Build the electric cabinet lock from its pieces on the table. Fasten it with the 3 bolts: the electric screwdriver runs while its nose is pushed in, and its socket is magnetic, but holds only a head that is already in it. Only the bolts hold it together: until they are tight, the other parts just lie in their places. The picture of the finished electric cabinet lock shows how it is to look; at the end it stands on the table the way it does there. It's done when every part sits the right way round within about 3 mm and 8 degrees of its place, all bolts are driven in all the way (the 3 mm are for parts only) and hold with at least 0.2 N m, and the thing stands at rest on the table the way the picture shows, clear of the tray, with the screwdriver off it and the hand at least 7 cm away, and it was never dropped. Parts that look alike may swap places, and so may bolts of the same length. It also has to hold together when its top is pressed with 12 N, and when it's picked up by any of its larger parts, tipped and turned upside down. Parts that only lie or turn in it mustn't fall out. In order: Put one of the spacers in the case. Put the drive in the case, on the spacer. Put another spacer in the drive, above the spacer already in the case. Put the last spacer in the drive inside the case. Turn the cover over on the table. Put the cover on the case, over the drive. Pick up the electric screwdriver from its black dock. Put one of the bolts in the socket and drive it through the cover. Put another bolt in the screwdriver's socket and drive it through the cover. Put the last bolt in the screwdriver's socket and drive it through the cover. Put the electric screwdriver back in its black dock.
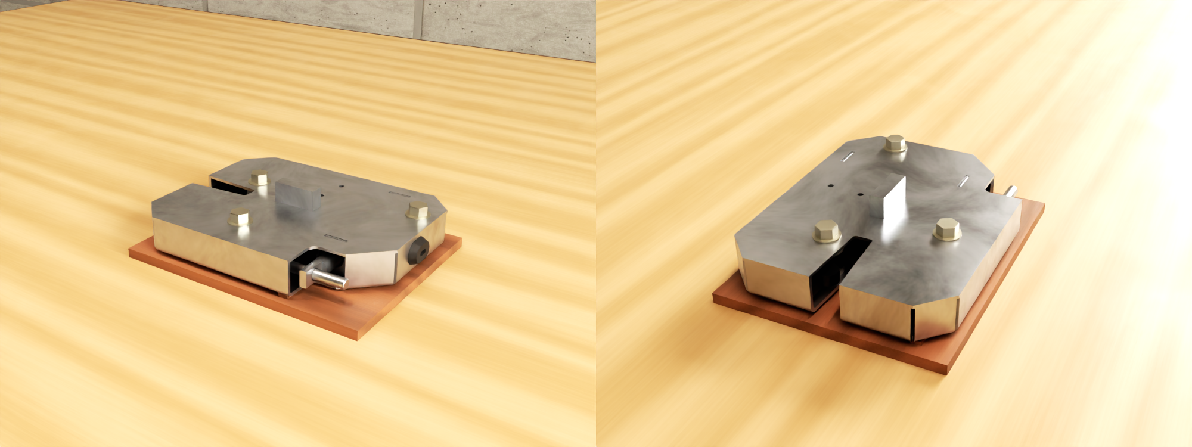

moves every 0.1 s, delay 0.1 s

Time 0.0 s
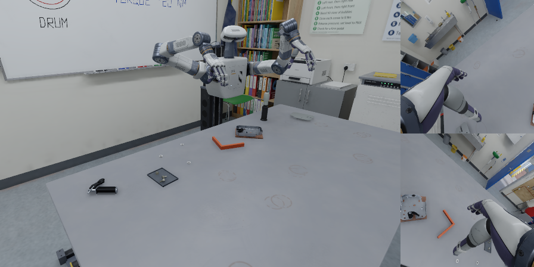C524 R522557545500600500567500426096t515488623i521606624m504606625r487607622l472604602e443529612 L632542566500600500433500574096t515512623i521394624m504394625r487393622l472396602e633548643

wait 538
R500499500 L500499500
R500496500 L500496500
R500491500e500491500 L500491500
R500486500e500484500 L500486500
R500482500e499479500 L500481500
R500478501e500477500 L500478500
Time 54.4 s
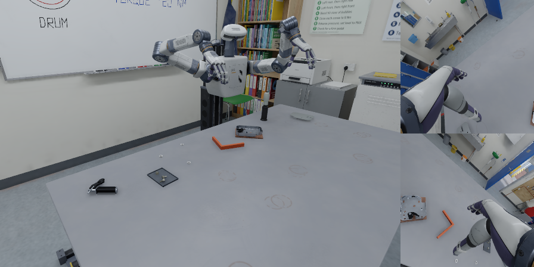C524 R522554545500600500567500426096t515488623i521606624m504606625r487607622l472604602e443525612 L632539565500600500433500574096t515512623i521394624m504394625r487393622l472396602e632545643

R500473500e500473500 L500473500e500473500
R500469500e500469500 L500469500e500469500
R500466500e500465500 L500466500e501466500
R500463500e499461499 L500463500e501463499
R500461500e497459498 L500461501e502462499
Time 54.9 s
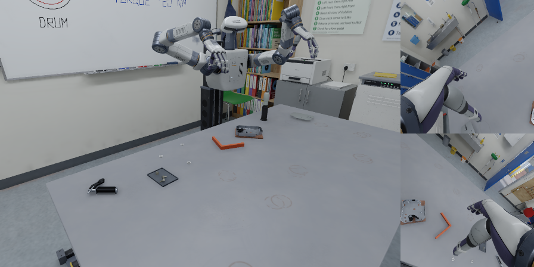C524 R522539545500600500567500426096t515488623i521606624m504606625r487607622l472604602e443512612 L632524565500600500433500574096t515512623i521394624m504394625r487393622l472396602e632531644

R500460500e495457497 L500460500e503462498
R500460500e494455496 L500460500e504461497
R499460500e491453495 L500459499e505461495
R500462501e489453493 L500460500e507463494
R500463500e487453492 L499462499e509465492
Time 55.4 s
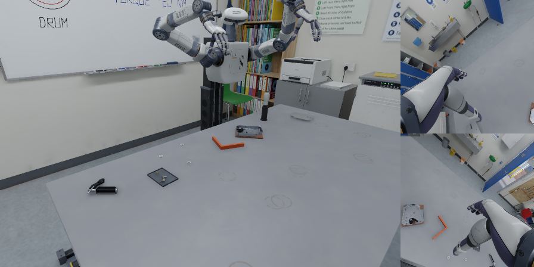C524 R522519545499600500567500426096t515488623i521606624m504606625r487607622l472604602e446493614 L632504566500600500433500575096t515512623i521394624m504394625r487393622l472396602e630510645

R500465500e485453490 L500464499e511467491
R500468500e483454489 L500467499e512470490
R499471500e482456489 L500471499e513474489
R500476500e481460488 L500475499e514478488
R500480500e481463488 L500478499e514482488
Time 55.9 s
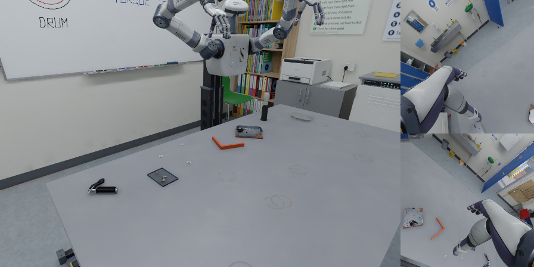C524 R522502545499600500567500426096t515488623i521606624m504606625r487607622l472604602e448478615 L632487566500600499433501575096t515512623i521394624m504394625r487393622l472396602e629493646

R500485500e481468488 L500483498e514487488
R500490500e481474489 L500489498e513492488
R500495500e483481489 Le512497489
Re485487490 Le510501491
Re488491492 Le508502493
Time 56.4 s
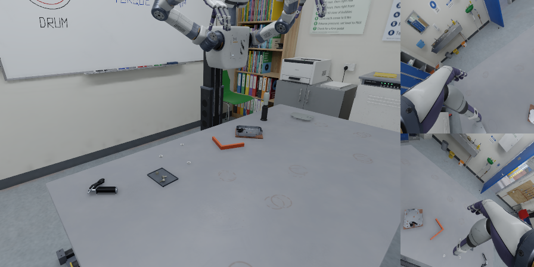C524 R522495545499600500567500426096t515488623i521606624m504606625r487607622l472604602e446469614 L632480566500600499433501575096t515512623i521394624m504394625r487393622l472396602e631486645

Re492494494
hold
hold
hold
hold
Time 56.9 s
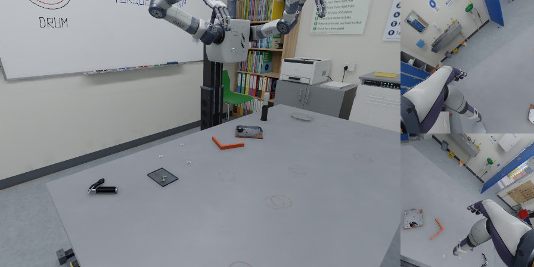C524 R522495545500600500567500426096t515488623i521606624m504606625r487607622l472604602e443467612 L632480566500600500433500574096t515512623i521394624m504394625r487393622l472396602e633487644

hold
hold
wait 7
Ri499500500m500493500r500499500
Ri497500500m500467494r500480501l501492504
Ri495500500m501444473r501448487l503463506
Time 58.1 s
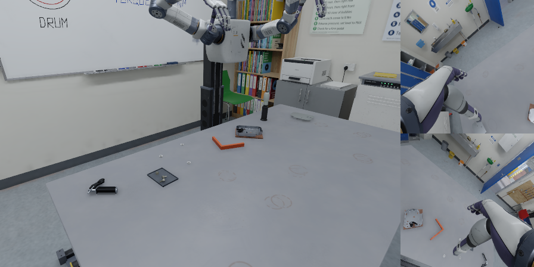C524 R522495545500600500567500426096t515488623i521606624m504602625r487606622l472604602e443467612 L632480566500600500433500574096t515512623i521394624m504394625r487393622l472396602e633486644

Ri495500500m502448456r502436457l507439486
Rm501470460r502456447l507444457
Rr502484459l505472452
Rm501498492r501498485l501496470
Rm501500494r500500498l500501493
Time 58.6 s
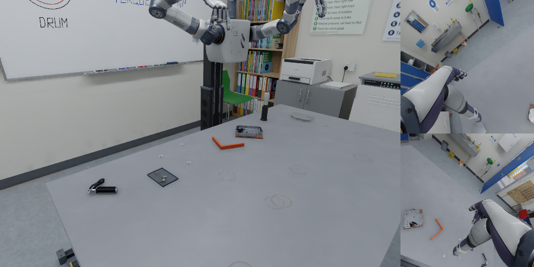C524 R522495545500600500567500426072t515488623i515605624m506544579r490540570l479538565e443467612 L632480566500600500433500574096t515512623i521394624m504394625r487393622l472396602e633486644

Rr500500498l500500498
Rm500500497r500500498l500500498
Rl500500498
Rr500500498
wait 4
R503501499501500498500
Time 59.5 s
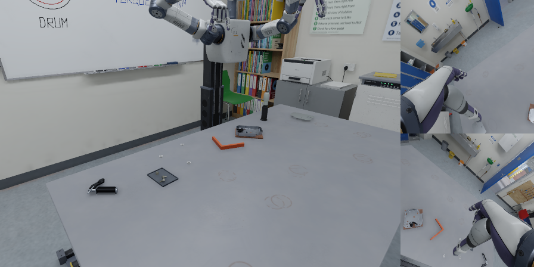C524 R522495545500600500567500426072t515488623i515605624m506544574r490540566l479539560e443467612 L632480566500600500433500574096t515512623i521394624m504394625r487393622l472396602e633486644

R509503498503500495500e502500495
R517506497506501492500e504499491
R526508496509502488500e506499487 L500500500
R534510494513503483500e508501483
R539511491516505479500e510503480
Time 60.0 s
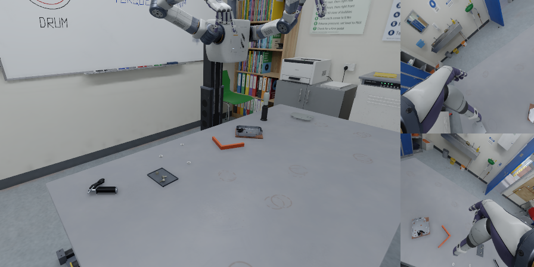C524 R531497545513599509566498425072t515488623i515605624m506544574r490540566l479539560e444467608 L632480566500600500433500574096t515512623i521394624m504394625r487393622l472396602e633486644

R541512487519508476500e511505477
R542512483522512473500e512508475
R541513476526516471500e512511474
R536515469528520470500e512515474
R529519461530525470500e511518475
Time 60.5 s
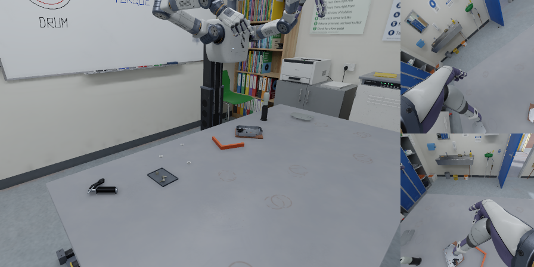C524 R553502538556574536550504414072t515488623i515605624m506544574r490540566l479539560e450470597 L632480566500600500433500574096t515512623i521394624m504394625r487393622l472396602e633486644

R519525453531529471500e510521477
R507532446532532472500e509523479
R494541441532535474500
R481549441530537478500e505526486
R469557444529539481500
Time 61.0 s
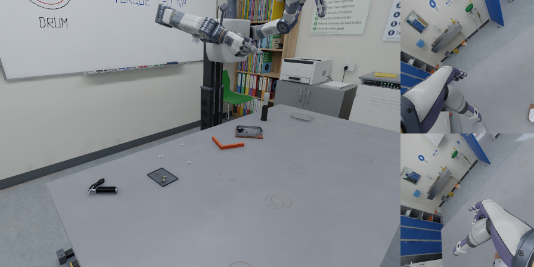C524 R560516512596520520511539409072t515488623i515605624m506544574r490540566l479539560e455481585 L632480566500600500433500574096t515512623i521394624m504394625r487393622l472396602e633486644

R459561449527539484500
R453562458524537487500
R449561467521534490500
R449557476518530492500
R454548484514526495500e498513500
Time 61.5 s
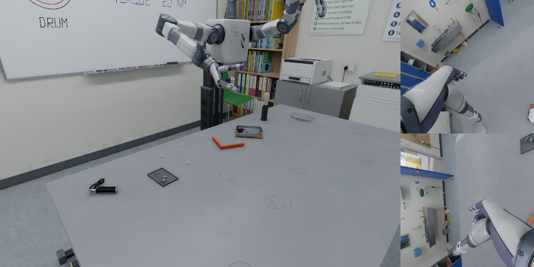C524 R538545488593500462475575438072t515488623i515605624m506544574r490540566l479539560e456492582 L632480566500600500433500574096t515512623i521394624m504394625r487393622l472396602e633486644

R462538490511521497500
R473527495508514498500
R485515498504508499500
hold
hold
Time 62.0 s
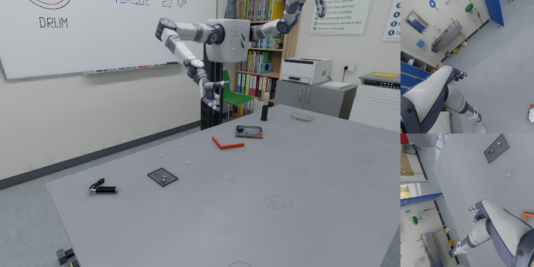C524 R523560483579502439465584458072t515488623i515605624m506544574r490540566l479539560e455498582 L632480566500600500433500574096t515512623i521394624m504394625r487393622l472396602e633486644

hold
R500500500
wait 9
R497500498501503498500
R490500494502508494500
R480501489503514489500
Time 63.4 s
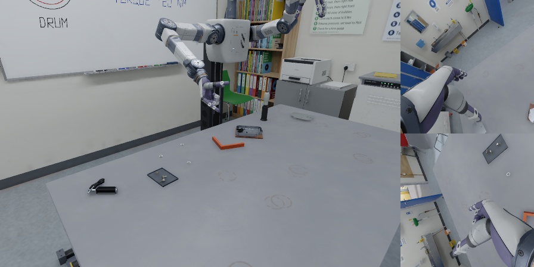C524 R523560482578502437465585460072t515488623i515605624m506544574r490540566l479539560e455498582 L632480566500600500433500574096t515512623i521394624m504394625r487393622l472396602e633486644

R471504486505520484500
R461509484507526478500e490533511
R452517486509531474500e489541515
R445528492512535470500e491546518
R442540500516538467500e494549520
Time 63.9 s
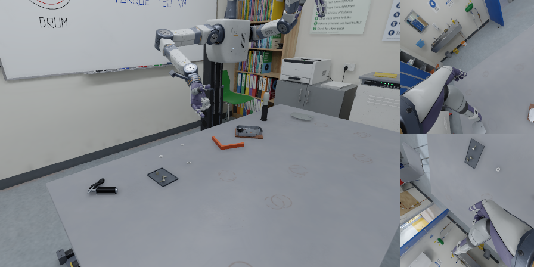C524 R503564474543490410485597481072t515488623i515605624m506544574r490540566l479539560e452510586 L632480566500600500433500574096t515512623i521394624m504394625r487393622l472396602e633486644

R442549511521543459500e496550522
R443556524526551450500
R451558537529557444500
R465558549531558442500
R480555557532555444500
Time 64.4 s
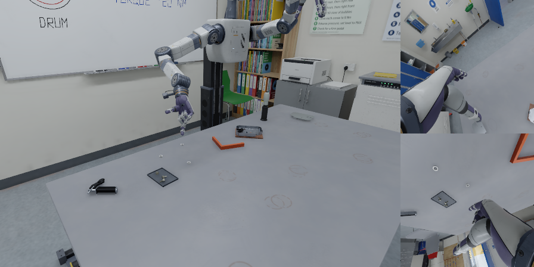C524 R472592484465530411560580504072t515488623i515605624m506544574r490540566l479539560e449532597 L632480566500600500433500574096t515512623i521394624m504394625r487393622l472396602e633486644

R493547560532551447500
R504535557530545451500
R510523551528539456500
R513513542525531463500
R512506533520524471500
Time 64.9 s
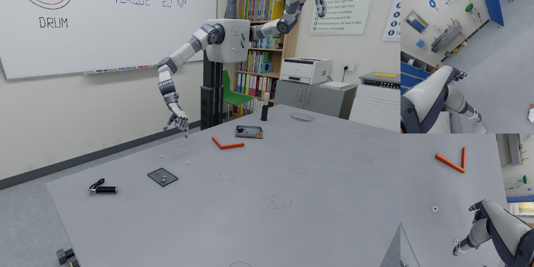C524 R472613515475594478591516463072t515488623i515605624m506544574r490540566l479539560e450548610 L632480566500600500433500574096t515512623i521394624m504394625r487393622l472396602e633486644

R509503523515517478500
R505501514509510487500
R503499505504504494500
R501500502
hold
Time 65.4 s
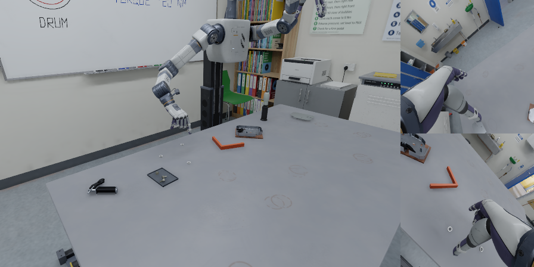C524 R476614525500600500583500445072t515488623i515605624m506544574r490540566l479539560e451553615 L632480566500600500433500574096t515512623i521394624m504394625r487393622l472396602e633486644

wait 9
Rt500502501i500496501
Rt500512502i500483502
Rt500512501i500483501
Rt500513501i500486501
Ri500489500
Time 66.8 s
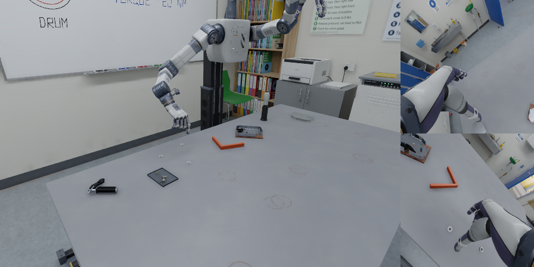C524 R476614525499600500584500445054t515497624i515589625m506544574r490540566l479539560e451553615 L632480566500600500433500574096t515512623i521394624m504394625r487393622l472396602e633486644

Ri500488500
Rt500502498i500489500
Rt500507499i500488500
Rt500510500i500495500
Rt500511500i500494500
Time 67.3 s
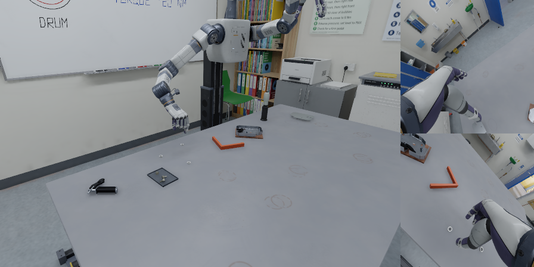C524 R476614525499600500584500445036t515507624i515573626m506544574r490540566l479539560e451553615 L632480566500600500433500574096t515512623i521394624m504394625r487393622l472396602e633486644

Rt500511500i500496500
Rt500510500
hold
Rt500510498i501488497m500500499r500501499l500500499
Rt501520494i503477492m500500497r500500497l500500497
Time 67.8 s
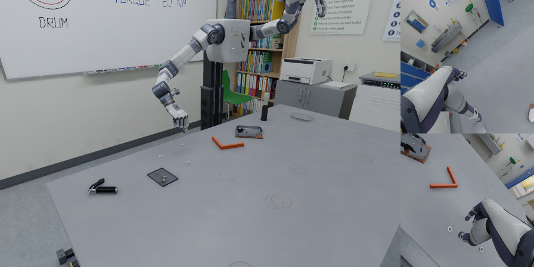C524 R476614525499600500584500445019t515522625i515568626m506543574r490540566l479539560e451553615 L632480566500600500433500574096t515512623i521394624m504394625r487393622l472396602e633486644

Rt502524493i504476491l501500497
Rt499497501i498510502m500500501r500500501l500500501
R500502500t499489504i497519506r500500502l500500502
R500505500
R500511500
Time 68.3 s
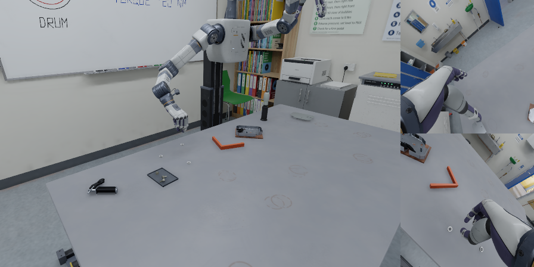C524 R476614525499600500584500445006t515531623i516561624m506543573r490540565l479539559e452553615 L632480566500600500433500574096t515512623i521394624m504394625r487393622l472396602e633486644

R500515499
R500518499
R500519499
R500516499
R499511499
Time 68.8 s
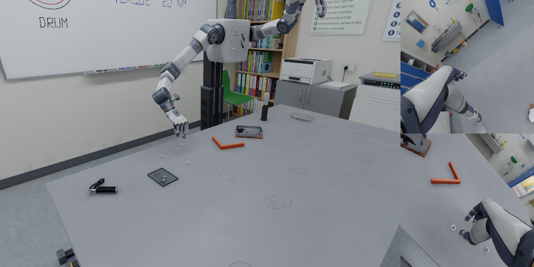C524 R476622524500600500584500445015t515526624i515568625m506544574r490540566l479539559e454556614 L632480566500600500433500574096t515512623i521394624m504394625r487393622l472396602e633486644

R499507500
hold
R500500500
hold
hold
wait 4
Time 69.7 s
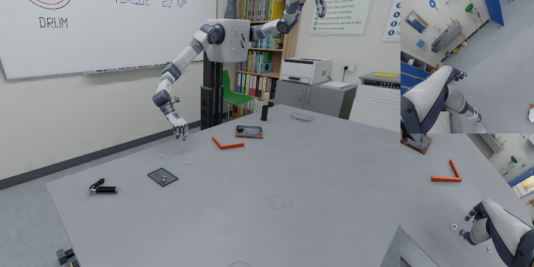C524 R476625524499600500584500445015t515526624i515568625m506544574r490540566l479539559e456557613 L632480566500600500433500574096t515512623i521394624m504394625r487393622l472396602e633486644

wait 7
R500501501
R500503502
R500504503
R501504503
R501504503
R501505503
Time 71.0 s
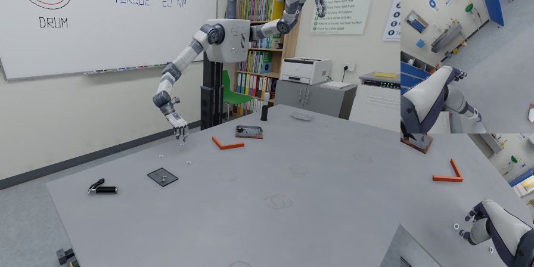C524 R476626525499600500584500445015t515526624i515568625m506544574r490540566l479539559e456557614 L632480566500600500433500574096t515512623i521394624m504394625r487393622l472396602e633486644

R501505503
R501505502
R501505502
R501506502
R502506502
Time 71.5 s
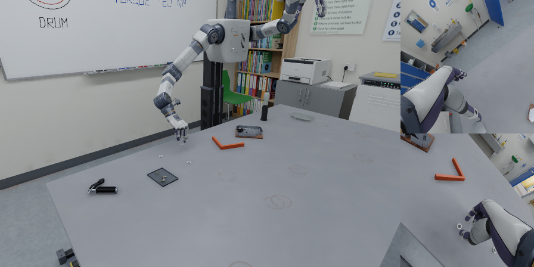C524 R476629526499600500584500445015t515526624i515568625m506544574r490540566l479539559e457558615 L632480566500600500433500574096t515512623i521394624m504394625r487393622l472396602e633486644

R502506502
R501506502
R500505501
R500505500
R500504500
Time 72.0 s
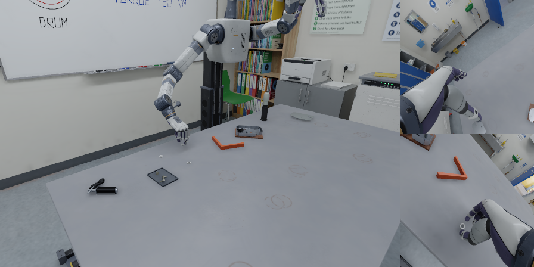C524 R477632527499600500584500445015t515526624i515568625m506544574r490540566l479539559e458560615 L632480566500600500433500574096t515512623i521394624m504394625r487393622l472396602e633486644

R499504500
R499503500
R500503500
R500503500
R500504500
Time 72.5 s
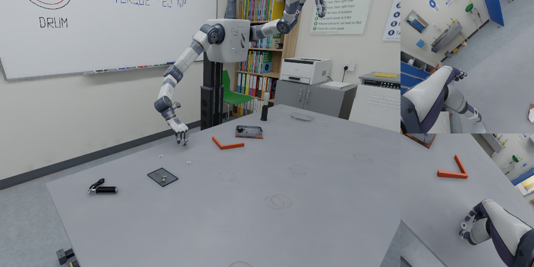C524 R477634527500600500584500445015t515526624i515568625m506544574r490540566l479539559e459560615 L632480566500600500433500574096t515512623i521394624m504394625r487393622l472396602e633486644

R500504500
R500500500
hold
hold
hold
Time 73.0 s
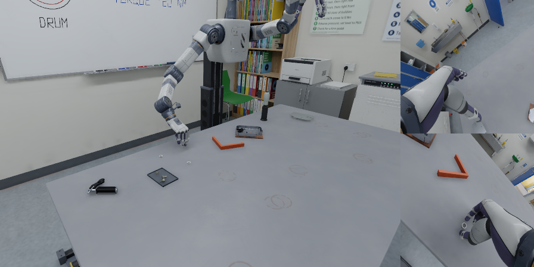C524 R477634527500600500584500445015t515526624i515567625m506544574r490540566l479539559e459561614 L632480566500600500433500574096t515512623i521394624m504394625r487393622l472396602e633486644

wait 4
Ri499501500
hold
Rt500505500i500495500
hold
Rt500505500i501494500
Rt500504500i501494500
Rt500504500i501494500
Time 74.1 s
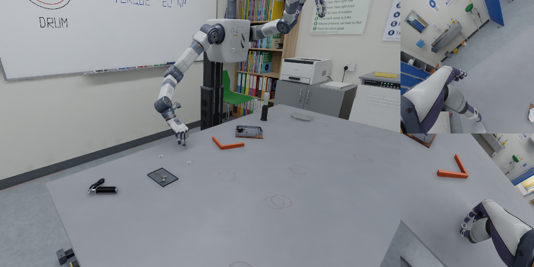C524 R477634527499600500584500445007t515531624i515563626m506544574r490540566l479539559e459560614 L632480566500600500433500574096t515512623i521394624m504394625r487393622l472396602e633486644

Rt500504500i501494500
Rt500505500i500497500
Rt500503499i500495498
Rt500507498i501491497m500500498r500501498l500500498
Rm500500497r500500497
Rt501508498i502491498l501500497
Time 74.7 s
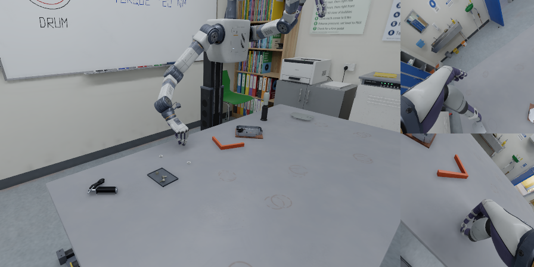C524 R477634527500600500584500445002t515534625i516558626m506544574r490540566l478539559e459560614 L632480566500600500433500574096t515512623i521394624m504394625r487393622l472396602e633486644

Rm500500497r500500497l501501498
Rt501505498i501495498m500500497l501501498
Rt500505498i500494497m500500497r500500497l500501498
Rt500506498i501493497m500500497r500501497l500500498
Rt500507498i501491497m500500497l500500498
Rt501508497m500500497r500501498l500501498
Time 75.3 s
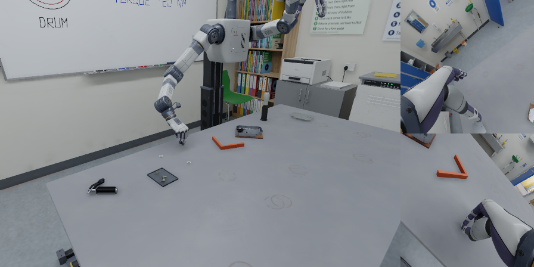C524 R477633527500600500584500445000t515540623i517553624m506544568r490540560l479540555e459560614 L632480566500600500433500574096t515512623i521394624m504394625r487393622l472396602e633486644

Rm500500497r500501498l500501498
Ri502491496r500501498
Rm500501498l500501498
Rm500501498r499501498
hold
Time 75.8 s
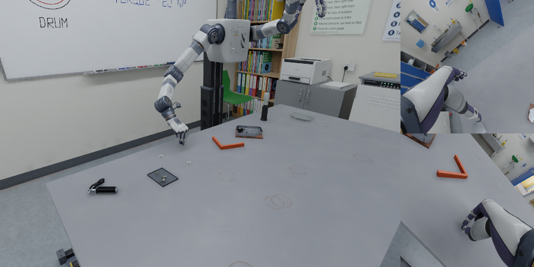C524 R477633527500600499584500445000t516540623i517553624m506545564r490542557l478542551e459560614 L632480566500600500433500574096t515512623i521394624m504394625r487393622l472396602e633486644

Rr499501499
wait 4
R500501501
R500497501
R499490501501500501500
R499479500501501501500
R500467500502502501500
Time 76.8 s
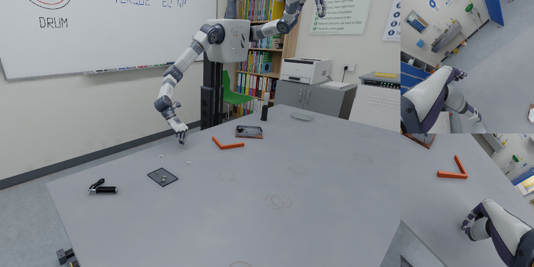C524 R477632527499600500584501445000t515539623i517553624m506545563r490543556l478542551e458560615 L632480566500600500433500574096t515512623i521394624m504394625r487393622l472396602e633486644

R501457501503503502500
R509454502504503503500
R523460505505504503500
R537472508506504503500
R546486512505504503500
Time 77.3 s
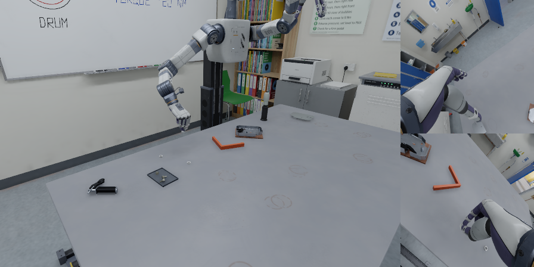C524 R479615528496600504581506442000t515539623i517553624m506545563r490543556l478542551e450552617 L632480566500600500433500574096t515512623i521394624m504394625r487393622l472396602e633486644

R552496514505504503500
R554499514504504502500
R555499513504503502500
R554500513504503502500
R554500513505504502500
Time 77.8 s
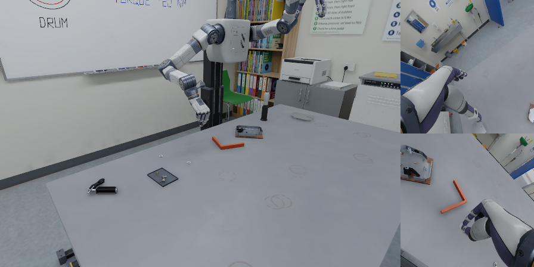C524 R505609536490599514576516437000t515539623i517553624m506545563r490543556l478542551e451552614 L632480566500600500433500574096t515512623i521394624m504394625r487393622l472396602e633486644

R553499513505504502500
R553499513504504501500
R553500513504503501500
R551501513505503502500
R550501513505503502500
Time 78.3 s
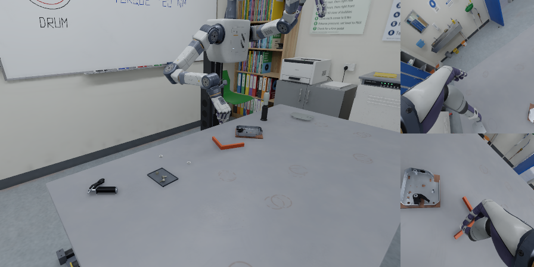C524 R532609543488597522571524434000t515539623i517553624m506545563r490543556l478542551e462557605 L632480566500600500433500574096t515512623i521394624m504394625r487393622l472396602e633486644

R551502514504504502500
R554502517504504502500
R552507517504503501500
R545517513504503501500
R534527509503502501500
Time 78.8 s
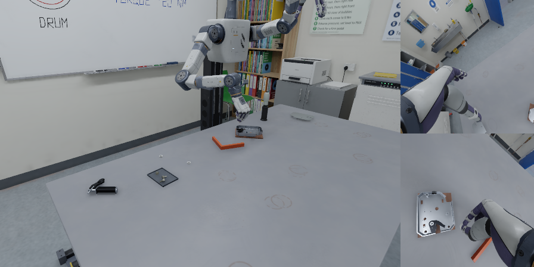C524 R558610551486594530566531432000t515539623i517553624m506545563r490543556l478542551e480566598 L632480566500600500433500574096t515512623i521394624m504394625r487393622l472396602e633486644

R520529504502501501500
R509526501
R503519499
R501512500
hold
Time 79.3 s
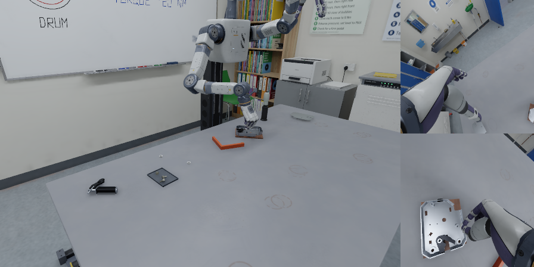C524 R568622553485593533564535431000t515539623i517553624m506545563r490543556l478542551e490571599 L632480566500600500433500574096t515512623i521394624m504394625r487393622l472396602e633486644

hold
R500500500
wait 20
R500502501
R501503502
R502504503
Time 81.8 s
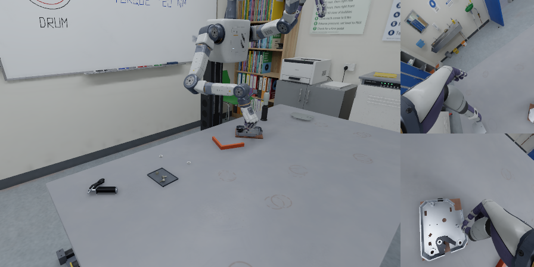C524 R568624553486593533564534431000t515539623i517553624m506545563r490543556l478542551e491571600 L632480566500600500433500574096t515512623i521394624m504394625r487393622l472396602e633486644

R503504503
R502504503
R502504503
R501504502
R500504501
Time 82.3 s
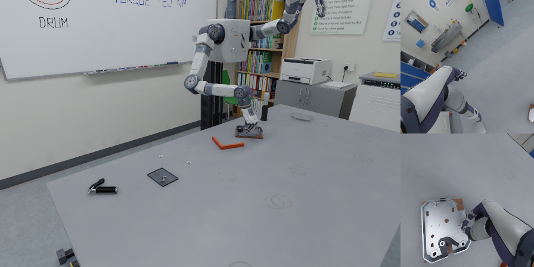C524 R569626555485593533564534431000t515539623i517553624m506545563r490543556l478542551e491572601 L632480566500600500433500574096t515512623i521394624m504394625r487393622l472396602e633486644

R499502501
R499501502
hold
R499501502499501499500
R498500502498501499500
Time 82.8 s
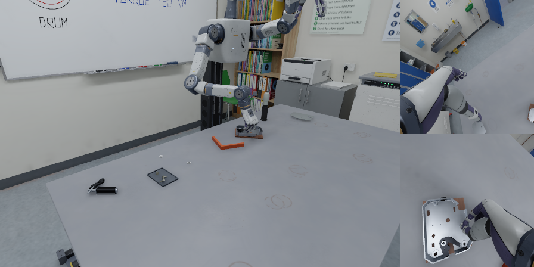C524 R569627555485593533564534431000t515540623i517553624m506545563r490543556l478542551e491572601 L632480566500600500433500574096t515512623i521394624m504394625r487393622l472396602e633486644

R498500503495500498500
R498500503490500496500
R498500504486500495500
R498500505485500494500
R499499505485500494500
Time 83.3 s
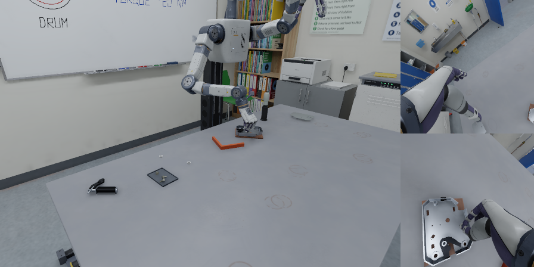C524 R568627556490597524565524428000t515540623i517553624m506545563r490543556l478542551e486573606 L632480566500600500433500574096t515512623i521394624m504394625r487393622l472396602e633486644

R499500504486500494500
R499501503489500496500
R499502502493500497500
R500503501
R501503499
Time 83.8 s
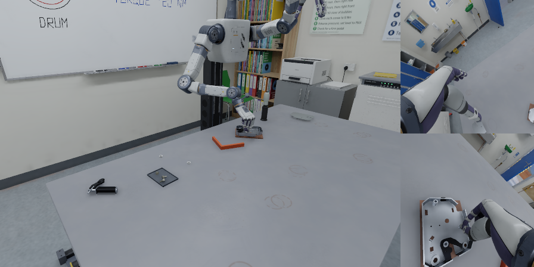C524 R568627557499600500566501425000t515540623i517553624m506545563r490543556l478542551e479575615 L632480566500600500433500574096t515512623i521394624m504394625r487393622l472396602e633486644

R501503499500500500500
R501502499
hold
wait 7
Rt501503499i500498499m500500502r500499502l501499502
Rt500496501i498507501m500497506r500499504l501499503
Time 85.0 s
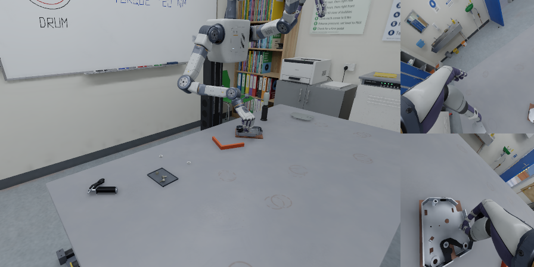C524 R568628557500600499566500425000t515539623i517552624m506545563r490543556l478542551e480575615 L631480566500600500433500574096t515512623i521394624m504394625r487393622l472396602e633486644

Rt500491501i498512501m500500507r500498508l500499505
Rt500490502m500499505l500499504
Ri499507501m500501506r500499506l500499505
Rt500497501
Rl501499503
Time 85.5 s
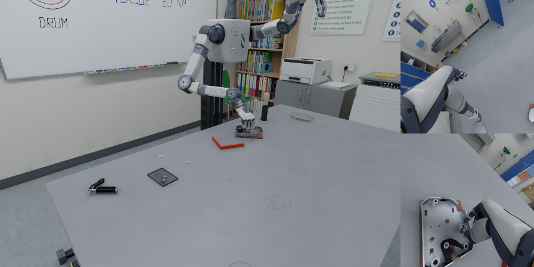C524 R568628557500600500566500425009t515530625i515563625m507543571r490540564l478540557e480575616 L632480566500600500433500574096t515512623i521394624m504394625r487393622l472396602e633486644

Rt500501500
hold
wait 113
R500497500
R500493501t500498500i500501500
R499487501t500495500i500505500
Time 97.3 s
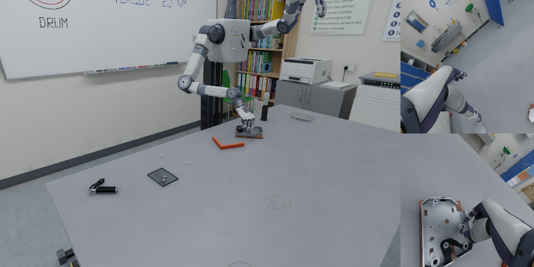C524 R568627557500600499566500425009t515530625i515564625m507544574r490540566l479539560e480575616 L632480566500600500433500574096t515512623i521394624m504394625r487393622l472396602e633486644

R499483501500501500500
R500475500499504500500
R500466499499506499500
R490464491499508499500
R475470481499510499500
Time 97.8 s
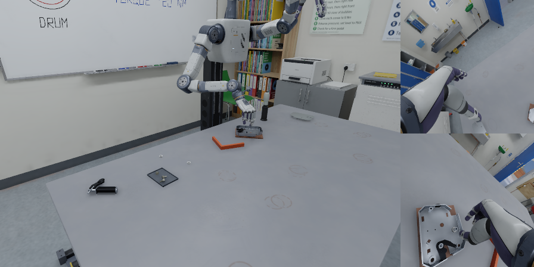C524 R568615557501600498562498421017t515525625i515569625m507544574r490540566l479539560e479574615 L632480566500600500433500574096t515512623i521394624m504394625r487393622l472396602e633486644

R462480471499511500500
R456490465499510500500
R454498463499510500500
R455503465499509499500
R456504465499510499500
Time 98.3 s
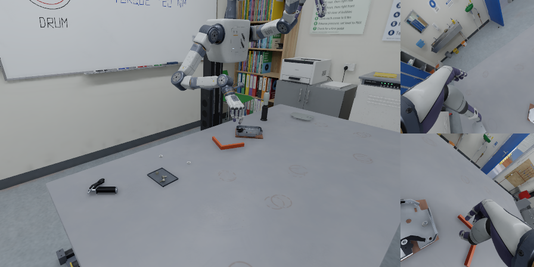C524 R550608543501600497548497413017t515525625i515569625m507544574r490540566l479539560e470569613 L631480566500600500433500574096t515512623i521394624m504394625r487393622l472396602e633486644

R455502463498510500500
R456501463498510500500
R455501464498509500500
R456501467499509500500
R456499467498510500500
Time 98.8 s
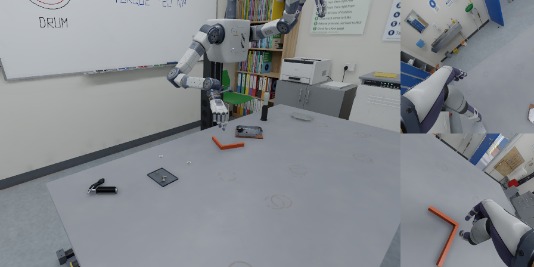C524 R526610523501600494532494405017t515525625i515569625m507544574r490540566l479539560e464564612 L632480566500600500433500574096t515512623i521394624m504394625r487393622l472396602e633486644

R458498467498510500500
R459499466498510500500
R459499465498509500500
R456501464498510500500
R456502464498510500500
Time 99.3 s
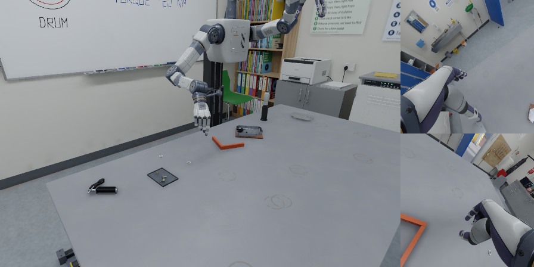C524 R505609505501600491516491402017t515525625i515569625m507544574r490540566l479539560e462560608 L632480566500600500433500574096t515512623i521394624m504394625r487393622l472396602e633486644

R457506466499510500500
R465512473499507500500
R476520483499505500500
R489522493
R496517498
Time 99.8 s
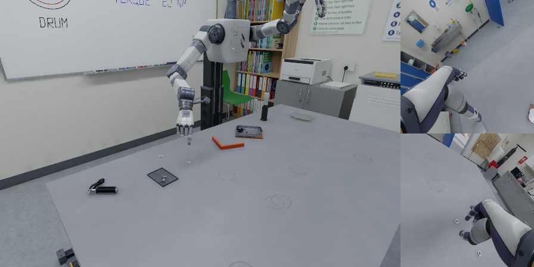C524 R488615492500600490503490401017t515525625i515569625m507544574r490540566l479539560e466557600 L632480566500600500433500574096t515512623i521394624m504394625r487393622l472396602e633486644

R500509500
R501504500
hold
hold
hold
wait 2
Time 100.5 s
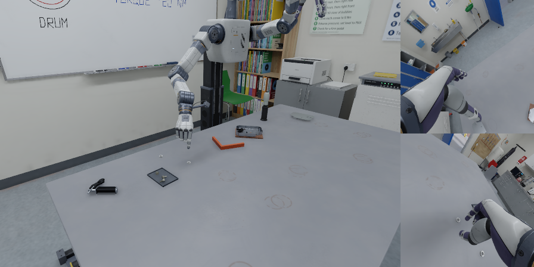C524 R488618492500599490503490401017t515525625i515569625m507544574r490540566l479539560e468559600 L632480566500600500433500574096t515512623i521394624m504394625r487393622l472396602e633486644

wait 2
B500498500
B500491500
B500481500
R498502499500500500500 B500471500
R497503498 B499462500
B499454500
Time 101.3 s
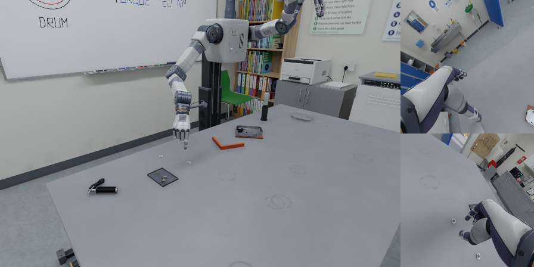C524 R484618488499599489503489401017t515525625i515569625m507544574r490540566l479539560e462559595 L629480563500600500433500574096t515512623i521394624m504394625r487393622l472396602e628486639

B500447500
B500440500
B499436500
B499434500
B500432500
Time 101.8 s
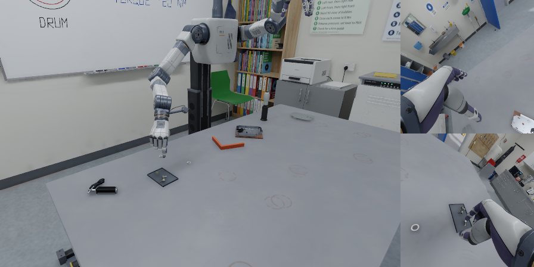C524 R460618467499599489503489401017t515525625i515569625m507544574r490540566l479539560e440559576 L604480542500600500433500574096t515512623i521394624m504394625r487393622l472396602e605486619

B500431500
B499433500
B499436500
B499440500
B499446500
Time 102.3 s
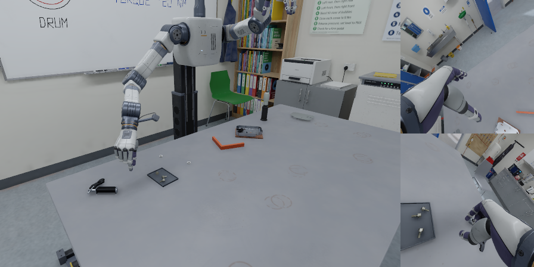C524 R432619443500599490503490401017t515525625i515569625m507544574r490540566l479539560e412559551 L576480517500600500433500574096t515512623i521394624m504394625r487393622l472396602e578486595

B500453500
B500460500
B500469500
B500478500
B500488500
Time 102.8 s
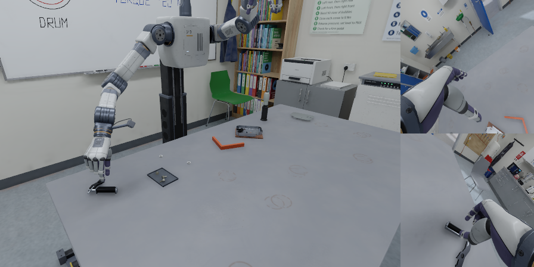C524 R414619427500599490503490401017t515525625i515569625m507544574r490540566l479539560e394559535 L558480501500600500433500574096t515512623i521394624m504394625r487393622l472396602e560486579

hold
hold
hold
hold
hold
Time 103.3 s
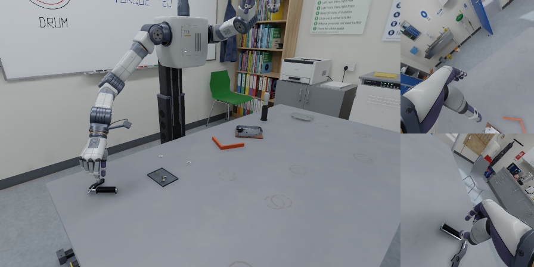C524 R412618425499599489503489401017t515525625i515569625m507544574r490540566l479539560e392559533 L557480500500600500433500574096t515512623i521394624m504394625r487393622l472396602e558486577

hold
hold
hold
hold
hold
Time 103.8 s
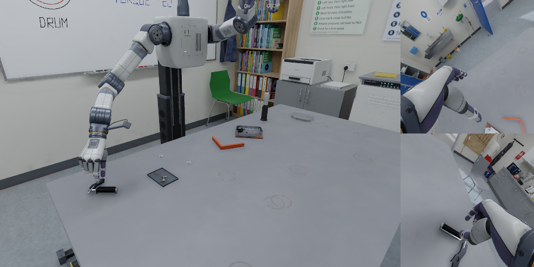C524 R412618425500599489503490401017t515525625i515569625m507544574r490540566l479539560e392559533 L556480499500600500433500574096t515512623i521394624m504394625r487393622l472396602e558486577

hold
hold
hold
hold
hold
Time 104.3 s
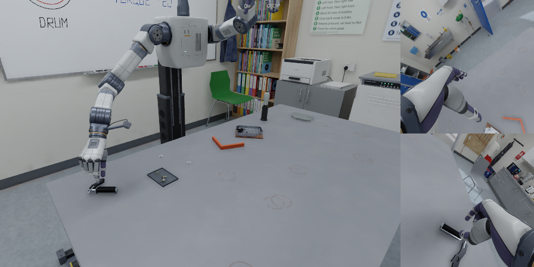C524 R412618425500599489503489401017t515525625i515569625m507544574r490540566l479539560e392559533 L556480499500600500433500574096t515512623i521394624m504394625r487393622l472396602e558486577

hold
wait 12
Rt500499500i500501500
Rt500493501i501509502m499500509
Rt500481501i503519502m498507528
Rt500470499i506529500m499534546
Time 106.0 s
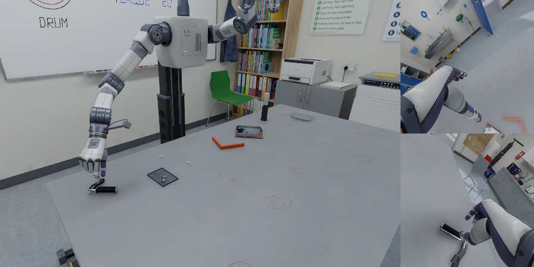C524 R412618425500599489503489401022t514521625i516574627m506543579r490540566l479539560e392559533 L556480499500600500433500574096t515512623i521394624m504394625r487393622l472396602e558486577

Rt501470497i506527497m500557541
Ri506518497m500548524
Ri503509498m502531505
Ri502503499m501514500
hold
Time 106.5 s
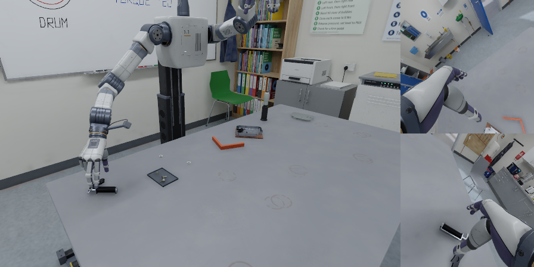C524 R412618425500599489503489401096t515489623i523605624m505598626r490540566l479539560e392559533 L556480499500600500433500574096t515512623i521394624m504394625r487393622l472396602e558486577

Rt500499500
hold
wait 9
Rt500512502i500495500m500493500
Rt500517502i500490500m500488500
hold
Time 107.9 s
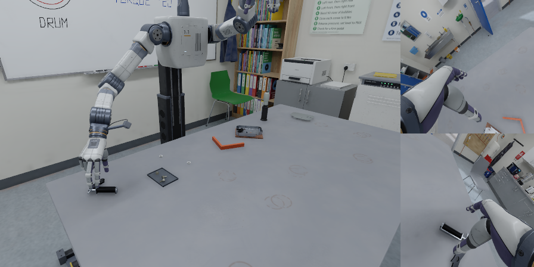C524 R412618425500599489503489401093t515493624i523599627m506603626r490540566l479539560e392559533 L556480499500600500433500574096t515512623i521394624m504394625r487393622l472396602e558486577

Rt500510500m500489500
Rt500509500i500493499m500488500
Rt500510500i500489500m500488500
Rt500511500i500488500m500488500
Rt500509500i500489500m500488500
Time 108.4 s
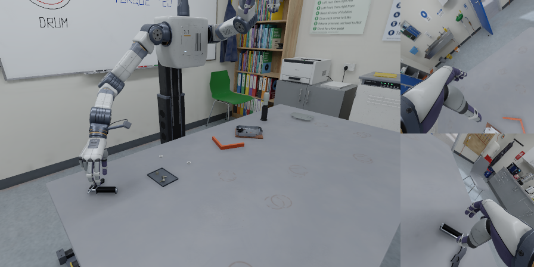C524 R412618425500599489503489401057t515512625i523584626m506584626r490540566l479539560e392559533 L556480499500600500433500574096t515512623i521394624m504394625r487393622l472396602e558486577

Rt500509500i500488500m500488500
Rt500508500i500490500m500494500
Rt500503500i500494500m500495500
Ri500499500m500499500
Rt500505498i500497499m500495499r500500499l500500499
R500502500t500502500i500499500m500499500r501500500l499500500
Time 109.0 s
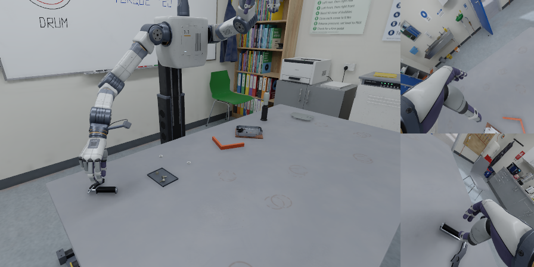C524 R412618425500599489503489401034t515522625i523570626m506570626r490540566l479539560e392559533 L556480499500600500433500574096t515512623i521394624m504394625r487393622l472396602e558486577

R499504501
R499505501l500500501
R499505501
R500505501r499500500
R500506501
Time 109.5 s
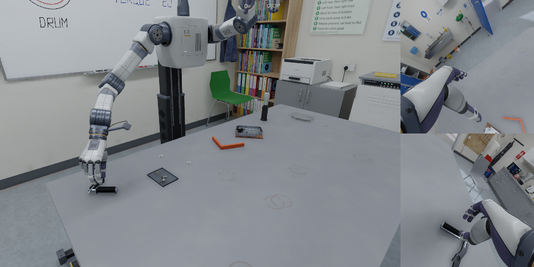C524 R412620425500599490503490401030t515524625i523569626m506569626r491540566l479539560e392559533 L556480499500600500433500574096t515512623i521394624m504394625r487393622l472396602e558486577

R500506502
R499506502
R499506502
R499506501
R499506501
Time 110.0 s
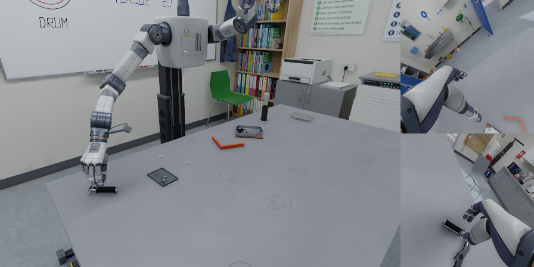C524 R411623426500599490503490401030t515524625i523569626m506569626r490540566l479539560e393560534 L556480499500600500433500574096t515512623i521394624m504394625r487393622l472396602e558486577

R499506501
R499506501
R499506502500501499500
R499506502
R499506502
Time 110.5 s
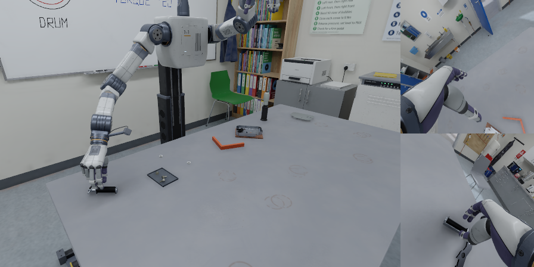C524 R411626427500599490502490401030t515524625i523569626m506569626r490540566l479539560e394561534 L556480499500600500433500574096t515512623i521394624m504394625r487393622l472396602e558486577

R499506501
R499506500
R499506500
R498506501
R499506501
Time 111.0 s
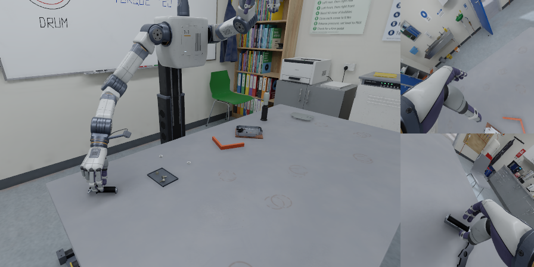C524 R410629427500599489502489401030t515524625i523569626m506569626r490540566l479539560e395562534 L556480499500600500433500574096t515512623i521394624m504394625r487393622l472396602e558486577

R499505501
R499506500
R499506500
R501506500
R501504499
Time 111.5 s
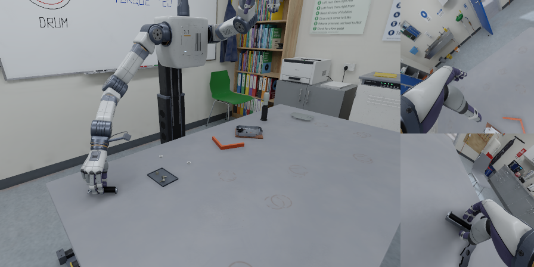C524 R410632427500599490502490401030t515524625i523569626m506569626r490540566l479539560e396562534 L556480499500600500433500574096t515512623i521394624m504394625r487393622l472396602e558486577

R500503499
R500503499
R500503500
R500500500t500501499
hold
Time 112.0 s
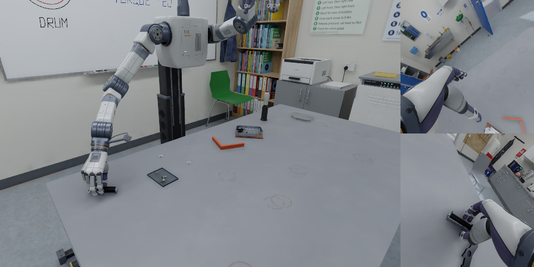C524 R410633427501599489502489401030t515524625i523569626m506569626r490540566l479539560e397562533 L556480499500600500433500574096t515512623i521394624m504394625r487393622l472396602e558486577

hold
hold
hold
hold
hold
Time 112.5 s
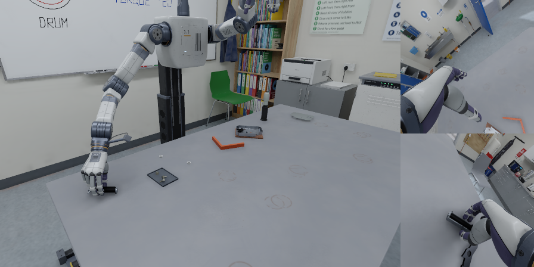C524 R410633427500599489502489401030t515525624i523569626m506569626r490540566l479539560e397562534 L556480499500600500433500574096t515512623i521394624m504394625r487393622l472396602e558486577

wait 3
Rt500504501i500494500m500494500
hold
Rt500504500i500494500
Rt500506500i500494500m500494500
Rt500506500i500494500m500494500
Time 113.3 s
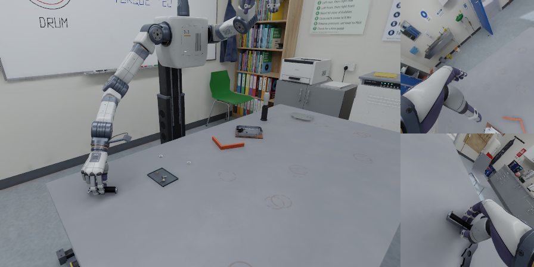C524 R410633427500599489502489401021t515528625i523564626m506564626r490540566l479539560e397562534 L556480499500600500433500574096t515512623i521394624m504394625r487393622l472396602e558486577

Rt500500499i500498499m500499499
Rt501510497i499495498m500496497r500500499l500500499
R500501501t502519493i498490496m500491495r500500497l500500497
Rt502526490i498487495m500488494l501500497
Rr500500497
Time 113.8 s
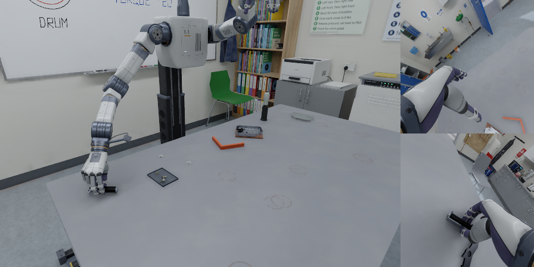C524 R410633427500599490502490401016t516531624i523562625m506562625r490540564l479539558e397563534 L556480499500600500433500574096t515512623i521394624m504394625r487393622l472396602e558486577

Rt502524491i498486495m499488495r500500497l501501497
hold
Rr500500497
Rr500501497l500500498
Rl500500498
Rr500501497l500500498
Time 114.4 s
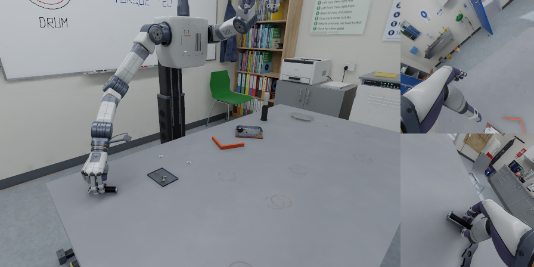C524 R410633427500599490502490401015t515531624i524561625m506561625r490540560l479540554e397563534 L556480499500600500433500574096t515512623i521394624m504394625r487393622l472396602e558486577

Rl500501498
Rr500501498
hold
Rr500501499l500501499
Rr500501499
R500498500r500502499
R500494500
R500486500499499500500t503524491
R500477501499497500500i498487496
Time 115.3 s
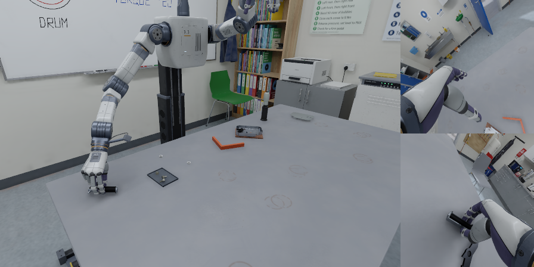C524 R410633427500599490502490401015t515531624i524561625m506561625r490543556l478542551e396562534 L556480499500600500433500574096t515512623i521394624m504394625r487393622l472396602e558486577

R501466502500495499500
R502456504500492499500
R507453507500490499500i498487495
R518458516500488499500
R530469525500488499500
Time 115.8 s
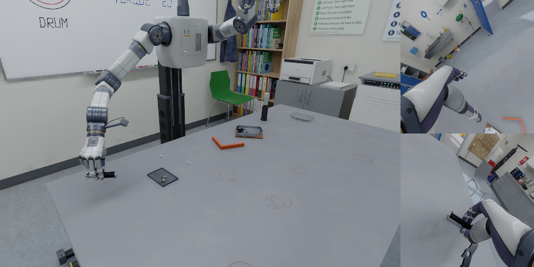C524 R411616429502599489512488401015t516531624i524561626m506561625r490543556l478542551e386556536 L556480499500600500433500574096t515512623i521394624m504394625r487393622l472396602e558486577

R540484532500489499500
R544494535500489499500
R545498536500490499500
R544497536500490499500
R545497536500490499500
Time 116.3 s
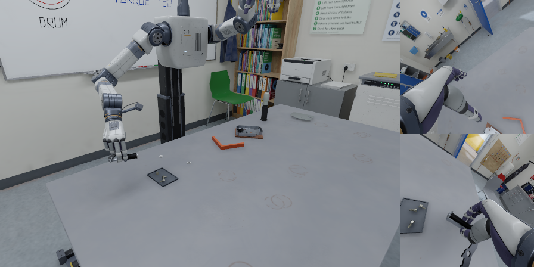C524 R430608444506599489531487406015t516531624i524561625m506561625r490543556l478542551e380556545 L556480499500600500433500574096t515512623i521394624m504394625r487393622l472396602e558486577

R544497535500490499500
R544498534500490499500
R544499534500490499500
R547501534501490498500
R547500534501490498500t502525490
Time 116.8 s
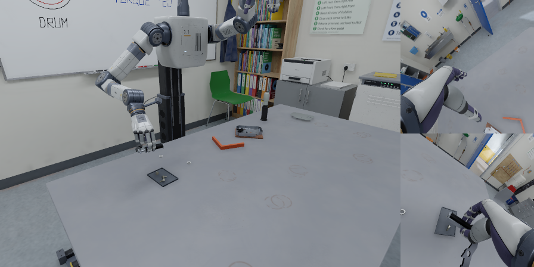C524 R452607462509599489546486412015t516531624i524561625m506561625r490543556l478542551e382561550 L556480499500600500433500574096t515512623i521394624m504394625r487393622l472396602e558486577

R546500534500490499500
R545498534500490499500
R545497534500490499500
R546497535500490499500
R547499536500490499500t503525491
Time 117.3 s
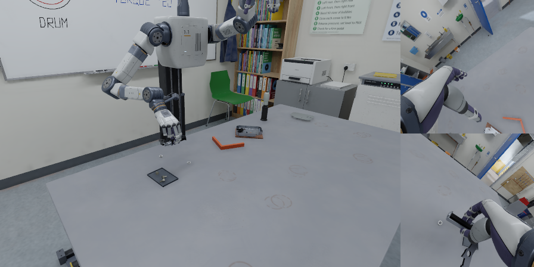C524 R473607478512599491559486420015t515531624i524561625m506561625r490543556l478542551e389567552 L556480499500600500433500574096t515512623i521394624m504394625r487393622l472396602e557486577

R548501537501490499500
R547503537501490499500
R545503537500490499500
R544502536500490499500m499489496
R544500535501490499500
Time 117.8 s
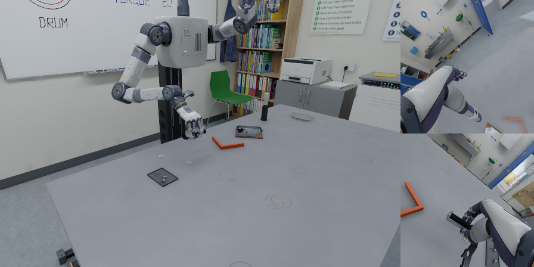C524 R499608498515599494573485433015t515531624i524561625m506561625r490543556l478542551e400575554 L556480499500600500433500574096t515512623i521394624m504394625r487393622l472396602e557486577

R544499534501490499500
R545498534500490499500
R546498535500490499500
R546498536501490499500
R547498537501490499500
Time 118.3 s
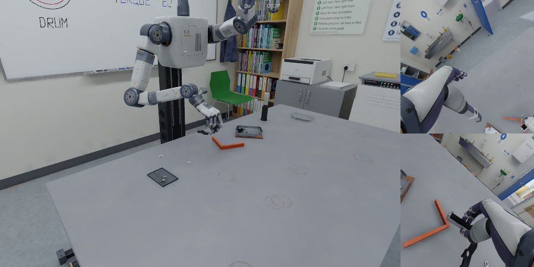C524 R521608516517599497583484446015t515531624i524561625m506561625r490543556l478542551e416581555 L556480499500600500433500574096t515512623i521394624m504394625r487393622l472396602e557486577

R546498536501490499500
R547497536500490499500
R546497535500490499500e536502496
R545498535501490499500e534497487
R544499534501490499500e532493477
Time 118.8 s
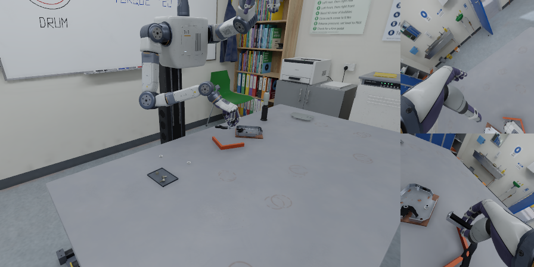C524 R545607534518598501591483461015t515531624i524561625m506561625r490543556l478542551e435584556 L556480499500600500433500574096t515512623i521394624m504394625r487393622l472396602e557486577

R544499533501490499500t503526490e534489472
R544499533501490499500
R543499533501490499500e539492496
R541504535501490499500
R538514533500490499500
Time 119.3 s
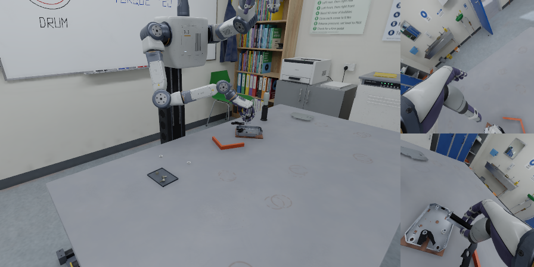C524 R567607552519598505596483478015t515531624i524561625m506561625r490543556l478542551e454580548 L556480499500600500433500574096t515512623i521394624m504394625r487393622l472396602e557486577

R531525527501493499500
R520531516501496499500
R509530508m500489495
R502522502
R500512501
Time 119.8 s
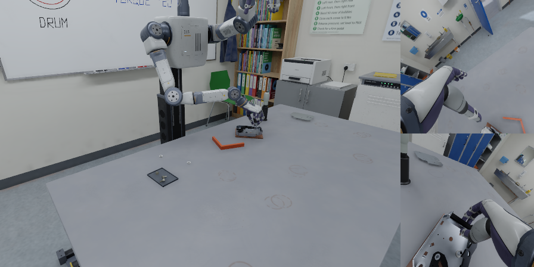C524 R581619563519598508598482488015t515531624i524561625m506561625r490543556l478542551e465579553 L556480499500600500433500574096t515512623i521394624m504394625r487393622l472396602e558486577

R500504500
hold
hold
hold
hold
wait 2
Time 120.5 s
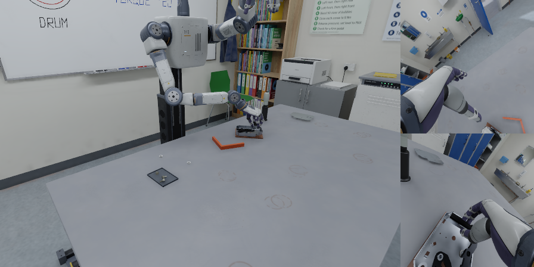C524 R581622563519598508598482488015t515531624i524560625m507561625r490543556l478542551e465579554 L556480499500600500433500574096t515512623i521394624m504394625r487393622l472396602e558486577

R500500500
hold
Rt504526490
hold
hold
hold
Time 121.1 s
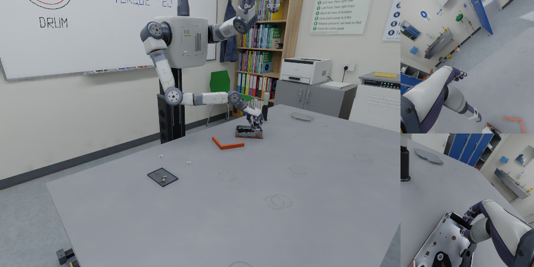C524 R581623563519598508598482488015t516531624i524560625m507561625r490543556l478542551e465579554 L556480499500600500433500574096t515512623i521394624m504394625r487393622l472396602e558486577

hold
hold
hold
hold
hold
hold
Ri498488496
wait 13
Rt503525490
hold
hold
hold
hold
hold
hold
R500499500499500500500
R501501500498501500500
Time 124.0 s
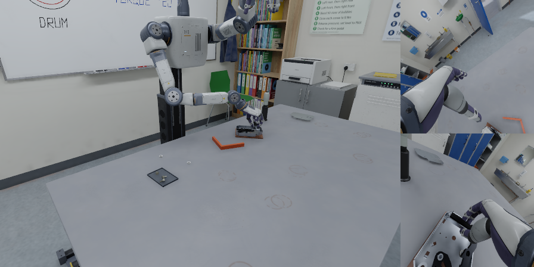C524 R581622563519598508598482488015t516531624i524561625m507561625r490543556l478542551e465579554 L556480499500600500433500574096t515512623i521394624m504394625r487393622l472396602e558486577

R501503500497501500500
R501504500497501500500
R501504500497501500500
R501503500
R500502500t502525491
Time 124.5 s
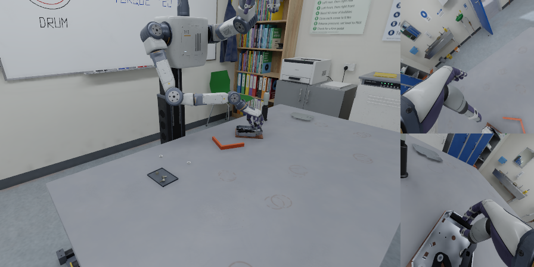C524 R581624563520598504597481487015t516531624i524561625m507561625r490543556l478542551e466579556 L556480499500600500433500574096t515512623i521394624m504394625r487393622l472396602e558486577

R500502500
R499502500
R499502501
hold
R500500501e501498495
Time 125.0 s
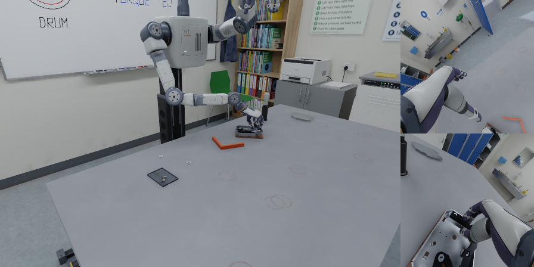C524 R581625563520598503597481487015t516531624i524561626m507561625r490543556l478542551e466580556 L556480499500600500433500574096t515512623i521394624m504394625r487393622l472396602e558486577

R500500501
R501500500500500501500e503497491
R501500500
R501500500499500501500
R500501500e503497496
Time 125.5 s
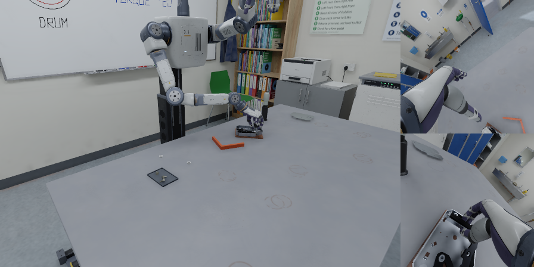C524 R582626563519598503597482487015t516531624i524561626m507561625r490543556l478542551e467579554 L556480499500600500433500574096t515512623i521394624m504394625r487393622l472396602e558486577

R501500500499500502500
R501500499
Rt502525490
hold
hold
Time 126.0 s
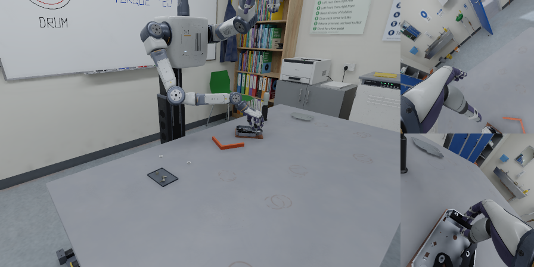C524 R582626563517599502598484487015t516531624i524561626m507561625r490543556l478542551e468578553 L556480499500600500433500574096t515512623i521394624m504394625r487393622l472396602e558486577

hold
hold
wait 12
R501499500500499501500
R501500500499499503500
R502501500499500504500e509495494
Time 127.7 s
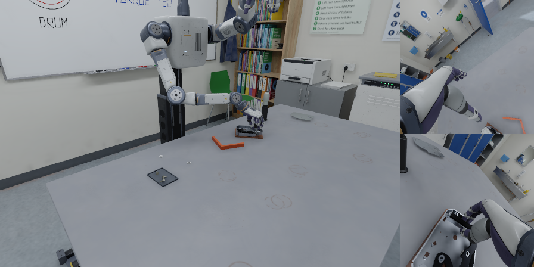C524 R582626563516599502598485488015t516531624i524561626m507561625r490543556l478542551e468577553 L556480499500600500433500574096t515512623i521394624m504394625r487393622l472396602e558486577

R502502501498500505500
R502503501498500506500e513491492
R502504501499499506500
R502504500500499505500e512491492
R501504500500500505500e511492493
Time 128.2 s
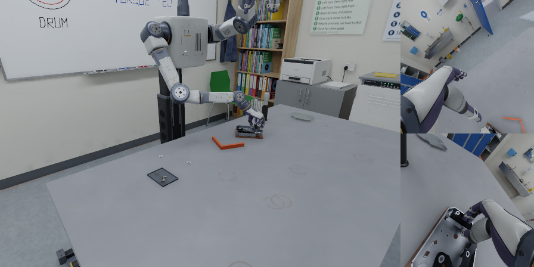C524 R582628563507600499599492488015t516531624i524561626m507561625r490543556l478542551e474574550 L556480499500600500433500574096t515512623i521394624m504394625r487393622l472396602e558486577

R501504501500500504500
R501504500500500504500e508493494
R500504501
R500503499e505494492
R500504499501500501500
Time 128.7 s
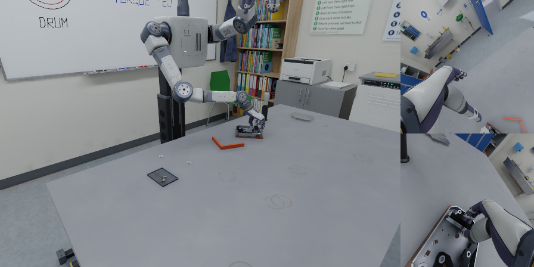C524 R582630564501600499599499489015t516531624i524561625m507560625r490543556l478542551e478571547 L556480499500600500433500574096t515512623i521394624m504394625r487393622l472396602e558486577

R500499500500500500500e499501502
R500499500500500501500
hold
hold
hold
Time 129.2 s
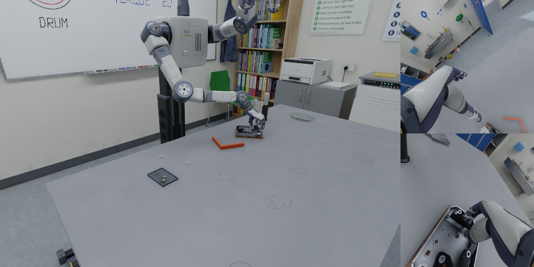C524 R582630564501600499599499489015t516531624i524561625m507560625r490543556l478542551e478571547 L556480499500600500433500574096t515512623i521394624m504394625r487393622l472396602e558486577

hold
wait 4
R500501500t501516495i498493497m499493497
Rt500503500i500499500m500499500
Rt500498500i500502500m500502500e502498495
Rt500497500i500504500m500504500
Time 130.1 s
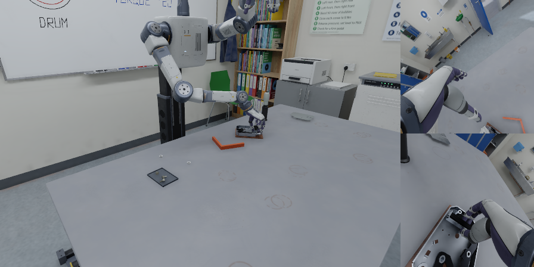C524 R582630564501600499599499489016t516530624i524561625m507561625r490543556l478542551e478571547 L556480499500600500433500574096t515512623i521394624m504394625r487393622l472396602e558486577

Ri500503500
hold
Rm500504501
Rm501505501
R500501500500500499500
R500501500500501495500m501505501e494501496
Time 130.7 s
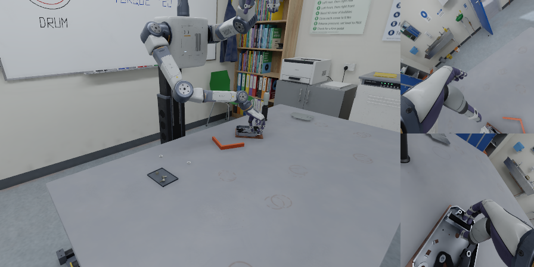C524 R582630564501600499599499489021t516527624i524565626m506562625r490543556l478542551e478570546 L556480499500600500433500574096t515512623i521394624m504394625r487393622l472396602e557486577

R499501502499501491500m500505501
R498501503498501489500
R497501504498501487500
R496500503498501486500i500501500m500499500
R497500503499501488500t500501500r500499502l500499501
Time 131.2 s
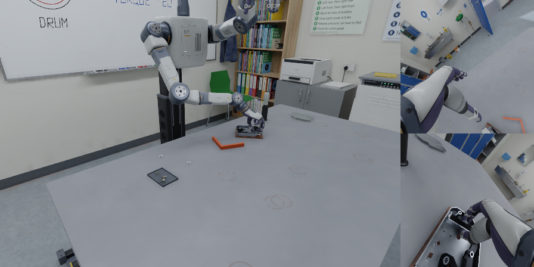C524 R582630564513599497598487488024t516527624i524565626m507567626r490543556l478542551e472573546 L556480499500600500433500574096t515512623i521394624m504394625r487393622l472396602e558486577

R499500502r500497505l500499503
R502500501500500497500t499501500m499499500r500498504l501497504
R503500500r500498506l501498506
R502500500r500499505l500500503
R502499499l500500503
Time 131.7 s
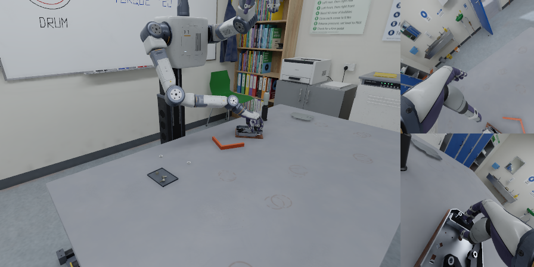C524 R582630565527596496595473487024t515527625i524566626m506566625r490541561l479539555e467577548 L556480499500600500433500574096t515512623i521394624m504394625r487393622l472396602e558486577

hold
R502500499t500502500r500500501
R502501500l500500501
R502501500t500503500
Rt500504499
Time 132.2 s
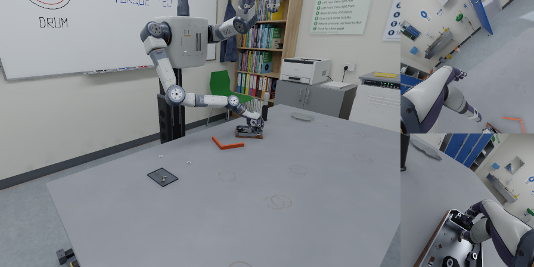C524 R583630565527596496595473487025t515526625i524566626m506566625r490540565l478539558e468576548 L556480499500600500433500574096t515512623i521394624m504394625r487393622l472396602e558486577

R499500500
R497500500t501505499
R497500501t501505499
R497499501t501505499
hold
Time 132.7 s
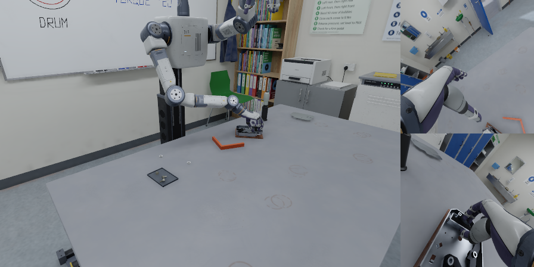C524 R582630565527596496595473487022t515529624i524566626m506566625r490540565l478539558e467577548 L556480499500600500433500574096t515512623i521394624m504394625r487393622l472396602e558486577

R499500500t500502499
hold
hold
Rt499500500
Rt500499501
hold
Rt500499501
Rt500499500
Rr500500501l501500501
Rt500499500
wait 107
R500498500
R500494500
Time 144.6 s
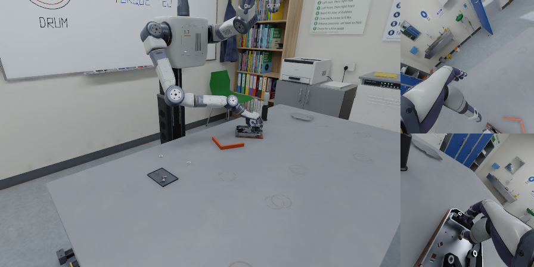C524 R582630565527596496595473487023t515528624i524566626m506566625r490540566l479539559e466577548 L556480499500600500433500574096t515512623i521394624m504394625r487393622l472396602e558486577

R500489500t500498500i499502500m500502500
R501486500
R501481500
R501475500500501501500
R498469498500502502500e503494488
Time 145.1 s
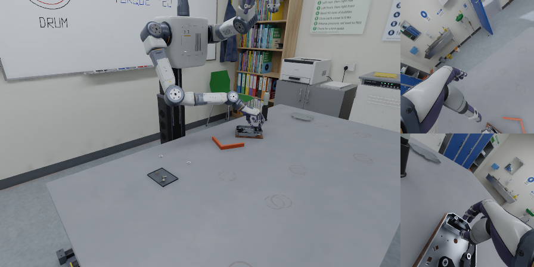C524 R582623565527596496595473487027t515526624i523568626m506568625r490540566l479539559e466576547 L556480499500600500433500574096t515512623i521394624m504394625r487393622l472396602e558486577

R492464493500502503500
R483466483500502504500
R471478471501502504500
R462491462501502504500
R458498459501502503500
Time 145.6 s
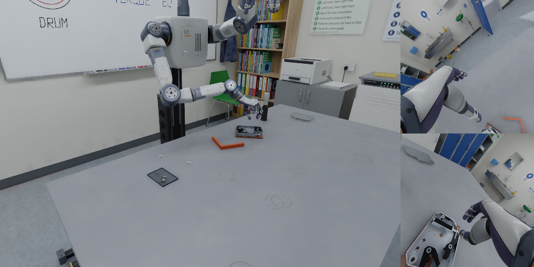C524 R574608557521598495596478483027t515526624i523568626m506568625r490540566l479539559e463573538 L556480499500600500433500574096t515512623i521394624m504394625r487393622l472396602e558486577

R459500460501502503500e460490472
R459501461501502503500
R459501462501502504500
R459501464501502504500
R458500464501502504500
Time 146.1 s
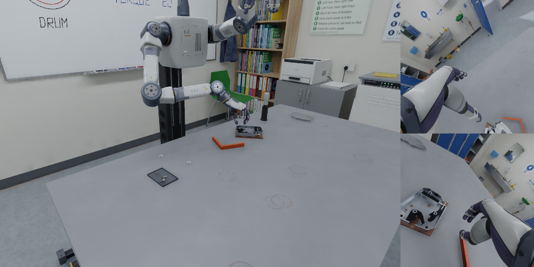C524 R553608537516599496596484479027t515526624i523568626m506568625r490540566l479539559e442569525 L556480499500600500433500574096t515512623i521394624m504394625r487393622l472396602e558486577

R458500464501502503500
R458501463501502503500
R459501463501502503500e462474483
R459500462501502504500
R460499464501502504500
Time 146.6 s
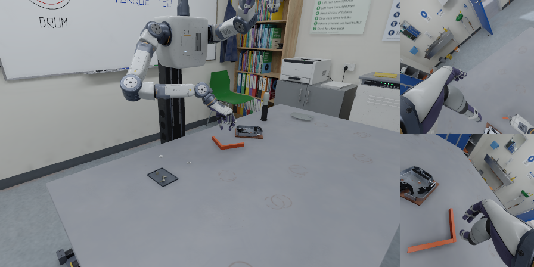C524 R531609519510599497596489476027t515526624i523568626m506568625r490540566l479539559e422559516 L556480499500600500433500574096t515512623i521394624m504394625r487393622l472396602e558486577

R460499464501502503500
R458499462501502503500
R456500461501502503500
R457501461501502503500
R457503461501502504500
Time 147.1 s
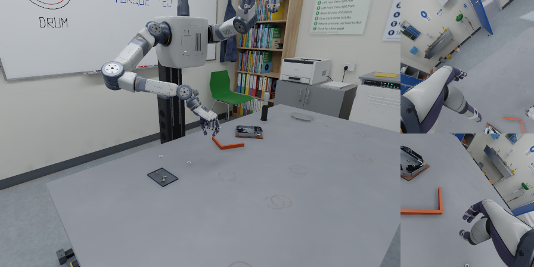C524 R510608500505600499596495472027t515526624i523568626m506568625r490540566l479539559e405544511 L556480499500600500433500574096t515512623i521394624m504394625r487393622l472396602e558486577

R458503461501502504500
R460507462501502503500
R466517468501502503500
R473527475
R482533484
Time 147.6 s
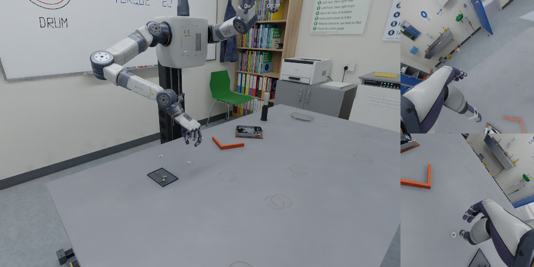C524 R490613481499600500595501469027t515526624i523568626m506568625r490540566l479539559e396533510 L556480499500600500433500574096t515512623i521394624m504394625r487393622l472396602e558486577

R491531492
R496523498
R499513499
R500505500
R500502500
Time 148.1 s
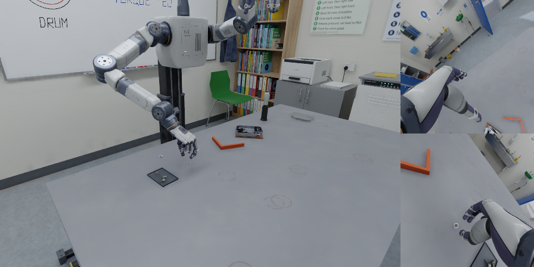C524 R487625478499600500595501469027t515526624i523568626m506568625r490540566l479539559e397537511 L556480499500600500433500574096t515512623i521394624m504394625r487393622l472396602e558486577

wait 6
Rt500499500i500501500
Rt500493501i500509501m500493495
Rt500480502i497522502m499482481
Rt500469500i495530500m499478464
Rt501469497i495527497m500484461
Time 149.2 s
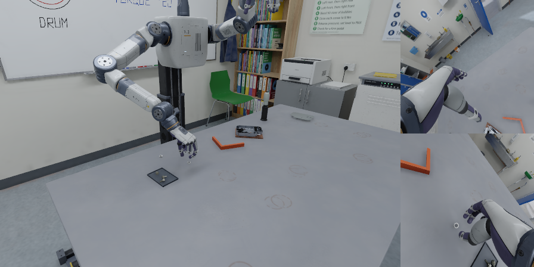C524 R487625478499600500595501469034t515519626i523577627m506560619r490540566l479539559e397537511 L556480499500600500433500574096t515512623i521394624m504394625r487393622l472396602e558486577

Rt500479497i494517496m501494470
Rm501498487
Rm501499494
Rm500500496
hold
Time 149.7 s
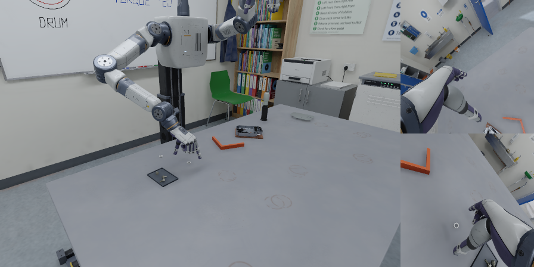C524 R487625478499600500595501469071t515488623i515605624m506543578r490540566l479539559e397537511 L556480499500600500433500574096t515512623i521394624m504394625r487393622l472396602e558486577

hold
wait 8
Rt500506501i500497501
Rt500517502i500489502
Rt500517501i500489501
Rt500514500i500487500
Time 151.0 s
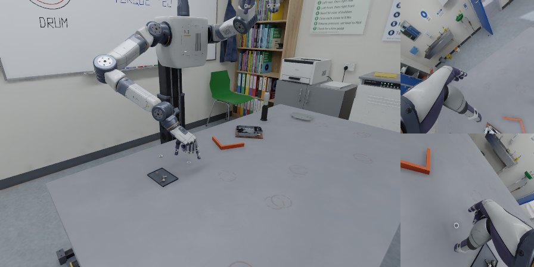C524 R487625478499600500595501469058t515498624i515598626m506544574r490540566l479539559e397537511 L556480499500600500433500574096t515512623i521394624m504394625r487393622l472396602e558486577

Rt500511500i500489500
Rt500515500i500488500
Rt500517500i500487500
Ri500488500
Rt500508500i500488500
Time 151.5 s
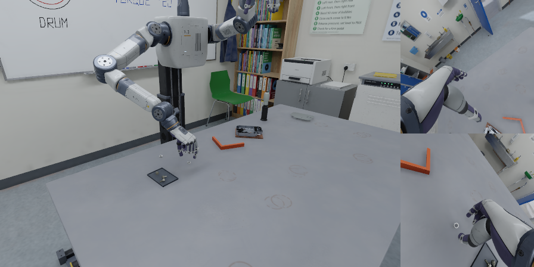C524 R487625478499600500595501469030t515518624i515581625m506544574r490540566l479539559e397537511 L556480499500600500433500574096t515512623i521394624m504394625r487393622l472396602e558486577

Rt500501500i500493500
Rt500501500i500495500
Ri500497500
Rt501509498i501490498m500500498r500500498l500500499
Rt502518495i502482495m500500497r500500497l500500497
Rt502519494i502481494m500500497
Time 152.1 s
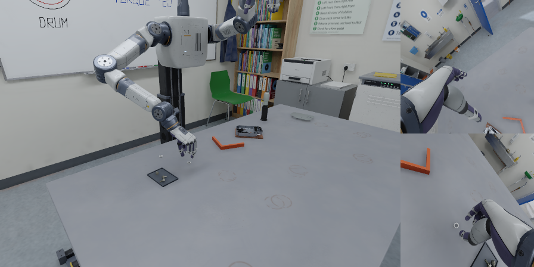C524 R487625478499600500595501469015t515526624i516568625m506544574r490540566l479539559e397537511 L556480499500600500433500574096t515512623i521394624m504394625r487393622l472396602e558486577

R500501500t500494502i499506502m500500502r500500502l500500501
R501502500t499487504m500500502r500500502l500500502
R501504501
R501505501t499494501m500500501r500500501l500500501
R501506502
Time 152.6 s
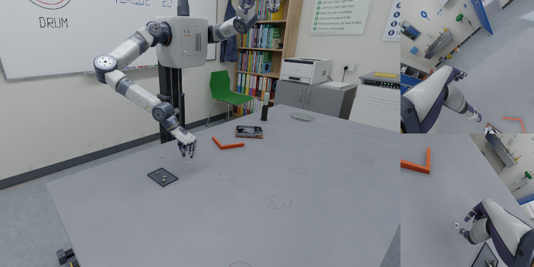C524 R487626478499600500595501469012t515528624i516566626m506544573r490540565l479539559e398538511 L556480499500600500433500574096t515512623i521394624m504394625r487393622l472396602e558486577

R502506502
R502506502
R501506502
R501506502
R501506502500501500500
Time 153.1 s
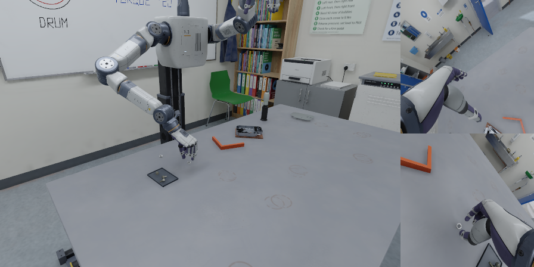C524 R488629479499600500595501469015t515526624i515567626m506544574r490540566l479539559e399539512 L556480499500600500433500574096t515512623i521394624m504394625r487393622l472396602e558486577

R502505501
R502505500
R502505500
R500505500
R499505500
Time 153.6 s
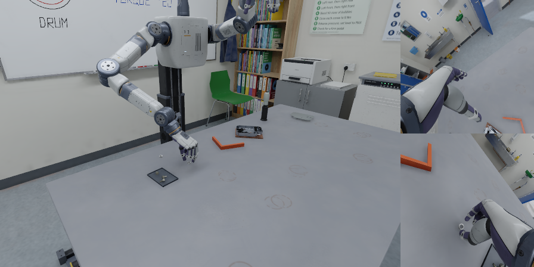C524 R489631480499600500595501468015t515526624i515567626m506544574r490540566l479539559e400541512 L556480499500600500433500574096t515512623i521394624m504394625r487393622l472396602e558486577

R500505500
R501504500e502500498
R500504500
R500503499
R500503500
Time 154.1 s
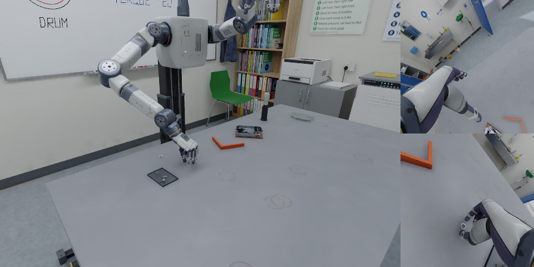C524 R489634480499600500595501468015t515526624i515567626m506544574r490540566l479539559e401542512 L556480499500600500433500574096t515512623i521394624m504394625r487393622l472396602e557486577

R500500500
Ri499501500
Ri499501500
hold
hold
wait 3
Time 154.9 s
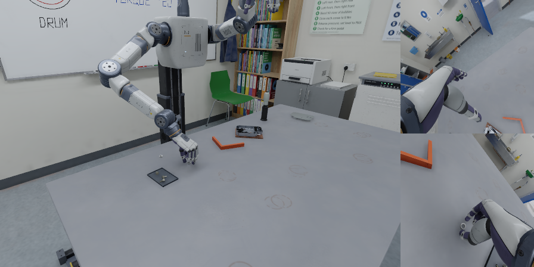C524 R489634480499600500595501468015t515526624i515567626m506544574r490540566l479539559e401542512 L556480499500600500433500574096t515512623i521394624m504394625r487393622l472396602e557486577

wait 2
R500500501t500505500i500494500
hold
Rt500505500i501494500
Rt500504500i501494500
Rt500504500i501494500
Rt500504500i500494500
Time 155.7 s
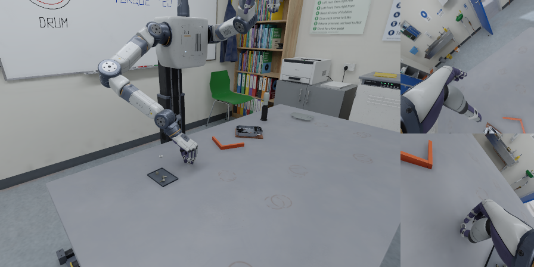C524 R489634480499600500595501468006t515531624i516560626m506544574r490540566l479539559e401542512 L556480499500600500433500574096t515512623i521394624m504394625r487393622l472396602e557486577

Rt500501500i500498500
Rt501505499i501494498m500500499r500500499
Rt501507498i502492497m500500497r500500498l500500498
Rr500500497
Rt500508498i501492498m500500497r500500497l501500497
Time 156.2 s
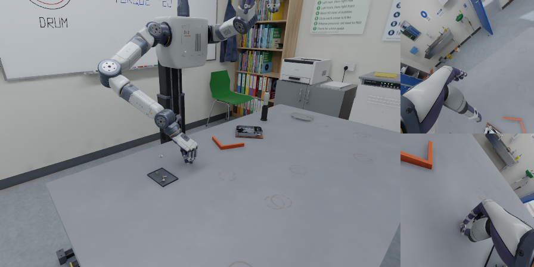C524 R489633480499600500595501468000t515535624i517555625m506544572r491540565l479539559e401542512 L556480499500600500433500574096t515512623i521394624m504394625r487393622l472396602e557486577

Ri500494498m500500497r500500497
Rt500504499i500494498m500500497l501500498
Rt501506498i501493497m500500497r500500497l500500498
Rt501507498i501492497m500500497l500500498
Rt501508497m500500497r500501497l500500498
Ri502491496m500500497l500501498
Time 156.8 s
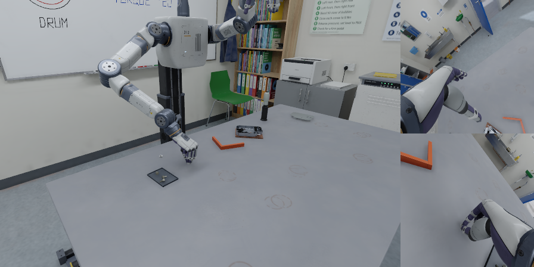C524 R489633480499600500595501468000t515539623i517552624m506544568r491540560l479539555e401542512 L556480499500600500433500574096t515512623i521394624m504394625r487393622l472396602e557486577

Rm500500497r499501498l500501498
Rr499501498
Rm500501498l500501498
Rr500501499
Rr500501499l500501499
hold
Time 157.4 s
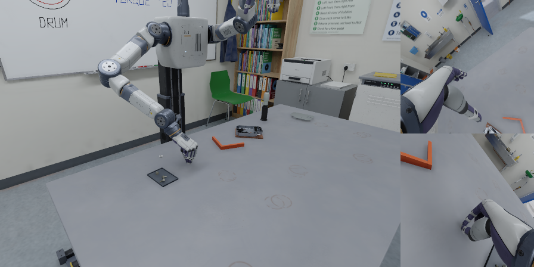C524 R489633480499600500595501468000t516539623i517552624m506545563r490542557l478541551e401542512 L556480499500600500433500574096t515512623i521394624m504394625r487393622l472396602e557486577

Rr500501499
Rr500501499
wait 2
R499500500
R499496500
R500487500
R500476499500501501500
R501465500501502502500
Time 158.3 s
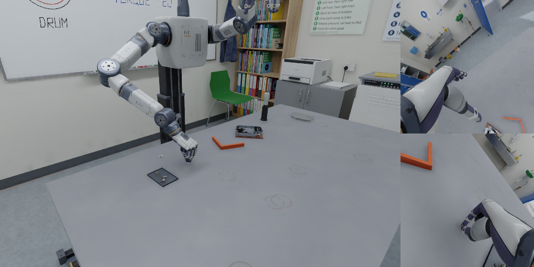C524 R488631480499600500595501468000t516538623i518552624m506545563r490543556l478541551e400541511 L556480499500600500433500574096t515512623i521394624m504394625r487393622l472396602e557486577

R504455501503503503500
R512455508503503503500
R523461517504504504500
R532475527504504504500
R538488532504503504500
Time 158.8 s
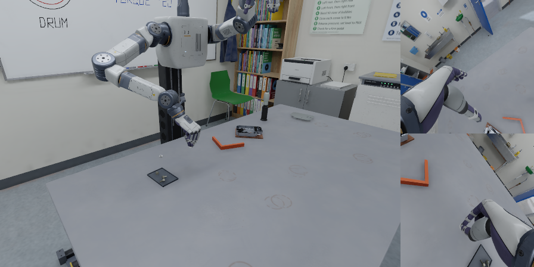C524 R492612483494600504593507464000t516538623i518552624m506545563r490543556l478541551e398534509 L556480499500600500433500574096t515512623i521394624m504394625r487393622l472396602e557486577

R539499535503503504500
R541502536503503504500
R542502537503503503500e540523498
R542501537503503503500
R542500537503503503500
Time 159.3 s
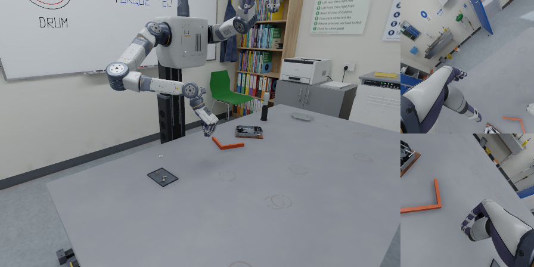C524 R510609499488599510590515459000t516538623i518552624m506545563r490543556l478541551e414545508 L556480499500600500433500574096t515512623i521394624m504394625r487393622l472396602e557486577

R543499538504503503500
R543498537504503503500
R544498536503503503500
R544498535503503503500
R545497536503503503500e553509511
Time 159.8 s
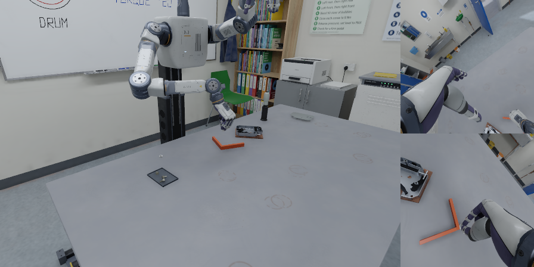C524 R533609519484597517587522455000t516538623i518552624m506545563r490543556l478541551e437555511 L556480499500600500433500574096t515512623i521394624m504394625r487393622l472396602e557486577

R543498536503503503500
R542500536503503503500
R540501536503503503500
R540501538503503503500
R538507536503503502500
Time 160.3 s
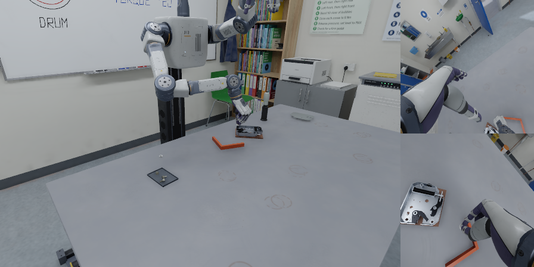C524 R552608536480595523583529452000t516538623i518551624m506545563r490543556l478541551e463559519 L556480499500600500433500574096t515512623i521394624m504394625r487393622l472396602e557486577

R535518530503503502500
R526527522502503501500
R515532514e515504517
R506529506
R502521502
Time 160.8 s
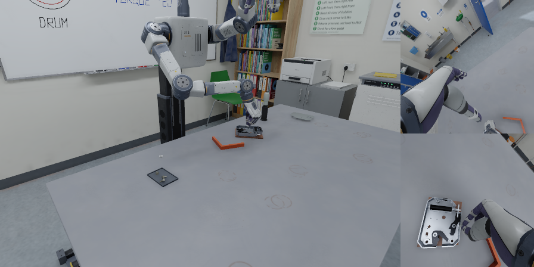C524 R569618552477593528579535450000t516538623i518551624m506545563r490543556l478541551e479561532 L556480499500600500433500574096t515512623i521394624m504394625r487393622l472396602e557486577

R500512500
R500505500
hold
hold
hold
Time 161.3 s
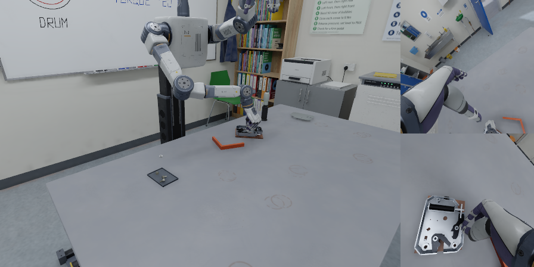C524 R570624552478593528579534450000t516538623i518551624m506545563r490543556l478541551e480562533 L556480499500600500433500574096t515512623i521394624m504394625r487393622l472396602e557486577

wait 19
R500501501
R500503503
R500504504
R500504504
R500503504501500500500
R500503504
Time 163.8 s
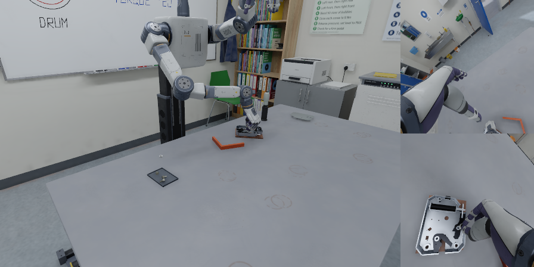C524 R570625553478593528579534450000t516538623i518551624m506545563r490543556l478541551e480563534 L556480499500600500433500574096t515512623i521394624m504394625r487393622l472396602e557486577

R500503503
R499503502
R499503501
R499503500
R499503500
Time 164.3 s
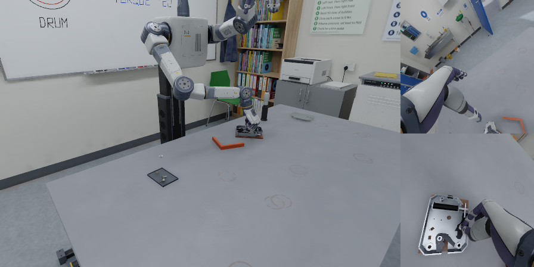C524 R570626555478593529579534450000t516538623i518551624m506545563r490543556l478541551e480563535 L556480499500600500433500574096t515512623i521394624m504394625r487393622l472396602e557486577

R498501501
R498500501
R498500502499500500500
R498499502498500499500
R498499502496500497500
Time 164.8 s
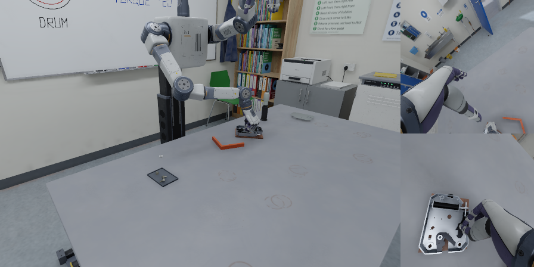C524 R569627555478593528579534450000t516538623i518551624m506545563r490543556l478541551e479564535 L556480499500600500433500574096t515512623i521394624m504394625r487393622l472396602e557486577

R497499503492500494500
R497499504489500491500
R496500504487500490500
R496500504487500491500
R497500504488499492500
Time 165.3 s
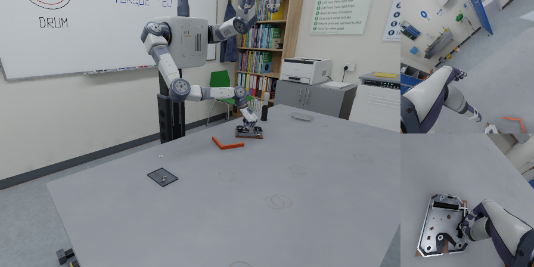C524 R568627556489598515582517446000t516539623i518552624m506545563r490543556l478541551e474567535 L556480499500600500433500574096t515512623i521394624m504394625r487393622l472396602e557486577

R498501504490499493500
R499502502494500495500
R499503501497500497500
R500500500501500501500
hold
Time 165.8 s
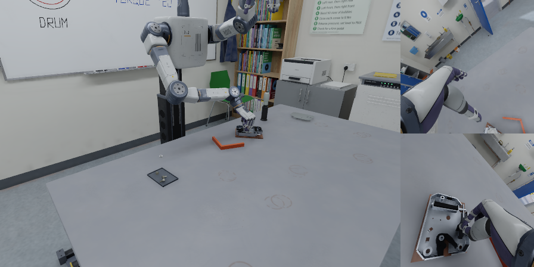C524 R568627557500600500584500445000t516540622i518551624m506545563r490543556l478541551e471569536 L556480499500600500433500574096t515512623i521394624m504394625r487393622l472396602e557486577

hold
Ri501492497
hold
hold
Rt501507498
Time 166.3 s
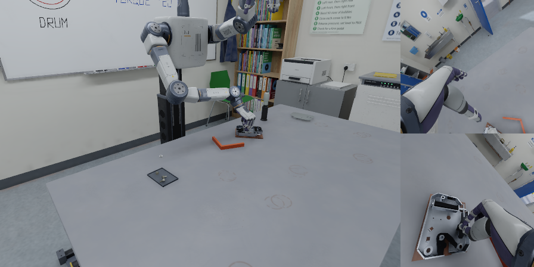C524 R568627557498600502584503445000t515540623i518550624m506545563r490543556l478541551e471569536 L556480499500600500433500574096t515512623i521394624m504394625r487393622l472396602e557486577

Ri501492497
hold
Rt500505498i500495498m500500501r500500501l500500501
Rt500498500i499504500m500501504r500500503
Rt500492501i498512501m500499509r500498508l501498504
Rt500490502i498513502m500499505r500498506l501498507
Rm500499503
Rm500500502r500500502
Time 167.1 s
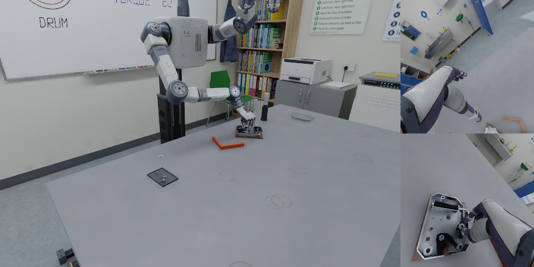C524 R568627557498600502584503445006t515532624i516561625m506544570r490541563l479539556e471569536 L556480499500600500433500574096t515512623i521394624m504394625r487393622l472396602e557486577

Ri500501500r500500502l500500502
Rm500500502
Rm500500502r500500502
hold
hold
Rm500499501
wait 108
Re498504504
R500499500e494511514
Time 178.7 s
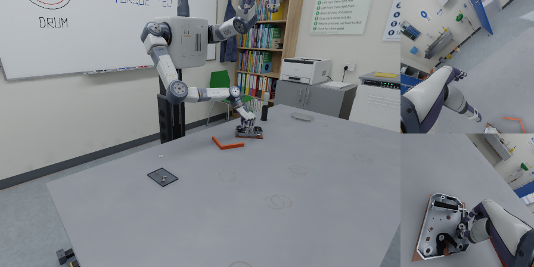C524 R568627557498600502584503445009t515529625i515563626m506543574r490541566l479539559e471569536 L556480499500600500433500574096t515512623i521394624m504394625r487393622l472396602e557486577

Re491517523
Re490518528
Re491517530
R500501500500500500500e493516531
Re495511522
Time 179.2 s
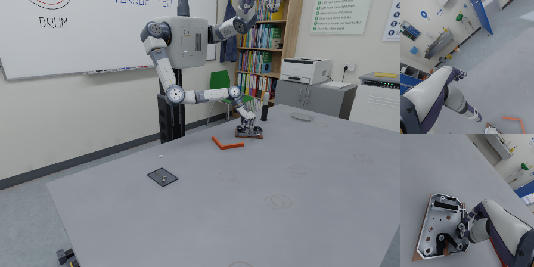C524 R568626557498600502584503445009t515529625i515563626m506543574r490541566l479539559e468576547 L556480499500600500433500574096t515512623i521394624m504394625r487393622l472396602e557486577

hold
hold
hold
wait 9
R500499500
R499495500
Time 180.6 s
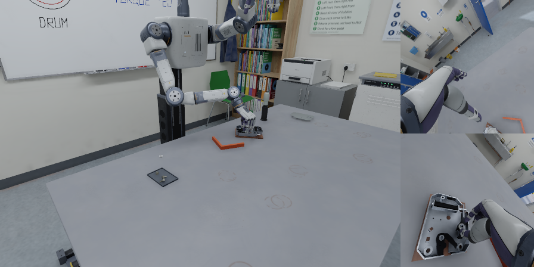C524 R568627557498600502584503445009t515529625i515563626m506543574r490541566l479539559e466579552 L556480499500600500433500574096t515512623i521394624m504394625r487393622l472396602e557486577

R499490500t500496500i500504500
R499484500
R500477501
R500468500
R498461499
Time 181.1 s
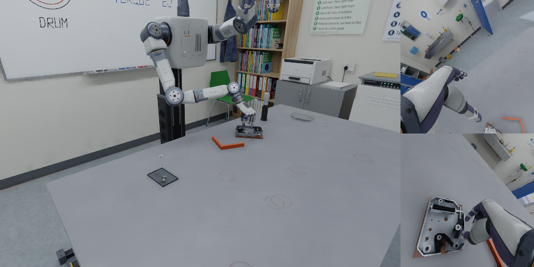C524 R568619557498600502584503445015t515526625i516567626m506543574r490541566l479539559e466578551 L556480499500600500433500574096t515512623i521394624m504394625r487393622l472396602e557486577

R491455495
R483453491
R475451486
R471453483e489494479
R469454483e490491474
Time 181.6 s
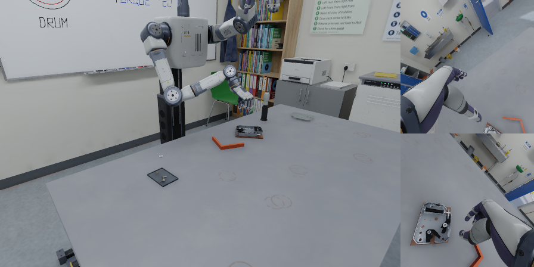C524 R560596553499600502583502445015t515525625i516567626m506543574r490541566l479539559e465577546 L556480499500600500433500574096t515512623i521394624m504394625r487393622l472396602e557486577

R469454484499500500500e492483462
R469453484e492476455
R467455482
R463460480
R459468479
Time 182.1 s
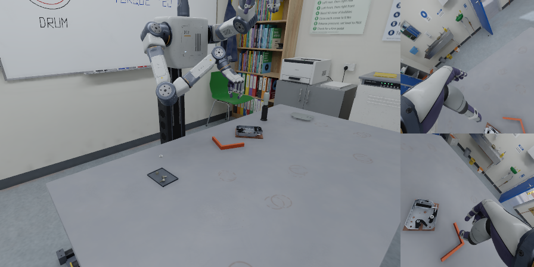C524 R544573544499600501583501445015t515525625i516567626m506543574r490541566l479539559e460569529 L556480499500600500433500574096t515512623i521394624m504394625r487393622l472396602e557486577

R456475475e469491479
R453485473
R451497472
R451507473
R451515472
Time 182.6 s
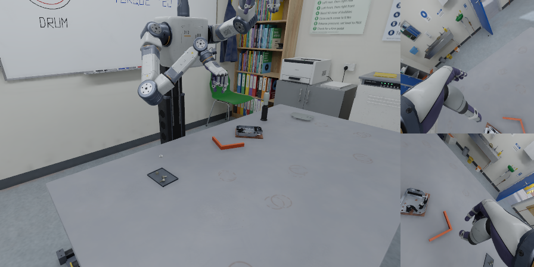C524 R521565531499600501583502445015t515525625i516567626m506543574r490541566l479539559e442566520 L556480499500600500433500574096t515512623i521394624m504394625r487393622l472396602e557486577

R453521473499500500500
R457525477
R459527480e431485518
R459529480
R458530478
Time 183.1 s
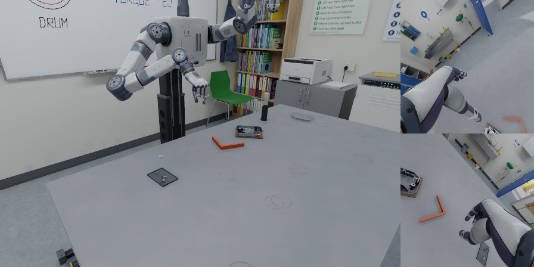C524 R499576519499600501584501445015t515525625i516567626m506543574r490541566l479539559e406560524 L556480499500600500433500574096t515512623i521394624m504394625r487393622l472396602e557486577

R457530476
R455530476e446458518
R456530476
R457530478
R456529478499500500500
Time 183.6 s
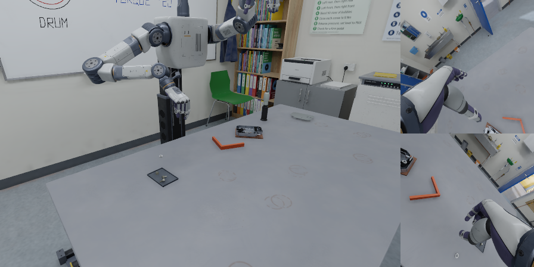C524 R477591507499600501584501445015t515525625i516567626m506543574r490541566l479539559e377542532 L556480499500600500433500574096t515512623i521394624m504394625r487393622l472396602e557486577

R456529478
R458531478
R463534480
R471540484
R478544488
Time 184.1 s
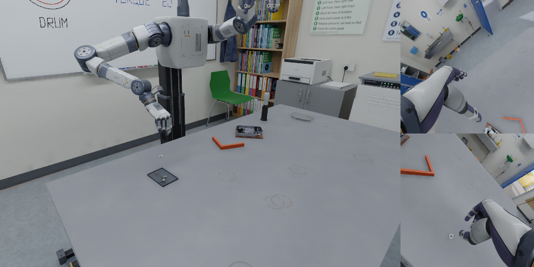C524 R457607496499600500584501446015t515525625i516567626m506543574r490541566l479539559e366529539 L556480499500600500433500574096t515512623i521394624m504394625r487393622l472396602e557486577

R487541493
R493533497
R498523499
R499514500
hold
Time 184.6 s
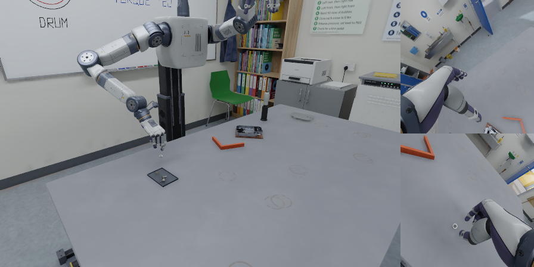C524 R452624493499600500584501446015t515525625i516567626m506543574r490541566l479539559e369535540 L556480499500600500433500574096t515512623i521394624m504394625r487393622l472396602e557486577

hold
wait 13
R501501500
R501503500
R501505500
R501506500
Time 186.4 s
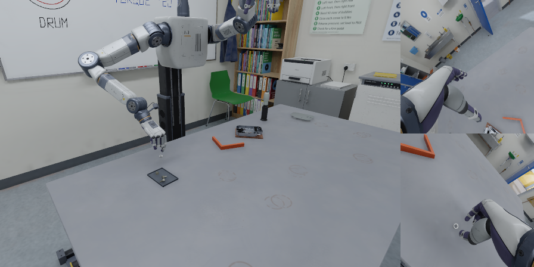C524 R452625493499600500584501445015t515525625i516567626m506543574r490541566l479539559e369536540 L556480499500600500433500574096t515512623i521394624m504394625r487393622l472396602e557486577

R501506501500500499500
R500505501
R500506502
R501505502
R502505501
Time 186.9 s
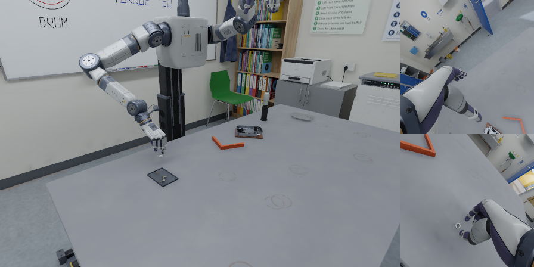C524 R453628494500600500584500445015t515525625i516567626m506543574r490541566l479539559e370538541 L556480499500600500433500574096t515512623i521394624m504394625r487393622l472396602e557486577

R502505501
R501505501
R500505501
R500505501
R501506500
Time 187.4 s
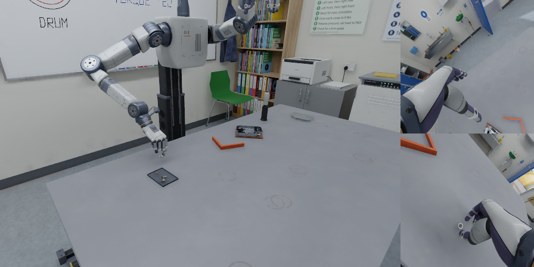C524 R453630494500600500584500445015t515525625i516567626m506543574r490541566l479539559e371541542 L556480499500600500433500574096t515512623i521394624m504394625r487393622l472396602e557486577

R501506500
R500505500
R500504500
R500503500
R500503500
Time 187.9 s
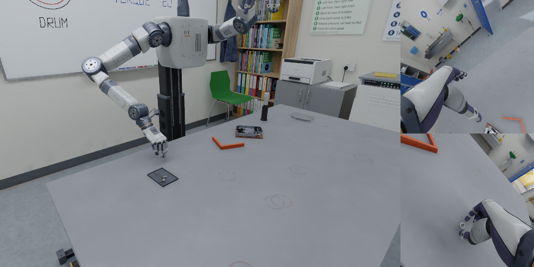C524 R453633495500600500584500445015t515525625i516567626m506543574r490541566l479539559e372543542 L556480499500600500433500574096t515512623i521394624m504394625r487393622l472396602e557486577

R500503500
R500504500
R501504500
R500500500i499501500
Rt500501499i499502500
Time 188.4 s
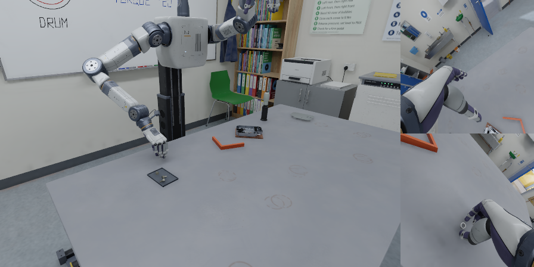C524 R454634494500600500584500445015t515525625i516566625m506543574r490541566l479539559e372543542 L556480499500600500433500574096t515512623i521394624m504394625r487393622l472396602e557486577

hold
R500500500
hold
hold
hold
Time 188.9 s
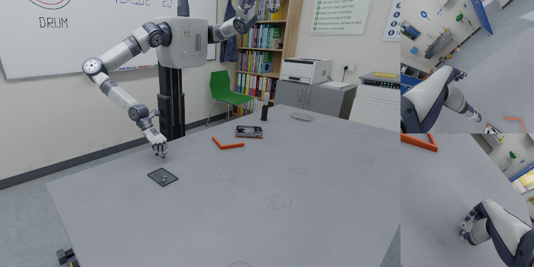C524 R453634494500600500584500445015t515526624i515568625m506543574r490541566l479539559e372543542 L556480499500600500433500574096t515512623i521394624m504394625r487393622l472396602e557486577

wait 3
Rt500504500i500495500
hold
Ri500495500
Rt500503501i501494500
Rt500503501i501495500
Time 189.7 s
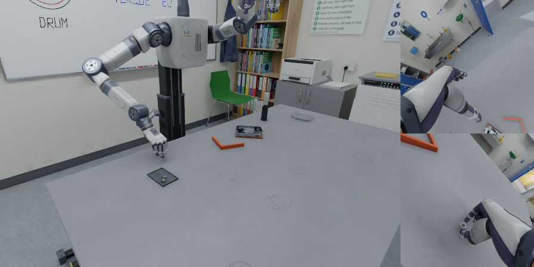C524 R454634494500600500584500445009t515529624i515564626m506543574r490541566l479539559e372543542 L556480499500600500433500574096t515512623i521394624m504394625r487393622l472396602e557486577

Rt500503500i501494500
Rt500505500i501494500
Rt500506500i500499500
Rt500504499i500496498
Rt501507497i501492497m500500498r500500498l500500498
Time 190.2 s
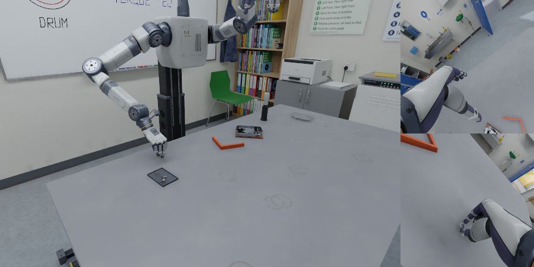C524 R454634494500600500584500445003t515533625i516558626m506543574r490541566l479539559e372543542 L556480499500600500433500574096t515512623i521394624m504394625r487393622l472396602e557486577

Rm500500497r500500497
Rt501508498i501491498l500500497
Rm500500497r500500497
Rt500505499i501495498m500500497r500500497l501501498
Rt500506498i501494497m500500497l501501498
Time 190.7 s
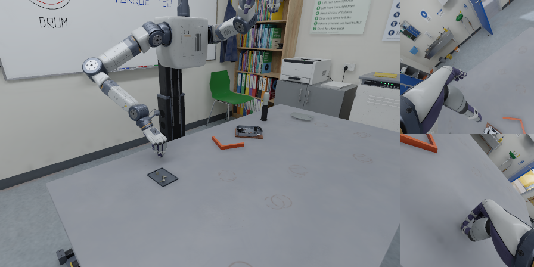C524 R454633494500600500584500445000t516539623i517552624m506543571r490541563l479539557e372543542 L556480499500600500433500574096t515512623i521394624m504394625r487393622l472396602e557486577

Rt500507498i501493497m500500497r500500497l500501498
Ri502492497m500500497l500500498
Rt501508497i502491496m500500497r500501497l500500498
Rm500500497l500501498
Rl500501498
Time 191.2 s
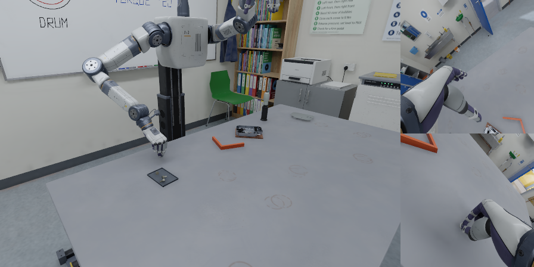C524 R454633494500600500584500445000t516540623i517552624m507543566r490541559l479540554e372543542 L556480499500600500433500574096t515512623i521394624m504394625r487393622l472396602e557486577

Rm500501498r499501498
Ri501491497l500501499
hold
Rm500501499r500501499
hold
R499500500
R499496500
R500488499
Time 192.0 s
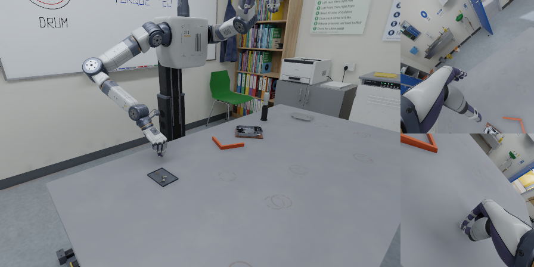C524 R454633494500600500584500445000t516539623i517552624m507545563r490543556l478542551e372543542 L556480499500600500433500574096t515512623i521394624m504394625r487393622l472396602e557486577

R500479499500500501500
R501469501501500501500
R502457502503500502500
R509453506504500502500
R523459514504500503500
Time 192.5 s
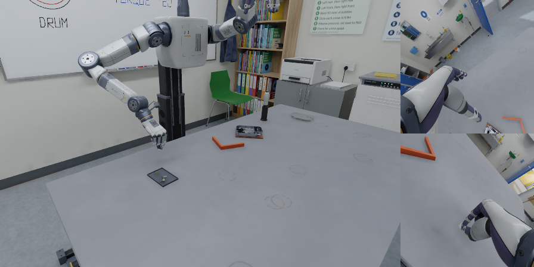C524 R454621495498600502584502445000t516539623i517552624m507545563r490543556l478542551e369534539 L556480499500600500433500574096t515512623i521394624m504394625r487393622l472396602e557486577

R535473522504500503500
R543486526503500503500
R546496529503500502500
R549499531504500502500
R548499531504500502500
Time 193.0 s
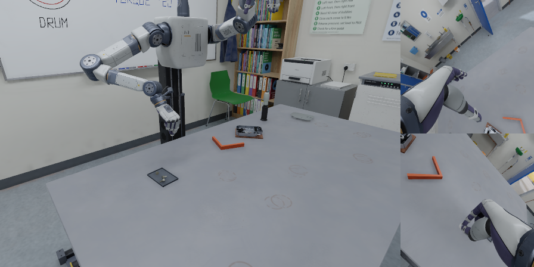C524 R468609504494600507583509445000t516539623i517552624m507545563r490543556l478542551e374541536 L556480499500600500433500574096t515512623i521394624m504394625r487393622l472396602e557486577

R549498530503500502500
R549498530503500502500
R548498530503500502500
R547499531503500502500
R546501530503499502500
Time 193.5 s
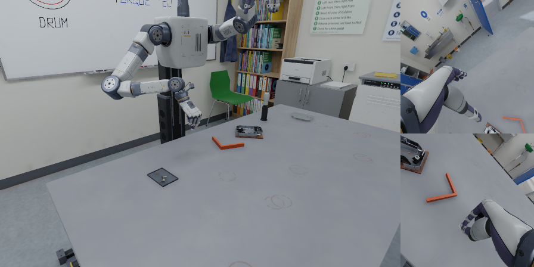C524 R492608520490599513583515446000t516539623i517552624m507545563r490543556l478542551e397565537 L556480499500600500433500574096t515512623i521394624m504394625r487393622l472396602e557486577

R546502529503499502500
R547502529503500502500
R549500529503500502500
R550500529503500502500
R549499529503500502500
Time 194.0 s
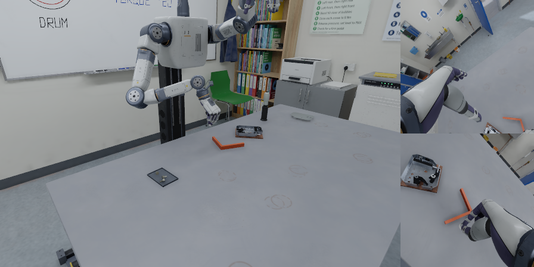C524 R518609537486597518582522447000t516539623i517552624m507545563r490543556l478542551e424578541 L556480499500600500433500574096t515512623i521394624m504394625r487393622l472396602e557486577

R548500530503500502500
R548499530503500502500e553498501
R547499530503500502500e551489489
R547499529503500502500e550487493
R547501528503500502500
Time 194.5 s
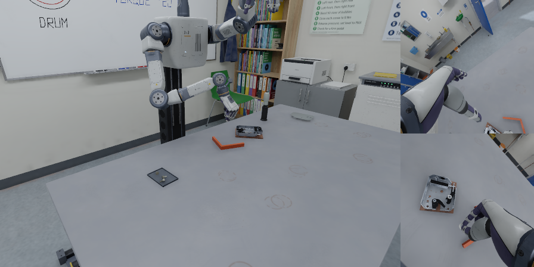C524 R542608552482596523581528448000t516539623i517552624m507545563r490543556l478542551e451579543 L556480499500600500433500574096t515512623i521394624m504394625r487393622l472396602e557486577

R545507527503500502500
R541518524503500502500
R533527519e529491507
R520531511e516490492
R508529503e505492488
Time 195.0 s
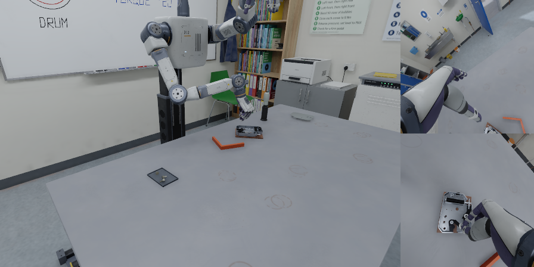C524 R563614565477593528580534450000t516539623i517552624m507545563r490543556l478542551e473575549 L556480499500600500433500574096t515512623i521394624m504394625r487393622l472396602e557486577

R501521500
R499513500
hold
hold
hold
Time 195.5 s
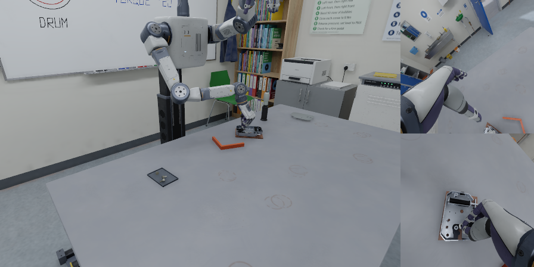C524 R565624566478594528580533450000t516539623i517552624m507545563r490543556l478542551e474573546 L556480499500600500433500574096t515512623i521394624m504394625r487393622l472396602e557486577

hold
hold
R499500500
hold
hold
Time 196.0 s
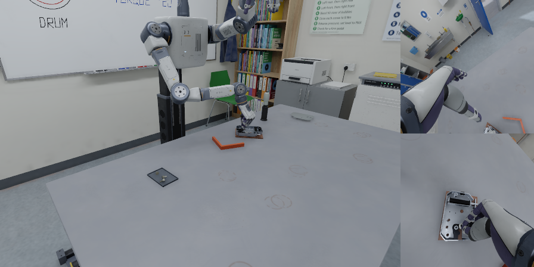C524 R565624566478594528580533450000t516539623i517552624m507545563r490543556l478542551e474573546 L556480499500600500433500574096t515512623i521394624m504394625r487393622l472396602e557486577

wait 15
R500501501
R500502503
R499503504
R499504504500501500500
R499504504
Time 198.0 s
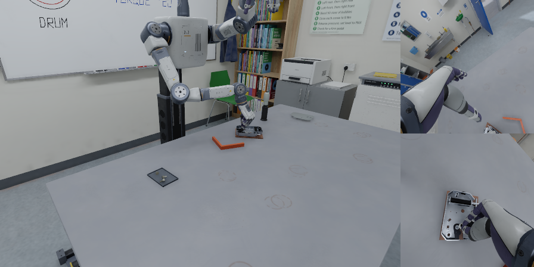C524 R565624567478594528580533450000t516539623i517552624m507545563r490543556l478542551e474573547 L556480499500600500433500574096t515512623i521394624m504394625r487393622l472396602e557486577

R500503504
R500502503
R500502502
R499503501
R499504501
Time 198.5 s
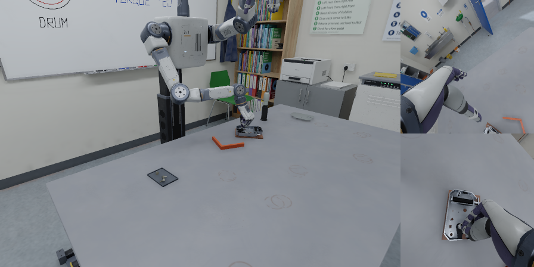C524 R564626569479594528579533449000t516539623i517552624m507545563r490543556l478542551e474574548 L556480499500600500433500574096t515512623i521394624m504394625r487393622l472396602e557486577

hold
R499501501
R498500502
R498500503
R498500503499500499500
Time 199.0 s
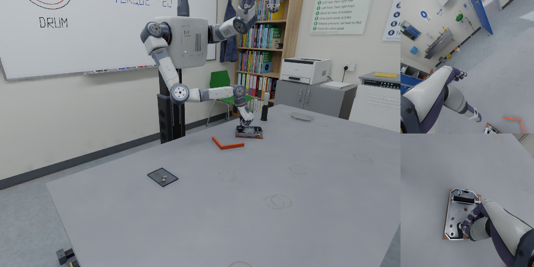C524 R564627569479594528580533449000t516539623i517552624m507545563r490543556l478542551e473574548 L556480499500600500433500574096t515512623i521394624m504394625r487393622l472396602e557486577

R497500503496500497500
R496500504492500494500
R496500504488500492500
R496500504486500491500
R496500504487500490500e489505500
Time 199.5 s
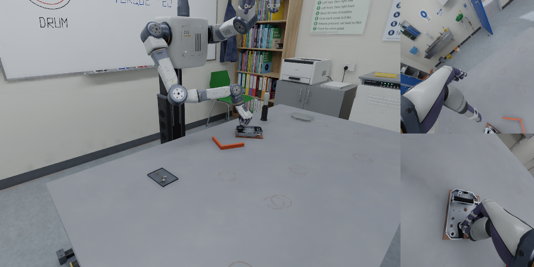C524 R563627570486597518582522446000t516540623i517552625m507545563r490543556l478542551e470576549 L556480499500600500433500574096t515512623i521394624m504394625r487393622l472396602e557486577

R497501504489500491500
R498502504491500493500
R499502503494500496500
R500499499503500502500
hold
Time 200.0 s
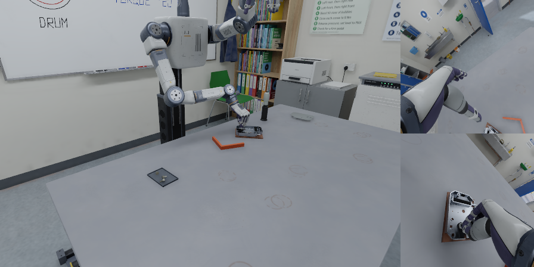C524 R563627571499600501583501444000t516541622i517552625m507545563r490543556l478542551e466578550 L556480499500600500433500574096t515512623i521394624m504394625r487393622l472396602e557486577

hold
Rt500507498i501491496
R500500500
hold
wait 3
Rt501503499i501497499m500500502r500499502l501499501
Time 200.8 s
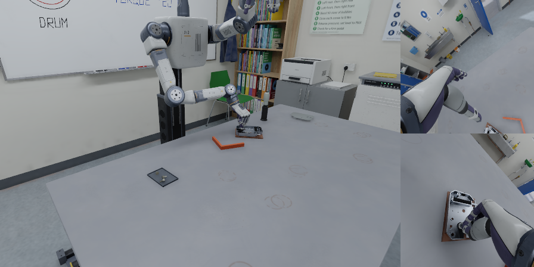C524 R563627570496600505583506444000t515541623i517551624m507545563r490543556l478542551e466578549 L556480499500600500433500574096t515512623i521394624m504394625r487393622l472396602e557486577

Rt500495501i499506501m500499506r500498506l501499503
Rt500490501i499512501m500497508l501498504
Rt499490502i498511501m500499508l501498507
Rt500493501r500500502
Rm500500502r500500502l500499504
Rm499500502r500500502
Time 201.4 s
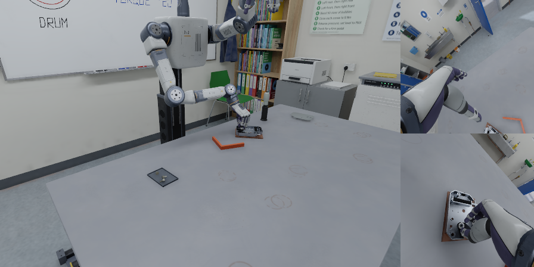C524 R563627570496600505583506444007t515531624i515563625m507543572r490541562l479539558e466578549 L556480499500600500433500574096t515512623i521394624m504394625r487393622l472396602e557486577

Rr500500502
Rr500500502
Rm500500501r500500502
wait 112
R500499500
R500495501
R500491501500499500500t500493500i500507500
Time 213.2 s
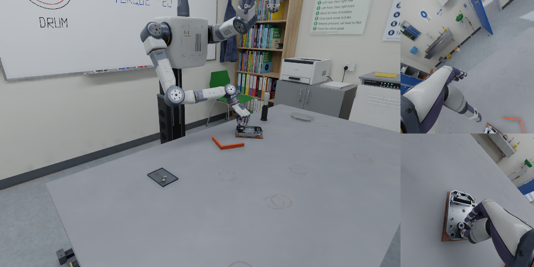C524 R563627570496600505583506444008t515530624i515563625m506543574r490541566l479539560e466578549 L556480499500600500433500574096t515512623i521394624m504394625r487393622l472396602e557486577

R500486500500497500500t500481500i500519500
R499482499500495500500t500470500i499530500
R499477498499491500500t500473500i500526500
R499475494499487500500
R497480483499483500500
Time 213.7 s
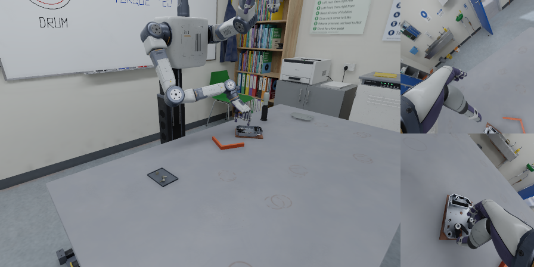C524 R563620570496600505586506449041t515509625i515587626m506543575r490541566l479539560e467576546 L556480499500600500433500574096t515512623i521394624m504394625r487393622l472396602e557486577

R495487472500481500500e488485463
R492494462500480499500
R490498457500480499500
R488500456499480499500
R488500456499480499500
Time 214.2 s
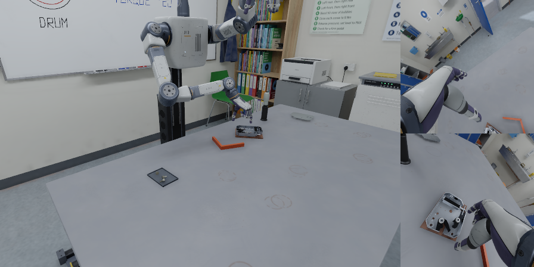C524 R560613558496600502597505477058t515497625i515596626m506543575r490541566l479539560e460569529 L556480499500600500433500574096t515512623i521394624m504394625r487393622l472396602e557486577

R486501456500480499500
R485501456500480499500
R484501456500479499500
R486500457500480499500
R487500458500481499500
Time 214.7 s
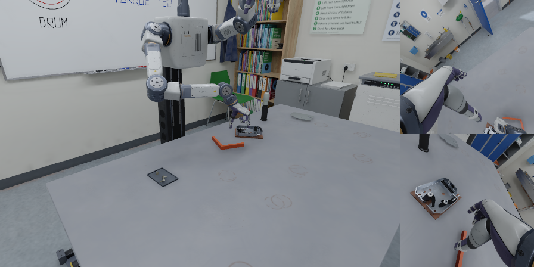C524 R554613536497600499599503512058t515497625i515596626m506543575r490541566l479539560e450558514 L556480499500600500433500574096t515512623i521394624m504394625r487393622l472396602e557486577

R490501461500482499500
R493505469500485499500
R495509478500489500500
R498511489500494500500
R500510495
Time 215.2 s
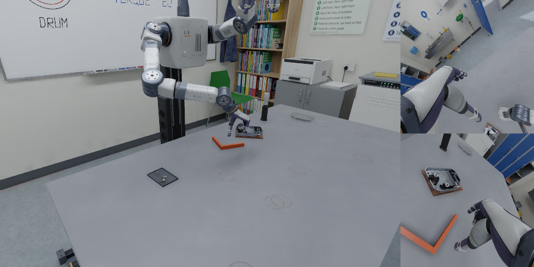C524 R548615516498600499590502543058t515497625i515596626m506543575r490541566l479539560e448551509 L556480499500600500433500574096t515512623i521394624m504394625r487393622l472396602e557486577

R500507499
hold
hold
hold
hold
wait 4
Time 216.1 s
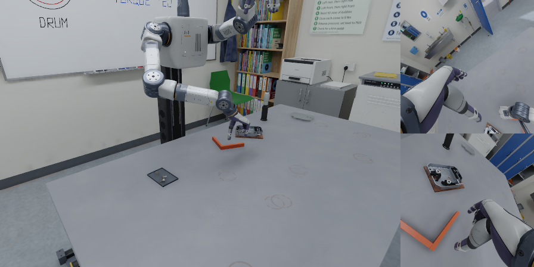C524 R548618515498600498590502544058t515497625i515596626m506543575r490541566l479539560e449552509 L556480499500600500433500574096t515512623i521394624m504394625r487393622l472396602e557486577

B500504502
B500512506
B500520510
B500528515
B501536519
B502544522
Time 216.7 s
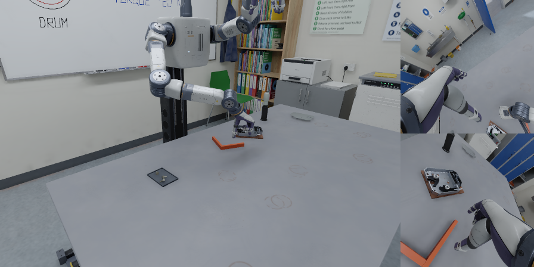C524 R557618522499600499588502547058t515497625i515596626m506543575r490541566l479539560e458552514 L565480506500600500431500572096t515512623i521394624m504394625r487393622l472396602e564486585

B502550525
B504556528
B506561531
B507564532
B509567534
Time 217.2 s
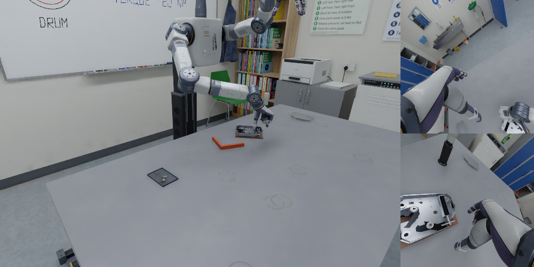C524 R588618549499600498583502555058t515497625i515596626m506543575r490541566l479539560e491552532 L598480535500600500424500565096t515512623i521394624m504394625r487393622l472396602e590486612

B511569535
B513570536
B515569536
B517567535
B518564534
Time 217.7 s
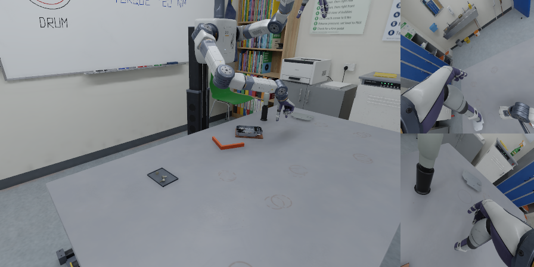C524 R630618588499600498575502566058t515497625i515596626m506543575r490541566l479539560e536552557 L641480575500600500416500555096t515512623i521394624m504394625r487393622l472396602e623486651

B518560532
B518555529
B518550527
B517544524
B515538521
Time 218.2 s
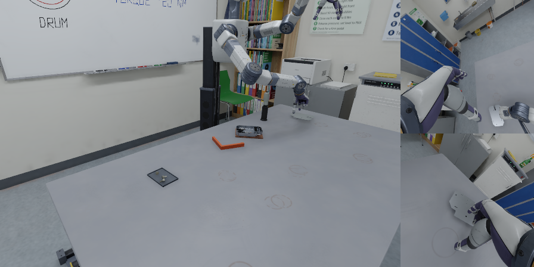C524 R665618623499600498567502574058t515497625i515596626m506543575r490541566l479539560e575552582 L678480612500600500410500545096t515512623i521394624m504394625r487393622l472396602e650486684

B513531518
B511523514
B508516509
B504509504
hold
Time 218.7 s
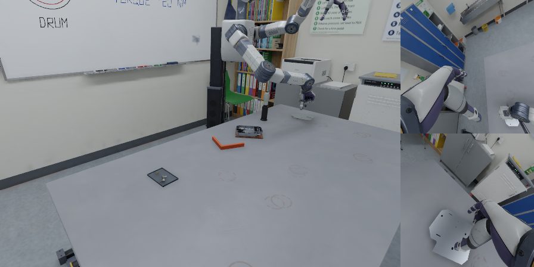C524 R681618641499600498562503578058t515497625i515596626m506543575r490541566l479539560e594552595 L695480631500600500408500539096t515512623i521394624m504394625r487393622l472396602e664486702

hold
hold
hold
hold
hold
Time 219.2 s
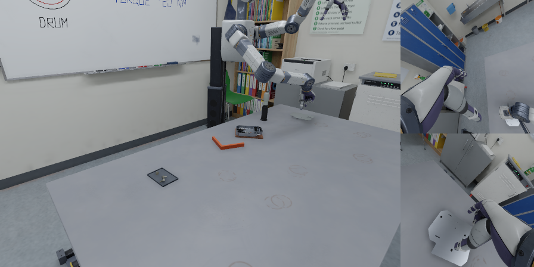C524 R682618642499600498562502578058t515497625i515596626m506543575r490541566l479539560e595552595 L696480631500600500408500539096t515512623i521394624m504394625r487393622l472396602e664486702

hold
hold
hold
hold
hold
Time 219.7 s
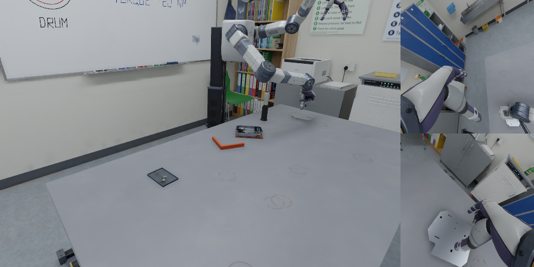C524 R682618642499600498562502578058t515497625i515596626m506543575r490541566l479539560e595552595 L696480631500600500408500539096t515512623i521394624m504394625r487393622l472396602e664486702

hold
hold
hold
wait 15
Rt500499500i501502500m500500505
Rt500496500i504506500m499503523
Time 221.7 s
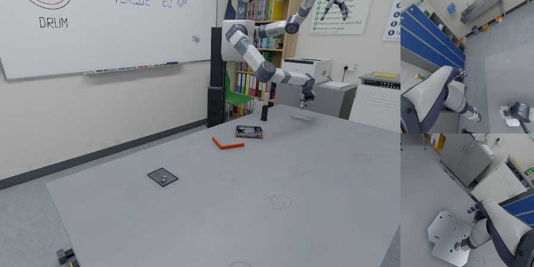C524 R682618642499600498562502578058t515497625i515596626m506543575r490541566l479539560e595552595 L696480631500600500408500539096t515512623i521394624m504394625r487393622l472396602e664486702

Rt500493499i506508499m499525543
Rt500493499i507507499m500557544
Rt500495499m501559528
Ri503503499m501535508
Rm501516500
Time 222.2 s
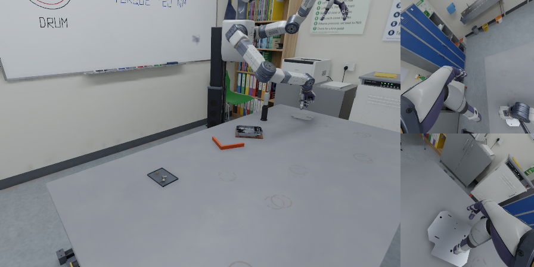C524 R682618642499600498562502578094t515489623i523605625m505590626r490541566l479539560e595552595 L696480631500600500408500539096t515512623i521394624m504394625r487393622l472396602e664486702

Rm500506499
hold
hold
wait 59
Rt500509501i500492501m500495500
hold
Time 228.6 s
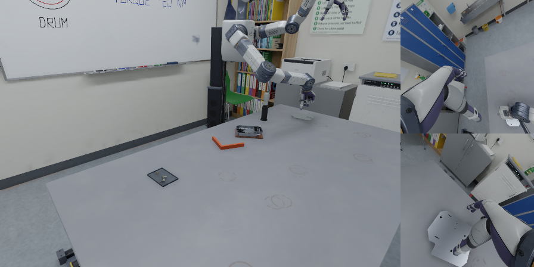C524 R682618642499600498562502578096t515488623i524606624m506607625r490541566l479539560e595552595 L696480631500600500408500539096t515512623i521394624m504394625r487393622l472396602e664486702

Ri500493501m500495500
Ri500497500m500495500
Rm500495500
hold
R500501500
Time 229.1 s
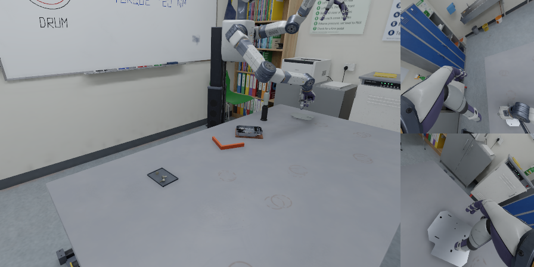C524 R682618642499600498562502578086t515497624i524596625m506599625r490541566l479539560e595552595 L696480631500600500408500539096t515512623i521394624m504394625r487393622l472396602e664486702

R500502500
R500504500
R500505499
R500506499
R500505499
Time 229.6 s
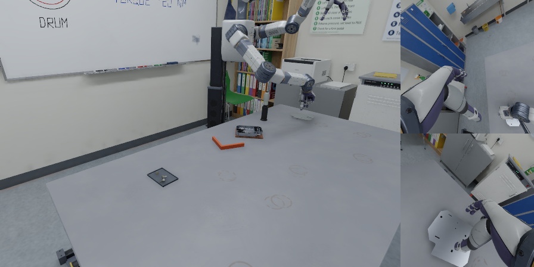C524 R682619642499600498562502578085t515497624i524596625m506597625r490541566l479539560e595553596 L696480631500600500408500539096t515512623i521394624m504394625r487393622l472396602e664486702

R500505500
R501506500
R501507500
R500507500
R500506500
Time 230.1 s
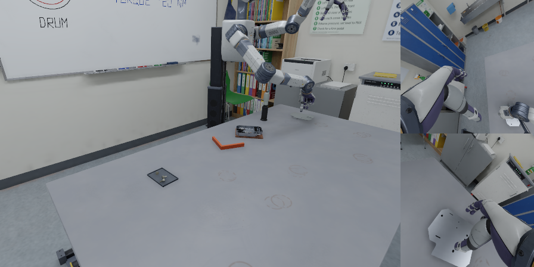C524 R682622642499600498562502578085t515497624i524596625m506597625r490541566l479539560e595554597 L696480631500600500408500539096t515512623i521394624m504394625r487393622l472396602e664486702

R500506499
R501506499
R501507500
R501506501
R500506500
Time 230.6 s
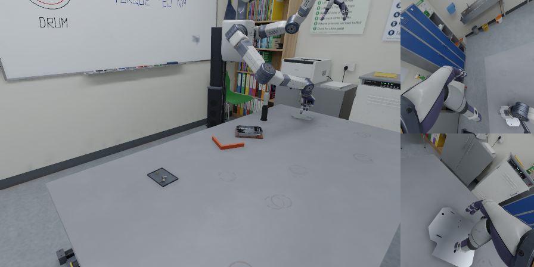C524 R683626642499600498562502578085t515497624i524596625m506597625r490541566l479539560e596555598 L696480631500600500408500539096t515512623i521394624m504394625r487393622l472396602e664486702

R500506499500501500500
R500506499
R500506500
R500506501
R500506501
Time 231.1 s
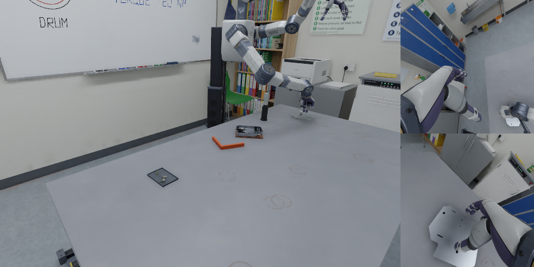C524 R683628642499600498563502578085t515497624i524596625m506597625r490541566l479539560e596556599 L696480631500600500408500539096t515512623i521394624m504394625r487393622l472396602e664486702

R500506500
R499505500
R499504500
R499503499
R500503499
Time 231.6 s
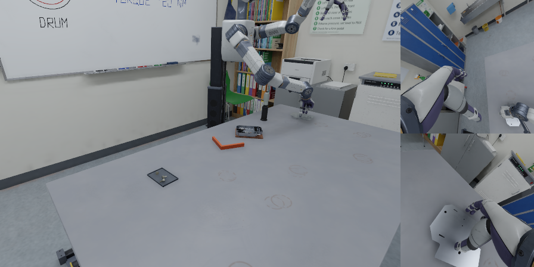C524 R683631642499600498563502578085t515497624i524596625m506597625r490541566l479539560e596557600 L696480631500600500408500539096t515512623i521394624m504394625r487393622l472396602e664486702

R500503499
R500503499
R499503499
hold
R500502500
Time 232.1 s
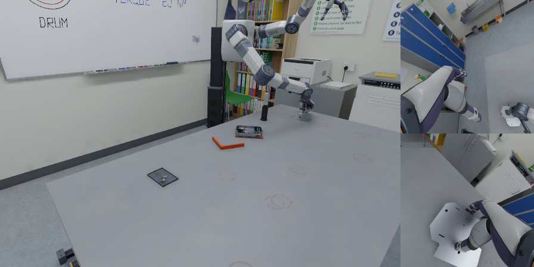C524 R682633641499600498563502578085t515497624i524596625m506597625r490541566l479539560e596558601 L696480631500600500408500539096t515512623i521394624m504394625r487393622l472396602e664486702

R500503500
hold
R500500499t500501501
hold
R500500499t500502501
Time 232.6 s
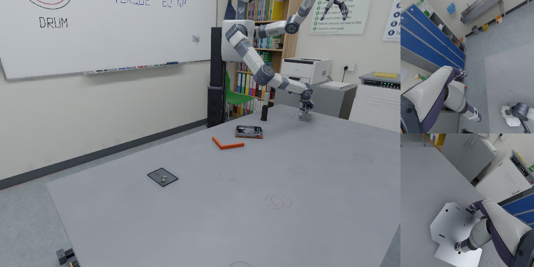C524 R682633641499600498563502578085t515496624i524596625m506597625r490541566l479539560e596558601 L696480631500600500408500539096t515512623i521394624m504394625r487393622l472396602e664486702

hold
hold
hold
hold
Rt500501500
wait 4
Rt499501499
hold
hold
hold
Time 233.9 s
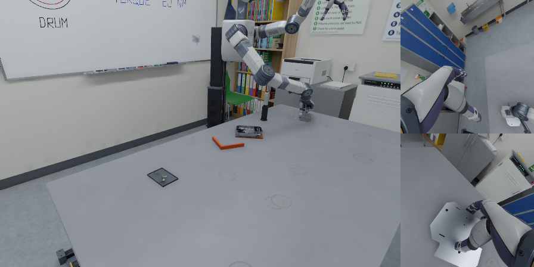C524 R682633641499600498563502578084t515497624i524596625m506597625r490541566l479539560e596558601 L696480631500600500408500539096t515512623i521394624m504394625r487393622l472396602e664486702

hold
Rt500500501
hold
hold
hold
hold
hold
hold
hold
hold
hold
hold
hold
hold
Rt501500500
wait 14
Rt500501499
hold
hold
hold
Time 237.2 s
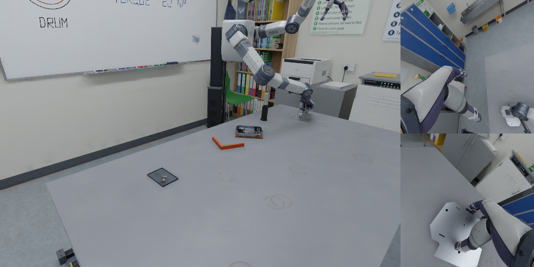C524 R682633641499600498563502578084t515497624i524596625m506597625r490541566l479539560e596558601 L696480631500600500408500539096t515512623i521394624m504394625r487393622l472396602e664486702

Rt500501501
hold
Rt500500501
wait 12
Rt501501500
hold
hold
Rt500505500i500495500m500495500
hold
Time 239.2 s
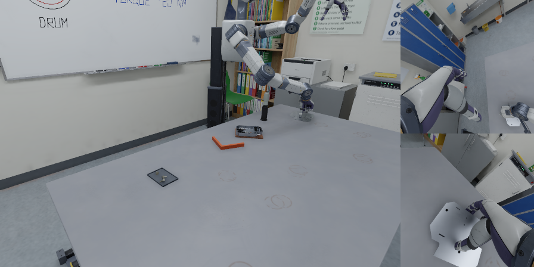C524 R682633641499600498563502578084t515498624i524596625m506597625r490541566l479539560e596558601 L696480631500600500408500539096t515512623i521394624m504394625r487393622l472396602e664486702

Rm500495500
Rt500506500i500498500l500500499
Rt500507501i500498500m500498500r500500498l500500498
Rt500503500i500499500m501499500r500499500l500501500
Ri500501500r500500501l500500501
R500501501i500501500
Rt500503500
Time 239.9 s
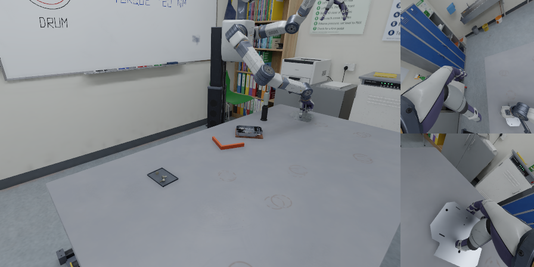C524 R682633641499600498563502578075t515501624i524591625m507591625r490540566l479539559e596558601 L696480631500600500408500539096t515512623i521394624m504394625r487393622l472396602e664486702

hold
Rt501504501
Rt501504501
Rt501505501
hold
hold
Rt501505501
hold
Rt501506501
hold
Rt501506500
hold
hold
hold
hold
hold
Rt502506500
hold
hold
hold
hold
Rt501505501
hold
hold
hold
hold
hold
Rt501504500
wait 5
Rt500504500
hold
hold
Rt500504501
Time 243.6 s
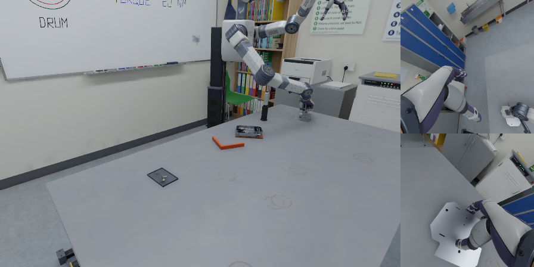C524 R682633641499600498563503578073t515503624i524591625m507591625r490541566l479539560e596558601 L696480631500600500408500539096t515512623i521394624m504394625r487393622l472396602e664486702

hold
Rt500503501
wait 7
Rt500503500
hold
hold
hold
hold
hold
hold
Rt501503500
hold
hold
hold
hold
Rt500503500
hold
hold
hold
hold
hold
hold
R500502499
R499502498500500501500
R498503498499500501500
R497503498499500501500
R497503498499500501500
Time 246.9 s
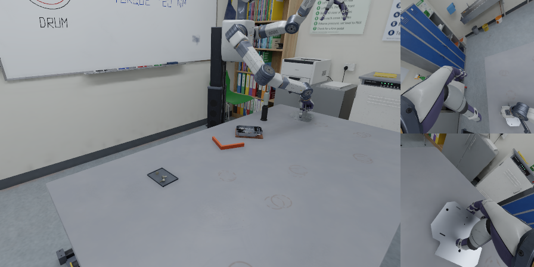C524 R682633641498600497563504578072t515504624i524591625m507591625r490541566l479539560e596558601 L696480631500600500408500539096t515512623i521394624m504394625r487393622l472396602e664486702

hold
R499502498499500501500t501500501
R500500499498500502500t501499501
R501499500495500504500t501498501
R501497500493500506500t501498500
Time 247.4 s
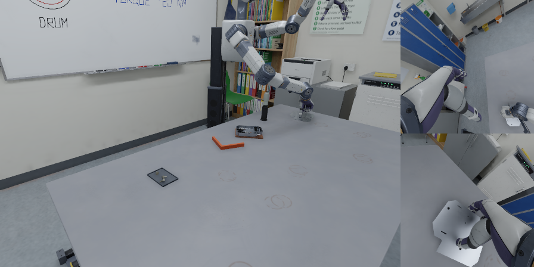C524 R681633640495600494563508578072t515504625i524591625m507591625r490541566l479539560e596557601 L696480631500600500408500539096t515512623i521394624m504394625r487393622l472396602e664486702

R502496501491500507500
R502495501490500508500t500499499
R501494502489500509500
R501494502488500510500
R502494502488500510500
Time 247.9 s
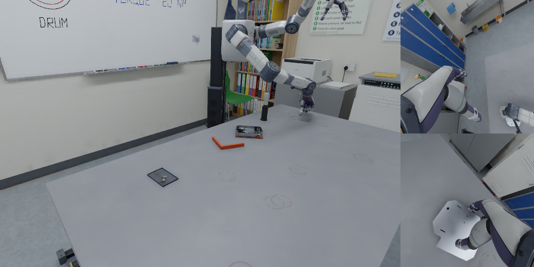C524 R681631640482596477560529574074t516503624i524591625m507591625r490541566l479539560e604553603 L696480631500600500408500539096t515512623i521394624m504394625r487393622l472396602e664486702

R501493501489500509500
R501491501490500508500
R501489501490500508500
R501489501491500507500
R500488500492500507500i500498500
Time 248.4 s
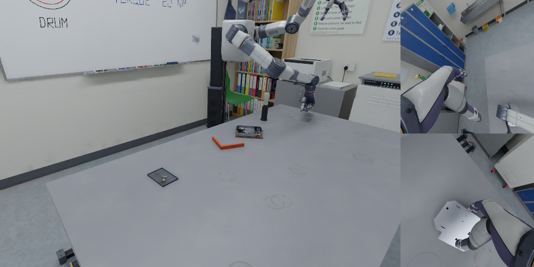C524 R681626640468586460554551567074t515503624i524592625m507591625r490541566l479539560e613549610 L696480631500600500408500539096t515512623i521394624m504394625r487393622l472396602e664486702

R500488499494500506500
R499487499494500505500
R497488497495500504500
R497487496496500503500i500498501
R496489495
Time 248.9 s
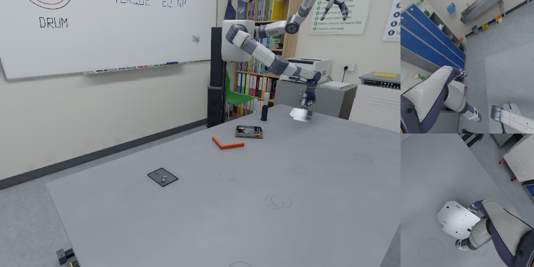C524 R680620639461578451549562561074t515503624i524591625m507591625r490541566l479539560e618545613 L696480631500600500408500539096t515512623i521394624m504394625r487393622l472396602e664486702

R497491495499499501500
R497493496499500501500
R498495497499500501500
hold
Ri500499500
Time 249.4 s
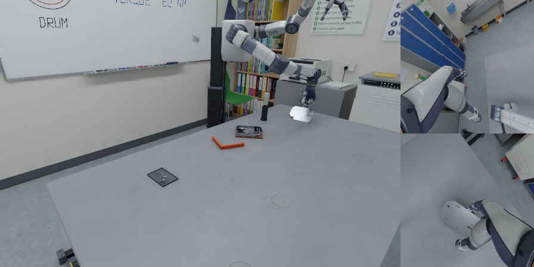C524 R679616637460576449548565559073t515503624i524591626m507591625r490541566l479539560e618543611 L696480631500600500408500539096t515512623i521394624m504394625r487393622l472396602e664486702

hold
hold
hold
Ri500499499
hold
hold
hold
hold
R500499500
hold
Ri500499501
hold
Ri499499501
hold
hold
Ri500499500
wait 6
Ri501500500
hold
hold
hold
hold
Rm499500500
Ri500499499
hold
hold
Ri499499500
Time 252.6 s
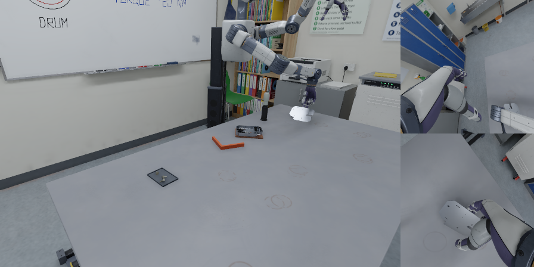C524 R679616637460576449548565559074t515503624i524591625m506591625r490541566l479539560e618543611 L696480631500600500408500539096t515512623i521394624m504394625r487393622l472396602e664486702

hold
Ri499498501
hold
Ri500499501
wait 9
Ri500498500
hold
hold
hold
hold
hold
hold
Ri501500499
hold
hold
Ri500499500
hold
Ri499498501
hold
Ri499499501
hold
hold
hold
hold
Rt500505500i500501500m501496500
Rt500506500m501495500
Rt500506500m500499500
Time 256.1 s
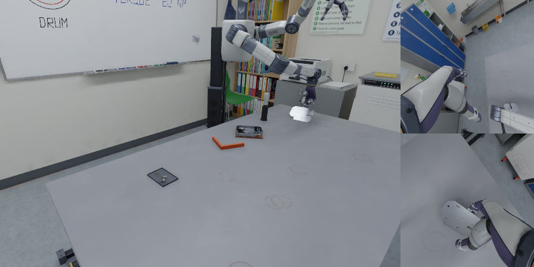C524 R679616637460576449548565559073t515503624i523591626m506591625r490541566l479539560e618543611 L696480631500600500408500539096t515512623i521394624m504394625r487393622l472396602e664486702

Rt499506500m500501500
Rt499505500i500501500
Rt500505500
Rt500504500
Rt500504500i500501500
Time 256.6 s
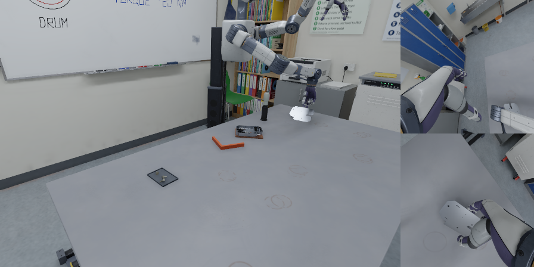C524 R679616637460576449548565559064t515513624i523593626m506591625r490541566l479539560e618543611 L696480631500600500408500539096t515512623i521394624m504394625r487393622l472396602e664486702

hold
Rt500503500
Rt500503500
Ri500501500
Rt500498500i500501500
Rt500502500i500498500m500497500r500500498l500500499
Rt500505499i500495500m500495499r500500497l501500497
hold
Rt500506499i500496500m500495500r500500497l501501497
Rt500505500i500497500m500495500r500500497l501500497
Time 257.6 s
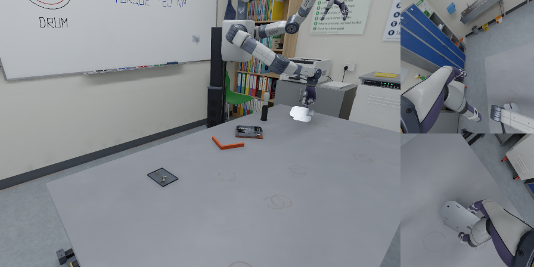C524 R679616637460576449548565559056t515520624i523591626m506590625r490541564l479539558e618543611 L696480631500600500408500539096t515512623i521394624m504394625r487393622l472396602e664486702

Ri500497500m500495500
Rt500503500i500497500m500495500r500500497l500500498
Rt500503500i500496500m500495500r500500497l500500498
Rt500504500m500495500l500500498
Ri500497500m500495500r500501497l500501498
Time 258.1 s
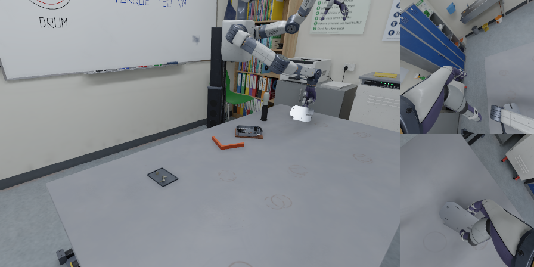C524 R679616637460576449548565559044t515526623i523586626m506584625r490540560l479539554e618543611 L696480631500600500408500539096t515512623i521394624m504394625r487393622l472396602e664486702

Rt500504500i500497500m500495500
Rt500504499i500496500m500495499l500501499
Ri500496500m500495499r499501499l500501499
Rt500503499i500496499m500495499
Rt500502500i500497500m500496500r500501499l500501499
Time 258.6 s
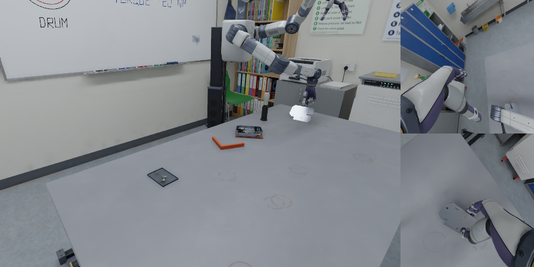C524 R679616637460576449548565559033t516532623i523581626m506579625r490541557l479541552e618543611 L696480631500600500408500539096t515512623i521394624m504394625r487393622l472396602e664486702

Rt500502500i500498500m500496500r500501499
Rt500502500r500501499
Rt500503500i500498500m500496500
hold
Rt500502500i500498500
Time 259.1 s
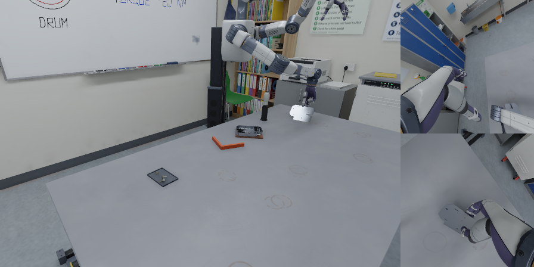C524 R679616637460576449548565559026t516535623i523577625m506576625r490543556l478542551e618543611 L696480631500600500408500539096t515512623i521394624m504394625r487393622l472396602e664486702

Rt500502499i500498499m500496499
Rt500502499i500498499
Ri500498500
Rt500501500
Rm500498500
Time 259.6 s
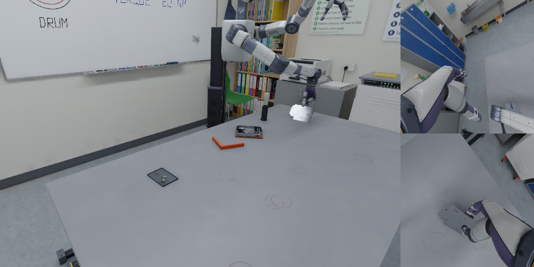C524 R679616637460576449548565559020t516538622i523574624m506573624r490543556l478542551e618543611 L696480631500600500408500539096t515512623i521394624m504394625r487393622l472396602e664486702

hold
Rt500501500i500499500m500498500
Rm500497500
Rt500501500
Rt500501500
Rt500501500i500499500m500498499
Rt500501500m500498499
Rt500501500i500499500
Ri500499500m500498500
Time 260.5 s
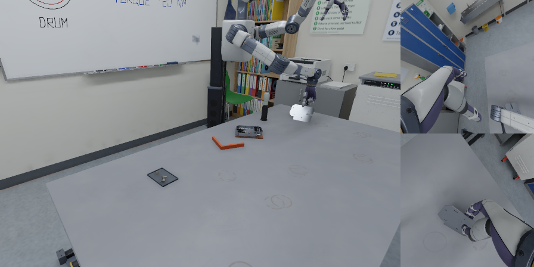C524 R679616637460576449548565559015t516541622i523572625m506570624r490543556l478542551e618543611 L696480631500600500408500539096t515512623i521394624m504394625r487393622l472396602e664486702

Rt499501500
hold
Rt500501500i500499500m500497500
Rt500501500
Rt500501500i500499500m500497499
Rt500501500i500499500
Rt500501500i500499500
Rt500501500
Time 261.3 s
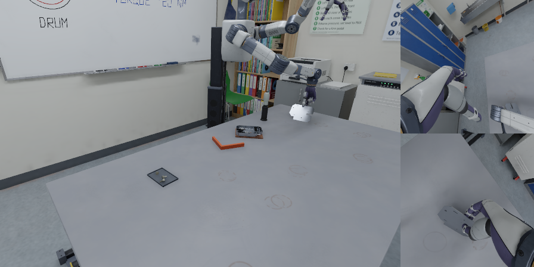C524 R679616637460576449548565559011t516543622i523570625m506568624r490543556l478542551e618543611 L696480631500600500408500539096t515512623i521394624m504394625r487393622l472396602e664486702

Rt500501500i500499500m500498500
Rt500501500
Rt500501500i500499500
Rt500501500i500499500m500497500
Rt500501500
Rt500501500i500499500
Rt500501500i500499500m500498499
Rt500501500i500498500m500498499
Rt500501500
Rt500501500
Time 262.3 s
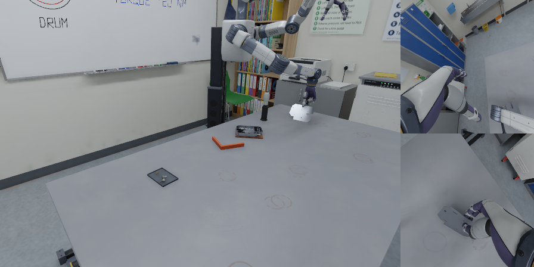C524 R679616637460576449548565559006t516545622i523567625m506565624r490543556l478542551e618543611 L696480631500600500408500539096t515512623i521394624m504394625r487393622l472396602e664486702

Rt500501500m500498500
Rt500501500
Ri500499500m500497500
Rt499501499m500497499
hold
Rt500501500i500499499
hold
hold
Rt500501500
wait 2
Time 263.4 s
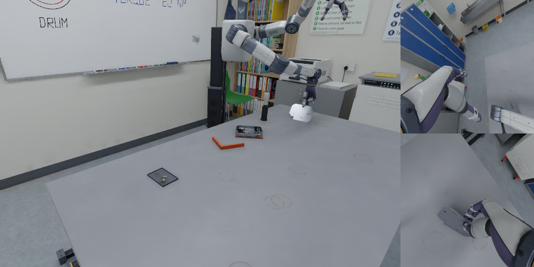C524 R679616637460576449548565559001t516548622i523564624m506563624r490543556l478542551e618543611 L696480631500600500408500539096t515512623i521394624m504394625r487393622l472396602e664486702

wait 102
R498499499501500499500
R497498498502500499500
R496497496503500498500
R496496495504500496500e490497484
R494495494506500495500
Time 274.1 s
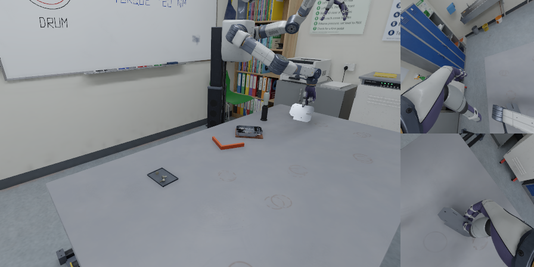C524 R678615636462579452549562561001t516548622i523564624m506563624r490543556l478542551e617543608 L696480631500600500408500539096t515512623i521394624m504394625r487393622l472396602e664486702

R493493492508500494500
R492493490510500493500
R491493488510500492500
R490494487511500491500
R490495487511500491500
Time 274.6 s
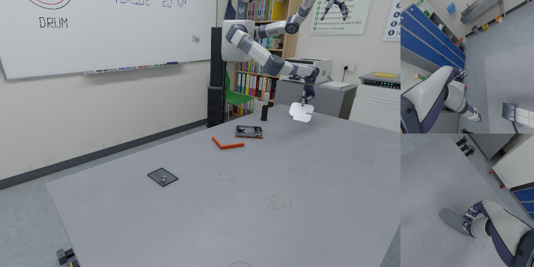C524 R675612632472589464556545570001t516548622i523564624m506563624r490543556l478542551e607543597 L696480631500600500408500539096t515512623i521394624m504394625r487393622l472396602e664486702

R489496487511501491500
R489496487511501491500
R489497487511500491500
R490499487511500491500m500498500
R490500487512500491500
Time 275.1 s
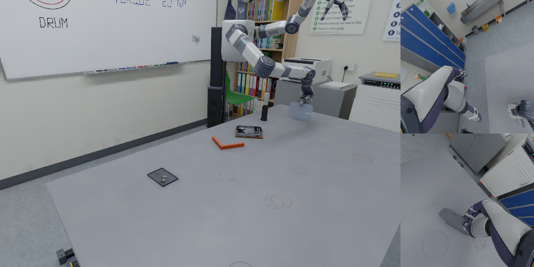C524 R670610626487598483561522576001t516548622i523564624m506563624r490543556l478542551e591544586 L696480631500600500408500539096t515512623i521394624m504394625r487393622l472396602e664486702

R489500486512500491500
R489501486511500491500
R488503486511500491500i500499500
R488504487511500491500t500502499
R488505487511500491500
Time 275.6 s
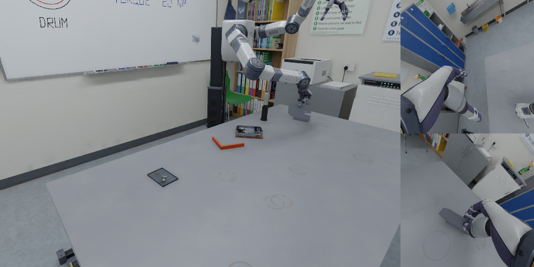C524 R665611620502600503562497578001t516547622i523564624m506562624r490543556l478542551e575546581 L696480631500600500408500539096t515512623i521394624m504394625r487393622l472396602e664486702

R488505488511500491500
R489506487511500491500
R490507488511500491500
R491508488511500491500
R491508488511500491500t500501500
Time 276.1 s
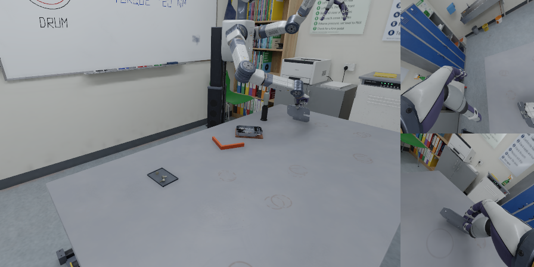C524 R661613615516597520560474576000t516548622i523564624m506562624r490543556l478542551e563550582 L696480631500600500408500539096t515512623i521394624m504394625r487393622l472396602e664486702

R491508489511500491500
R492508491509500492500
R494507492508500493500t500503499e496509507
R495506494506500495500
R496505496505500496500
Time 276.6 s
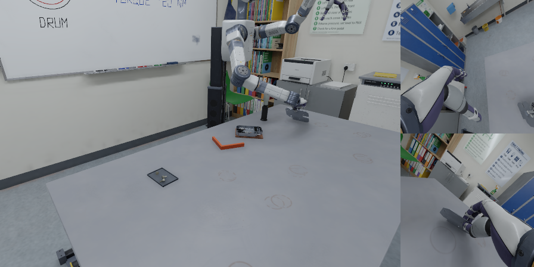C524 R657617611530588536555453569001t516547622i523564624m506562624r490543556l478542551e558557586 L696480631500600500408500539096t515512623i521394624m504394625r487393622l472396602e664486702

R498504498
R500502500502500499500
R500501500
hold
hold
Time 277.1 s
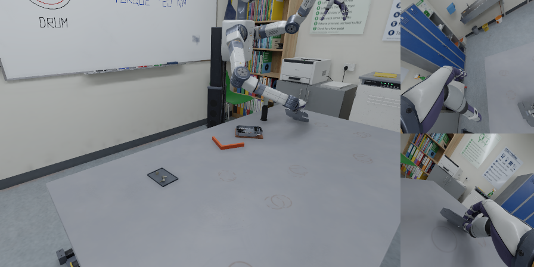C524 R656618610533585541553447566000t516547622i523564624m506562624r490543556l478542551e558559588 L696480631500600500408500539096t515512623i521394624m504394625r487393622l472396602e664486702

hold
hold
Rt501502499
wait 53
Rt500502499
hold
hold
hold
hold
hold
hold
hold
R500501500t500501500
Rt500499500m500499500
Rt500498500i500502500m500502500
Rt500496500i500505500m500505500
Rt500487501i500506501m500506501r500499502l500499501
Rt499483502i500503501m500502501r500497503l500498505
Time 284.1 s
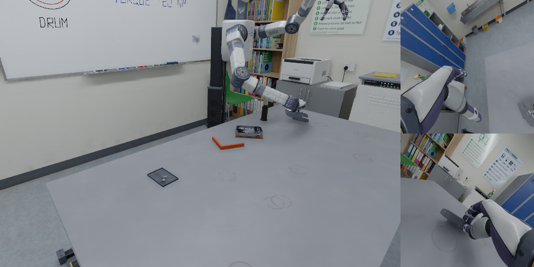C524 R656618610533585541553447566008t516543622i523567624m506565624r490543556l478542551e558559588 L696480631500600500408500539096t515512623i521394624m504394625r487393622l472396602e664486702

Rt499482501i500498501m500500501r500498506l500499504
Rt499486500r500499504l501498504
Rt500491500i501498500r500500503l501499504
Rt500496500r500500502l501499504
Rt500500501m500501500r500500502
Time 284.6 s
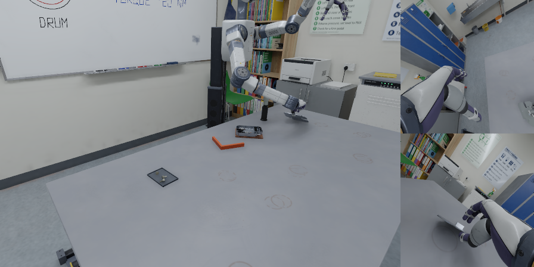C524 R656618610533585541553447566031t515520624i523566625m506566626r490540562l479539556e558559588 L696480631500600500408500539096t515512623i521394624m504394625r487393622l472396602e664486702

Rt500503500r500500502
Rt500505500r500500502l500500501
Rt500506500r500500502
Rt500507500r500500502
Rt500507499
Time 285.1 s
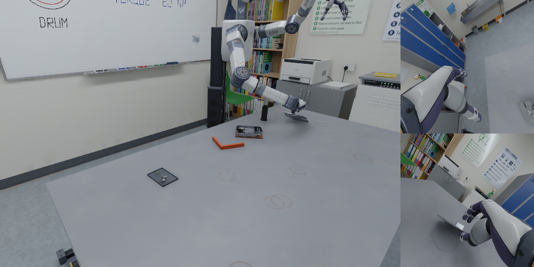C524 R656618610533585541553447566030t515522625i524566625m506567626r490540565l479539559e558559588 L696480631500600500408500539096t515512623i521394624m504394625r487393622l472396602e664486702

Rt500506499
Rt500505499
Rt500504500
hold
hold
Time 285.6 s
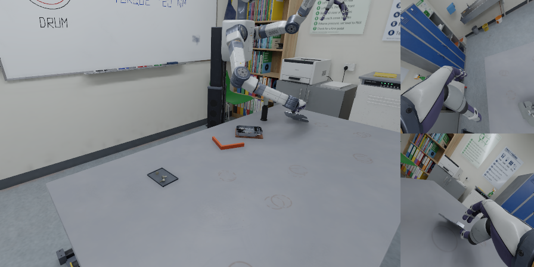C524 R656618610533585541553447566024t515528624i524566625m506567626r490540566l479539559e558559588 L696480631500600500408500539096t515512623i521394624m504394625r487393622l472396602e664486702

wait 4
Rt500501499
hold
Rt500500499
hold
hold
Rt500501500
hold
hold
hold
Rt500502500
hold
hold
hold
Rt501501500
hold
hold
hold
Rt500502500
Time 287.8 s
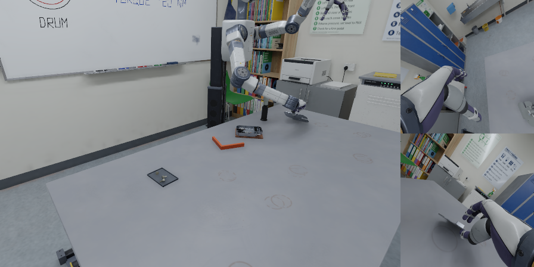C524 R656618610533585541553447566024t515527625i524566625m506567626r490540566l479539559e558559588 L696480631500600500408500539096t515512623i521394624m504394625r487393622l472396602e664486702

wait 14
Rt499502499
hold
hold
Rt500501500
hold
hold
hold
hold
hold
hold
hold
hold
hold
hold
hold
hold
hold
Rt501501500
hold
hold
hold
Rt500502499
hold
hold
hold
hold
hold
Rt500501500
hold
hold
hold
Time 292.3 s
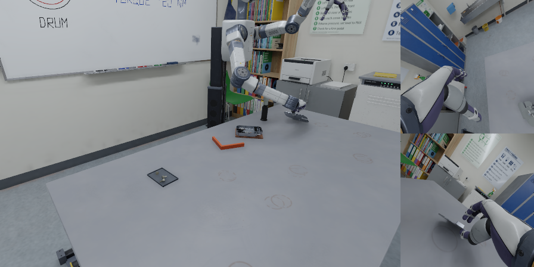C524 R656618610533585541553447566025t515527624i524566625m506567626r490540566l479539559e558559588 L696480631500600500408500539096t515512623i521394624m504394625r487393622l472396602e664486702

hold
Rt500502500
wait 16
Rt499502500
hold
hold
hold
hold
Rt500501499
hold
hold
hold
hold
Rt501501500
hold
hold
hold
hold
hold
hold
hold
hold
hold
Rt500502500
hold
hold
hold
hold
hold
hold
hold
hold
R500500500
R499502499
R499504497
R498507496
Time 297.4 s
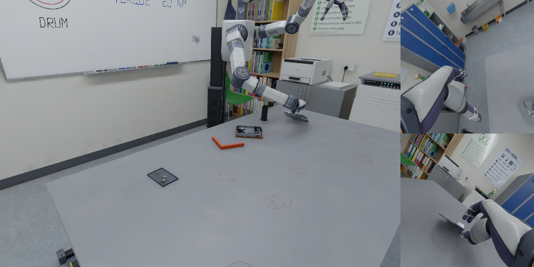C524 R656619609533585541553447567024t515527624i524566625m506567626r490540566l479539559e558559588 L696480631500600500408500539096t515512623i521394624m504394625r487393622l472396602e664486702

R497508496
R497509497t500501500
R497510496
R497510496
R497510496
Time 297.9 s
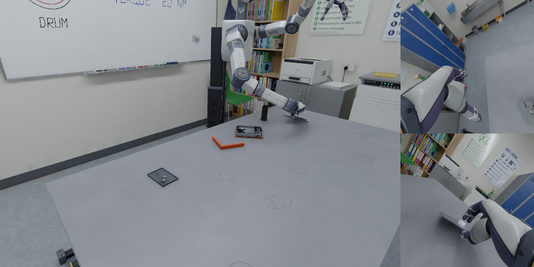C524 R655623608533585541553447566025t515527625i524566625m506567626r490540566l479539559e559560589 L696480631500600500408500539096t515512623i521394624m504394625r487393622l472396602e664486702

R498510498
R498510498
R498510498
R498509499
R499508500
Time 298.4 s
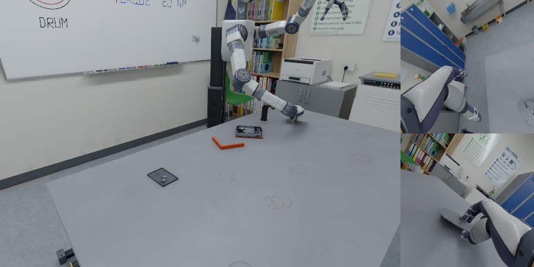C524 R653628606533585541553447566025t515527625i524566625m506567626r490540566l479539559e560562591 L696480631500600500408500539096t515512623i521394624m504394625r487393622l472396602e664486702

R499507500
R499505499t500502499
R500504499
R500502500
hold
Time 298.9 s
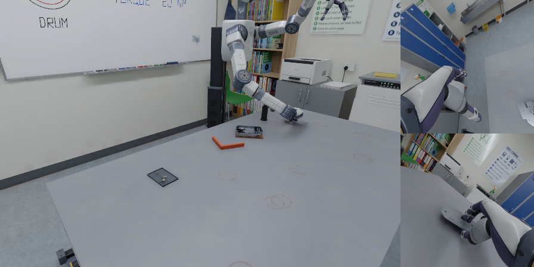C524 R653631606533585541553447566024t515528624i524566625m506567626r490540566l479539559e562564593 L696480631500600500408500539096t515512623i521394624m504394625r487393622l472396602e664486702

Rt500501500
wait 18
Rt501501500
hold
hold
hold
Rt500501500
hold
hold
hold
hold
hold
hold
hold
hold
hold
Rt499501500
hold
hold
hold
hold
hold
hold
hold
hold
hold
hold
hold
hold
hold
Rt500501499
hold
hold
hold
Rt500501500
hold
hold
hold
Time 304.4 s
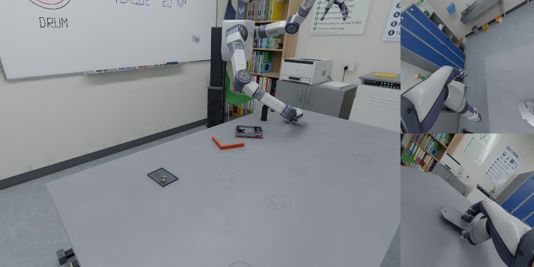C524 R653631606533585541553447566024t515527624i524566625m506567626r490540566l479539559e562564593 L696480631500600500408500539096t515512623i521394624m504394625r487393622l472396602e664486702

hold
hold
hold
hold
Rt500502500
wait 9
R500500500499500501500
R500500500498500501500
R500501500497500502500
R499501500496500503500
R499500499496500504500
R499500499496500503500t501500501
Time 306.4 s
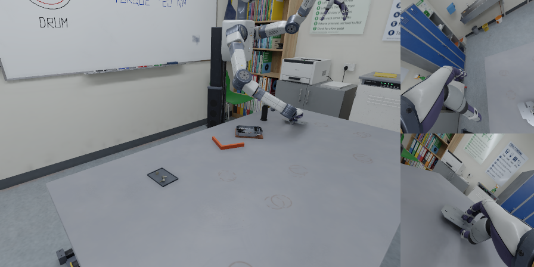C524 R653632606531587538554451568023t515528624i524566625m506567626r490540566l479539559e561563592 L696480631500600500408500539096t515512623i521394624m504394625r487393622l472396602e664486702

R500500499496500503500
R500501499496500503500
R499501498496500503500t500498500e500493494
R499501498496500503500
R499501498497500503500
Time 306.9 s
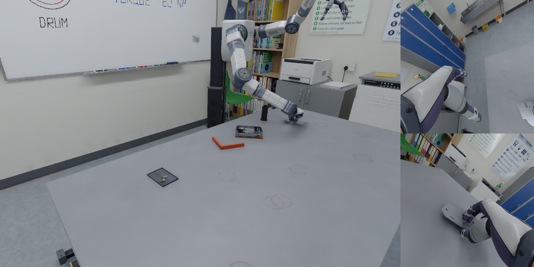C524 R652632605526591532557459571022t516530625i524566625m506567626r490540566l479539559e560560589 L696480631500600500408500539096t515512623i521394624m504394625r487393622l472396602e664486702

R499501499497500503500t500497500
Rt500496500
R499501498498500502500
R499501498498500502500
R499500498498500502500t499496501
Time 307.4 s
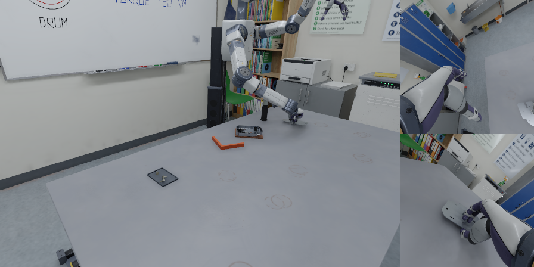C524 R652633604522594527559465573023t516529624i524566625m506567626r490540566l479539559e560558588 L696480631500600500408500539096t515512623i521394624m504394625r487393622l472396602e664486702

R499500499498500501500t499496501
R498500498498500501500t499496501
R498500497
R498500497
R499500498
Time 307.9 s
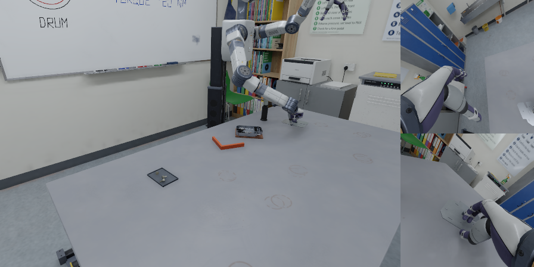C524 R651632603520595524559469574025t515527624i524566625m506567626r490540566l479539559e560557587 L696480631500600500408500539096t515512623i521394624m504394625r487393622l472396602e664486702

R499500499
hold
Rt499498500
R500500500t500499500
hold
hold
Rt500500501
Rt500501500
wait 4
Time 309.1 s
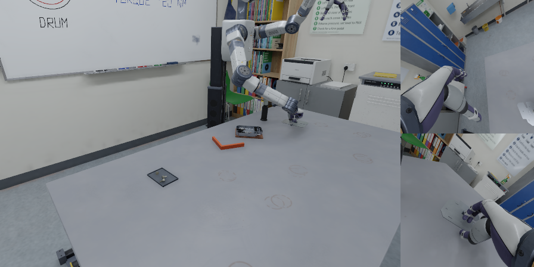C524 R650632602520595524559469574025t515527625i524566625m506567626r490540566l479539559e559557586 L696480631500600500408500539096t515512623i521394624m504394625r487393622l472396602e664486702

hold
Rt500501500
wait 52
Rt500501500m500499500
R500498500499500501500t500505499i499499500m500497499r500500499l500500499
R501495501498500502500t501509497i499497499m500495498r500500497l501500497
R501490501496500503500t501509498i499496500
R502488503495500504500i500497499r500500497
R505488507494501505500r500500497l501500497
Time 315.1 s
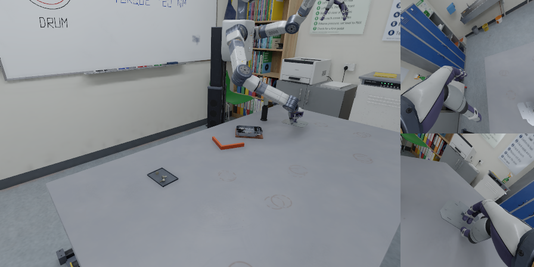C524 R651630602517596521560473575013t516535622i523564625m506562624r490540564l479539557e559555585 L696480631500600500408500539096t515512623i521394624m504394625r487393622l472396602e664486702

R509490511493501506500i500499500m500499500
R513494516492501507500t499492502i501502501m500502502r500501503l499500503
R516498519492501507500l499501504
R516499519493501506500
R514499515494501505500r500500502l500500502e519495499
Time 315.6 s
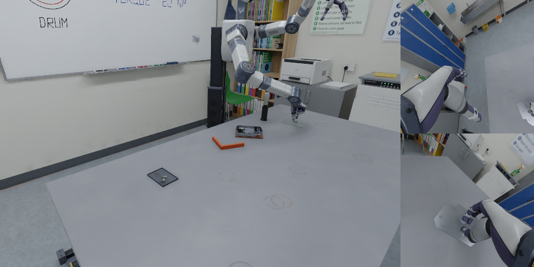C524 R655627608507599509563489577016t515532624i524564625m506563625r490540564l479539558e564551582 L696480631500600500408500539096t515512623i521394624m504394625r487393622l472396602e664486702

R510499510495500504500
R506500506
R502500503499500501500
hold
hold
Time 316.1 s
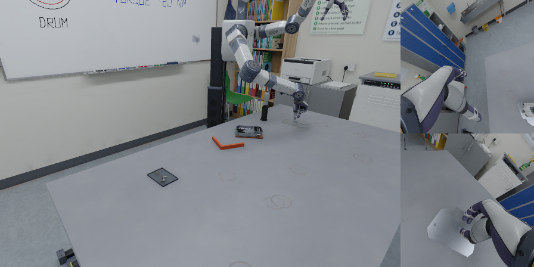C524 R659627613502600502564498577019t515530624i524564625m506564626r490540566l478539560e570550582 L696480631500600500408500539096t515512623i521394624m504394625r487393622l472396602e664486702

hold
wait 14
R500502500
R500504500
R500505501
R500506501
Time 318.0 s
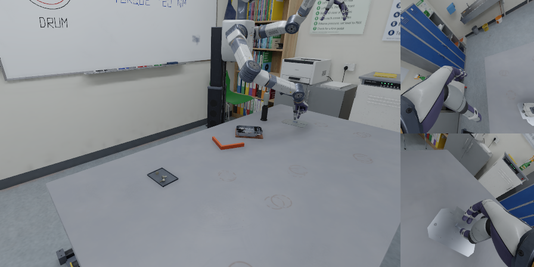C524 R659627612501600502564498577019t515530624i524564625m506564626r490540566l478539560e570550582 L696480631500600500408500539096t515512623i521394624m504394625r487393622l472396602e664486702

R500506501
R500505500
R501504500
R501505501
R500506501
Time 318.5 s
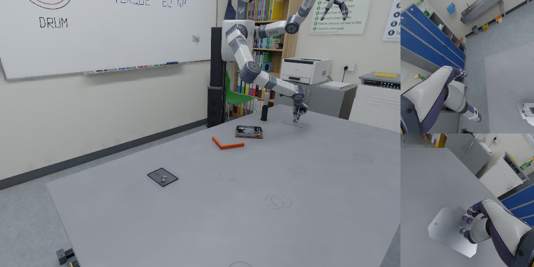C524 R659630613501600502564498577019t515530624i524564625m506564626r490540566l478539560e571551583 L696480631500600500408500539096t515512623i521394624m504394625r487393622l472396602e664486702

R499506501
R499505500
R500505500
R500505499
R500504499
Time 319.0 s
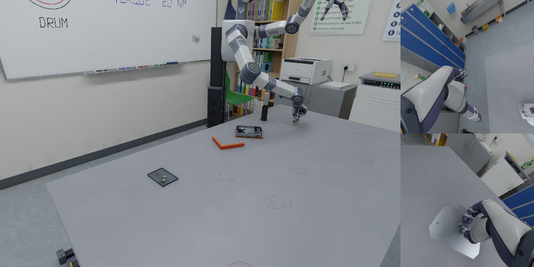C524 R659632613502600502564498577019t515530624i524564625m506564626r490540566l478539560e571553585 L696480631500600500408500539096t515512623i521394624m504394625r487393622l472396602e664486702

R500503500
R500503500
R500500500
Rt500501500
hold
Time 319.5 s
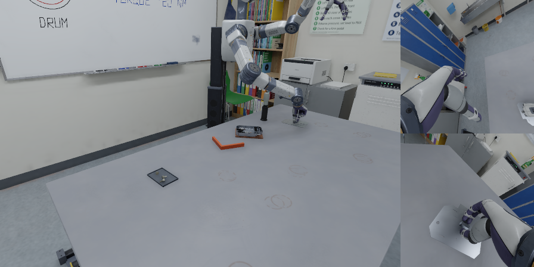C524 R659634613502600502564498577020t515529624i524564625m506564626r490540566l478539560e571553585 L696480631500600500408500539096t515512623i521394624m504394625r487393622l472396602e664486702

hold
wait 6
Rt500502500i500498500m500497500
Rt500505500i500496500m500494500
R499501501
R499502501t500505500i500496500m500494500
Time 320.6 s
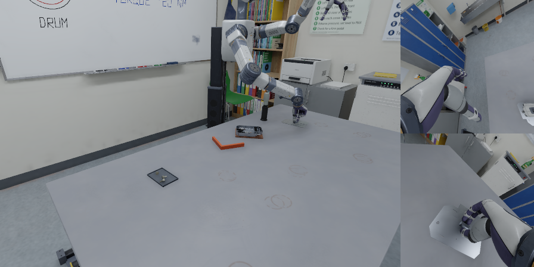C524 R659633613502600502564498577013t515533625i524562625m506560626r490540566l478539560e571553585 L696480631500600500408500539096t515512623i521394624m504394625r487393622l472396602e664486702

Rt500505500i500496500m500494500
Rt500505500i500496500m500494500
R500502500t500506500i499495500m500499499
Rt500501499i499495500
Ri500495500
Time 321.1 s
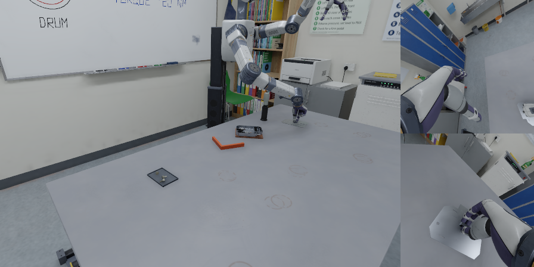C524 R659633613502600502564498577005t515536625i524556626m507556626r490540566l478539560e571553585 L696480631500600500408500539096t515512623i521394624m504394625r487393622l472396602e664486702

Rt500508498i499498499m499494498
Rt501514496i499496497m499491497r500500497l501501498
Rt501520494i498493497m499490497
Ri498493497m499490496l501500497
Rt502518494r500500497l500500497
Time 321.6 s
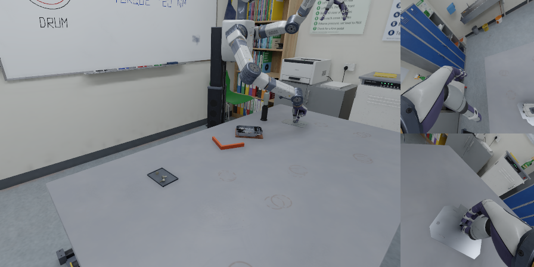C524 R659633613502600502564498577003t515537625i524556625m506555626r490540563l479540558e571553585 L696480631500600500408500539096t515512623i521394624m504394625r487393622l472396602e664486702

Ri498493497
Rr500500497l500500498
Rt502517494r500500497l500501498
Rl501501498
Rr500501497l500501498
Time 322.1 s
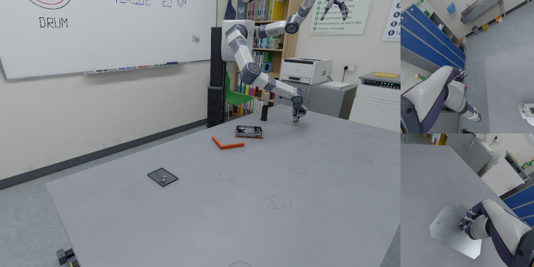C524 R659633613502600502564498577003t515537625i523555625m506555626r490540559l479540554e571553585 L696480631500600500408500539096t515512623i521394624m504394625r487393622l472396602e664486702

Rl500501498
Rt501517494
Rr499501499l500501498
Rr499501499
hold
Rr500501499
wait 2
R500501499r500501500
R500499499
R500498500
R501497500
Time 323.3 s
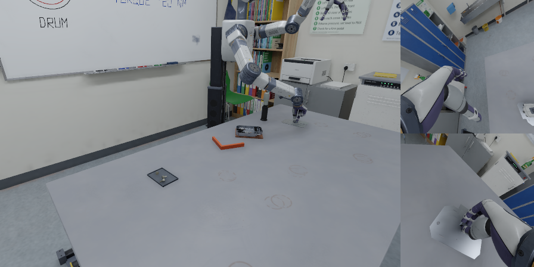C524 R659633613501600502564498577003t515537625i523556625m506555626r490543556l478542551e571553585 L696480631500600500408500539096t515512623i521394624m504394625r487393622l472396602e664486702

R500496500
R500496500
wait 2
R500499500
hold
Rt500517494
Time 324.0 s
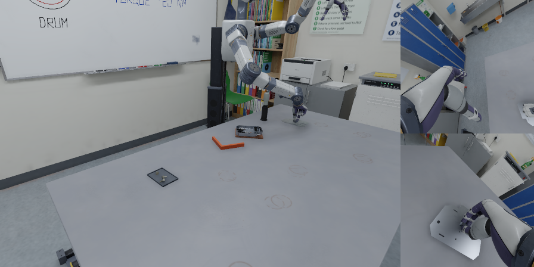C524 R659632613501600502564498577003t515537625i523556625m506555626r490543556l478542551e571553585 L696480631500600500408500539096t515512623i521394624m504394625r487393622l472396602e664486702

hold
hold
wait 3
Re497507505
Re494514510
Re493518513
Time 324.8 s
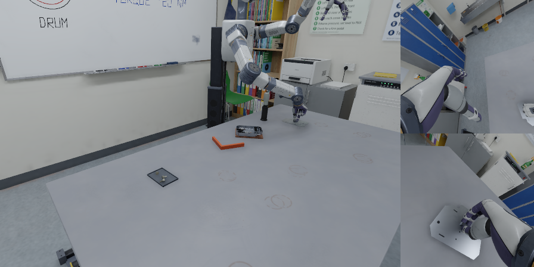C524 R659632613502600502564498577003t514537625i523556625m506555626r490543556l478542551e570553585 L696480631500600500408500539096t515512623i521394624m504394625r487393622l472396602e664486702

Re493518514
Re494517514
Re495517515
hold
hold
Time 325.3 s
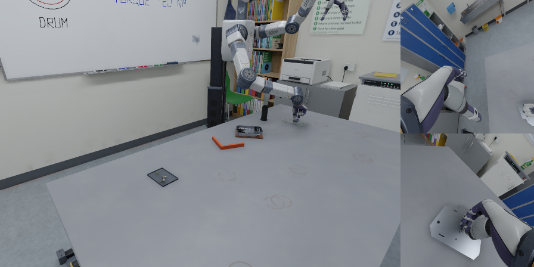C524 R659632613502600502564498577003t514537625i523556625m506555626r490543556l478542551e567562592 L696480631500600500408500539096t515512623i521394624m504394625r487393622l472396602e664486702

hold
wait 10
R500498500500501500500
R500495500500502500500i499492497
R500490500500505500500m500490495
R500485500500508500500
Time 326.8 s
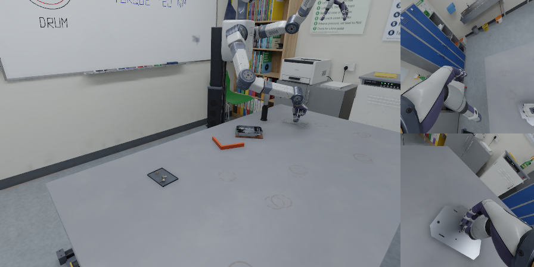C524 R659632613501600502565498576003t514537625i523556625m506555626r490543556l478542551e567563593 L696480631500600500408500539096t515512623i521394624m504394625r487393622l472396602e664486702

R500479499500512500500
R500472500500516499500
R499468500500518500500
R497468502500519500500
R495470501500520500500
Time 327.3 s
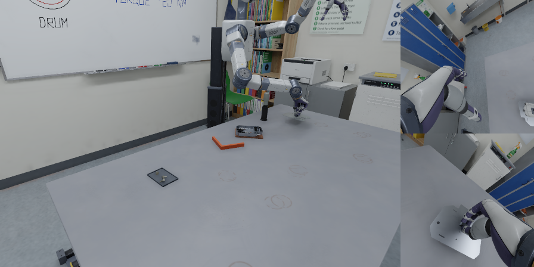C524 R659620613502600501580498559003t514537625i523555625m506555626r490543556l478542551e560560589 L696480631500600500408500539096t515512623i521394624m504394625r487393622l472396602e664486702

R493473497500521500500
R490477494500521500500e481499500
R487480492500520500500
R482485491500520500500
R478490488500520500500
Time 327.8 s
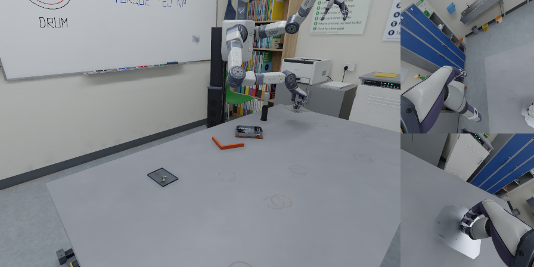C524 R655608611503600500596497528003t514537625i523555625m506555626r490543556l478542551e550558587 L696480631500600500408500539096t515512623i521394624m504394625r487393622l472396602e664486702

R475494487501520500500
R473497484500521500500
R472498484500520500500
R470499484500520501500
R469500485500520501500
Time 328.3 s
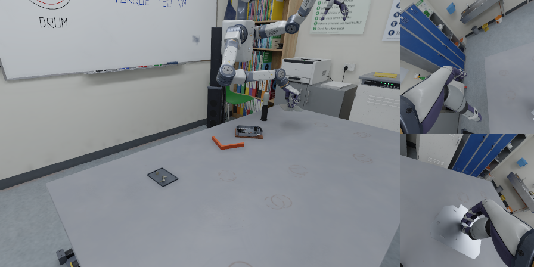C524 R643605604503600499600497493003t514537625i523555625m506555626r490543556l478542551e536556588 L696480631500600500408500539096t515512623i521394624m504394625r487393622l472396602e664486702

R469500485500520501500
R470499485500520500500
R470498484500520500500
R471498484500520500500
R470500484500520501500
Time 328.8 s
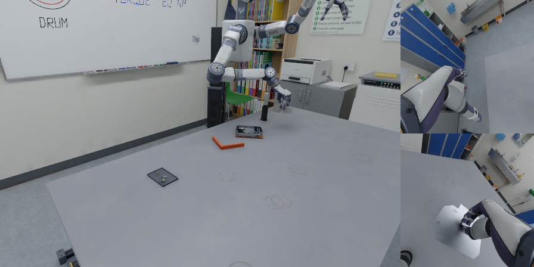C524 R629604597503600499592497462003t514537625i523555625m506555626r490543556l478542551e521553593 L696480631500600500408500539096t515512623i521394624m504394625r487393622l472396602e664486702

R469501485499520501500
R469501485499521501500
R469500485500521500500
R470500485500521500500
R470500485500520501500
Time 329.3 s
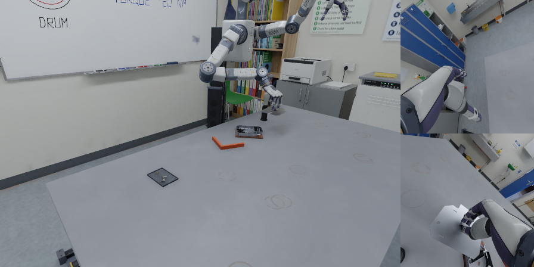C524 R612604588502600498571497429003t514537625i523555625m506555626r490543556l478542551e510554601 L696480631500600500408500539096t515512623i521394624m504394625r487393622l472396602e664486702

R470499485500520501500
R470498485500520500500
R471498486499520500500
R471498486499520501500
R470498486500520501500
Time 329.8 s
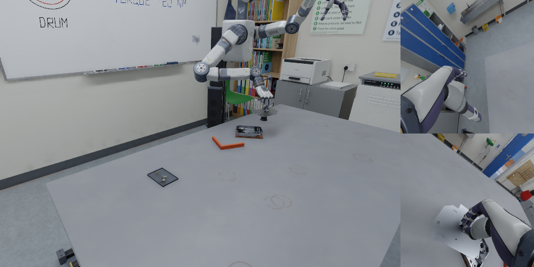C524 R598604581502600498545497411003t514537625i523555625m506555626r490543556l478542551e502555612 L696480631500600500408500539096t515512623i521394624m504394625r487393622l472396602e664486702

R470499486500520500500e492502516
R470500485500520500500
R472503485500520501500
R475506487500521501500
R478513489500519500500t501516494
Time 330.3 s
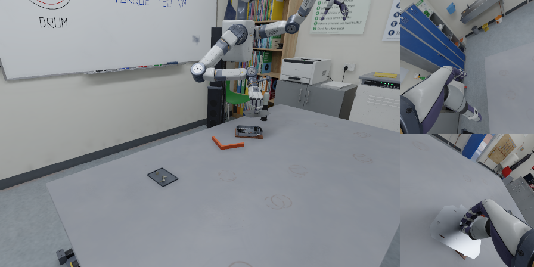C524 R582604573500600497508497400003t514537625i523555625m506555626r490543556l478542551e499558620 L696480631500600500408500539096t515512623i521394624m504394625r487393622l472396602e664486702

R479521489499514500500e501507513
R483529491500508500500
R489533495500504500500
R495531498
R499521499e503504503
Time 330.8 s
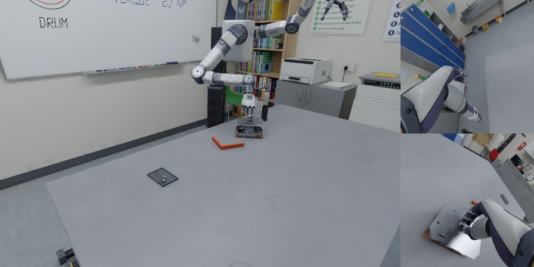C524 R573614568500600497487497401003t514537625i523555625m506555626r490543556l478542551e500562627 L696480631500600500408500539096t515512623i521394624m504394625r487393622l472396602e664486702

R500511500
R501504500
hold
R500499500
hold
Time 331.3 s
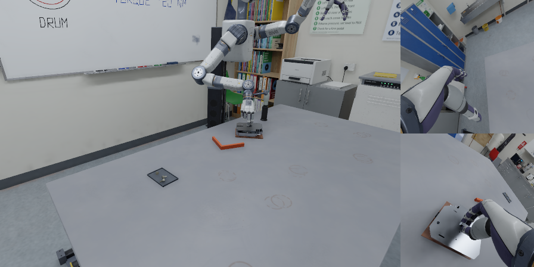C524 R573622567500600497486497401003t514537625i523555625m506555626r490543556l478542551e500563628 L696480631500600500408500539096t515512623i521394624m504394625r487393622l472396602e664486702

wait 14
Rt502516495
hold
hold
Rt501517494
hold
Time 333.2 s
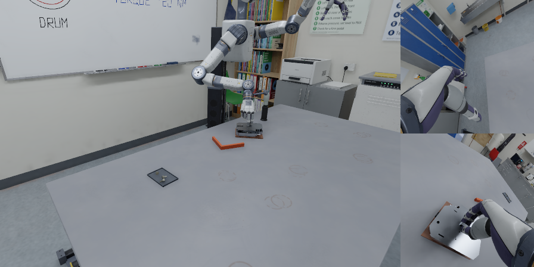C524 R573622567500600497486497401003t515537625i523555625m506555626r490543556l478542551e500563628 L696480631500600500408500539096t515512623i521394624m504394625r487393622l472396602e664486702

R500501499
R500502498
R499504498500500501500m499490495
R499505499
R500505499
R500504499500499500500
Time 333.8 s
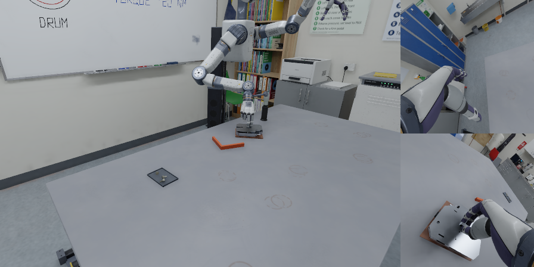C524 R572624567499600497486497401003t515537625i523555625m506555626r490543556l478542551e501563628 L696480631500600500408500539096t515512623i521394624m504394625r487393622l472396602e664486702

R500503499
R499503499
hold
R500501500
R500501500
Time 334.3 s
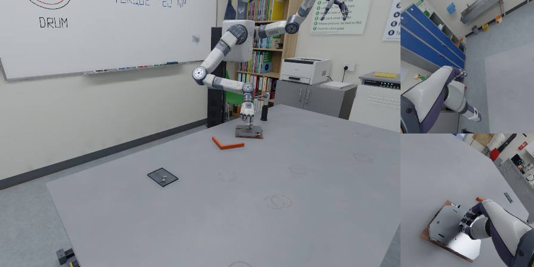C524 R572626566499600497487497401003t515537625i523555625m506555626r490543556l478542551e501564628 L696480631500600500408500539096t515512623i521394624m504394625r487393622l472396602e664486702

R500502500t501513496i499494498m500492496
R500500500t500505499i500498500m500497499
Rt500499500i500501500m500501500
Rt500499500i500501500m499501500
hold
hold
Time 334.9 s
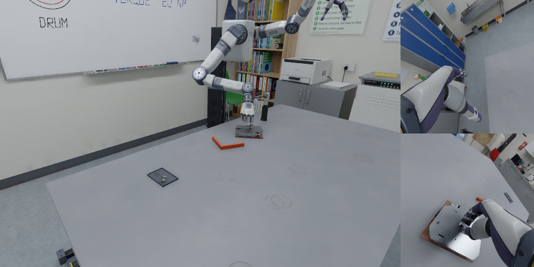C524 R572626566499600497487497401006t515535625i524556626m506556626r490543556l478542551e501564628 L696480631500600500408500539096t515512623i521394624m504394625r487393622l472396602e664486702

hold
hold
hold
hold
Rt500501499
hold
hold
hold
Rt500502500
Rm501500499
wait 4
Rm499500501
R500500501
R500501502500499500500
R501501502i499500499
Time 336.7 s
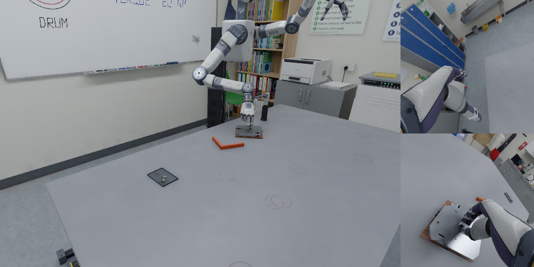C524 R572626566499600497487497401007t515536625i524557626m506557627r490543556l478542551e501564628 L696480631500600500408500539096t515512623i521394624m504394625r487393622l472396602e664486702

Rm500499499
R500501501
hold
R499500500t500499500m500499500
R499500499i501499500
hold
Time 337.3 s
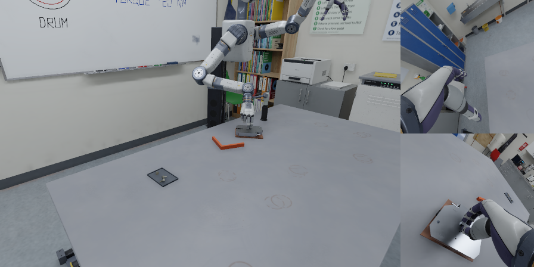C524 R572626567499600497488497401006t515536625i523557625m506557626r490543556l479542551e501564628 L696480631500600500408500539096t515512623i521394624m504394625r487393622l472396602e664486702

R500500498
Ri500498500
R501501499
hold
Rt500501500
hold
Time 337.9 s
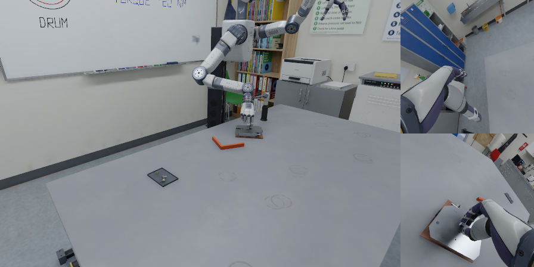C524 R572626566499600497488497401006t514535625i524555625m506556626r490543556l479542551e501564628 L696480631500600500408500539096t515512623i521394624m504394625r487393622l472396602e664486702

Ri500499500
Rt501501500
hold
Ri499499500
Rt501502500
hold
hold
Rt502502500
hold
R499502500i500498500
hold
Rt502502499
R500502500i500498499
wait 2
Ri500498499
Rt501497499i500502499m500504500
Rt501493499i500508499m500509499r500498504l500498504
Rt501493499i500509499m500508499r500497506
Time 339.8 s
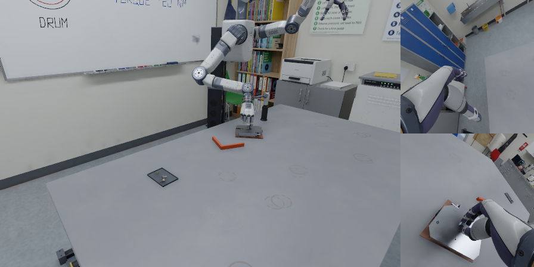C524 R572626566499600497488497401006t515535625i524556625m506557626r490543556l479542551e501564628 L696480631500600500408500539096t515512623i521394624m504394625r487393622l472396602e664486702

Rt501493499i500507500r500497507l500499504
Rt500495500i500503501m500501500r500499506l500499505
Rr500500504l500499505
hold
R500500500t499499501i500499500r500500501
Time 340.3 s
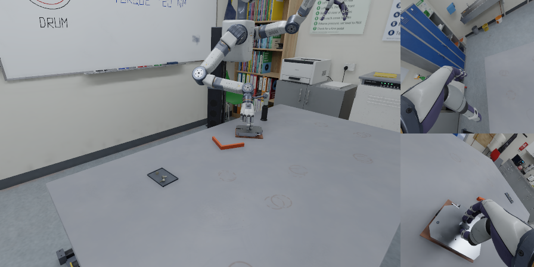C524 R572627566499600497488497401021t516528623i524564625m506564625r490540564l479539557e501564628 L696480631500600500408500539096t515512623i521394624m504394625r487393622l472396602e664486702

Rt499500501r500500501
hold
Rt499500501
Rt499501501
hold
hold
Rt499501500
hold
hold
hold
Rt498501499
hold
hold
Rt499501500
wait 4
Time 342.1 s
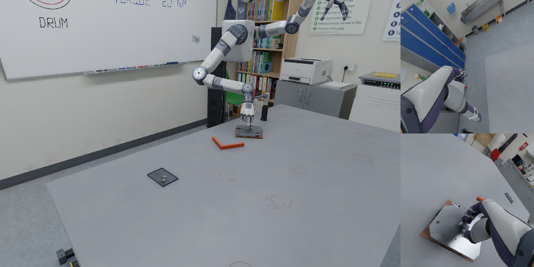C524 R572626566499600497488497401019t514530624i524564625m506564625r490540566l479539559e501564628 L696480631500600500408500539096t515512623i521394624m504394625r487393622l472396602e664486702

hold
Rt500500499
hold
hold
hold
Rt500500501
Rt501500501
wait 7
Rt501499500
hold
hold
Rt501499501
hold
hold
hold
hold
Rt502498500
hold
hold
hold
hold
hold
hold
Rt500498500
hold
hold
Rt500499500
hold
Li501500500r500505501
Lm501500500r500528499l501515506
Rt500499501 Li502500500m502500500r501560478l505546502
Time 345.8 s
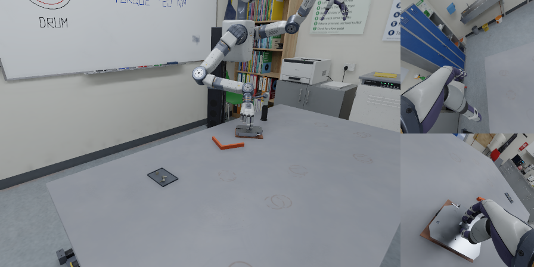C524 R572627566499600497488497401019t515530624i524564625m506564625r490540566l479539559e501564628 L696480631500600500408500539096t515512623i521394624m504394625r487394622l472396602e664486702

Lr502560452l507564478
Lr504536447l506549454
Ll503521458
Ll500500478
Ll500499493
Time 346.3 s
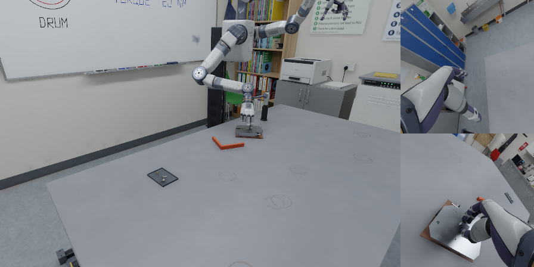C524 R572626566499600497488497401019t515530625i524564625m506564625r490540566l479539559e501564628 L696480631500600500408500539096t515512623i523394624m506394625r490460570l478463568e664486702

Lr500500499l500499497
Ll501500497
hold
hold
Rt500498500
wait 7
R500500500 Lt500495501i501508501m500506500
R500497500 L502503503t500488501i501515501m500512500
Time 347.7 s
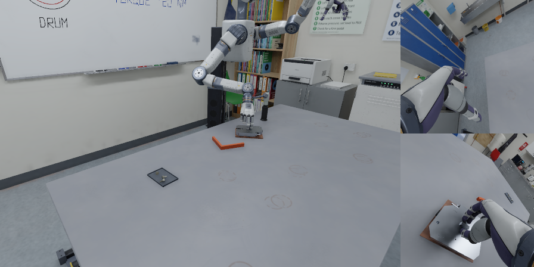C524 R572626566499600497488497401019t515530624i524564625m506564625r490540566l479539559e501564628 L696480631500600500408500539096t515512623i523395624m506394625r490460566l479461559e664486702

R499493500 L505506508t500488501i500514501m500512500e509505509
R500487500499499500500t500501500 L508511515t500487500i500511500m500512500e516509518
R500483501499497500500 L511515523500501500500t500488500i500511500m500512500e521512526
R501477501500493500500 L515520531t500489500i500504500m500512500e526515537
R503472501501489500500 L518523537500502500500t500494500i500504500m500505500e529513547
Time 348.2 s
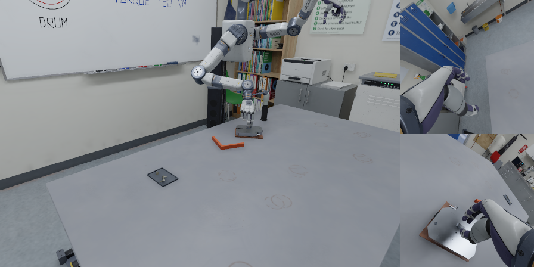C524 R572622566499600497490496401020t515529624i524564625m506564625r490540566l479539559e500562628 L699484637500600500408500539068t515495624i524413626m506411625r490460566l479461559e669490709

R510469502500484500500 L519527539t500499500m501500500e528511555
R518470505500482500500 L520531541500502501500t500493500i500506500m500502500r500500499l500500499e524509558
R526473508500480500500 L522532541t501484498i499509499m500508498r500500497l500500497e519512557
R531477511501480500500 L522530541500502501500t501476497i499513499m500512498l501500497
R534480512501480500500 L521530540t500504500i500498500m500500501r500500501l500500501
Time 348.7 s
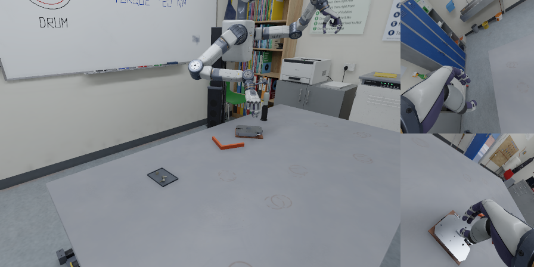C524 R580607569500600497520497402019t515530624i524564625m506564625r490540566l479539559e495553620 L709499658500600500409500542043t516480624i523423625m506421624r490460565l479461558e682496735

R536480512501480500500 L521530540500502500500m500495501l500500502
R537480510501480500500e513489466 L521529539
R536480509501480500500 L521529538500502500500l500500501e500520541
R537480508500480500500 L522528539i500499500
R538478508500480500500 L523528540500502501500
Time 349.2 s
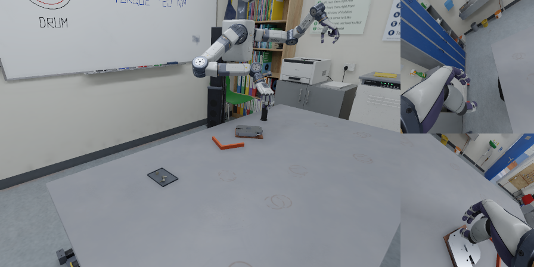C524 R598596575500600498552498415019t515530624i524564625m506564625r490540566l479539559e500547605 L720514678500600500411500545053t515487624i524419625m506418625r490460566l478461559e684508757

R538479509501480500500 L523530541
R539479510501480500500 L523530541500502500500
R538480510501481500500e528483465 L520531542
R538479510500481500500 L517532543500502500500
R538479511501480500500 L517531543
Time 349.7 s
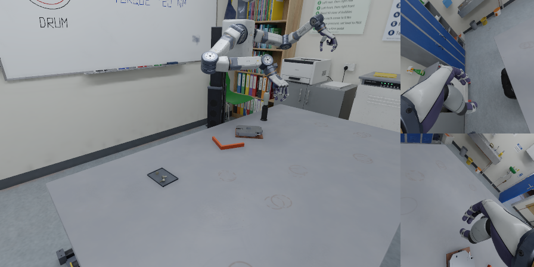C524 R617586580500600499578499438019t515530624i524564625m506564625r490540566l479539559e513539588 L730529699500600500412500547054t515488624i524419625m506418625r490460566l478461560e680518777

R538479512501480500500 L519528541500501500500
R537480512501481499500 L521530541500501500500
R535480510500482499500 L523531542500502500500
R530482508500484500500 L524531542
R524485507500487500500 L523532543500501500500
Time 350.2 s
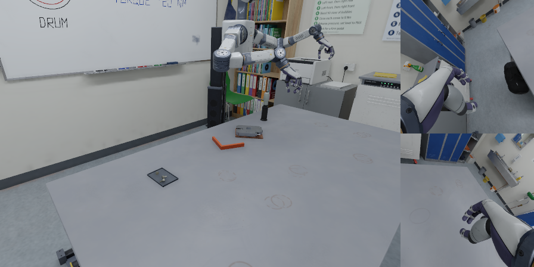C524 R635576585500600499594500467019t515530624i524564625m506564625r490540566l479539559e530535577 L740545720499600500413499550054t515488624i524419625m506418625r490460566l478461560e673524793

R517490504500491500500 L523531544500501500500
R510494502500494500500 L521530545500502499500
R505496501 L520529543500502499500
L520529541
R500500500 L520528539500501500500
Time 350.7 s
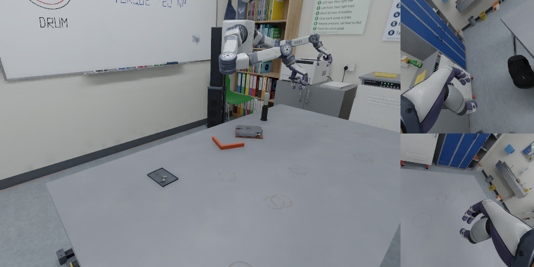C524 R642572587499600499598500478019t515530624i524564625m506564625r490540566l479539559e538538576 L751560742500600500415500553054t515488624i524419625m506418625r490460566l478461560e666527802

L519526537500501500500
L516522531500501500500
L512517524500501500500
L508512517
L506508512
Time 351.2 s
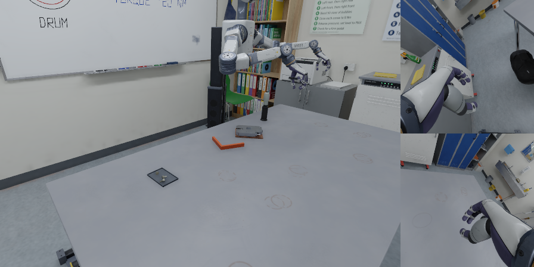C524 R642572587500600499598500478019t515530624i524564625m506564625r490540566l479539559e538538576 L759571758499600500416500554054t515488624i524419625m506418625r490460566l478461560e665529803

hold
L501501502
hold
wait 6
B499497500
B496493500
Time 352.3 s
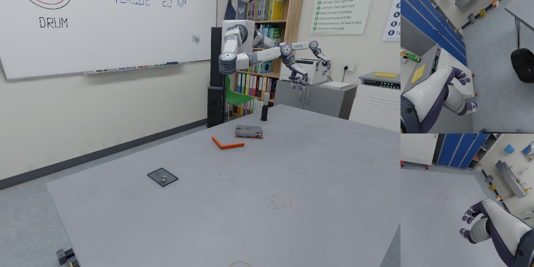C524 R642572587500600499598500478019t515530624i524564625m506564625r490540566l479539559e538538576 L760573760499600500416500554054t515488624i524419625m506418625r490460566l478461560e665530803

B493487500
B491481500
B489476500
B486471500
B483466500
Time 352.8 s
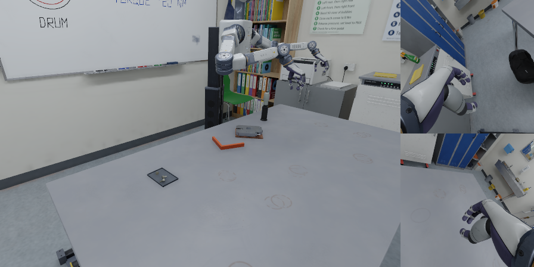C524 R635572581500600499598500478019t515530624i524564625m506564625r490540566l479539559e532538570 L754573755499600500416500554054t515488624i524419625m506418625r490460566l478461560e658530797

B481461499
B480457499
B478453500
B475449500
B473446500
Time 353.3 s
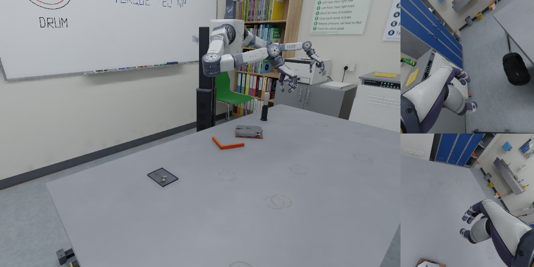C524 R619572567500600499598500478019t515530624i524564625m506564625r490540566l479539559e513538555 L738573741499600500416500554054t515488624i524419625m506418625r490460566l478461560e640530781

B473443500
B472440500
B470438499
B469437499
B469435500
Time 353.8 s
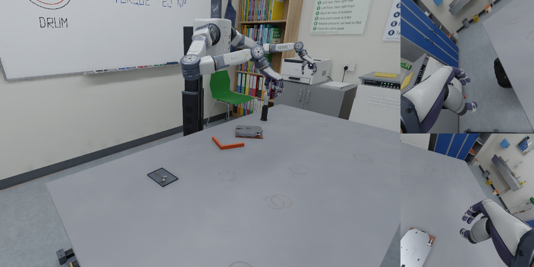C524 R591572542500600499598500478019t515530624i524564625m506564625r490540566l479539559e487538532 L710573715499600500416499554054t515488624i524419625m506418625r490460566l478461560e614530758

B469434500
B468433499
B468434499
B469434500
B469434500
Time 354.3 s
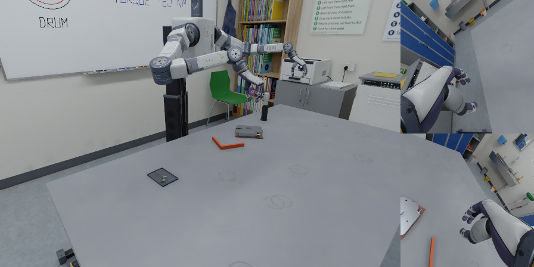C524 R560572515500600499597500478019t515530624i524564625m506564625r490540566l479539559e457538505 L680572688499600500416499554054t515488624i524419625m506418625r490460566l478461560e584530732

B469435500
B470438500
B471441499
B473443499
B475446500
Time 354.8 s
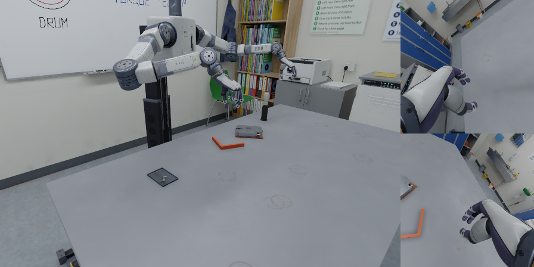C524 R534572492500600499597500478019t515530624i524564625m506564625r490540566l479539559e428538480 L653572665500600500416500554054t515488624i524419625m506418625r490460566l478461560e555530706

L502501501500501500500 B475448500
L500500500 B478453500
B480457500
B481461500
R501500501500500500500 B484466499
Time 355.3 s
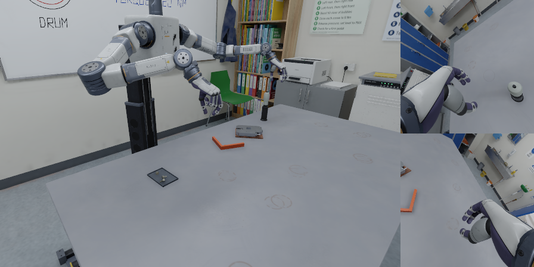C524 R509572470500600499597500478019t515530624i524564625m506564625r490540566l479539559e405538460 L628572643500600500417500555054t515488624i524419625m506418625r490460566l478461560e533530686

R501500501 B486471499
B488476500
B491480500
B494486500
B496492500
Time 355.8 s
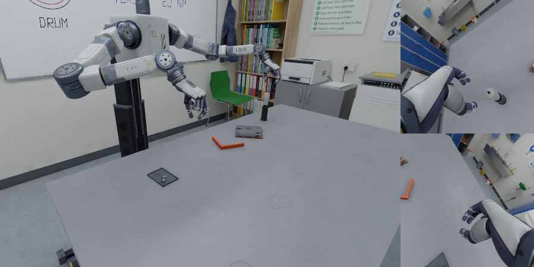C524 R496572459500600499597500477019t515530624i524564625m506564625r490540566l479539559e392538449 L616572632500600500417500555054t515488624i524419625m506418625r490460566l478461560e521530675

hold
hold
hold
hold
hold
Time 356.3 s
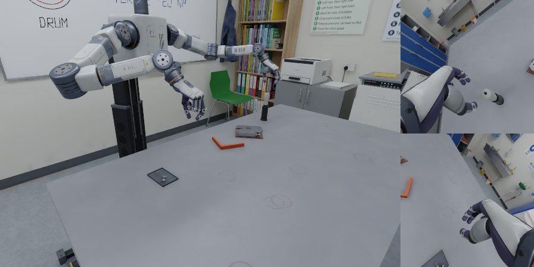C524 R495572458500600499597500477019t515530624i524564625m506564625r490540566l479539559e391538448 L615573631500600500417500555054t515488624i524419625m506418625r490460566l478461560e519530674

hold
hold
hold
hold
hold
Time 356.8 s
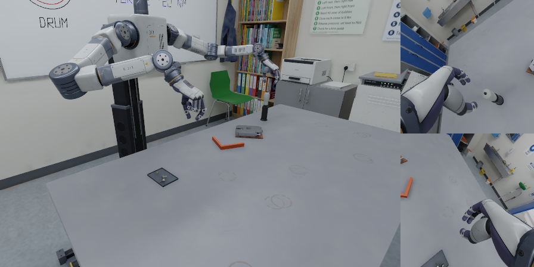C524 R495572458500600499597500477019t515530624i524564625m506564625r490540566l479539559e391538448 L614572630500600500417500555054t515488624i524419625m506418625r490460566l478461560e519530674

hold
hold
hold
hold
hold
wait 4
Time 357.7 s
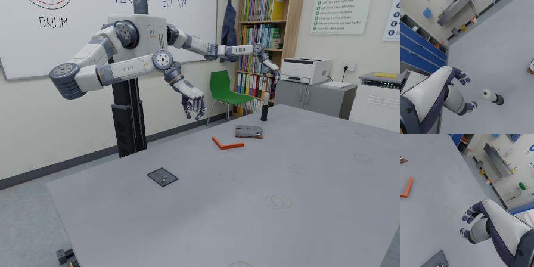C524 R495572458500600499597500477019t515530624i524564625m506564625r490540566l479539559e391538448 L614572630500600500417500555054t515488624i524419625m506418625r490460566l478461560e519530674

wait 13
L499501499
L498504497
L496509495
L494515492
L494517492
L495515493
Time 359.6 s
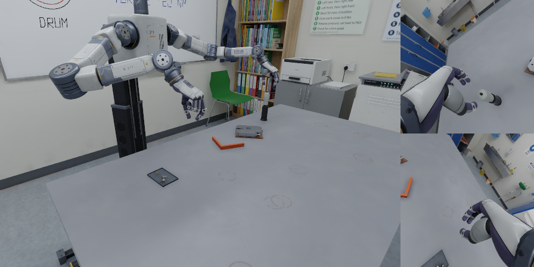C524 R495572458500600499597500477019t515530624i524564625m506564625r490540566l479539559e391538448 L613577628500600500417500555054t515488624i524419625m506418625r490460566l478461560e518531674

L497510495
hold
L499502499
hold
hold
hold
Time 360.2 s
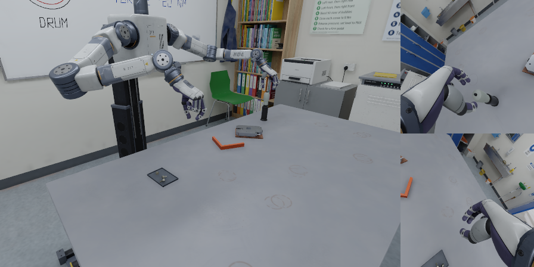C524 R495572458500600499597500477019t515530624i524564625m506564625r490540566l479539559e391538448 L611580626500600500417500555054t515488624i524419625m506418625r490460566l478461560e518533674

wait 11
L499503500
L499508499501500499500
L498515499
L497522498502500498500
L497530499
L497535499
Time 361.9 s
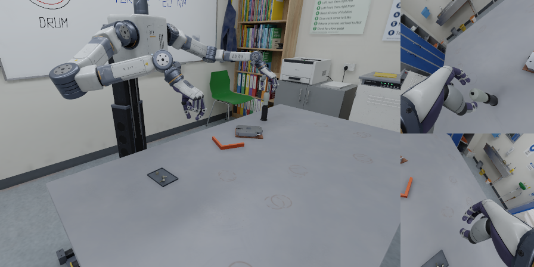C524 R495572458500600499597500477019t515530624i524564625m506564625r490540566l479539559e391538448 L611586626501600502417500555054t515488624i524419625m506418625r490460566l478461560e517535674

L499536499
L500533499
L501527499
L501521501
L501517500
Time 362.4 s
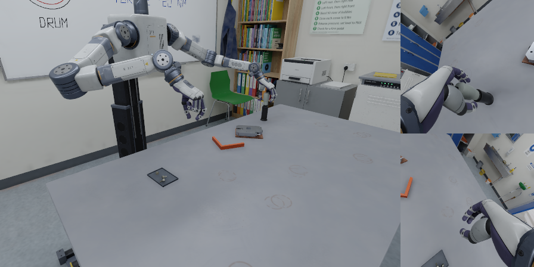C524 R495572458500600499597500477019t515530624i524564625m506564625r490540566l479539559e391538448 L610601626502600502417500555054t515488624i524419625m506418625r490460566l478461560e516541670

L500513500
L500509499
L500506500
L500504500
hold
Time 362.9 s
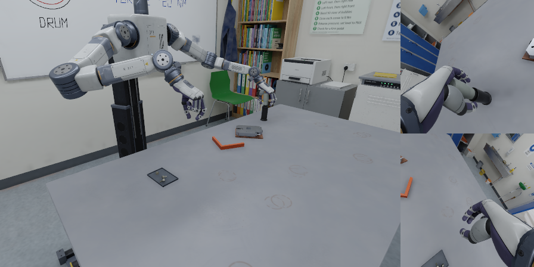C524 R495572458500600499597500477019t515530624i524564625m506564625r490540566l479539559e391538448 L610608626502600502417500555054t515488624i524419625m506418625r490460566l478461560e516544668

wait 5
Lr499500500
hold
L500502501
L499503501
L499504501r501500500
L500505500
hold
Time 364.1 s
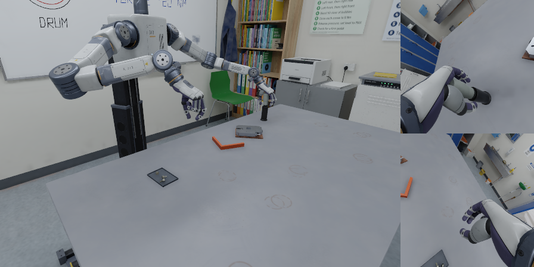C524 R495572458500600499597500477019t515530624i524564625m506564625r490540566l479539559e391538448 L610609626502600502417500555054t515488624i524419625m506418625r489460566l478461560e515544668

L501506500
L501506500
L501506499
Lt499499500
hold
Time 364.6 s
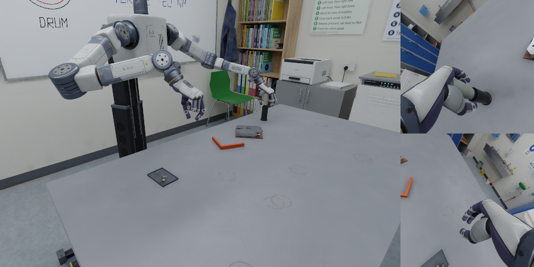C524 R494572458500600499597500477019t515530624i524564625m506564625r490540566l479539559e391538448 L611609626502600502417501555054t515488624i524419625m506418625r490460566l478461560e516544667

hold
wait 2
Lt500500501r499500500e497508496
hold
L499507500
Lt501500500i500505500m500504500
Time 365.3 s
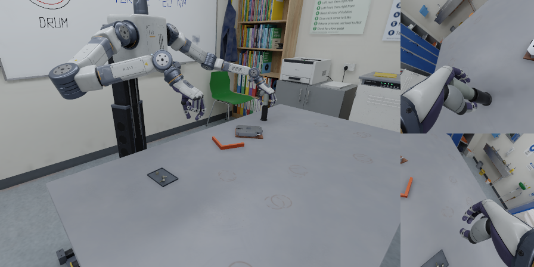C524 R494572458500600499597500477019t515530624i524564625m506564625r490540566l479539559e391538448 L611609625502600502417501555054t514488625i524419625m506418625r490460566l478461560e515546666

Lt501501499r501500500
Li500505500m500505500
Li500505500m500504501
Li500505500m500504500
Li500505500m500505500
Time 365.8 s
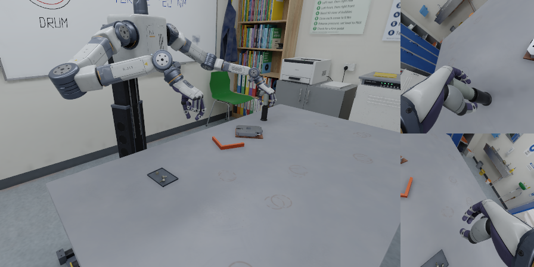C524 R494572458500600499597500477019t515530624i524564625m506564625r490540566l479539559e391538448 L611609625503600502417501555050t515489624i524424625m506423625r490460566l478461560e515546666

Li500505500m500505500
Li500505500m500505500
Li500505500m500505500
Li500505500m500505500
Li500505500m500505500
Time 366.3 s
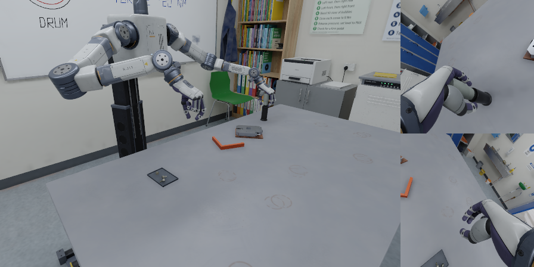C524 R494572458500600499597500477019t515530624i524564625m506564625r490540566l479539559e391538448 L611609625503600502417501555042t515489624i524433626m506431625r490460566l478461560e515546666

Li500505500m500505500
Li500506500m500505500
Li500506500m500505500
Li500506500m500505500
Li500501500m500505500
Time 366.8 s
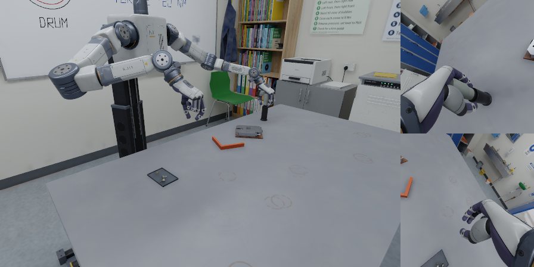C524 R494572458500600499597500477019t515530624i524564625m506564625r490540566l479539559e391538448 L611609625503600502417501555035t515489624i524439626m506438625r490460566l478461560e515546666

Lt500493500i499503499m500501499
Lt500487500i499505498m500503498r500500498l501500498
Lt500483499i498509497m500505497r500500497
Lt500487498i498510496m500508496l501500497
Lt501487498i498513496m500511496r500500497
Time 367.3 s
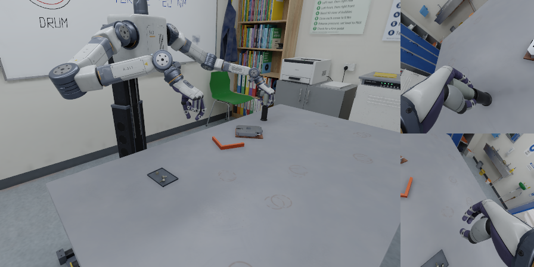C524 R495572458500600499597500477019t515530624i524564625m506564625r490540566l479539559e391538448 L611609625503600502417501555023t515480624i523442626m506441625r490460564l479461557e515546666

Li498513496r500500497l501500497
hold
Lr500500497l500500498
Lr500500497l500500498
Ll500500498
Lr500500497l500499498
Ll500499498
Lr500499497
Ll500499499
Li498511496l500499499
Lr500499498
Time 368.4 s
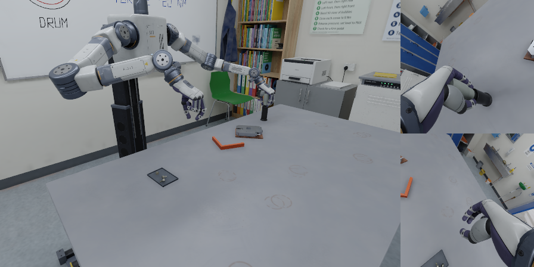C524 R495572458500600499597500477019t515530624i524564625m506564625r490540566l479539559e391538448 L611609625503600502417501555023t516481624i525444626m507442625r490459558l478459552e515546666

Ll500499499
hold
Lr500499498
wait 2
Rt500499500i500502501m500499500 Lt502487498r500499499
Rt499490502i499513503m500492494
Rt499475502i496527502m499481477
Rt500466500i493535499m500480460
Rt501467497i494529496m500488459
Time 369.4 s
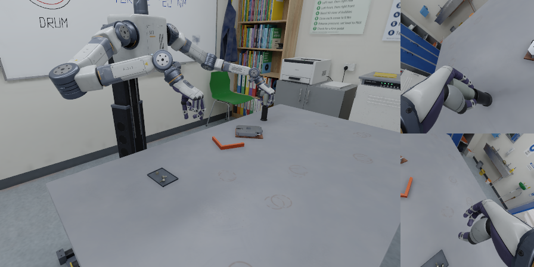C524 R495572458500600499597500477037t514515627i522582628m505550611r490540566l479539559e391538448 L611609625503600502417501555023t516481624i525444626m507442625r490457557l478458551e515546666

Ri495517496m501498476
Rm501499490
Rm500500495
Rm500501496
hold
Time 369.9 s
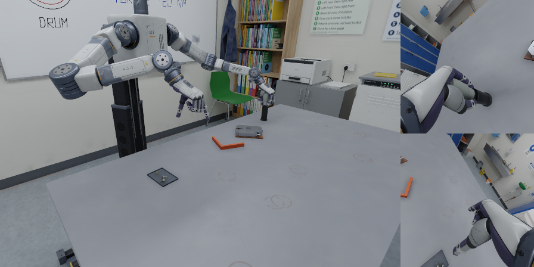C524 R495572458500600499597500477070t515488623i516604624m506542576r490540566l479539559e391538448 L611609625503600502417501555023t516481624i525444626m507442625r490457557l478458551e515546666

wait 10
Rt499514501i499491501 Lt502486497
Rt500517500i500488501
Rt500515498i500488500
Rt500510493
Rt501511485i500492489
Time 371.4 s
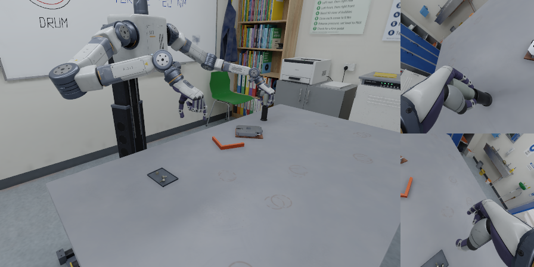C524 R495572458500600499597500477048t515505623i515590626m506544575r490540566l479539559e391538448 L611609625503600502417501555023t516480624i525444626m507442625r490457557l478458551e515546666

Rt501510485i501488482
Rt501511489i501489484
Rt501512495i501491491
Rt501512499i501490498
Rt501511500i501488500
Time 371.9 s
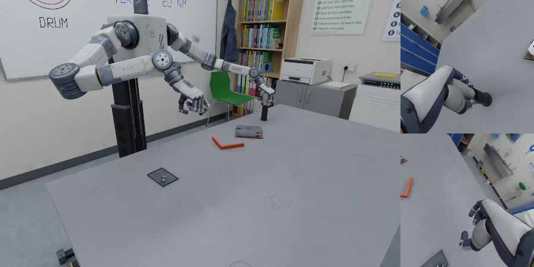C524 R495572458500600499597500477023t517522607i517575608m506544575r490540566l479539559e391538448 L611609625503600502417501555023t516480624i525444626m507442625r490457557l478458551e515546666

Ri501488500
Rt500503500i500495500
Rt500503500i501495500
Rt499499499i500498499
Rt500497498i501494498m500500499r500500499l500500499 Lt502487498
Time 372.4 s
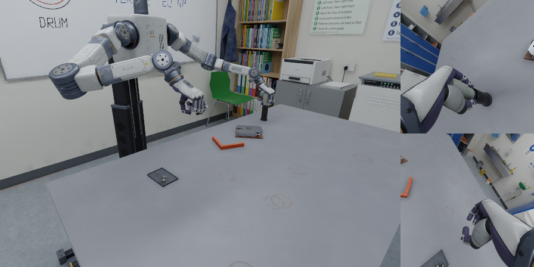C524 R495572458500600499597500477007t517531607i518563608m506544575r490540566l479539559e391538448 L611609625503600502417501555023t516480624i525444626m507442625r490457557l478458551e515546666

Rt500501498i501492497m500500497r500500497l501500497
Rt501505497i502491496
Rt501506498i501494497m500500497r500500497
Rt501505499i501497499m500500497r500500497l500500498
Rt500500502i499507504m500500502r500500502l500500502
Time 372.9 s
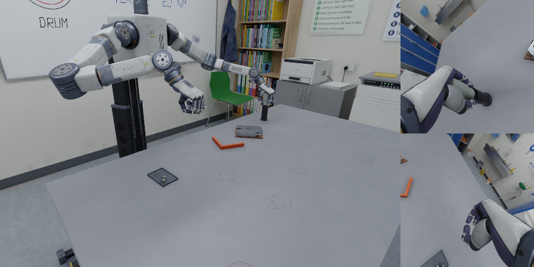C524 R495572458500600499597500477000t518535604i520553604m506544571r490540563l479539556e391538448 L611609625503600502417501555023t516481624i525444626m507442625r490457557l478458551e515546666

R499501500m500500502r500500502l500500502 L497505501
R497504499500501500500t499498502r500501503 L497501502
R492510497500503500500m500500502r500500502l500500502 L497496502
R486516493500506499500 L497491502
R479523489500508499500 L498485502t502487498
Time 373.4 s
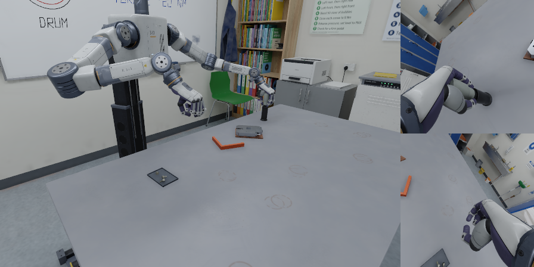C524 R494574457500600499597500476003t517534606i519560608m506544573r490541565l479539558e389537448 L611609625502600502417501555023t517480624i525443626m507441626r490457557l478458551e515546666

R471531486500510499500 L498479502
R467537485499512499500 L499478501
R466539485499513499500 L499480501
R466539486499513498500e469509520 L500482500
R465541485499514498500 L499483500
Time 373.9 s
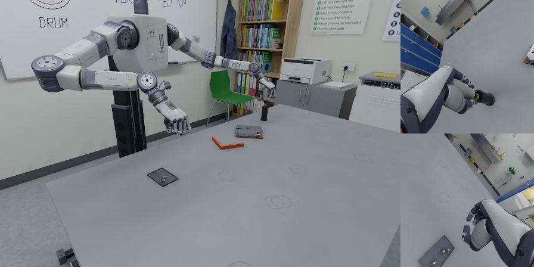C524 R479591449502600498590498457003t517534606i519560608m506544574r490540566l479539559e375532451 L611600626502600502417501555023t517480624i525443626m507442626r490457557l478458551e515543670

R465543484499514499500 L499482500
R468545484499514499500 L499481500
R474548487499513499500 L500482500
R481552490499510500500 L500482500t500487498
R488549493499506500500 L499482500
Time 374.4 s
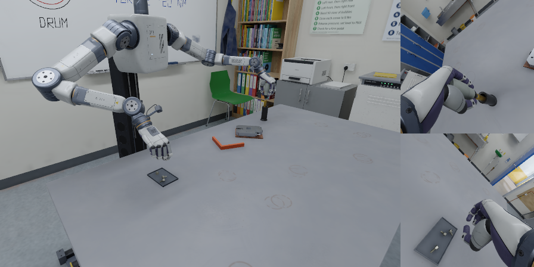C524 R464614442504600497578495437003t517534606i519560608m506544574r490540566l479539559e362545466 L611591626502600502417501555023t517481624i525443626m507442626r490457557l478458551e515540672

R493542496 L499483500
R495531499 L497483499t500486497
R498520499 L493482494500498501500
R499511499 L486484486500496501500m499508496
R499505499 L475492475500495501500
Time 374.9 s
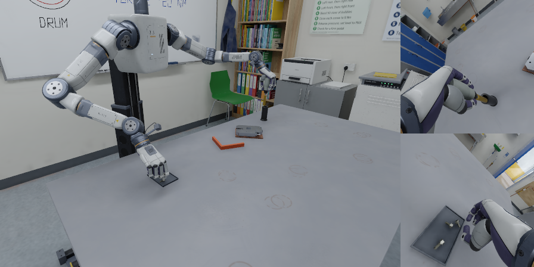C524 R461631440503600496575495435003t517534606i519560608m506544574r490540566l479539559e364555474 L609583624502600502416501554023t517481624i525444626m507442625r490457557l478458551e515537674

L466499467500494501500
L461501462500494501500
L461500461500494501500
L461499461499494501500e498507497
L462499460499493501500
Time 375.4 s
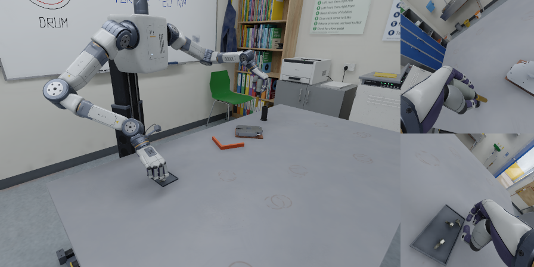C524 R461632440504600496575495435003t517534606i519560608m506544574r490540566l479539559e364556474 L592582607501600502411500545023t517481624i525444626m507442625r490457557l478458551e512540676

L461499460500493501500
L461499461500493501500
R500500500 L461500461500493500500
L461501460499493500500
L462500461499494501500
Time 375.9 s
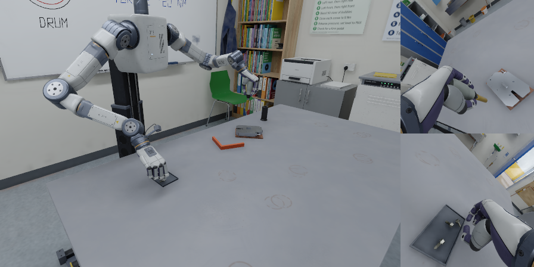C524 R461632440503600496575495435003t517534606i519560608m506544574r490540566l479539559e364556474 L573582587500600501406500533023t517481624i525444626m507442625r490457557l478458551e513546670

L462498462500494501500
L460499463500493501500m499507497e504517467
L459501463500493501500
L461501463500494501500
L465499466500494500500
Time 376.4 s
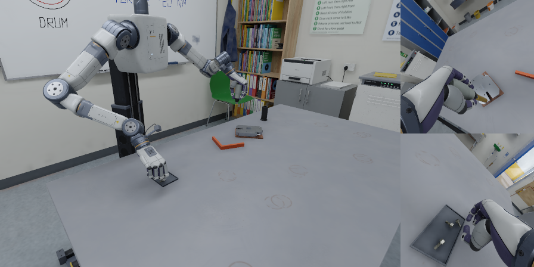C524 R461632440503600496575495435003t517534606i519560608m506544574r490540566l479539559e364556474 L553583568499600500403499522023t517481624i525444626m506442625r490457557l478458551e514556654

L472498471500495500500
L478499478500497500500
L486499486500498501500
L491499492
L496499496
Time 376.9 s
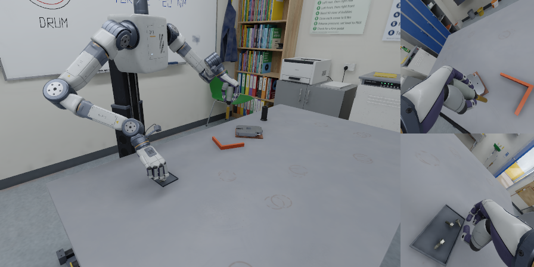C524 R461632440503600496575495435003t517534606i519560608m506544574r490540566l479539559e364556474 L541583556499600500401499516023t517481624i525444626m506443625r490457557l478458551e513562639

L499500499500500500500
Lt500485497
hold
hold
R500500500
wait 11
R500501500
R501502500
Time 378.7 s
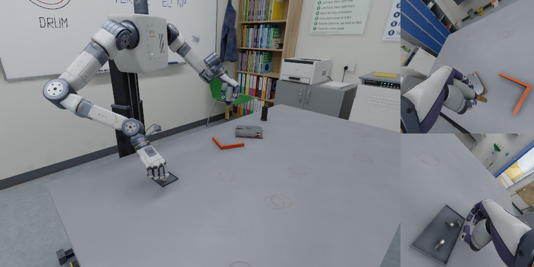C524 R461632440504600496575495435003t517534606i519560608m506544574r490540566l479539559e364556474 L541583555499600500401499515023t516481624i525444626m506442626r490457557l478458551e513563638

R502502501500501499500
R503503502
R502503503
R502503504499501500500
R502504504e501505504
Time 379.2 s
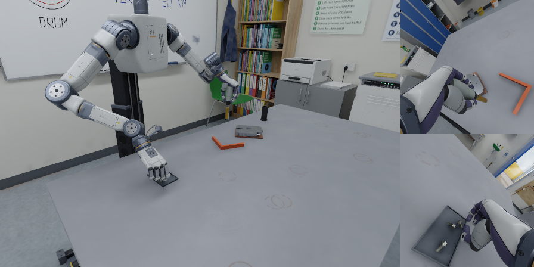C524 R462633441504600496575494434003t517534606i519560608m506544574r490540566l479539559e365558476 L541583555499600500401499515023t516481624i525444626m506442626r490457557l478458551e513563638

R502504503499501499500
R501505502 Lt500485497
R501506501
R501506500
R501505500
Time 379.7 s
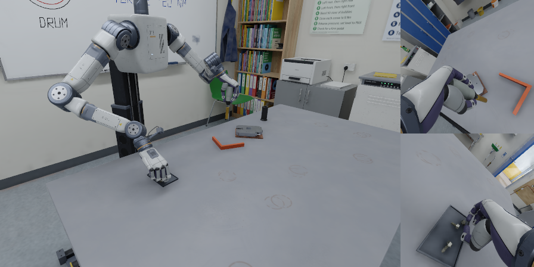C524 R463635442505600495574493433003t517534606i519560608m506544574r490540566l479539559e366560478 L541583555499600500401499515023t516481624i525444626m506442626r490457557l478458551e513563638

R500505500
R499505500
R499506500
R500506501
hold
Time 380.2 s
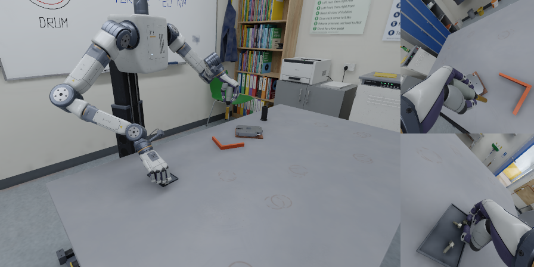C524 R463638442505600494574493433003t517534606i519560608m506544574r490540566l479539559e366562479 L541583555499600500401499515023t516481624i525444626m506442626r490457557l478458551e513563638

R500500500i499500500
Rt501499501
hold
hold
hold
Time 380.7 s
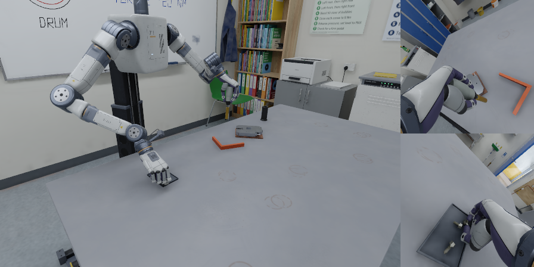C524 R463638442505600494574493433003t518534606i518560608m506544574r490540566l479539559e367562479 L541583555499600500401499515023t516481624i525444626m506442626r490457557l478458551e513563638

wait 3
Rt500500501
Rt500502501i500498500
Rt500504500i501495500
R500501500t500504500
Rt500503500i501495500
Ri500495500
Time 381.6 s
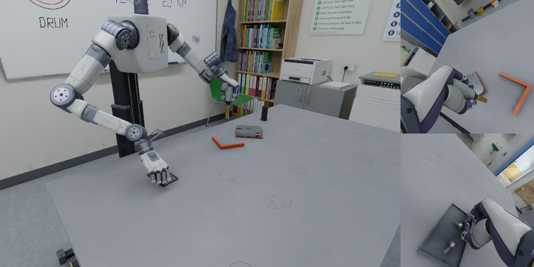C524 R463638442505600495574493433000t518537606i519556608m506544574r490540566l479539559e367562479 L541583555499600500401499515023t516481624i525444626m506442626r490457557l478458551e513563638

Rt500498499i500499499
Rt500500498i500498498m500500499r500500499l500500499
Rt501503497i501496497m500500497r500500497l500500497
R499501500
Rt501504498i501496498m500500497r500500497
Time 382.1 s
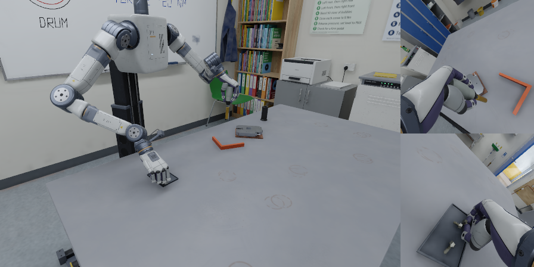C524 R463638442505600494574492433000t518537605i519554607m506544572r490540564l479539558e367562479 L541583555499600500401499515023t516481624i525444626m506442626r490457557l478458551e513563638

Rt500504499m500500497r500500497l501501497
R500501500m500500497
Rm500500497r500500497
R500502500i500496498m500500497r500500497l500500498
Rm500500497l500500498
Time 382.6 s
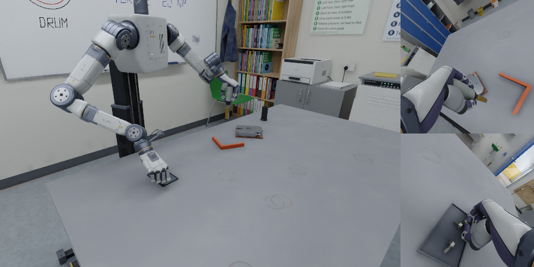C524 R463638442505600494574492433000t518538605i519554607m506544568r490540560l480540554e366562479 L541583555499600500401499515023t516481624i525444626m506442626r490457557l478458551e513563638

R500501500m500500497r500501497
Rm500500497l500501499
Rm500501498l500501499
Rm500501498r500501499
Rl500501499
Rr499501499e502514519
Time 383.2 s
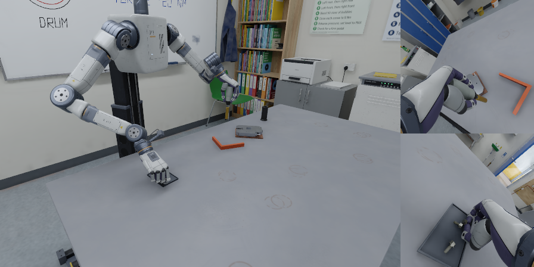C524 R463638442505600494574492433000t518537605i519554607m506545563r490541557l479541552e366562479 L541583555499600500401499515023t516481624i525444626m506442626r490457557l478458551e513563638

Rr499501499
Rt501504498
Rr500501499
hold
Ri501496498
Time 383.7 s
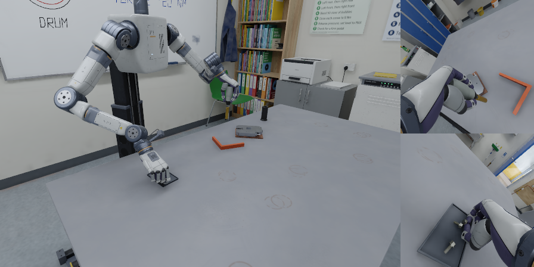C524 R463638442505600494574492433000t518537605i519553607m506545563r490543556l479542551e367566484 L541583555499600500401499515023t516481624i525444626m506442626r490457557l478458551e513563638

hold
Lt499485497
R500499500
R500495500 L500499500499498501500
R499488499501500500500 L501499500498496503500t500485497
R499481499503499498500 L501500501497494505500
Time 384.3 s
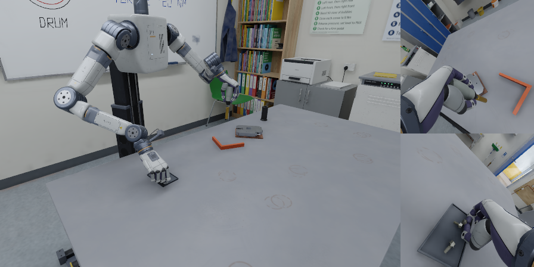C524 R463637442505600495574493433000t518538605i519553607m506545563r490543556l479542551e367565484 L541583555498600499401499515023t516481624i525444626m506442626r490457557l478458551e513563638

R499472499504499497500 L501500501495492507500
R499462500506499495500 L501500501494489508500
R501454503508499494500t500504499 L501500502493487509500
R505450508510499492500 L501500502492486510500
R513457517511498491500i500495498 L501500502490486510500
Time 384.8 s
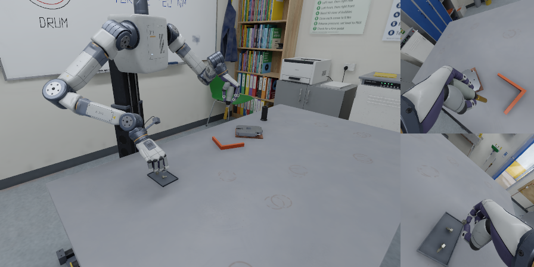C524 R463622443511599503574493433000t518538605i519553607m506545563r490543556l479542551e361555477 L541583556487599489401487500023t516481624i525444626m506442626r490457557l478458551e510565636

R522471528512498491500 L501500503490486509500
R529487537511498492500t501504498i501495497 L501501503490486508500i496511496
R534497543510499493500t501505498i501495497 L501501502490487508500
R536501545510499493500 L500501502489487507500i497511496
R536501544509499493500 L500500502489486506500t501485497
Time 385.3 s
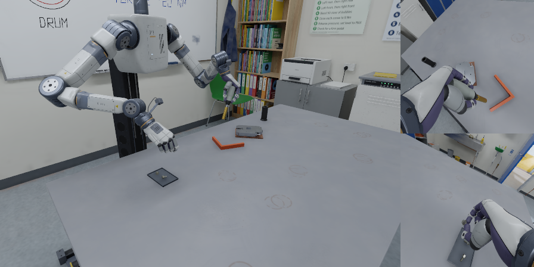C524 R475609458525594522575495434000t518538606i519553608m506545562r490543556l479542551e362555475 L541583556477592468407470480023t516481624i524444626m506442626r490457556l478458551e505570636

R537501543509498492500 L499501502488486506500e486509505
R536502542509498493500 L499501502488487506500
R535502542510499493500 L500501503490488505500
R534500542510499493500 L499501502491490504500
R533500541509499493500 L499501502493492502500
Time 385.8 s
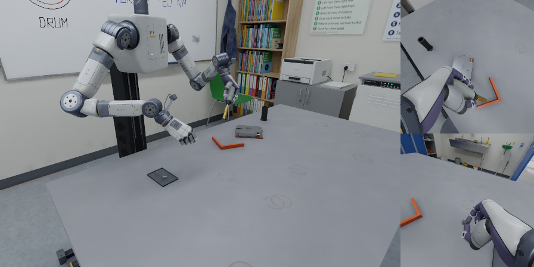C524 R493610481535586537576497435000t518538606i519553608m506545562r490543556l479542551e374570484 L541584556478581445417455467023t516481624i524444626m506442626r490457556l478458551e497575638

R533501542509499493500 L499500501496495501500
R534502544510499492500 L500499500498497500500
R534502545510499493500 L500499500499499500500
R534501545509499493500i501494497
R534501544509499493500
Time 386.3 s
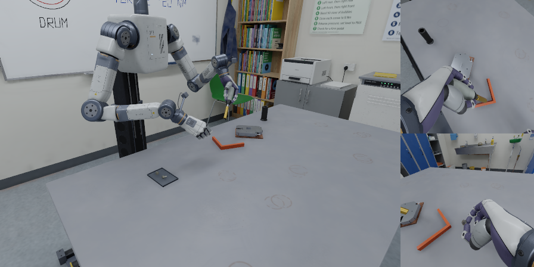C524 R510610503544574551577499436000t518538606i519553608m506545562r490543556l479542551e387581497 L541584556482576438421451463023t516481624i524444626m506442626r490457556l478458551e494577639

R533502542509499493500
R533501541509499493500
R530502537508499494500e524505512
R524504530507499495500e519502501
R515506520505499496500
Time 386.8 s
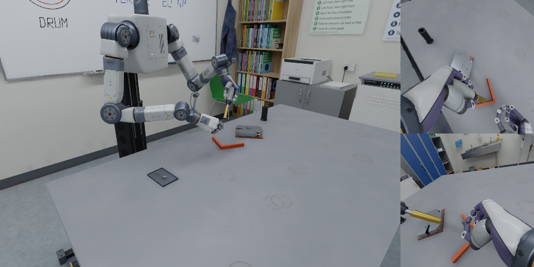C524 R527610525550560563578499438000t518538606i519553608m506545562r490543556l479542551e401586509 L541584556482576438421451463023t516481624i524444626m506442626r490457556l478458551e494577639

R508508511
R503507504
hold
hold
hold
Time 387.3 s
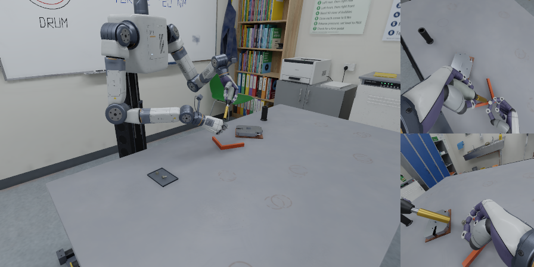C524 R532613531551555566579499439000t518538606i519553608m506545562r490543556l479542551e404587509 L541584556482576438421451464023t516481624i524444626m506442626r490457556l478458551e494577639

hold
hold
hold
hold
hold
Ri501494496
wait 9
Rt500504499
hold
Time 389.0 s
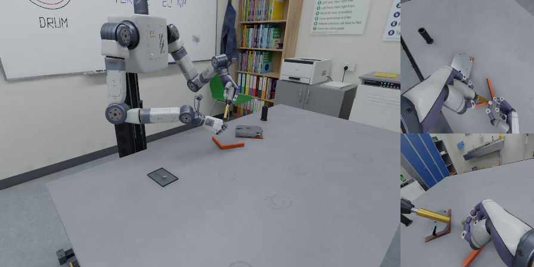C524 R532613530551555566579499439000t518538606i519553608m506545562r490543556l479542551e404587509 L541584556482576438421451464023t516481624i524444626m506442626r490457556l478458551e494577639

hold
hold
hold
hold
hold
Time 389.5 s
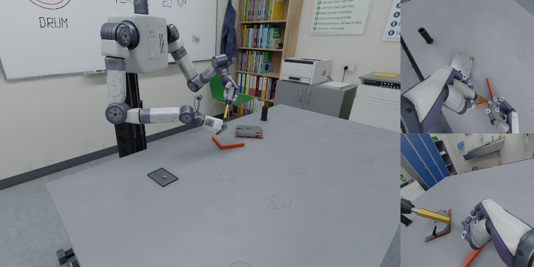C524 R532613530551555566579499439000t517538606i519553608m506545562r490543556l479542551e404587509 L541584556482576438421451464023t516481624i524444626m506442626r490457556l478458551e494577639

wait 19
Lm500506497
hold
hold
hold
hold
hold
hold
hold
hold
Rt501505498
Rt501509496i502490493m500500501r500500501l500500501
Rt502514492i503486489
hold
Rt502515492i503485489
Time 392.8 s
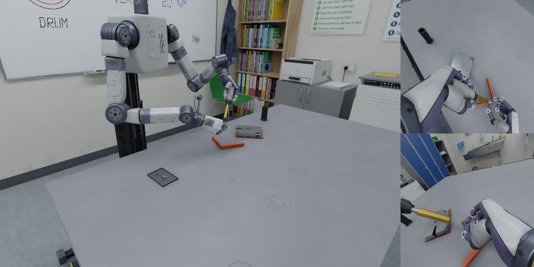C524 R532613530551555566579499439000t518538606i520553608m506545563r490543556l478542551e404587509 L541584556482576438421451464023t516481624i524444626m507442626r490457556l478458551e494577639

Rr500501499l500500499
Rm500500499
Rt502514492 Lt502485497
hold
hold
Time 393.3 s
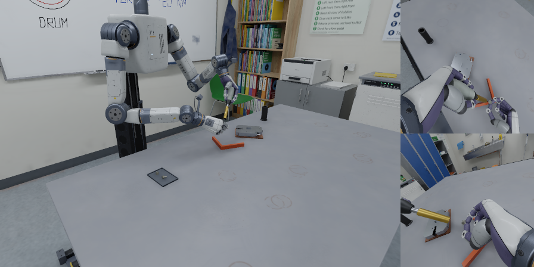C524 R532613530551555566579499439000t518539606i519553608m506545563r490543556l478542551e404587509 L541584556482576438421451464023t516481624i524444626m507442626r490457556l478458551e494577639

Lt501485497
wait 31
L500501499
L499502497
L498505494499500500500
L496508490498499500500
L496510488498499500500t500485497
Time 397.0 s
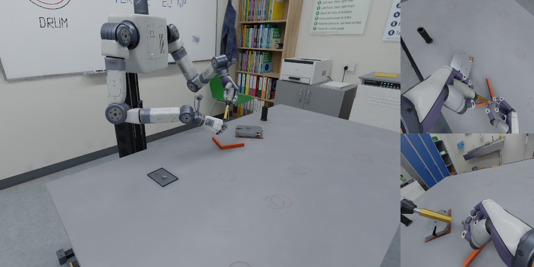C524 R532613530551555566579499439000t518539606i519553608m506545562r490543556l478542551e404587509 L541585555482576437421451464023t516481624i524444626m507442626r490457556l478458551e493577639

L497509489498499500500
L498507493
R500499500 L498505496t501485497
L498503498
L498502499
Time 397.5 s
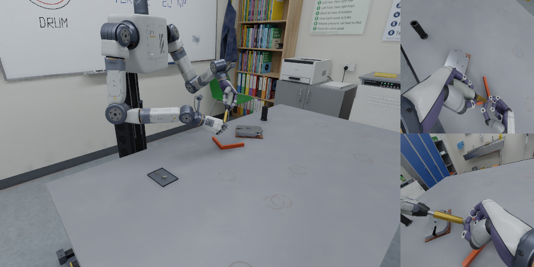C524 R532613530551555566579499439000t518539606i519553608m506545562r490543556l478542551e404587510 L539589550482574435421450464023t516481624i524444626m507442626r490457556l478458551e490579636

L498502498499503497500
L499500498497508492500
L500500498496513489500
R500499502 L501499498496514487500
L501500498495514487500
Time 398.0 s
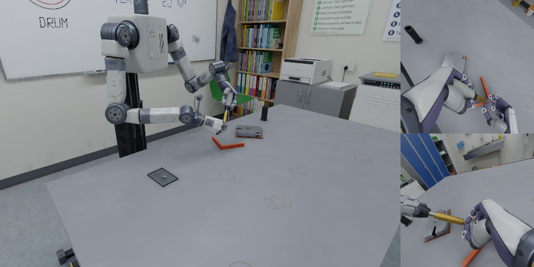C524 R531613530551555566579499439000t518539606i519553608m506545562r490543556l478542551e404587509 L539590549483574435414456473023t516481624i524444626m507442625r490457556l478458551e489579641

L501499498495514487500i497510496
L500499498495514487500
L500499499495514486500e499493523
L499499499495514487500
L499500499495514487500
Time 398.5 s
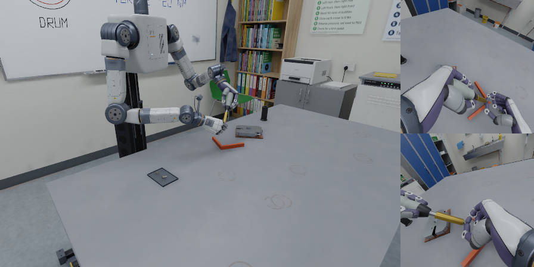C524 R531613530551555566579499439000t518539606i519553608m506545562r490543556l478542551e404587509 L540589549483573434403476499023t515481624i523444626m507442625r490457556l478458551e488577651

L499500499495513487500
L499500499495513487500t502485497
L500499499495514488500
L502499498495516489500
L504499496497517490500
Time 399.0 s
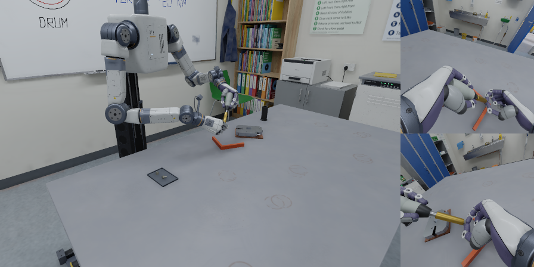C524 R531613530552555566579499439000t517539606i519553608m506545562r490543556l478542551e404587509 L539589548483572432403499524023t516481624i523444626m507442625r490457556l478458551e489572661

L505498494498517493500
L507498493499518495500
L508498493500518497500
Ri504485488 L510498493500517498500
L510498493500516500500
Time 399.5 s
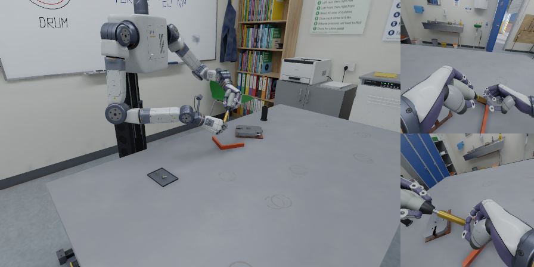C524 R531613530552555566579499439000t517539606i519553608m506545562r490543556l478542551e404587510 L542589546471573438416511552023t516481624i523444626m507442625r490457556l478458551e502561665

L508498495500512500500e521484493
hold
hold
hold
hold
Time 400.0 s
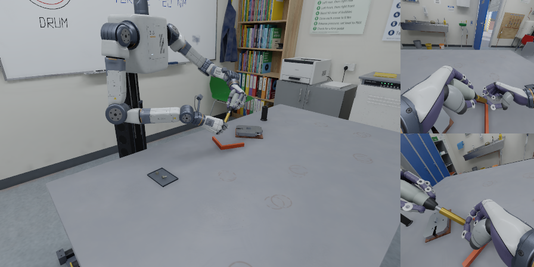C524 R532613531552555566579499439000t518539606i519553608m506545562r490543556l478542551e404587510 L544589544461573444426511566023t516481624i523444626m507442625r490457556l478458551e511555663

hold
Lm499506498
Li499509497
hold
Lt501484497
hold
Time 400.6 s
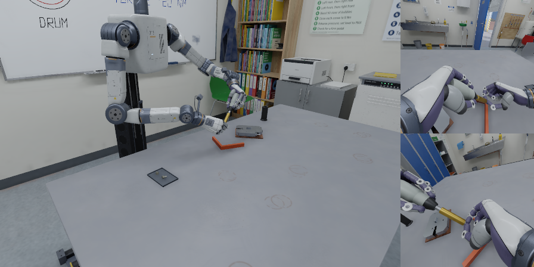C524 R532613531552555566579499439000t518539606i519553608m506545562r490543556l478542551e404587510 L544589544461573443425512566023t516482624i524444626m506443626r490457556l478458551e511555663

hold
Lm500506497
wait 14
Rt502511495i503488492
Rt500504498i501496497
Rt500499500i500501500
Rt500497500i500503500
Rt500494502i499505500
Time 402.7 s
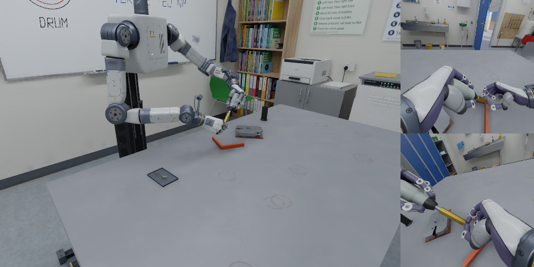C524 R532613530551555566579499439000t518538606i519554608m506545562r490543556l478542551e404587510 L544589544462573443425512566023t515482624i524445626m506443626r490457556l478458551e511555663

Rt500493502i499507500m500499505r500498503l500499504
Rt500497500i499506500m500499506r500499503l500499503
Rt500500499i500503500m500500506r500498506l501498506
Rm500500506r500499503l500500503 L500500501
R498497497i500499499m500500506r500497504l500500503 L501497503
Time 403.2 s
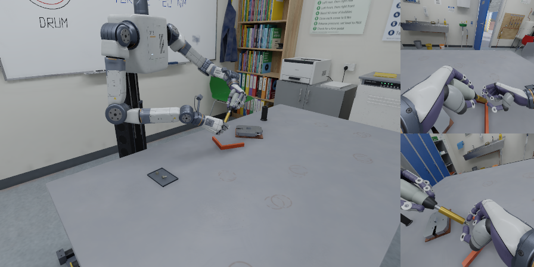C524 R531613531551555566579499439005t518533607i518561608m506544568r490542560l478540555e404587510 L544588544462573443425512566023t516481624i524444626m506443626r490457556l478458551e511555663

R496494495i500499500r500498503l500500502 L503494505
R495492493500498501500r500499503 L506492506501500500500
R496492494499496501500r500501503l501499502 L510493508502501499500
R496493492498492501500l501499502 L516496509505501497500
R494495490497488502500 L522499510508502494500
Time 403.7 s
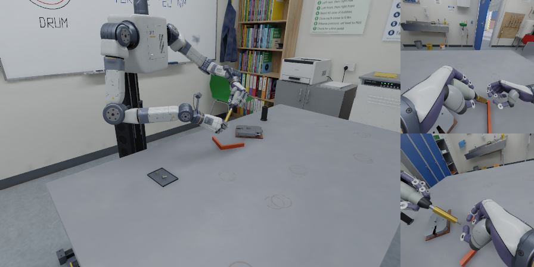C524 R530610528549556567581500442004t518534607i518561608m507544574r490540565l478539559e403586505 L548586547462574445426511566023t516481624i524444626m506443626r490457556l478458551e512553664

R491497486495485503500 L528500513511502491500
R489500483494483503500 L533502516513502490500
R488500482494482503500 L536503518515503489500
R487499481494481502500 L537504518515503489500
R487498480494481502500 L533507516514503489500
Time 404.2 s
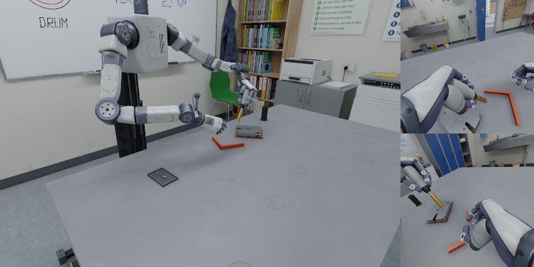C524 R524609521527564572594499466004t518534607i518561608m507544574r490540566l479539560e407576479 L563588555473589464430508571023t516481624i524444626m506443626r490457556l478458551e517547662

R486499479493481502500 L526511514513502490500
R486498481493482501500 L516517510508501494500
R485498482493481501500 L511520507i497509496
R486499483494481500500 L505519504
R487500484494481500500 L502512502500500499500
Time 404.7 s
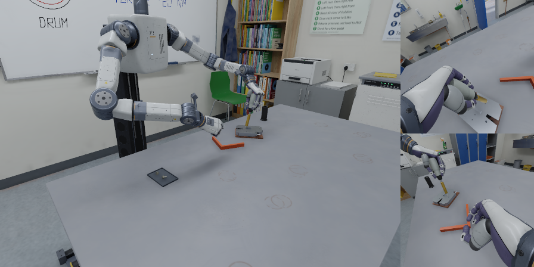C524 R516609511502573568600499497004t518534607i518561608m507544574r490540566l479539560e411562462 L574596561482596477433505574023t516481624i524444626m506443626r490457556l478458551e520545658

R487500484494481499500e508489491 L500506500
R487499483493481499500
R486499482493482498500
R486499483494482498500
R486499483494482498500
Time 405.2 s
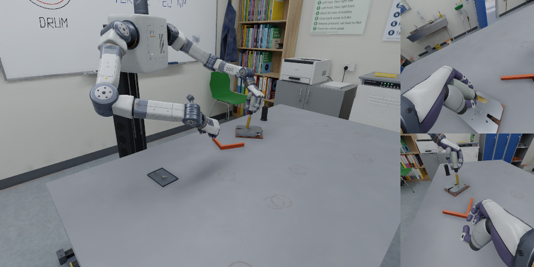C524 R509609503485580558596499526004t518534607i518561608m507544574r490540566l479539560e414557458 L574599561483596477433505574023t516481624i523444626m506443626r490457556l478458551e520546658

R486499482494481497500
R485499482494481497500
R485498482494481497500
R485498483494481497500 Lt501485497
R485499484495482496500 Li499509497
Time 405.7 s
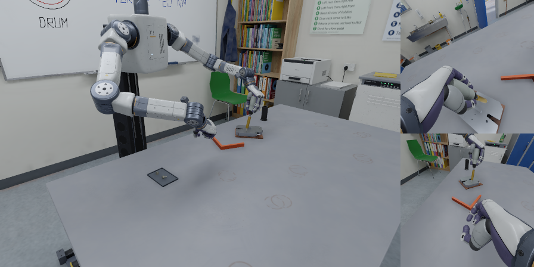C524 R501609492472587541581499559004t518534607i518561608m507544574r490540566l479539560e417554456 L574599561483596477433505574023t516481624i523444626m506443626r490457556l478458551e520546658

R485500484495482495500
R486500484495482495500
R486499484496481495500
R485499484496481495500
R484500484496482495500
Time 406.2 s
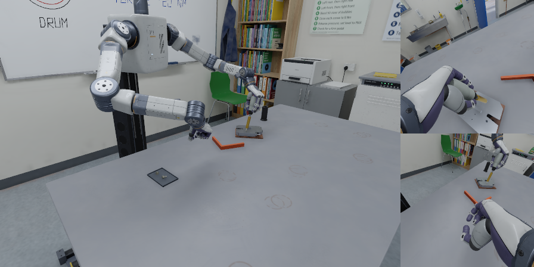C524 R494609483469592524558498582004t518534607i518561608m507544574r490540566l479539560e418551454 L574599561483596477433505574023t516481624i524444626m506442626r490457556l478458551e520546658

R484500483497482494500
R484500483498481494500
R484499483498481494500
R484499483498482494500
R484499483498482494500
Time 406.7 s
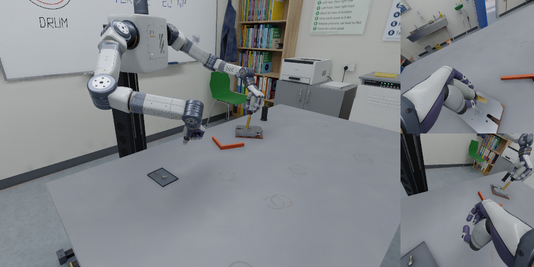C524 R486609474474596510529498596004t518534607i518561608m507544574r490540566l479539560e417548452 L574599561483596477433505574023t516481624i524444626m506442626r490457556l478458551e520546658

R485499482499482494500 Lm499507497
R484500481499481493500
R484501481499481493500
R484501483500482494500
R484501483501482494500
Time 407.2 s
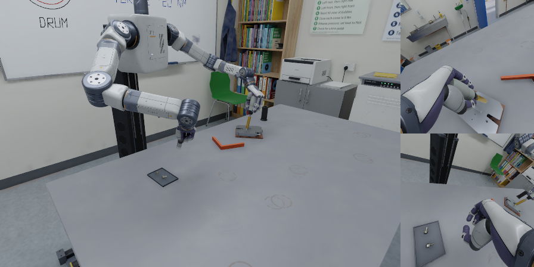C524 R479609465484599502496498600004t518534607i518561608m507544574r490540566l479539560e414545450 L574599561483596477433505574023t516481624i524444626m506443626r490457556l478458551e520546658

R484502483501482493500e494491495
R486504484501482494500
R488505485502482494500
R489507487503481494500
R490512488502483494500
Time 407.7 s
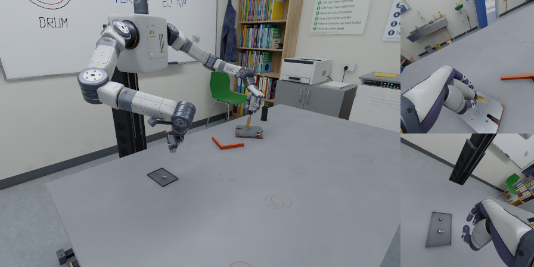C524 R472611456494600501465497594004t518534607i518561608m507544574r490540566l479539560e412542448 L574599561483596477433505574023t516481624i524444626m506443626r490457556l478458551e520546658

R490525488501489496500
R490537488
R493540492
R497536497
R500526501
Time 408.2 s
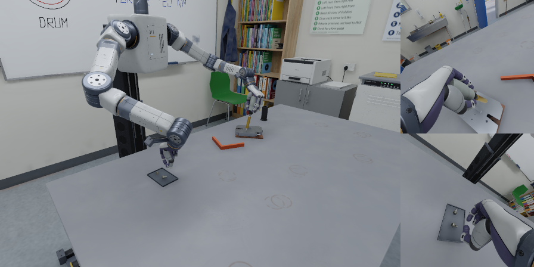C524 R468625451498600503453497588004t518534607i518561608m507544574r490540566l479539560e413546450 L574599561483596478433505574023t516481624i524444626m506443626r490457556l478458551e520546658

R500516501 Li497509497
hold
R500502500
R500500500
hold
hold
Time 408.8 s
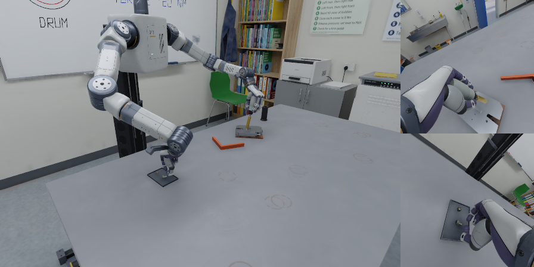C524 R468631451498600502453497588004t518534607i518561608m507544574r490540566l479539560e416549452 L574599561483596477433505574023t516481624i523444626m505443626r490457556l478458551e520546658

hold
hold
hold
hold
hold
hold
hold
hold
Lt500485497
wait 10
L500500501
L500501501499500501500
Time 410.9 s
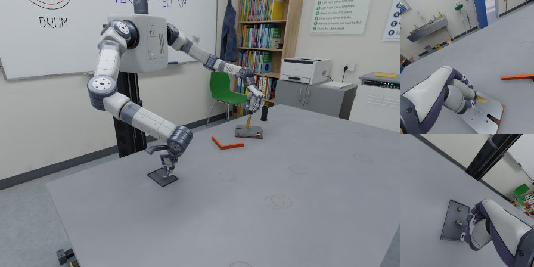C524 R468631451498600502453497588004t518534607i518561608m507544574r490540566l479539560e415549452 L574599561483596477433505574023t515481624i523444626m505443626r490457556l478458551e520546658

L500502500
L500502499
L500502500
L500502501
L500499500
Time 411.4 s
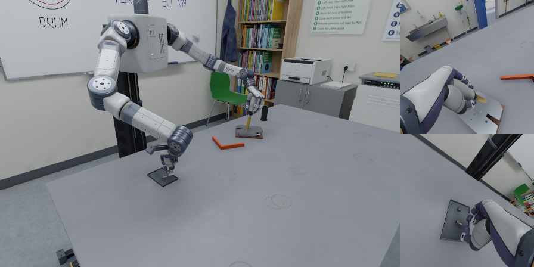C524 R468631451498600502453497588004t518534607i518561608m507544574r490540566l479539560e415549452 L574600561482595476433505574023t515481624i523444626m505443626r490457556l478458551e519547657

hold
hold
L500499500
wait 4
Lt500485497
hold
hold
L500499501
L501499501
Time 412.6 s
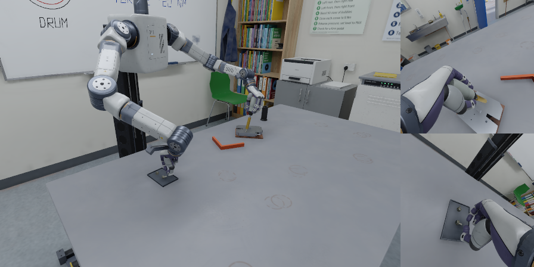C524 R468631451498600502453497588004t518534607i518561608m507544574r490540566l479539560e415549452 L574600561482596477433505574023t515481624i523444626m505443626r490457556l478458551e519547657

L501500501500500499500
L502500501
hold
L501499501
L499499499502500499500
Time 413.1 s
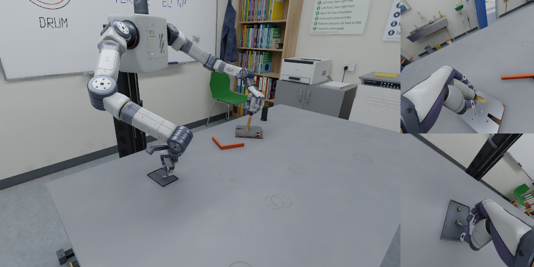C524 R468631451498600502453497588004t518534607i518561608m507544574r490540566l479539560e415549452 L575600562483596477433506574023t515481624i523444626m505443626r490457556l478458551e519547658

L497498497503500497500
L495497496504500495500
L494498496504500495500
L494498496504500495500
L494499496504500496500
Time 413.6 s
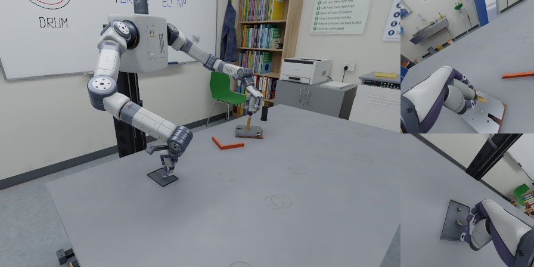C524 R468631451499600502453497588004t518534607i518561608m507544574r490540566l479539560e415549452 L573600560488598482433506574023t515481624i523444626m505443626r490457556l478458551e519547657

L494499496504500496500
L494499496504500496500
L494499496504500496500
L493500496504500496500
L493500496504500496500
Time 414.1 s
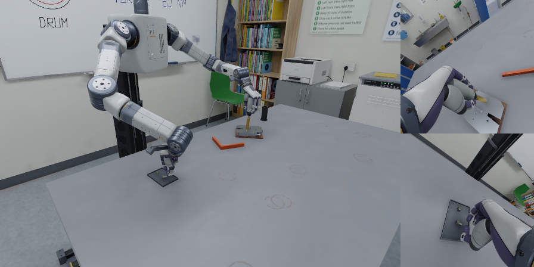C524 R468631451498600502453497588004t518534607i518561608m507544574r490540566l479539560e415549452 L571600559495599487433506574023t515481624i523444626m505443626r490457556l478458551e519547656

L493500495504500496500
L494500495504500496500i499510496
L495501496503500497500
L497503497502500498500
L498504498502500499500
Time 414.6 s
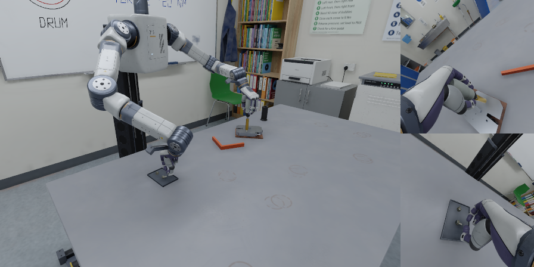C524 R468631451498600502453497588004t518534607i518561608m507544574r490540566l479539560e415549452 L569600557502600494434506575023t515481624i525444626m505442626r490457556l478458551e519549655

L499504499
hold
hold
L500499500500500500500
hold
hold
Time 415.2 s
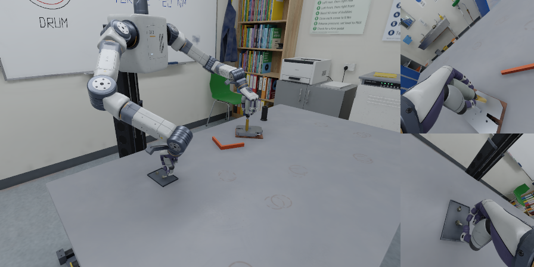C524 R468631451499600502453497588004t518534607i518561608m507544574r490540566l479539560e415549452 L568601556503600495434506575023t515481624i525445626m505442626r490457556l478458551e519550654

Lm500507496
Lt501485497
hold
hold
L499499500
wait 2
L499501500
L499504500
L499506500
L499507501t502485498
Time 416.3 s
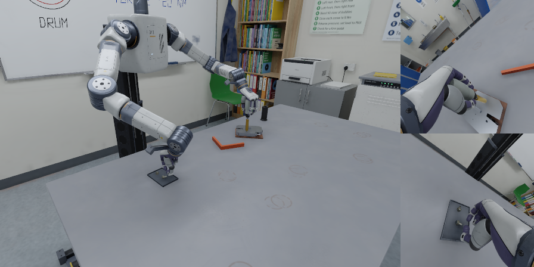C524 R468631451499600502453497588004t518534607i518561608m507544574r490540566l479539560e415549452 L568601556504600495434506575022t515481624i525445626m506442625r490457556l478458551e519550654

Lt502485497
L499506501
L499506500
L499506500
Lm500507497
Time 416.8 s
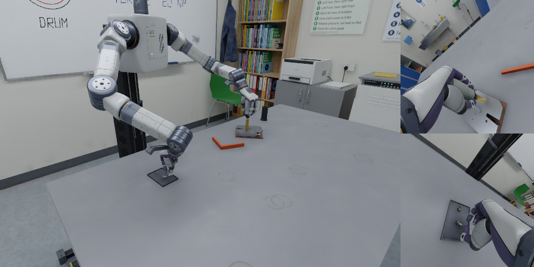C524 R468631452499600502453497588004t518534607i518561608m507544574r490540566l479539560e415549452 L568602556504600495434507575022t515481624i525445626m506443625r490457556l478458551e519550654

L499507501
Li497510496
hold
hold
L499507501
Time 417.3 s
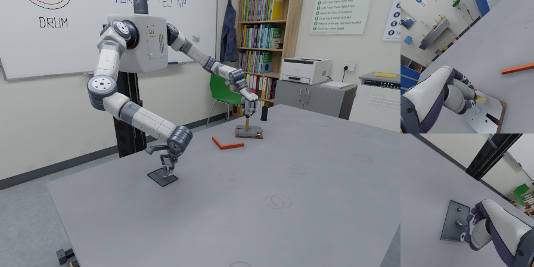C524 R468631452499600502453497588004t518534607i518561608m507544574r490540566l479539560e415549452 L568602556504600495434507575022t515481624i524445626m506442625r490457556l478458551e519550653

hold
L499507501
hold
L499507501
Lt502485497
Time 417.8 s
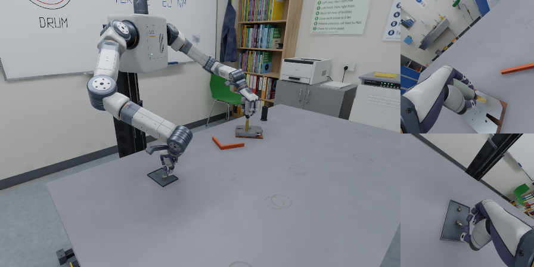C524 R468631451499600502453497588004t518534607i518561608m507544574r490540566l479539560e415549452 L568603556504600495434507575022t515481624i524445626m506443625r490457556l478458551e519550653

L499507501
hold
L499507500
hold
hold
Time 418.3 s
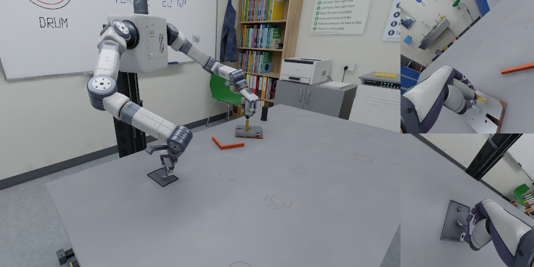C524 R468631451499600502453497588004t518534607i518561608m507544574r490540566l479539560e415549452 L568603556504600495434506575022t515481624i524445626m506443625r490457556l478458551e519551653

hold
hold
hold
L499506501e480528493
hold
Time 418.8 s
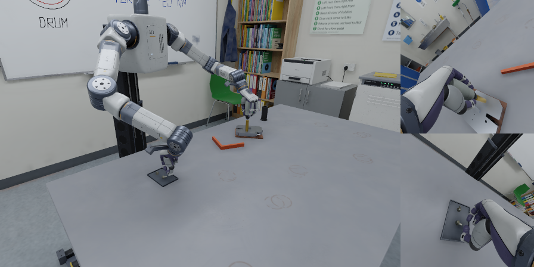C524 R468631451499600502453497588004t518534607i518561608m507544574r490540566l479539560e415549452 L569603556504600495434506575022t515481624i524445626m506443625r490457556l478458551e519551653

L498508502
hold
L499506501500501502500
hold
L499506501500501502500t493488498m500507497
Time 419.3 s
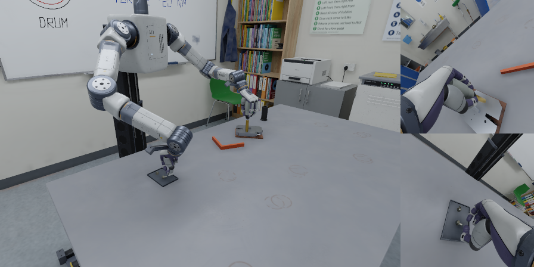C524 R468631451499600502453497588004t518534607i518561608m507544574r490540566l479539560e415549452 L568604556503600494434506575019t522478624i524445626m506443625r490457556l478458551e514557651

Lt493488498
L499507502t493488498
Li498508497
hold
Lt493487497
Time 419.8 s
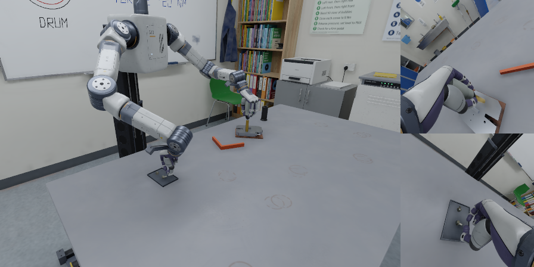C524 R468631451499600502453497588004t518534607i518561608m507544574r490540566l479539560e415549452 L568604556502600494434506575020t520479624i524446625m506443625r490457556l478458551e514557651

hold
Lt492487497
hold
Le494507498
L499507502
hold
Lt492488497i498507497
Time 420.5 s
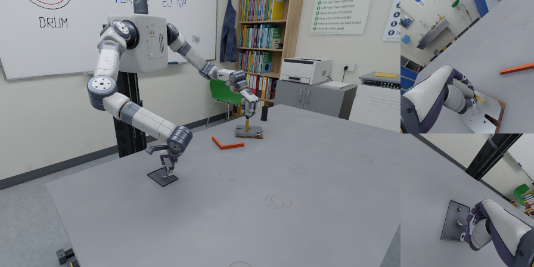C524 R468631451499600502453497588004t518534607i518561608m507544574r490540566l479539560e415549452 L568604556502600493434506575020t519479624i524446625m506443625r490457556l478458551e513559651

L499505502
L499503502
L499501502
L499500502t492488498i499507498
hold
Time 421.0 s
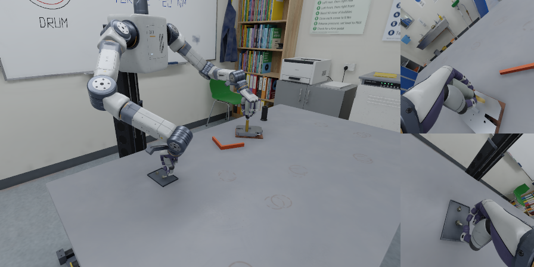C524 R468631451499600502453497588004t518534607i518561608m507544574r490540566l479539560e415549452 L568603556502600494434506575020t519479624i523445625m506443625r490457556l478458551e513559651

L499502501t491488497
hold
Lm500508496
L499502502
hold
hold
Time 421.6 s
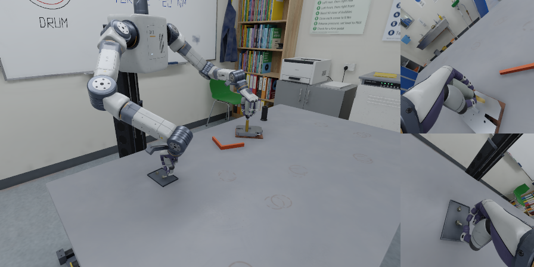C524 R468631451499600502453497588004t518534607i518561608m507544574r490540566l479539560e415549452 L568603556502600494434506575020t518479624i524446626m506442626r490457556l478458551e513559651

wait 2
L499501501
L500500501
L500499501
L500498501
L500496501
L500495501r500500499
L500494501
L499493501i498506498
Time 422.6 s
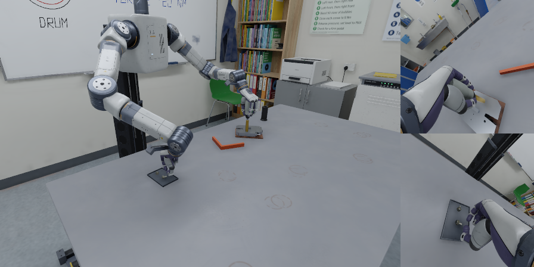C524 R468631451498600502453497588004t518534607i518561608m507544574r490540566l479539560e415549452 L568603556501600494434506575020t518479624i524446626m506442626r490456556l478458551e513558651

L499494501
L500496501
Li499505498
hold
L500499500
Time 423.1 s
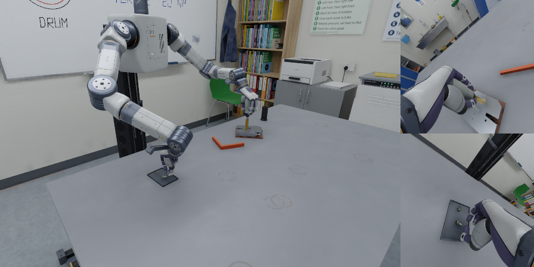C524 R468631451498600502453497588004t518534607i518561608m507544574r490540566l479539560e415549452 L568601556501600494434505575021t517480624i524446626m506443625r490456556l478458551e514558651

hold
hold
hold
hold
Li499504498
Lt492487497
hold
hold
hold
hold
hold
Li499504499
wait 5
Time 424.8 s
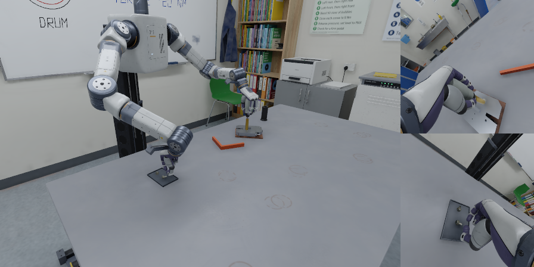C524 R468631451498600502453497588004t518534607i518561608m507544574r490540566l479539560e415549452 L568601556501600494434505575021t517480624i524446626m506443625r490456556l478458551e514558651

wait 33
Lm500508496
hold
hold
hold
hold
hold
hold
hold
hold
hold
hold
hold
hold
hold
hold
hold
hold
hold
hold
hold
hold
hold
hold
hold
hold
hold
hold
hold
hold
hold
hold
hold
Lm499509495
hold
hold
hold
hold
hold
hold
hold
hold
hold
hold
hold
hold
hold
hold
hold
hold
hold
hold
hold
hold
hold
hold
hold
hold
hold
R499501500
R498502500
R496503500
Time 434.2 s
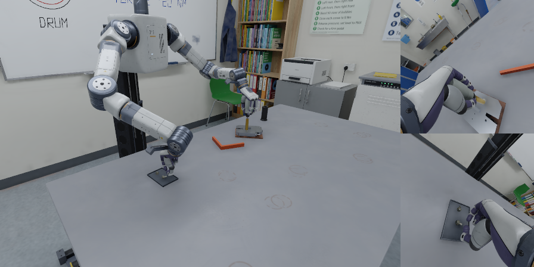C524 R468631451498600502453497588004t518534607i518561608m507544574r490540566l479539560e415549452 L568601556501600494434505575021t517480624i524446626m507443625r490456556l478458551e514558651

R495504500
R496505499500499500500
R497505499
R498505499
R498504500
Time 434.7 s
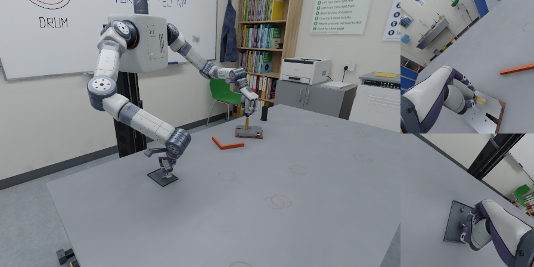C524 R466634451498600502452497588004t518534607i518561608m507544574r490540566l479539560e415550453 L568601556501600494434505575021t517480624i524446626m507443625r490456556l478458551e514558651

R498505500
R499505499
R499506499
R500505499
R500505500
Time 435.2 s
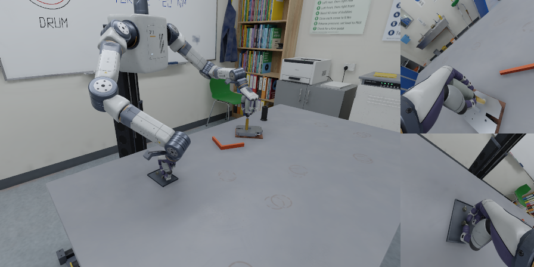C524 R466636451498600502452497588004t518534607i518561608m507544574r490540566l479539560e415551453 L568601556501600494434505575021t517480624i524446626m507443625r490456556l478458551e514558651

R500505500
R500505500
R500505500
R500500500
hold
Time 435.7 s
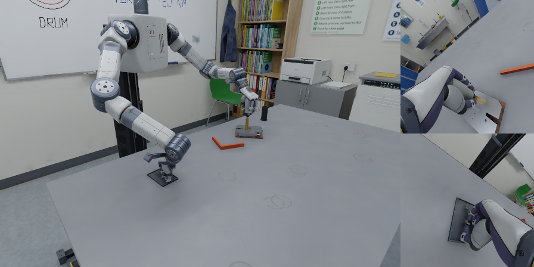C524 R466638451498600502452497588003t518534606i518560608m507544574r490540566l479539560e417552454 L568601557501600494434505575021t517480624i524446626m507443625r490456556l478458551e514558651

hold
hold
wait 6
Rt500504500i501495500
hold
R500501500i501495500
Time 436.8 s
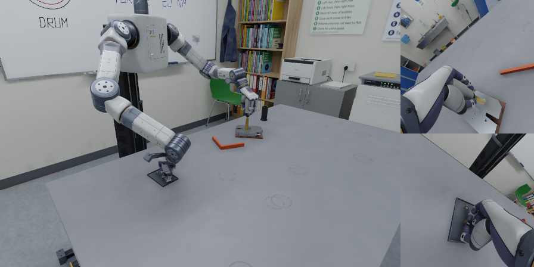C524 R466638451498600502452497588003t518534607i518560608m507544574r490540566l479539560e416552454 L568601556501600494434505575021t517480624i524446626m507443625r490456556l478458551e514558651

Rt500502500i500495500
Rt500497500i500499500
Rt500500498i500498498r500500499l500500499
Rt500503497i500497497m500500497r500500497l500500497
Ri500496497l501500497
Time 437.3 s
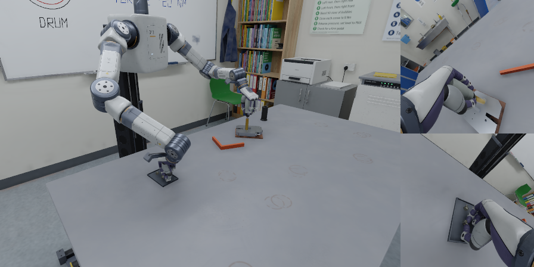C524 R466638451498600502452497588000t518536606i519554608m507544574r490540566l479539560e417552454 L568601556501600494434505575021t517480624i524446626m507443625r490456556l478458551e514558651

R499501500t500504498i501496498m500500497r500500497
R499501500m500500497r500500497l501501497
Rm500500497
R500502500m500500497r500500497
Rm500500497r500500497l500500498
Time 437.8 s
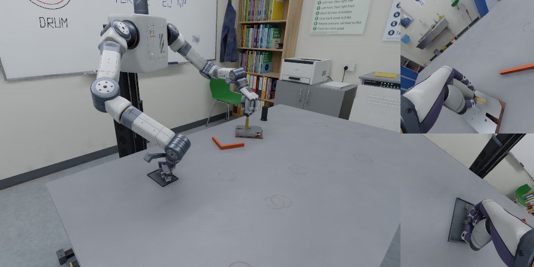C524 R466638451498600502452497588000t518537605i519553607m507544569r490540561l479540555e417552454 L568601557501600494434505575021t517480624i524446626m507443625r490456556l478458551e514558651

R500501499i500496499m500500497l500500498
Rm500500497r500501497l500500498
Rm500500497l500501498
Rt501504499m500501498
Rm500501498r499501499
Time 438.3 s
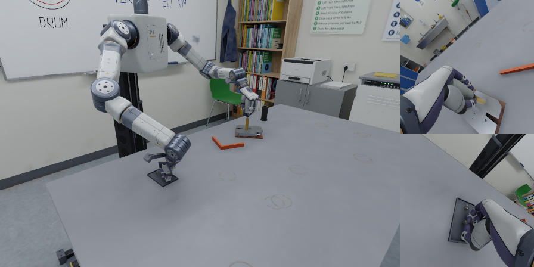C524 R466638451498600502452497588000t518537605i519553607m507544565r491541557l479540552e417552454 L568601556501600494434505575021t517480624i524446626m507443625r490456556l478458551e514558651

Rl500501499
Rr499501499e497514510
Rr500502499
R499502501i501495498
hold
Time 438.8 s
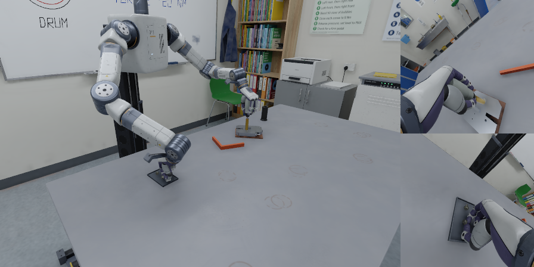C524 R466638451498600503453497588000t518537605i519553607m507545563r490542556l478542551e416555457 L568601556501600494434505575021t516480624i524446626m507443625r490456556l478458551e514558651

hold
hold
hold
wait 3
R499498500 L500496500
R499494500 L500493499500499501500
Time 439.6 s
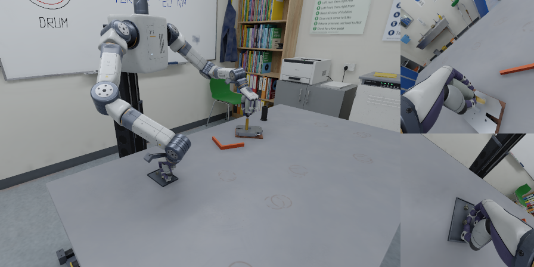C524 R466638451498600502452497588000t518537605i519553607m507545563r490543556l478542551e416555457 L568601556501600494434505575021t516480624i524446626m507443625r490456556l478458551e514558651

R500489500500502501500 L500490499500496502500
R500486500500505502500t500505498i501495497 L500489499501492504500
R500482500499510503500 L501487500501488506500
R500478500498514504500 L501485500501485507500
R500474500498516505500 L500485500500484508500
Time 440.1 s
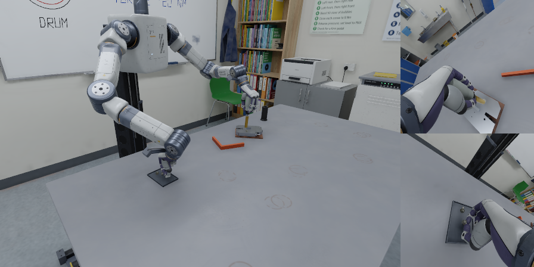C524 R466633451496600502459497591000t518537606i519553608m507545563r490543556l478542551e413553455 L568597556497600495427501568021t516480624i524446626m507443625r490456556l478458551e515557649

R500471501498517506500 L498485501500483509500
R501470501499518507500 L496487502499482509500
R503472503499519507500 L494488500499482509500
R505476505500519507500 L491491500498482509500
R507480506500519507500 L489493500498482509500
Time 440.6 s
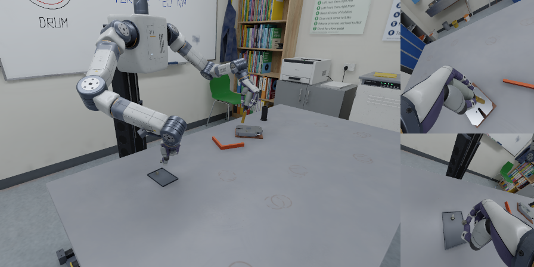C524 R466619451486599501488497599000t517537606i519553608m507545563r490543556l478542551e407549452 L566590557484598490411489544021t516480624i524446626m507443625r490456556l478458551e515558645

R509484509500519507500 L486495500497482509500
R511486514500519507500 L485496500497483509500
R514490517501519506500 L486497501496483508500
R517493519502519506500 L485496501495482508500
R519496521502518506500 L484497502495482508500
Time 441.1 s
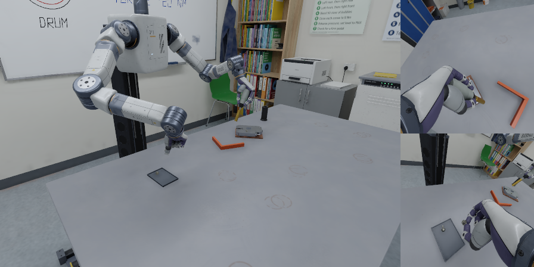C524 R470610457475597507521498598000t517537606i519553608m507545563r490543556l478542551e406548451 L559588556474594478404477516021t516480624i524446626m507443625r490456556l478458551e513562642

R519498523503518506500 L484496503495482508500
R520500523503519506500e504506504 L484496503494482507500e489509502
R521501523503519506500t501504499 L483496502493482506500
R521501522503519506500 L483497501493482506500
R519500522504519505500 L483498501493483506500
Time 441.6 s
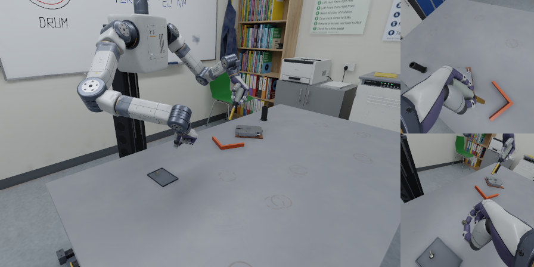C524 R480610469469593520552498586000t517537606i519553608m507545563r490543556l478542551e408552454 L551586556473587459407465488021t516480624i524446626m507443625r490456556l478458551e507567643

R519500522505519505500 L484497502493483505500
R519500521505518505500 L484496502493483504500
R520500521505518504500 L486496501493485504500
R520500522505519504500 L489497501494488503500
R520500523505519504500 L492498501496492502500
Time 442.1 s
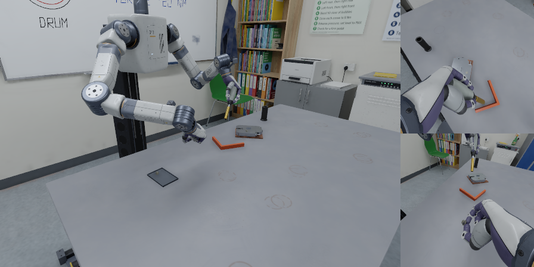C524 R490609480470588537576499564000t518537606i519553608m507545563r490543556l478542551e409556457 L543584556481579441417455467021t516480624i524446626m507443625r490456556l478458551e498573642

R520500524506519503500 L494499501497495501500
R520500523506519502500 L497499500499497501500
R519501522506519503500
R519501522506518502500 L500499500500500500500
R519501523506519502500 Lm499510495
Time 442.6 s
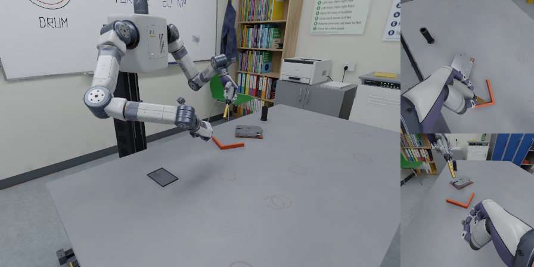C524 R501609493480582554593499536000t518537606i519553608m507545563r490543556l478542551e408561461 L541584556484575436421452462021t516480624i524446626m507443625r490456556l478458551e495575642

R518501523507519501500
R516500522507519501500
R516500521507519500500e494509510
R517500522507519500500
R518501523507519499500
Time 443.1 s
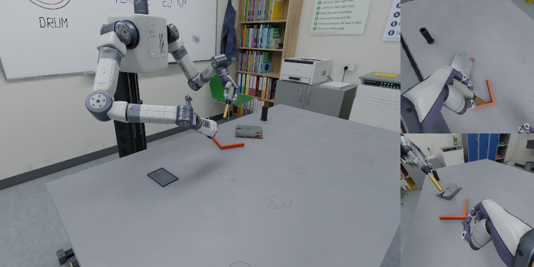C524 R510609504498574567600499504000t518537606i519553608m507545563r490543556l478542551e406566467 L541584556484575436421452462021t516480624i524446626m506443625r490456556l478458551e495575642

R518501524507519499500
R518501523506519499500
R518500524506519499500
R517500525506519498500
R517500525506519497500
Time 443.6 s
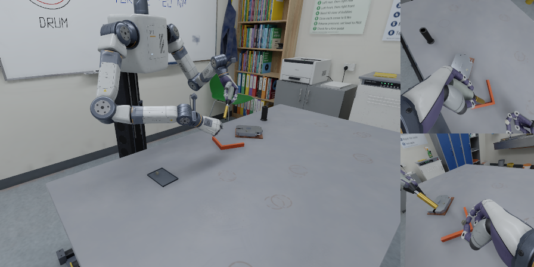C524 R520610516522566572596499472000t518537606i519553608m507545563r490543556l478542551e404574477 L541584556484575436421452462021t516480624i524446626m506443625r490456556l478458551e495575642

R517501524506518497500
R517501523506518497500
R514503519505516497500
R510505514503513498500e501509543
R506507509502508499500
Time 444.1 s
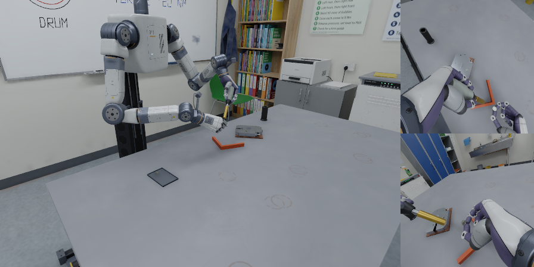C524 R530609528546557568583499444000t518537606i519553608m507545563r490543556l478542551e404586506 L541584556484575436421452462021t516480624i524446626m506443625r490456556l478458551e495575642

R503509506i501494496
R501508503
hold
hold
hold
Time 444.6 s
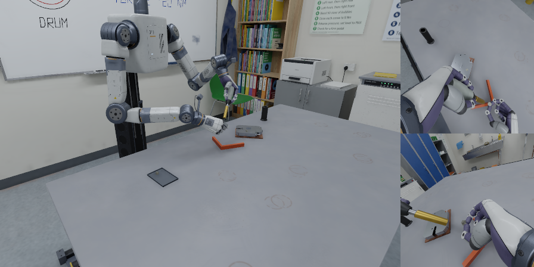C524 R532613531552555565579500438000t518537606i519552608m507545563r490543556l478542551e404587512 L541584556484575436421452462021t516480624i524446626m506443625r490456556l478458551e495575642

hold
hold
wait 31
Rt501507497i502492495m500500501r500500501l500500501
Rt502512494i503488491
Rt502514492i503486489
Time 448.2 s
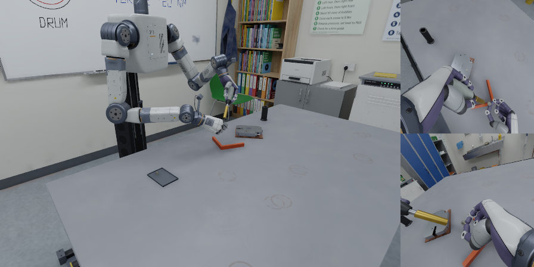C524 R532612531552555565579500438000t518537606i519552608m507545563r490543556l478542551e404587512 L541584556484575436421452462021t516480624i524446626m506443625r490456556l478458551e495575642

Rt502515492
Rr500500499
Rm500500499
Ri503485489l500500499
hold
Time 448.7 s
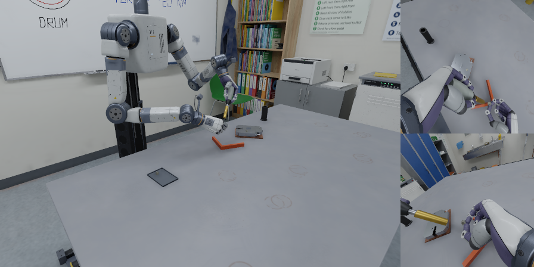C524 R532612531552555565579500438000t518538606i519552608m507545563r490543556l478542551e404587512 L541584556484575436421452462021t516480624i524446626m506443625r490456556l478458551e495575642

hold
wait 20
Lm500510494
hold
hold
Lm499509496
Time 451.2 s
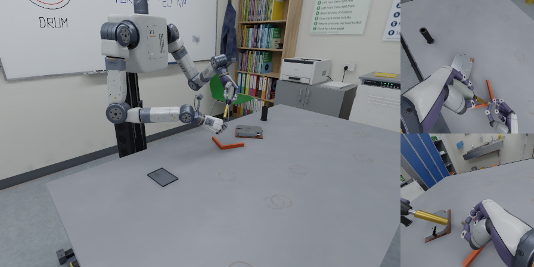C524 R532612531552555565579500438000t518538606i519552608m507545563r490543556l478542551e404587512 L541584556484575436421452462021t516480624i524446626m507443625r490456556l478458551e495575642

hold
Lm499509495
Lm499510494
hold
hold
Lm499510495
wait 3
Rt501514492 L500501498
L499503494499500501500
L500507489498500501500
L500509486497501502500
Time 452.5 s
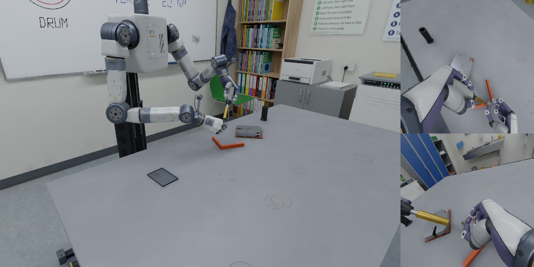C524 R532612531552555565579500438000t518538606i519552608m507545563r490543556l478542551e404587512 L541584556484575436421452462021t515480624i524446626m506443625r490456556l478458551e494576641

L500509487497501502500
L499508490
L499506493
R500499500 L498504495
L499503497
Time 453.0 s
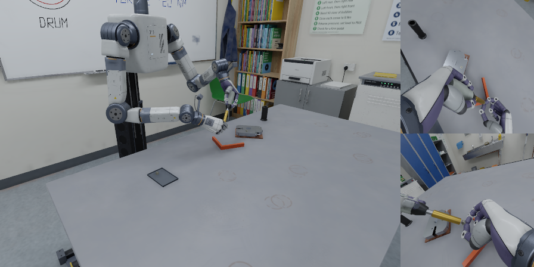C524 R532612531552555565579500438000t518538606i519552608m507545563r490543556l478542551e404587512 L541589550482572433422448465021t515480624i524446626m506443625r490456556l478458551e493577638

L499502498499501499500e501499503
L499501499498505495500
L499500498496510491500
L499500498495514488500
L500500497495514487500
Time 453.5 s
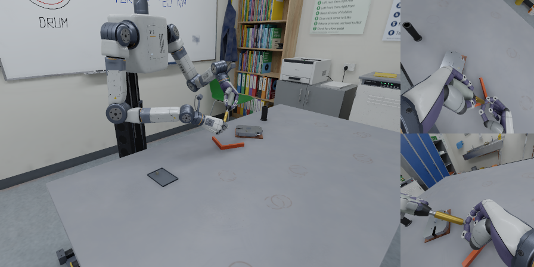C524 R532613530552555565579500438000t518538606i519552608m507545563r490543556l478542551e404587512 L541590548482572433417452472020t515480624i524447625m506443625r490456556l478458551e492577641

L500500497495514487500
R500499501500500499500 L500500498494514487500
L500500499494514487500
L499500499494514487500i499503499
R500498502 L499499498494514487500
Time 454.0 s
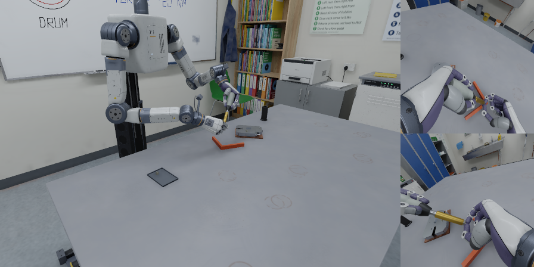C524 R531613530552555565579499438000t518538606i519552608m507545563r490543556l478542551e404587512 L541589547480570431404471498020t515480624i524447625m506443625r490456556l478458551e491575651

L499499498495514487500
L499499498495513487500
L499499498494513487500
L500500498495515488500
L501500497496516489500
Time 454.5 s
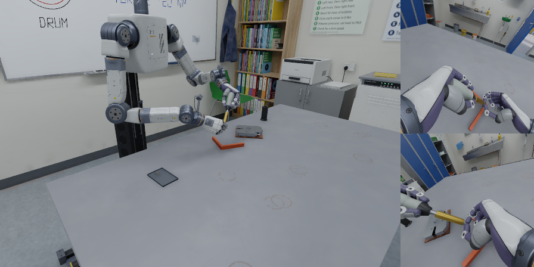C524 R531613530552555565578499438000t518538606i519552608m507545563r490543556l478542551e404587512 L541589547478568430403494524021t515481624i524447625m506443625r490456556l478458551e491571660

L504499495497517492500
L506500494498518495500
L508499493499518497500
L508499493500517498500e532474496
Rt503514492 L508498493500516499500t495486498
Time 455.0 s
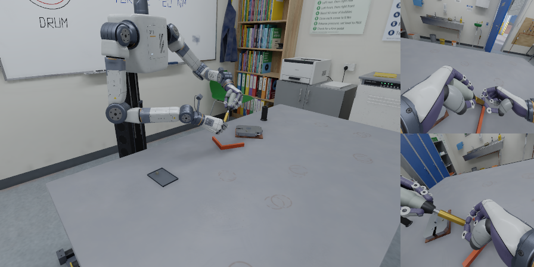C524 R532612531552555565579499438000t517538606i519552608m507545563r490543556l478542551e404587512 L542589545466568435415507552021t514481624i524447625m506443625r490456556l478458551e504560664

L508498493500514499500
L505498495499509500500
Lt495486497
hold
hold
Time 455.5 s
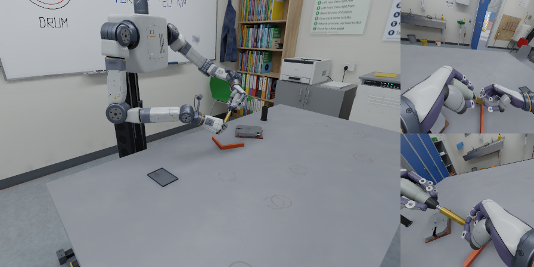C524 R532612530552555565579499438000t517538606i519552608m507545563r490543556l478542551e404587512 L545588542455568443426507567021t514481624i524447625m506443625r490456556l478458551e512555660

hold
hold
Lt496486497
L500499500500500499500
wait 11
Lt497486497
hold
hold
hold
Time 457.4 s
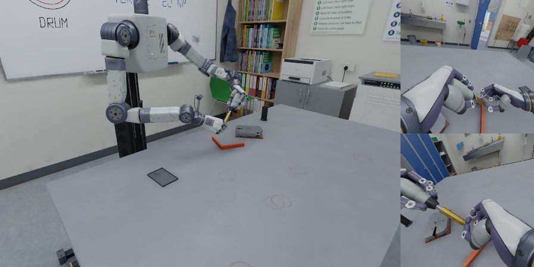C524 R532612531552555565579499438000t518538606i519552608m507545563r490543556l478542551e404587512 L545588542455569443426508567021t515481624i524447625m506443625r490456556l478458551e512555660

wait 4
R500501500t502510495i502490493
Rt500502499i500497499
Rt500498500i500501500
Rt500496500i500504500 Li500502499
Rt500494500i499508500m500500501r500500501l500500501
Ri499508500m500499505r500498504l501499503
Rt500499500m500499506r500499503l501497504
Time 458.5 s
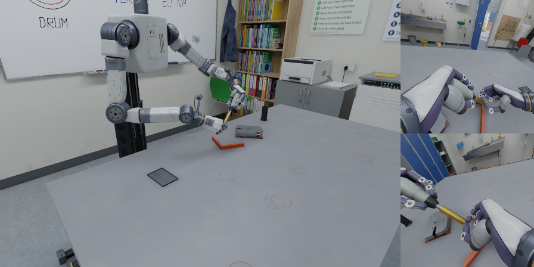C524 R532613531552555565579499438003t518533606i519558608m507545563r490543556l478542551e404587512 L545588542455569443426508567021t515481624i524447625m506443625r490456556l478458551e512555660

Ri500501500m500500506r500498507l500499504
R499499499m499500506r500499505l500499503 L500499501
R497497497m499500506r500500504e498499493 L502496504
R495495495r500500502l501500502 L505493506t497486497
R496492494499498500500m500500502r500500502 L510492508501500499500
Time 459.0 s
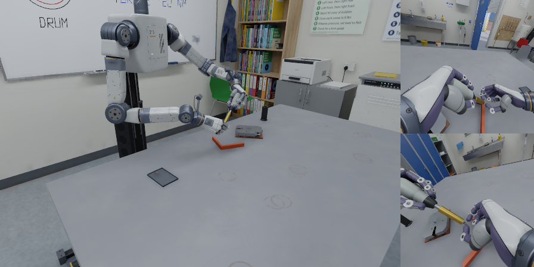C524 R531612530552555565579499438004t518533606i518561608m506544573r490541564l478539556e404587511 L545587543455568442426508567021t515481624i524447625m506443625r490456556l478458551e512555660

R497492495499494501500l500500502 L515493510503500498500
R497494494498490501500l500500502 L524496514505501496500
R496495493497486502500r500500501e508484446 L532498517507501495500
R494497491497483502500 L541499521509502493500
R491498489496481502500l500500501 L548498524510502491500
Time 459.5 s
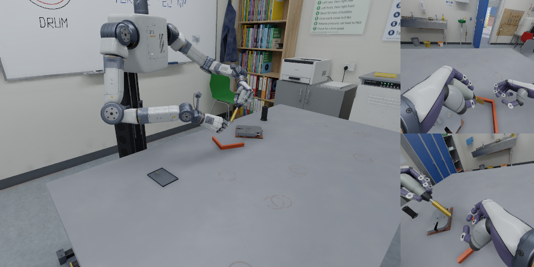C524 R529609528543558569586499448004t518534606i518561608m506544574r490541565l478540559e405583496 L554586549458574447427508568021t515480624i524447625m506443625r490456556l478458551e514551661

R489500487496481502500 L549500528510502491500t498486497
R488500487496480502500 L548501530510501491500e513485496
R489500487496480501500 L547501531510501490500
R490499487495480501500 L546501529511502490500
R489499488495480501500 L543505526511502490500i499503499
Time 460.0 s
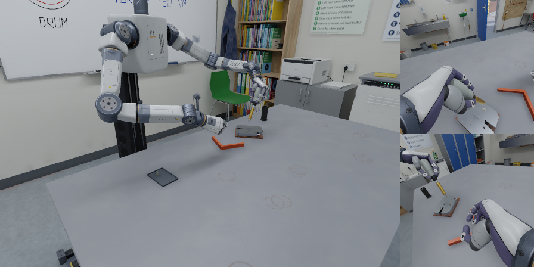C524 R522609521514565575598499482004t518534606i518561608m506544574r490541566l478540560e412568469 L581587565470588464431506572020t515480624i524447625m506443625r490456556l478458551e521544659

R488499489495480500500 L538512521509502491500
R489499489496480500500 L526521515506501494500
R490498489496480499500 L514525508
R490497489496479499500 L506522504
R490498490495480499500 L502514501
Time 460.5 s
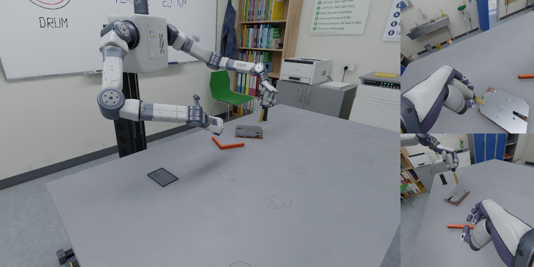C524 R516609515489571570599499517004t518534606i518561608m506544574r490541566l478540560e417562463 L595596574478594474433505574020t515480624i524447625m506443625r490456556l478458551e524543652

R489498490495480499500
R488499491496480498500 L499501500
R489500491496480498500
R489501491496480498500
R489500490496481498500
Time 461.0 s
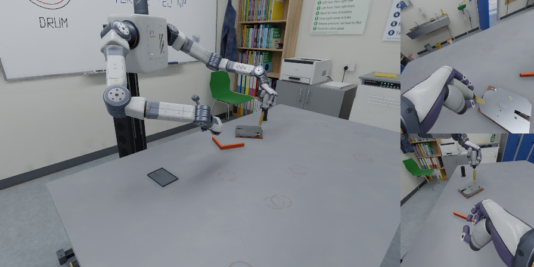C524 R510609510469576557587498550004t518534606i518561608m506544574r490541566l478540560e424560462 L595599574479594474433505574020t515480624i524447625m506443625r490456556l478458551e524545650

R488499490496481497500
R488498491496480497500
R488498491496480497500
R489499491497480497500
R488501490497480497500
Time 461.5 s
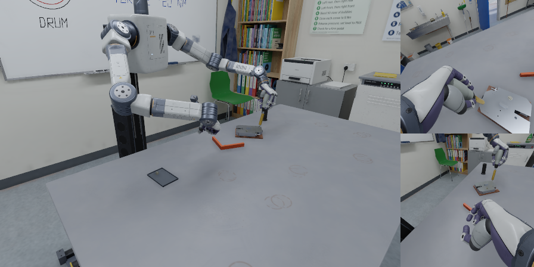C524 R503609504457581539565499576004t518534606i518561608m506544574r490541566l478540560e430557461 L595599574479594474433505574020t515480624i524447625m506443625r490456556l478458551e524545651

R488501490498480496500
R487500490498481496500
R487500491498480496500e507491497
R487500491498480496500
R487499490498480495500e506489495
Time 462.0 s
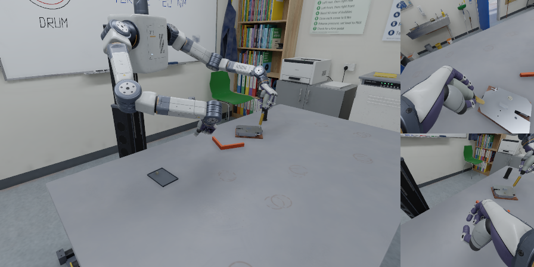C524 R497609498452586520535498594004t518534606i518561608m506544574r490541566l478540560e435554461 L595599574479594474433505574020t515480624i524447625m506443625r490456556l478458551e524545650

R486499491499481495500
R486498491499481496500
R486499491500480496500
R486500490500480495500
R486500490500480495500
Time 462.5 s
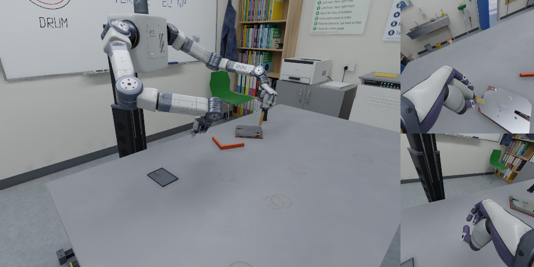C524 R490609493456590503501498600004t518534606i518561608m506544574r490541566l478540560e437551459 L595599574479594474433505574020t515480624i524447625m506443625r490456556l478458551e524544650

R486500490500481496500
R487499490501481496500
R486500490501480496500
R487500490502480496500
R487500490502480496500e498491492
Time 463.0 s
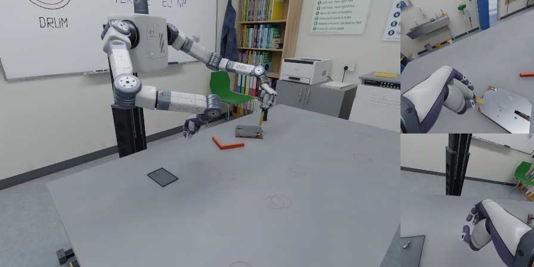C524 R484609487465593490468498595004t518534606i518561608m506544574r490541566l478540560e435549457 L595599574479594474433505574020t515480624i524447625m506443625r490456556l478458551e524544650

R487499490502480496500e499485489
R487498489502481496500
R486499488503481496500
R485500489503481497500e495487491
R485500490503480497500 Lt497486497
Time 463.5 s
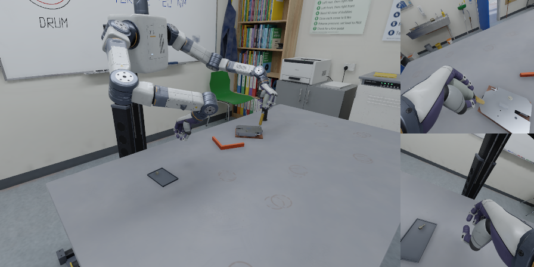C524 R478609481476596484438497578004t518534606i518561608m506544574r490541566l478540560e433544453 L596599574479594474433505574020t515480624i524447625m506443625r490456556l478458551e524544650

R486499489503480497500
R487500490504481497500e493491493
R486500489504481498500e495485491
R486499489504480498500
R485500488504480498500
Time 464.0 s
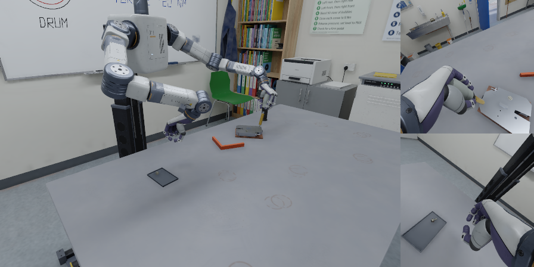C524 R471609476486598483415497552004t518534606i518561608m506544574r490541566l478540560e431538449 L595599574479594474433505574020t515480624i524447625m506443625r490456556l478458551e524545650

R485500489504481498500
R485501489504481499500
R486501489505480499500
R487501489505480499500
R488502490504480500500
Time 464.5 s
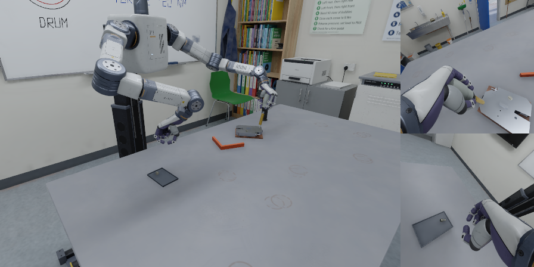C524 R465609471493599487403496523004t518534606i518561608m506544574r490541566l478540560e425534446 L595599574479594474433505574020t515480624i524447625m506443625r490456556l478458551e524545651

R489503490504481500500
R490503490505481500500
R490504490505481500500e494491496
R492505492504480501500e499488496
R493506493504480501500
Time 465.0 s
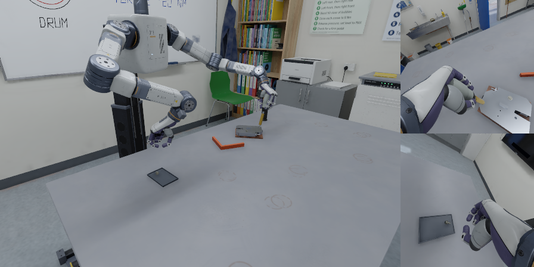C524 R459611466497600495401496486004t518534606i518561608m506544574r490541566l478540560e420531444 L595599574479594474433505574020t515480624i524447625m506443625r490456556l478458551e524545651

R493511493504483501500
R490526490503490501500
R490538488501496501500e502509503
R493540493500499500500
R498533498
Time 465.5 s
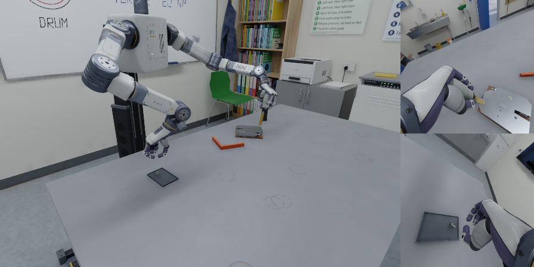C524 R455623461495600499406495466004t518534606i518561608m506544574r490541566l478540560e420531444 L595599574479594474433505574020t515480624i524447625m506443625r490456556l478458551e524545650

R498524501
R499514501
R498506500
hold
R500500500
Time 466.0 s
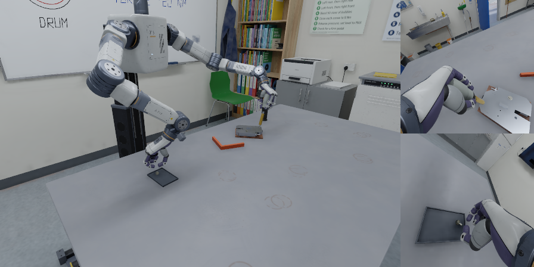C524 R455631461496600499406496466004t518534606i518561608m506544574r490541566l478540560e422536446 L595599574479594474433505574020t515480624i524447625m506443625r490456556l478458551e524545650

hold
hold
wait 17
L499500501499500500500
L499501501
L499502500
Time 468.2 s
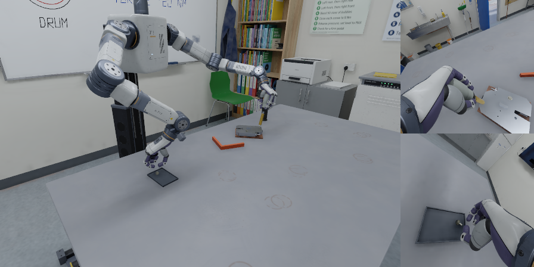C524 R455631461496600499406496466004t518534606i518561608m506544574r490541566l478540560e422536446 L595599574479594473433506574020t515480624i524447625m506443625r490456556l478458551e524545651

L500502499500500501500
L500502500
L500501500
hold
hold
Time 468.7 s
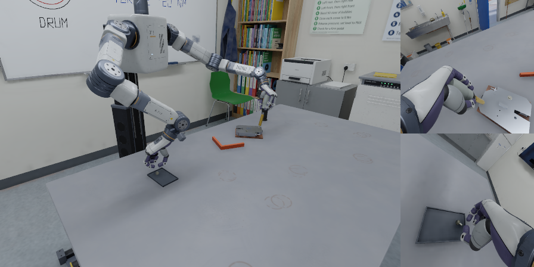C524 R455631461496600499406496466004t518534606i518561608m506544574r490541566l478540560e422536446 L595600574478594473433505574020t515480624i524447625m506443625r490456556l478458551e524545650

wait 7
L501500501
hold
L502500502
hold
L502501502
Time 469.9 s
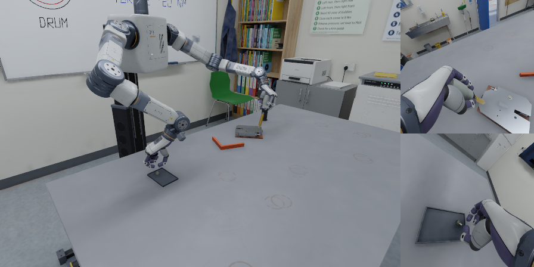C524 R455631461496600499406496466004t518534606i518561608m506544574r490541566l478540560e422536446 L595600574478594473433505574020t516480624i524447625m506443625r490456556l478458551e524545650

L500500500502499498500
L498500497504499496500
L495499495504500495500
L494498495504500495500
L494498496504500495500e501495506
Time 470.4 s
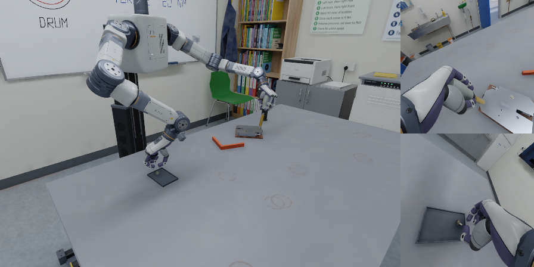C524 R455631461496600499406496466004t518534606i518561608m506544574r490541566l478540560e422536446 L595601573482595476433505574020t516480624i524447625m506443625r490456556l478458551e523545651

L494499496504500496500
L495499495504500496500
L495499495504500496500
L495499495504501496500
L495499496503500496500
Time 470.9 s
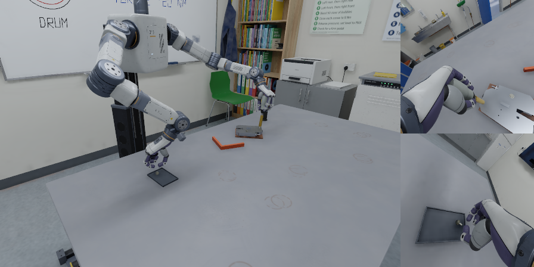C524 R455631461496600499406496466004t518534606i518561608m506544574r490541566l478540560e422535446 L593601571489598483433505574020t516480624i524447625m506443625r490456556l478458551e523544653

L495499496503500496500
L495500496503500496500
L495499495503500496500
L495500496503500497500
L496501496503500497500
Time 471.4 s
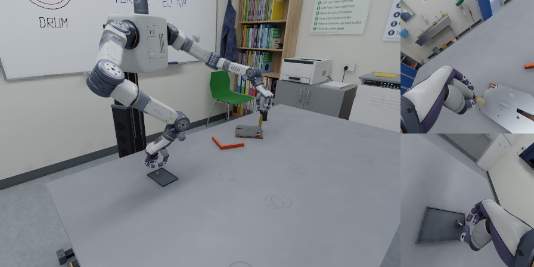C524 R455631461496600499406496466004t518534606i518561608m506544574r490541566l478540560e422535446 L591601569496599488434506574020t516480624i524447625m506443625r490456556l478458551e523544654

L497502497
L498502499
L499502500
hold
hold
hold
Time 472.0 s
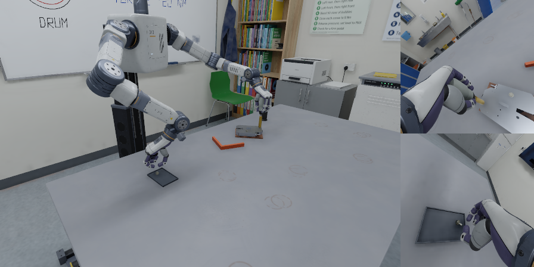C524 R455631461496600499406496466004t518534606i518561608m506544574r490541566l478540560e422535446 L590602568499600491434506575020t515480624i524447625m506443625r490456556l478458551e523544654

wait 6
L499502500
L499503500
L500504500500500500500t498487498m500509495
Lt499494499i500501499m500504498
L500503500t500501500i500499500m500499500
Lt500502500i500497500m500497500
Lt500504500i500495500m500496500
Lt499511500i501479500m500483500r500501502l500501501
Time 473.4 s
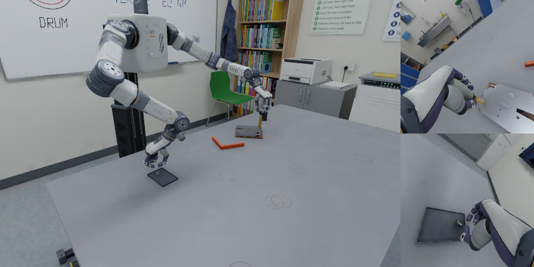C524 R455631461496600499406496466004t518534606i518561608m506544574r490541566l478540560e422535446 L590602568499600491434506575024t516482624i524445625m506441625r490456556l478458551e523544654

Lt499512500i500482500m500482500r500503506l501502505
Lt499511500i499483500m500486500r501504508l500502504
Lr500502508l501502504
Lr500500508l500501505
Lr500500507
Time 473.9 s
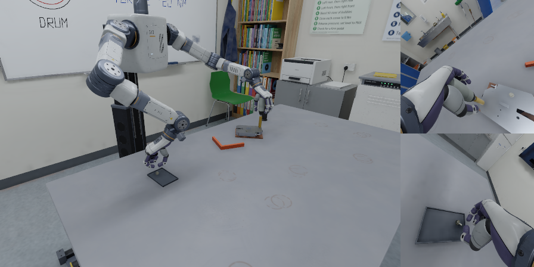C524 R455631461496600499406496466004t518534606i518561608m506544574r490541566l478540560e422535446 L590602568499600491434506575056t515495624i524425625m506423625r490460561l478460555e523544654

Lt500499500r500500507
Lt500497500
Lt500496500
Lt500496500
hold
Lt500497501r501499500
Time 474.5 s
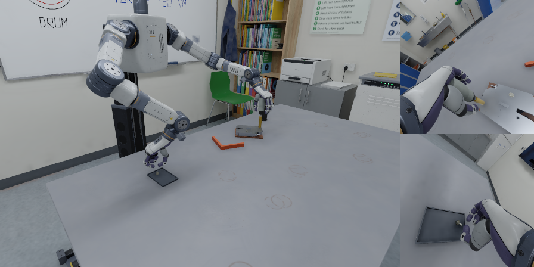C524 R455631461496600499406496466004t518534606i518561608m506544574r490541566l478540560e422535446 L590602568499600491434506575055t515493624i523423625m506423625r490460570l478461559e523544654

hold
Lr501499499
Lr500501499
Lr500501498
hold
hold
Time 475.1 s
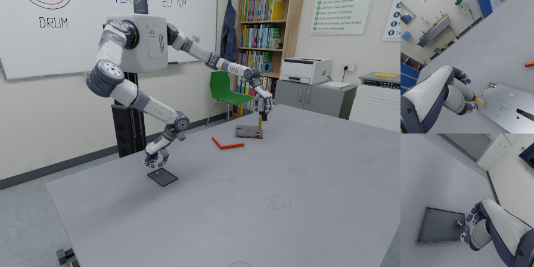C524 R455631461496600499406496466004t518534606i518561608m506544574r490541566l478540560e422535446 L590602568499600491434506575053t515491625i523423625m506423625r490459570l478461559e523544654

Lt500499499r500501498
Lr500501497
Lt500500499
Lr500500497
Lr500500497
Lr500500497
Lr500500497
hold
Lt500501501
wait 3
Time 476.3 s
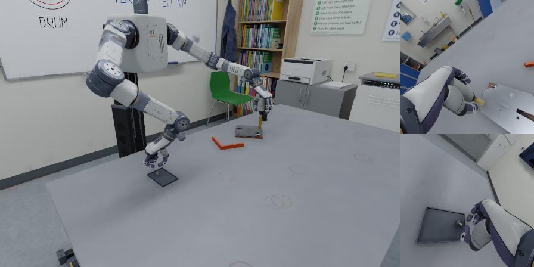C524 R455631461496600499406496466004t518534606i518561608m506544574r490541566l478540560e422535446 L590602568499600491434506575054t515492624i523423625m506423625r490460566l478461559e523544654

Lt500499500
hold
Lr500500499
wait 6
Lr500500499
Lr500501500
hold
hold
hold
Lr500500499
Lt499500500
hold
hold
hold
Lr501500500
hold
Le472551477
hold
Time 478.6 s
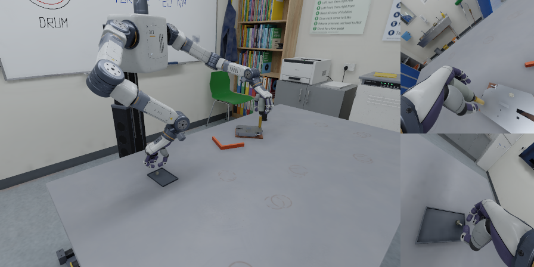C524 R455631461496600499406496466004t518534606i518561608m506544574r490541566l478540560e422535446 L590601568499600491434506575054t515492625i523423625m506423625r491460566l478461559e523544654

Lr500500499
L499504506
L500502502502500500500r499500500
L500504503503500500500
L501505503505500499500t501500500
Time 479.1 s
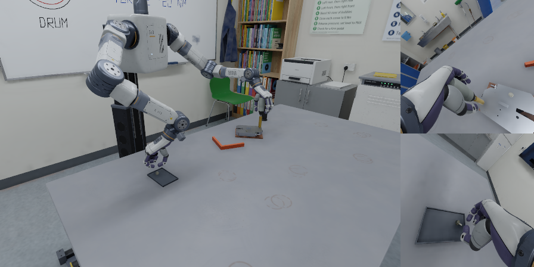C524 R455631461496600499406496466004t518534606i518561608m506544574r490541566l478540560e422535446 L590601568499600492434505575054t515492625i523423625m506422625r490460566l478461559e516557648

L501505503506500498500
L501504503506500498500
L500504504505500499500
L500505503504500499500
hold
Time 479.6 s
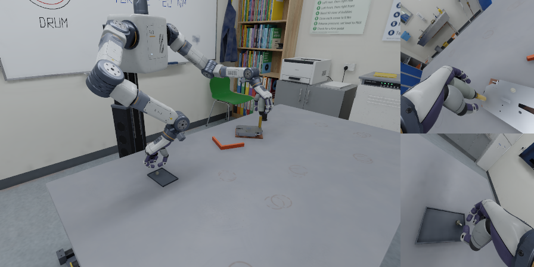C524 R455631461496600499406496466004t518534606i518561608m506544574r490541566l478540560e422536446 L590602570502600500434501575054t515492625i523423625m506422625r490460566l478461559e517556647

L500505502t499500500
L500505502
hold
hold
L500505501
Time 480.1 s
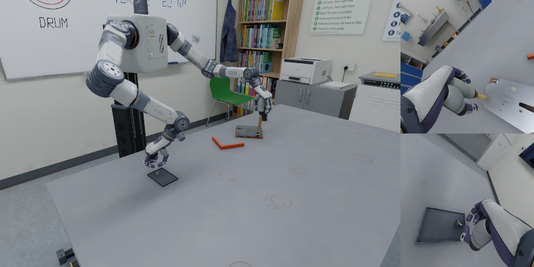C524 R455631461496600499406496466004t518534606i518561608m506544574r490541566l478540560e422536446 L590602570503600501434501575054t515492625i523423625m506422625r490460566l478461559e517556647

hold
L500505501
hold
hold
Le495507495
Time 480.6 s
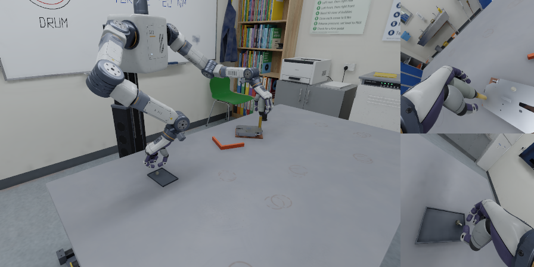C524 R455631461496600499406496466004t518534606i518561608m506544574r490541566l478540560e422536446 L590602570503600501434501575054t515492625i523423625m506422625r490460566l478461559e517556647

L500505501
hold
Li500501500m500501500
Li500505500m500505500
hold
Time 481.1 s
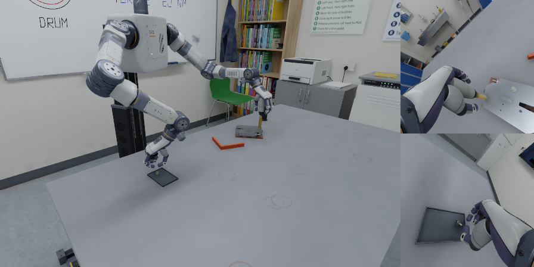C524 R455631461496600499406496466004t518534606i518561608m506544574r490541566l478540560e422535446 L590602570502600501434501575054t515492625i523423625m506423625r490460566l478461559e516557646

Li500505500m500505500
Li500505500m500505500
Li500505500m500505500
Li500505500m500505500
Li500505500m500505500
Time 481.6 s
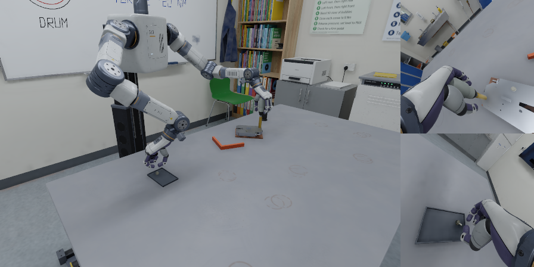C524 R455631461496600499406496466004t518534606i518561608m506544574r490541566l478540560e422535446 L590603570502600501434501575047t515492625i523431625m506430625r490460566l478461559e516557646

Li500505500m500505500
Li500505500m500505500
Li500505500m500505500
Li500505500m500505500
Li500500499m500505500
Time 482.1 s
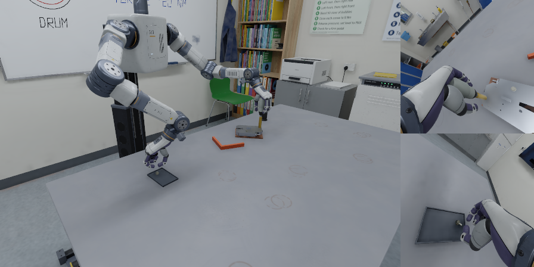C524 R455631461496600499406496466004t518534606i518561608m506544574r490541566l478540560e422535446 L590603570502600501434501575040t515492625i524437626m506438625r490460566l478461559e516557646

Li500499500m500506500
Lt501493500i500504499m500502499
Lt501487499i499508498m500503497r500500498l501499498
Lt501481498i499510497m500506495r500500497
Lt500487498m499508496l501499497
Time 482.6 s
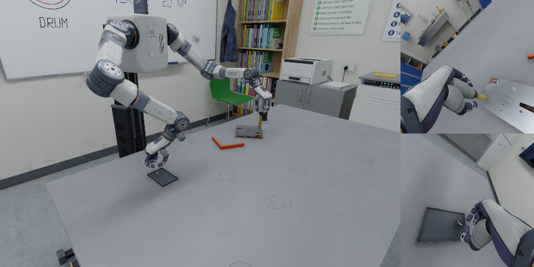C524 R455631461496600499406496466004t518534606i518561608m506544574r490541566l478540560e422535446 L590603570503600501434501575029t515485624i524439625m506441625r490460565l479461558e516557646

Lt500490499i498514497m499512496r500500497
Lr500500497l501500498
Ll500500498
Lr500500497l500500498
Lm500510495l500500498
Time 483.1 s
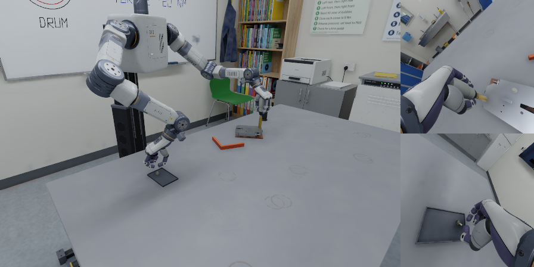C524 R455631461496600499406496466004t518534606i518561608m506544574r490541566l478540560e422535446 L591602570503600500434502575022t515480624i525442626m506444625r490460561l479460555e516557646

Lr500499497l500499498
Lr500499497l500499498
Li497512495l500499498
Lr500499498
Ll500499499
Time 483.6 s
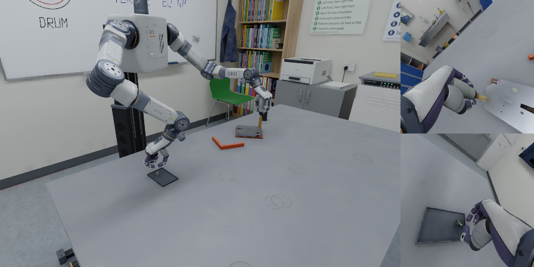C524 R455631461496600499406496466004t518534606i518561608m506544574r490541566l478540560e422535446 L591602570504600500434502575022t515480624i524442626m506444625r490459557l478459552e516558646

Lr500499499
Lr500498499
hold
Lt500492499
hold
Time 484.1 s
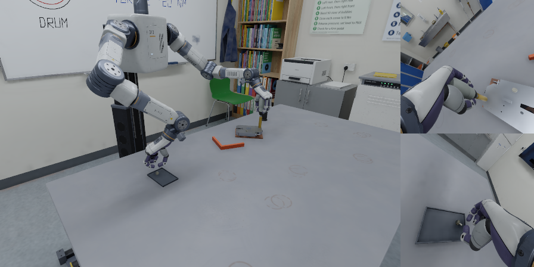C524 R455631461496600499406496466004t518534606i518561608m506544574r490541566l478540560e422535446 L591602570504600500434502575022t515480624i524442626m506444625r490457556l478458551e515558646

hold
hold
hold
hold
Lt499492499
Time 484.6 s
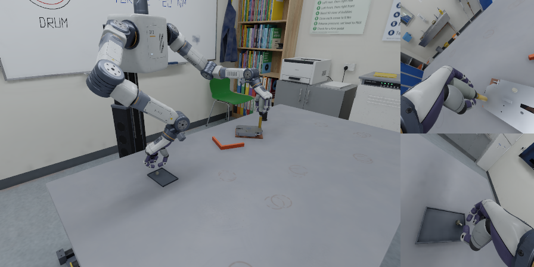C524 R455631461496600499406496466004t518534606i518561608m506544574r490541566l478540560e422535446 L591602570504600500434502575022t515480624i524442626m506444625r490457556l478458551e515558646

L498506503
L498508503
hold
L499508502
L499509502
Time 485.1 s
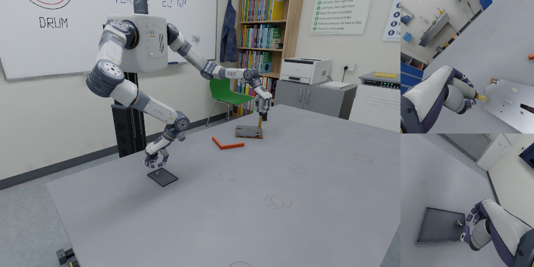C524 R455631461496600499406496466004t518534606i518561608m506544574r490541566l478540560e422535446 L591603570504600500434503575022t515480624i524442626m506444625r490457556l478458551e515558646

hold
L498508503
L498509503
Lt500492499
L498509503
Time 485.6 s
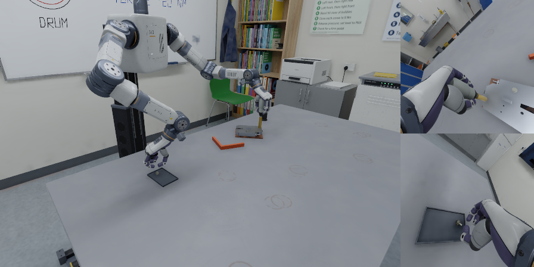C524 R455631461496600499406496466004t518534606i518561608m506544574r490541566l478540560e422535446 L591604570504600500434503575022t515480624i524442626m506444625r490457556l478458551e515558646

L498509503
L498510503
hold
hold
L498510503i497512495
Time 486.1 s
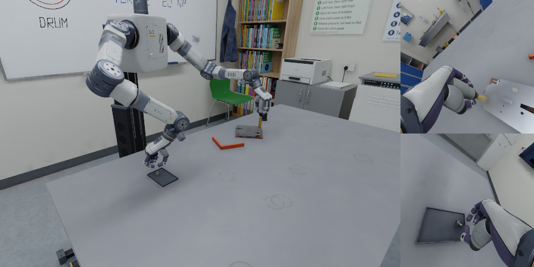C524 R455631461496600499406496466004t518534606i518561608m506544574r490541566l478540560e422535446 L591604570504600500434503575022t515480624i524442626m506444625r490457556l478458551e515558646

Lm499507497
Lt496491499
L497510502i498512496
Lt498492499m500509496
hold
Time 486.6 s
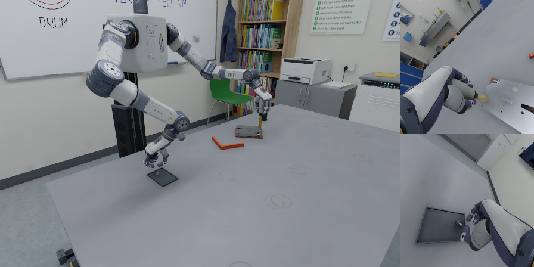C524 R454631461496600499406496466004t518534606i518561608m506544574r490541566l478540560e422535446 L591604570504600500434503575022t515480624i524443626m505445625r490456556l478458551e515558646

L498511503
Lm500508496
hold
hold
Lm500507496
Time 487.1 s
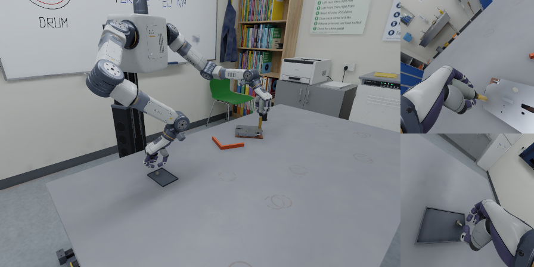C524 R454631461496600499406496466004t518534606i518561608m506544574r490541566l478540560e422535446 L591604570504600500434503575021t515480624i524443626m506445625r490456556l478458551e515558646

hold
Le493510492
hold
Lm500508496
Lm500507497
L497510502
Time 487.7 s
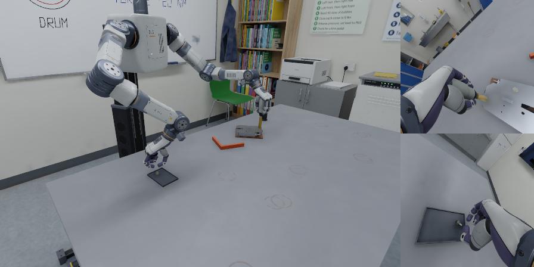C524 R454631461496600499406496466004t518534606i518561608m506544574r490541566l478540560e422535446 L591604570504600500434503575022t515480624i524443626m506445625r490456556l478458551e514560644

L497508502m499506497
L496506502
L497504502m499508496
L497503502m500509495
R500500500
Lt498492499m500508496
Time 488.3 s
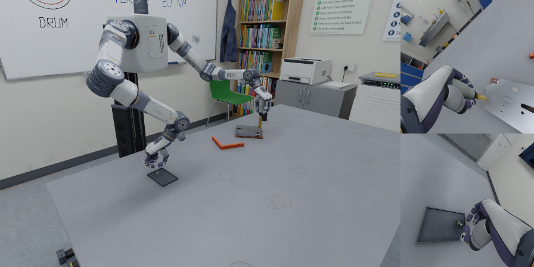C524 R455631461496600499406496466004t518534606i518561608m506544574r490541566l478540560e422535446 L591604570504600501434502575022t515480624i524443626m506444625r490456556l478458551e514560644

Lm500507497
hold
hold
Li497513495
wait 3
L497504502
L498503502
L498501502
L498500502
L497500502
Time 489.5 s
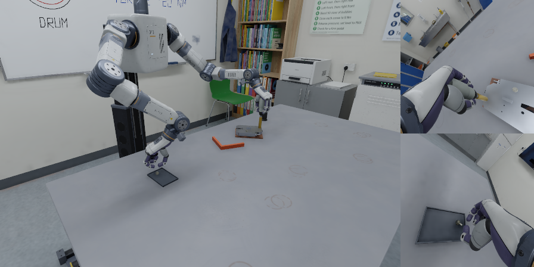C524 R455631461496600499406496466004t518534606i518561608m506544574r490541566l478540560e422535446 L591603570504600501434502575022t515480624i524442626m506444626r490456556l478458551e514560644

L497499502
L497497502
L498496502
L498495501m499508496
hold
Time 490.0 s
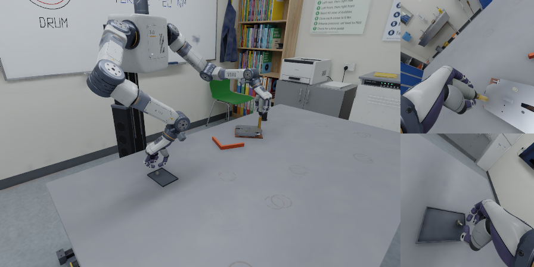C524 R455631461496600499406496466004t518534606i518561608m506544574r490541566l478540560e422535446 L590603570504600501434502575022t515481624i524443626m506444626r490456556l478458551e514560645

L499494500m499509495
hold
L499497500
Lt500490498i498511495
Lm500507496
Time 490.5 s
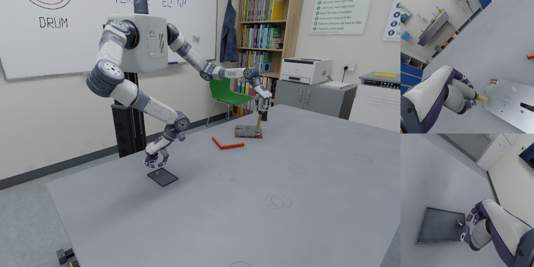C524 R455631461496600499406496466004t518534606i518561608m506544574r490541566l478540560e422535446 L590602570503600502434501575022t514482624i524444626m506446625r490456556l478458551e514559645

L500499500
Lt499490499
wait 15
Lt500490499
Li497511496
hold
hold
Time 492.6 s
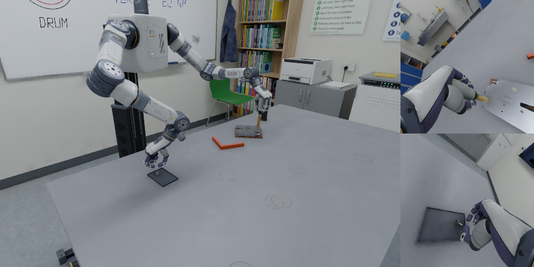C524 R455631461496600499406496466004t518534606i518561608m506544574r490541566l478540560e422535446 L590602570502600502434500575022t514482624i524444625m506446625r490456556l478458551e514559644

hold
hold
hold
hold
hold
hold
hold
hold
hold
hold
Lt499489498
hold
hold
Lt499490499
hold
hold
hold
hold
hold
hold
hold
hold
hold
hold
hold
hold
hold
Li498512495
hold
hold
hold
hold
hold
hold
hold
hold
Lt500489498
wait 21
Lt501489499
hold
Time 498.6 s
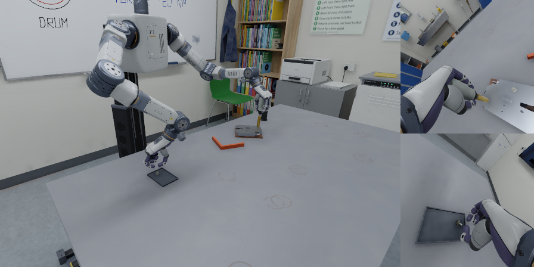C524 R455631461496600499406496466004t518534606i518561608m506544574r490541566l478540560e422535446 L590602570502600502434500575021t514482624i525445625m506446625r490456556l478458551e514559644

hold
hold
hold
hold
hold
hold
hold
Lt500489498
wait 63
Li496511495
hold
R500497500 L500497500
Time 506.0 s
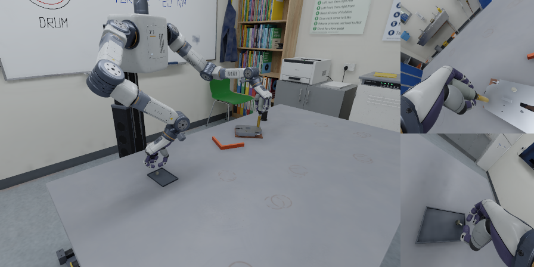C524 R455631461496600499406496466004t518534606i518561608m506544574r490541566l478540560e422535446 L590602570502600502434500575022t515482624i524444625m506446625r490456556l478458551e514559644

R499493500500502500500 L500493500i498511496
R501486500500505500500 L500486500500498500500t500489499
R503478501500509500500 L500479499500495501500
R510472504500512500500 L497472498500491501500
R518470509500516500500 L492467496500487501500
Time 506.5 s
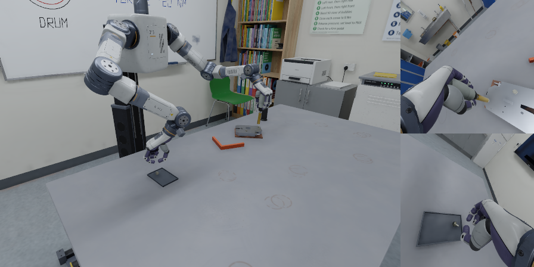C524 R456625461496600499403496474004t518534606i518561608m506544574r490541566l478540560e421533445 L590596570502600502430500572022t515482624i523444626m506446625r490456556l478458551e515558645

R528473515500518500500 L480471493500485501500t499489498
R537478522500519500500 L466481489500484501500
R545482526500520500500 L455491486500484501500
R548485527500520500500 L450496485500484501500
R549486527500520500500 L449497485500484501500
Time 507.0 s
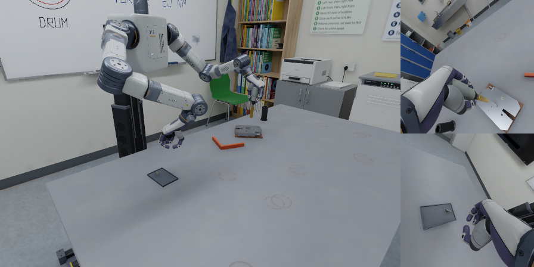C524 R470614470496600500400496503004t518534606i518561608m506544574r490541566l478540560e430533447 L578586566500600501415500553022t514482624i523444626m506446625r490456556l478458551e513561644

R548487527500520500500e537504516 L448496485500484501500
R548487527501520499500 L449494486500484501500
R546486526500520499500 L451494487500485501500
R546485527500520499500 L456495488500486501500
R547487528500519500500 L465496490500489501500
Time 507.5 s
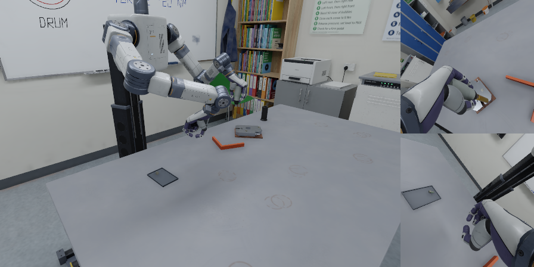C524 R495607484497600501407496537004t518534606i518561608m506544574r490541566l478540560e448536455 L553583559499600500404500528022t514482624i523444626m506446625r490456556l478458551e504570637

R550487529500520500500 L474497491500492501500
R549487528500520499500 L484498494501495501500
R546486526500520499500 L490500497501497501500
R541487522500519499500e525493521 Li498511495
R537488520500520499500 L498499500
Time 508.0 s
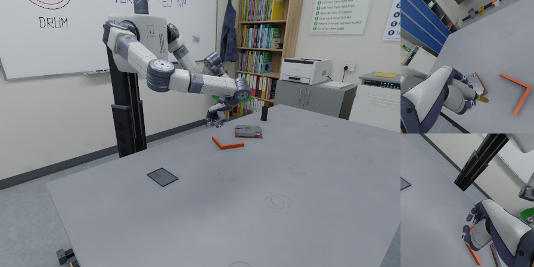C524 R521599499497600502428496569004t518534606i518561608m506544574r490541566l478540560e464536468 L541582555499600500401499514022t514482624i523444626m506446625r490456556l478458551e500574630

R532490518499520499500
R527492515500520499500 Lt500489499
R522494511500520499500
R516496506500520499500
R510497503500520500500
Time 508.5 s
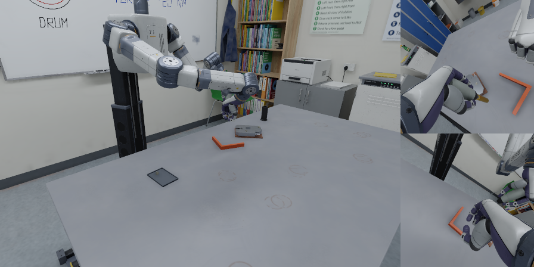C524 R535595507498600502456497590004t518534606i518561608m506544574r490541566l478540560e472534475 L541582555498600500401498514022t514482624i524444625m506446625r490456556l478458551e500574630

R505498500500520500500
R500500497500520499500e482503481
R493502494500520499500
R487504490500520500500
R481505487500520500500
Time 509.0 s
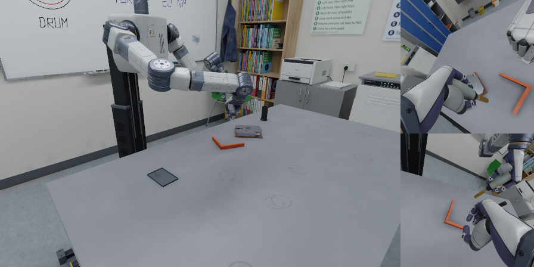C524 R535595506500600502489498599004t518534606i518561608m506544574r490541566l478540560e465536468 L541582555498600500401498515022t514482624i524444625m506446625r490456556l478458551e500574630

R476506484500520500500
R471507481500520499500
R468509478500520500500
R462511475500520500500
R457513470500520500500e441495475
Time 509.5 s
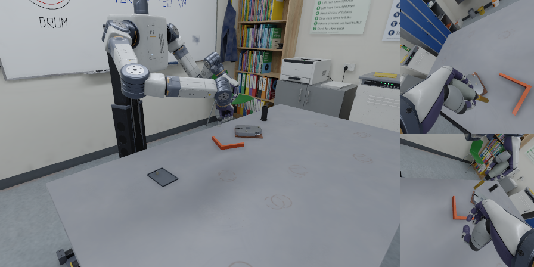C524 R522599496500600502524498597004t518534606i518561608m506544574r490541566l478540560e444539455 L541582555498600500401498515022t514482624i524444625m506446625r490456556l478458551e500574630

R453513468500520500500
R453512468501519500500
R454511470501519500500
R453511470500520500500
R453512470500520500500
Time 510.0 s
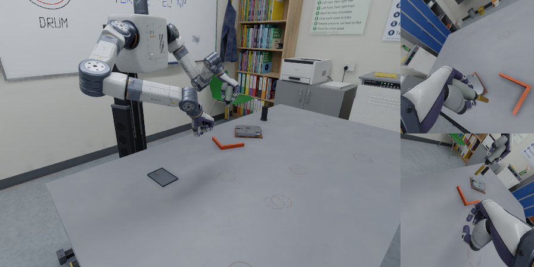C524 R499605481501600502556498583004t518534606i518561608m506544574r490541566l478540560e414535444 L541582555498600500401498515022t514482624i524444625m506446625r490456556l478458551e500574630

R453514469500520500500 Lm500506497
R453515469500520500500
R453516470500520500500
R453516471500519500500
R453517471500519501500
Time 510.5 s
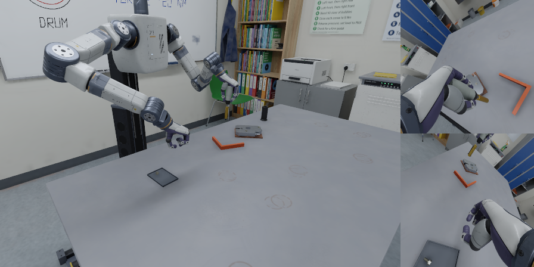C524 R476612465502600501581498559004t518534606i518561608m506544574r490541566l478540560e390522443 L541582555498600500401498515022t514482624i524444625m506446625r490456556l478458551e500574630

R457520473500519501500 Lt501489498
R464526477500517500500
R474531482499512500500
R485533488
R494528494
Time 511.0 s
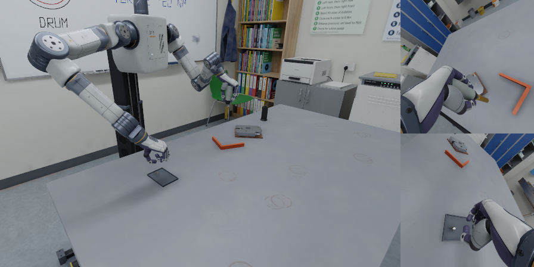C524 R458624454502600500594498535004t518534606i518561608m506544574r490541566l478540560e381515444 L541582555498600500401499515022t514482624i524444625m506446625r490456556l478458551e500574630

R498520498500500500500 Lt500489499
R499510500
hold
hold
hold
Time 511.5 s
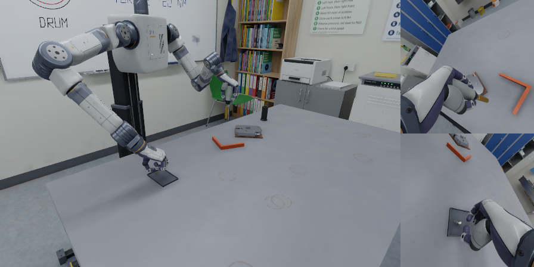C524 R457631453502600500594498535004t518534606i518561608m506544574r490541566l478540560e382522445 L541582555498600500401499515022t514482624i524444625m506446625r490456556l478458551e500574630

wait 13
R499501501
R499502503500499500500
R499503504500498500500
R499504504500498500500
R499504505500498500500e503501499
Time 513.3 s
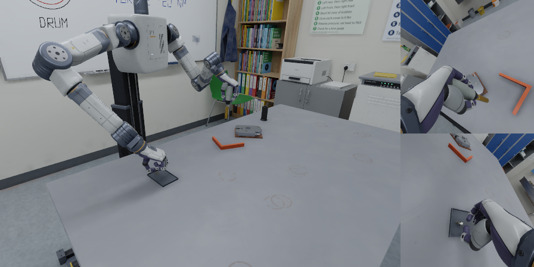C524 R457632454502600500593498536004t518534606i518561608m506544574r490541566l478540560e382522445 L541582555498600500401498515022t514482624i524444625m506446625r490456556l478458551e500574630

R499503505500498500500
R499502504500498500500
R498503504500498500500
R498504504500498500500
R499504503500498500500
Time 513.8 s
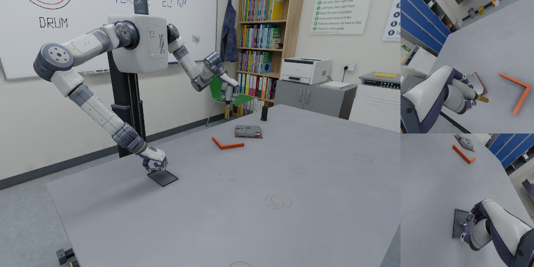C524 R456634456502600500592498539004t518534606i518561608m506544574r490541566l478540560e383523445 L541582555498600500401498515022t514482624i524444625m506446625r490456556l478458551e501574630

R499505503
R499506502
R499506501
R500506500
R500506501
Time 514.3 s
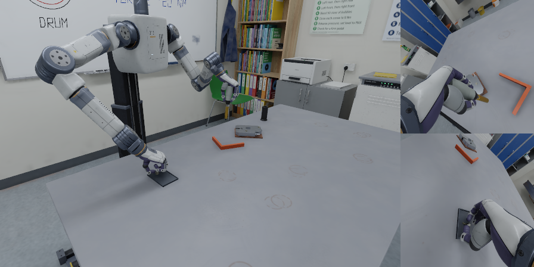C524 R456636457501600500591499541004t518534606i518561608m506544574r490541566l478540560e383525445 L541582555498600500401498515022t514482624i524444625m506446625r490456556l478458551e501574630

R500506501
R500505500
R500504499
R499499500 Lm500506496
hold
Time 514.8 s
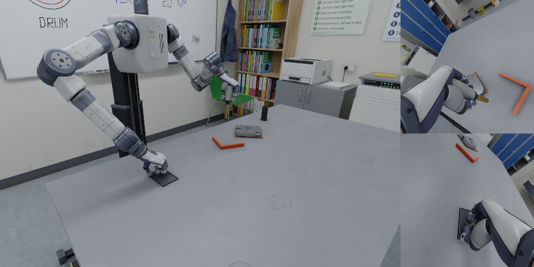C524 R456638457502600500591498541003t518534606i519560607m506544574r490541566l478540560e383527446 L541582555499600500401499515022t514482624i524444625m506446625r490456556l478458551e501574630

hold
hold
R500500500
hold
Lm499506497
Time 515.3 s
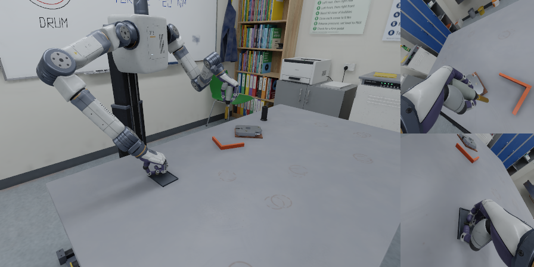C524 R456638457502600500591498541004t518533606i518560608m506544574r490541566l478540560e383527446 L541582555498600500401499515022t514482624i524444625m507445625r490456556l478458551e501574630

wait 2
Rt500505500i500495500
hold
Ri501495500
Ri501495500
Rt500497500i500499500
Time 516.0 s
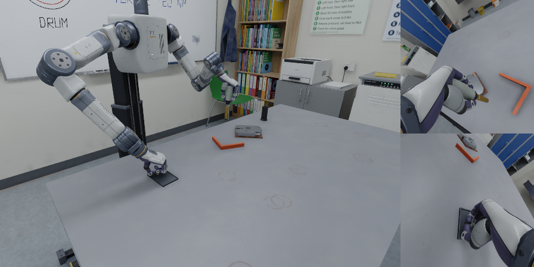C524 R456638457502600500591498541000t518538606i519556608m506544574r490541566l478540560e383527446 L541582555498600500401499515022t514482624i524444625m506445625r490456556l478458551e501574630

R499501500t500499498i500498498m500500499r500500499l501500499
Rt500503497i500496497m500500497r500500497l501500497
Ri501496497
R500501500t501505498i501496498m500500497r500500497
Ri501496499m500500497r500500497l500500498
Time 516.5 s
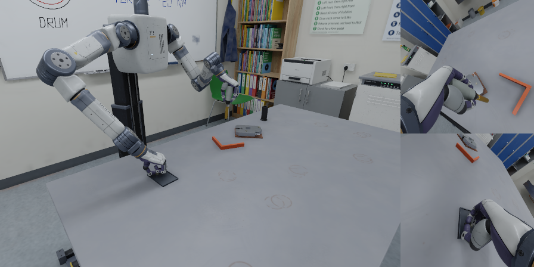C524 R456638457502600500591498541000t518537605i519553607m506544571r490541564l479540557e383527446 L541582555498600500401498515022t514482624i524444625m506445625r490456556l478458551e501574630

R500501500m500500497l500500498
Rm500500497r500500497l500500498
R500502500m500500497r500500497l500501498
Rm500500497l500501498
Rm500500497r500501497l500501498
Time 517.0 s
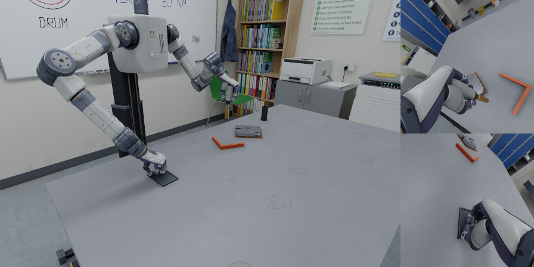C524 R456638457502600500591498541000t518537605i520553607m506544567r491540559l479540554e383527446 L541582555498600500401499515022t514482624i524444625m506445625r490456556l478458551e501574630

R500501500m500500497l500501498
Rm500501498l500501498
Rr499501499
Rm500501499
Rr499501499
Rr500501499e483517512
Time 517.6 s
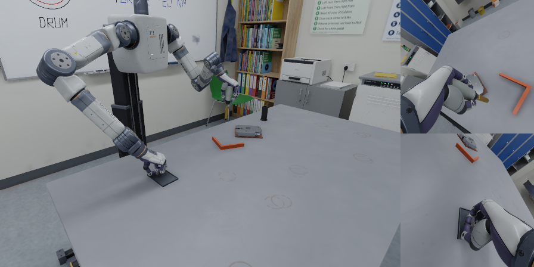C524 R456638457502600500591498541000t518537605i520553607m506545563r490542556l478542551e383527446 L541582555498600500401499515022t514482624i524444625m506445625r490456556l478458551e501574630

hold
R497502499t500505498i500496498
hold
hold
hold
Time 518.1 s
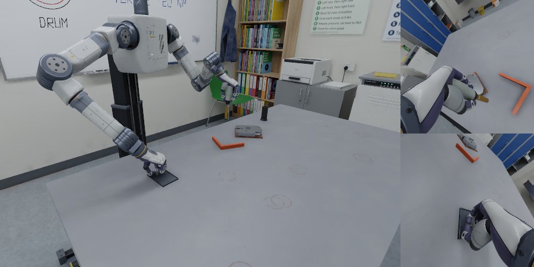C524 R456638457502600500591498541000t518537605i519553607m506545563r490543556l478542551e379531449 L541582555498600500401499515022t514482624i524444625m506445625r490456556l478458551e501574630

hold
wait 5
R500500500
R500497500
R500494499500499500500t501505498
R500491499500497500500
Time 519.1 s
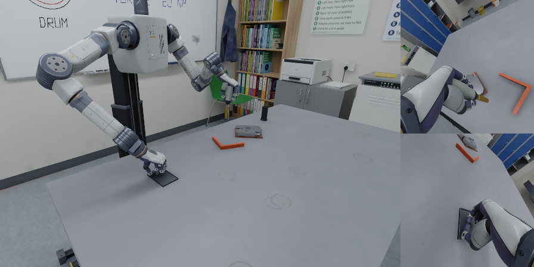C524 R456638457501600500591499541000t518537605i519553607m506545563r490543556l478542551e379531449 L541582555498600500401498515022t514482624i524444625m506445625r490456556l478458551e501574630

R500491500500493500500
R500491500500489500500i501495498
R500492499500485499500
R500491499501483499500
R499491500501482500500
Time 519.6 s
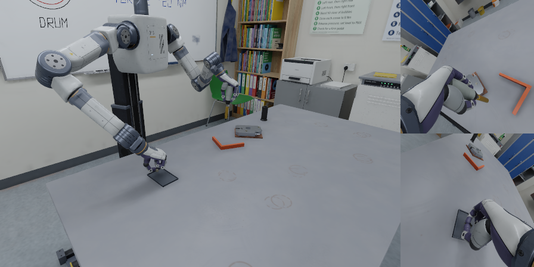C524 R456633457502600500583498556000t518538606i519553608m506545563r490543556l478542551e379529448 L541582555498600500401499515022t514482624i524444625m506445625r490456556l478458551e501574630

R499490500500481500500
R499490500500481500500
R500490500501481500500
R501490499501481500500
R500489499501481500500
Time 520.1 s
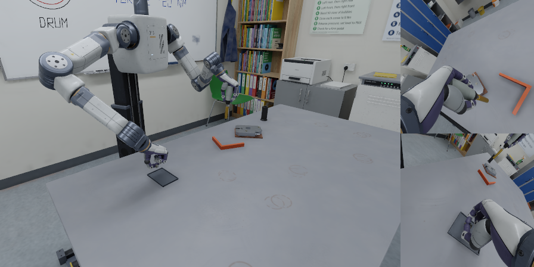C524 R456628457502600502560497580000t518538606i519552608m506545563r490543556l478542551e381530447 L541582555498600500401499515022t514482624i524444625m506445625r490456556l478458551e501574630

R500489500500481500500
R499489500500481500500i501495497
R499490501500481500500t501505498
R500490501501481500500
R501490501501481500500e512504498
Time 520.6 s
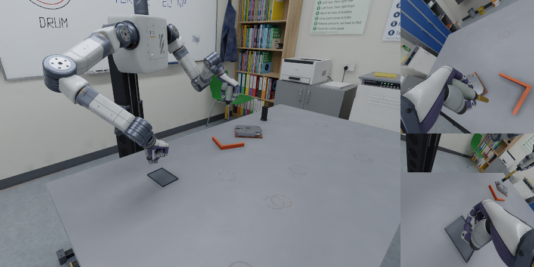C524 R456623457501600503531497595000t518538606i519552608m506545563r490543556l478542551e384532447 L541582555498600500401499515022t514482624i524444625m506445625r490456556l478458551e501574630

R502491499500481500500
R503492499500481500500
R504495498501481501500
R505496497501481501500
R507497496500481500500
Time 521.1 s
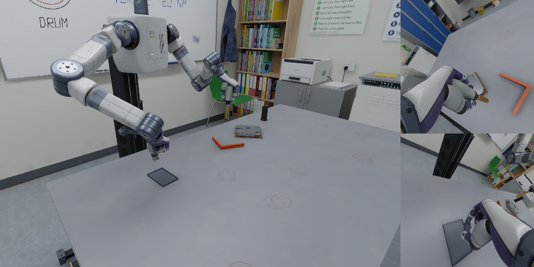C524 R457619456500600505498495600000t518538606i519552608m506545563r490543556l478542551e391535447 L541582555499600500401499515022t514482624i524444625m506445625r490456556l478458551e501574630

R509498495500481500500
R509500496500481501500
R509504497500482501500
R507513496500485500500
R505523496500490500500
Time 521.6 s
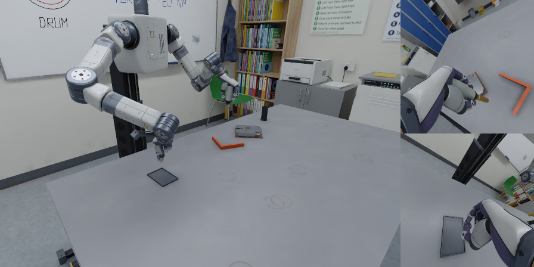C524 R461619454498600505466495594000t518538606i519552608m506545563r490543556l478542551e401541448 L541582555498600500401499515022t514482624i524444625m506445625r490456556l478458551e501574630

R502529498500495500500
R501529500
R500522501
R500513501
R500506501
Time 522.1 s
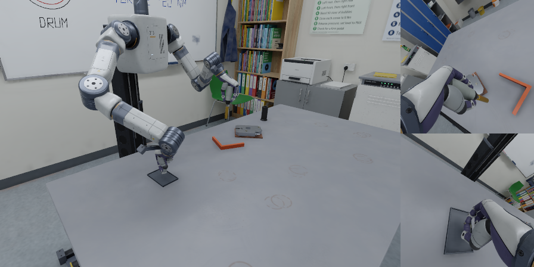C524 R462632454498600505460495591000t518538606i519552608m506545563r490543556l478542551e409549451 L541582555498600500401499515022t514482624i524444625m506445625r490456556l478458551e501574630

hold
hold
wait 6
R500501500
R500503500
R500504500
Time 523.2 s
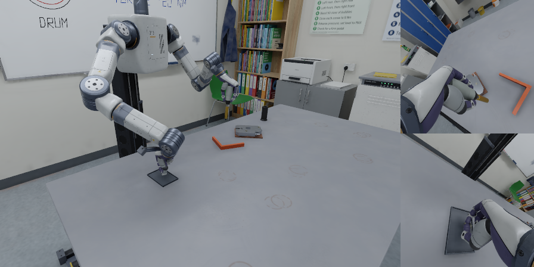C524 R462633454498600505460495591000t518538606i519552608m506545563r490543556l478542551e409549452 L541582555498600500401498515022t514482624i524444625m506445625r490456556l478458551e501574630

R499505500i501495496 Lt499489498
R499505500
R500506500
R500506500
R500506500
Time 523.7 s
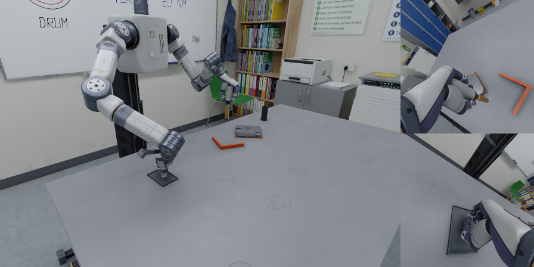C524 R462636454498600505460495591000t518538606i520553608m506545563r490543556l478542551e410551453 L541582555498600500401499515022t514482624i524444625m506445625r490456556l478458551e501574630

R499505500 Lt500489499
R500504500
R500503500
R500502500
R500500500 Lt500489498
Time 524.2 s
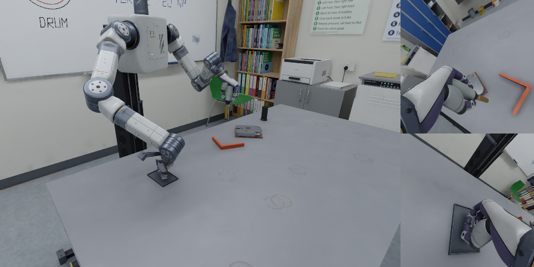C524 R462638454498600505460495591000t518538606i520553607m506545563r490543556l478542551e411552453 L541582555498600500401499515022t514482624i524444625m506445625r490456556l478458551e501574630

hold
hold
hold
hold
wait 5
Rt500503499i500497498 Lt501489499
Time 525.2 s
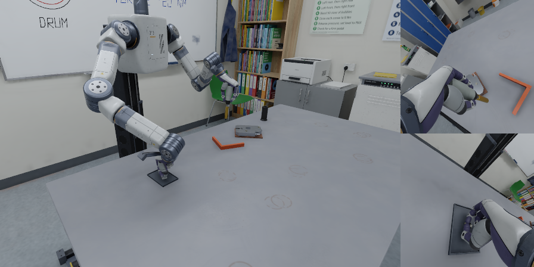C524 R462637454498600505460495591000t518538606i520553607m506545563r490543556l478542551e411552453 L541582555498600500401499515022t514482624i524444625m506446625r490456556l478458551e501574630

Rt500501500i500499500
Rt500498500i500502500
Rt500496501i500504500
Rt500495502i500504500
Rt500497500i500505500m500499502r500499502l500499501
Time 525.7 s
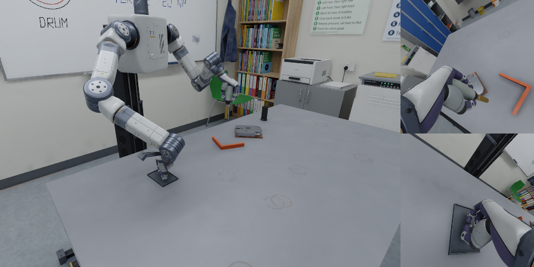C524 R462637454498600505460495591000t518535606i519555607m506545563r490543556l478542551e411552453 L541582555498600500401498515022t514482624i524444625m506446625r490456556l478458551e501574630

Rt500500499i499504500m500499506r500499504l500499504
Rm500500507l500499503 Lt500489498
Rm500500506r500499506l501499505
Rm500500506l500500503
Rm500499504r500499505l500500503
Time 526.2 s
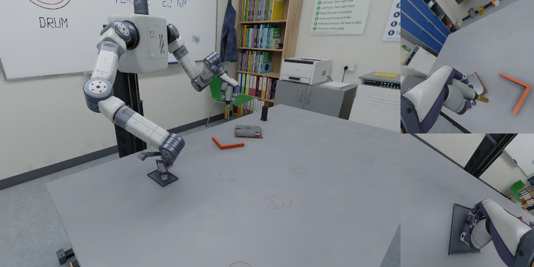C524 R462638454498600505460495591003t518534606i518560608m506544570r490541562l478540556e411552453 L541582555498600500401498515022t514482624i524444625m506446625r490456556l478458551e501574630

Rm500499503r500499503l500500502
Rm500500502l501499503
Rr500500501
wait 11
R500497500
R500493500
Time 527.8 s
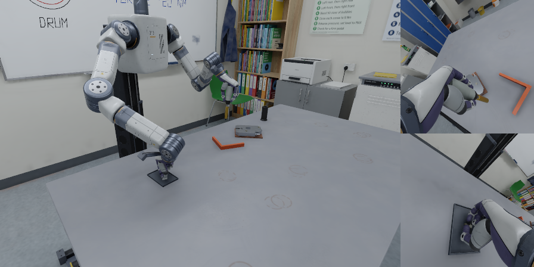C524 R462637454498600505460495591003t518534606i518560608m506543574r490540566l479539560e411552453 L541582555498600500401498515022t514482624i524444625m506446625r490456556l478458551e501574630

R500491500500501500500
R500490499500503500500
R500490499500506500500
R500489500500510500500
R499489500500514500500
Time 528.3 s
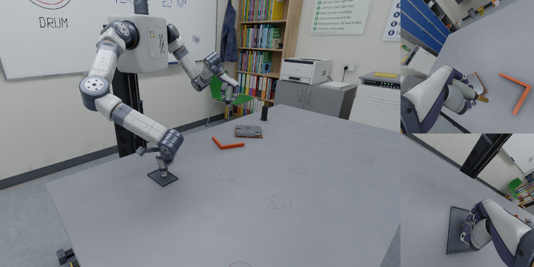C524 R462633454498600505465495594003t518534606i518560608m506543574r490540566l479539560e409550452 L541582555498600500401498515022t514482624i524444625m506446625r490456556l478458551e501574630

R499487499500517500500
R499486499500519500500
R500485499500520500500
R500486499500520500500
R501486499500520500500
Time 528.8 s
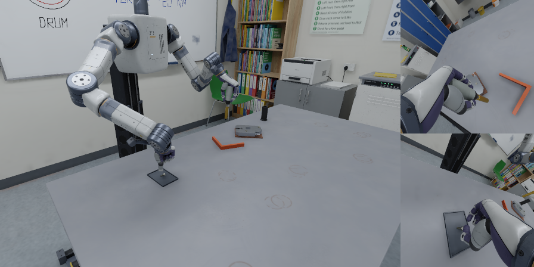C524 R462626453499600504495496600003t518534606i518560608m506543574r490540566l479539560e400545450 L541582555498600500401498515022t514482624i524444625m506446625r490456556l478458551e501574630

R502487499500520500500
R502488498500520499500
R503491496500519499500
R503493495500520500500
R504494494500520500500
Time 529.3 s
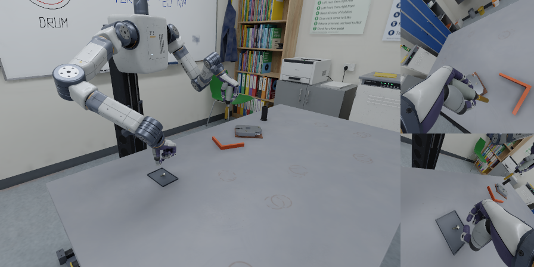C524 R464620452501600504529496596003t518534606i518560608m506543574r490540566l479539560e391539448 L541582555498600500401498515022t514482624i524444625m506446625r490456556l478458551e501574630

R505495493500520500500
R506497493500519499500e491489498
R507497491500519499500
R508498490500520500500
R508499489500520500500
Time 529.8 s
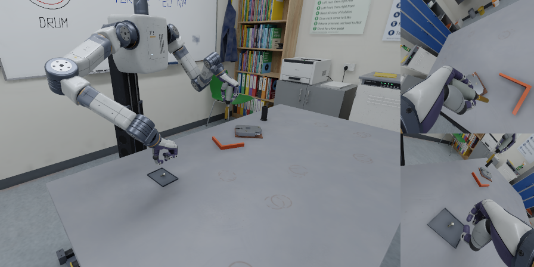C524 R467618448502600503560496580003t518534606i518560608m506543574r490540566l479539560e386534447 L541582555498600500401499515022t514482624i524444625m506446625r490456556l478458551e501574630

R509500489500520500500
R508500489500520500500
R508499489500519499500
R507499490499519499500
R507500492499520500500
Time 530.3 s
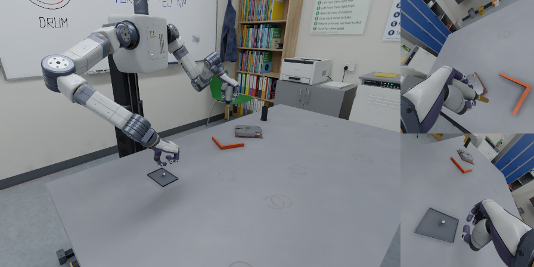C524 R471618443503600503582496557003t518534606i518560608m506543574r490540566l479539560e384532447 L541582555498600500401498515022t514482624i524444625m506446625r490456556l478458551e501574630

R506500494500520500500
R504500494500520500500
R502500495500520500500
R501500496499519500500
R500500497499520500500
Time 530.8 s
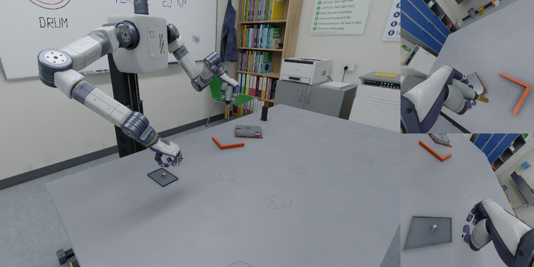C524 R473618439504600501597496523003t518534606i518560608m506543574r490540566l479539560e382528446 L541582555498600500401498515022t514482624i524444625m506446625r490456556l478458551e501574630

R499500499500519500500
R499500500501519500500
R498500502501518500500
R497500503500519500500e488508507
R495499504500520500500
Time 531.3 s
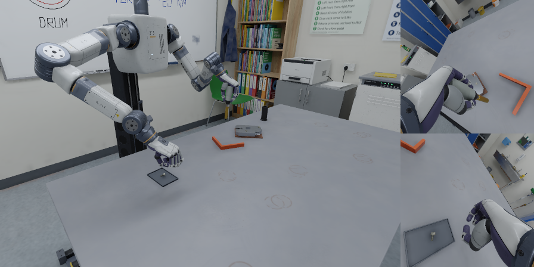C524 R473618439503600500600497494003t518534606i518560608m506543574r490540566l479539560e381523445 L541582555498600500401498515022t514482624i524444625m506446625r490456556l478458551e501574630

R493499504500521500500
R493499504499520500500
R493501506499520500500
R492501508500520500500
R491500510500520500500e484530523
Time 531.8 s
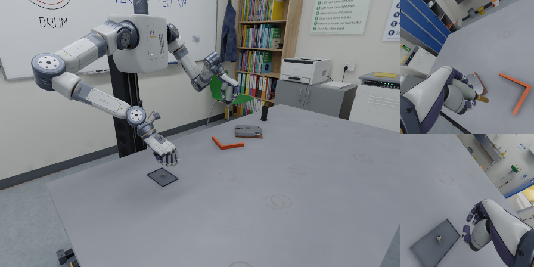C524 R470618442503600498590496457003t518534606i518560608m506543574r490540566l479539560e373531452 L541582555498600500401498515022t514482624i524444625m506446625r490456556l478458551e500574630

R490500510500520500500
R489501509500520500500
R490502508500520500500
R491503507499520501500
R491504508500520501500
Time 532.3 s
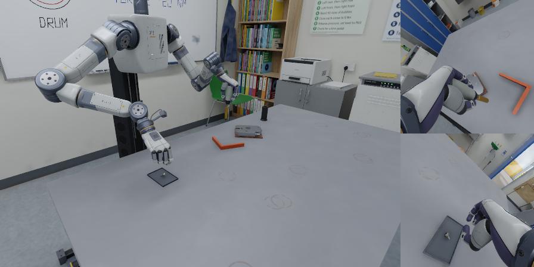C524 R465618446503600497570496429003t518534606i518560608m506543574r490540566l479539560e366545463 L541582555498600500401498515022t514482624i524444625m506446625r490456556l478458551e501574630

R493504507500520500500e502525521
R494506507500519500500
R493508508500517500500
R492514509500513501500
R492522509
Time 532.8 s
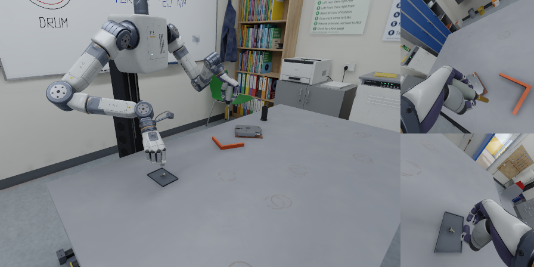C524 R461621450502600497543496410003t518534606i518560608m506543574r490540566l479539560e366558475 L541582555498600500401498515022t514482624i524444625m506446625r490456556l478458551e501574630

R494525507
R497520504
R499512502
hold
hold
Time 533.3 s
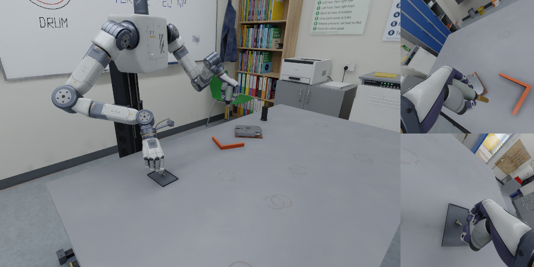C524 R459630452501600496540496409003t518534606i518560608m506543574r490540566l479539560e367563481 L541582555498600500401499515022t514482624i524444625m506446625r490456556l478458551e501574630

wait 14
R500501500
R501502500
R502504500
R503504499
R504505499 Lt501489499
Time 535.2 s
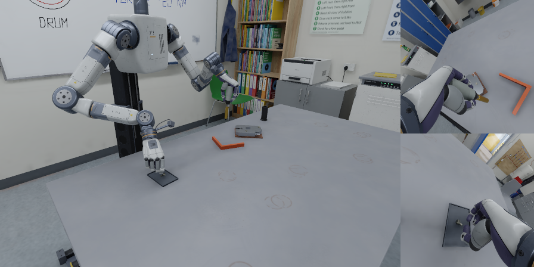C524 R459631452501600496540496409003t518534606i518560608m506543574r490540566l479539560e367564481 L541582555498600500401499515022t514482624i524444625m506446625r490456556l478458551e501574630

R504504500
R503505500
R502506499
R502507499
R501506500
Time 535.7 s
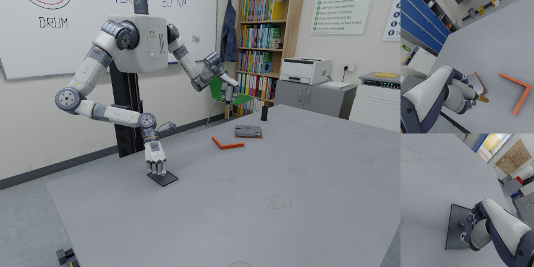C524 R461634452501600496540496409003t518534606i518560608m506543574r490540566l479539560e369566482 L541582555498600500401498515022t514482624i524444625m506446625r490456556l478458551e501574630

R500506500500501500500e502502500
R500506500
R500506500
R500506501
R500506500
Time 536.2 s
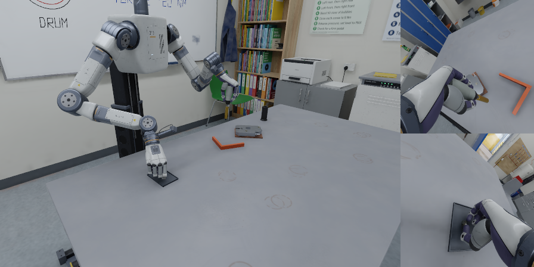C524 R461637452501600496540496408003t518534606i518560608m506543574r490540566l479539560e370567482 L541582555498600500401498515022t514482624i524444625m506446625r490456556l478458551e501574630

R500505500
R500500500t499499501
Lt500489498
Ri499500501
hold
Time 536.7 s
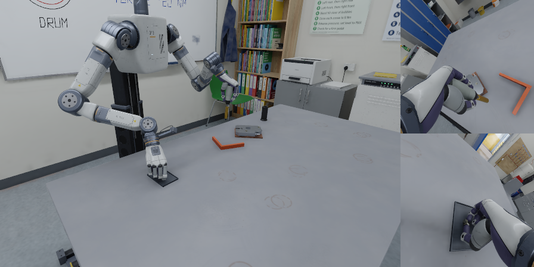C524 R461638452501600496540496408003t518534606i518560607m506543574r490540566l479539560e371567483 L541582555498600500401499515022t514482624i524444625m506446625r490456556l478458551e501574630

Rt500499501
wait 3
Ri500501500
hold
Rt500504500i501495500
hold
Rt500504500
Ri500495500
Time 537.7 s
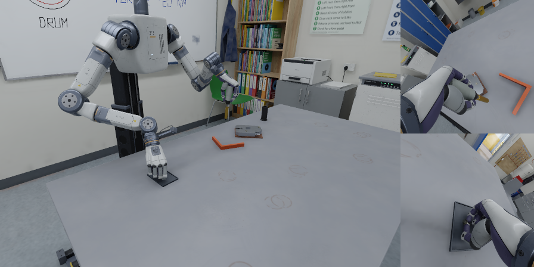C524 R461638452501600496540496408000t517537606i519556608m506544574r490540566l479539560e371567483 L541582555498600500401499515022t514482624i524444625m506446625r490456556l478458551e501574630

Rt500497500i500499500
Rt500500499i500498499m500500499r500500499l500500499
Rt501503497i501497497m500500497r500500497l500500497
Re499504507
Rt501505498i501496498m500500497r500500497
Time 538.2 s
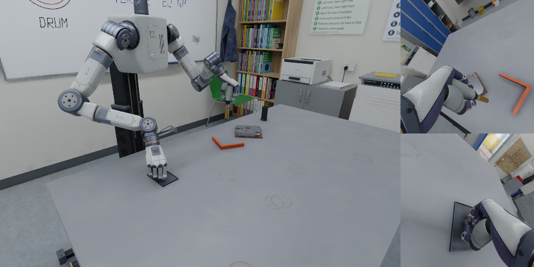C524 R461638452501600496540496408000t518537605i519554607m506544573r490540564l479539558e371567483 L541582555498600500401498515022t514482624i524444625m506446625r490456556l478458551e501574630

Rt500504499m500500497r500500497l501501498
Rm500500497l501501498
Rm500500497r500500497l501501498
Ri500495498m500500497r500500497l500500498
Rm500500497l500500498
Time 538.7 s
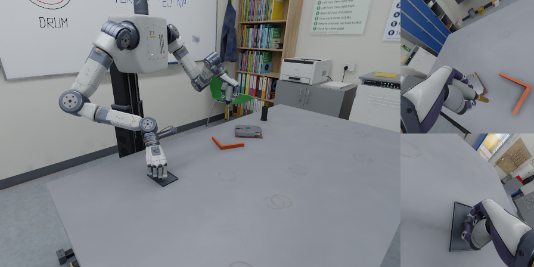C524 R461638452501600496540496408000t517538605i520554607m506544569r490540561l479540555e370568484 L541582555498600500401499515022t514482624i524444625m506446625r490456556l478458551e501574630

Rm500500497r500501497l500500498
R500498500t501504498m500500497l500500498
R500495500l500501498 L500499500499499501500
R499488500500499499500t501505498m500501498r499501499 L500499500498497503500
R498480501501498497500l500501499 L500500501497494505500
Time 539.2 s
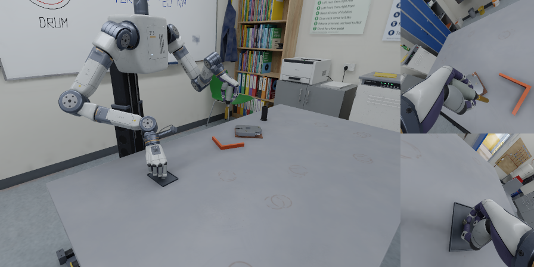C524 R462637452501600496540496408000t518538605i519553607m507544564r491541557l479541552e370568484 L541582555498600499401498514022t514482624i524444625m506446625r490456556l478458551e501574630

R498470501502497495500r499501499 L500500501496492506500
R498460500504496492500r500502499 L500501501495489507500
R502453502505494490500e480470481 L501501501493488508500
R510450508507493488500i501495497 L501501502492487509500
R520458518508492487500 L501501503491486509500e492504496
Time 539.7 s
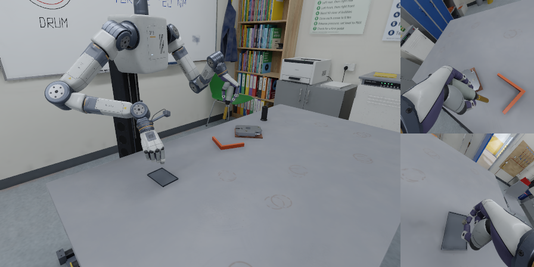C524 R462618453513599502546496411000t518538605i519553608m507545563r490543556l478542551e362559479 L541583555487598488401486498022t514482624i524444625m506446625r490456556l478458551e498576627

R530474529508492487500 L501502502491486509500e496502501
R536489537508492488500 L501502502490486509500e498501503
R538496541508493489500 L501502502490486508500e496503504
R538499542507494489500 L501502502490486507500e495503506
R538500543507494489500 L500501502489486507500e494503507
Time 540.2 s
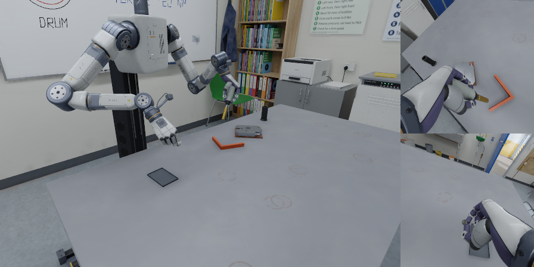C524 R479609470532593519556498417000t518538605i519553608m507545563r490543556l478541551e364559478 L541584555478592467407470478022t514482624i524444625m506446625r490456556l478458551e495578627

R538501542508493489500 L501501503489486506500
R537502541508493490500 L500501503489487505500e488506505
R537502540509493490500 L500502502490488505500e492504509
R537502542509494490500 L500501502491490504500e495502511
R538502543509494491500 L500501501493493503500
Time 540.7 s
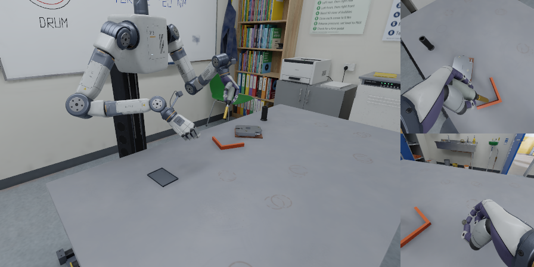C524 R498609492544582536565498424000t518538605i519553608m507545563r490543556l478541551e376572486 L541585556479582446418456465022t514482624i524444625m506446625r490456556l478458551e491580630

R539502542508493491500t500504499 L500500501496495501500
R539501541509493491500 L500500500498497500500
R538500541509493491500e531514512 L500500500499499500500
R537500541510494491500
R538500540509494492500 Lt501489499
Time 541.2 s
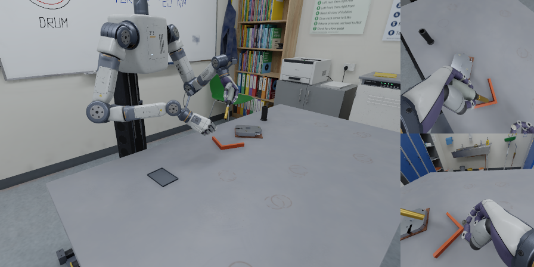C524 R518609514550568553573499432000t517538606i519553608m507545563r490543556l478541551e391581494 L541585555481578440421452462022t514482624i524444625m506446625r490456556l478458551e488581631

R535501536509495493500
R529503530508495494500
R520507520506496495500
R509509510
R502509504
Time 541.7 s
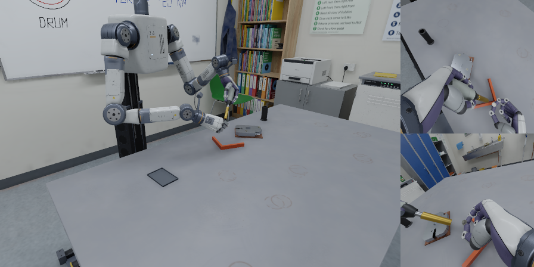C524 R532611530552555566579499438000t517538606i519553608m507545563r490543556l478541551e405585499 L541585556481578440421452462022t514482624i524444625m506446625r490456556l478458551e488581631

hold
R499502500
hold
hold
hold
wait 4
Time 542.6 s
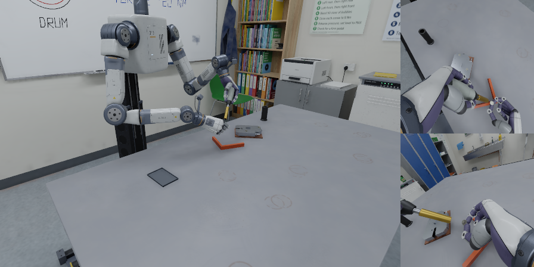C524 R532612530552555566579499438000t517538606i519553608m507545563r490543556l478541551e406585500 L541585555481578440421452462022t514482624i524444625m506446625r490456556l478458551e488581631

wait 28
Rt501507497i502491495m500500501r500500501
Rt502512493i503487491l500500501
Rt502514492i503486490
Rt502514492i503485489m500500499
Rt502514493r500500499l500500499
hold
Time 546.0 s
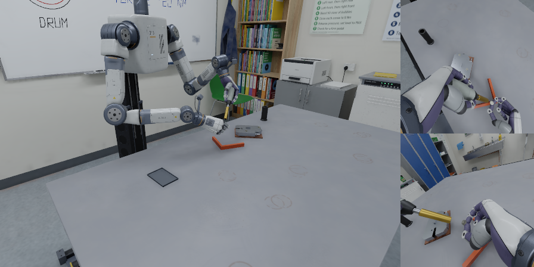C524 R532612530552555566579499438000t517539605i519552608m507545564r490543557l478542552e406585500 L541585555481578440421452462022t514482624i524444625m506446625r490456556l478458551e488581631

hold
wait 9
Rt503513493
hold
hold
hold
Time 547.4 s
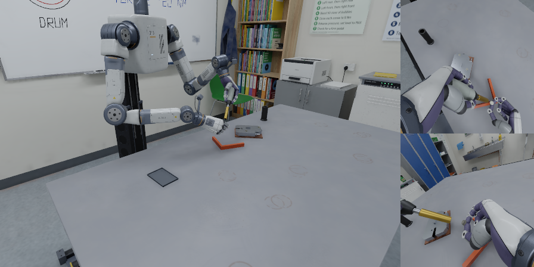C524 R532612530552555566579499438000t517539606i520552608m507545563r490543556l478541551e406585500 L541585555481578440421452462022t514482624i524444625m506446625r490456556l478458551e488581631

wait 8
Ri503485489
hold
hold
hold
hold
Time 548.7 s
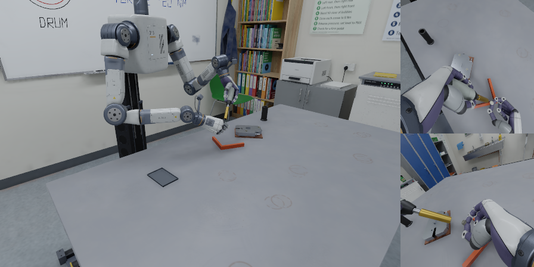C524 R532612530552555566579499438000t517539606i519552608m507545563r490543556l478541551e406585500 L541585555481578440421452462022t514482624i524444625m506446625r490456556l478458551e488581631

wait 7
L499499500
L497500499500499499500
L495502497499498498500
L491505494498496497500
L489506491498495496500
L489507491499495496500
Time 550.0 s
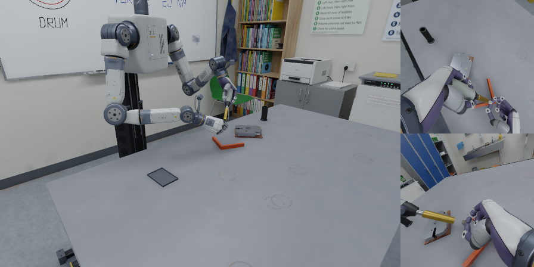C524 R532612530552555566579499438000t517539606i519552608m507545563r490543556l478541551e406585500 L539586554486577438421454460022t514482624i524444625m506446625r490456556l478458551e486582631

L492505493499497496500
L495504495e498500504
R500499500 L497502497e504498506
Rt503513494 L499502498
L499502499500501499500
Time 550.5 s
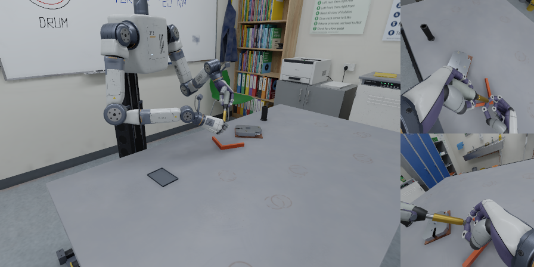C524 R532612530552555566579499438000t517539606i519552608m507545563r490543556l478541551e406585500 L536589551492577437420457458022t514482624i524444625m506446625r490456556l478458551e482583632

L500501498499506495500
Ri504485488 L501500498498511490500
L502500499497514487500t501489498
L502500499497514487500
L502500499497515487500
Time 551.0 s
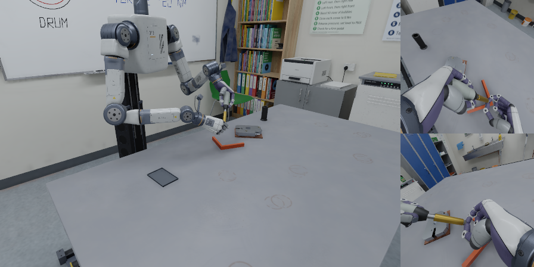C524 R532612530552555566579499438000t518539606i519552608m507545563r490543556l478541551e406585500 L537589550493577436410468471022t514482624i524444625m506446625r490456556l478458551e482582638

L501500498497514487500
L501500499497514486500i498510496e501493526
L500500499497514486500
L500499499497514486500
L500500499497514487500m500505497
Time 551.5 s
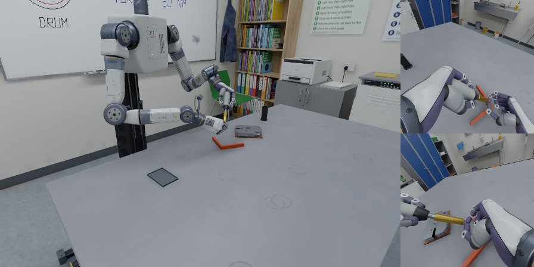C524 R532612530552555566579499438000t518539606i519552608m507545563r490543556l478541551e406585500 L537589549495575435401490496022t514482624i524445625m506446625r490456556l478458551e482580650

L500499499497514487500
L501499499497514487500
L501498498497515487500
L502498496498516489500
L505497495500517492500
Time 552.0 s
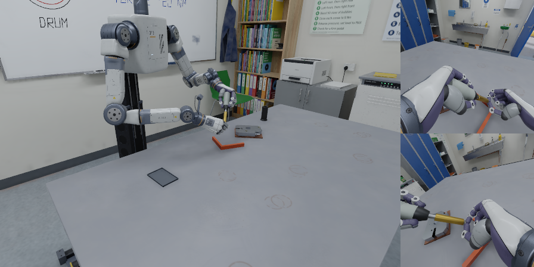C524 R532612530552555566579499438000t518539606i519552608m507545563r490543556l478541551e406585500 L538589549495574433403513522022t514482624i524445625m506445625r490456556l478458551e485574661

L507497493501518494500
L508498493501519496500e539469509
L508498493501518498500
L508498494501517499500
L507498494501514500500t502488498
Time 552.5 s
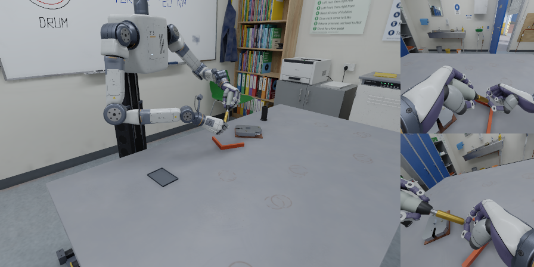C524 R532612530552555566579499438000t518539606i519552608m507545563r490543556l478541551e406585500 L541588546481576438416520550022t514482624i524445625m506445625r490456556l478458551e501562666

L505499496500509500500
hold
Ri504485487
hold
hold
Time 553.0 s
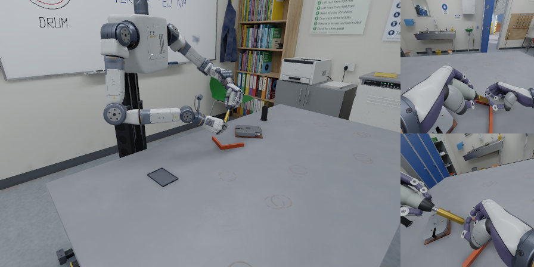C524 R532612530552555566579499438000t518539606i519552608m507545563r490543556l478541551e406585500 L543588545475577441422520559022t514482624i524445625m506445625r490456556l478458551e509554666

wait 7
Rt501513493
hold
Lt503488498
hold
L499498500
L500497501
L501495503
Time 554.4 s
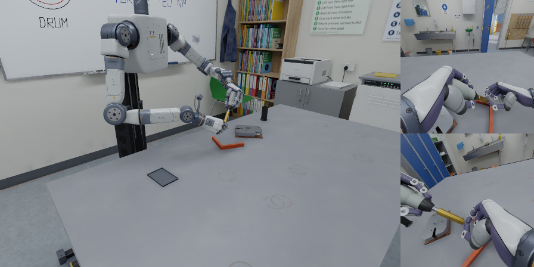C524 R532612530552555566579499438000t518539606i519552608m507545563r490543556l478541551e406585500 L543587545475577441422520559022t514482624i524445625m506445625r490456556l478458551e509554666

L502494505
L501493505501497502500t502488499
L500496504504494503500
L499498503506490504500
L500498503508487505500
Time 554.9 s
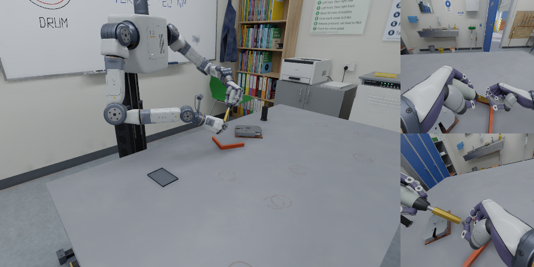C524 R532612530552555566579499438000t518539606i519552608m507545563r490543556l478541551e406585500 L543586547476578442418516556022t515482624i524445625m506445625r490456556l478458551e508554667

L499498504508484507500
L499498505508483508500
R500501500 L498499505508483508500e499508489
L499498504507484508500
L498498504507484509500
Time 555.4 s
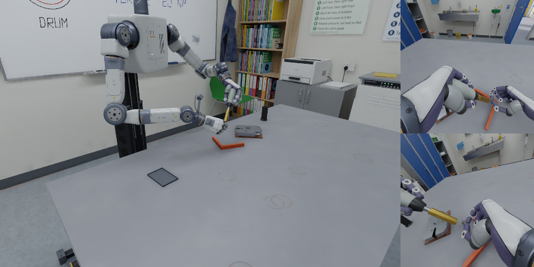C524 R532612530552555566579499438000t518539606i519552608m507545563r490543556l478541551e406585500 L543585549481582447405499532022t515482624i524445625m506445625r490456556l478458551e506560663

L498498505506483510500
Rt501512494i504484487 L498498505505483510500
L499499505505484510500
L499500505504484510500
L499500505503484511500t501488498
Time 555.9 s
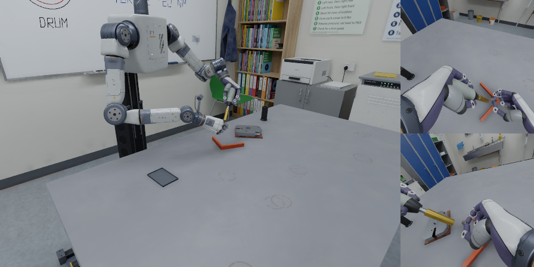C524 R532612530552555566579499438000t518539606i519552608m507545563r490543556l478541551e406585500 L542585551482584449402482506022t515482624i524445625m506445625r490456556l478458551e506563656

L499500506502484511500
L500499506501484511500m500505498
L499499506501484511500
L499499505500484511500
L499500504499486510500e500504493
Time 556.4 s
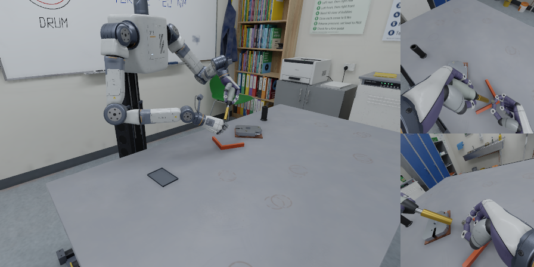C524 R532612530552555566579499438000t518539606i519552608m507545563r490543556l478541551e406585500 L542585554481581445411462476022t515482624i524445625m506445625r490456556l478458551e506566650

L499499503499488508500
L499499503499492506500
L499498502499495503500
L500499501500497502500
hold
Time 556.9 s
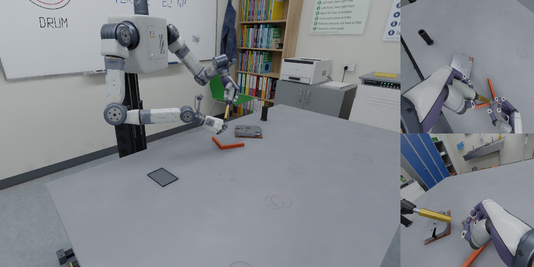C524 R532612530552555566579499438000t518539606i519552608m507545563r490543556l478541551e406585500 L541585555481578440420452463022t515482624i524444625m507445625r490456556l478458551e505568648

hold
hold
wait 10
Rt500512494i504484486
hold
hold
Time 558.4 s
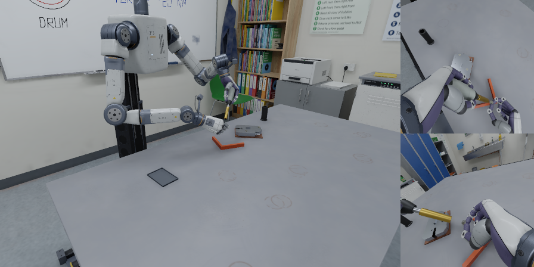C524 R532612530552555566579499438000t518539606i519552608m507545563r490543556l478541551e406585500 L541585555481578440421452462022t515482624i524444625m507445625r490456556l478458551e505568647

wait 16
Lm499506497
hold
hold
hold
hold
hold
hold
L499500500
L499501498
L498503495
L498507492499500500500
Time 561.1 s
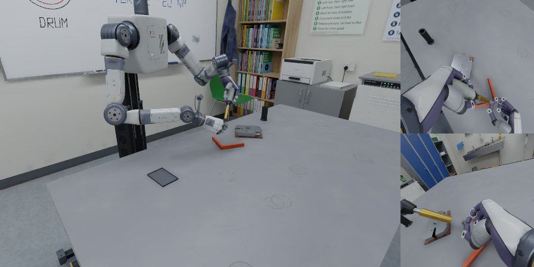C524 R532612530552555566579499438000t518539606i519552608m507545563r490543556l478541551e406585500 L541585555481578440421452462022t515482624i524445625m506445625r490456556l478458551e505568647

L498509490499500501500
L498508491
L497506493
R499499500 L497505496
L497503498
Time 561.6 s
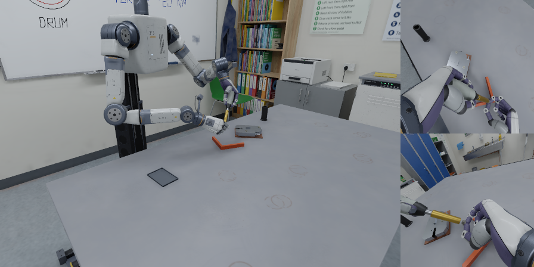C524 R532612530552555566579499438000t518539606i519552608m507545563r490543556l478541551e406585500 L540589551480577440421451463022t515482624i524445625m506445625r490456556l478458551e504570644

L498502498
L498501498499502499500
L500501498498507494500
L501500498496512489500m500506497
L501500498495514487500
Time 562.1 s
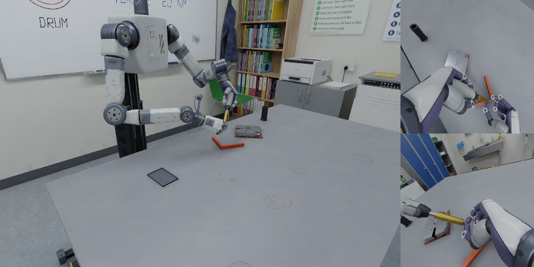C524 R532612530552555566579499438000t518539606i519552608m507545563r490543556l478541551e406585500 L540590550481577439419453466022t515482624i524444625m506445625r490456556l478458551e503570644

L501500499495514487500
L501500498495514487500t501488498
L501499498495514487500
L500499498495514487500e498492520
L500499499495514487500m500505497
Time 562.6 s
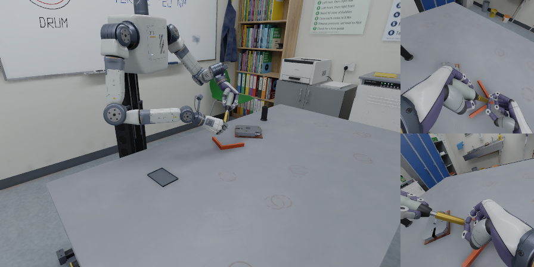C524 R532612530552555566579499438000t517539606i519552608m507545563r490543556l478541551e406585500 L540590549483576438405471492022t514482624i524445625m506446625r490456556l478458551e501568654

L500499499494514487500
L500499499494513487500
L499499499495513487500
L500499498495514487500
L501499497495515488500
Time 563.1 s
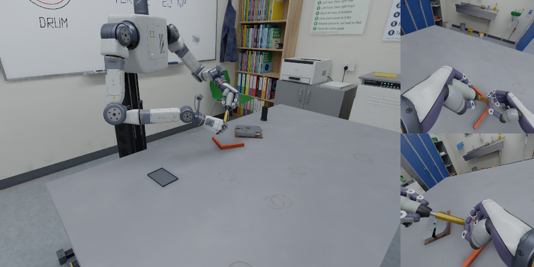C524 R532612530552555566579499438000t517539606i519552608m507545563r490543556l478541551e406585500 L541590548484575435401492514022t514482624i524445625m506446625r490456556l478458551e500565663

L503499496496516490500
L505499495497517492500
L507499493499518495500
L508499493499518497500
L509498493499518498500
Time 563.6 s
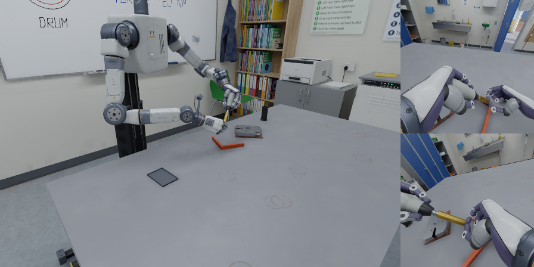C524 R532612530552555566579499438000t516539606i519552608m507545563r490543556l478541551e406585500 L542590546477574437411510544022t514482624i524445625m506446625r490456556l478458551e506556667

L509498493500516499500
L508498493500513500500e527471490
L505498496500508500500
hold
hold
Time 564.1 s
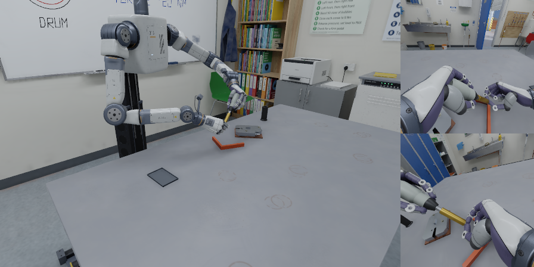C524 R532612530552555566579499438000t517539606i519552608m507545563r490543556l478541551e406585500 L545589543464575444425512565022t514483624i524445625m506446625r490456556l478458551e519543663

hold
hold
L500499500
hold
hold
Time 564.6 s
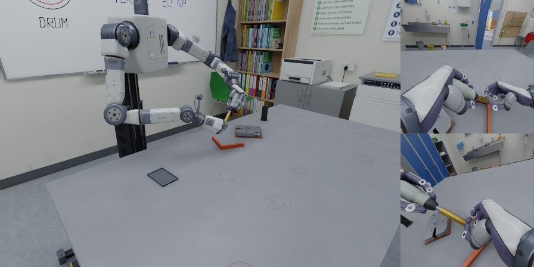C524 R532612530552555566579499438000t517539606i519552608m507545563r490543556l478541551e406585500 L545589543464575444425512565022t514483624i524445625m506446625r490456556l478458551e520542663

hold
hold
Lt502488498
hold
hold
Rt502512495
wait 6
R500501501t501510496i503487489
Rt500504498i501494496
Rt500499500i500501500
R500500500t500497500i500503500 Lt503487498
Rt500494502i500505500
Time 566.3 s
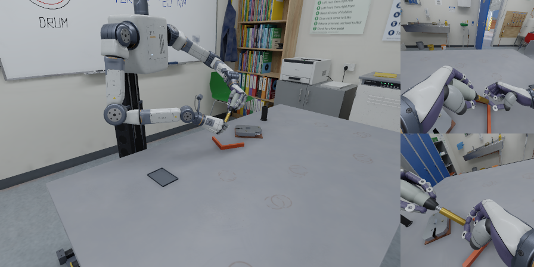C524 R532612530552555566579499438000t517538606i519553608m507545563r490543556l478541551e406585500 L545589543464575444425512565022t514483624i524445625m506446625r490456556l478458551e520542663

Rt500494500i499508500m500499505r500499502l500499501
Rt500495500m500499506r500498506l501498505
Rt500500499i499503500m500500506r500499505l501499504
Rm500500506r500499503l501499503
R498498498m500500506r500498503l501499505 L501497502
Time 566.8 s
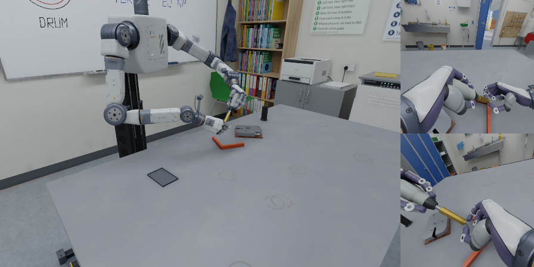C524 R532612530552555566579499438006t517532607i518561608m507544568r490541560l478540554e406585500 L545589543464575444425512565022t515483624i524445625m506446625r490456556l478458551e520542663

R496496495m500500502r500498504 L503494505
R494495492m500500502 L506492508501500499500
R493496489 L508493511502500499500
R491499482r500501501e492492481 L512496518505501496500
R489502476r500501501 L517499525508502494500
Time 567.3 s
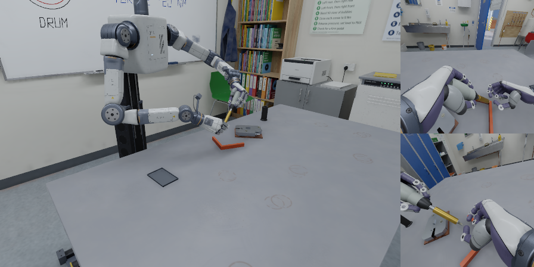C524 R530611528552555566579499438004t517533606i518561608m507543573r490539565l479539559e404584497 L547587546465576445425512565022t515483624i524445625m506446625r490456556l478458551e520540665

R488503474 L521501530511502491500
R488503475 L524503534513502490500
R491502481 L526501539514503489500
R495501487m500500501 L528501542515503488500
R498501494 L526506537514503488500t502487498
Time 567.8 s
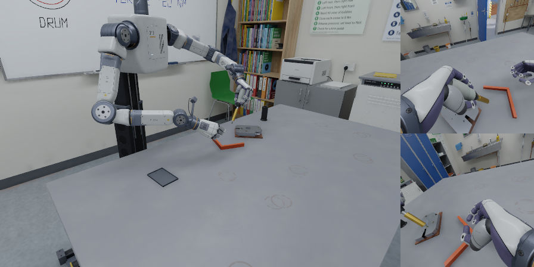C524 R525612516552555566579499438004t517533606i518561608m507543573r490540566l479539559e399579486 L558588562475589462429510570022t515483624i524445625m506446625r490456556l478458551e519533672

L522513529512502490500
L515520519508501493500e501498500
R500500500 L510524512
L504520505
L500513502t501487498
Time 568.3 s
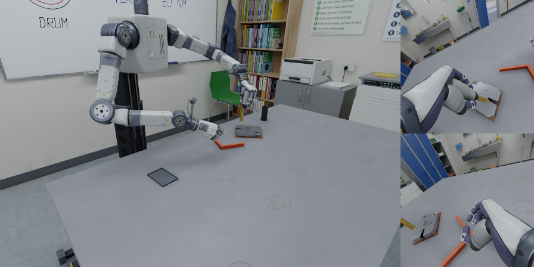C524 R524612514552555566579499438004t517533606i518561608m507543574r490540566l479539559e399578484 L569596576488597478433508573022t515483624i524445625m506446625r490456556l478458551e519530674

L499505500
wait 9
Lm500505498
hold
hold
hold
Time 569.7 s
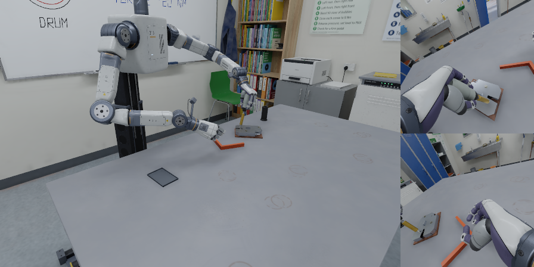C524 R524612514552555566579499438004t517533606i518561608m507543574r490540566l479539559e399578485 L569600577488597478433508573022t515483624i524445625m507446625r490456556l478458551e519531674

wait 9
L501500499
L502501499499500500500
L502502499
L501503499
L500503500
L500499500
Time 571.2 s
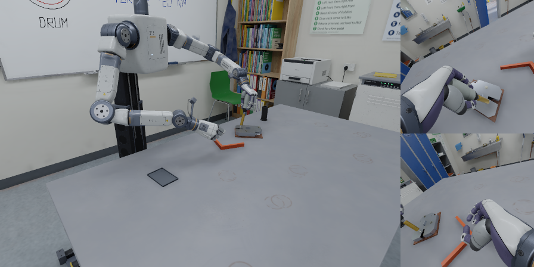C524 R524612514552555566579499438004t517533606i518561608m507543574r490540566l479539559e399578485 L569600576488597477433509573022t515483624i524445625m507446625r490456556l478458551e519532673

hold
hold
Lt502487498
hold
hold
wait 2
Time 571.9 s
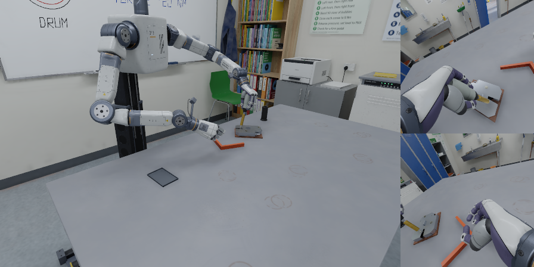C524 R524612514552555566579499438004t517533606i518561608m507543574r490540566l479539559e399578485 L569600576488597477433509573022t515483624i524445625m507446625r490456556l478458551e519532673

hold
Lm499505497
L500499500500500499500
L500500501500499499500i498509496
L501500501
L502500501
hold
L502499501
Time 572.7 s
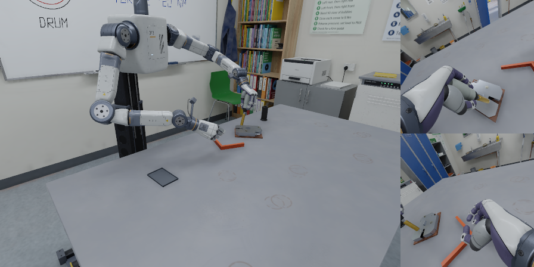C524 R524612514552555566579499438004t517533606i518561608m507543574r490540566l479539559e399578485 L570600576489597477432510573022t515483624i524445625m506446625r490456556l478458551e519532673

L499499500501500498500
L497499498503500496500
L495498495504500495500
L495497494504500495500t501487499
L495498495504500495500
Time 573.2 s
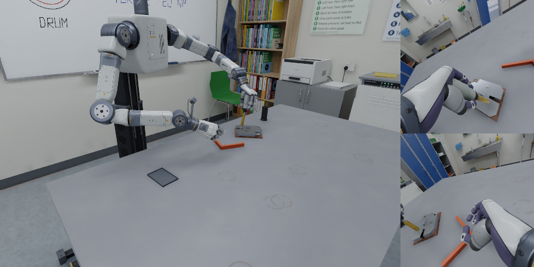C524 R524612514552555566579499438004t517533606i518561608m507543574r490540566l479539559e399578485 L569600576493598480432510573022t515483624i524445625m506446625r490456556l478458551e519532673

L495498495504500496500t501487498i498509497
L495499495504500496500
L495499495504500496500
L495499495503500495500
L494499495503501495500
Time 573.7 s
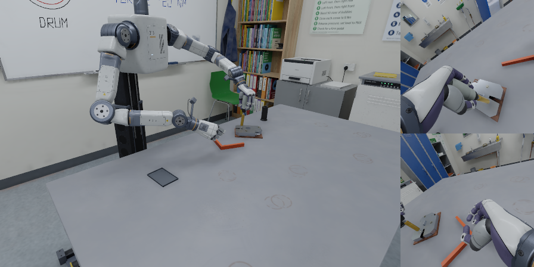C524 R524612514552555566579499438004t517533606i518561608m507543574r490540566l479539559e399578485 L567600574500599487433509574022t515483624i524445625m506446625r490456556l478458551e519534672

L494500496504500496500m500504498
L495500496504500496500
L495501496503500496500
L495502496502500497500t500487498
L496502497502500497500
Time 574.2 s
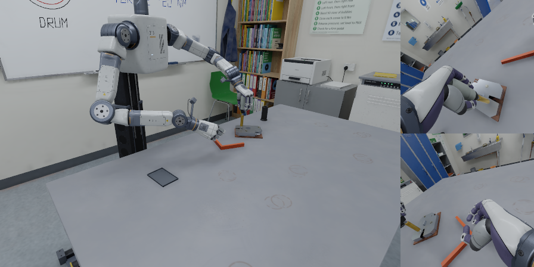C524 R524612514552555566579499438004t517533606i518561608m507543574r490540566l479539559e399578485 L565600572507600493434510575022t515483624i524445625m506446625r490456556l478458551e519537670

L498502498t501487498
L499503499
hold
hold
L500499500
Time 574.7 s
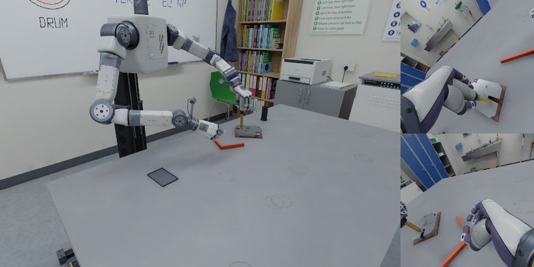C524 R524612514552555566579499438004t517533606i518561608m507543574r490540566l479539559e399578485 L564601571510599495434510575022t514483624i524446625m506446625r490456556l478458551e519538669

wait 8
L500500500
L500502500
L499504500
L499505500
L500505500
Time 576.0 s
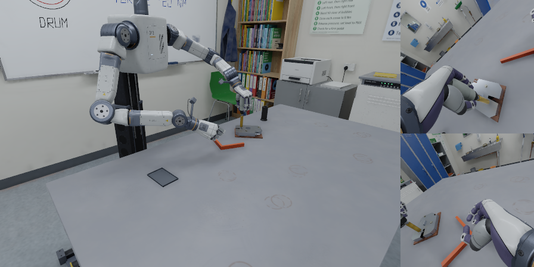C524 R524612514552555566579499438004t517533606i518561608m507543574r490540566l479539559e399578485 L564601571510599495434510575022t514483624i524446625m507446625r490456556l478458551e519538669

L500505500
L500506500t502486498
hold
hold
L499506500
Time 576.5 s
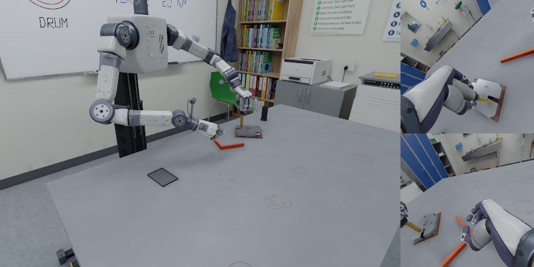C524 R524612514552555566579499438004t517533606i518561608m507543574r490540566l479539559e399578485 L564602571510599495434510575022t515483624i524446625m506446625r490456556l478458551e519538669

hold
hold
hold
L500506500
hold
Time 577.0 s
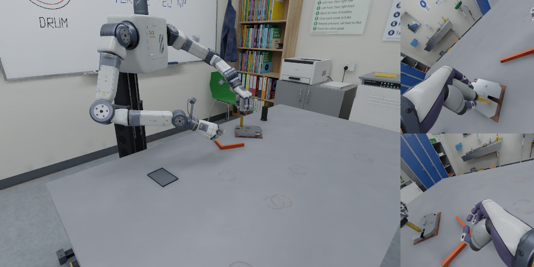C524 R524612514552555566579499438004t517533606i518561608m507543574r490540566l479539559e399578485 L564602571510599495434510575022t515483624i524446625m506446625r490456556l478458551e519539669

L499506500
L499506501m500503499
hold
hold
L499506500
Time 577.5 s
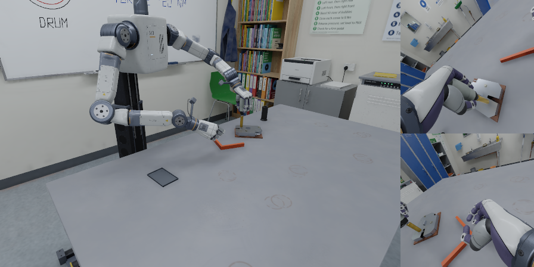C524 R524612514552555566579499438004t517533606i518561608m507543574r490540566l479539559e399578485 L564603571510599495434510575022t515483624i524446625m507446625r490456556l478458551e519539669

hold
L499507500
hold
Lt502486498
hold
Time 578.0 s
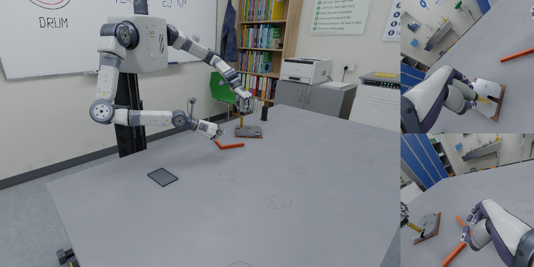C524 R524612514552555566579499438004t517533606i518561608m507543574r490540566l479539559e399578485 L564603571510599495434510575022t515483624i524446625m507446625r490456556l478458551e518539668

hold
hold
Le477538498
hold
hold
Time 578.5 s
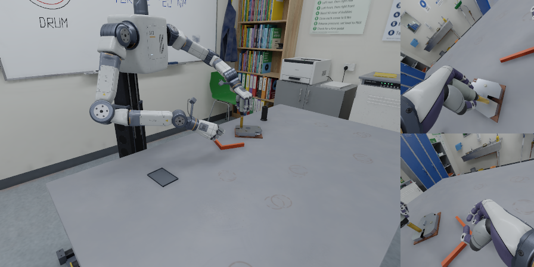C524 R524612514552555566579499438004t517533606i518561608m507543574r490540566l479539559e399578485 L564603571510599495434510575022t515483624i524446625m507446625r490456556l478458551e517543668

L500505501t503486498
hold
L499506501500500501500
L498506502
L499506502500501501500t498486498
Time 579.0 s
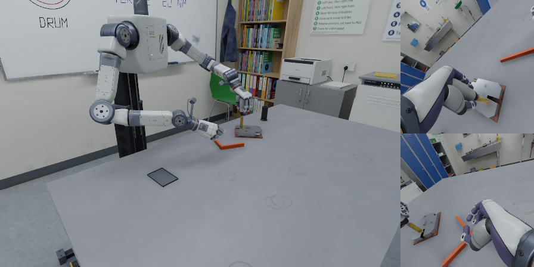C524 R524612514552555566579499438004t517533606i518561608m507543574r490540566l479539559e399578484 L564603571509599495434510575023t518484624i524446625m507446625r490456556l478458551e513548668

L499506502t491488498
L500506503t486490499m499504498
L500507503t485490498
Li498507497
Lt487489497i498506497
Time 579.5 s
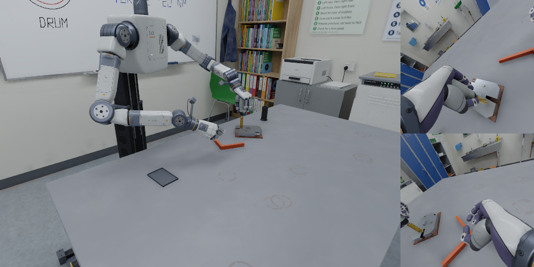C524 R524612514552555566579499438004t517533606i518561608m507543574r490540566l479539559e399578484 L563604570508599494434510575020t523481624i524447625m506446625r490456556l478458551e513548668

Lm500505497
hold
hold
Lt487488498e493509498
L502507503
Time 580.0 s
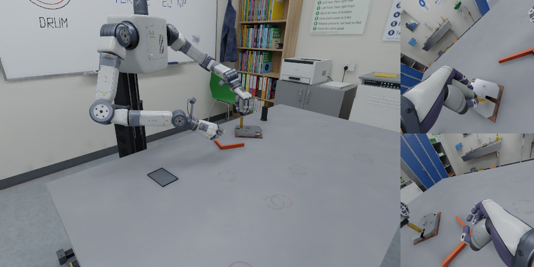C524 R524612514552555566579499438004t517533606i518561608m507543574r490540566l479539559e399578485 L563604570508599494435510575020t522482624i523447625m506446625r490456556l478458551e513548668

Li499505498
hold
L502505503
hold
L502504503
L502503503t492489498
L502504503t494495499i500502499m500502499
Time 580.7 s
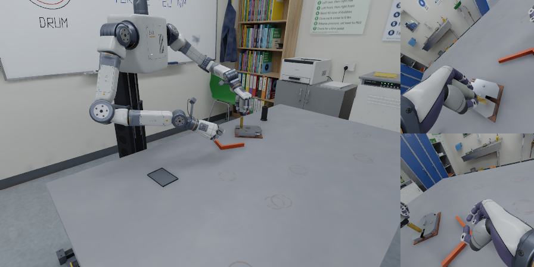C524 R524612514552555566579499438004t517533606i518561608m507543574r490540566l479539559e399578485 L563604570508600494435510575021t521482624i523446625m507445625r490456556l478458551e512550668

L502504503t500501500i500499500m500499500
Lt500502500i500498500m500498500
L501503502t500504500i500496500m500496500
L500503501501500500500t497510500i502481500m500482500r500502502l500501502
Lt494511500i500478500m500480500r500502504l500501503
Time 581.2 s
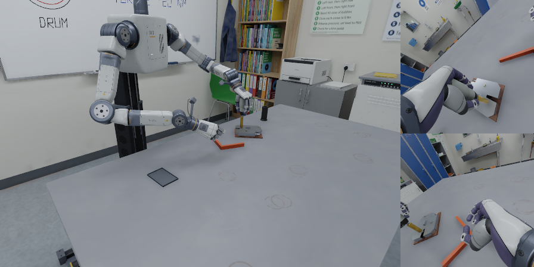C524 R524612514552555566579499438004t517533606i518561608m507543574r490540566l479539559e399578485 L564603571508599494435510575026t522485624i524444625m507443625r490456556l478458551e512550668

L499503501t493510500i500482500m500483500r500503509l501502505
L499503501t493505499i499493500r500502507l501501503
Lt494502500r500501506l501502504
Lt496499500r500500507
L499503500t498498500r500500505l501501503
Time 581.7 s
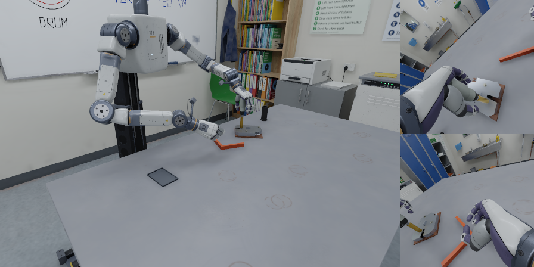C524 R524612514552555566579499438004t517533606i518561608m507543574r490540566l479539559e399578485 L564603571508600495435509575059t514497624i524423625m507423625r490460564l478460556e512549668

Lt499496500r500500502
Lt500496500
L499502501t501496500r501500498l500500501
hold
Lt502497501
Lt502498501r500500499
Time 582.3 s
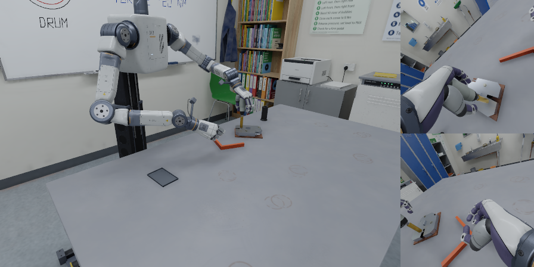C524 R524612514552555566579499438004t517533606i518561608m507543574r490540566l479539559e399578485 L564603571508600495435509575055t513493624i524423625m507422625r490460567l479461560e512549668

hold
Lt502498500r500500499
hold
Lr500500498
Lt500499500
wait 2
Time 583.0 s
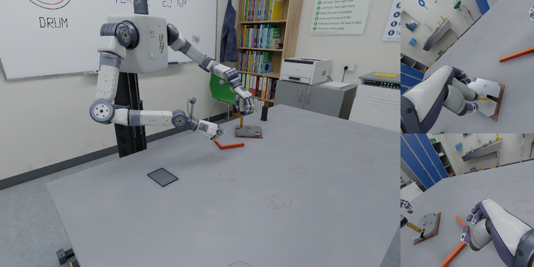C524 R524612514552555566579499438004t517533606i518561608m507543574r490540566l479539559e399578485 L564603571508600495435509575053t516491624i524423625m507422625r490460566l479461560e512549668

L500502500t499500500
hold
hold
Lr500499500
hold
Lt499500500
hold
hold
hold
Lt501500500
hold
hold
Lr499500500
hold
hold
Lr501500500
Lr501500500
hold
Lt499498501
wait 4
Lt500499500
hold
Lr500501500
hold
hold
Lt500500499
hold
hold
L499502501e468545486
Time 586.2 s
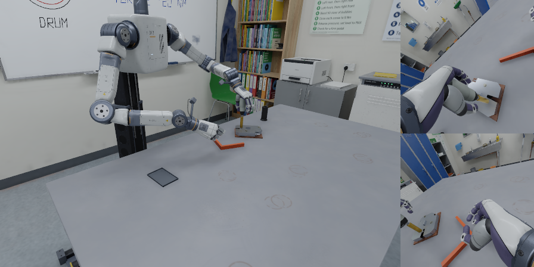C524 R524612514552555566579499438004t517533606i518561608m507543574r490540566l479539559e399578485 L564603571508600495435509575055t515492624i524423625m507422625r490460566l479461560e512549668

Lr500499500
Lt500500501
L500501502
Lt500499501
hold
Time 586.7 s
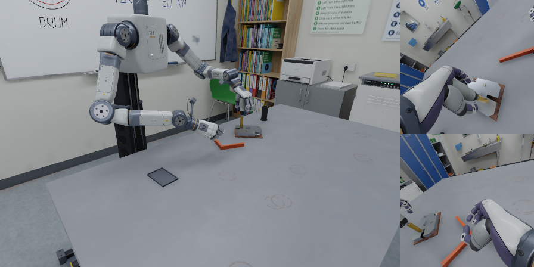C524 R524612514552555566579499438004t517533606i518561608m507543574r490540566l479539559e399578485 L564603571508600495435509575055t515493625i524423625m507422625r490460566l479461560e504560664

L500503500r500500499
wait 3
L500503501
Lt501500500
hold
L499503500
Lt500501499
L500504500
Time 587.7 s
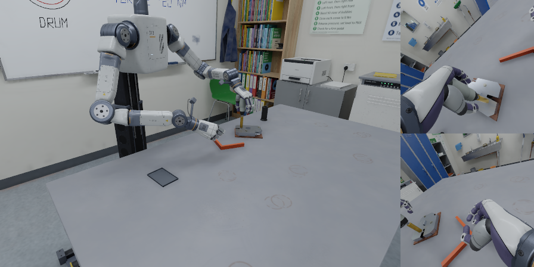C524 R524612514552555566579499438004t517533606i518561608m507543574r490540566l479539559e399578485 L564603571508600495435509575055t516493625i524423625m507422625r490460566l479461560e504560664

hold
Lt499500500r500501500
hold
hold
hold
Lt500499500e495506498
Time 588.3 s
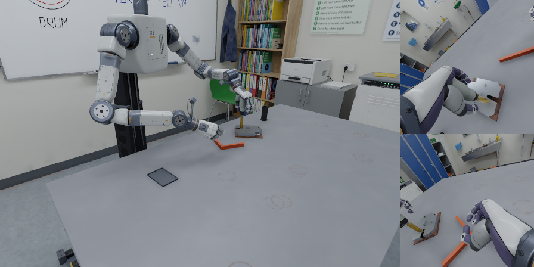C524 R524612514552555566579499438004t517533606i518561608m507543574r490540566l479539559e399578485 L564603571508600495435509575055t515493624i524423625m507422625r490460566l479461560e504561664

hold
Lr500499500
hold
Lt500496500i500502500m500503500
Lt500493500i500504500m500505500
Lt500499500i500504500m500505500
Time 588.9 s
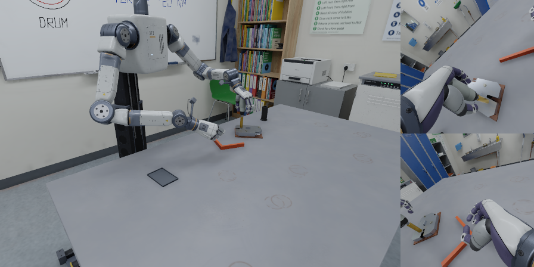C524 R524612514552555566579499438004t517533606i518561608m507543574r490540566l479539559e399578485 L564603571508600495435509575054t515492624i524423625m507423625r490460566l479461560e503562663

Lt500501500i500504500m500505500
Li500504500m500505500
Li500504500m500505500
Li500504500m500506500
Li500504500m500506500
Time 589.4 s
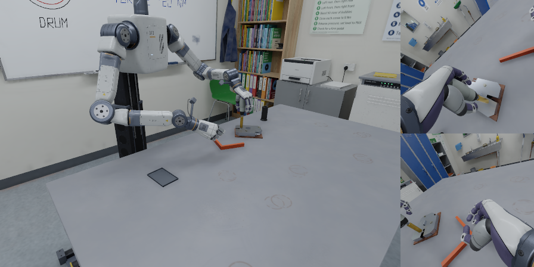C524 R524612514552555566579499438004t517533606i518561608m507543574r490540566l479539559e399578485 L564603571508600495435509575045t515491624i524430625m507431626r490460566l479461560e503562663

Li500504500m500506500
Li500504500m500506500
Li500504500m500506500
Li500504500m500506500
Li500504500m500506499
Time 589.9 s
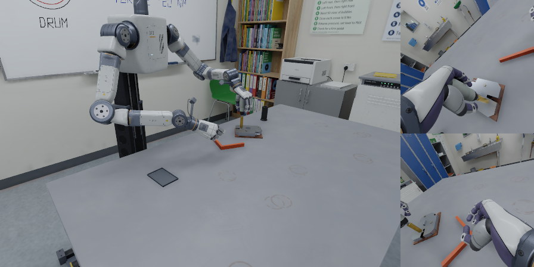C524 R524612514552555566579499438004t517533606i518561608m507543574r490540566l479539559e399578485 L564603571508600495435509575038t515491624i524436625m507440626r490460566l479461560e503562663

Li500504500m500506499
Li500504500m500506500
L499503501i500504500m499500500
Li500505500
Li500505500
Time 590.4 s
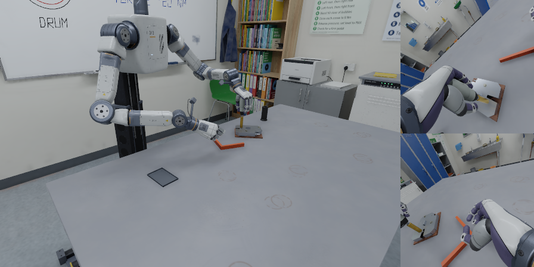C524 R524612514552555566579499438004t517533606i518561608m507543574r490540566l479539559e399578485 L564603571509599495435510575032t515491624i524442625m507445626r490460566l479461560e503562663

Li500505500
Lt500491500i499501499m500503499
Lt501485499i498503498m500506497r500500498l500499498
Lt501480498i498506497m500508496r500500497l501500497
Lt501486498i498508497m500508496
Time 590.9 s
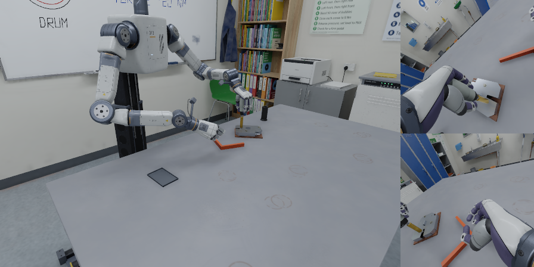C524 R524612514552555566579499438004t517533606i518561608m507543574r490540566l479539559e399578485 L564603571509599495435510575025t515485624i524444625m506445625r490460566l479461559e503562663

Lt500485498i498511497m499510496r500500497l501499497
Lr500500497l501500497
Lm499510496
Lt501485498r500500497l500500498
Ll500500498
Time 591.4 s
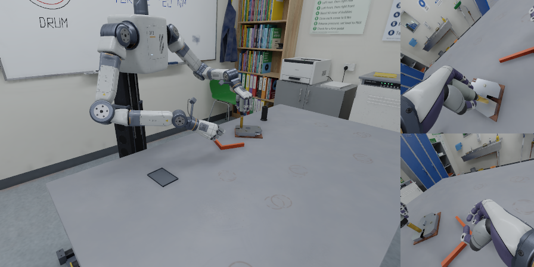C524 R524612514552555566579499438004t517533606i518561608m507543574r490540566l479539559e399578485 L564603571509599495435510575022t515483624i523446626m505447625r490460561l479461555e503562663

Lr500499497l500500498
Ll500499498
Lr500499497
hold
Lr500499498l500499499
hold
Li498509496l500499499
Lr500499499
hold
Lt500485498r500499499
hold
Lr500499499
hold
L499502501
L499501502
L500500502
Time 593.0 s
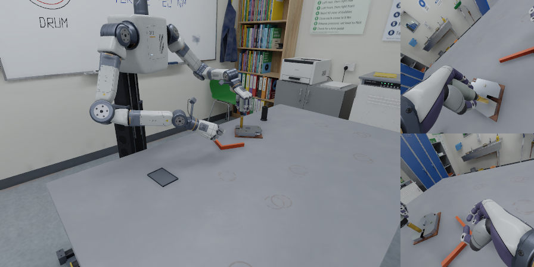C524 R524612514552555566579499438004t517533606i518561608m507543574r490540566l479539559e399578485 L564603571509599495435510575022t515483624i523446625m506447626r490458557l478458551e503562664

L500499501
L500498500
hold
hold
hold
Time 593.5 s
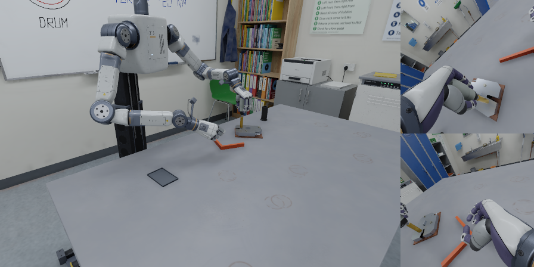C524 R524612514552555566579499438004t517533606i518561608m507543574r490540566l479539559e399578485 L564603571508600495435509575022t515483624i523445626m506447626r490457557l478458551e503562664

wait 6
L499497500
L500496500
L500495501
L500495501
L500495501
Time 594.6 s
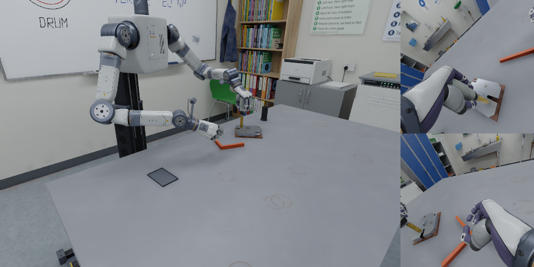C524 R525612514552555566579499438004t517533606i518561608m507543574r490540566l479539559e399578485 L564602571508600495435509575022t515483624i523445626m506447626r490457557l478458551e503562664

L500496500
L500496499
hold
hold
hold
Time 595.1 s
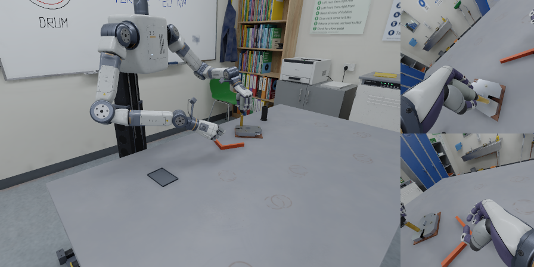C524 R524612514552555566579499438004t517533606i518561608m507543574r490540566l479539559e399578485 L564600571508600495435509575022t515483624i523445625m506447626r490457557l478458551e504561664

hold
Li499509497
hold
hold
Lt499484497i498508497
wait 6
L499497500
L499493500t500484498
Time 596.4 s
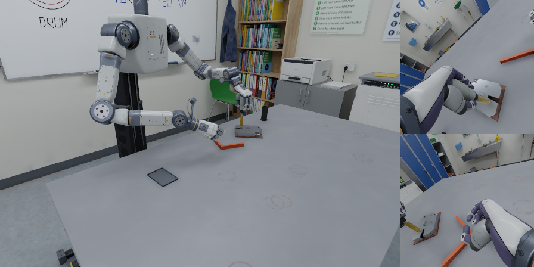C524 R524612514552555566579499438004t517533606i518561608m507543574r490540566l479539559e399578485 L564600571508600495435509575022t515483624i525446626m506447626r490457557l478458551e504561664

L500484501500499500500
L501475501500498500500
L508471507501496500500t500484497
L517473517501495501500i497508497
L528481529501495501500
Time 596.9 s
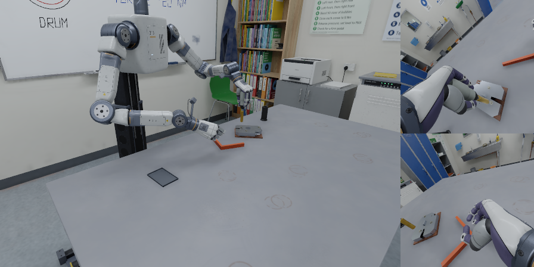C524 R524612514552555566579499438004t517533606i518561608m507543574r490540566l479539559e399578485 L565592572508600495433509573022t515483625i525446626m506447626r490457557l478458551e506559664

L535490538501495501500
L538495542501495501500
L538494543500495501500
L537493542500495501500
L537491540501494500500
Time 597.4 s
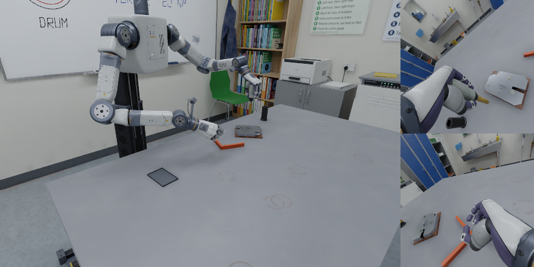C524 R524612514552555566579499438004t517533606i518561608m507543574r490540566l479539559e399578485 L581587590507600497426507567022t515483624i524446626m506447626r490457557l478458551e508551671

L537491540501494500500
L537493541501495501500
L536494542501495501500
L534496541501495501500
L530496536500496500500
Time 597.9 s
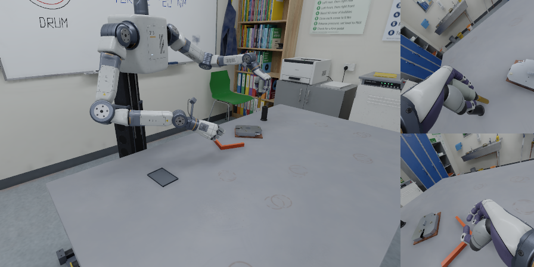C524 R524612514552555566579499438004t517533606i518561608m507543574r490540566l479539559e399578485 L600584611505600499420505560022t515483624i524446626m506447626r490457557l478458551e511545673

L525496529500496500500
L517496520
L510496513501498500500m500508496
L504498507
Lt501484498
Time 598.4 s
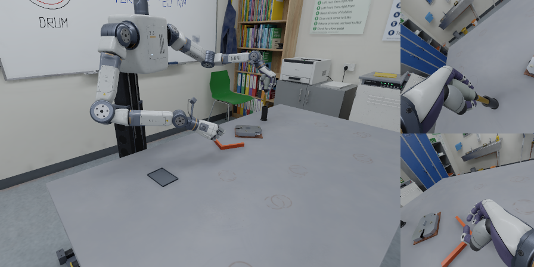C524 R524612514552555566579499438004t517533606i518561608m507543574r490540566l479539559e399578485 L611582625504600499417504556022t515483624i524446626m506447626r490457557l478458551e514542672

L500499501
hold
hold
hold
Lm498509495
hold
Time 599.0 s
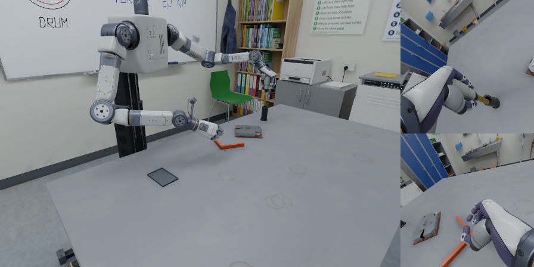C524 R524612514552555566579499438004t517533606i518561608m507543574r490540566l479539559e399578485 L611582625505600500417504555022t515483625i524446626m507447626r490457557l478458551e514542672

hold
Lm500508496
hold
hold
Lt500485497
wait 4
L500500500
L500501500499500498500
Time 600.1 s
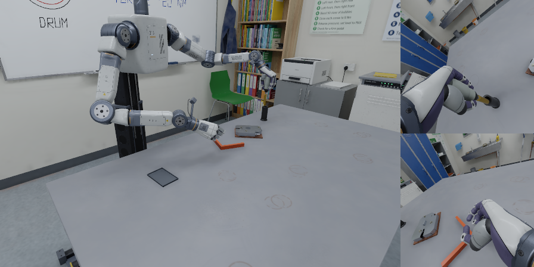C524 R524612514552555566579499438004t517533606i518561608m507543574r490540566l479539559e399578485 L611582625505600500417504555022t515483624i524446626m506447626r490457557l478458551e514542672

L500504499498500497500
L500507499498500496500
L500511499
L499513500
L500515500
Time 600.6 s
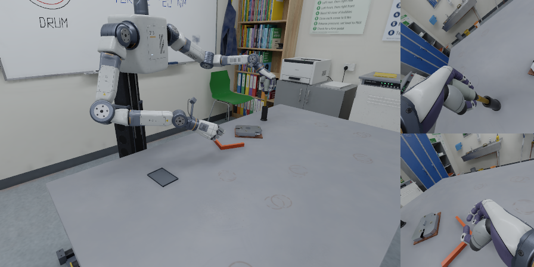C524 R524612514552555566579499438004t517533606i518561608m507543574r490540566l479539559e399578485 L611586625509600498417509555022t515483624i524446626m506447626r490457557l478458551e513544672

L500519501
L499522500
L498526500
L498526500
L498523501
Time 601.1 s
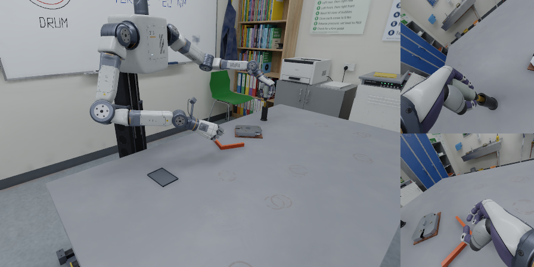C524 R524612514552555566579499438004t517533606i518561608m507543574r490540566l479539559e399578485 L611596625509600498417509555022t515483624i524446626m506447626r490457557l478458551e511548670

L499517501
L500510501
L500505500
Li498509496
L499499500
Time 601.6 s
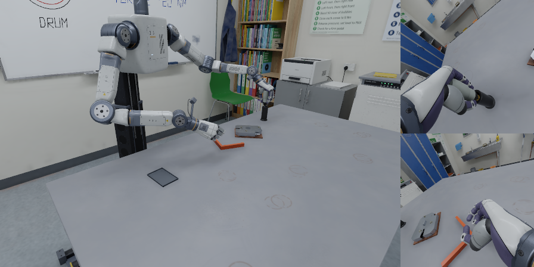C524 R524612514552555566579499438004t517533606i518561608m507543574r490540566l479539559e399578485 L611604626509600498417509555022t515483624i524446626m506447626r490457557l478458551e511550668

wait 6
Lt501484497i498508497
L499501500
L499502500
L500504500
L500504500
L499504500
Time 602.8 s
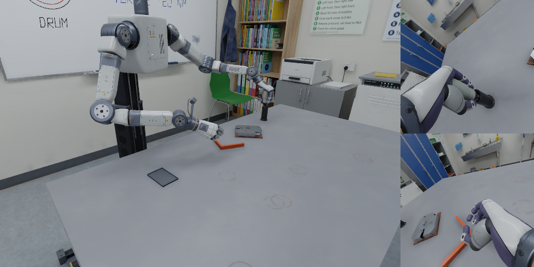C524 R524612514552555566579499438004t517533606i518561608m507543574r490540566l479539559e399578485 L611606626509600498417509555021t515483624i524445626m506447626r490457557l478458551e511551668

L499503500
L499504500
L500505500
L500499500
hold
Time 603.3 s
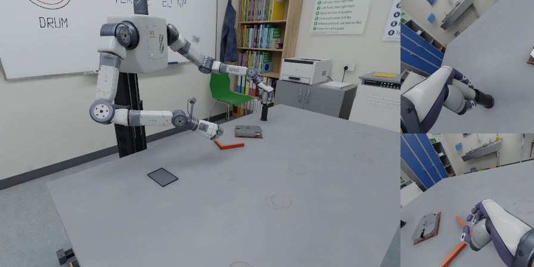C524 R524612514552555566579499438004t517533606i518561608m507543574r490540566l479539559e399578485 L611607626509600498417509555021t515483624i524446626m506447626r490457556l478458551e511551667

hold
hold
hold
hold
L500500500
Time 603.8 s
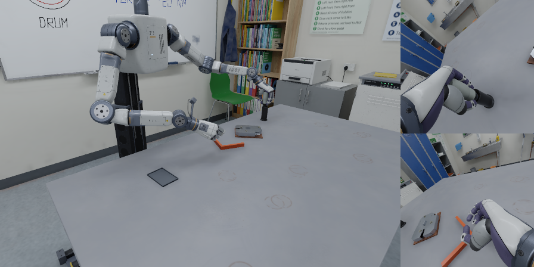C524 R524612514552555566579499438004t517533606i518561608m507543574r490540566l479539559e399578485 L611607626509600498417509555021t515483624i524446626m506447626r490457556l478458551e511551667

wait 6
L500499500
L501499500
L500498500
L499497499
hold
L499499499
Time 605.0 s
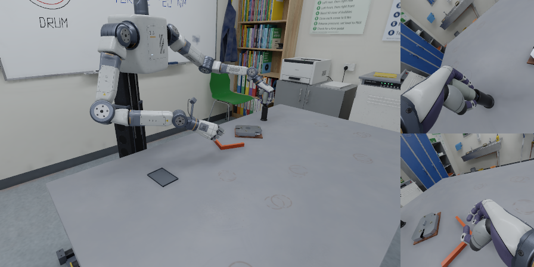C524 R524612514552555566579499438004t517533606i518561608m507543574r490540566l479539559e399578485 L611606626509600498417509555021t515483624i524445626m506447626r490457556l478458551e511551667

hold
L500501499
L500502500
hold
L499502500
L499501501
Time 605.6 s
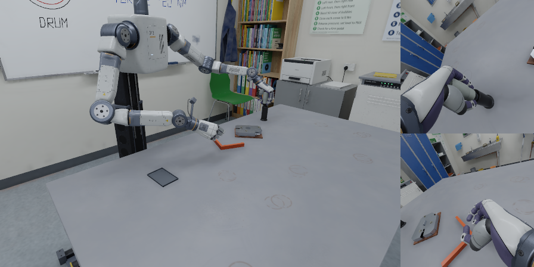C524 R524612514552555566579499438004t517533606i518561608m507543574r490540566l479539559e399578485 L611607625509600498417509555021t515483624i524446626m506447626r490457556l478458551e511551667

L498500502
hold
L499499502
L500498502
L500498501
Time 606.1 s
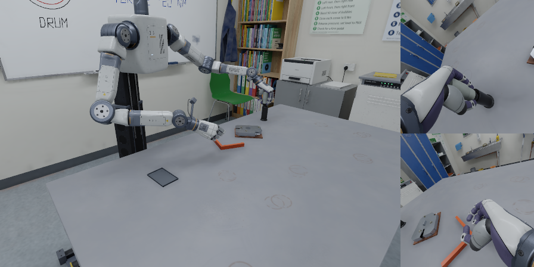C524 R524612514552555566579499438004t517533606i518561608m507543574r490540566l479539559e399578485 L611607626509600498417509555021t515482624i524445626m506447626r490457556l478458551e511551668

L500499500
L500500500
L500501500
hold
L500501501
L500500501
L501499501
L502499500
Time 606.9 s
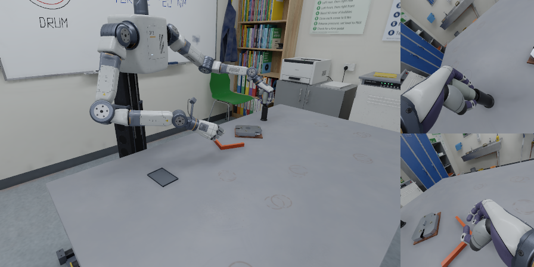C524 R524612514552555566579499438004t517533606i518561608m507543574r490540566l479539559e399578485 L611607626509600498417509555021t515482624i524445626m506447626r490457556l478458551e511551667

hold
L501497498
hold
L500497497
L499497497
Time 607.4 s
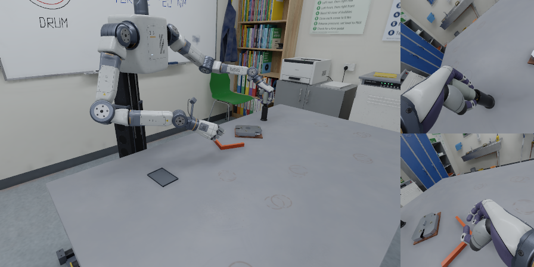C524 R524612514552555566579499438004t517533606i518561608m507543574r490540566l479539559e399578485 L612606626509600498417508555021t516483624i524445626m506447626r490457556l478458551e511551667

L499498498
hold
L500501500
L500501500
L500501500
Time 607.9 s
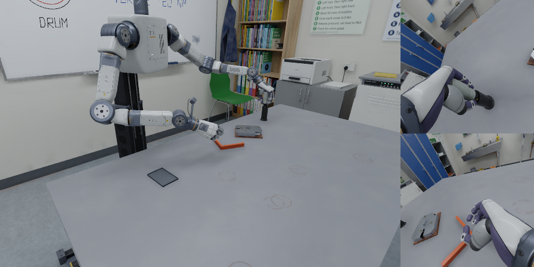C524 R524612514552555566579499438004t517533606i518561608m507543574r490540566l479539559e399578485 L612606625509600498417509555021t516483624i524445626m506447626r490457556l478458551e511551667

L500501500
hold
L499502501
hold
L499500501
L498499501
L497499501
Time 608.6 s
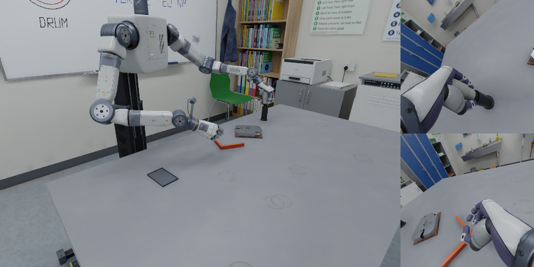C524 R524612514552555566579499438004t517533606i518561608m507543574r490540566l479539559e399578485 L611607625509600498417509555021t516482624i524445626m506447626r490457556l478458551e511551667

L497498502t500485498
L498498501
L500499500
L501500499
L501501499
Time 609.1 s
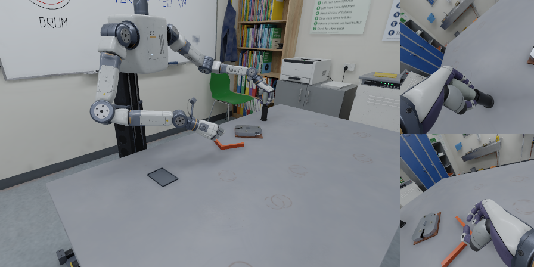C524 R524612514552555566579499438004t517533606i518561608m507543574r490540566l479539559e399578485 L611607626509600498417509555021t515482624i525445626m506447626r490457556l478458551e511551667

hold
L499501500
Lt500484497
L498500500
L498499501
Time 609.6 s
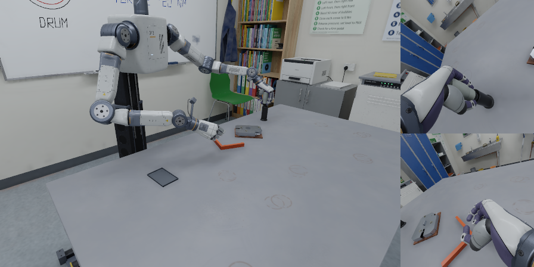C524 R524612514552555566579499438004t517533606i518561608m507543574r490540566l479539559e399578485 L611607625509600498417509555021t515483624i524445626m506447626r490457556l478458551e511551667

L498499502
L499498502
L500498500
L500499499
hold
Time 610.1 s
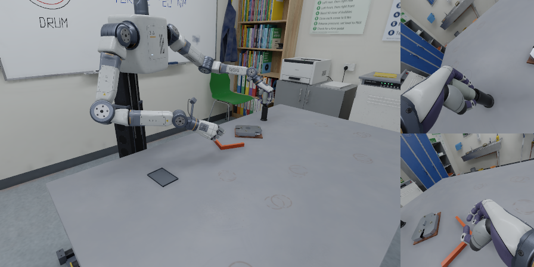C524 R525612514552555566579499438004t517533606i518561608m507543574r490540566l479539559e399578485 L611607626509600498417509555021t515482624i525445626m506447626r490457556l478458551e510551668

L500500499t501485497
L500501500
L499501500
L499502500
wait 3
L499500501
L500499502
L500500501
hold
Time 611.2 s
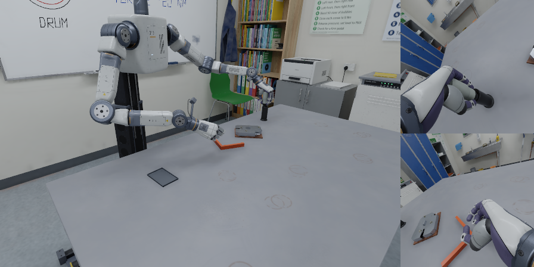C524 R524612514552555566579499438004t517533606i518561608m507543574r490540566l479539559e399578485 L611607626509600498417509555021t515482624i524445626m506447626r490457556l478458551e511551668

hold
L500501500
hold
L500500502t501485498
L501499502
hold
L502498502
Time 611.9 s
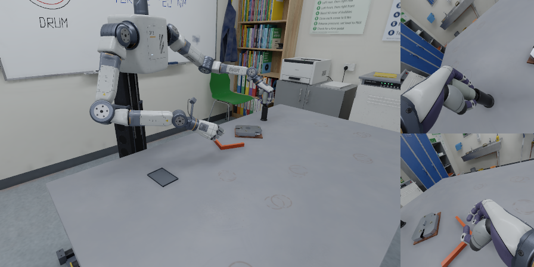C524 R524612514552555566579499438004t517533606i518561608m507543574r490540566l479539559e399578485 L611607626509600498417509555021t516482624i525445626m506447626r490457556l478458551e511551667

L500498500
hold
L499499499
L500500500
L500501500
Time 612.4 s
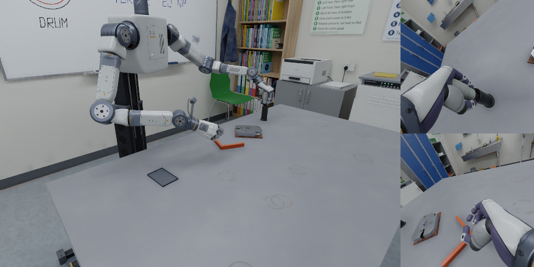C524 R525612514552555566579499438004t517533606i518561608m507543574r490540566l479539559e399578485 L611606626509600498417509555021t516482624i525445626m506447626r490457556l478458551e511551667

hold
L500502499
L501501499
L502500499
L502499498
hold
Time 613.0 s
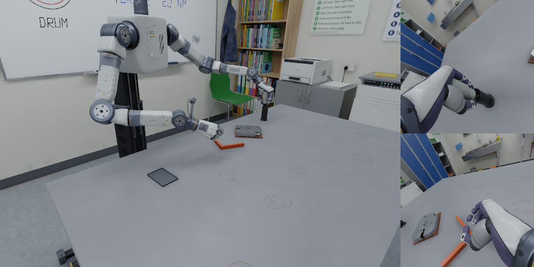C524 R524612514552555566579499438004t517533606i518561608m507543574r490540566l479539559e399578485 L611607626509600498417508555021t516482624i524445626m506447626r490457556l478458551e511551667

L501497498
L501497499
L500498500
L500500501
L500501500
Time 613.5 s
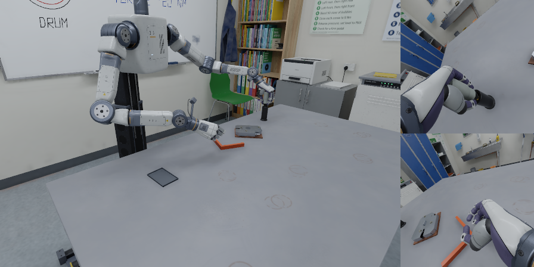C524 R524612514552555566579499438004t517533606i518561608m507543574r490540566l479539559e399578485 L612606626509600498417509555021t516482624i525445626m506447626r490457556l478458551e512551666

L500501500
L500501500
L499501500
L499501500
L500501500
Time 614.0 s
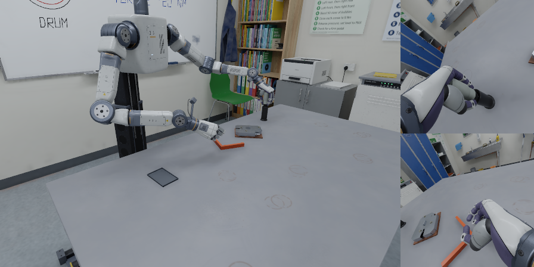C524 R524612514552555566579499438004t517533606i518561608m507543574r490540566l479539559e399578485 L612607626509600498417509555021t516482624i525445626m506447626r490457556l478458551e511552666

L500501500
L500501500
L499501500t500484497
L499501500
L499501500
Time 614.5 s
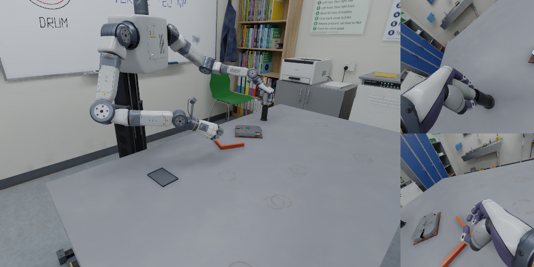C524 R524612514552555566579499438004t517533606i518561608m507543574r490540566l479539559e399578485 L612608626509600498417509555021t516482624i525445626m506447626r490457556l478458551e511552666

L500502500499500499500
hold
L499501500
L499502500
hold
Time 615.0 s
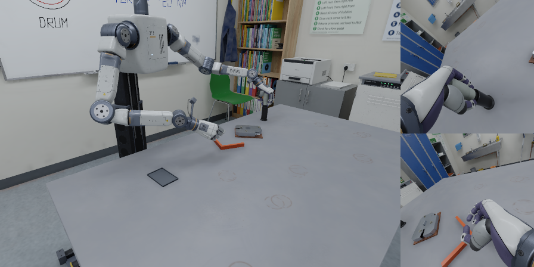C524 R524612514552555566579499438004t517533606i518561608m507543574r490540566l479539559e399578485 L612609626510599497417510555021t515482624i525445626m506447626r490457556l478458551e511552666

L500503500
L500502500
hold
hold
hold
L500501500
hold
hold
hold
hold
L500500500
hold
hold
L500499500
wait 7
L500500500t500488498i498507497m500507496
Lt500495500i499503499m500503499
L500499500t500501500i500499500m500499500
Lt500503500i500497500m500497500
L501499500t500504500i500495500m500495500
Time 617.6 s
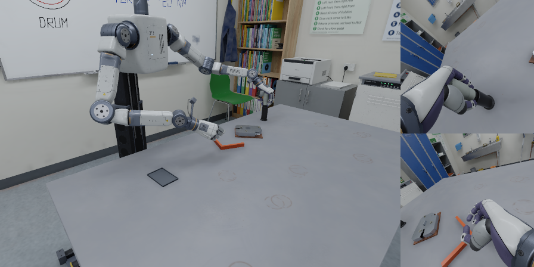C524 R524612514552555566579499438004t517533606i518561608m507543574r490540566l479539559e399578485 L612609626510599497417510555023t515483625i525444626m506446626r490457556l478458551e511552666

L501498500t500513499i501481499m500478499r500502504l500501501
L500497500t500517499i499480499m499473498r500501505l501502505
L499495500t499516499i499480500m500479499r500501505l500501504
L499493500t499509499i499490500r500501508l500501503
L500488500t500497500r500501505l501502503
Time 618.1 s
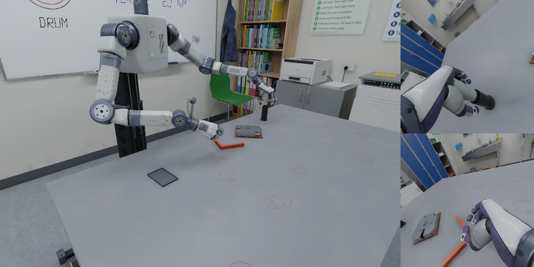C524 R524612514552555566579499438004t517533606i518561608m507543574r490540566l479539559e399578485 L612608626510599497417510555063t515500624i524423625m506420625r490459561l479460555e511552666

L501481500t500490501r500501503l501502503
L501473500t500487501
L500467501t500489501
L499464501l500499501
L498464501t500497500
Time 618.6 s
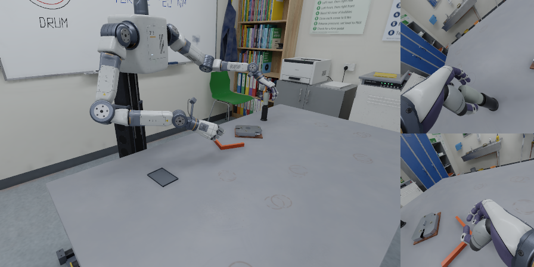C524 R524612514552555566579499438004t517533606i518561608m507543574r490540566l479539559e399578485 L613597626510599497417510555057t515491624i524419625m506419625r490460566l479462558e512549669

L498469500
L499474500l500500501
L500482499l500500501
L501489500
L501495500
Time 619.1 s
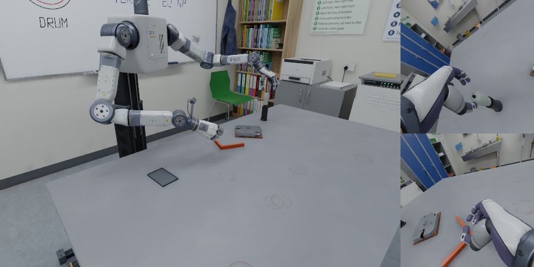C524 R524612514552555566579499438004t517533606i518561608m507543574r490540566l479539559e399578485 L612583626510599497417510555054t515488624i524419625m506419625r490460566l479461559e513544673

L500498500
hold
hold
hold
hold
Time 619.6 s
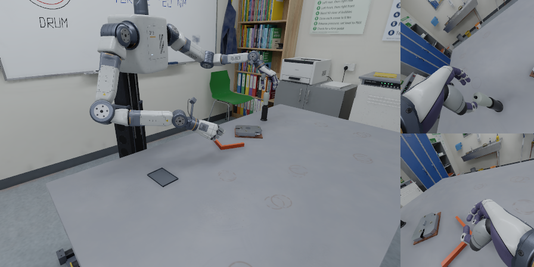C524 R524612514552555566579499438004t517533606i518561608m507543574r490540566l479539559e399578485 L612581626510599497417510555054t515488624i524419625m506419625r490460566l479461559e513543673

hold
hold
hold
hold
hold
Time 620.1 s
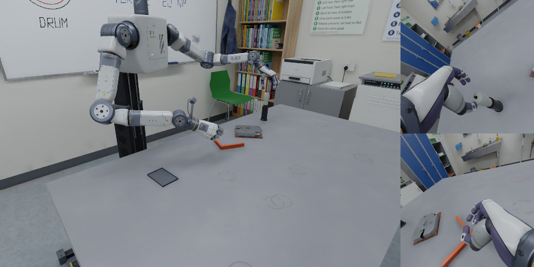C524 R524612514552555566579499438004t517533606i518561608m507543574r490540566l479539559e399578485 L612581626510599497417510555054t515488624i524419625m506419625r490460566l479461559e513543673

done
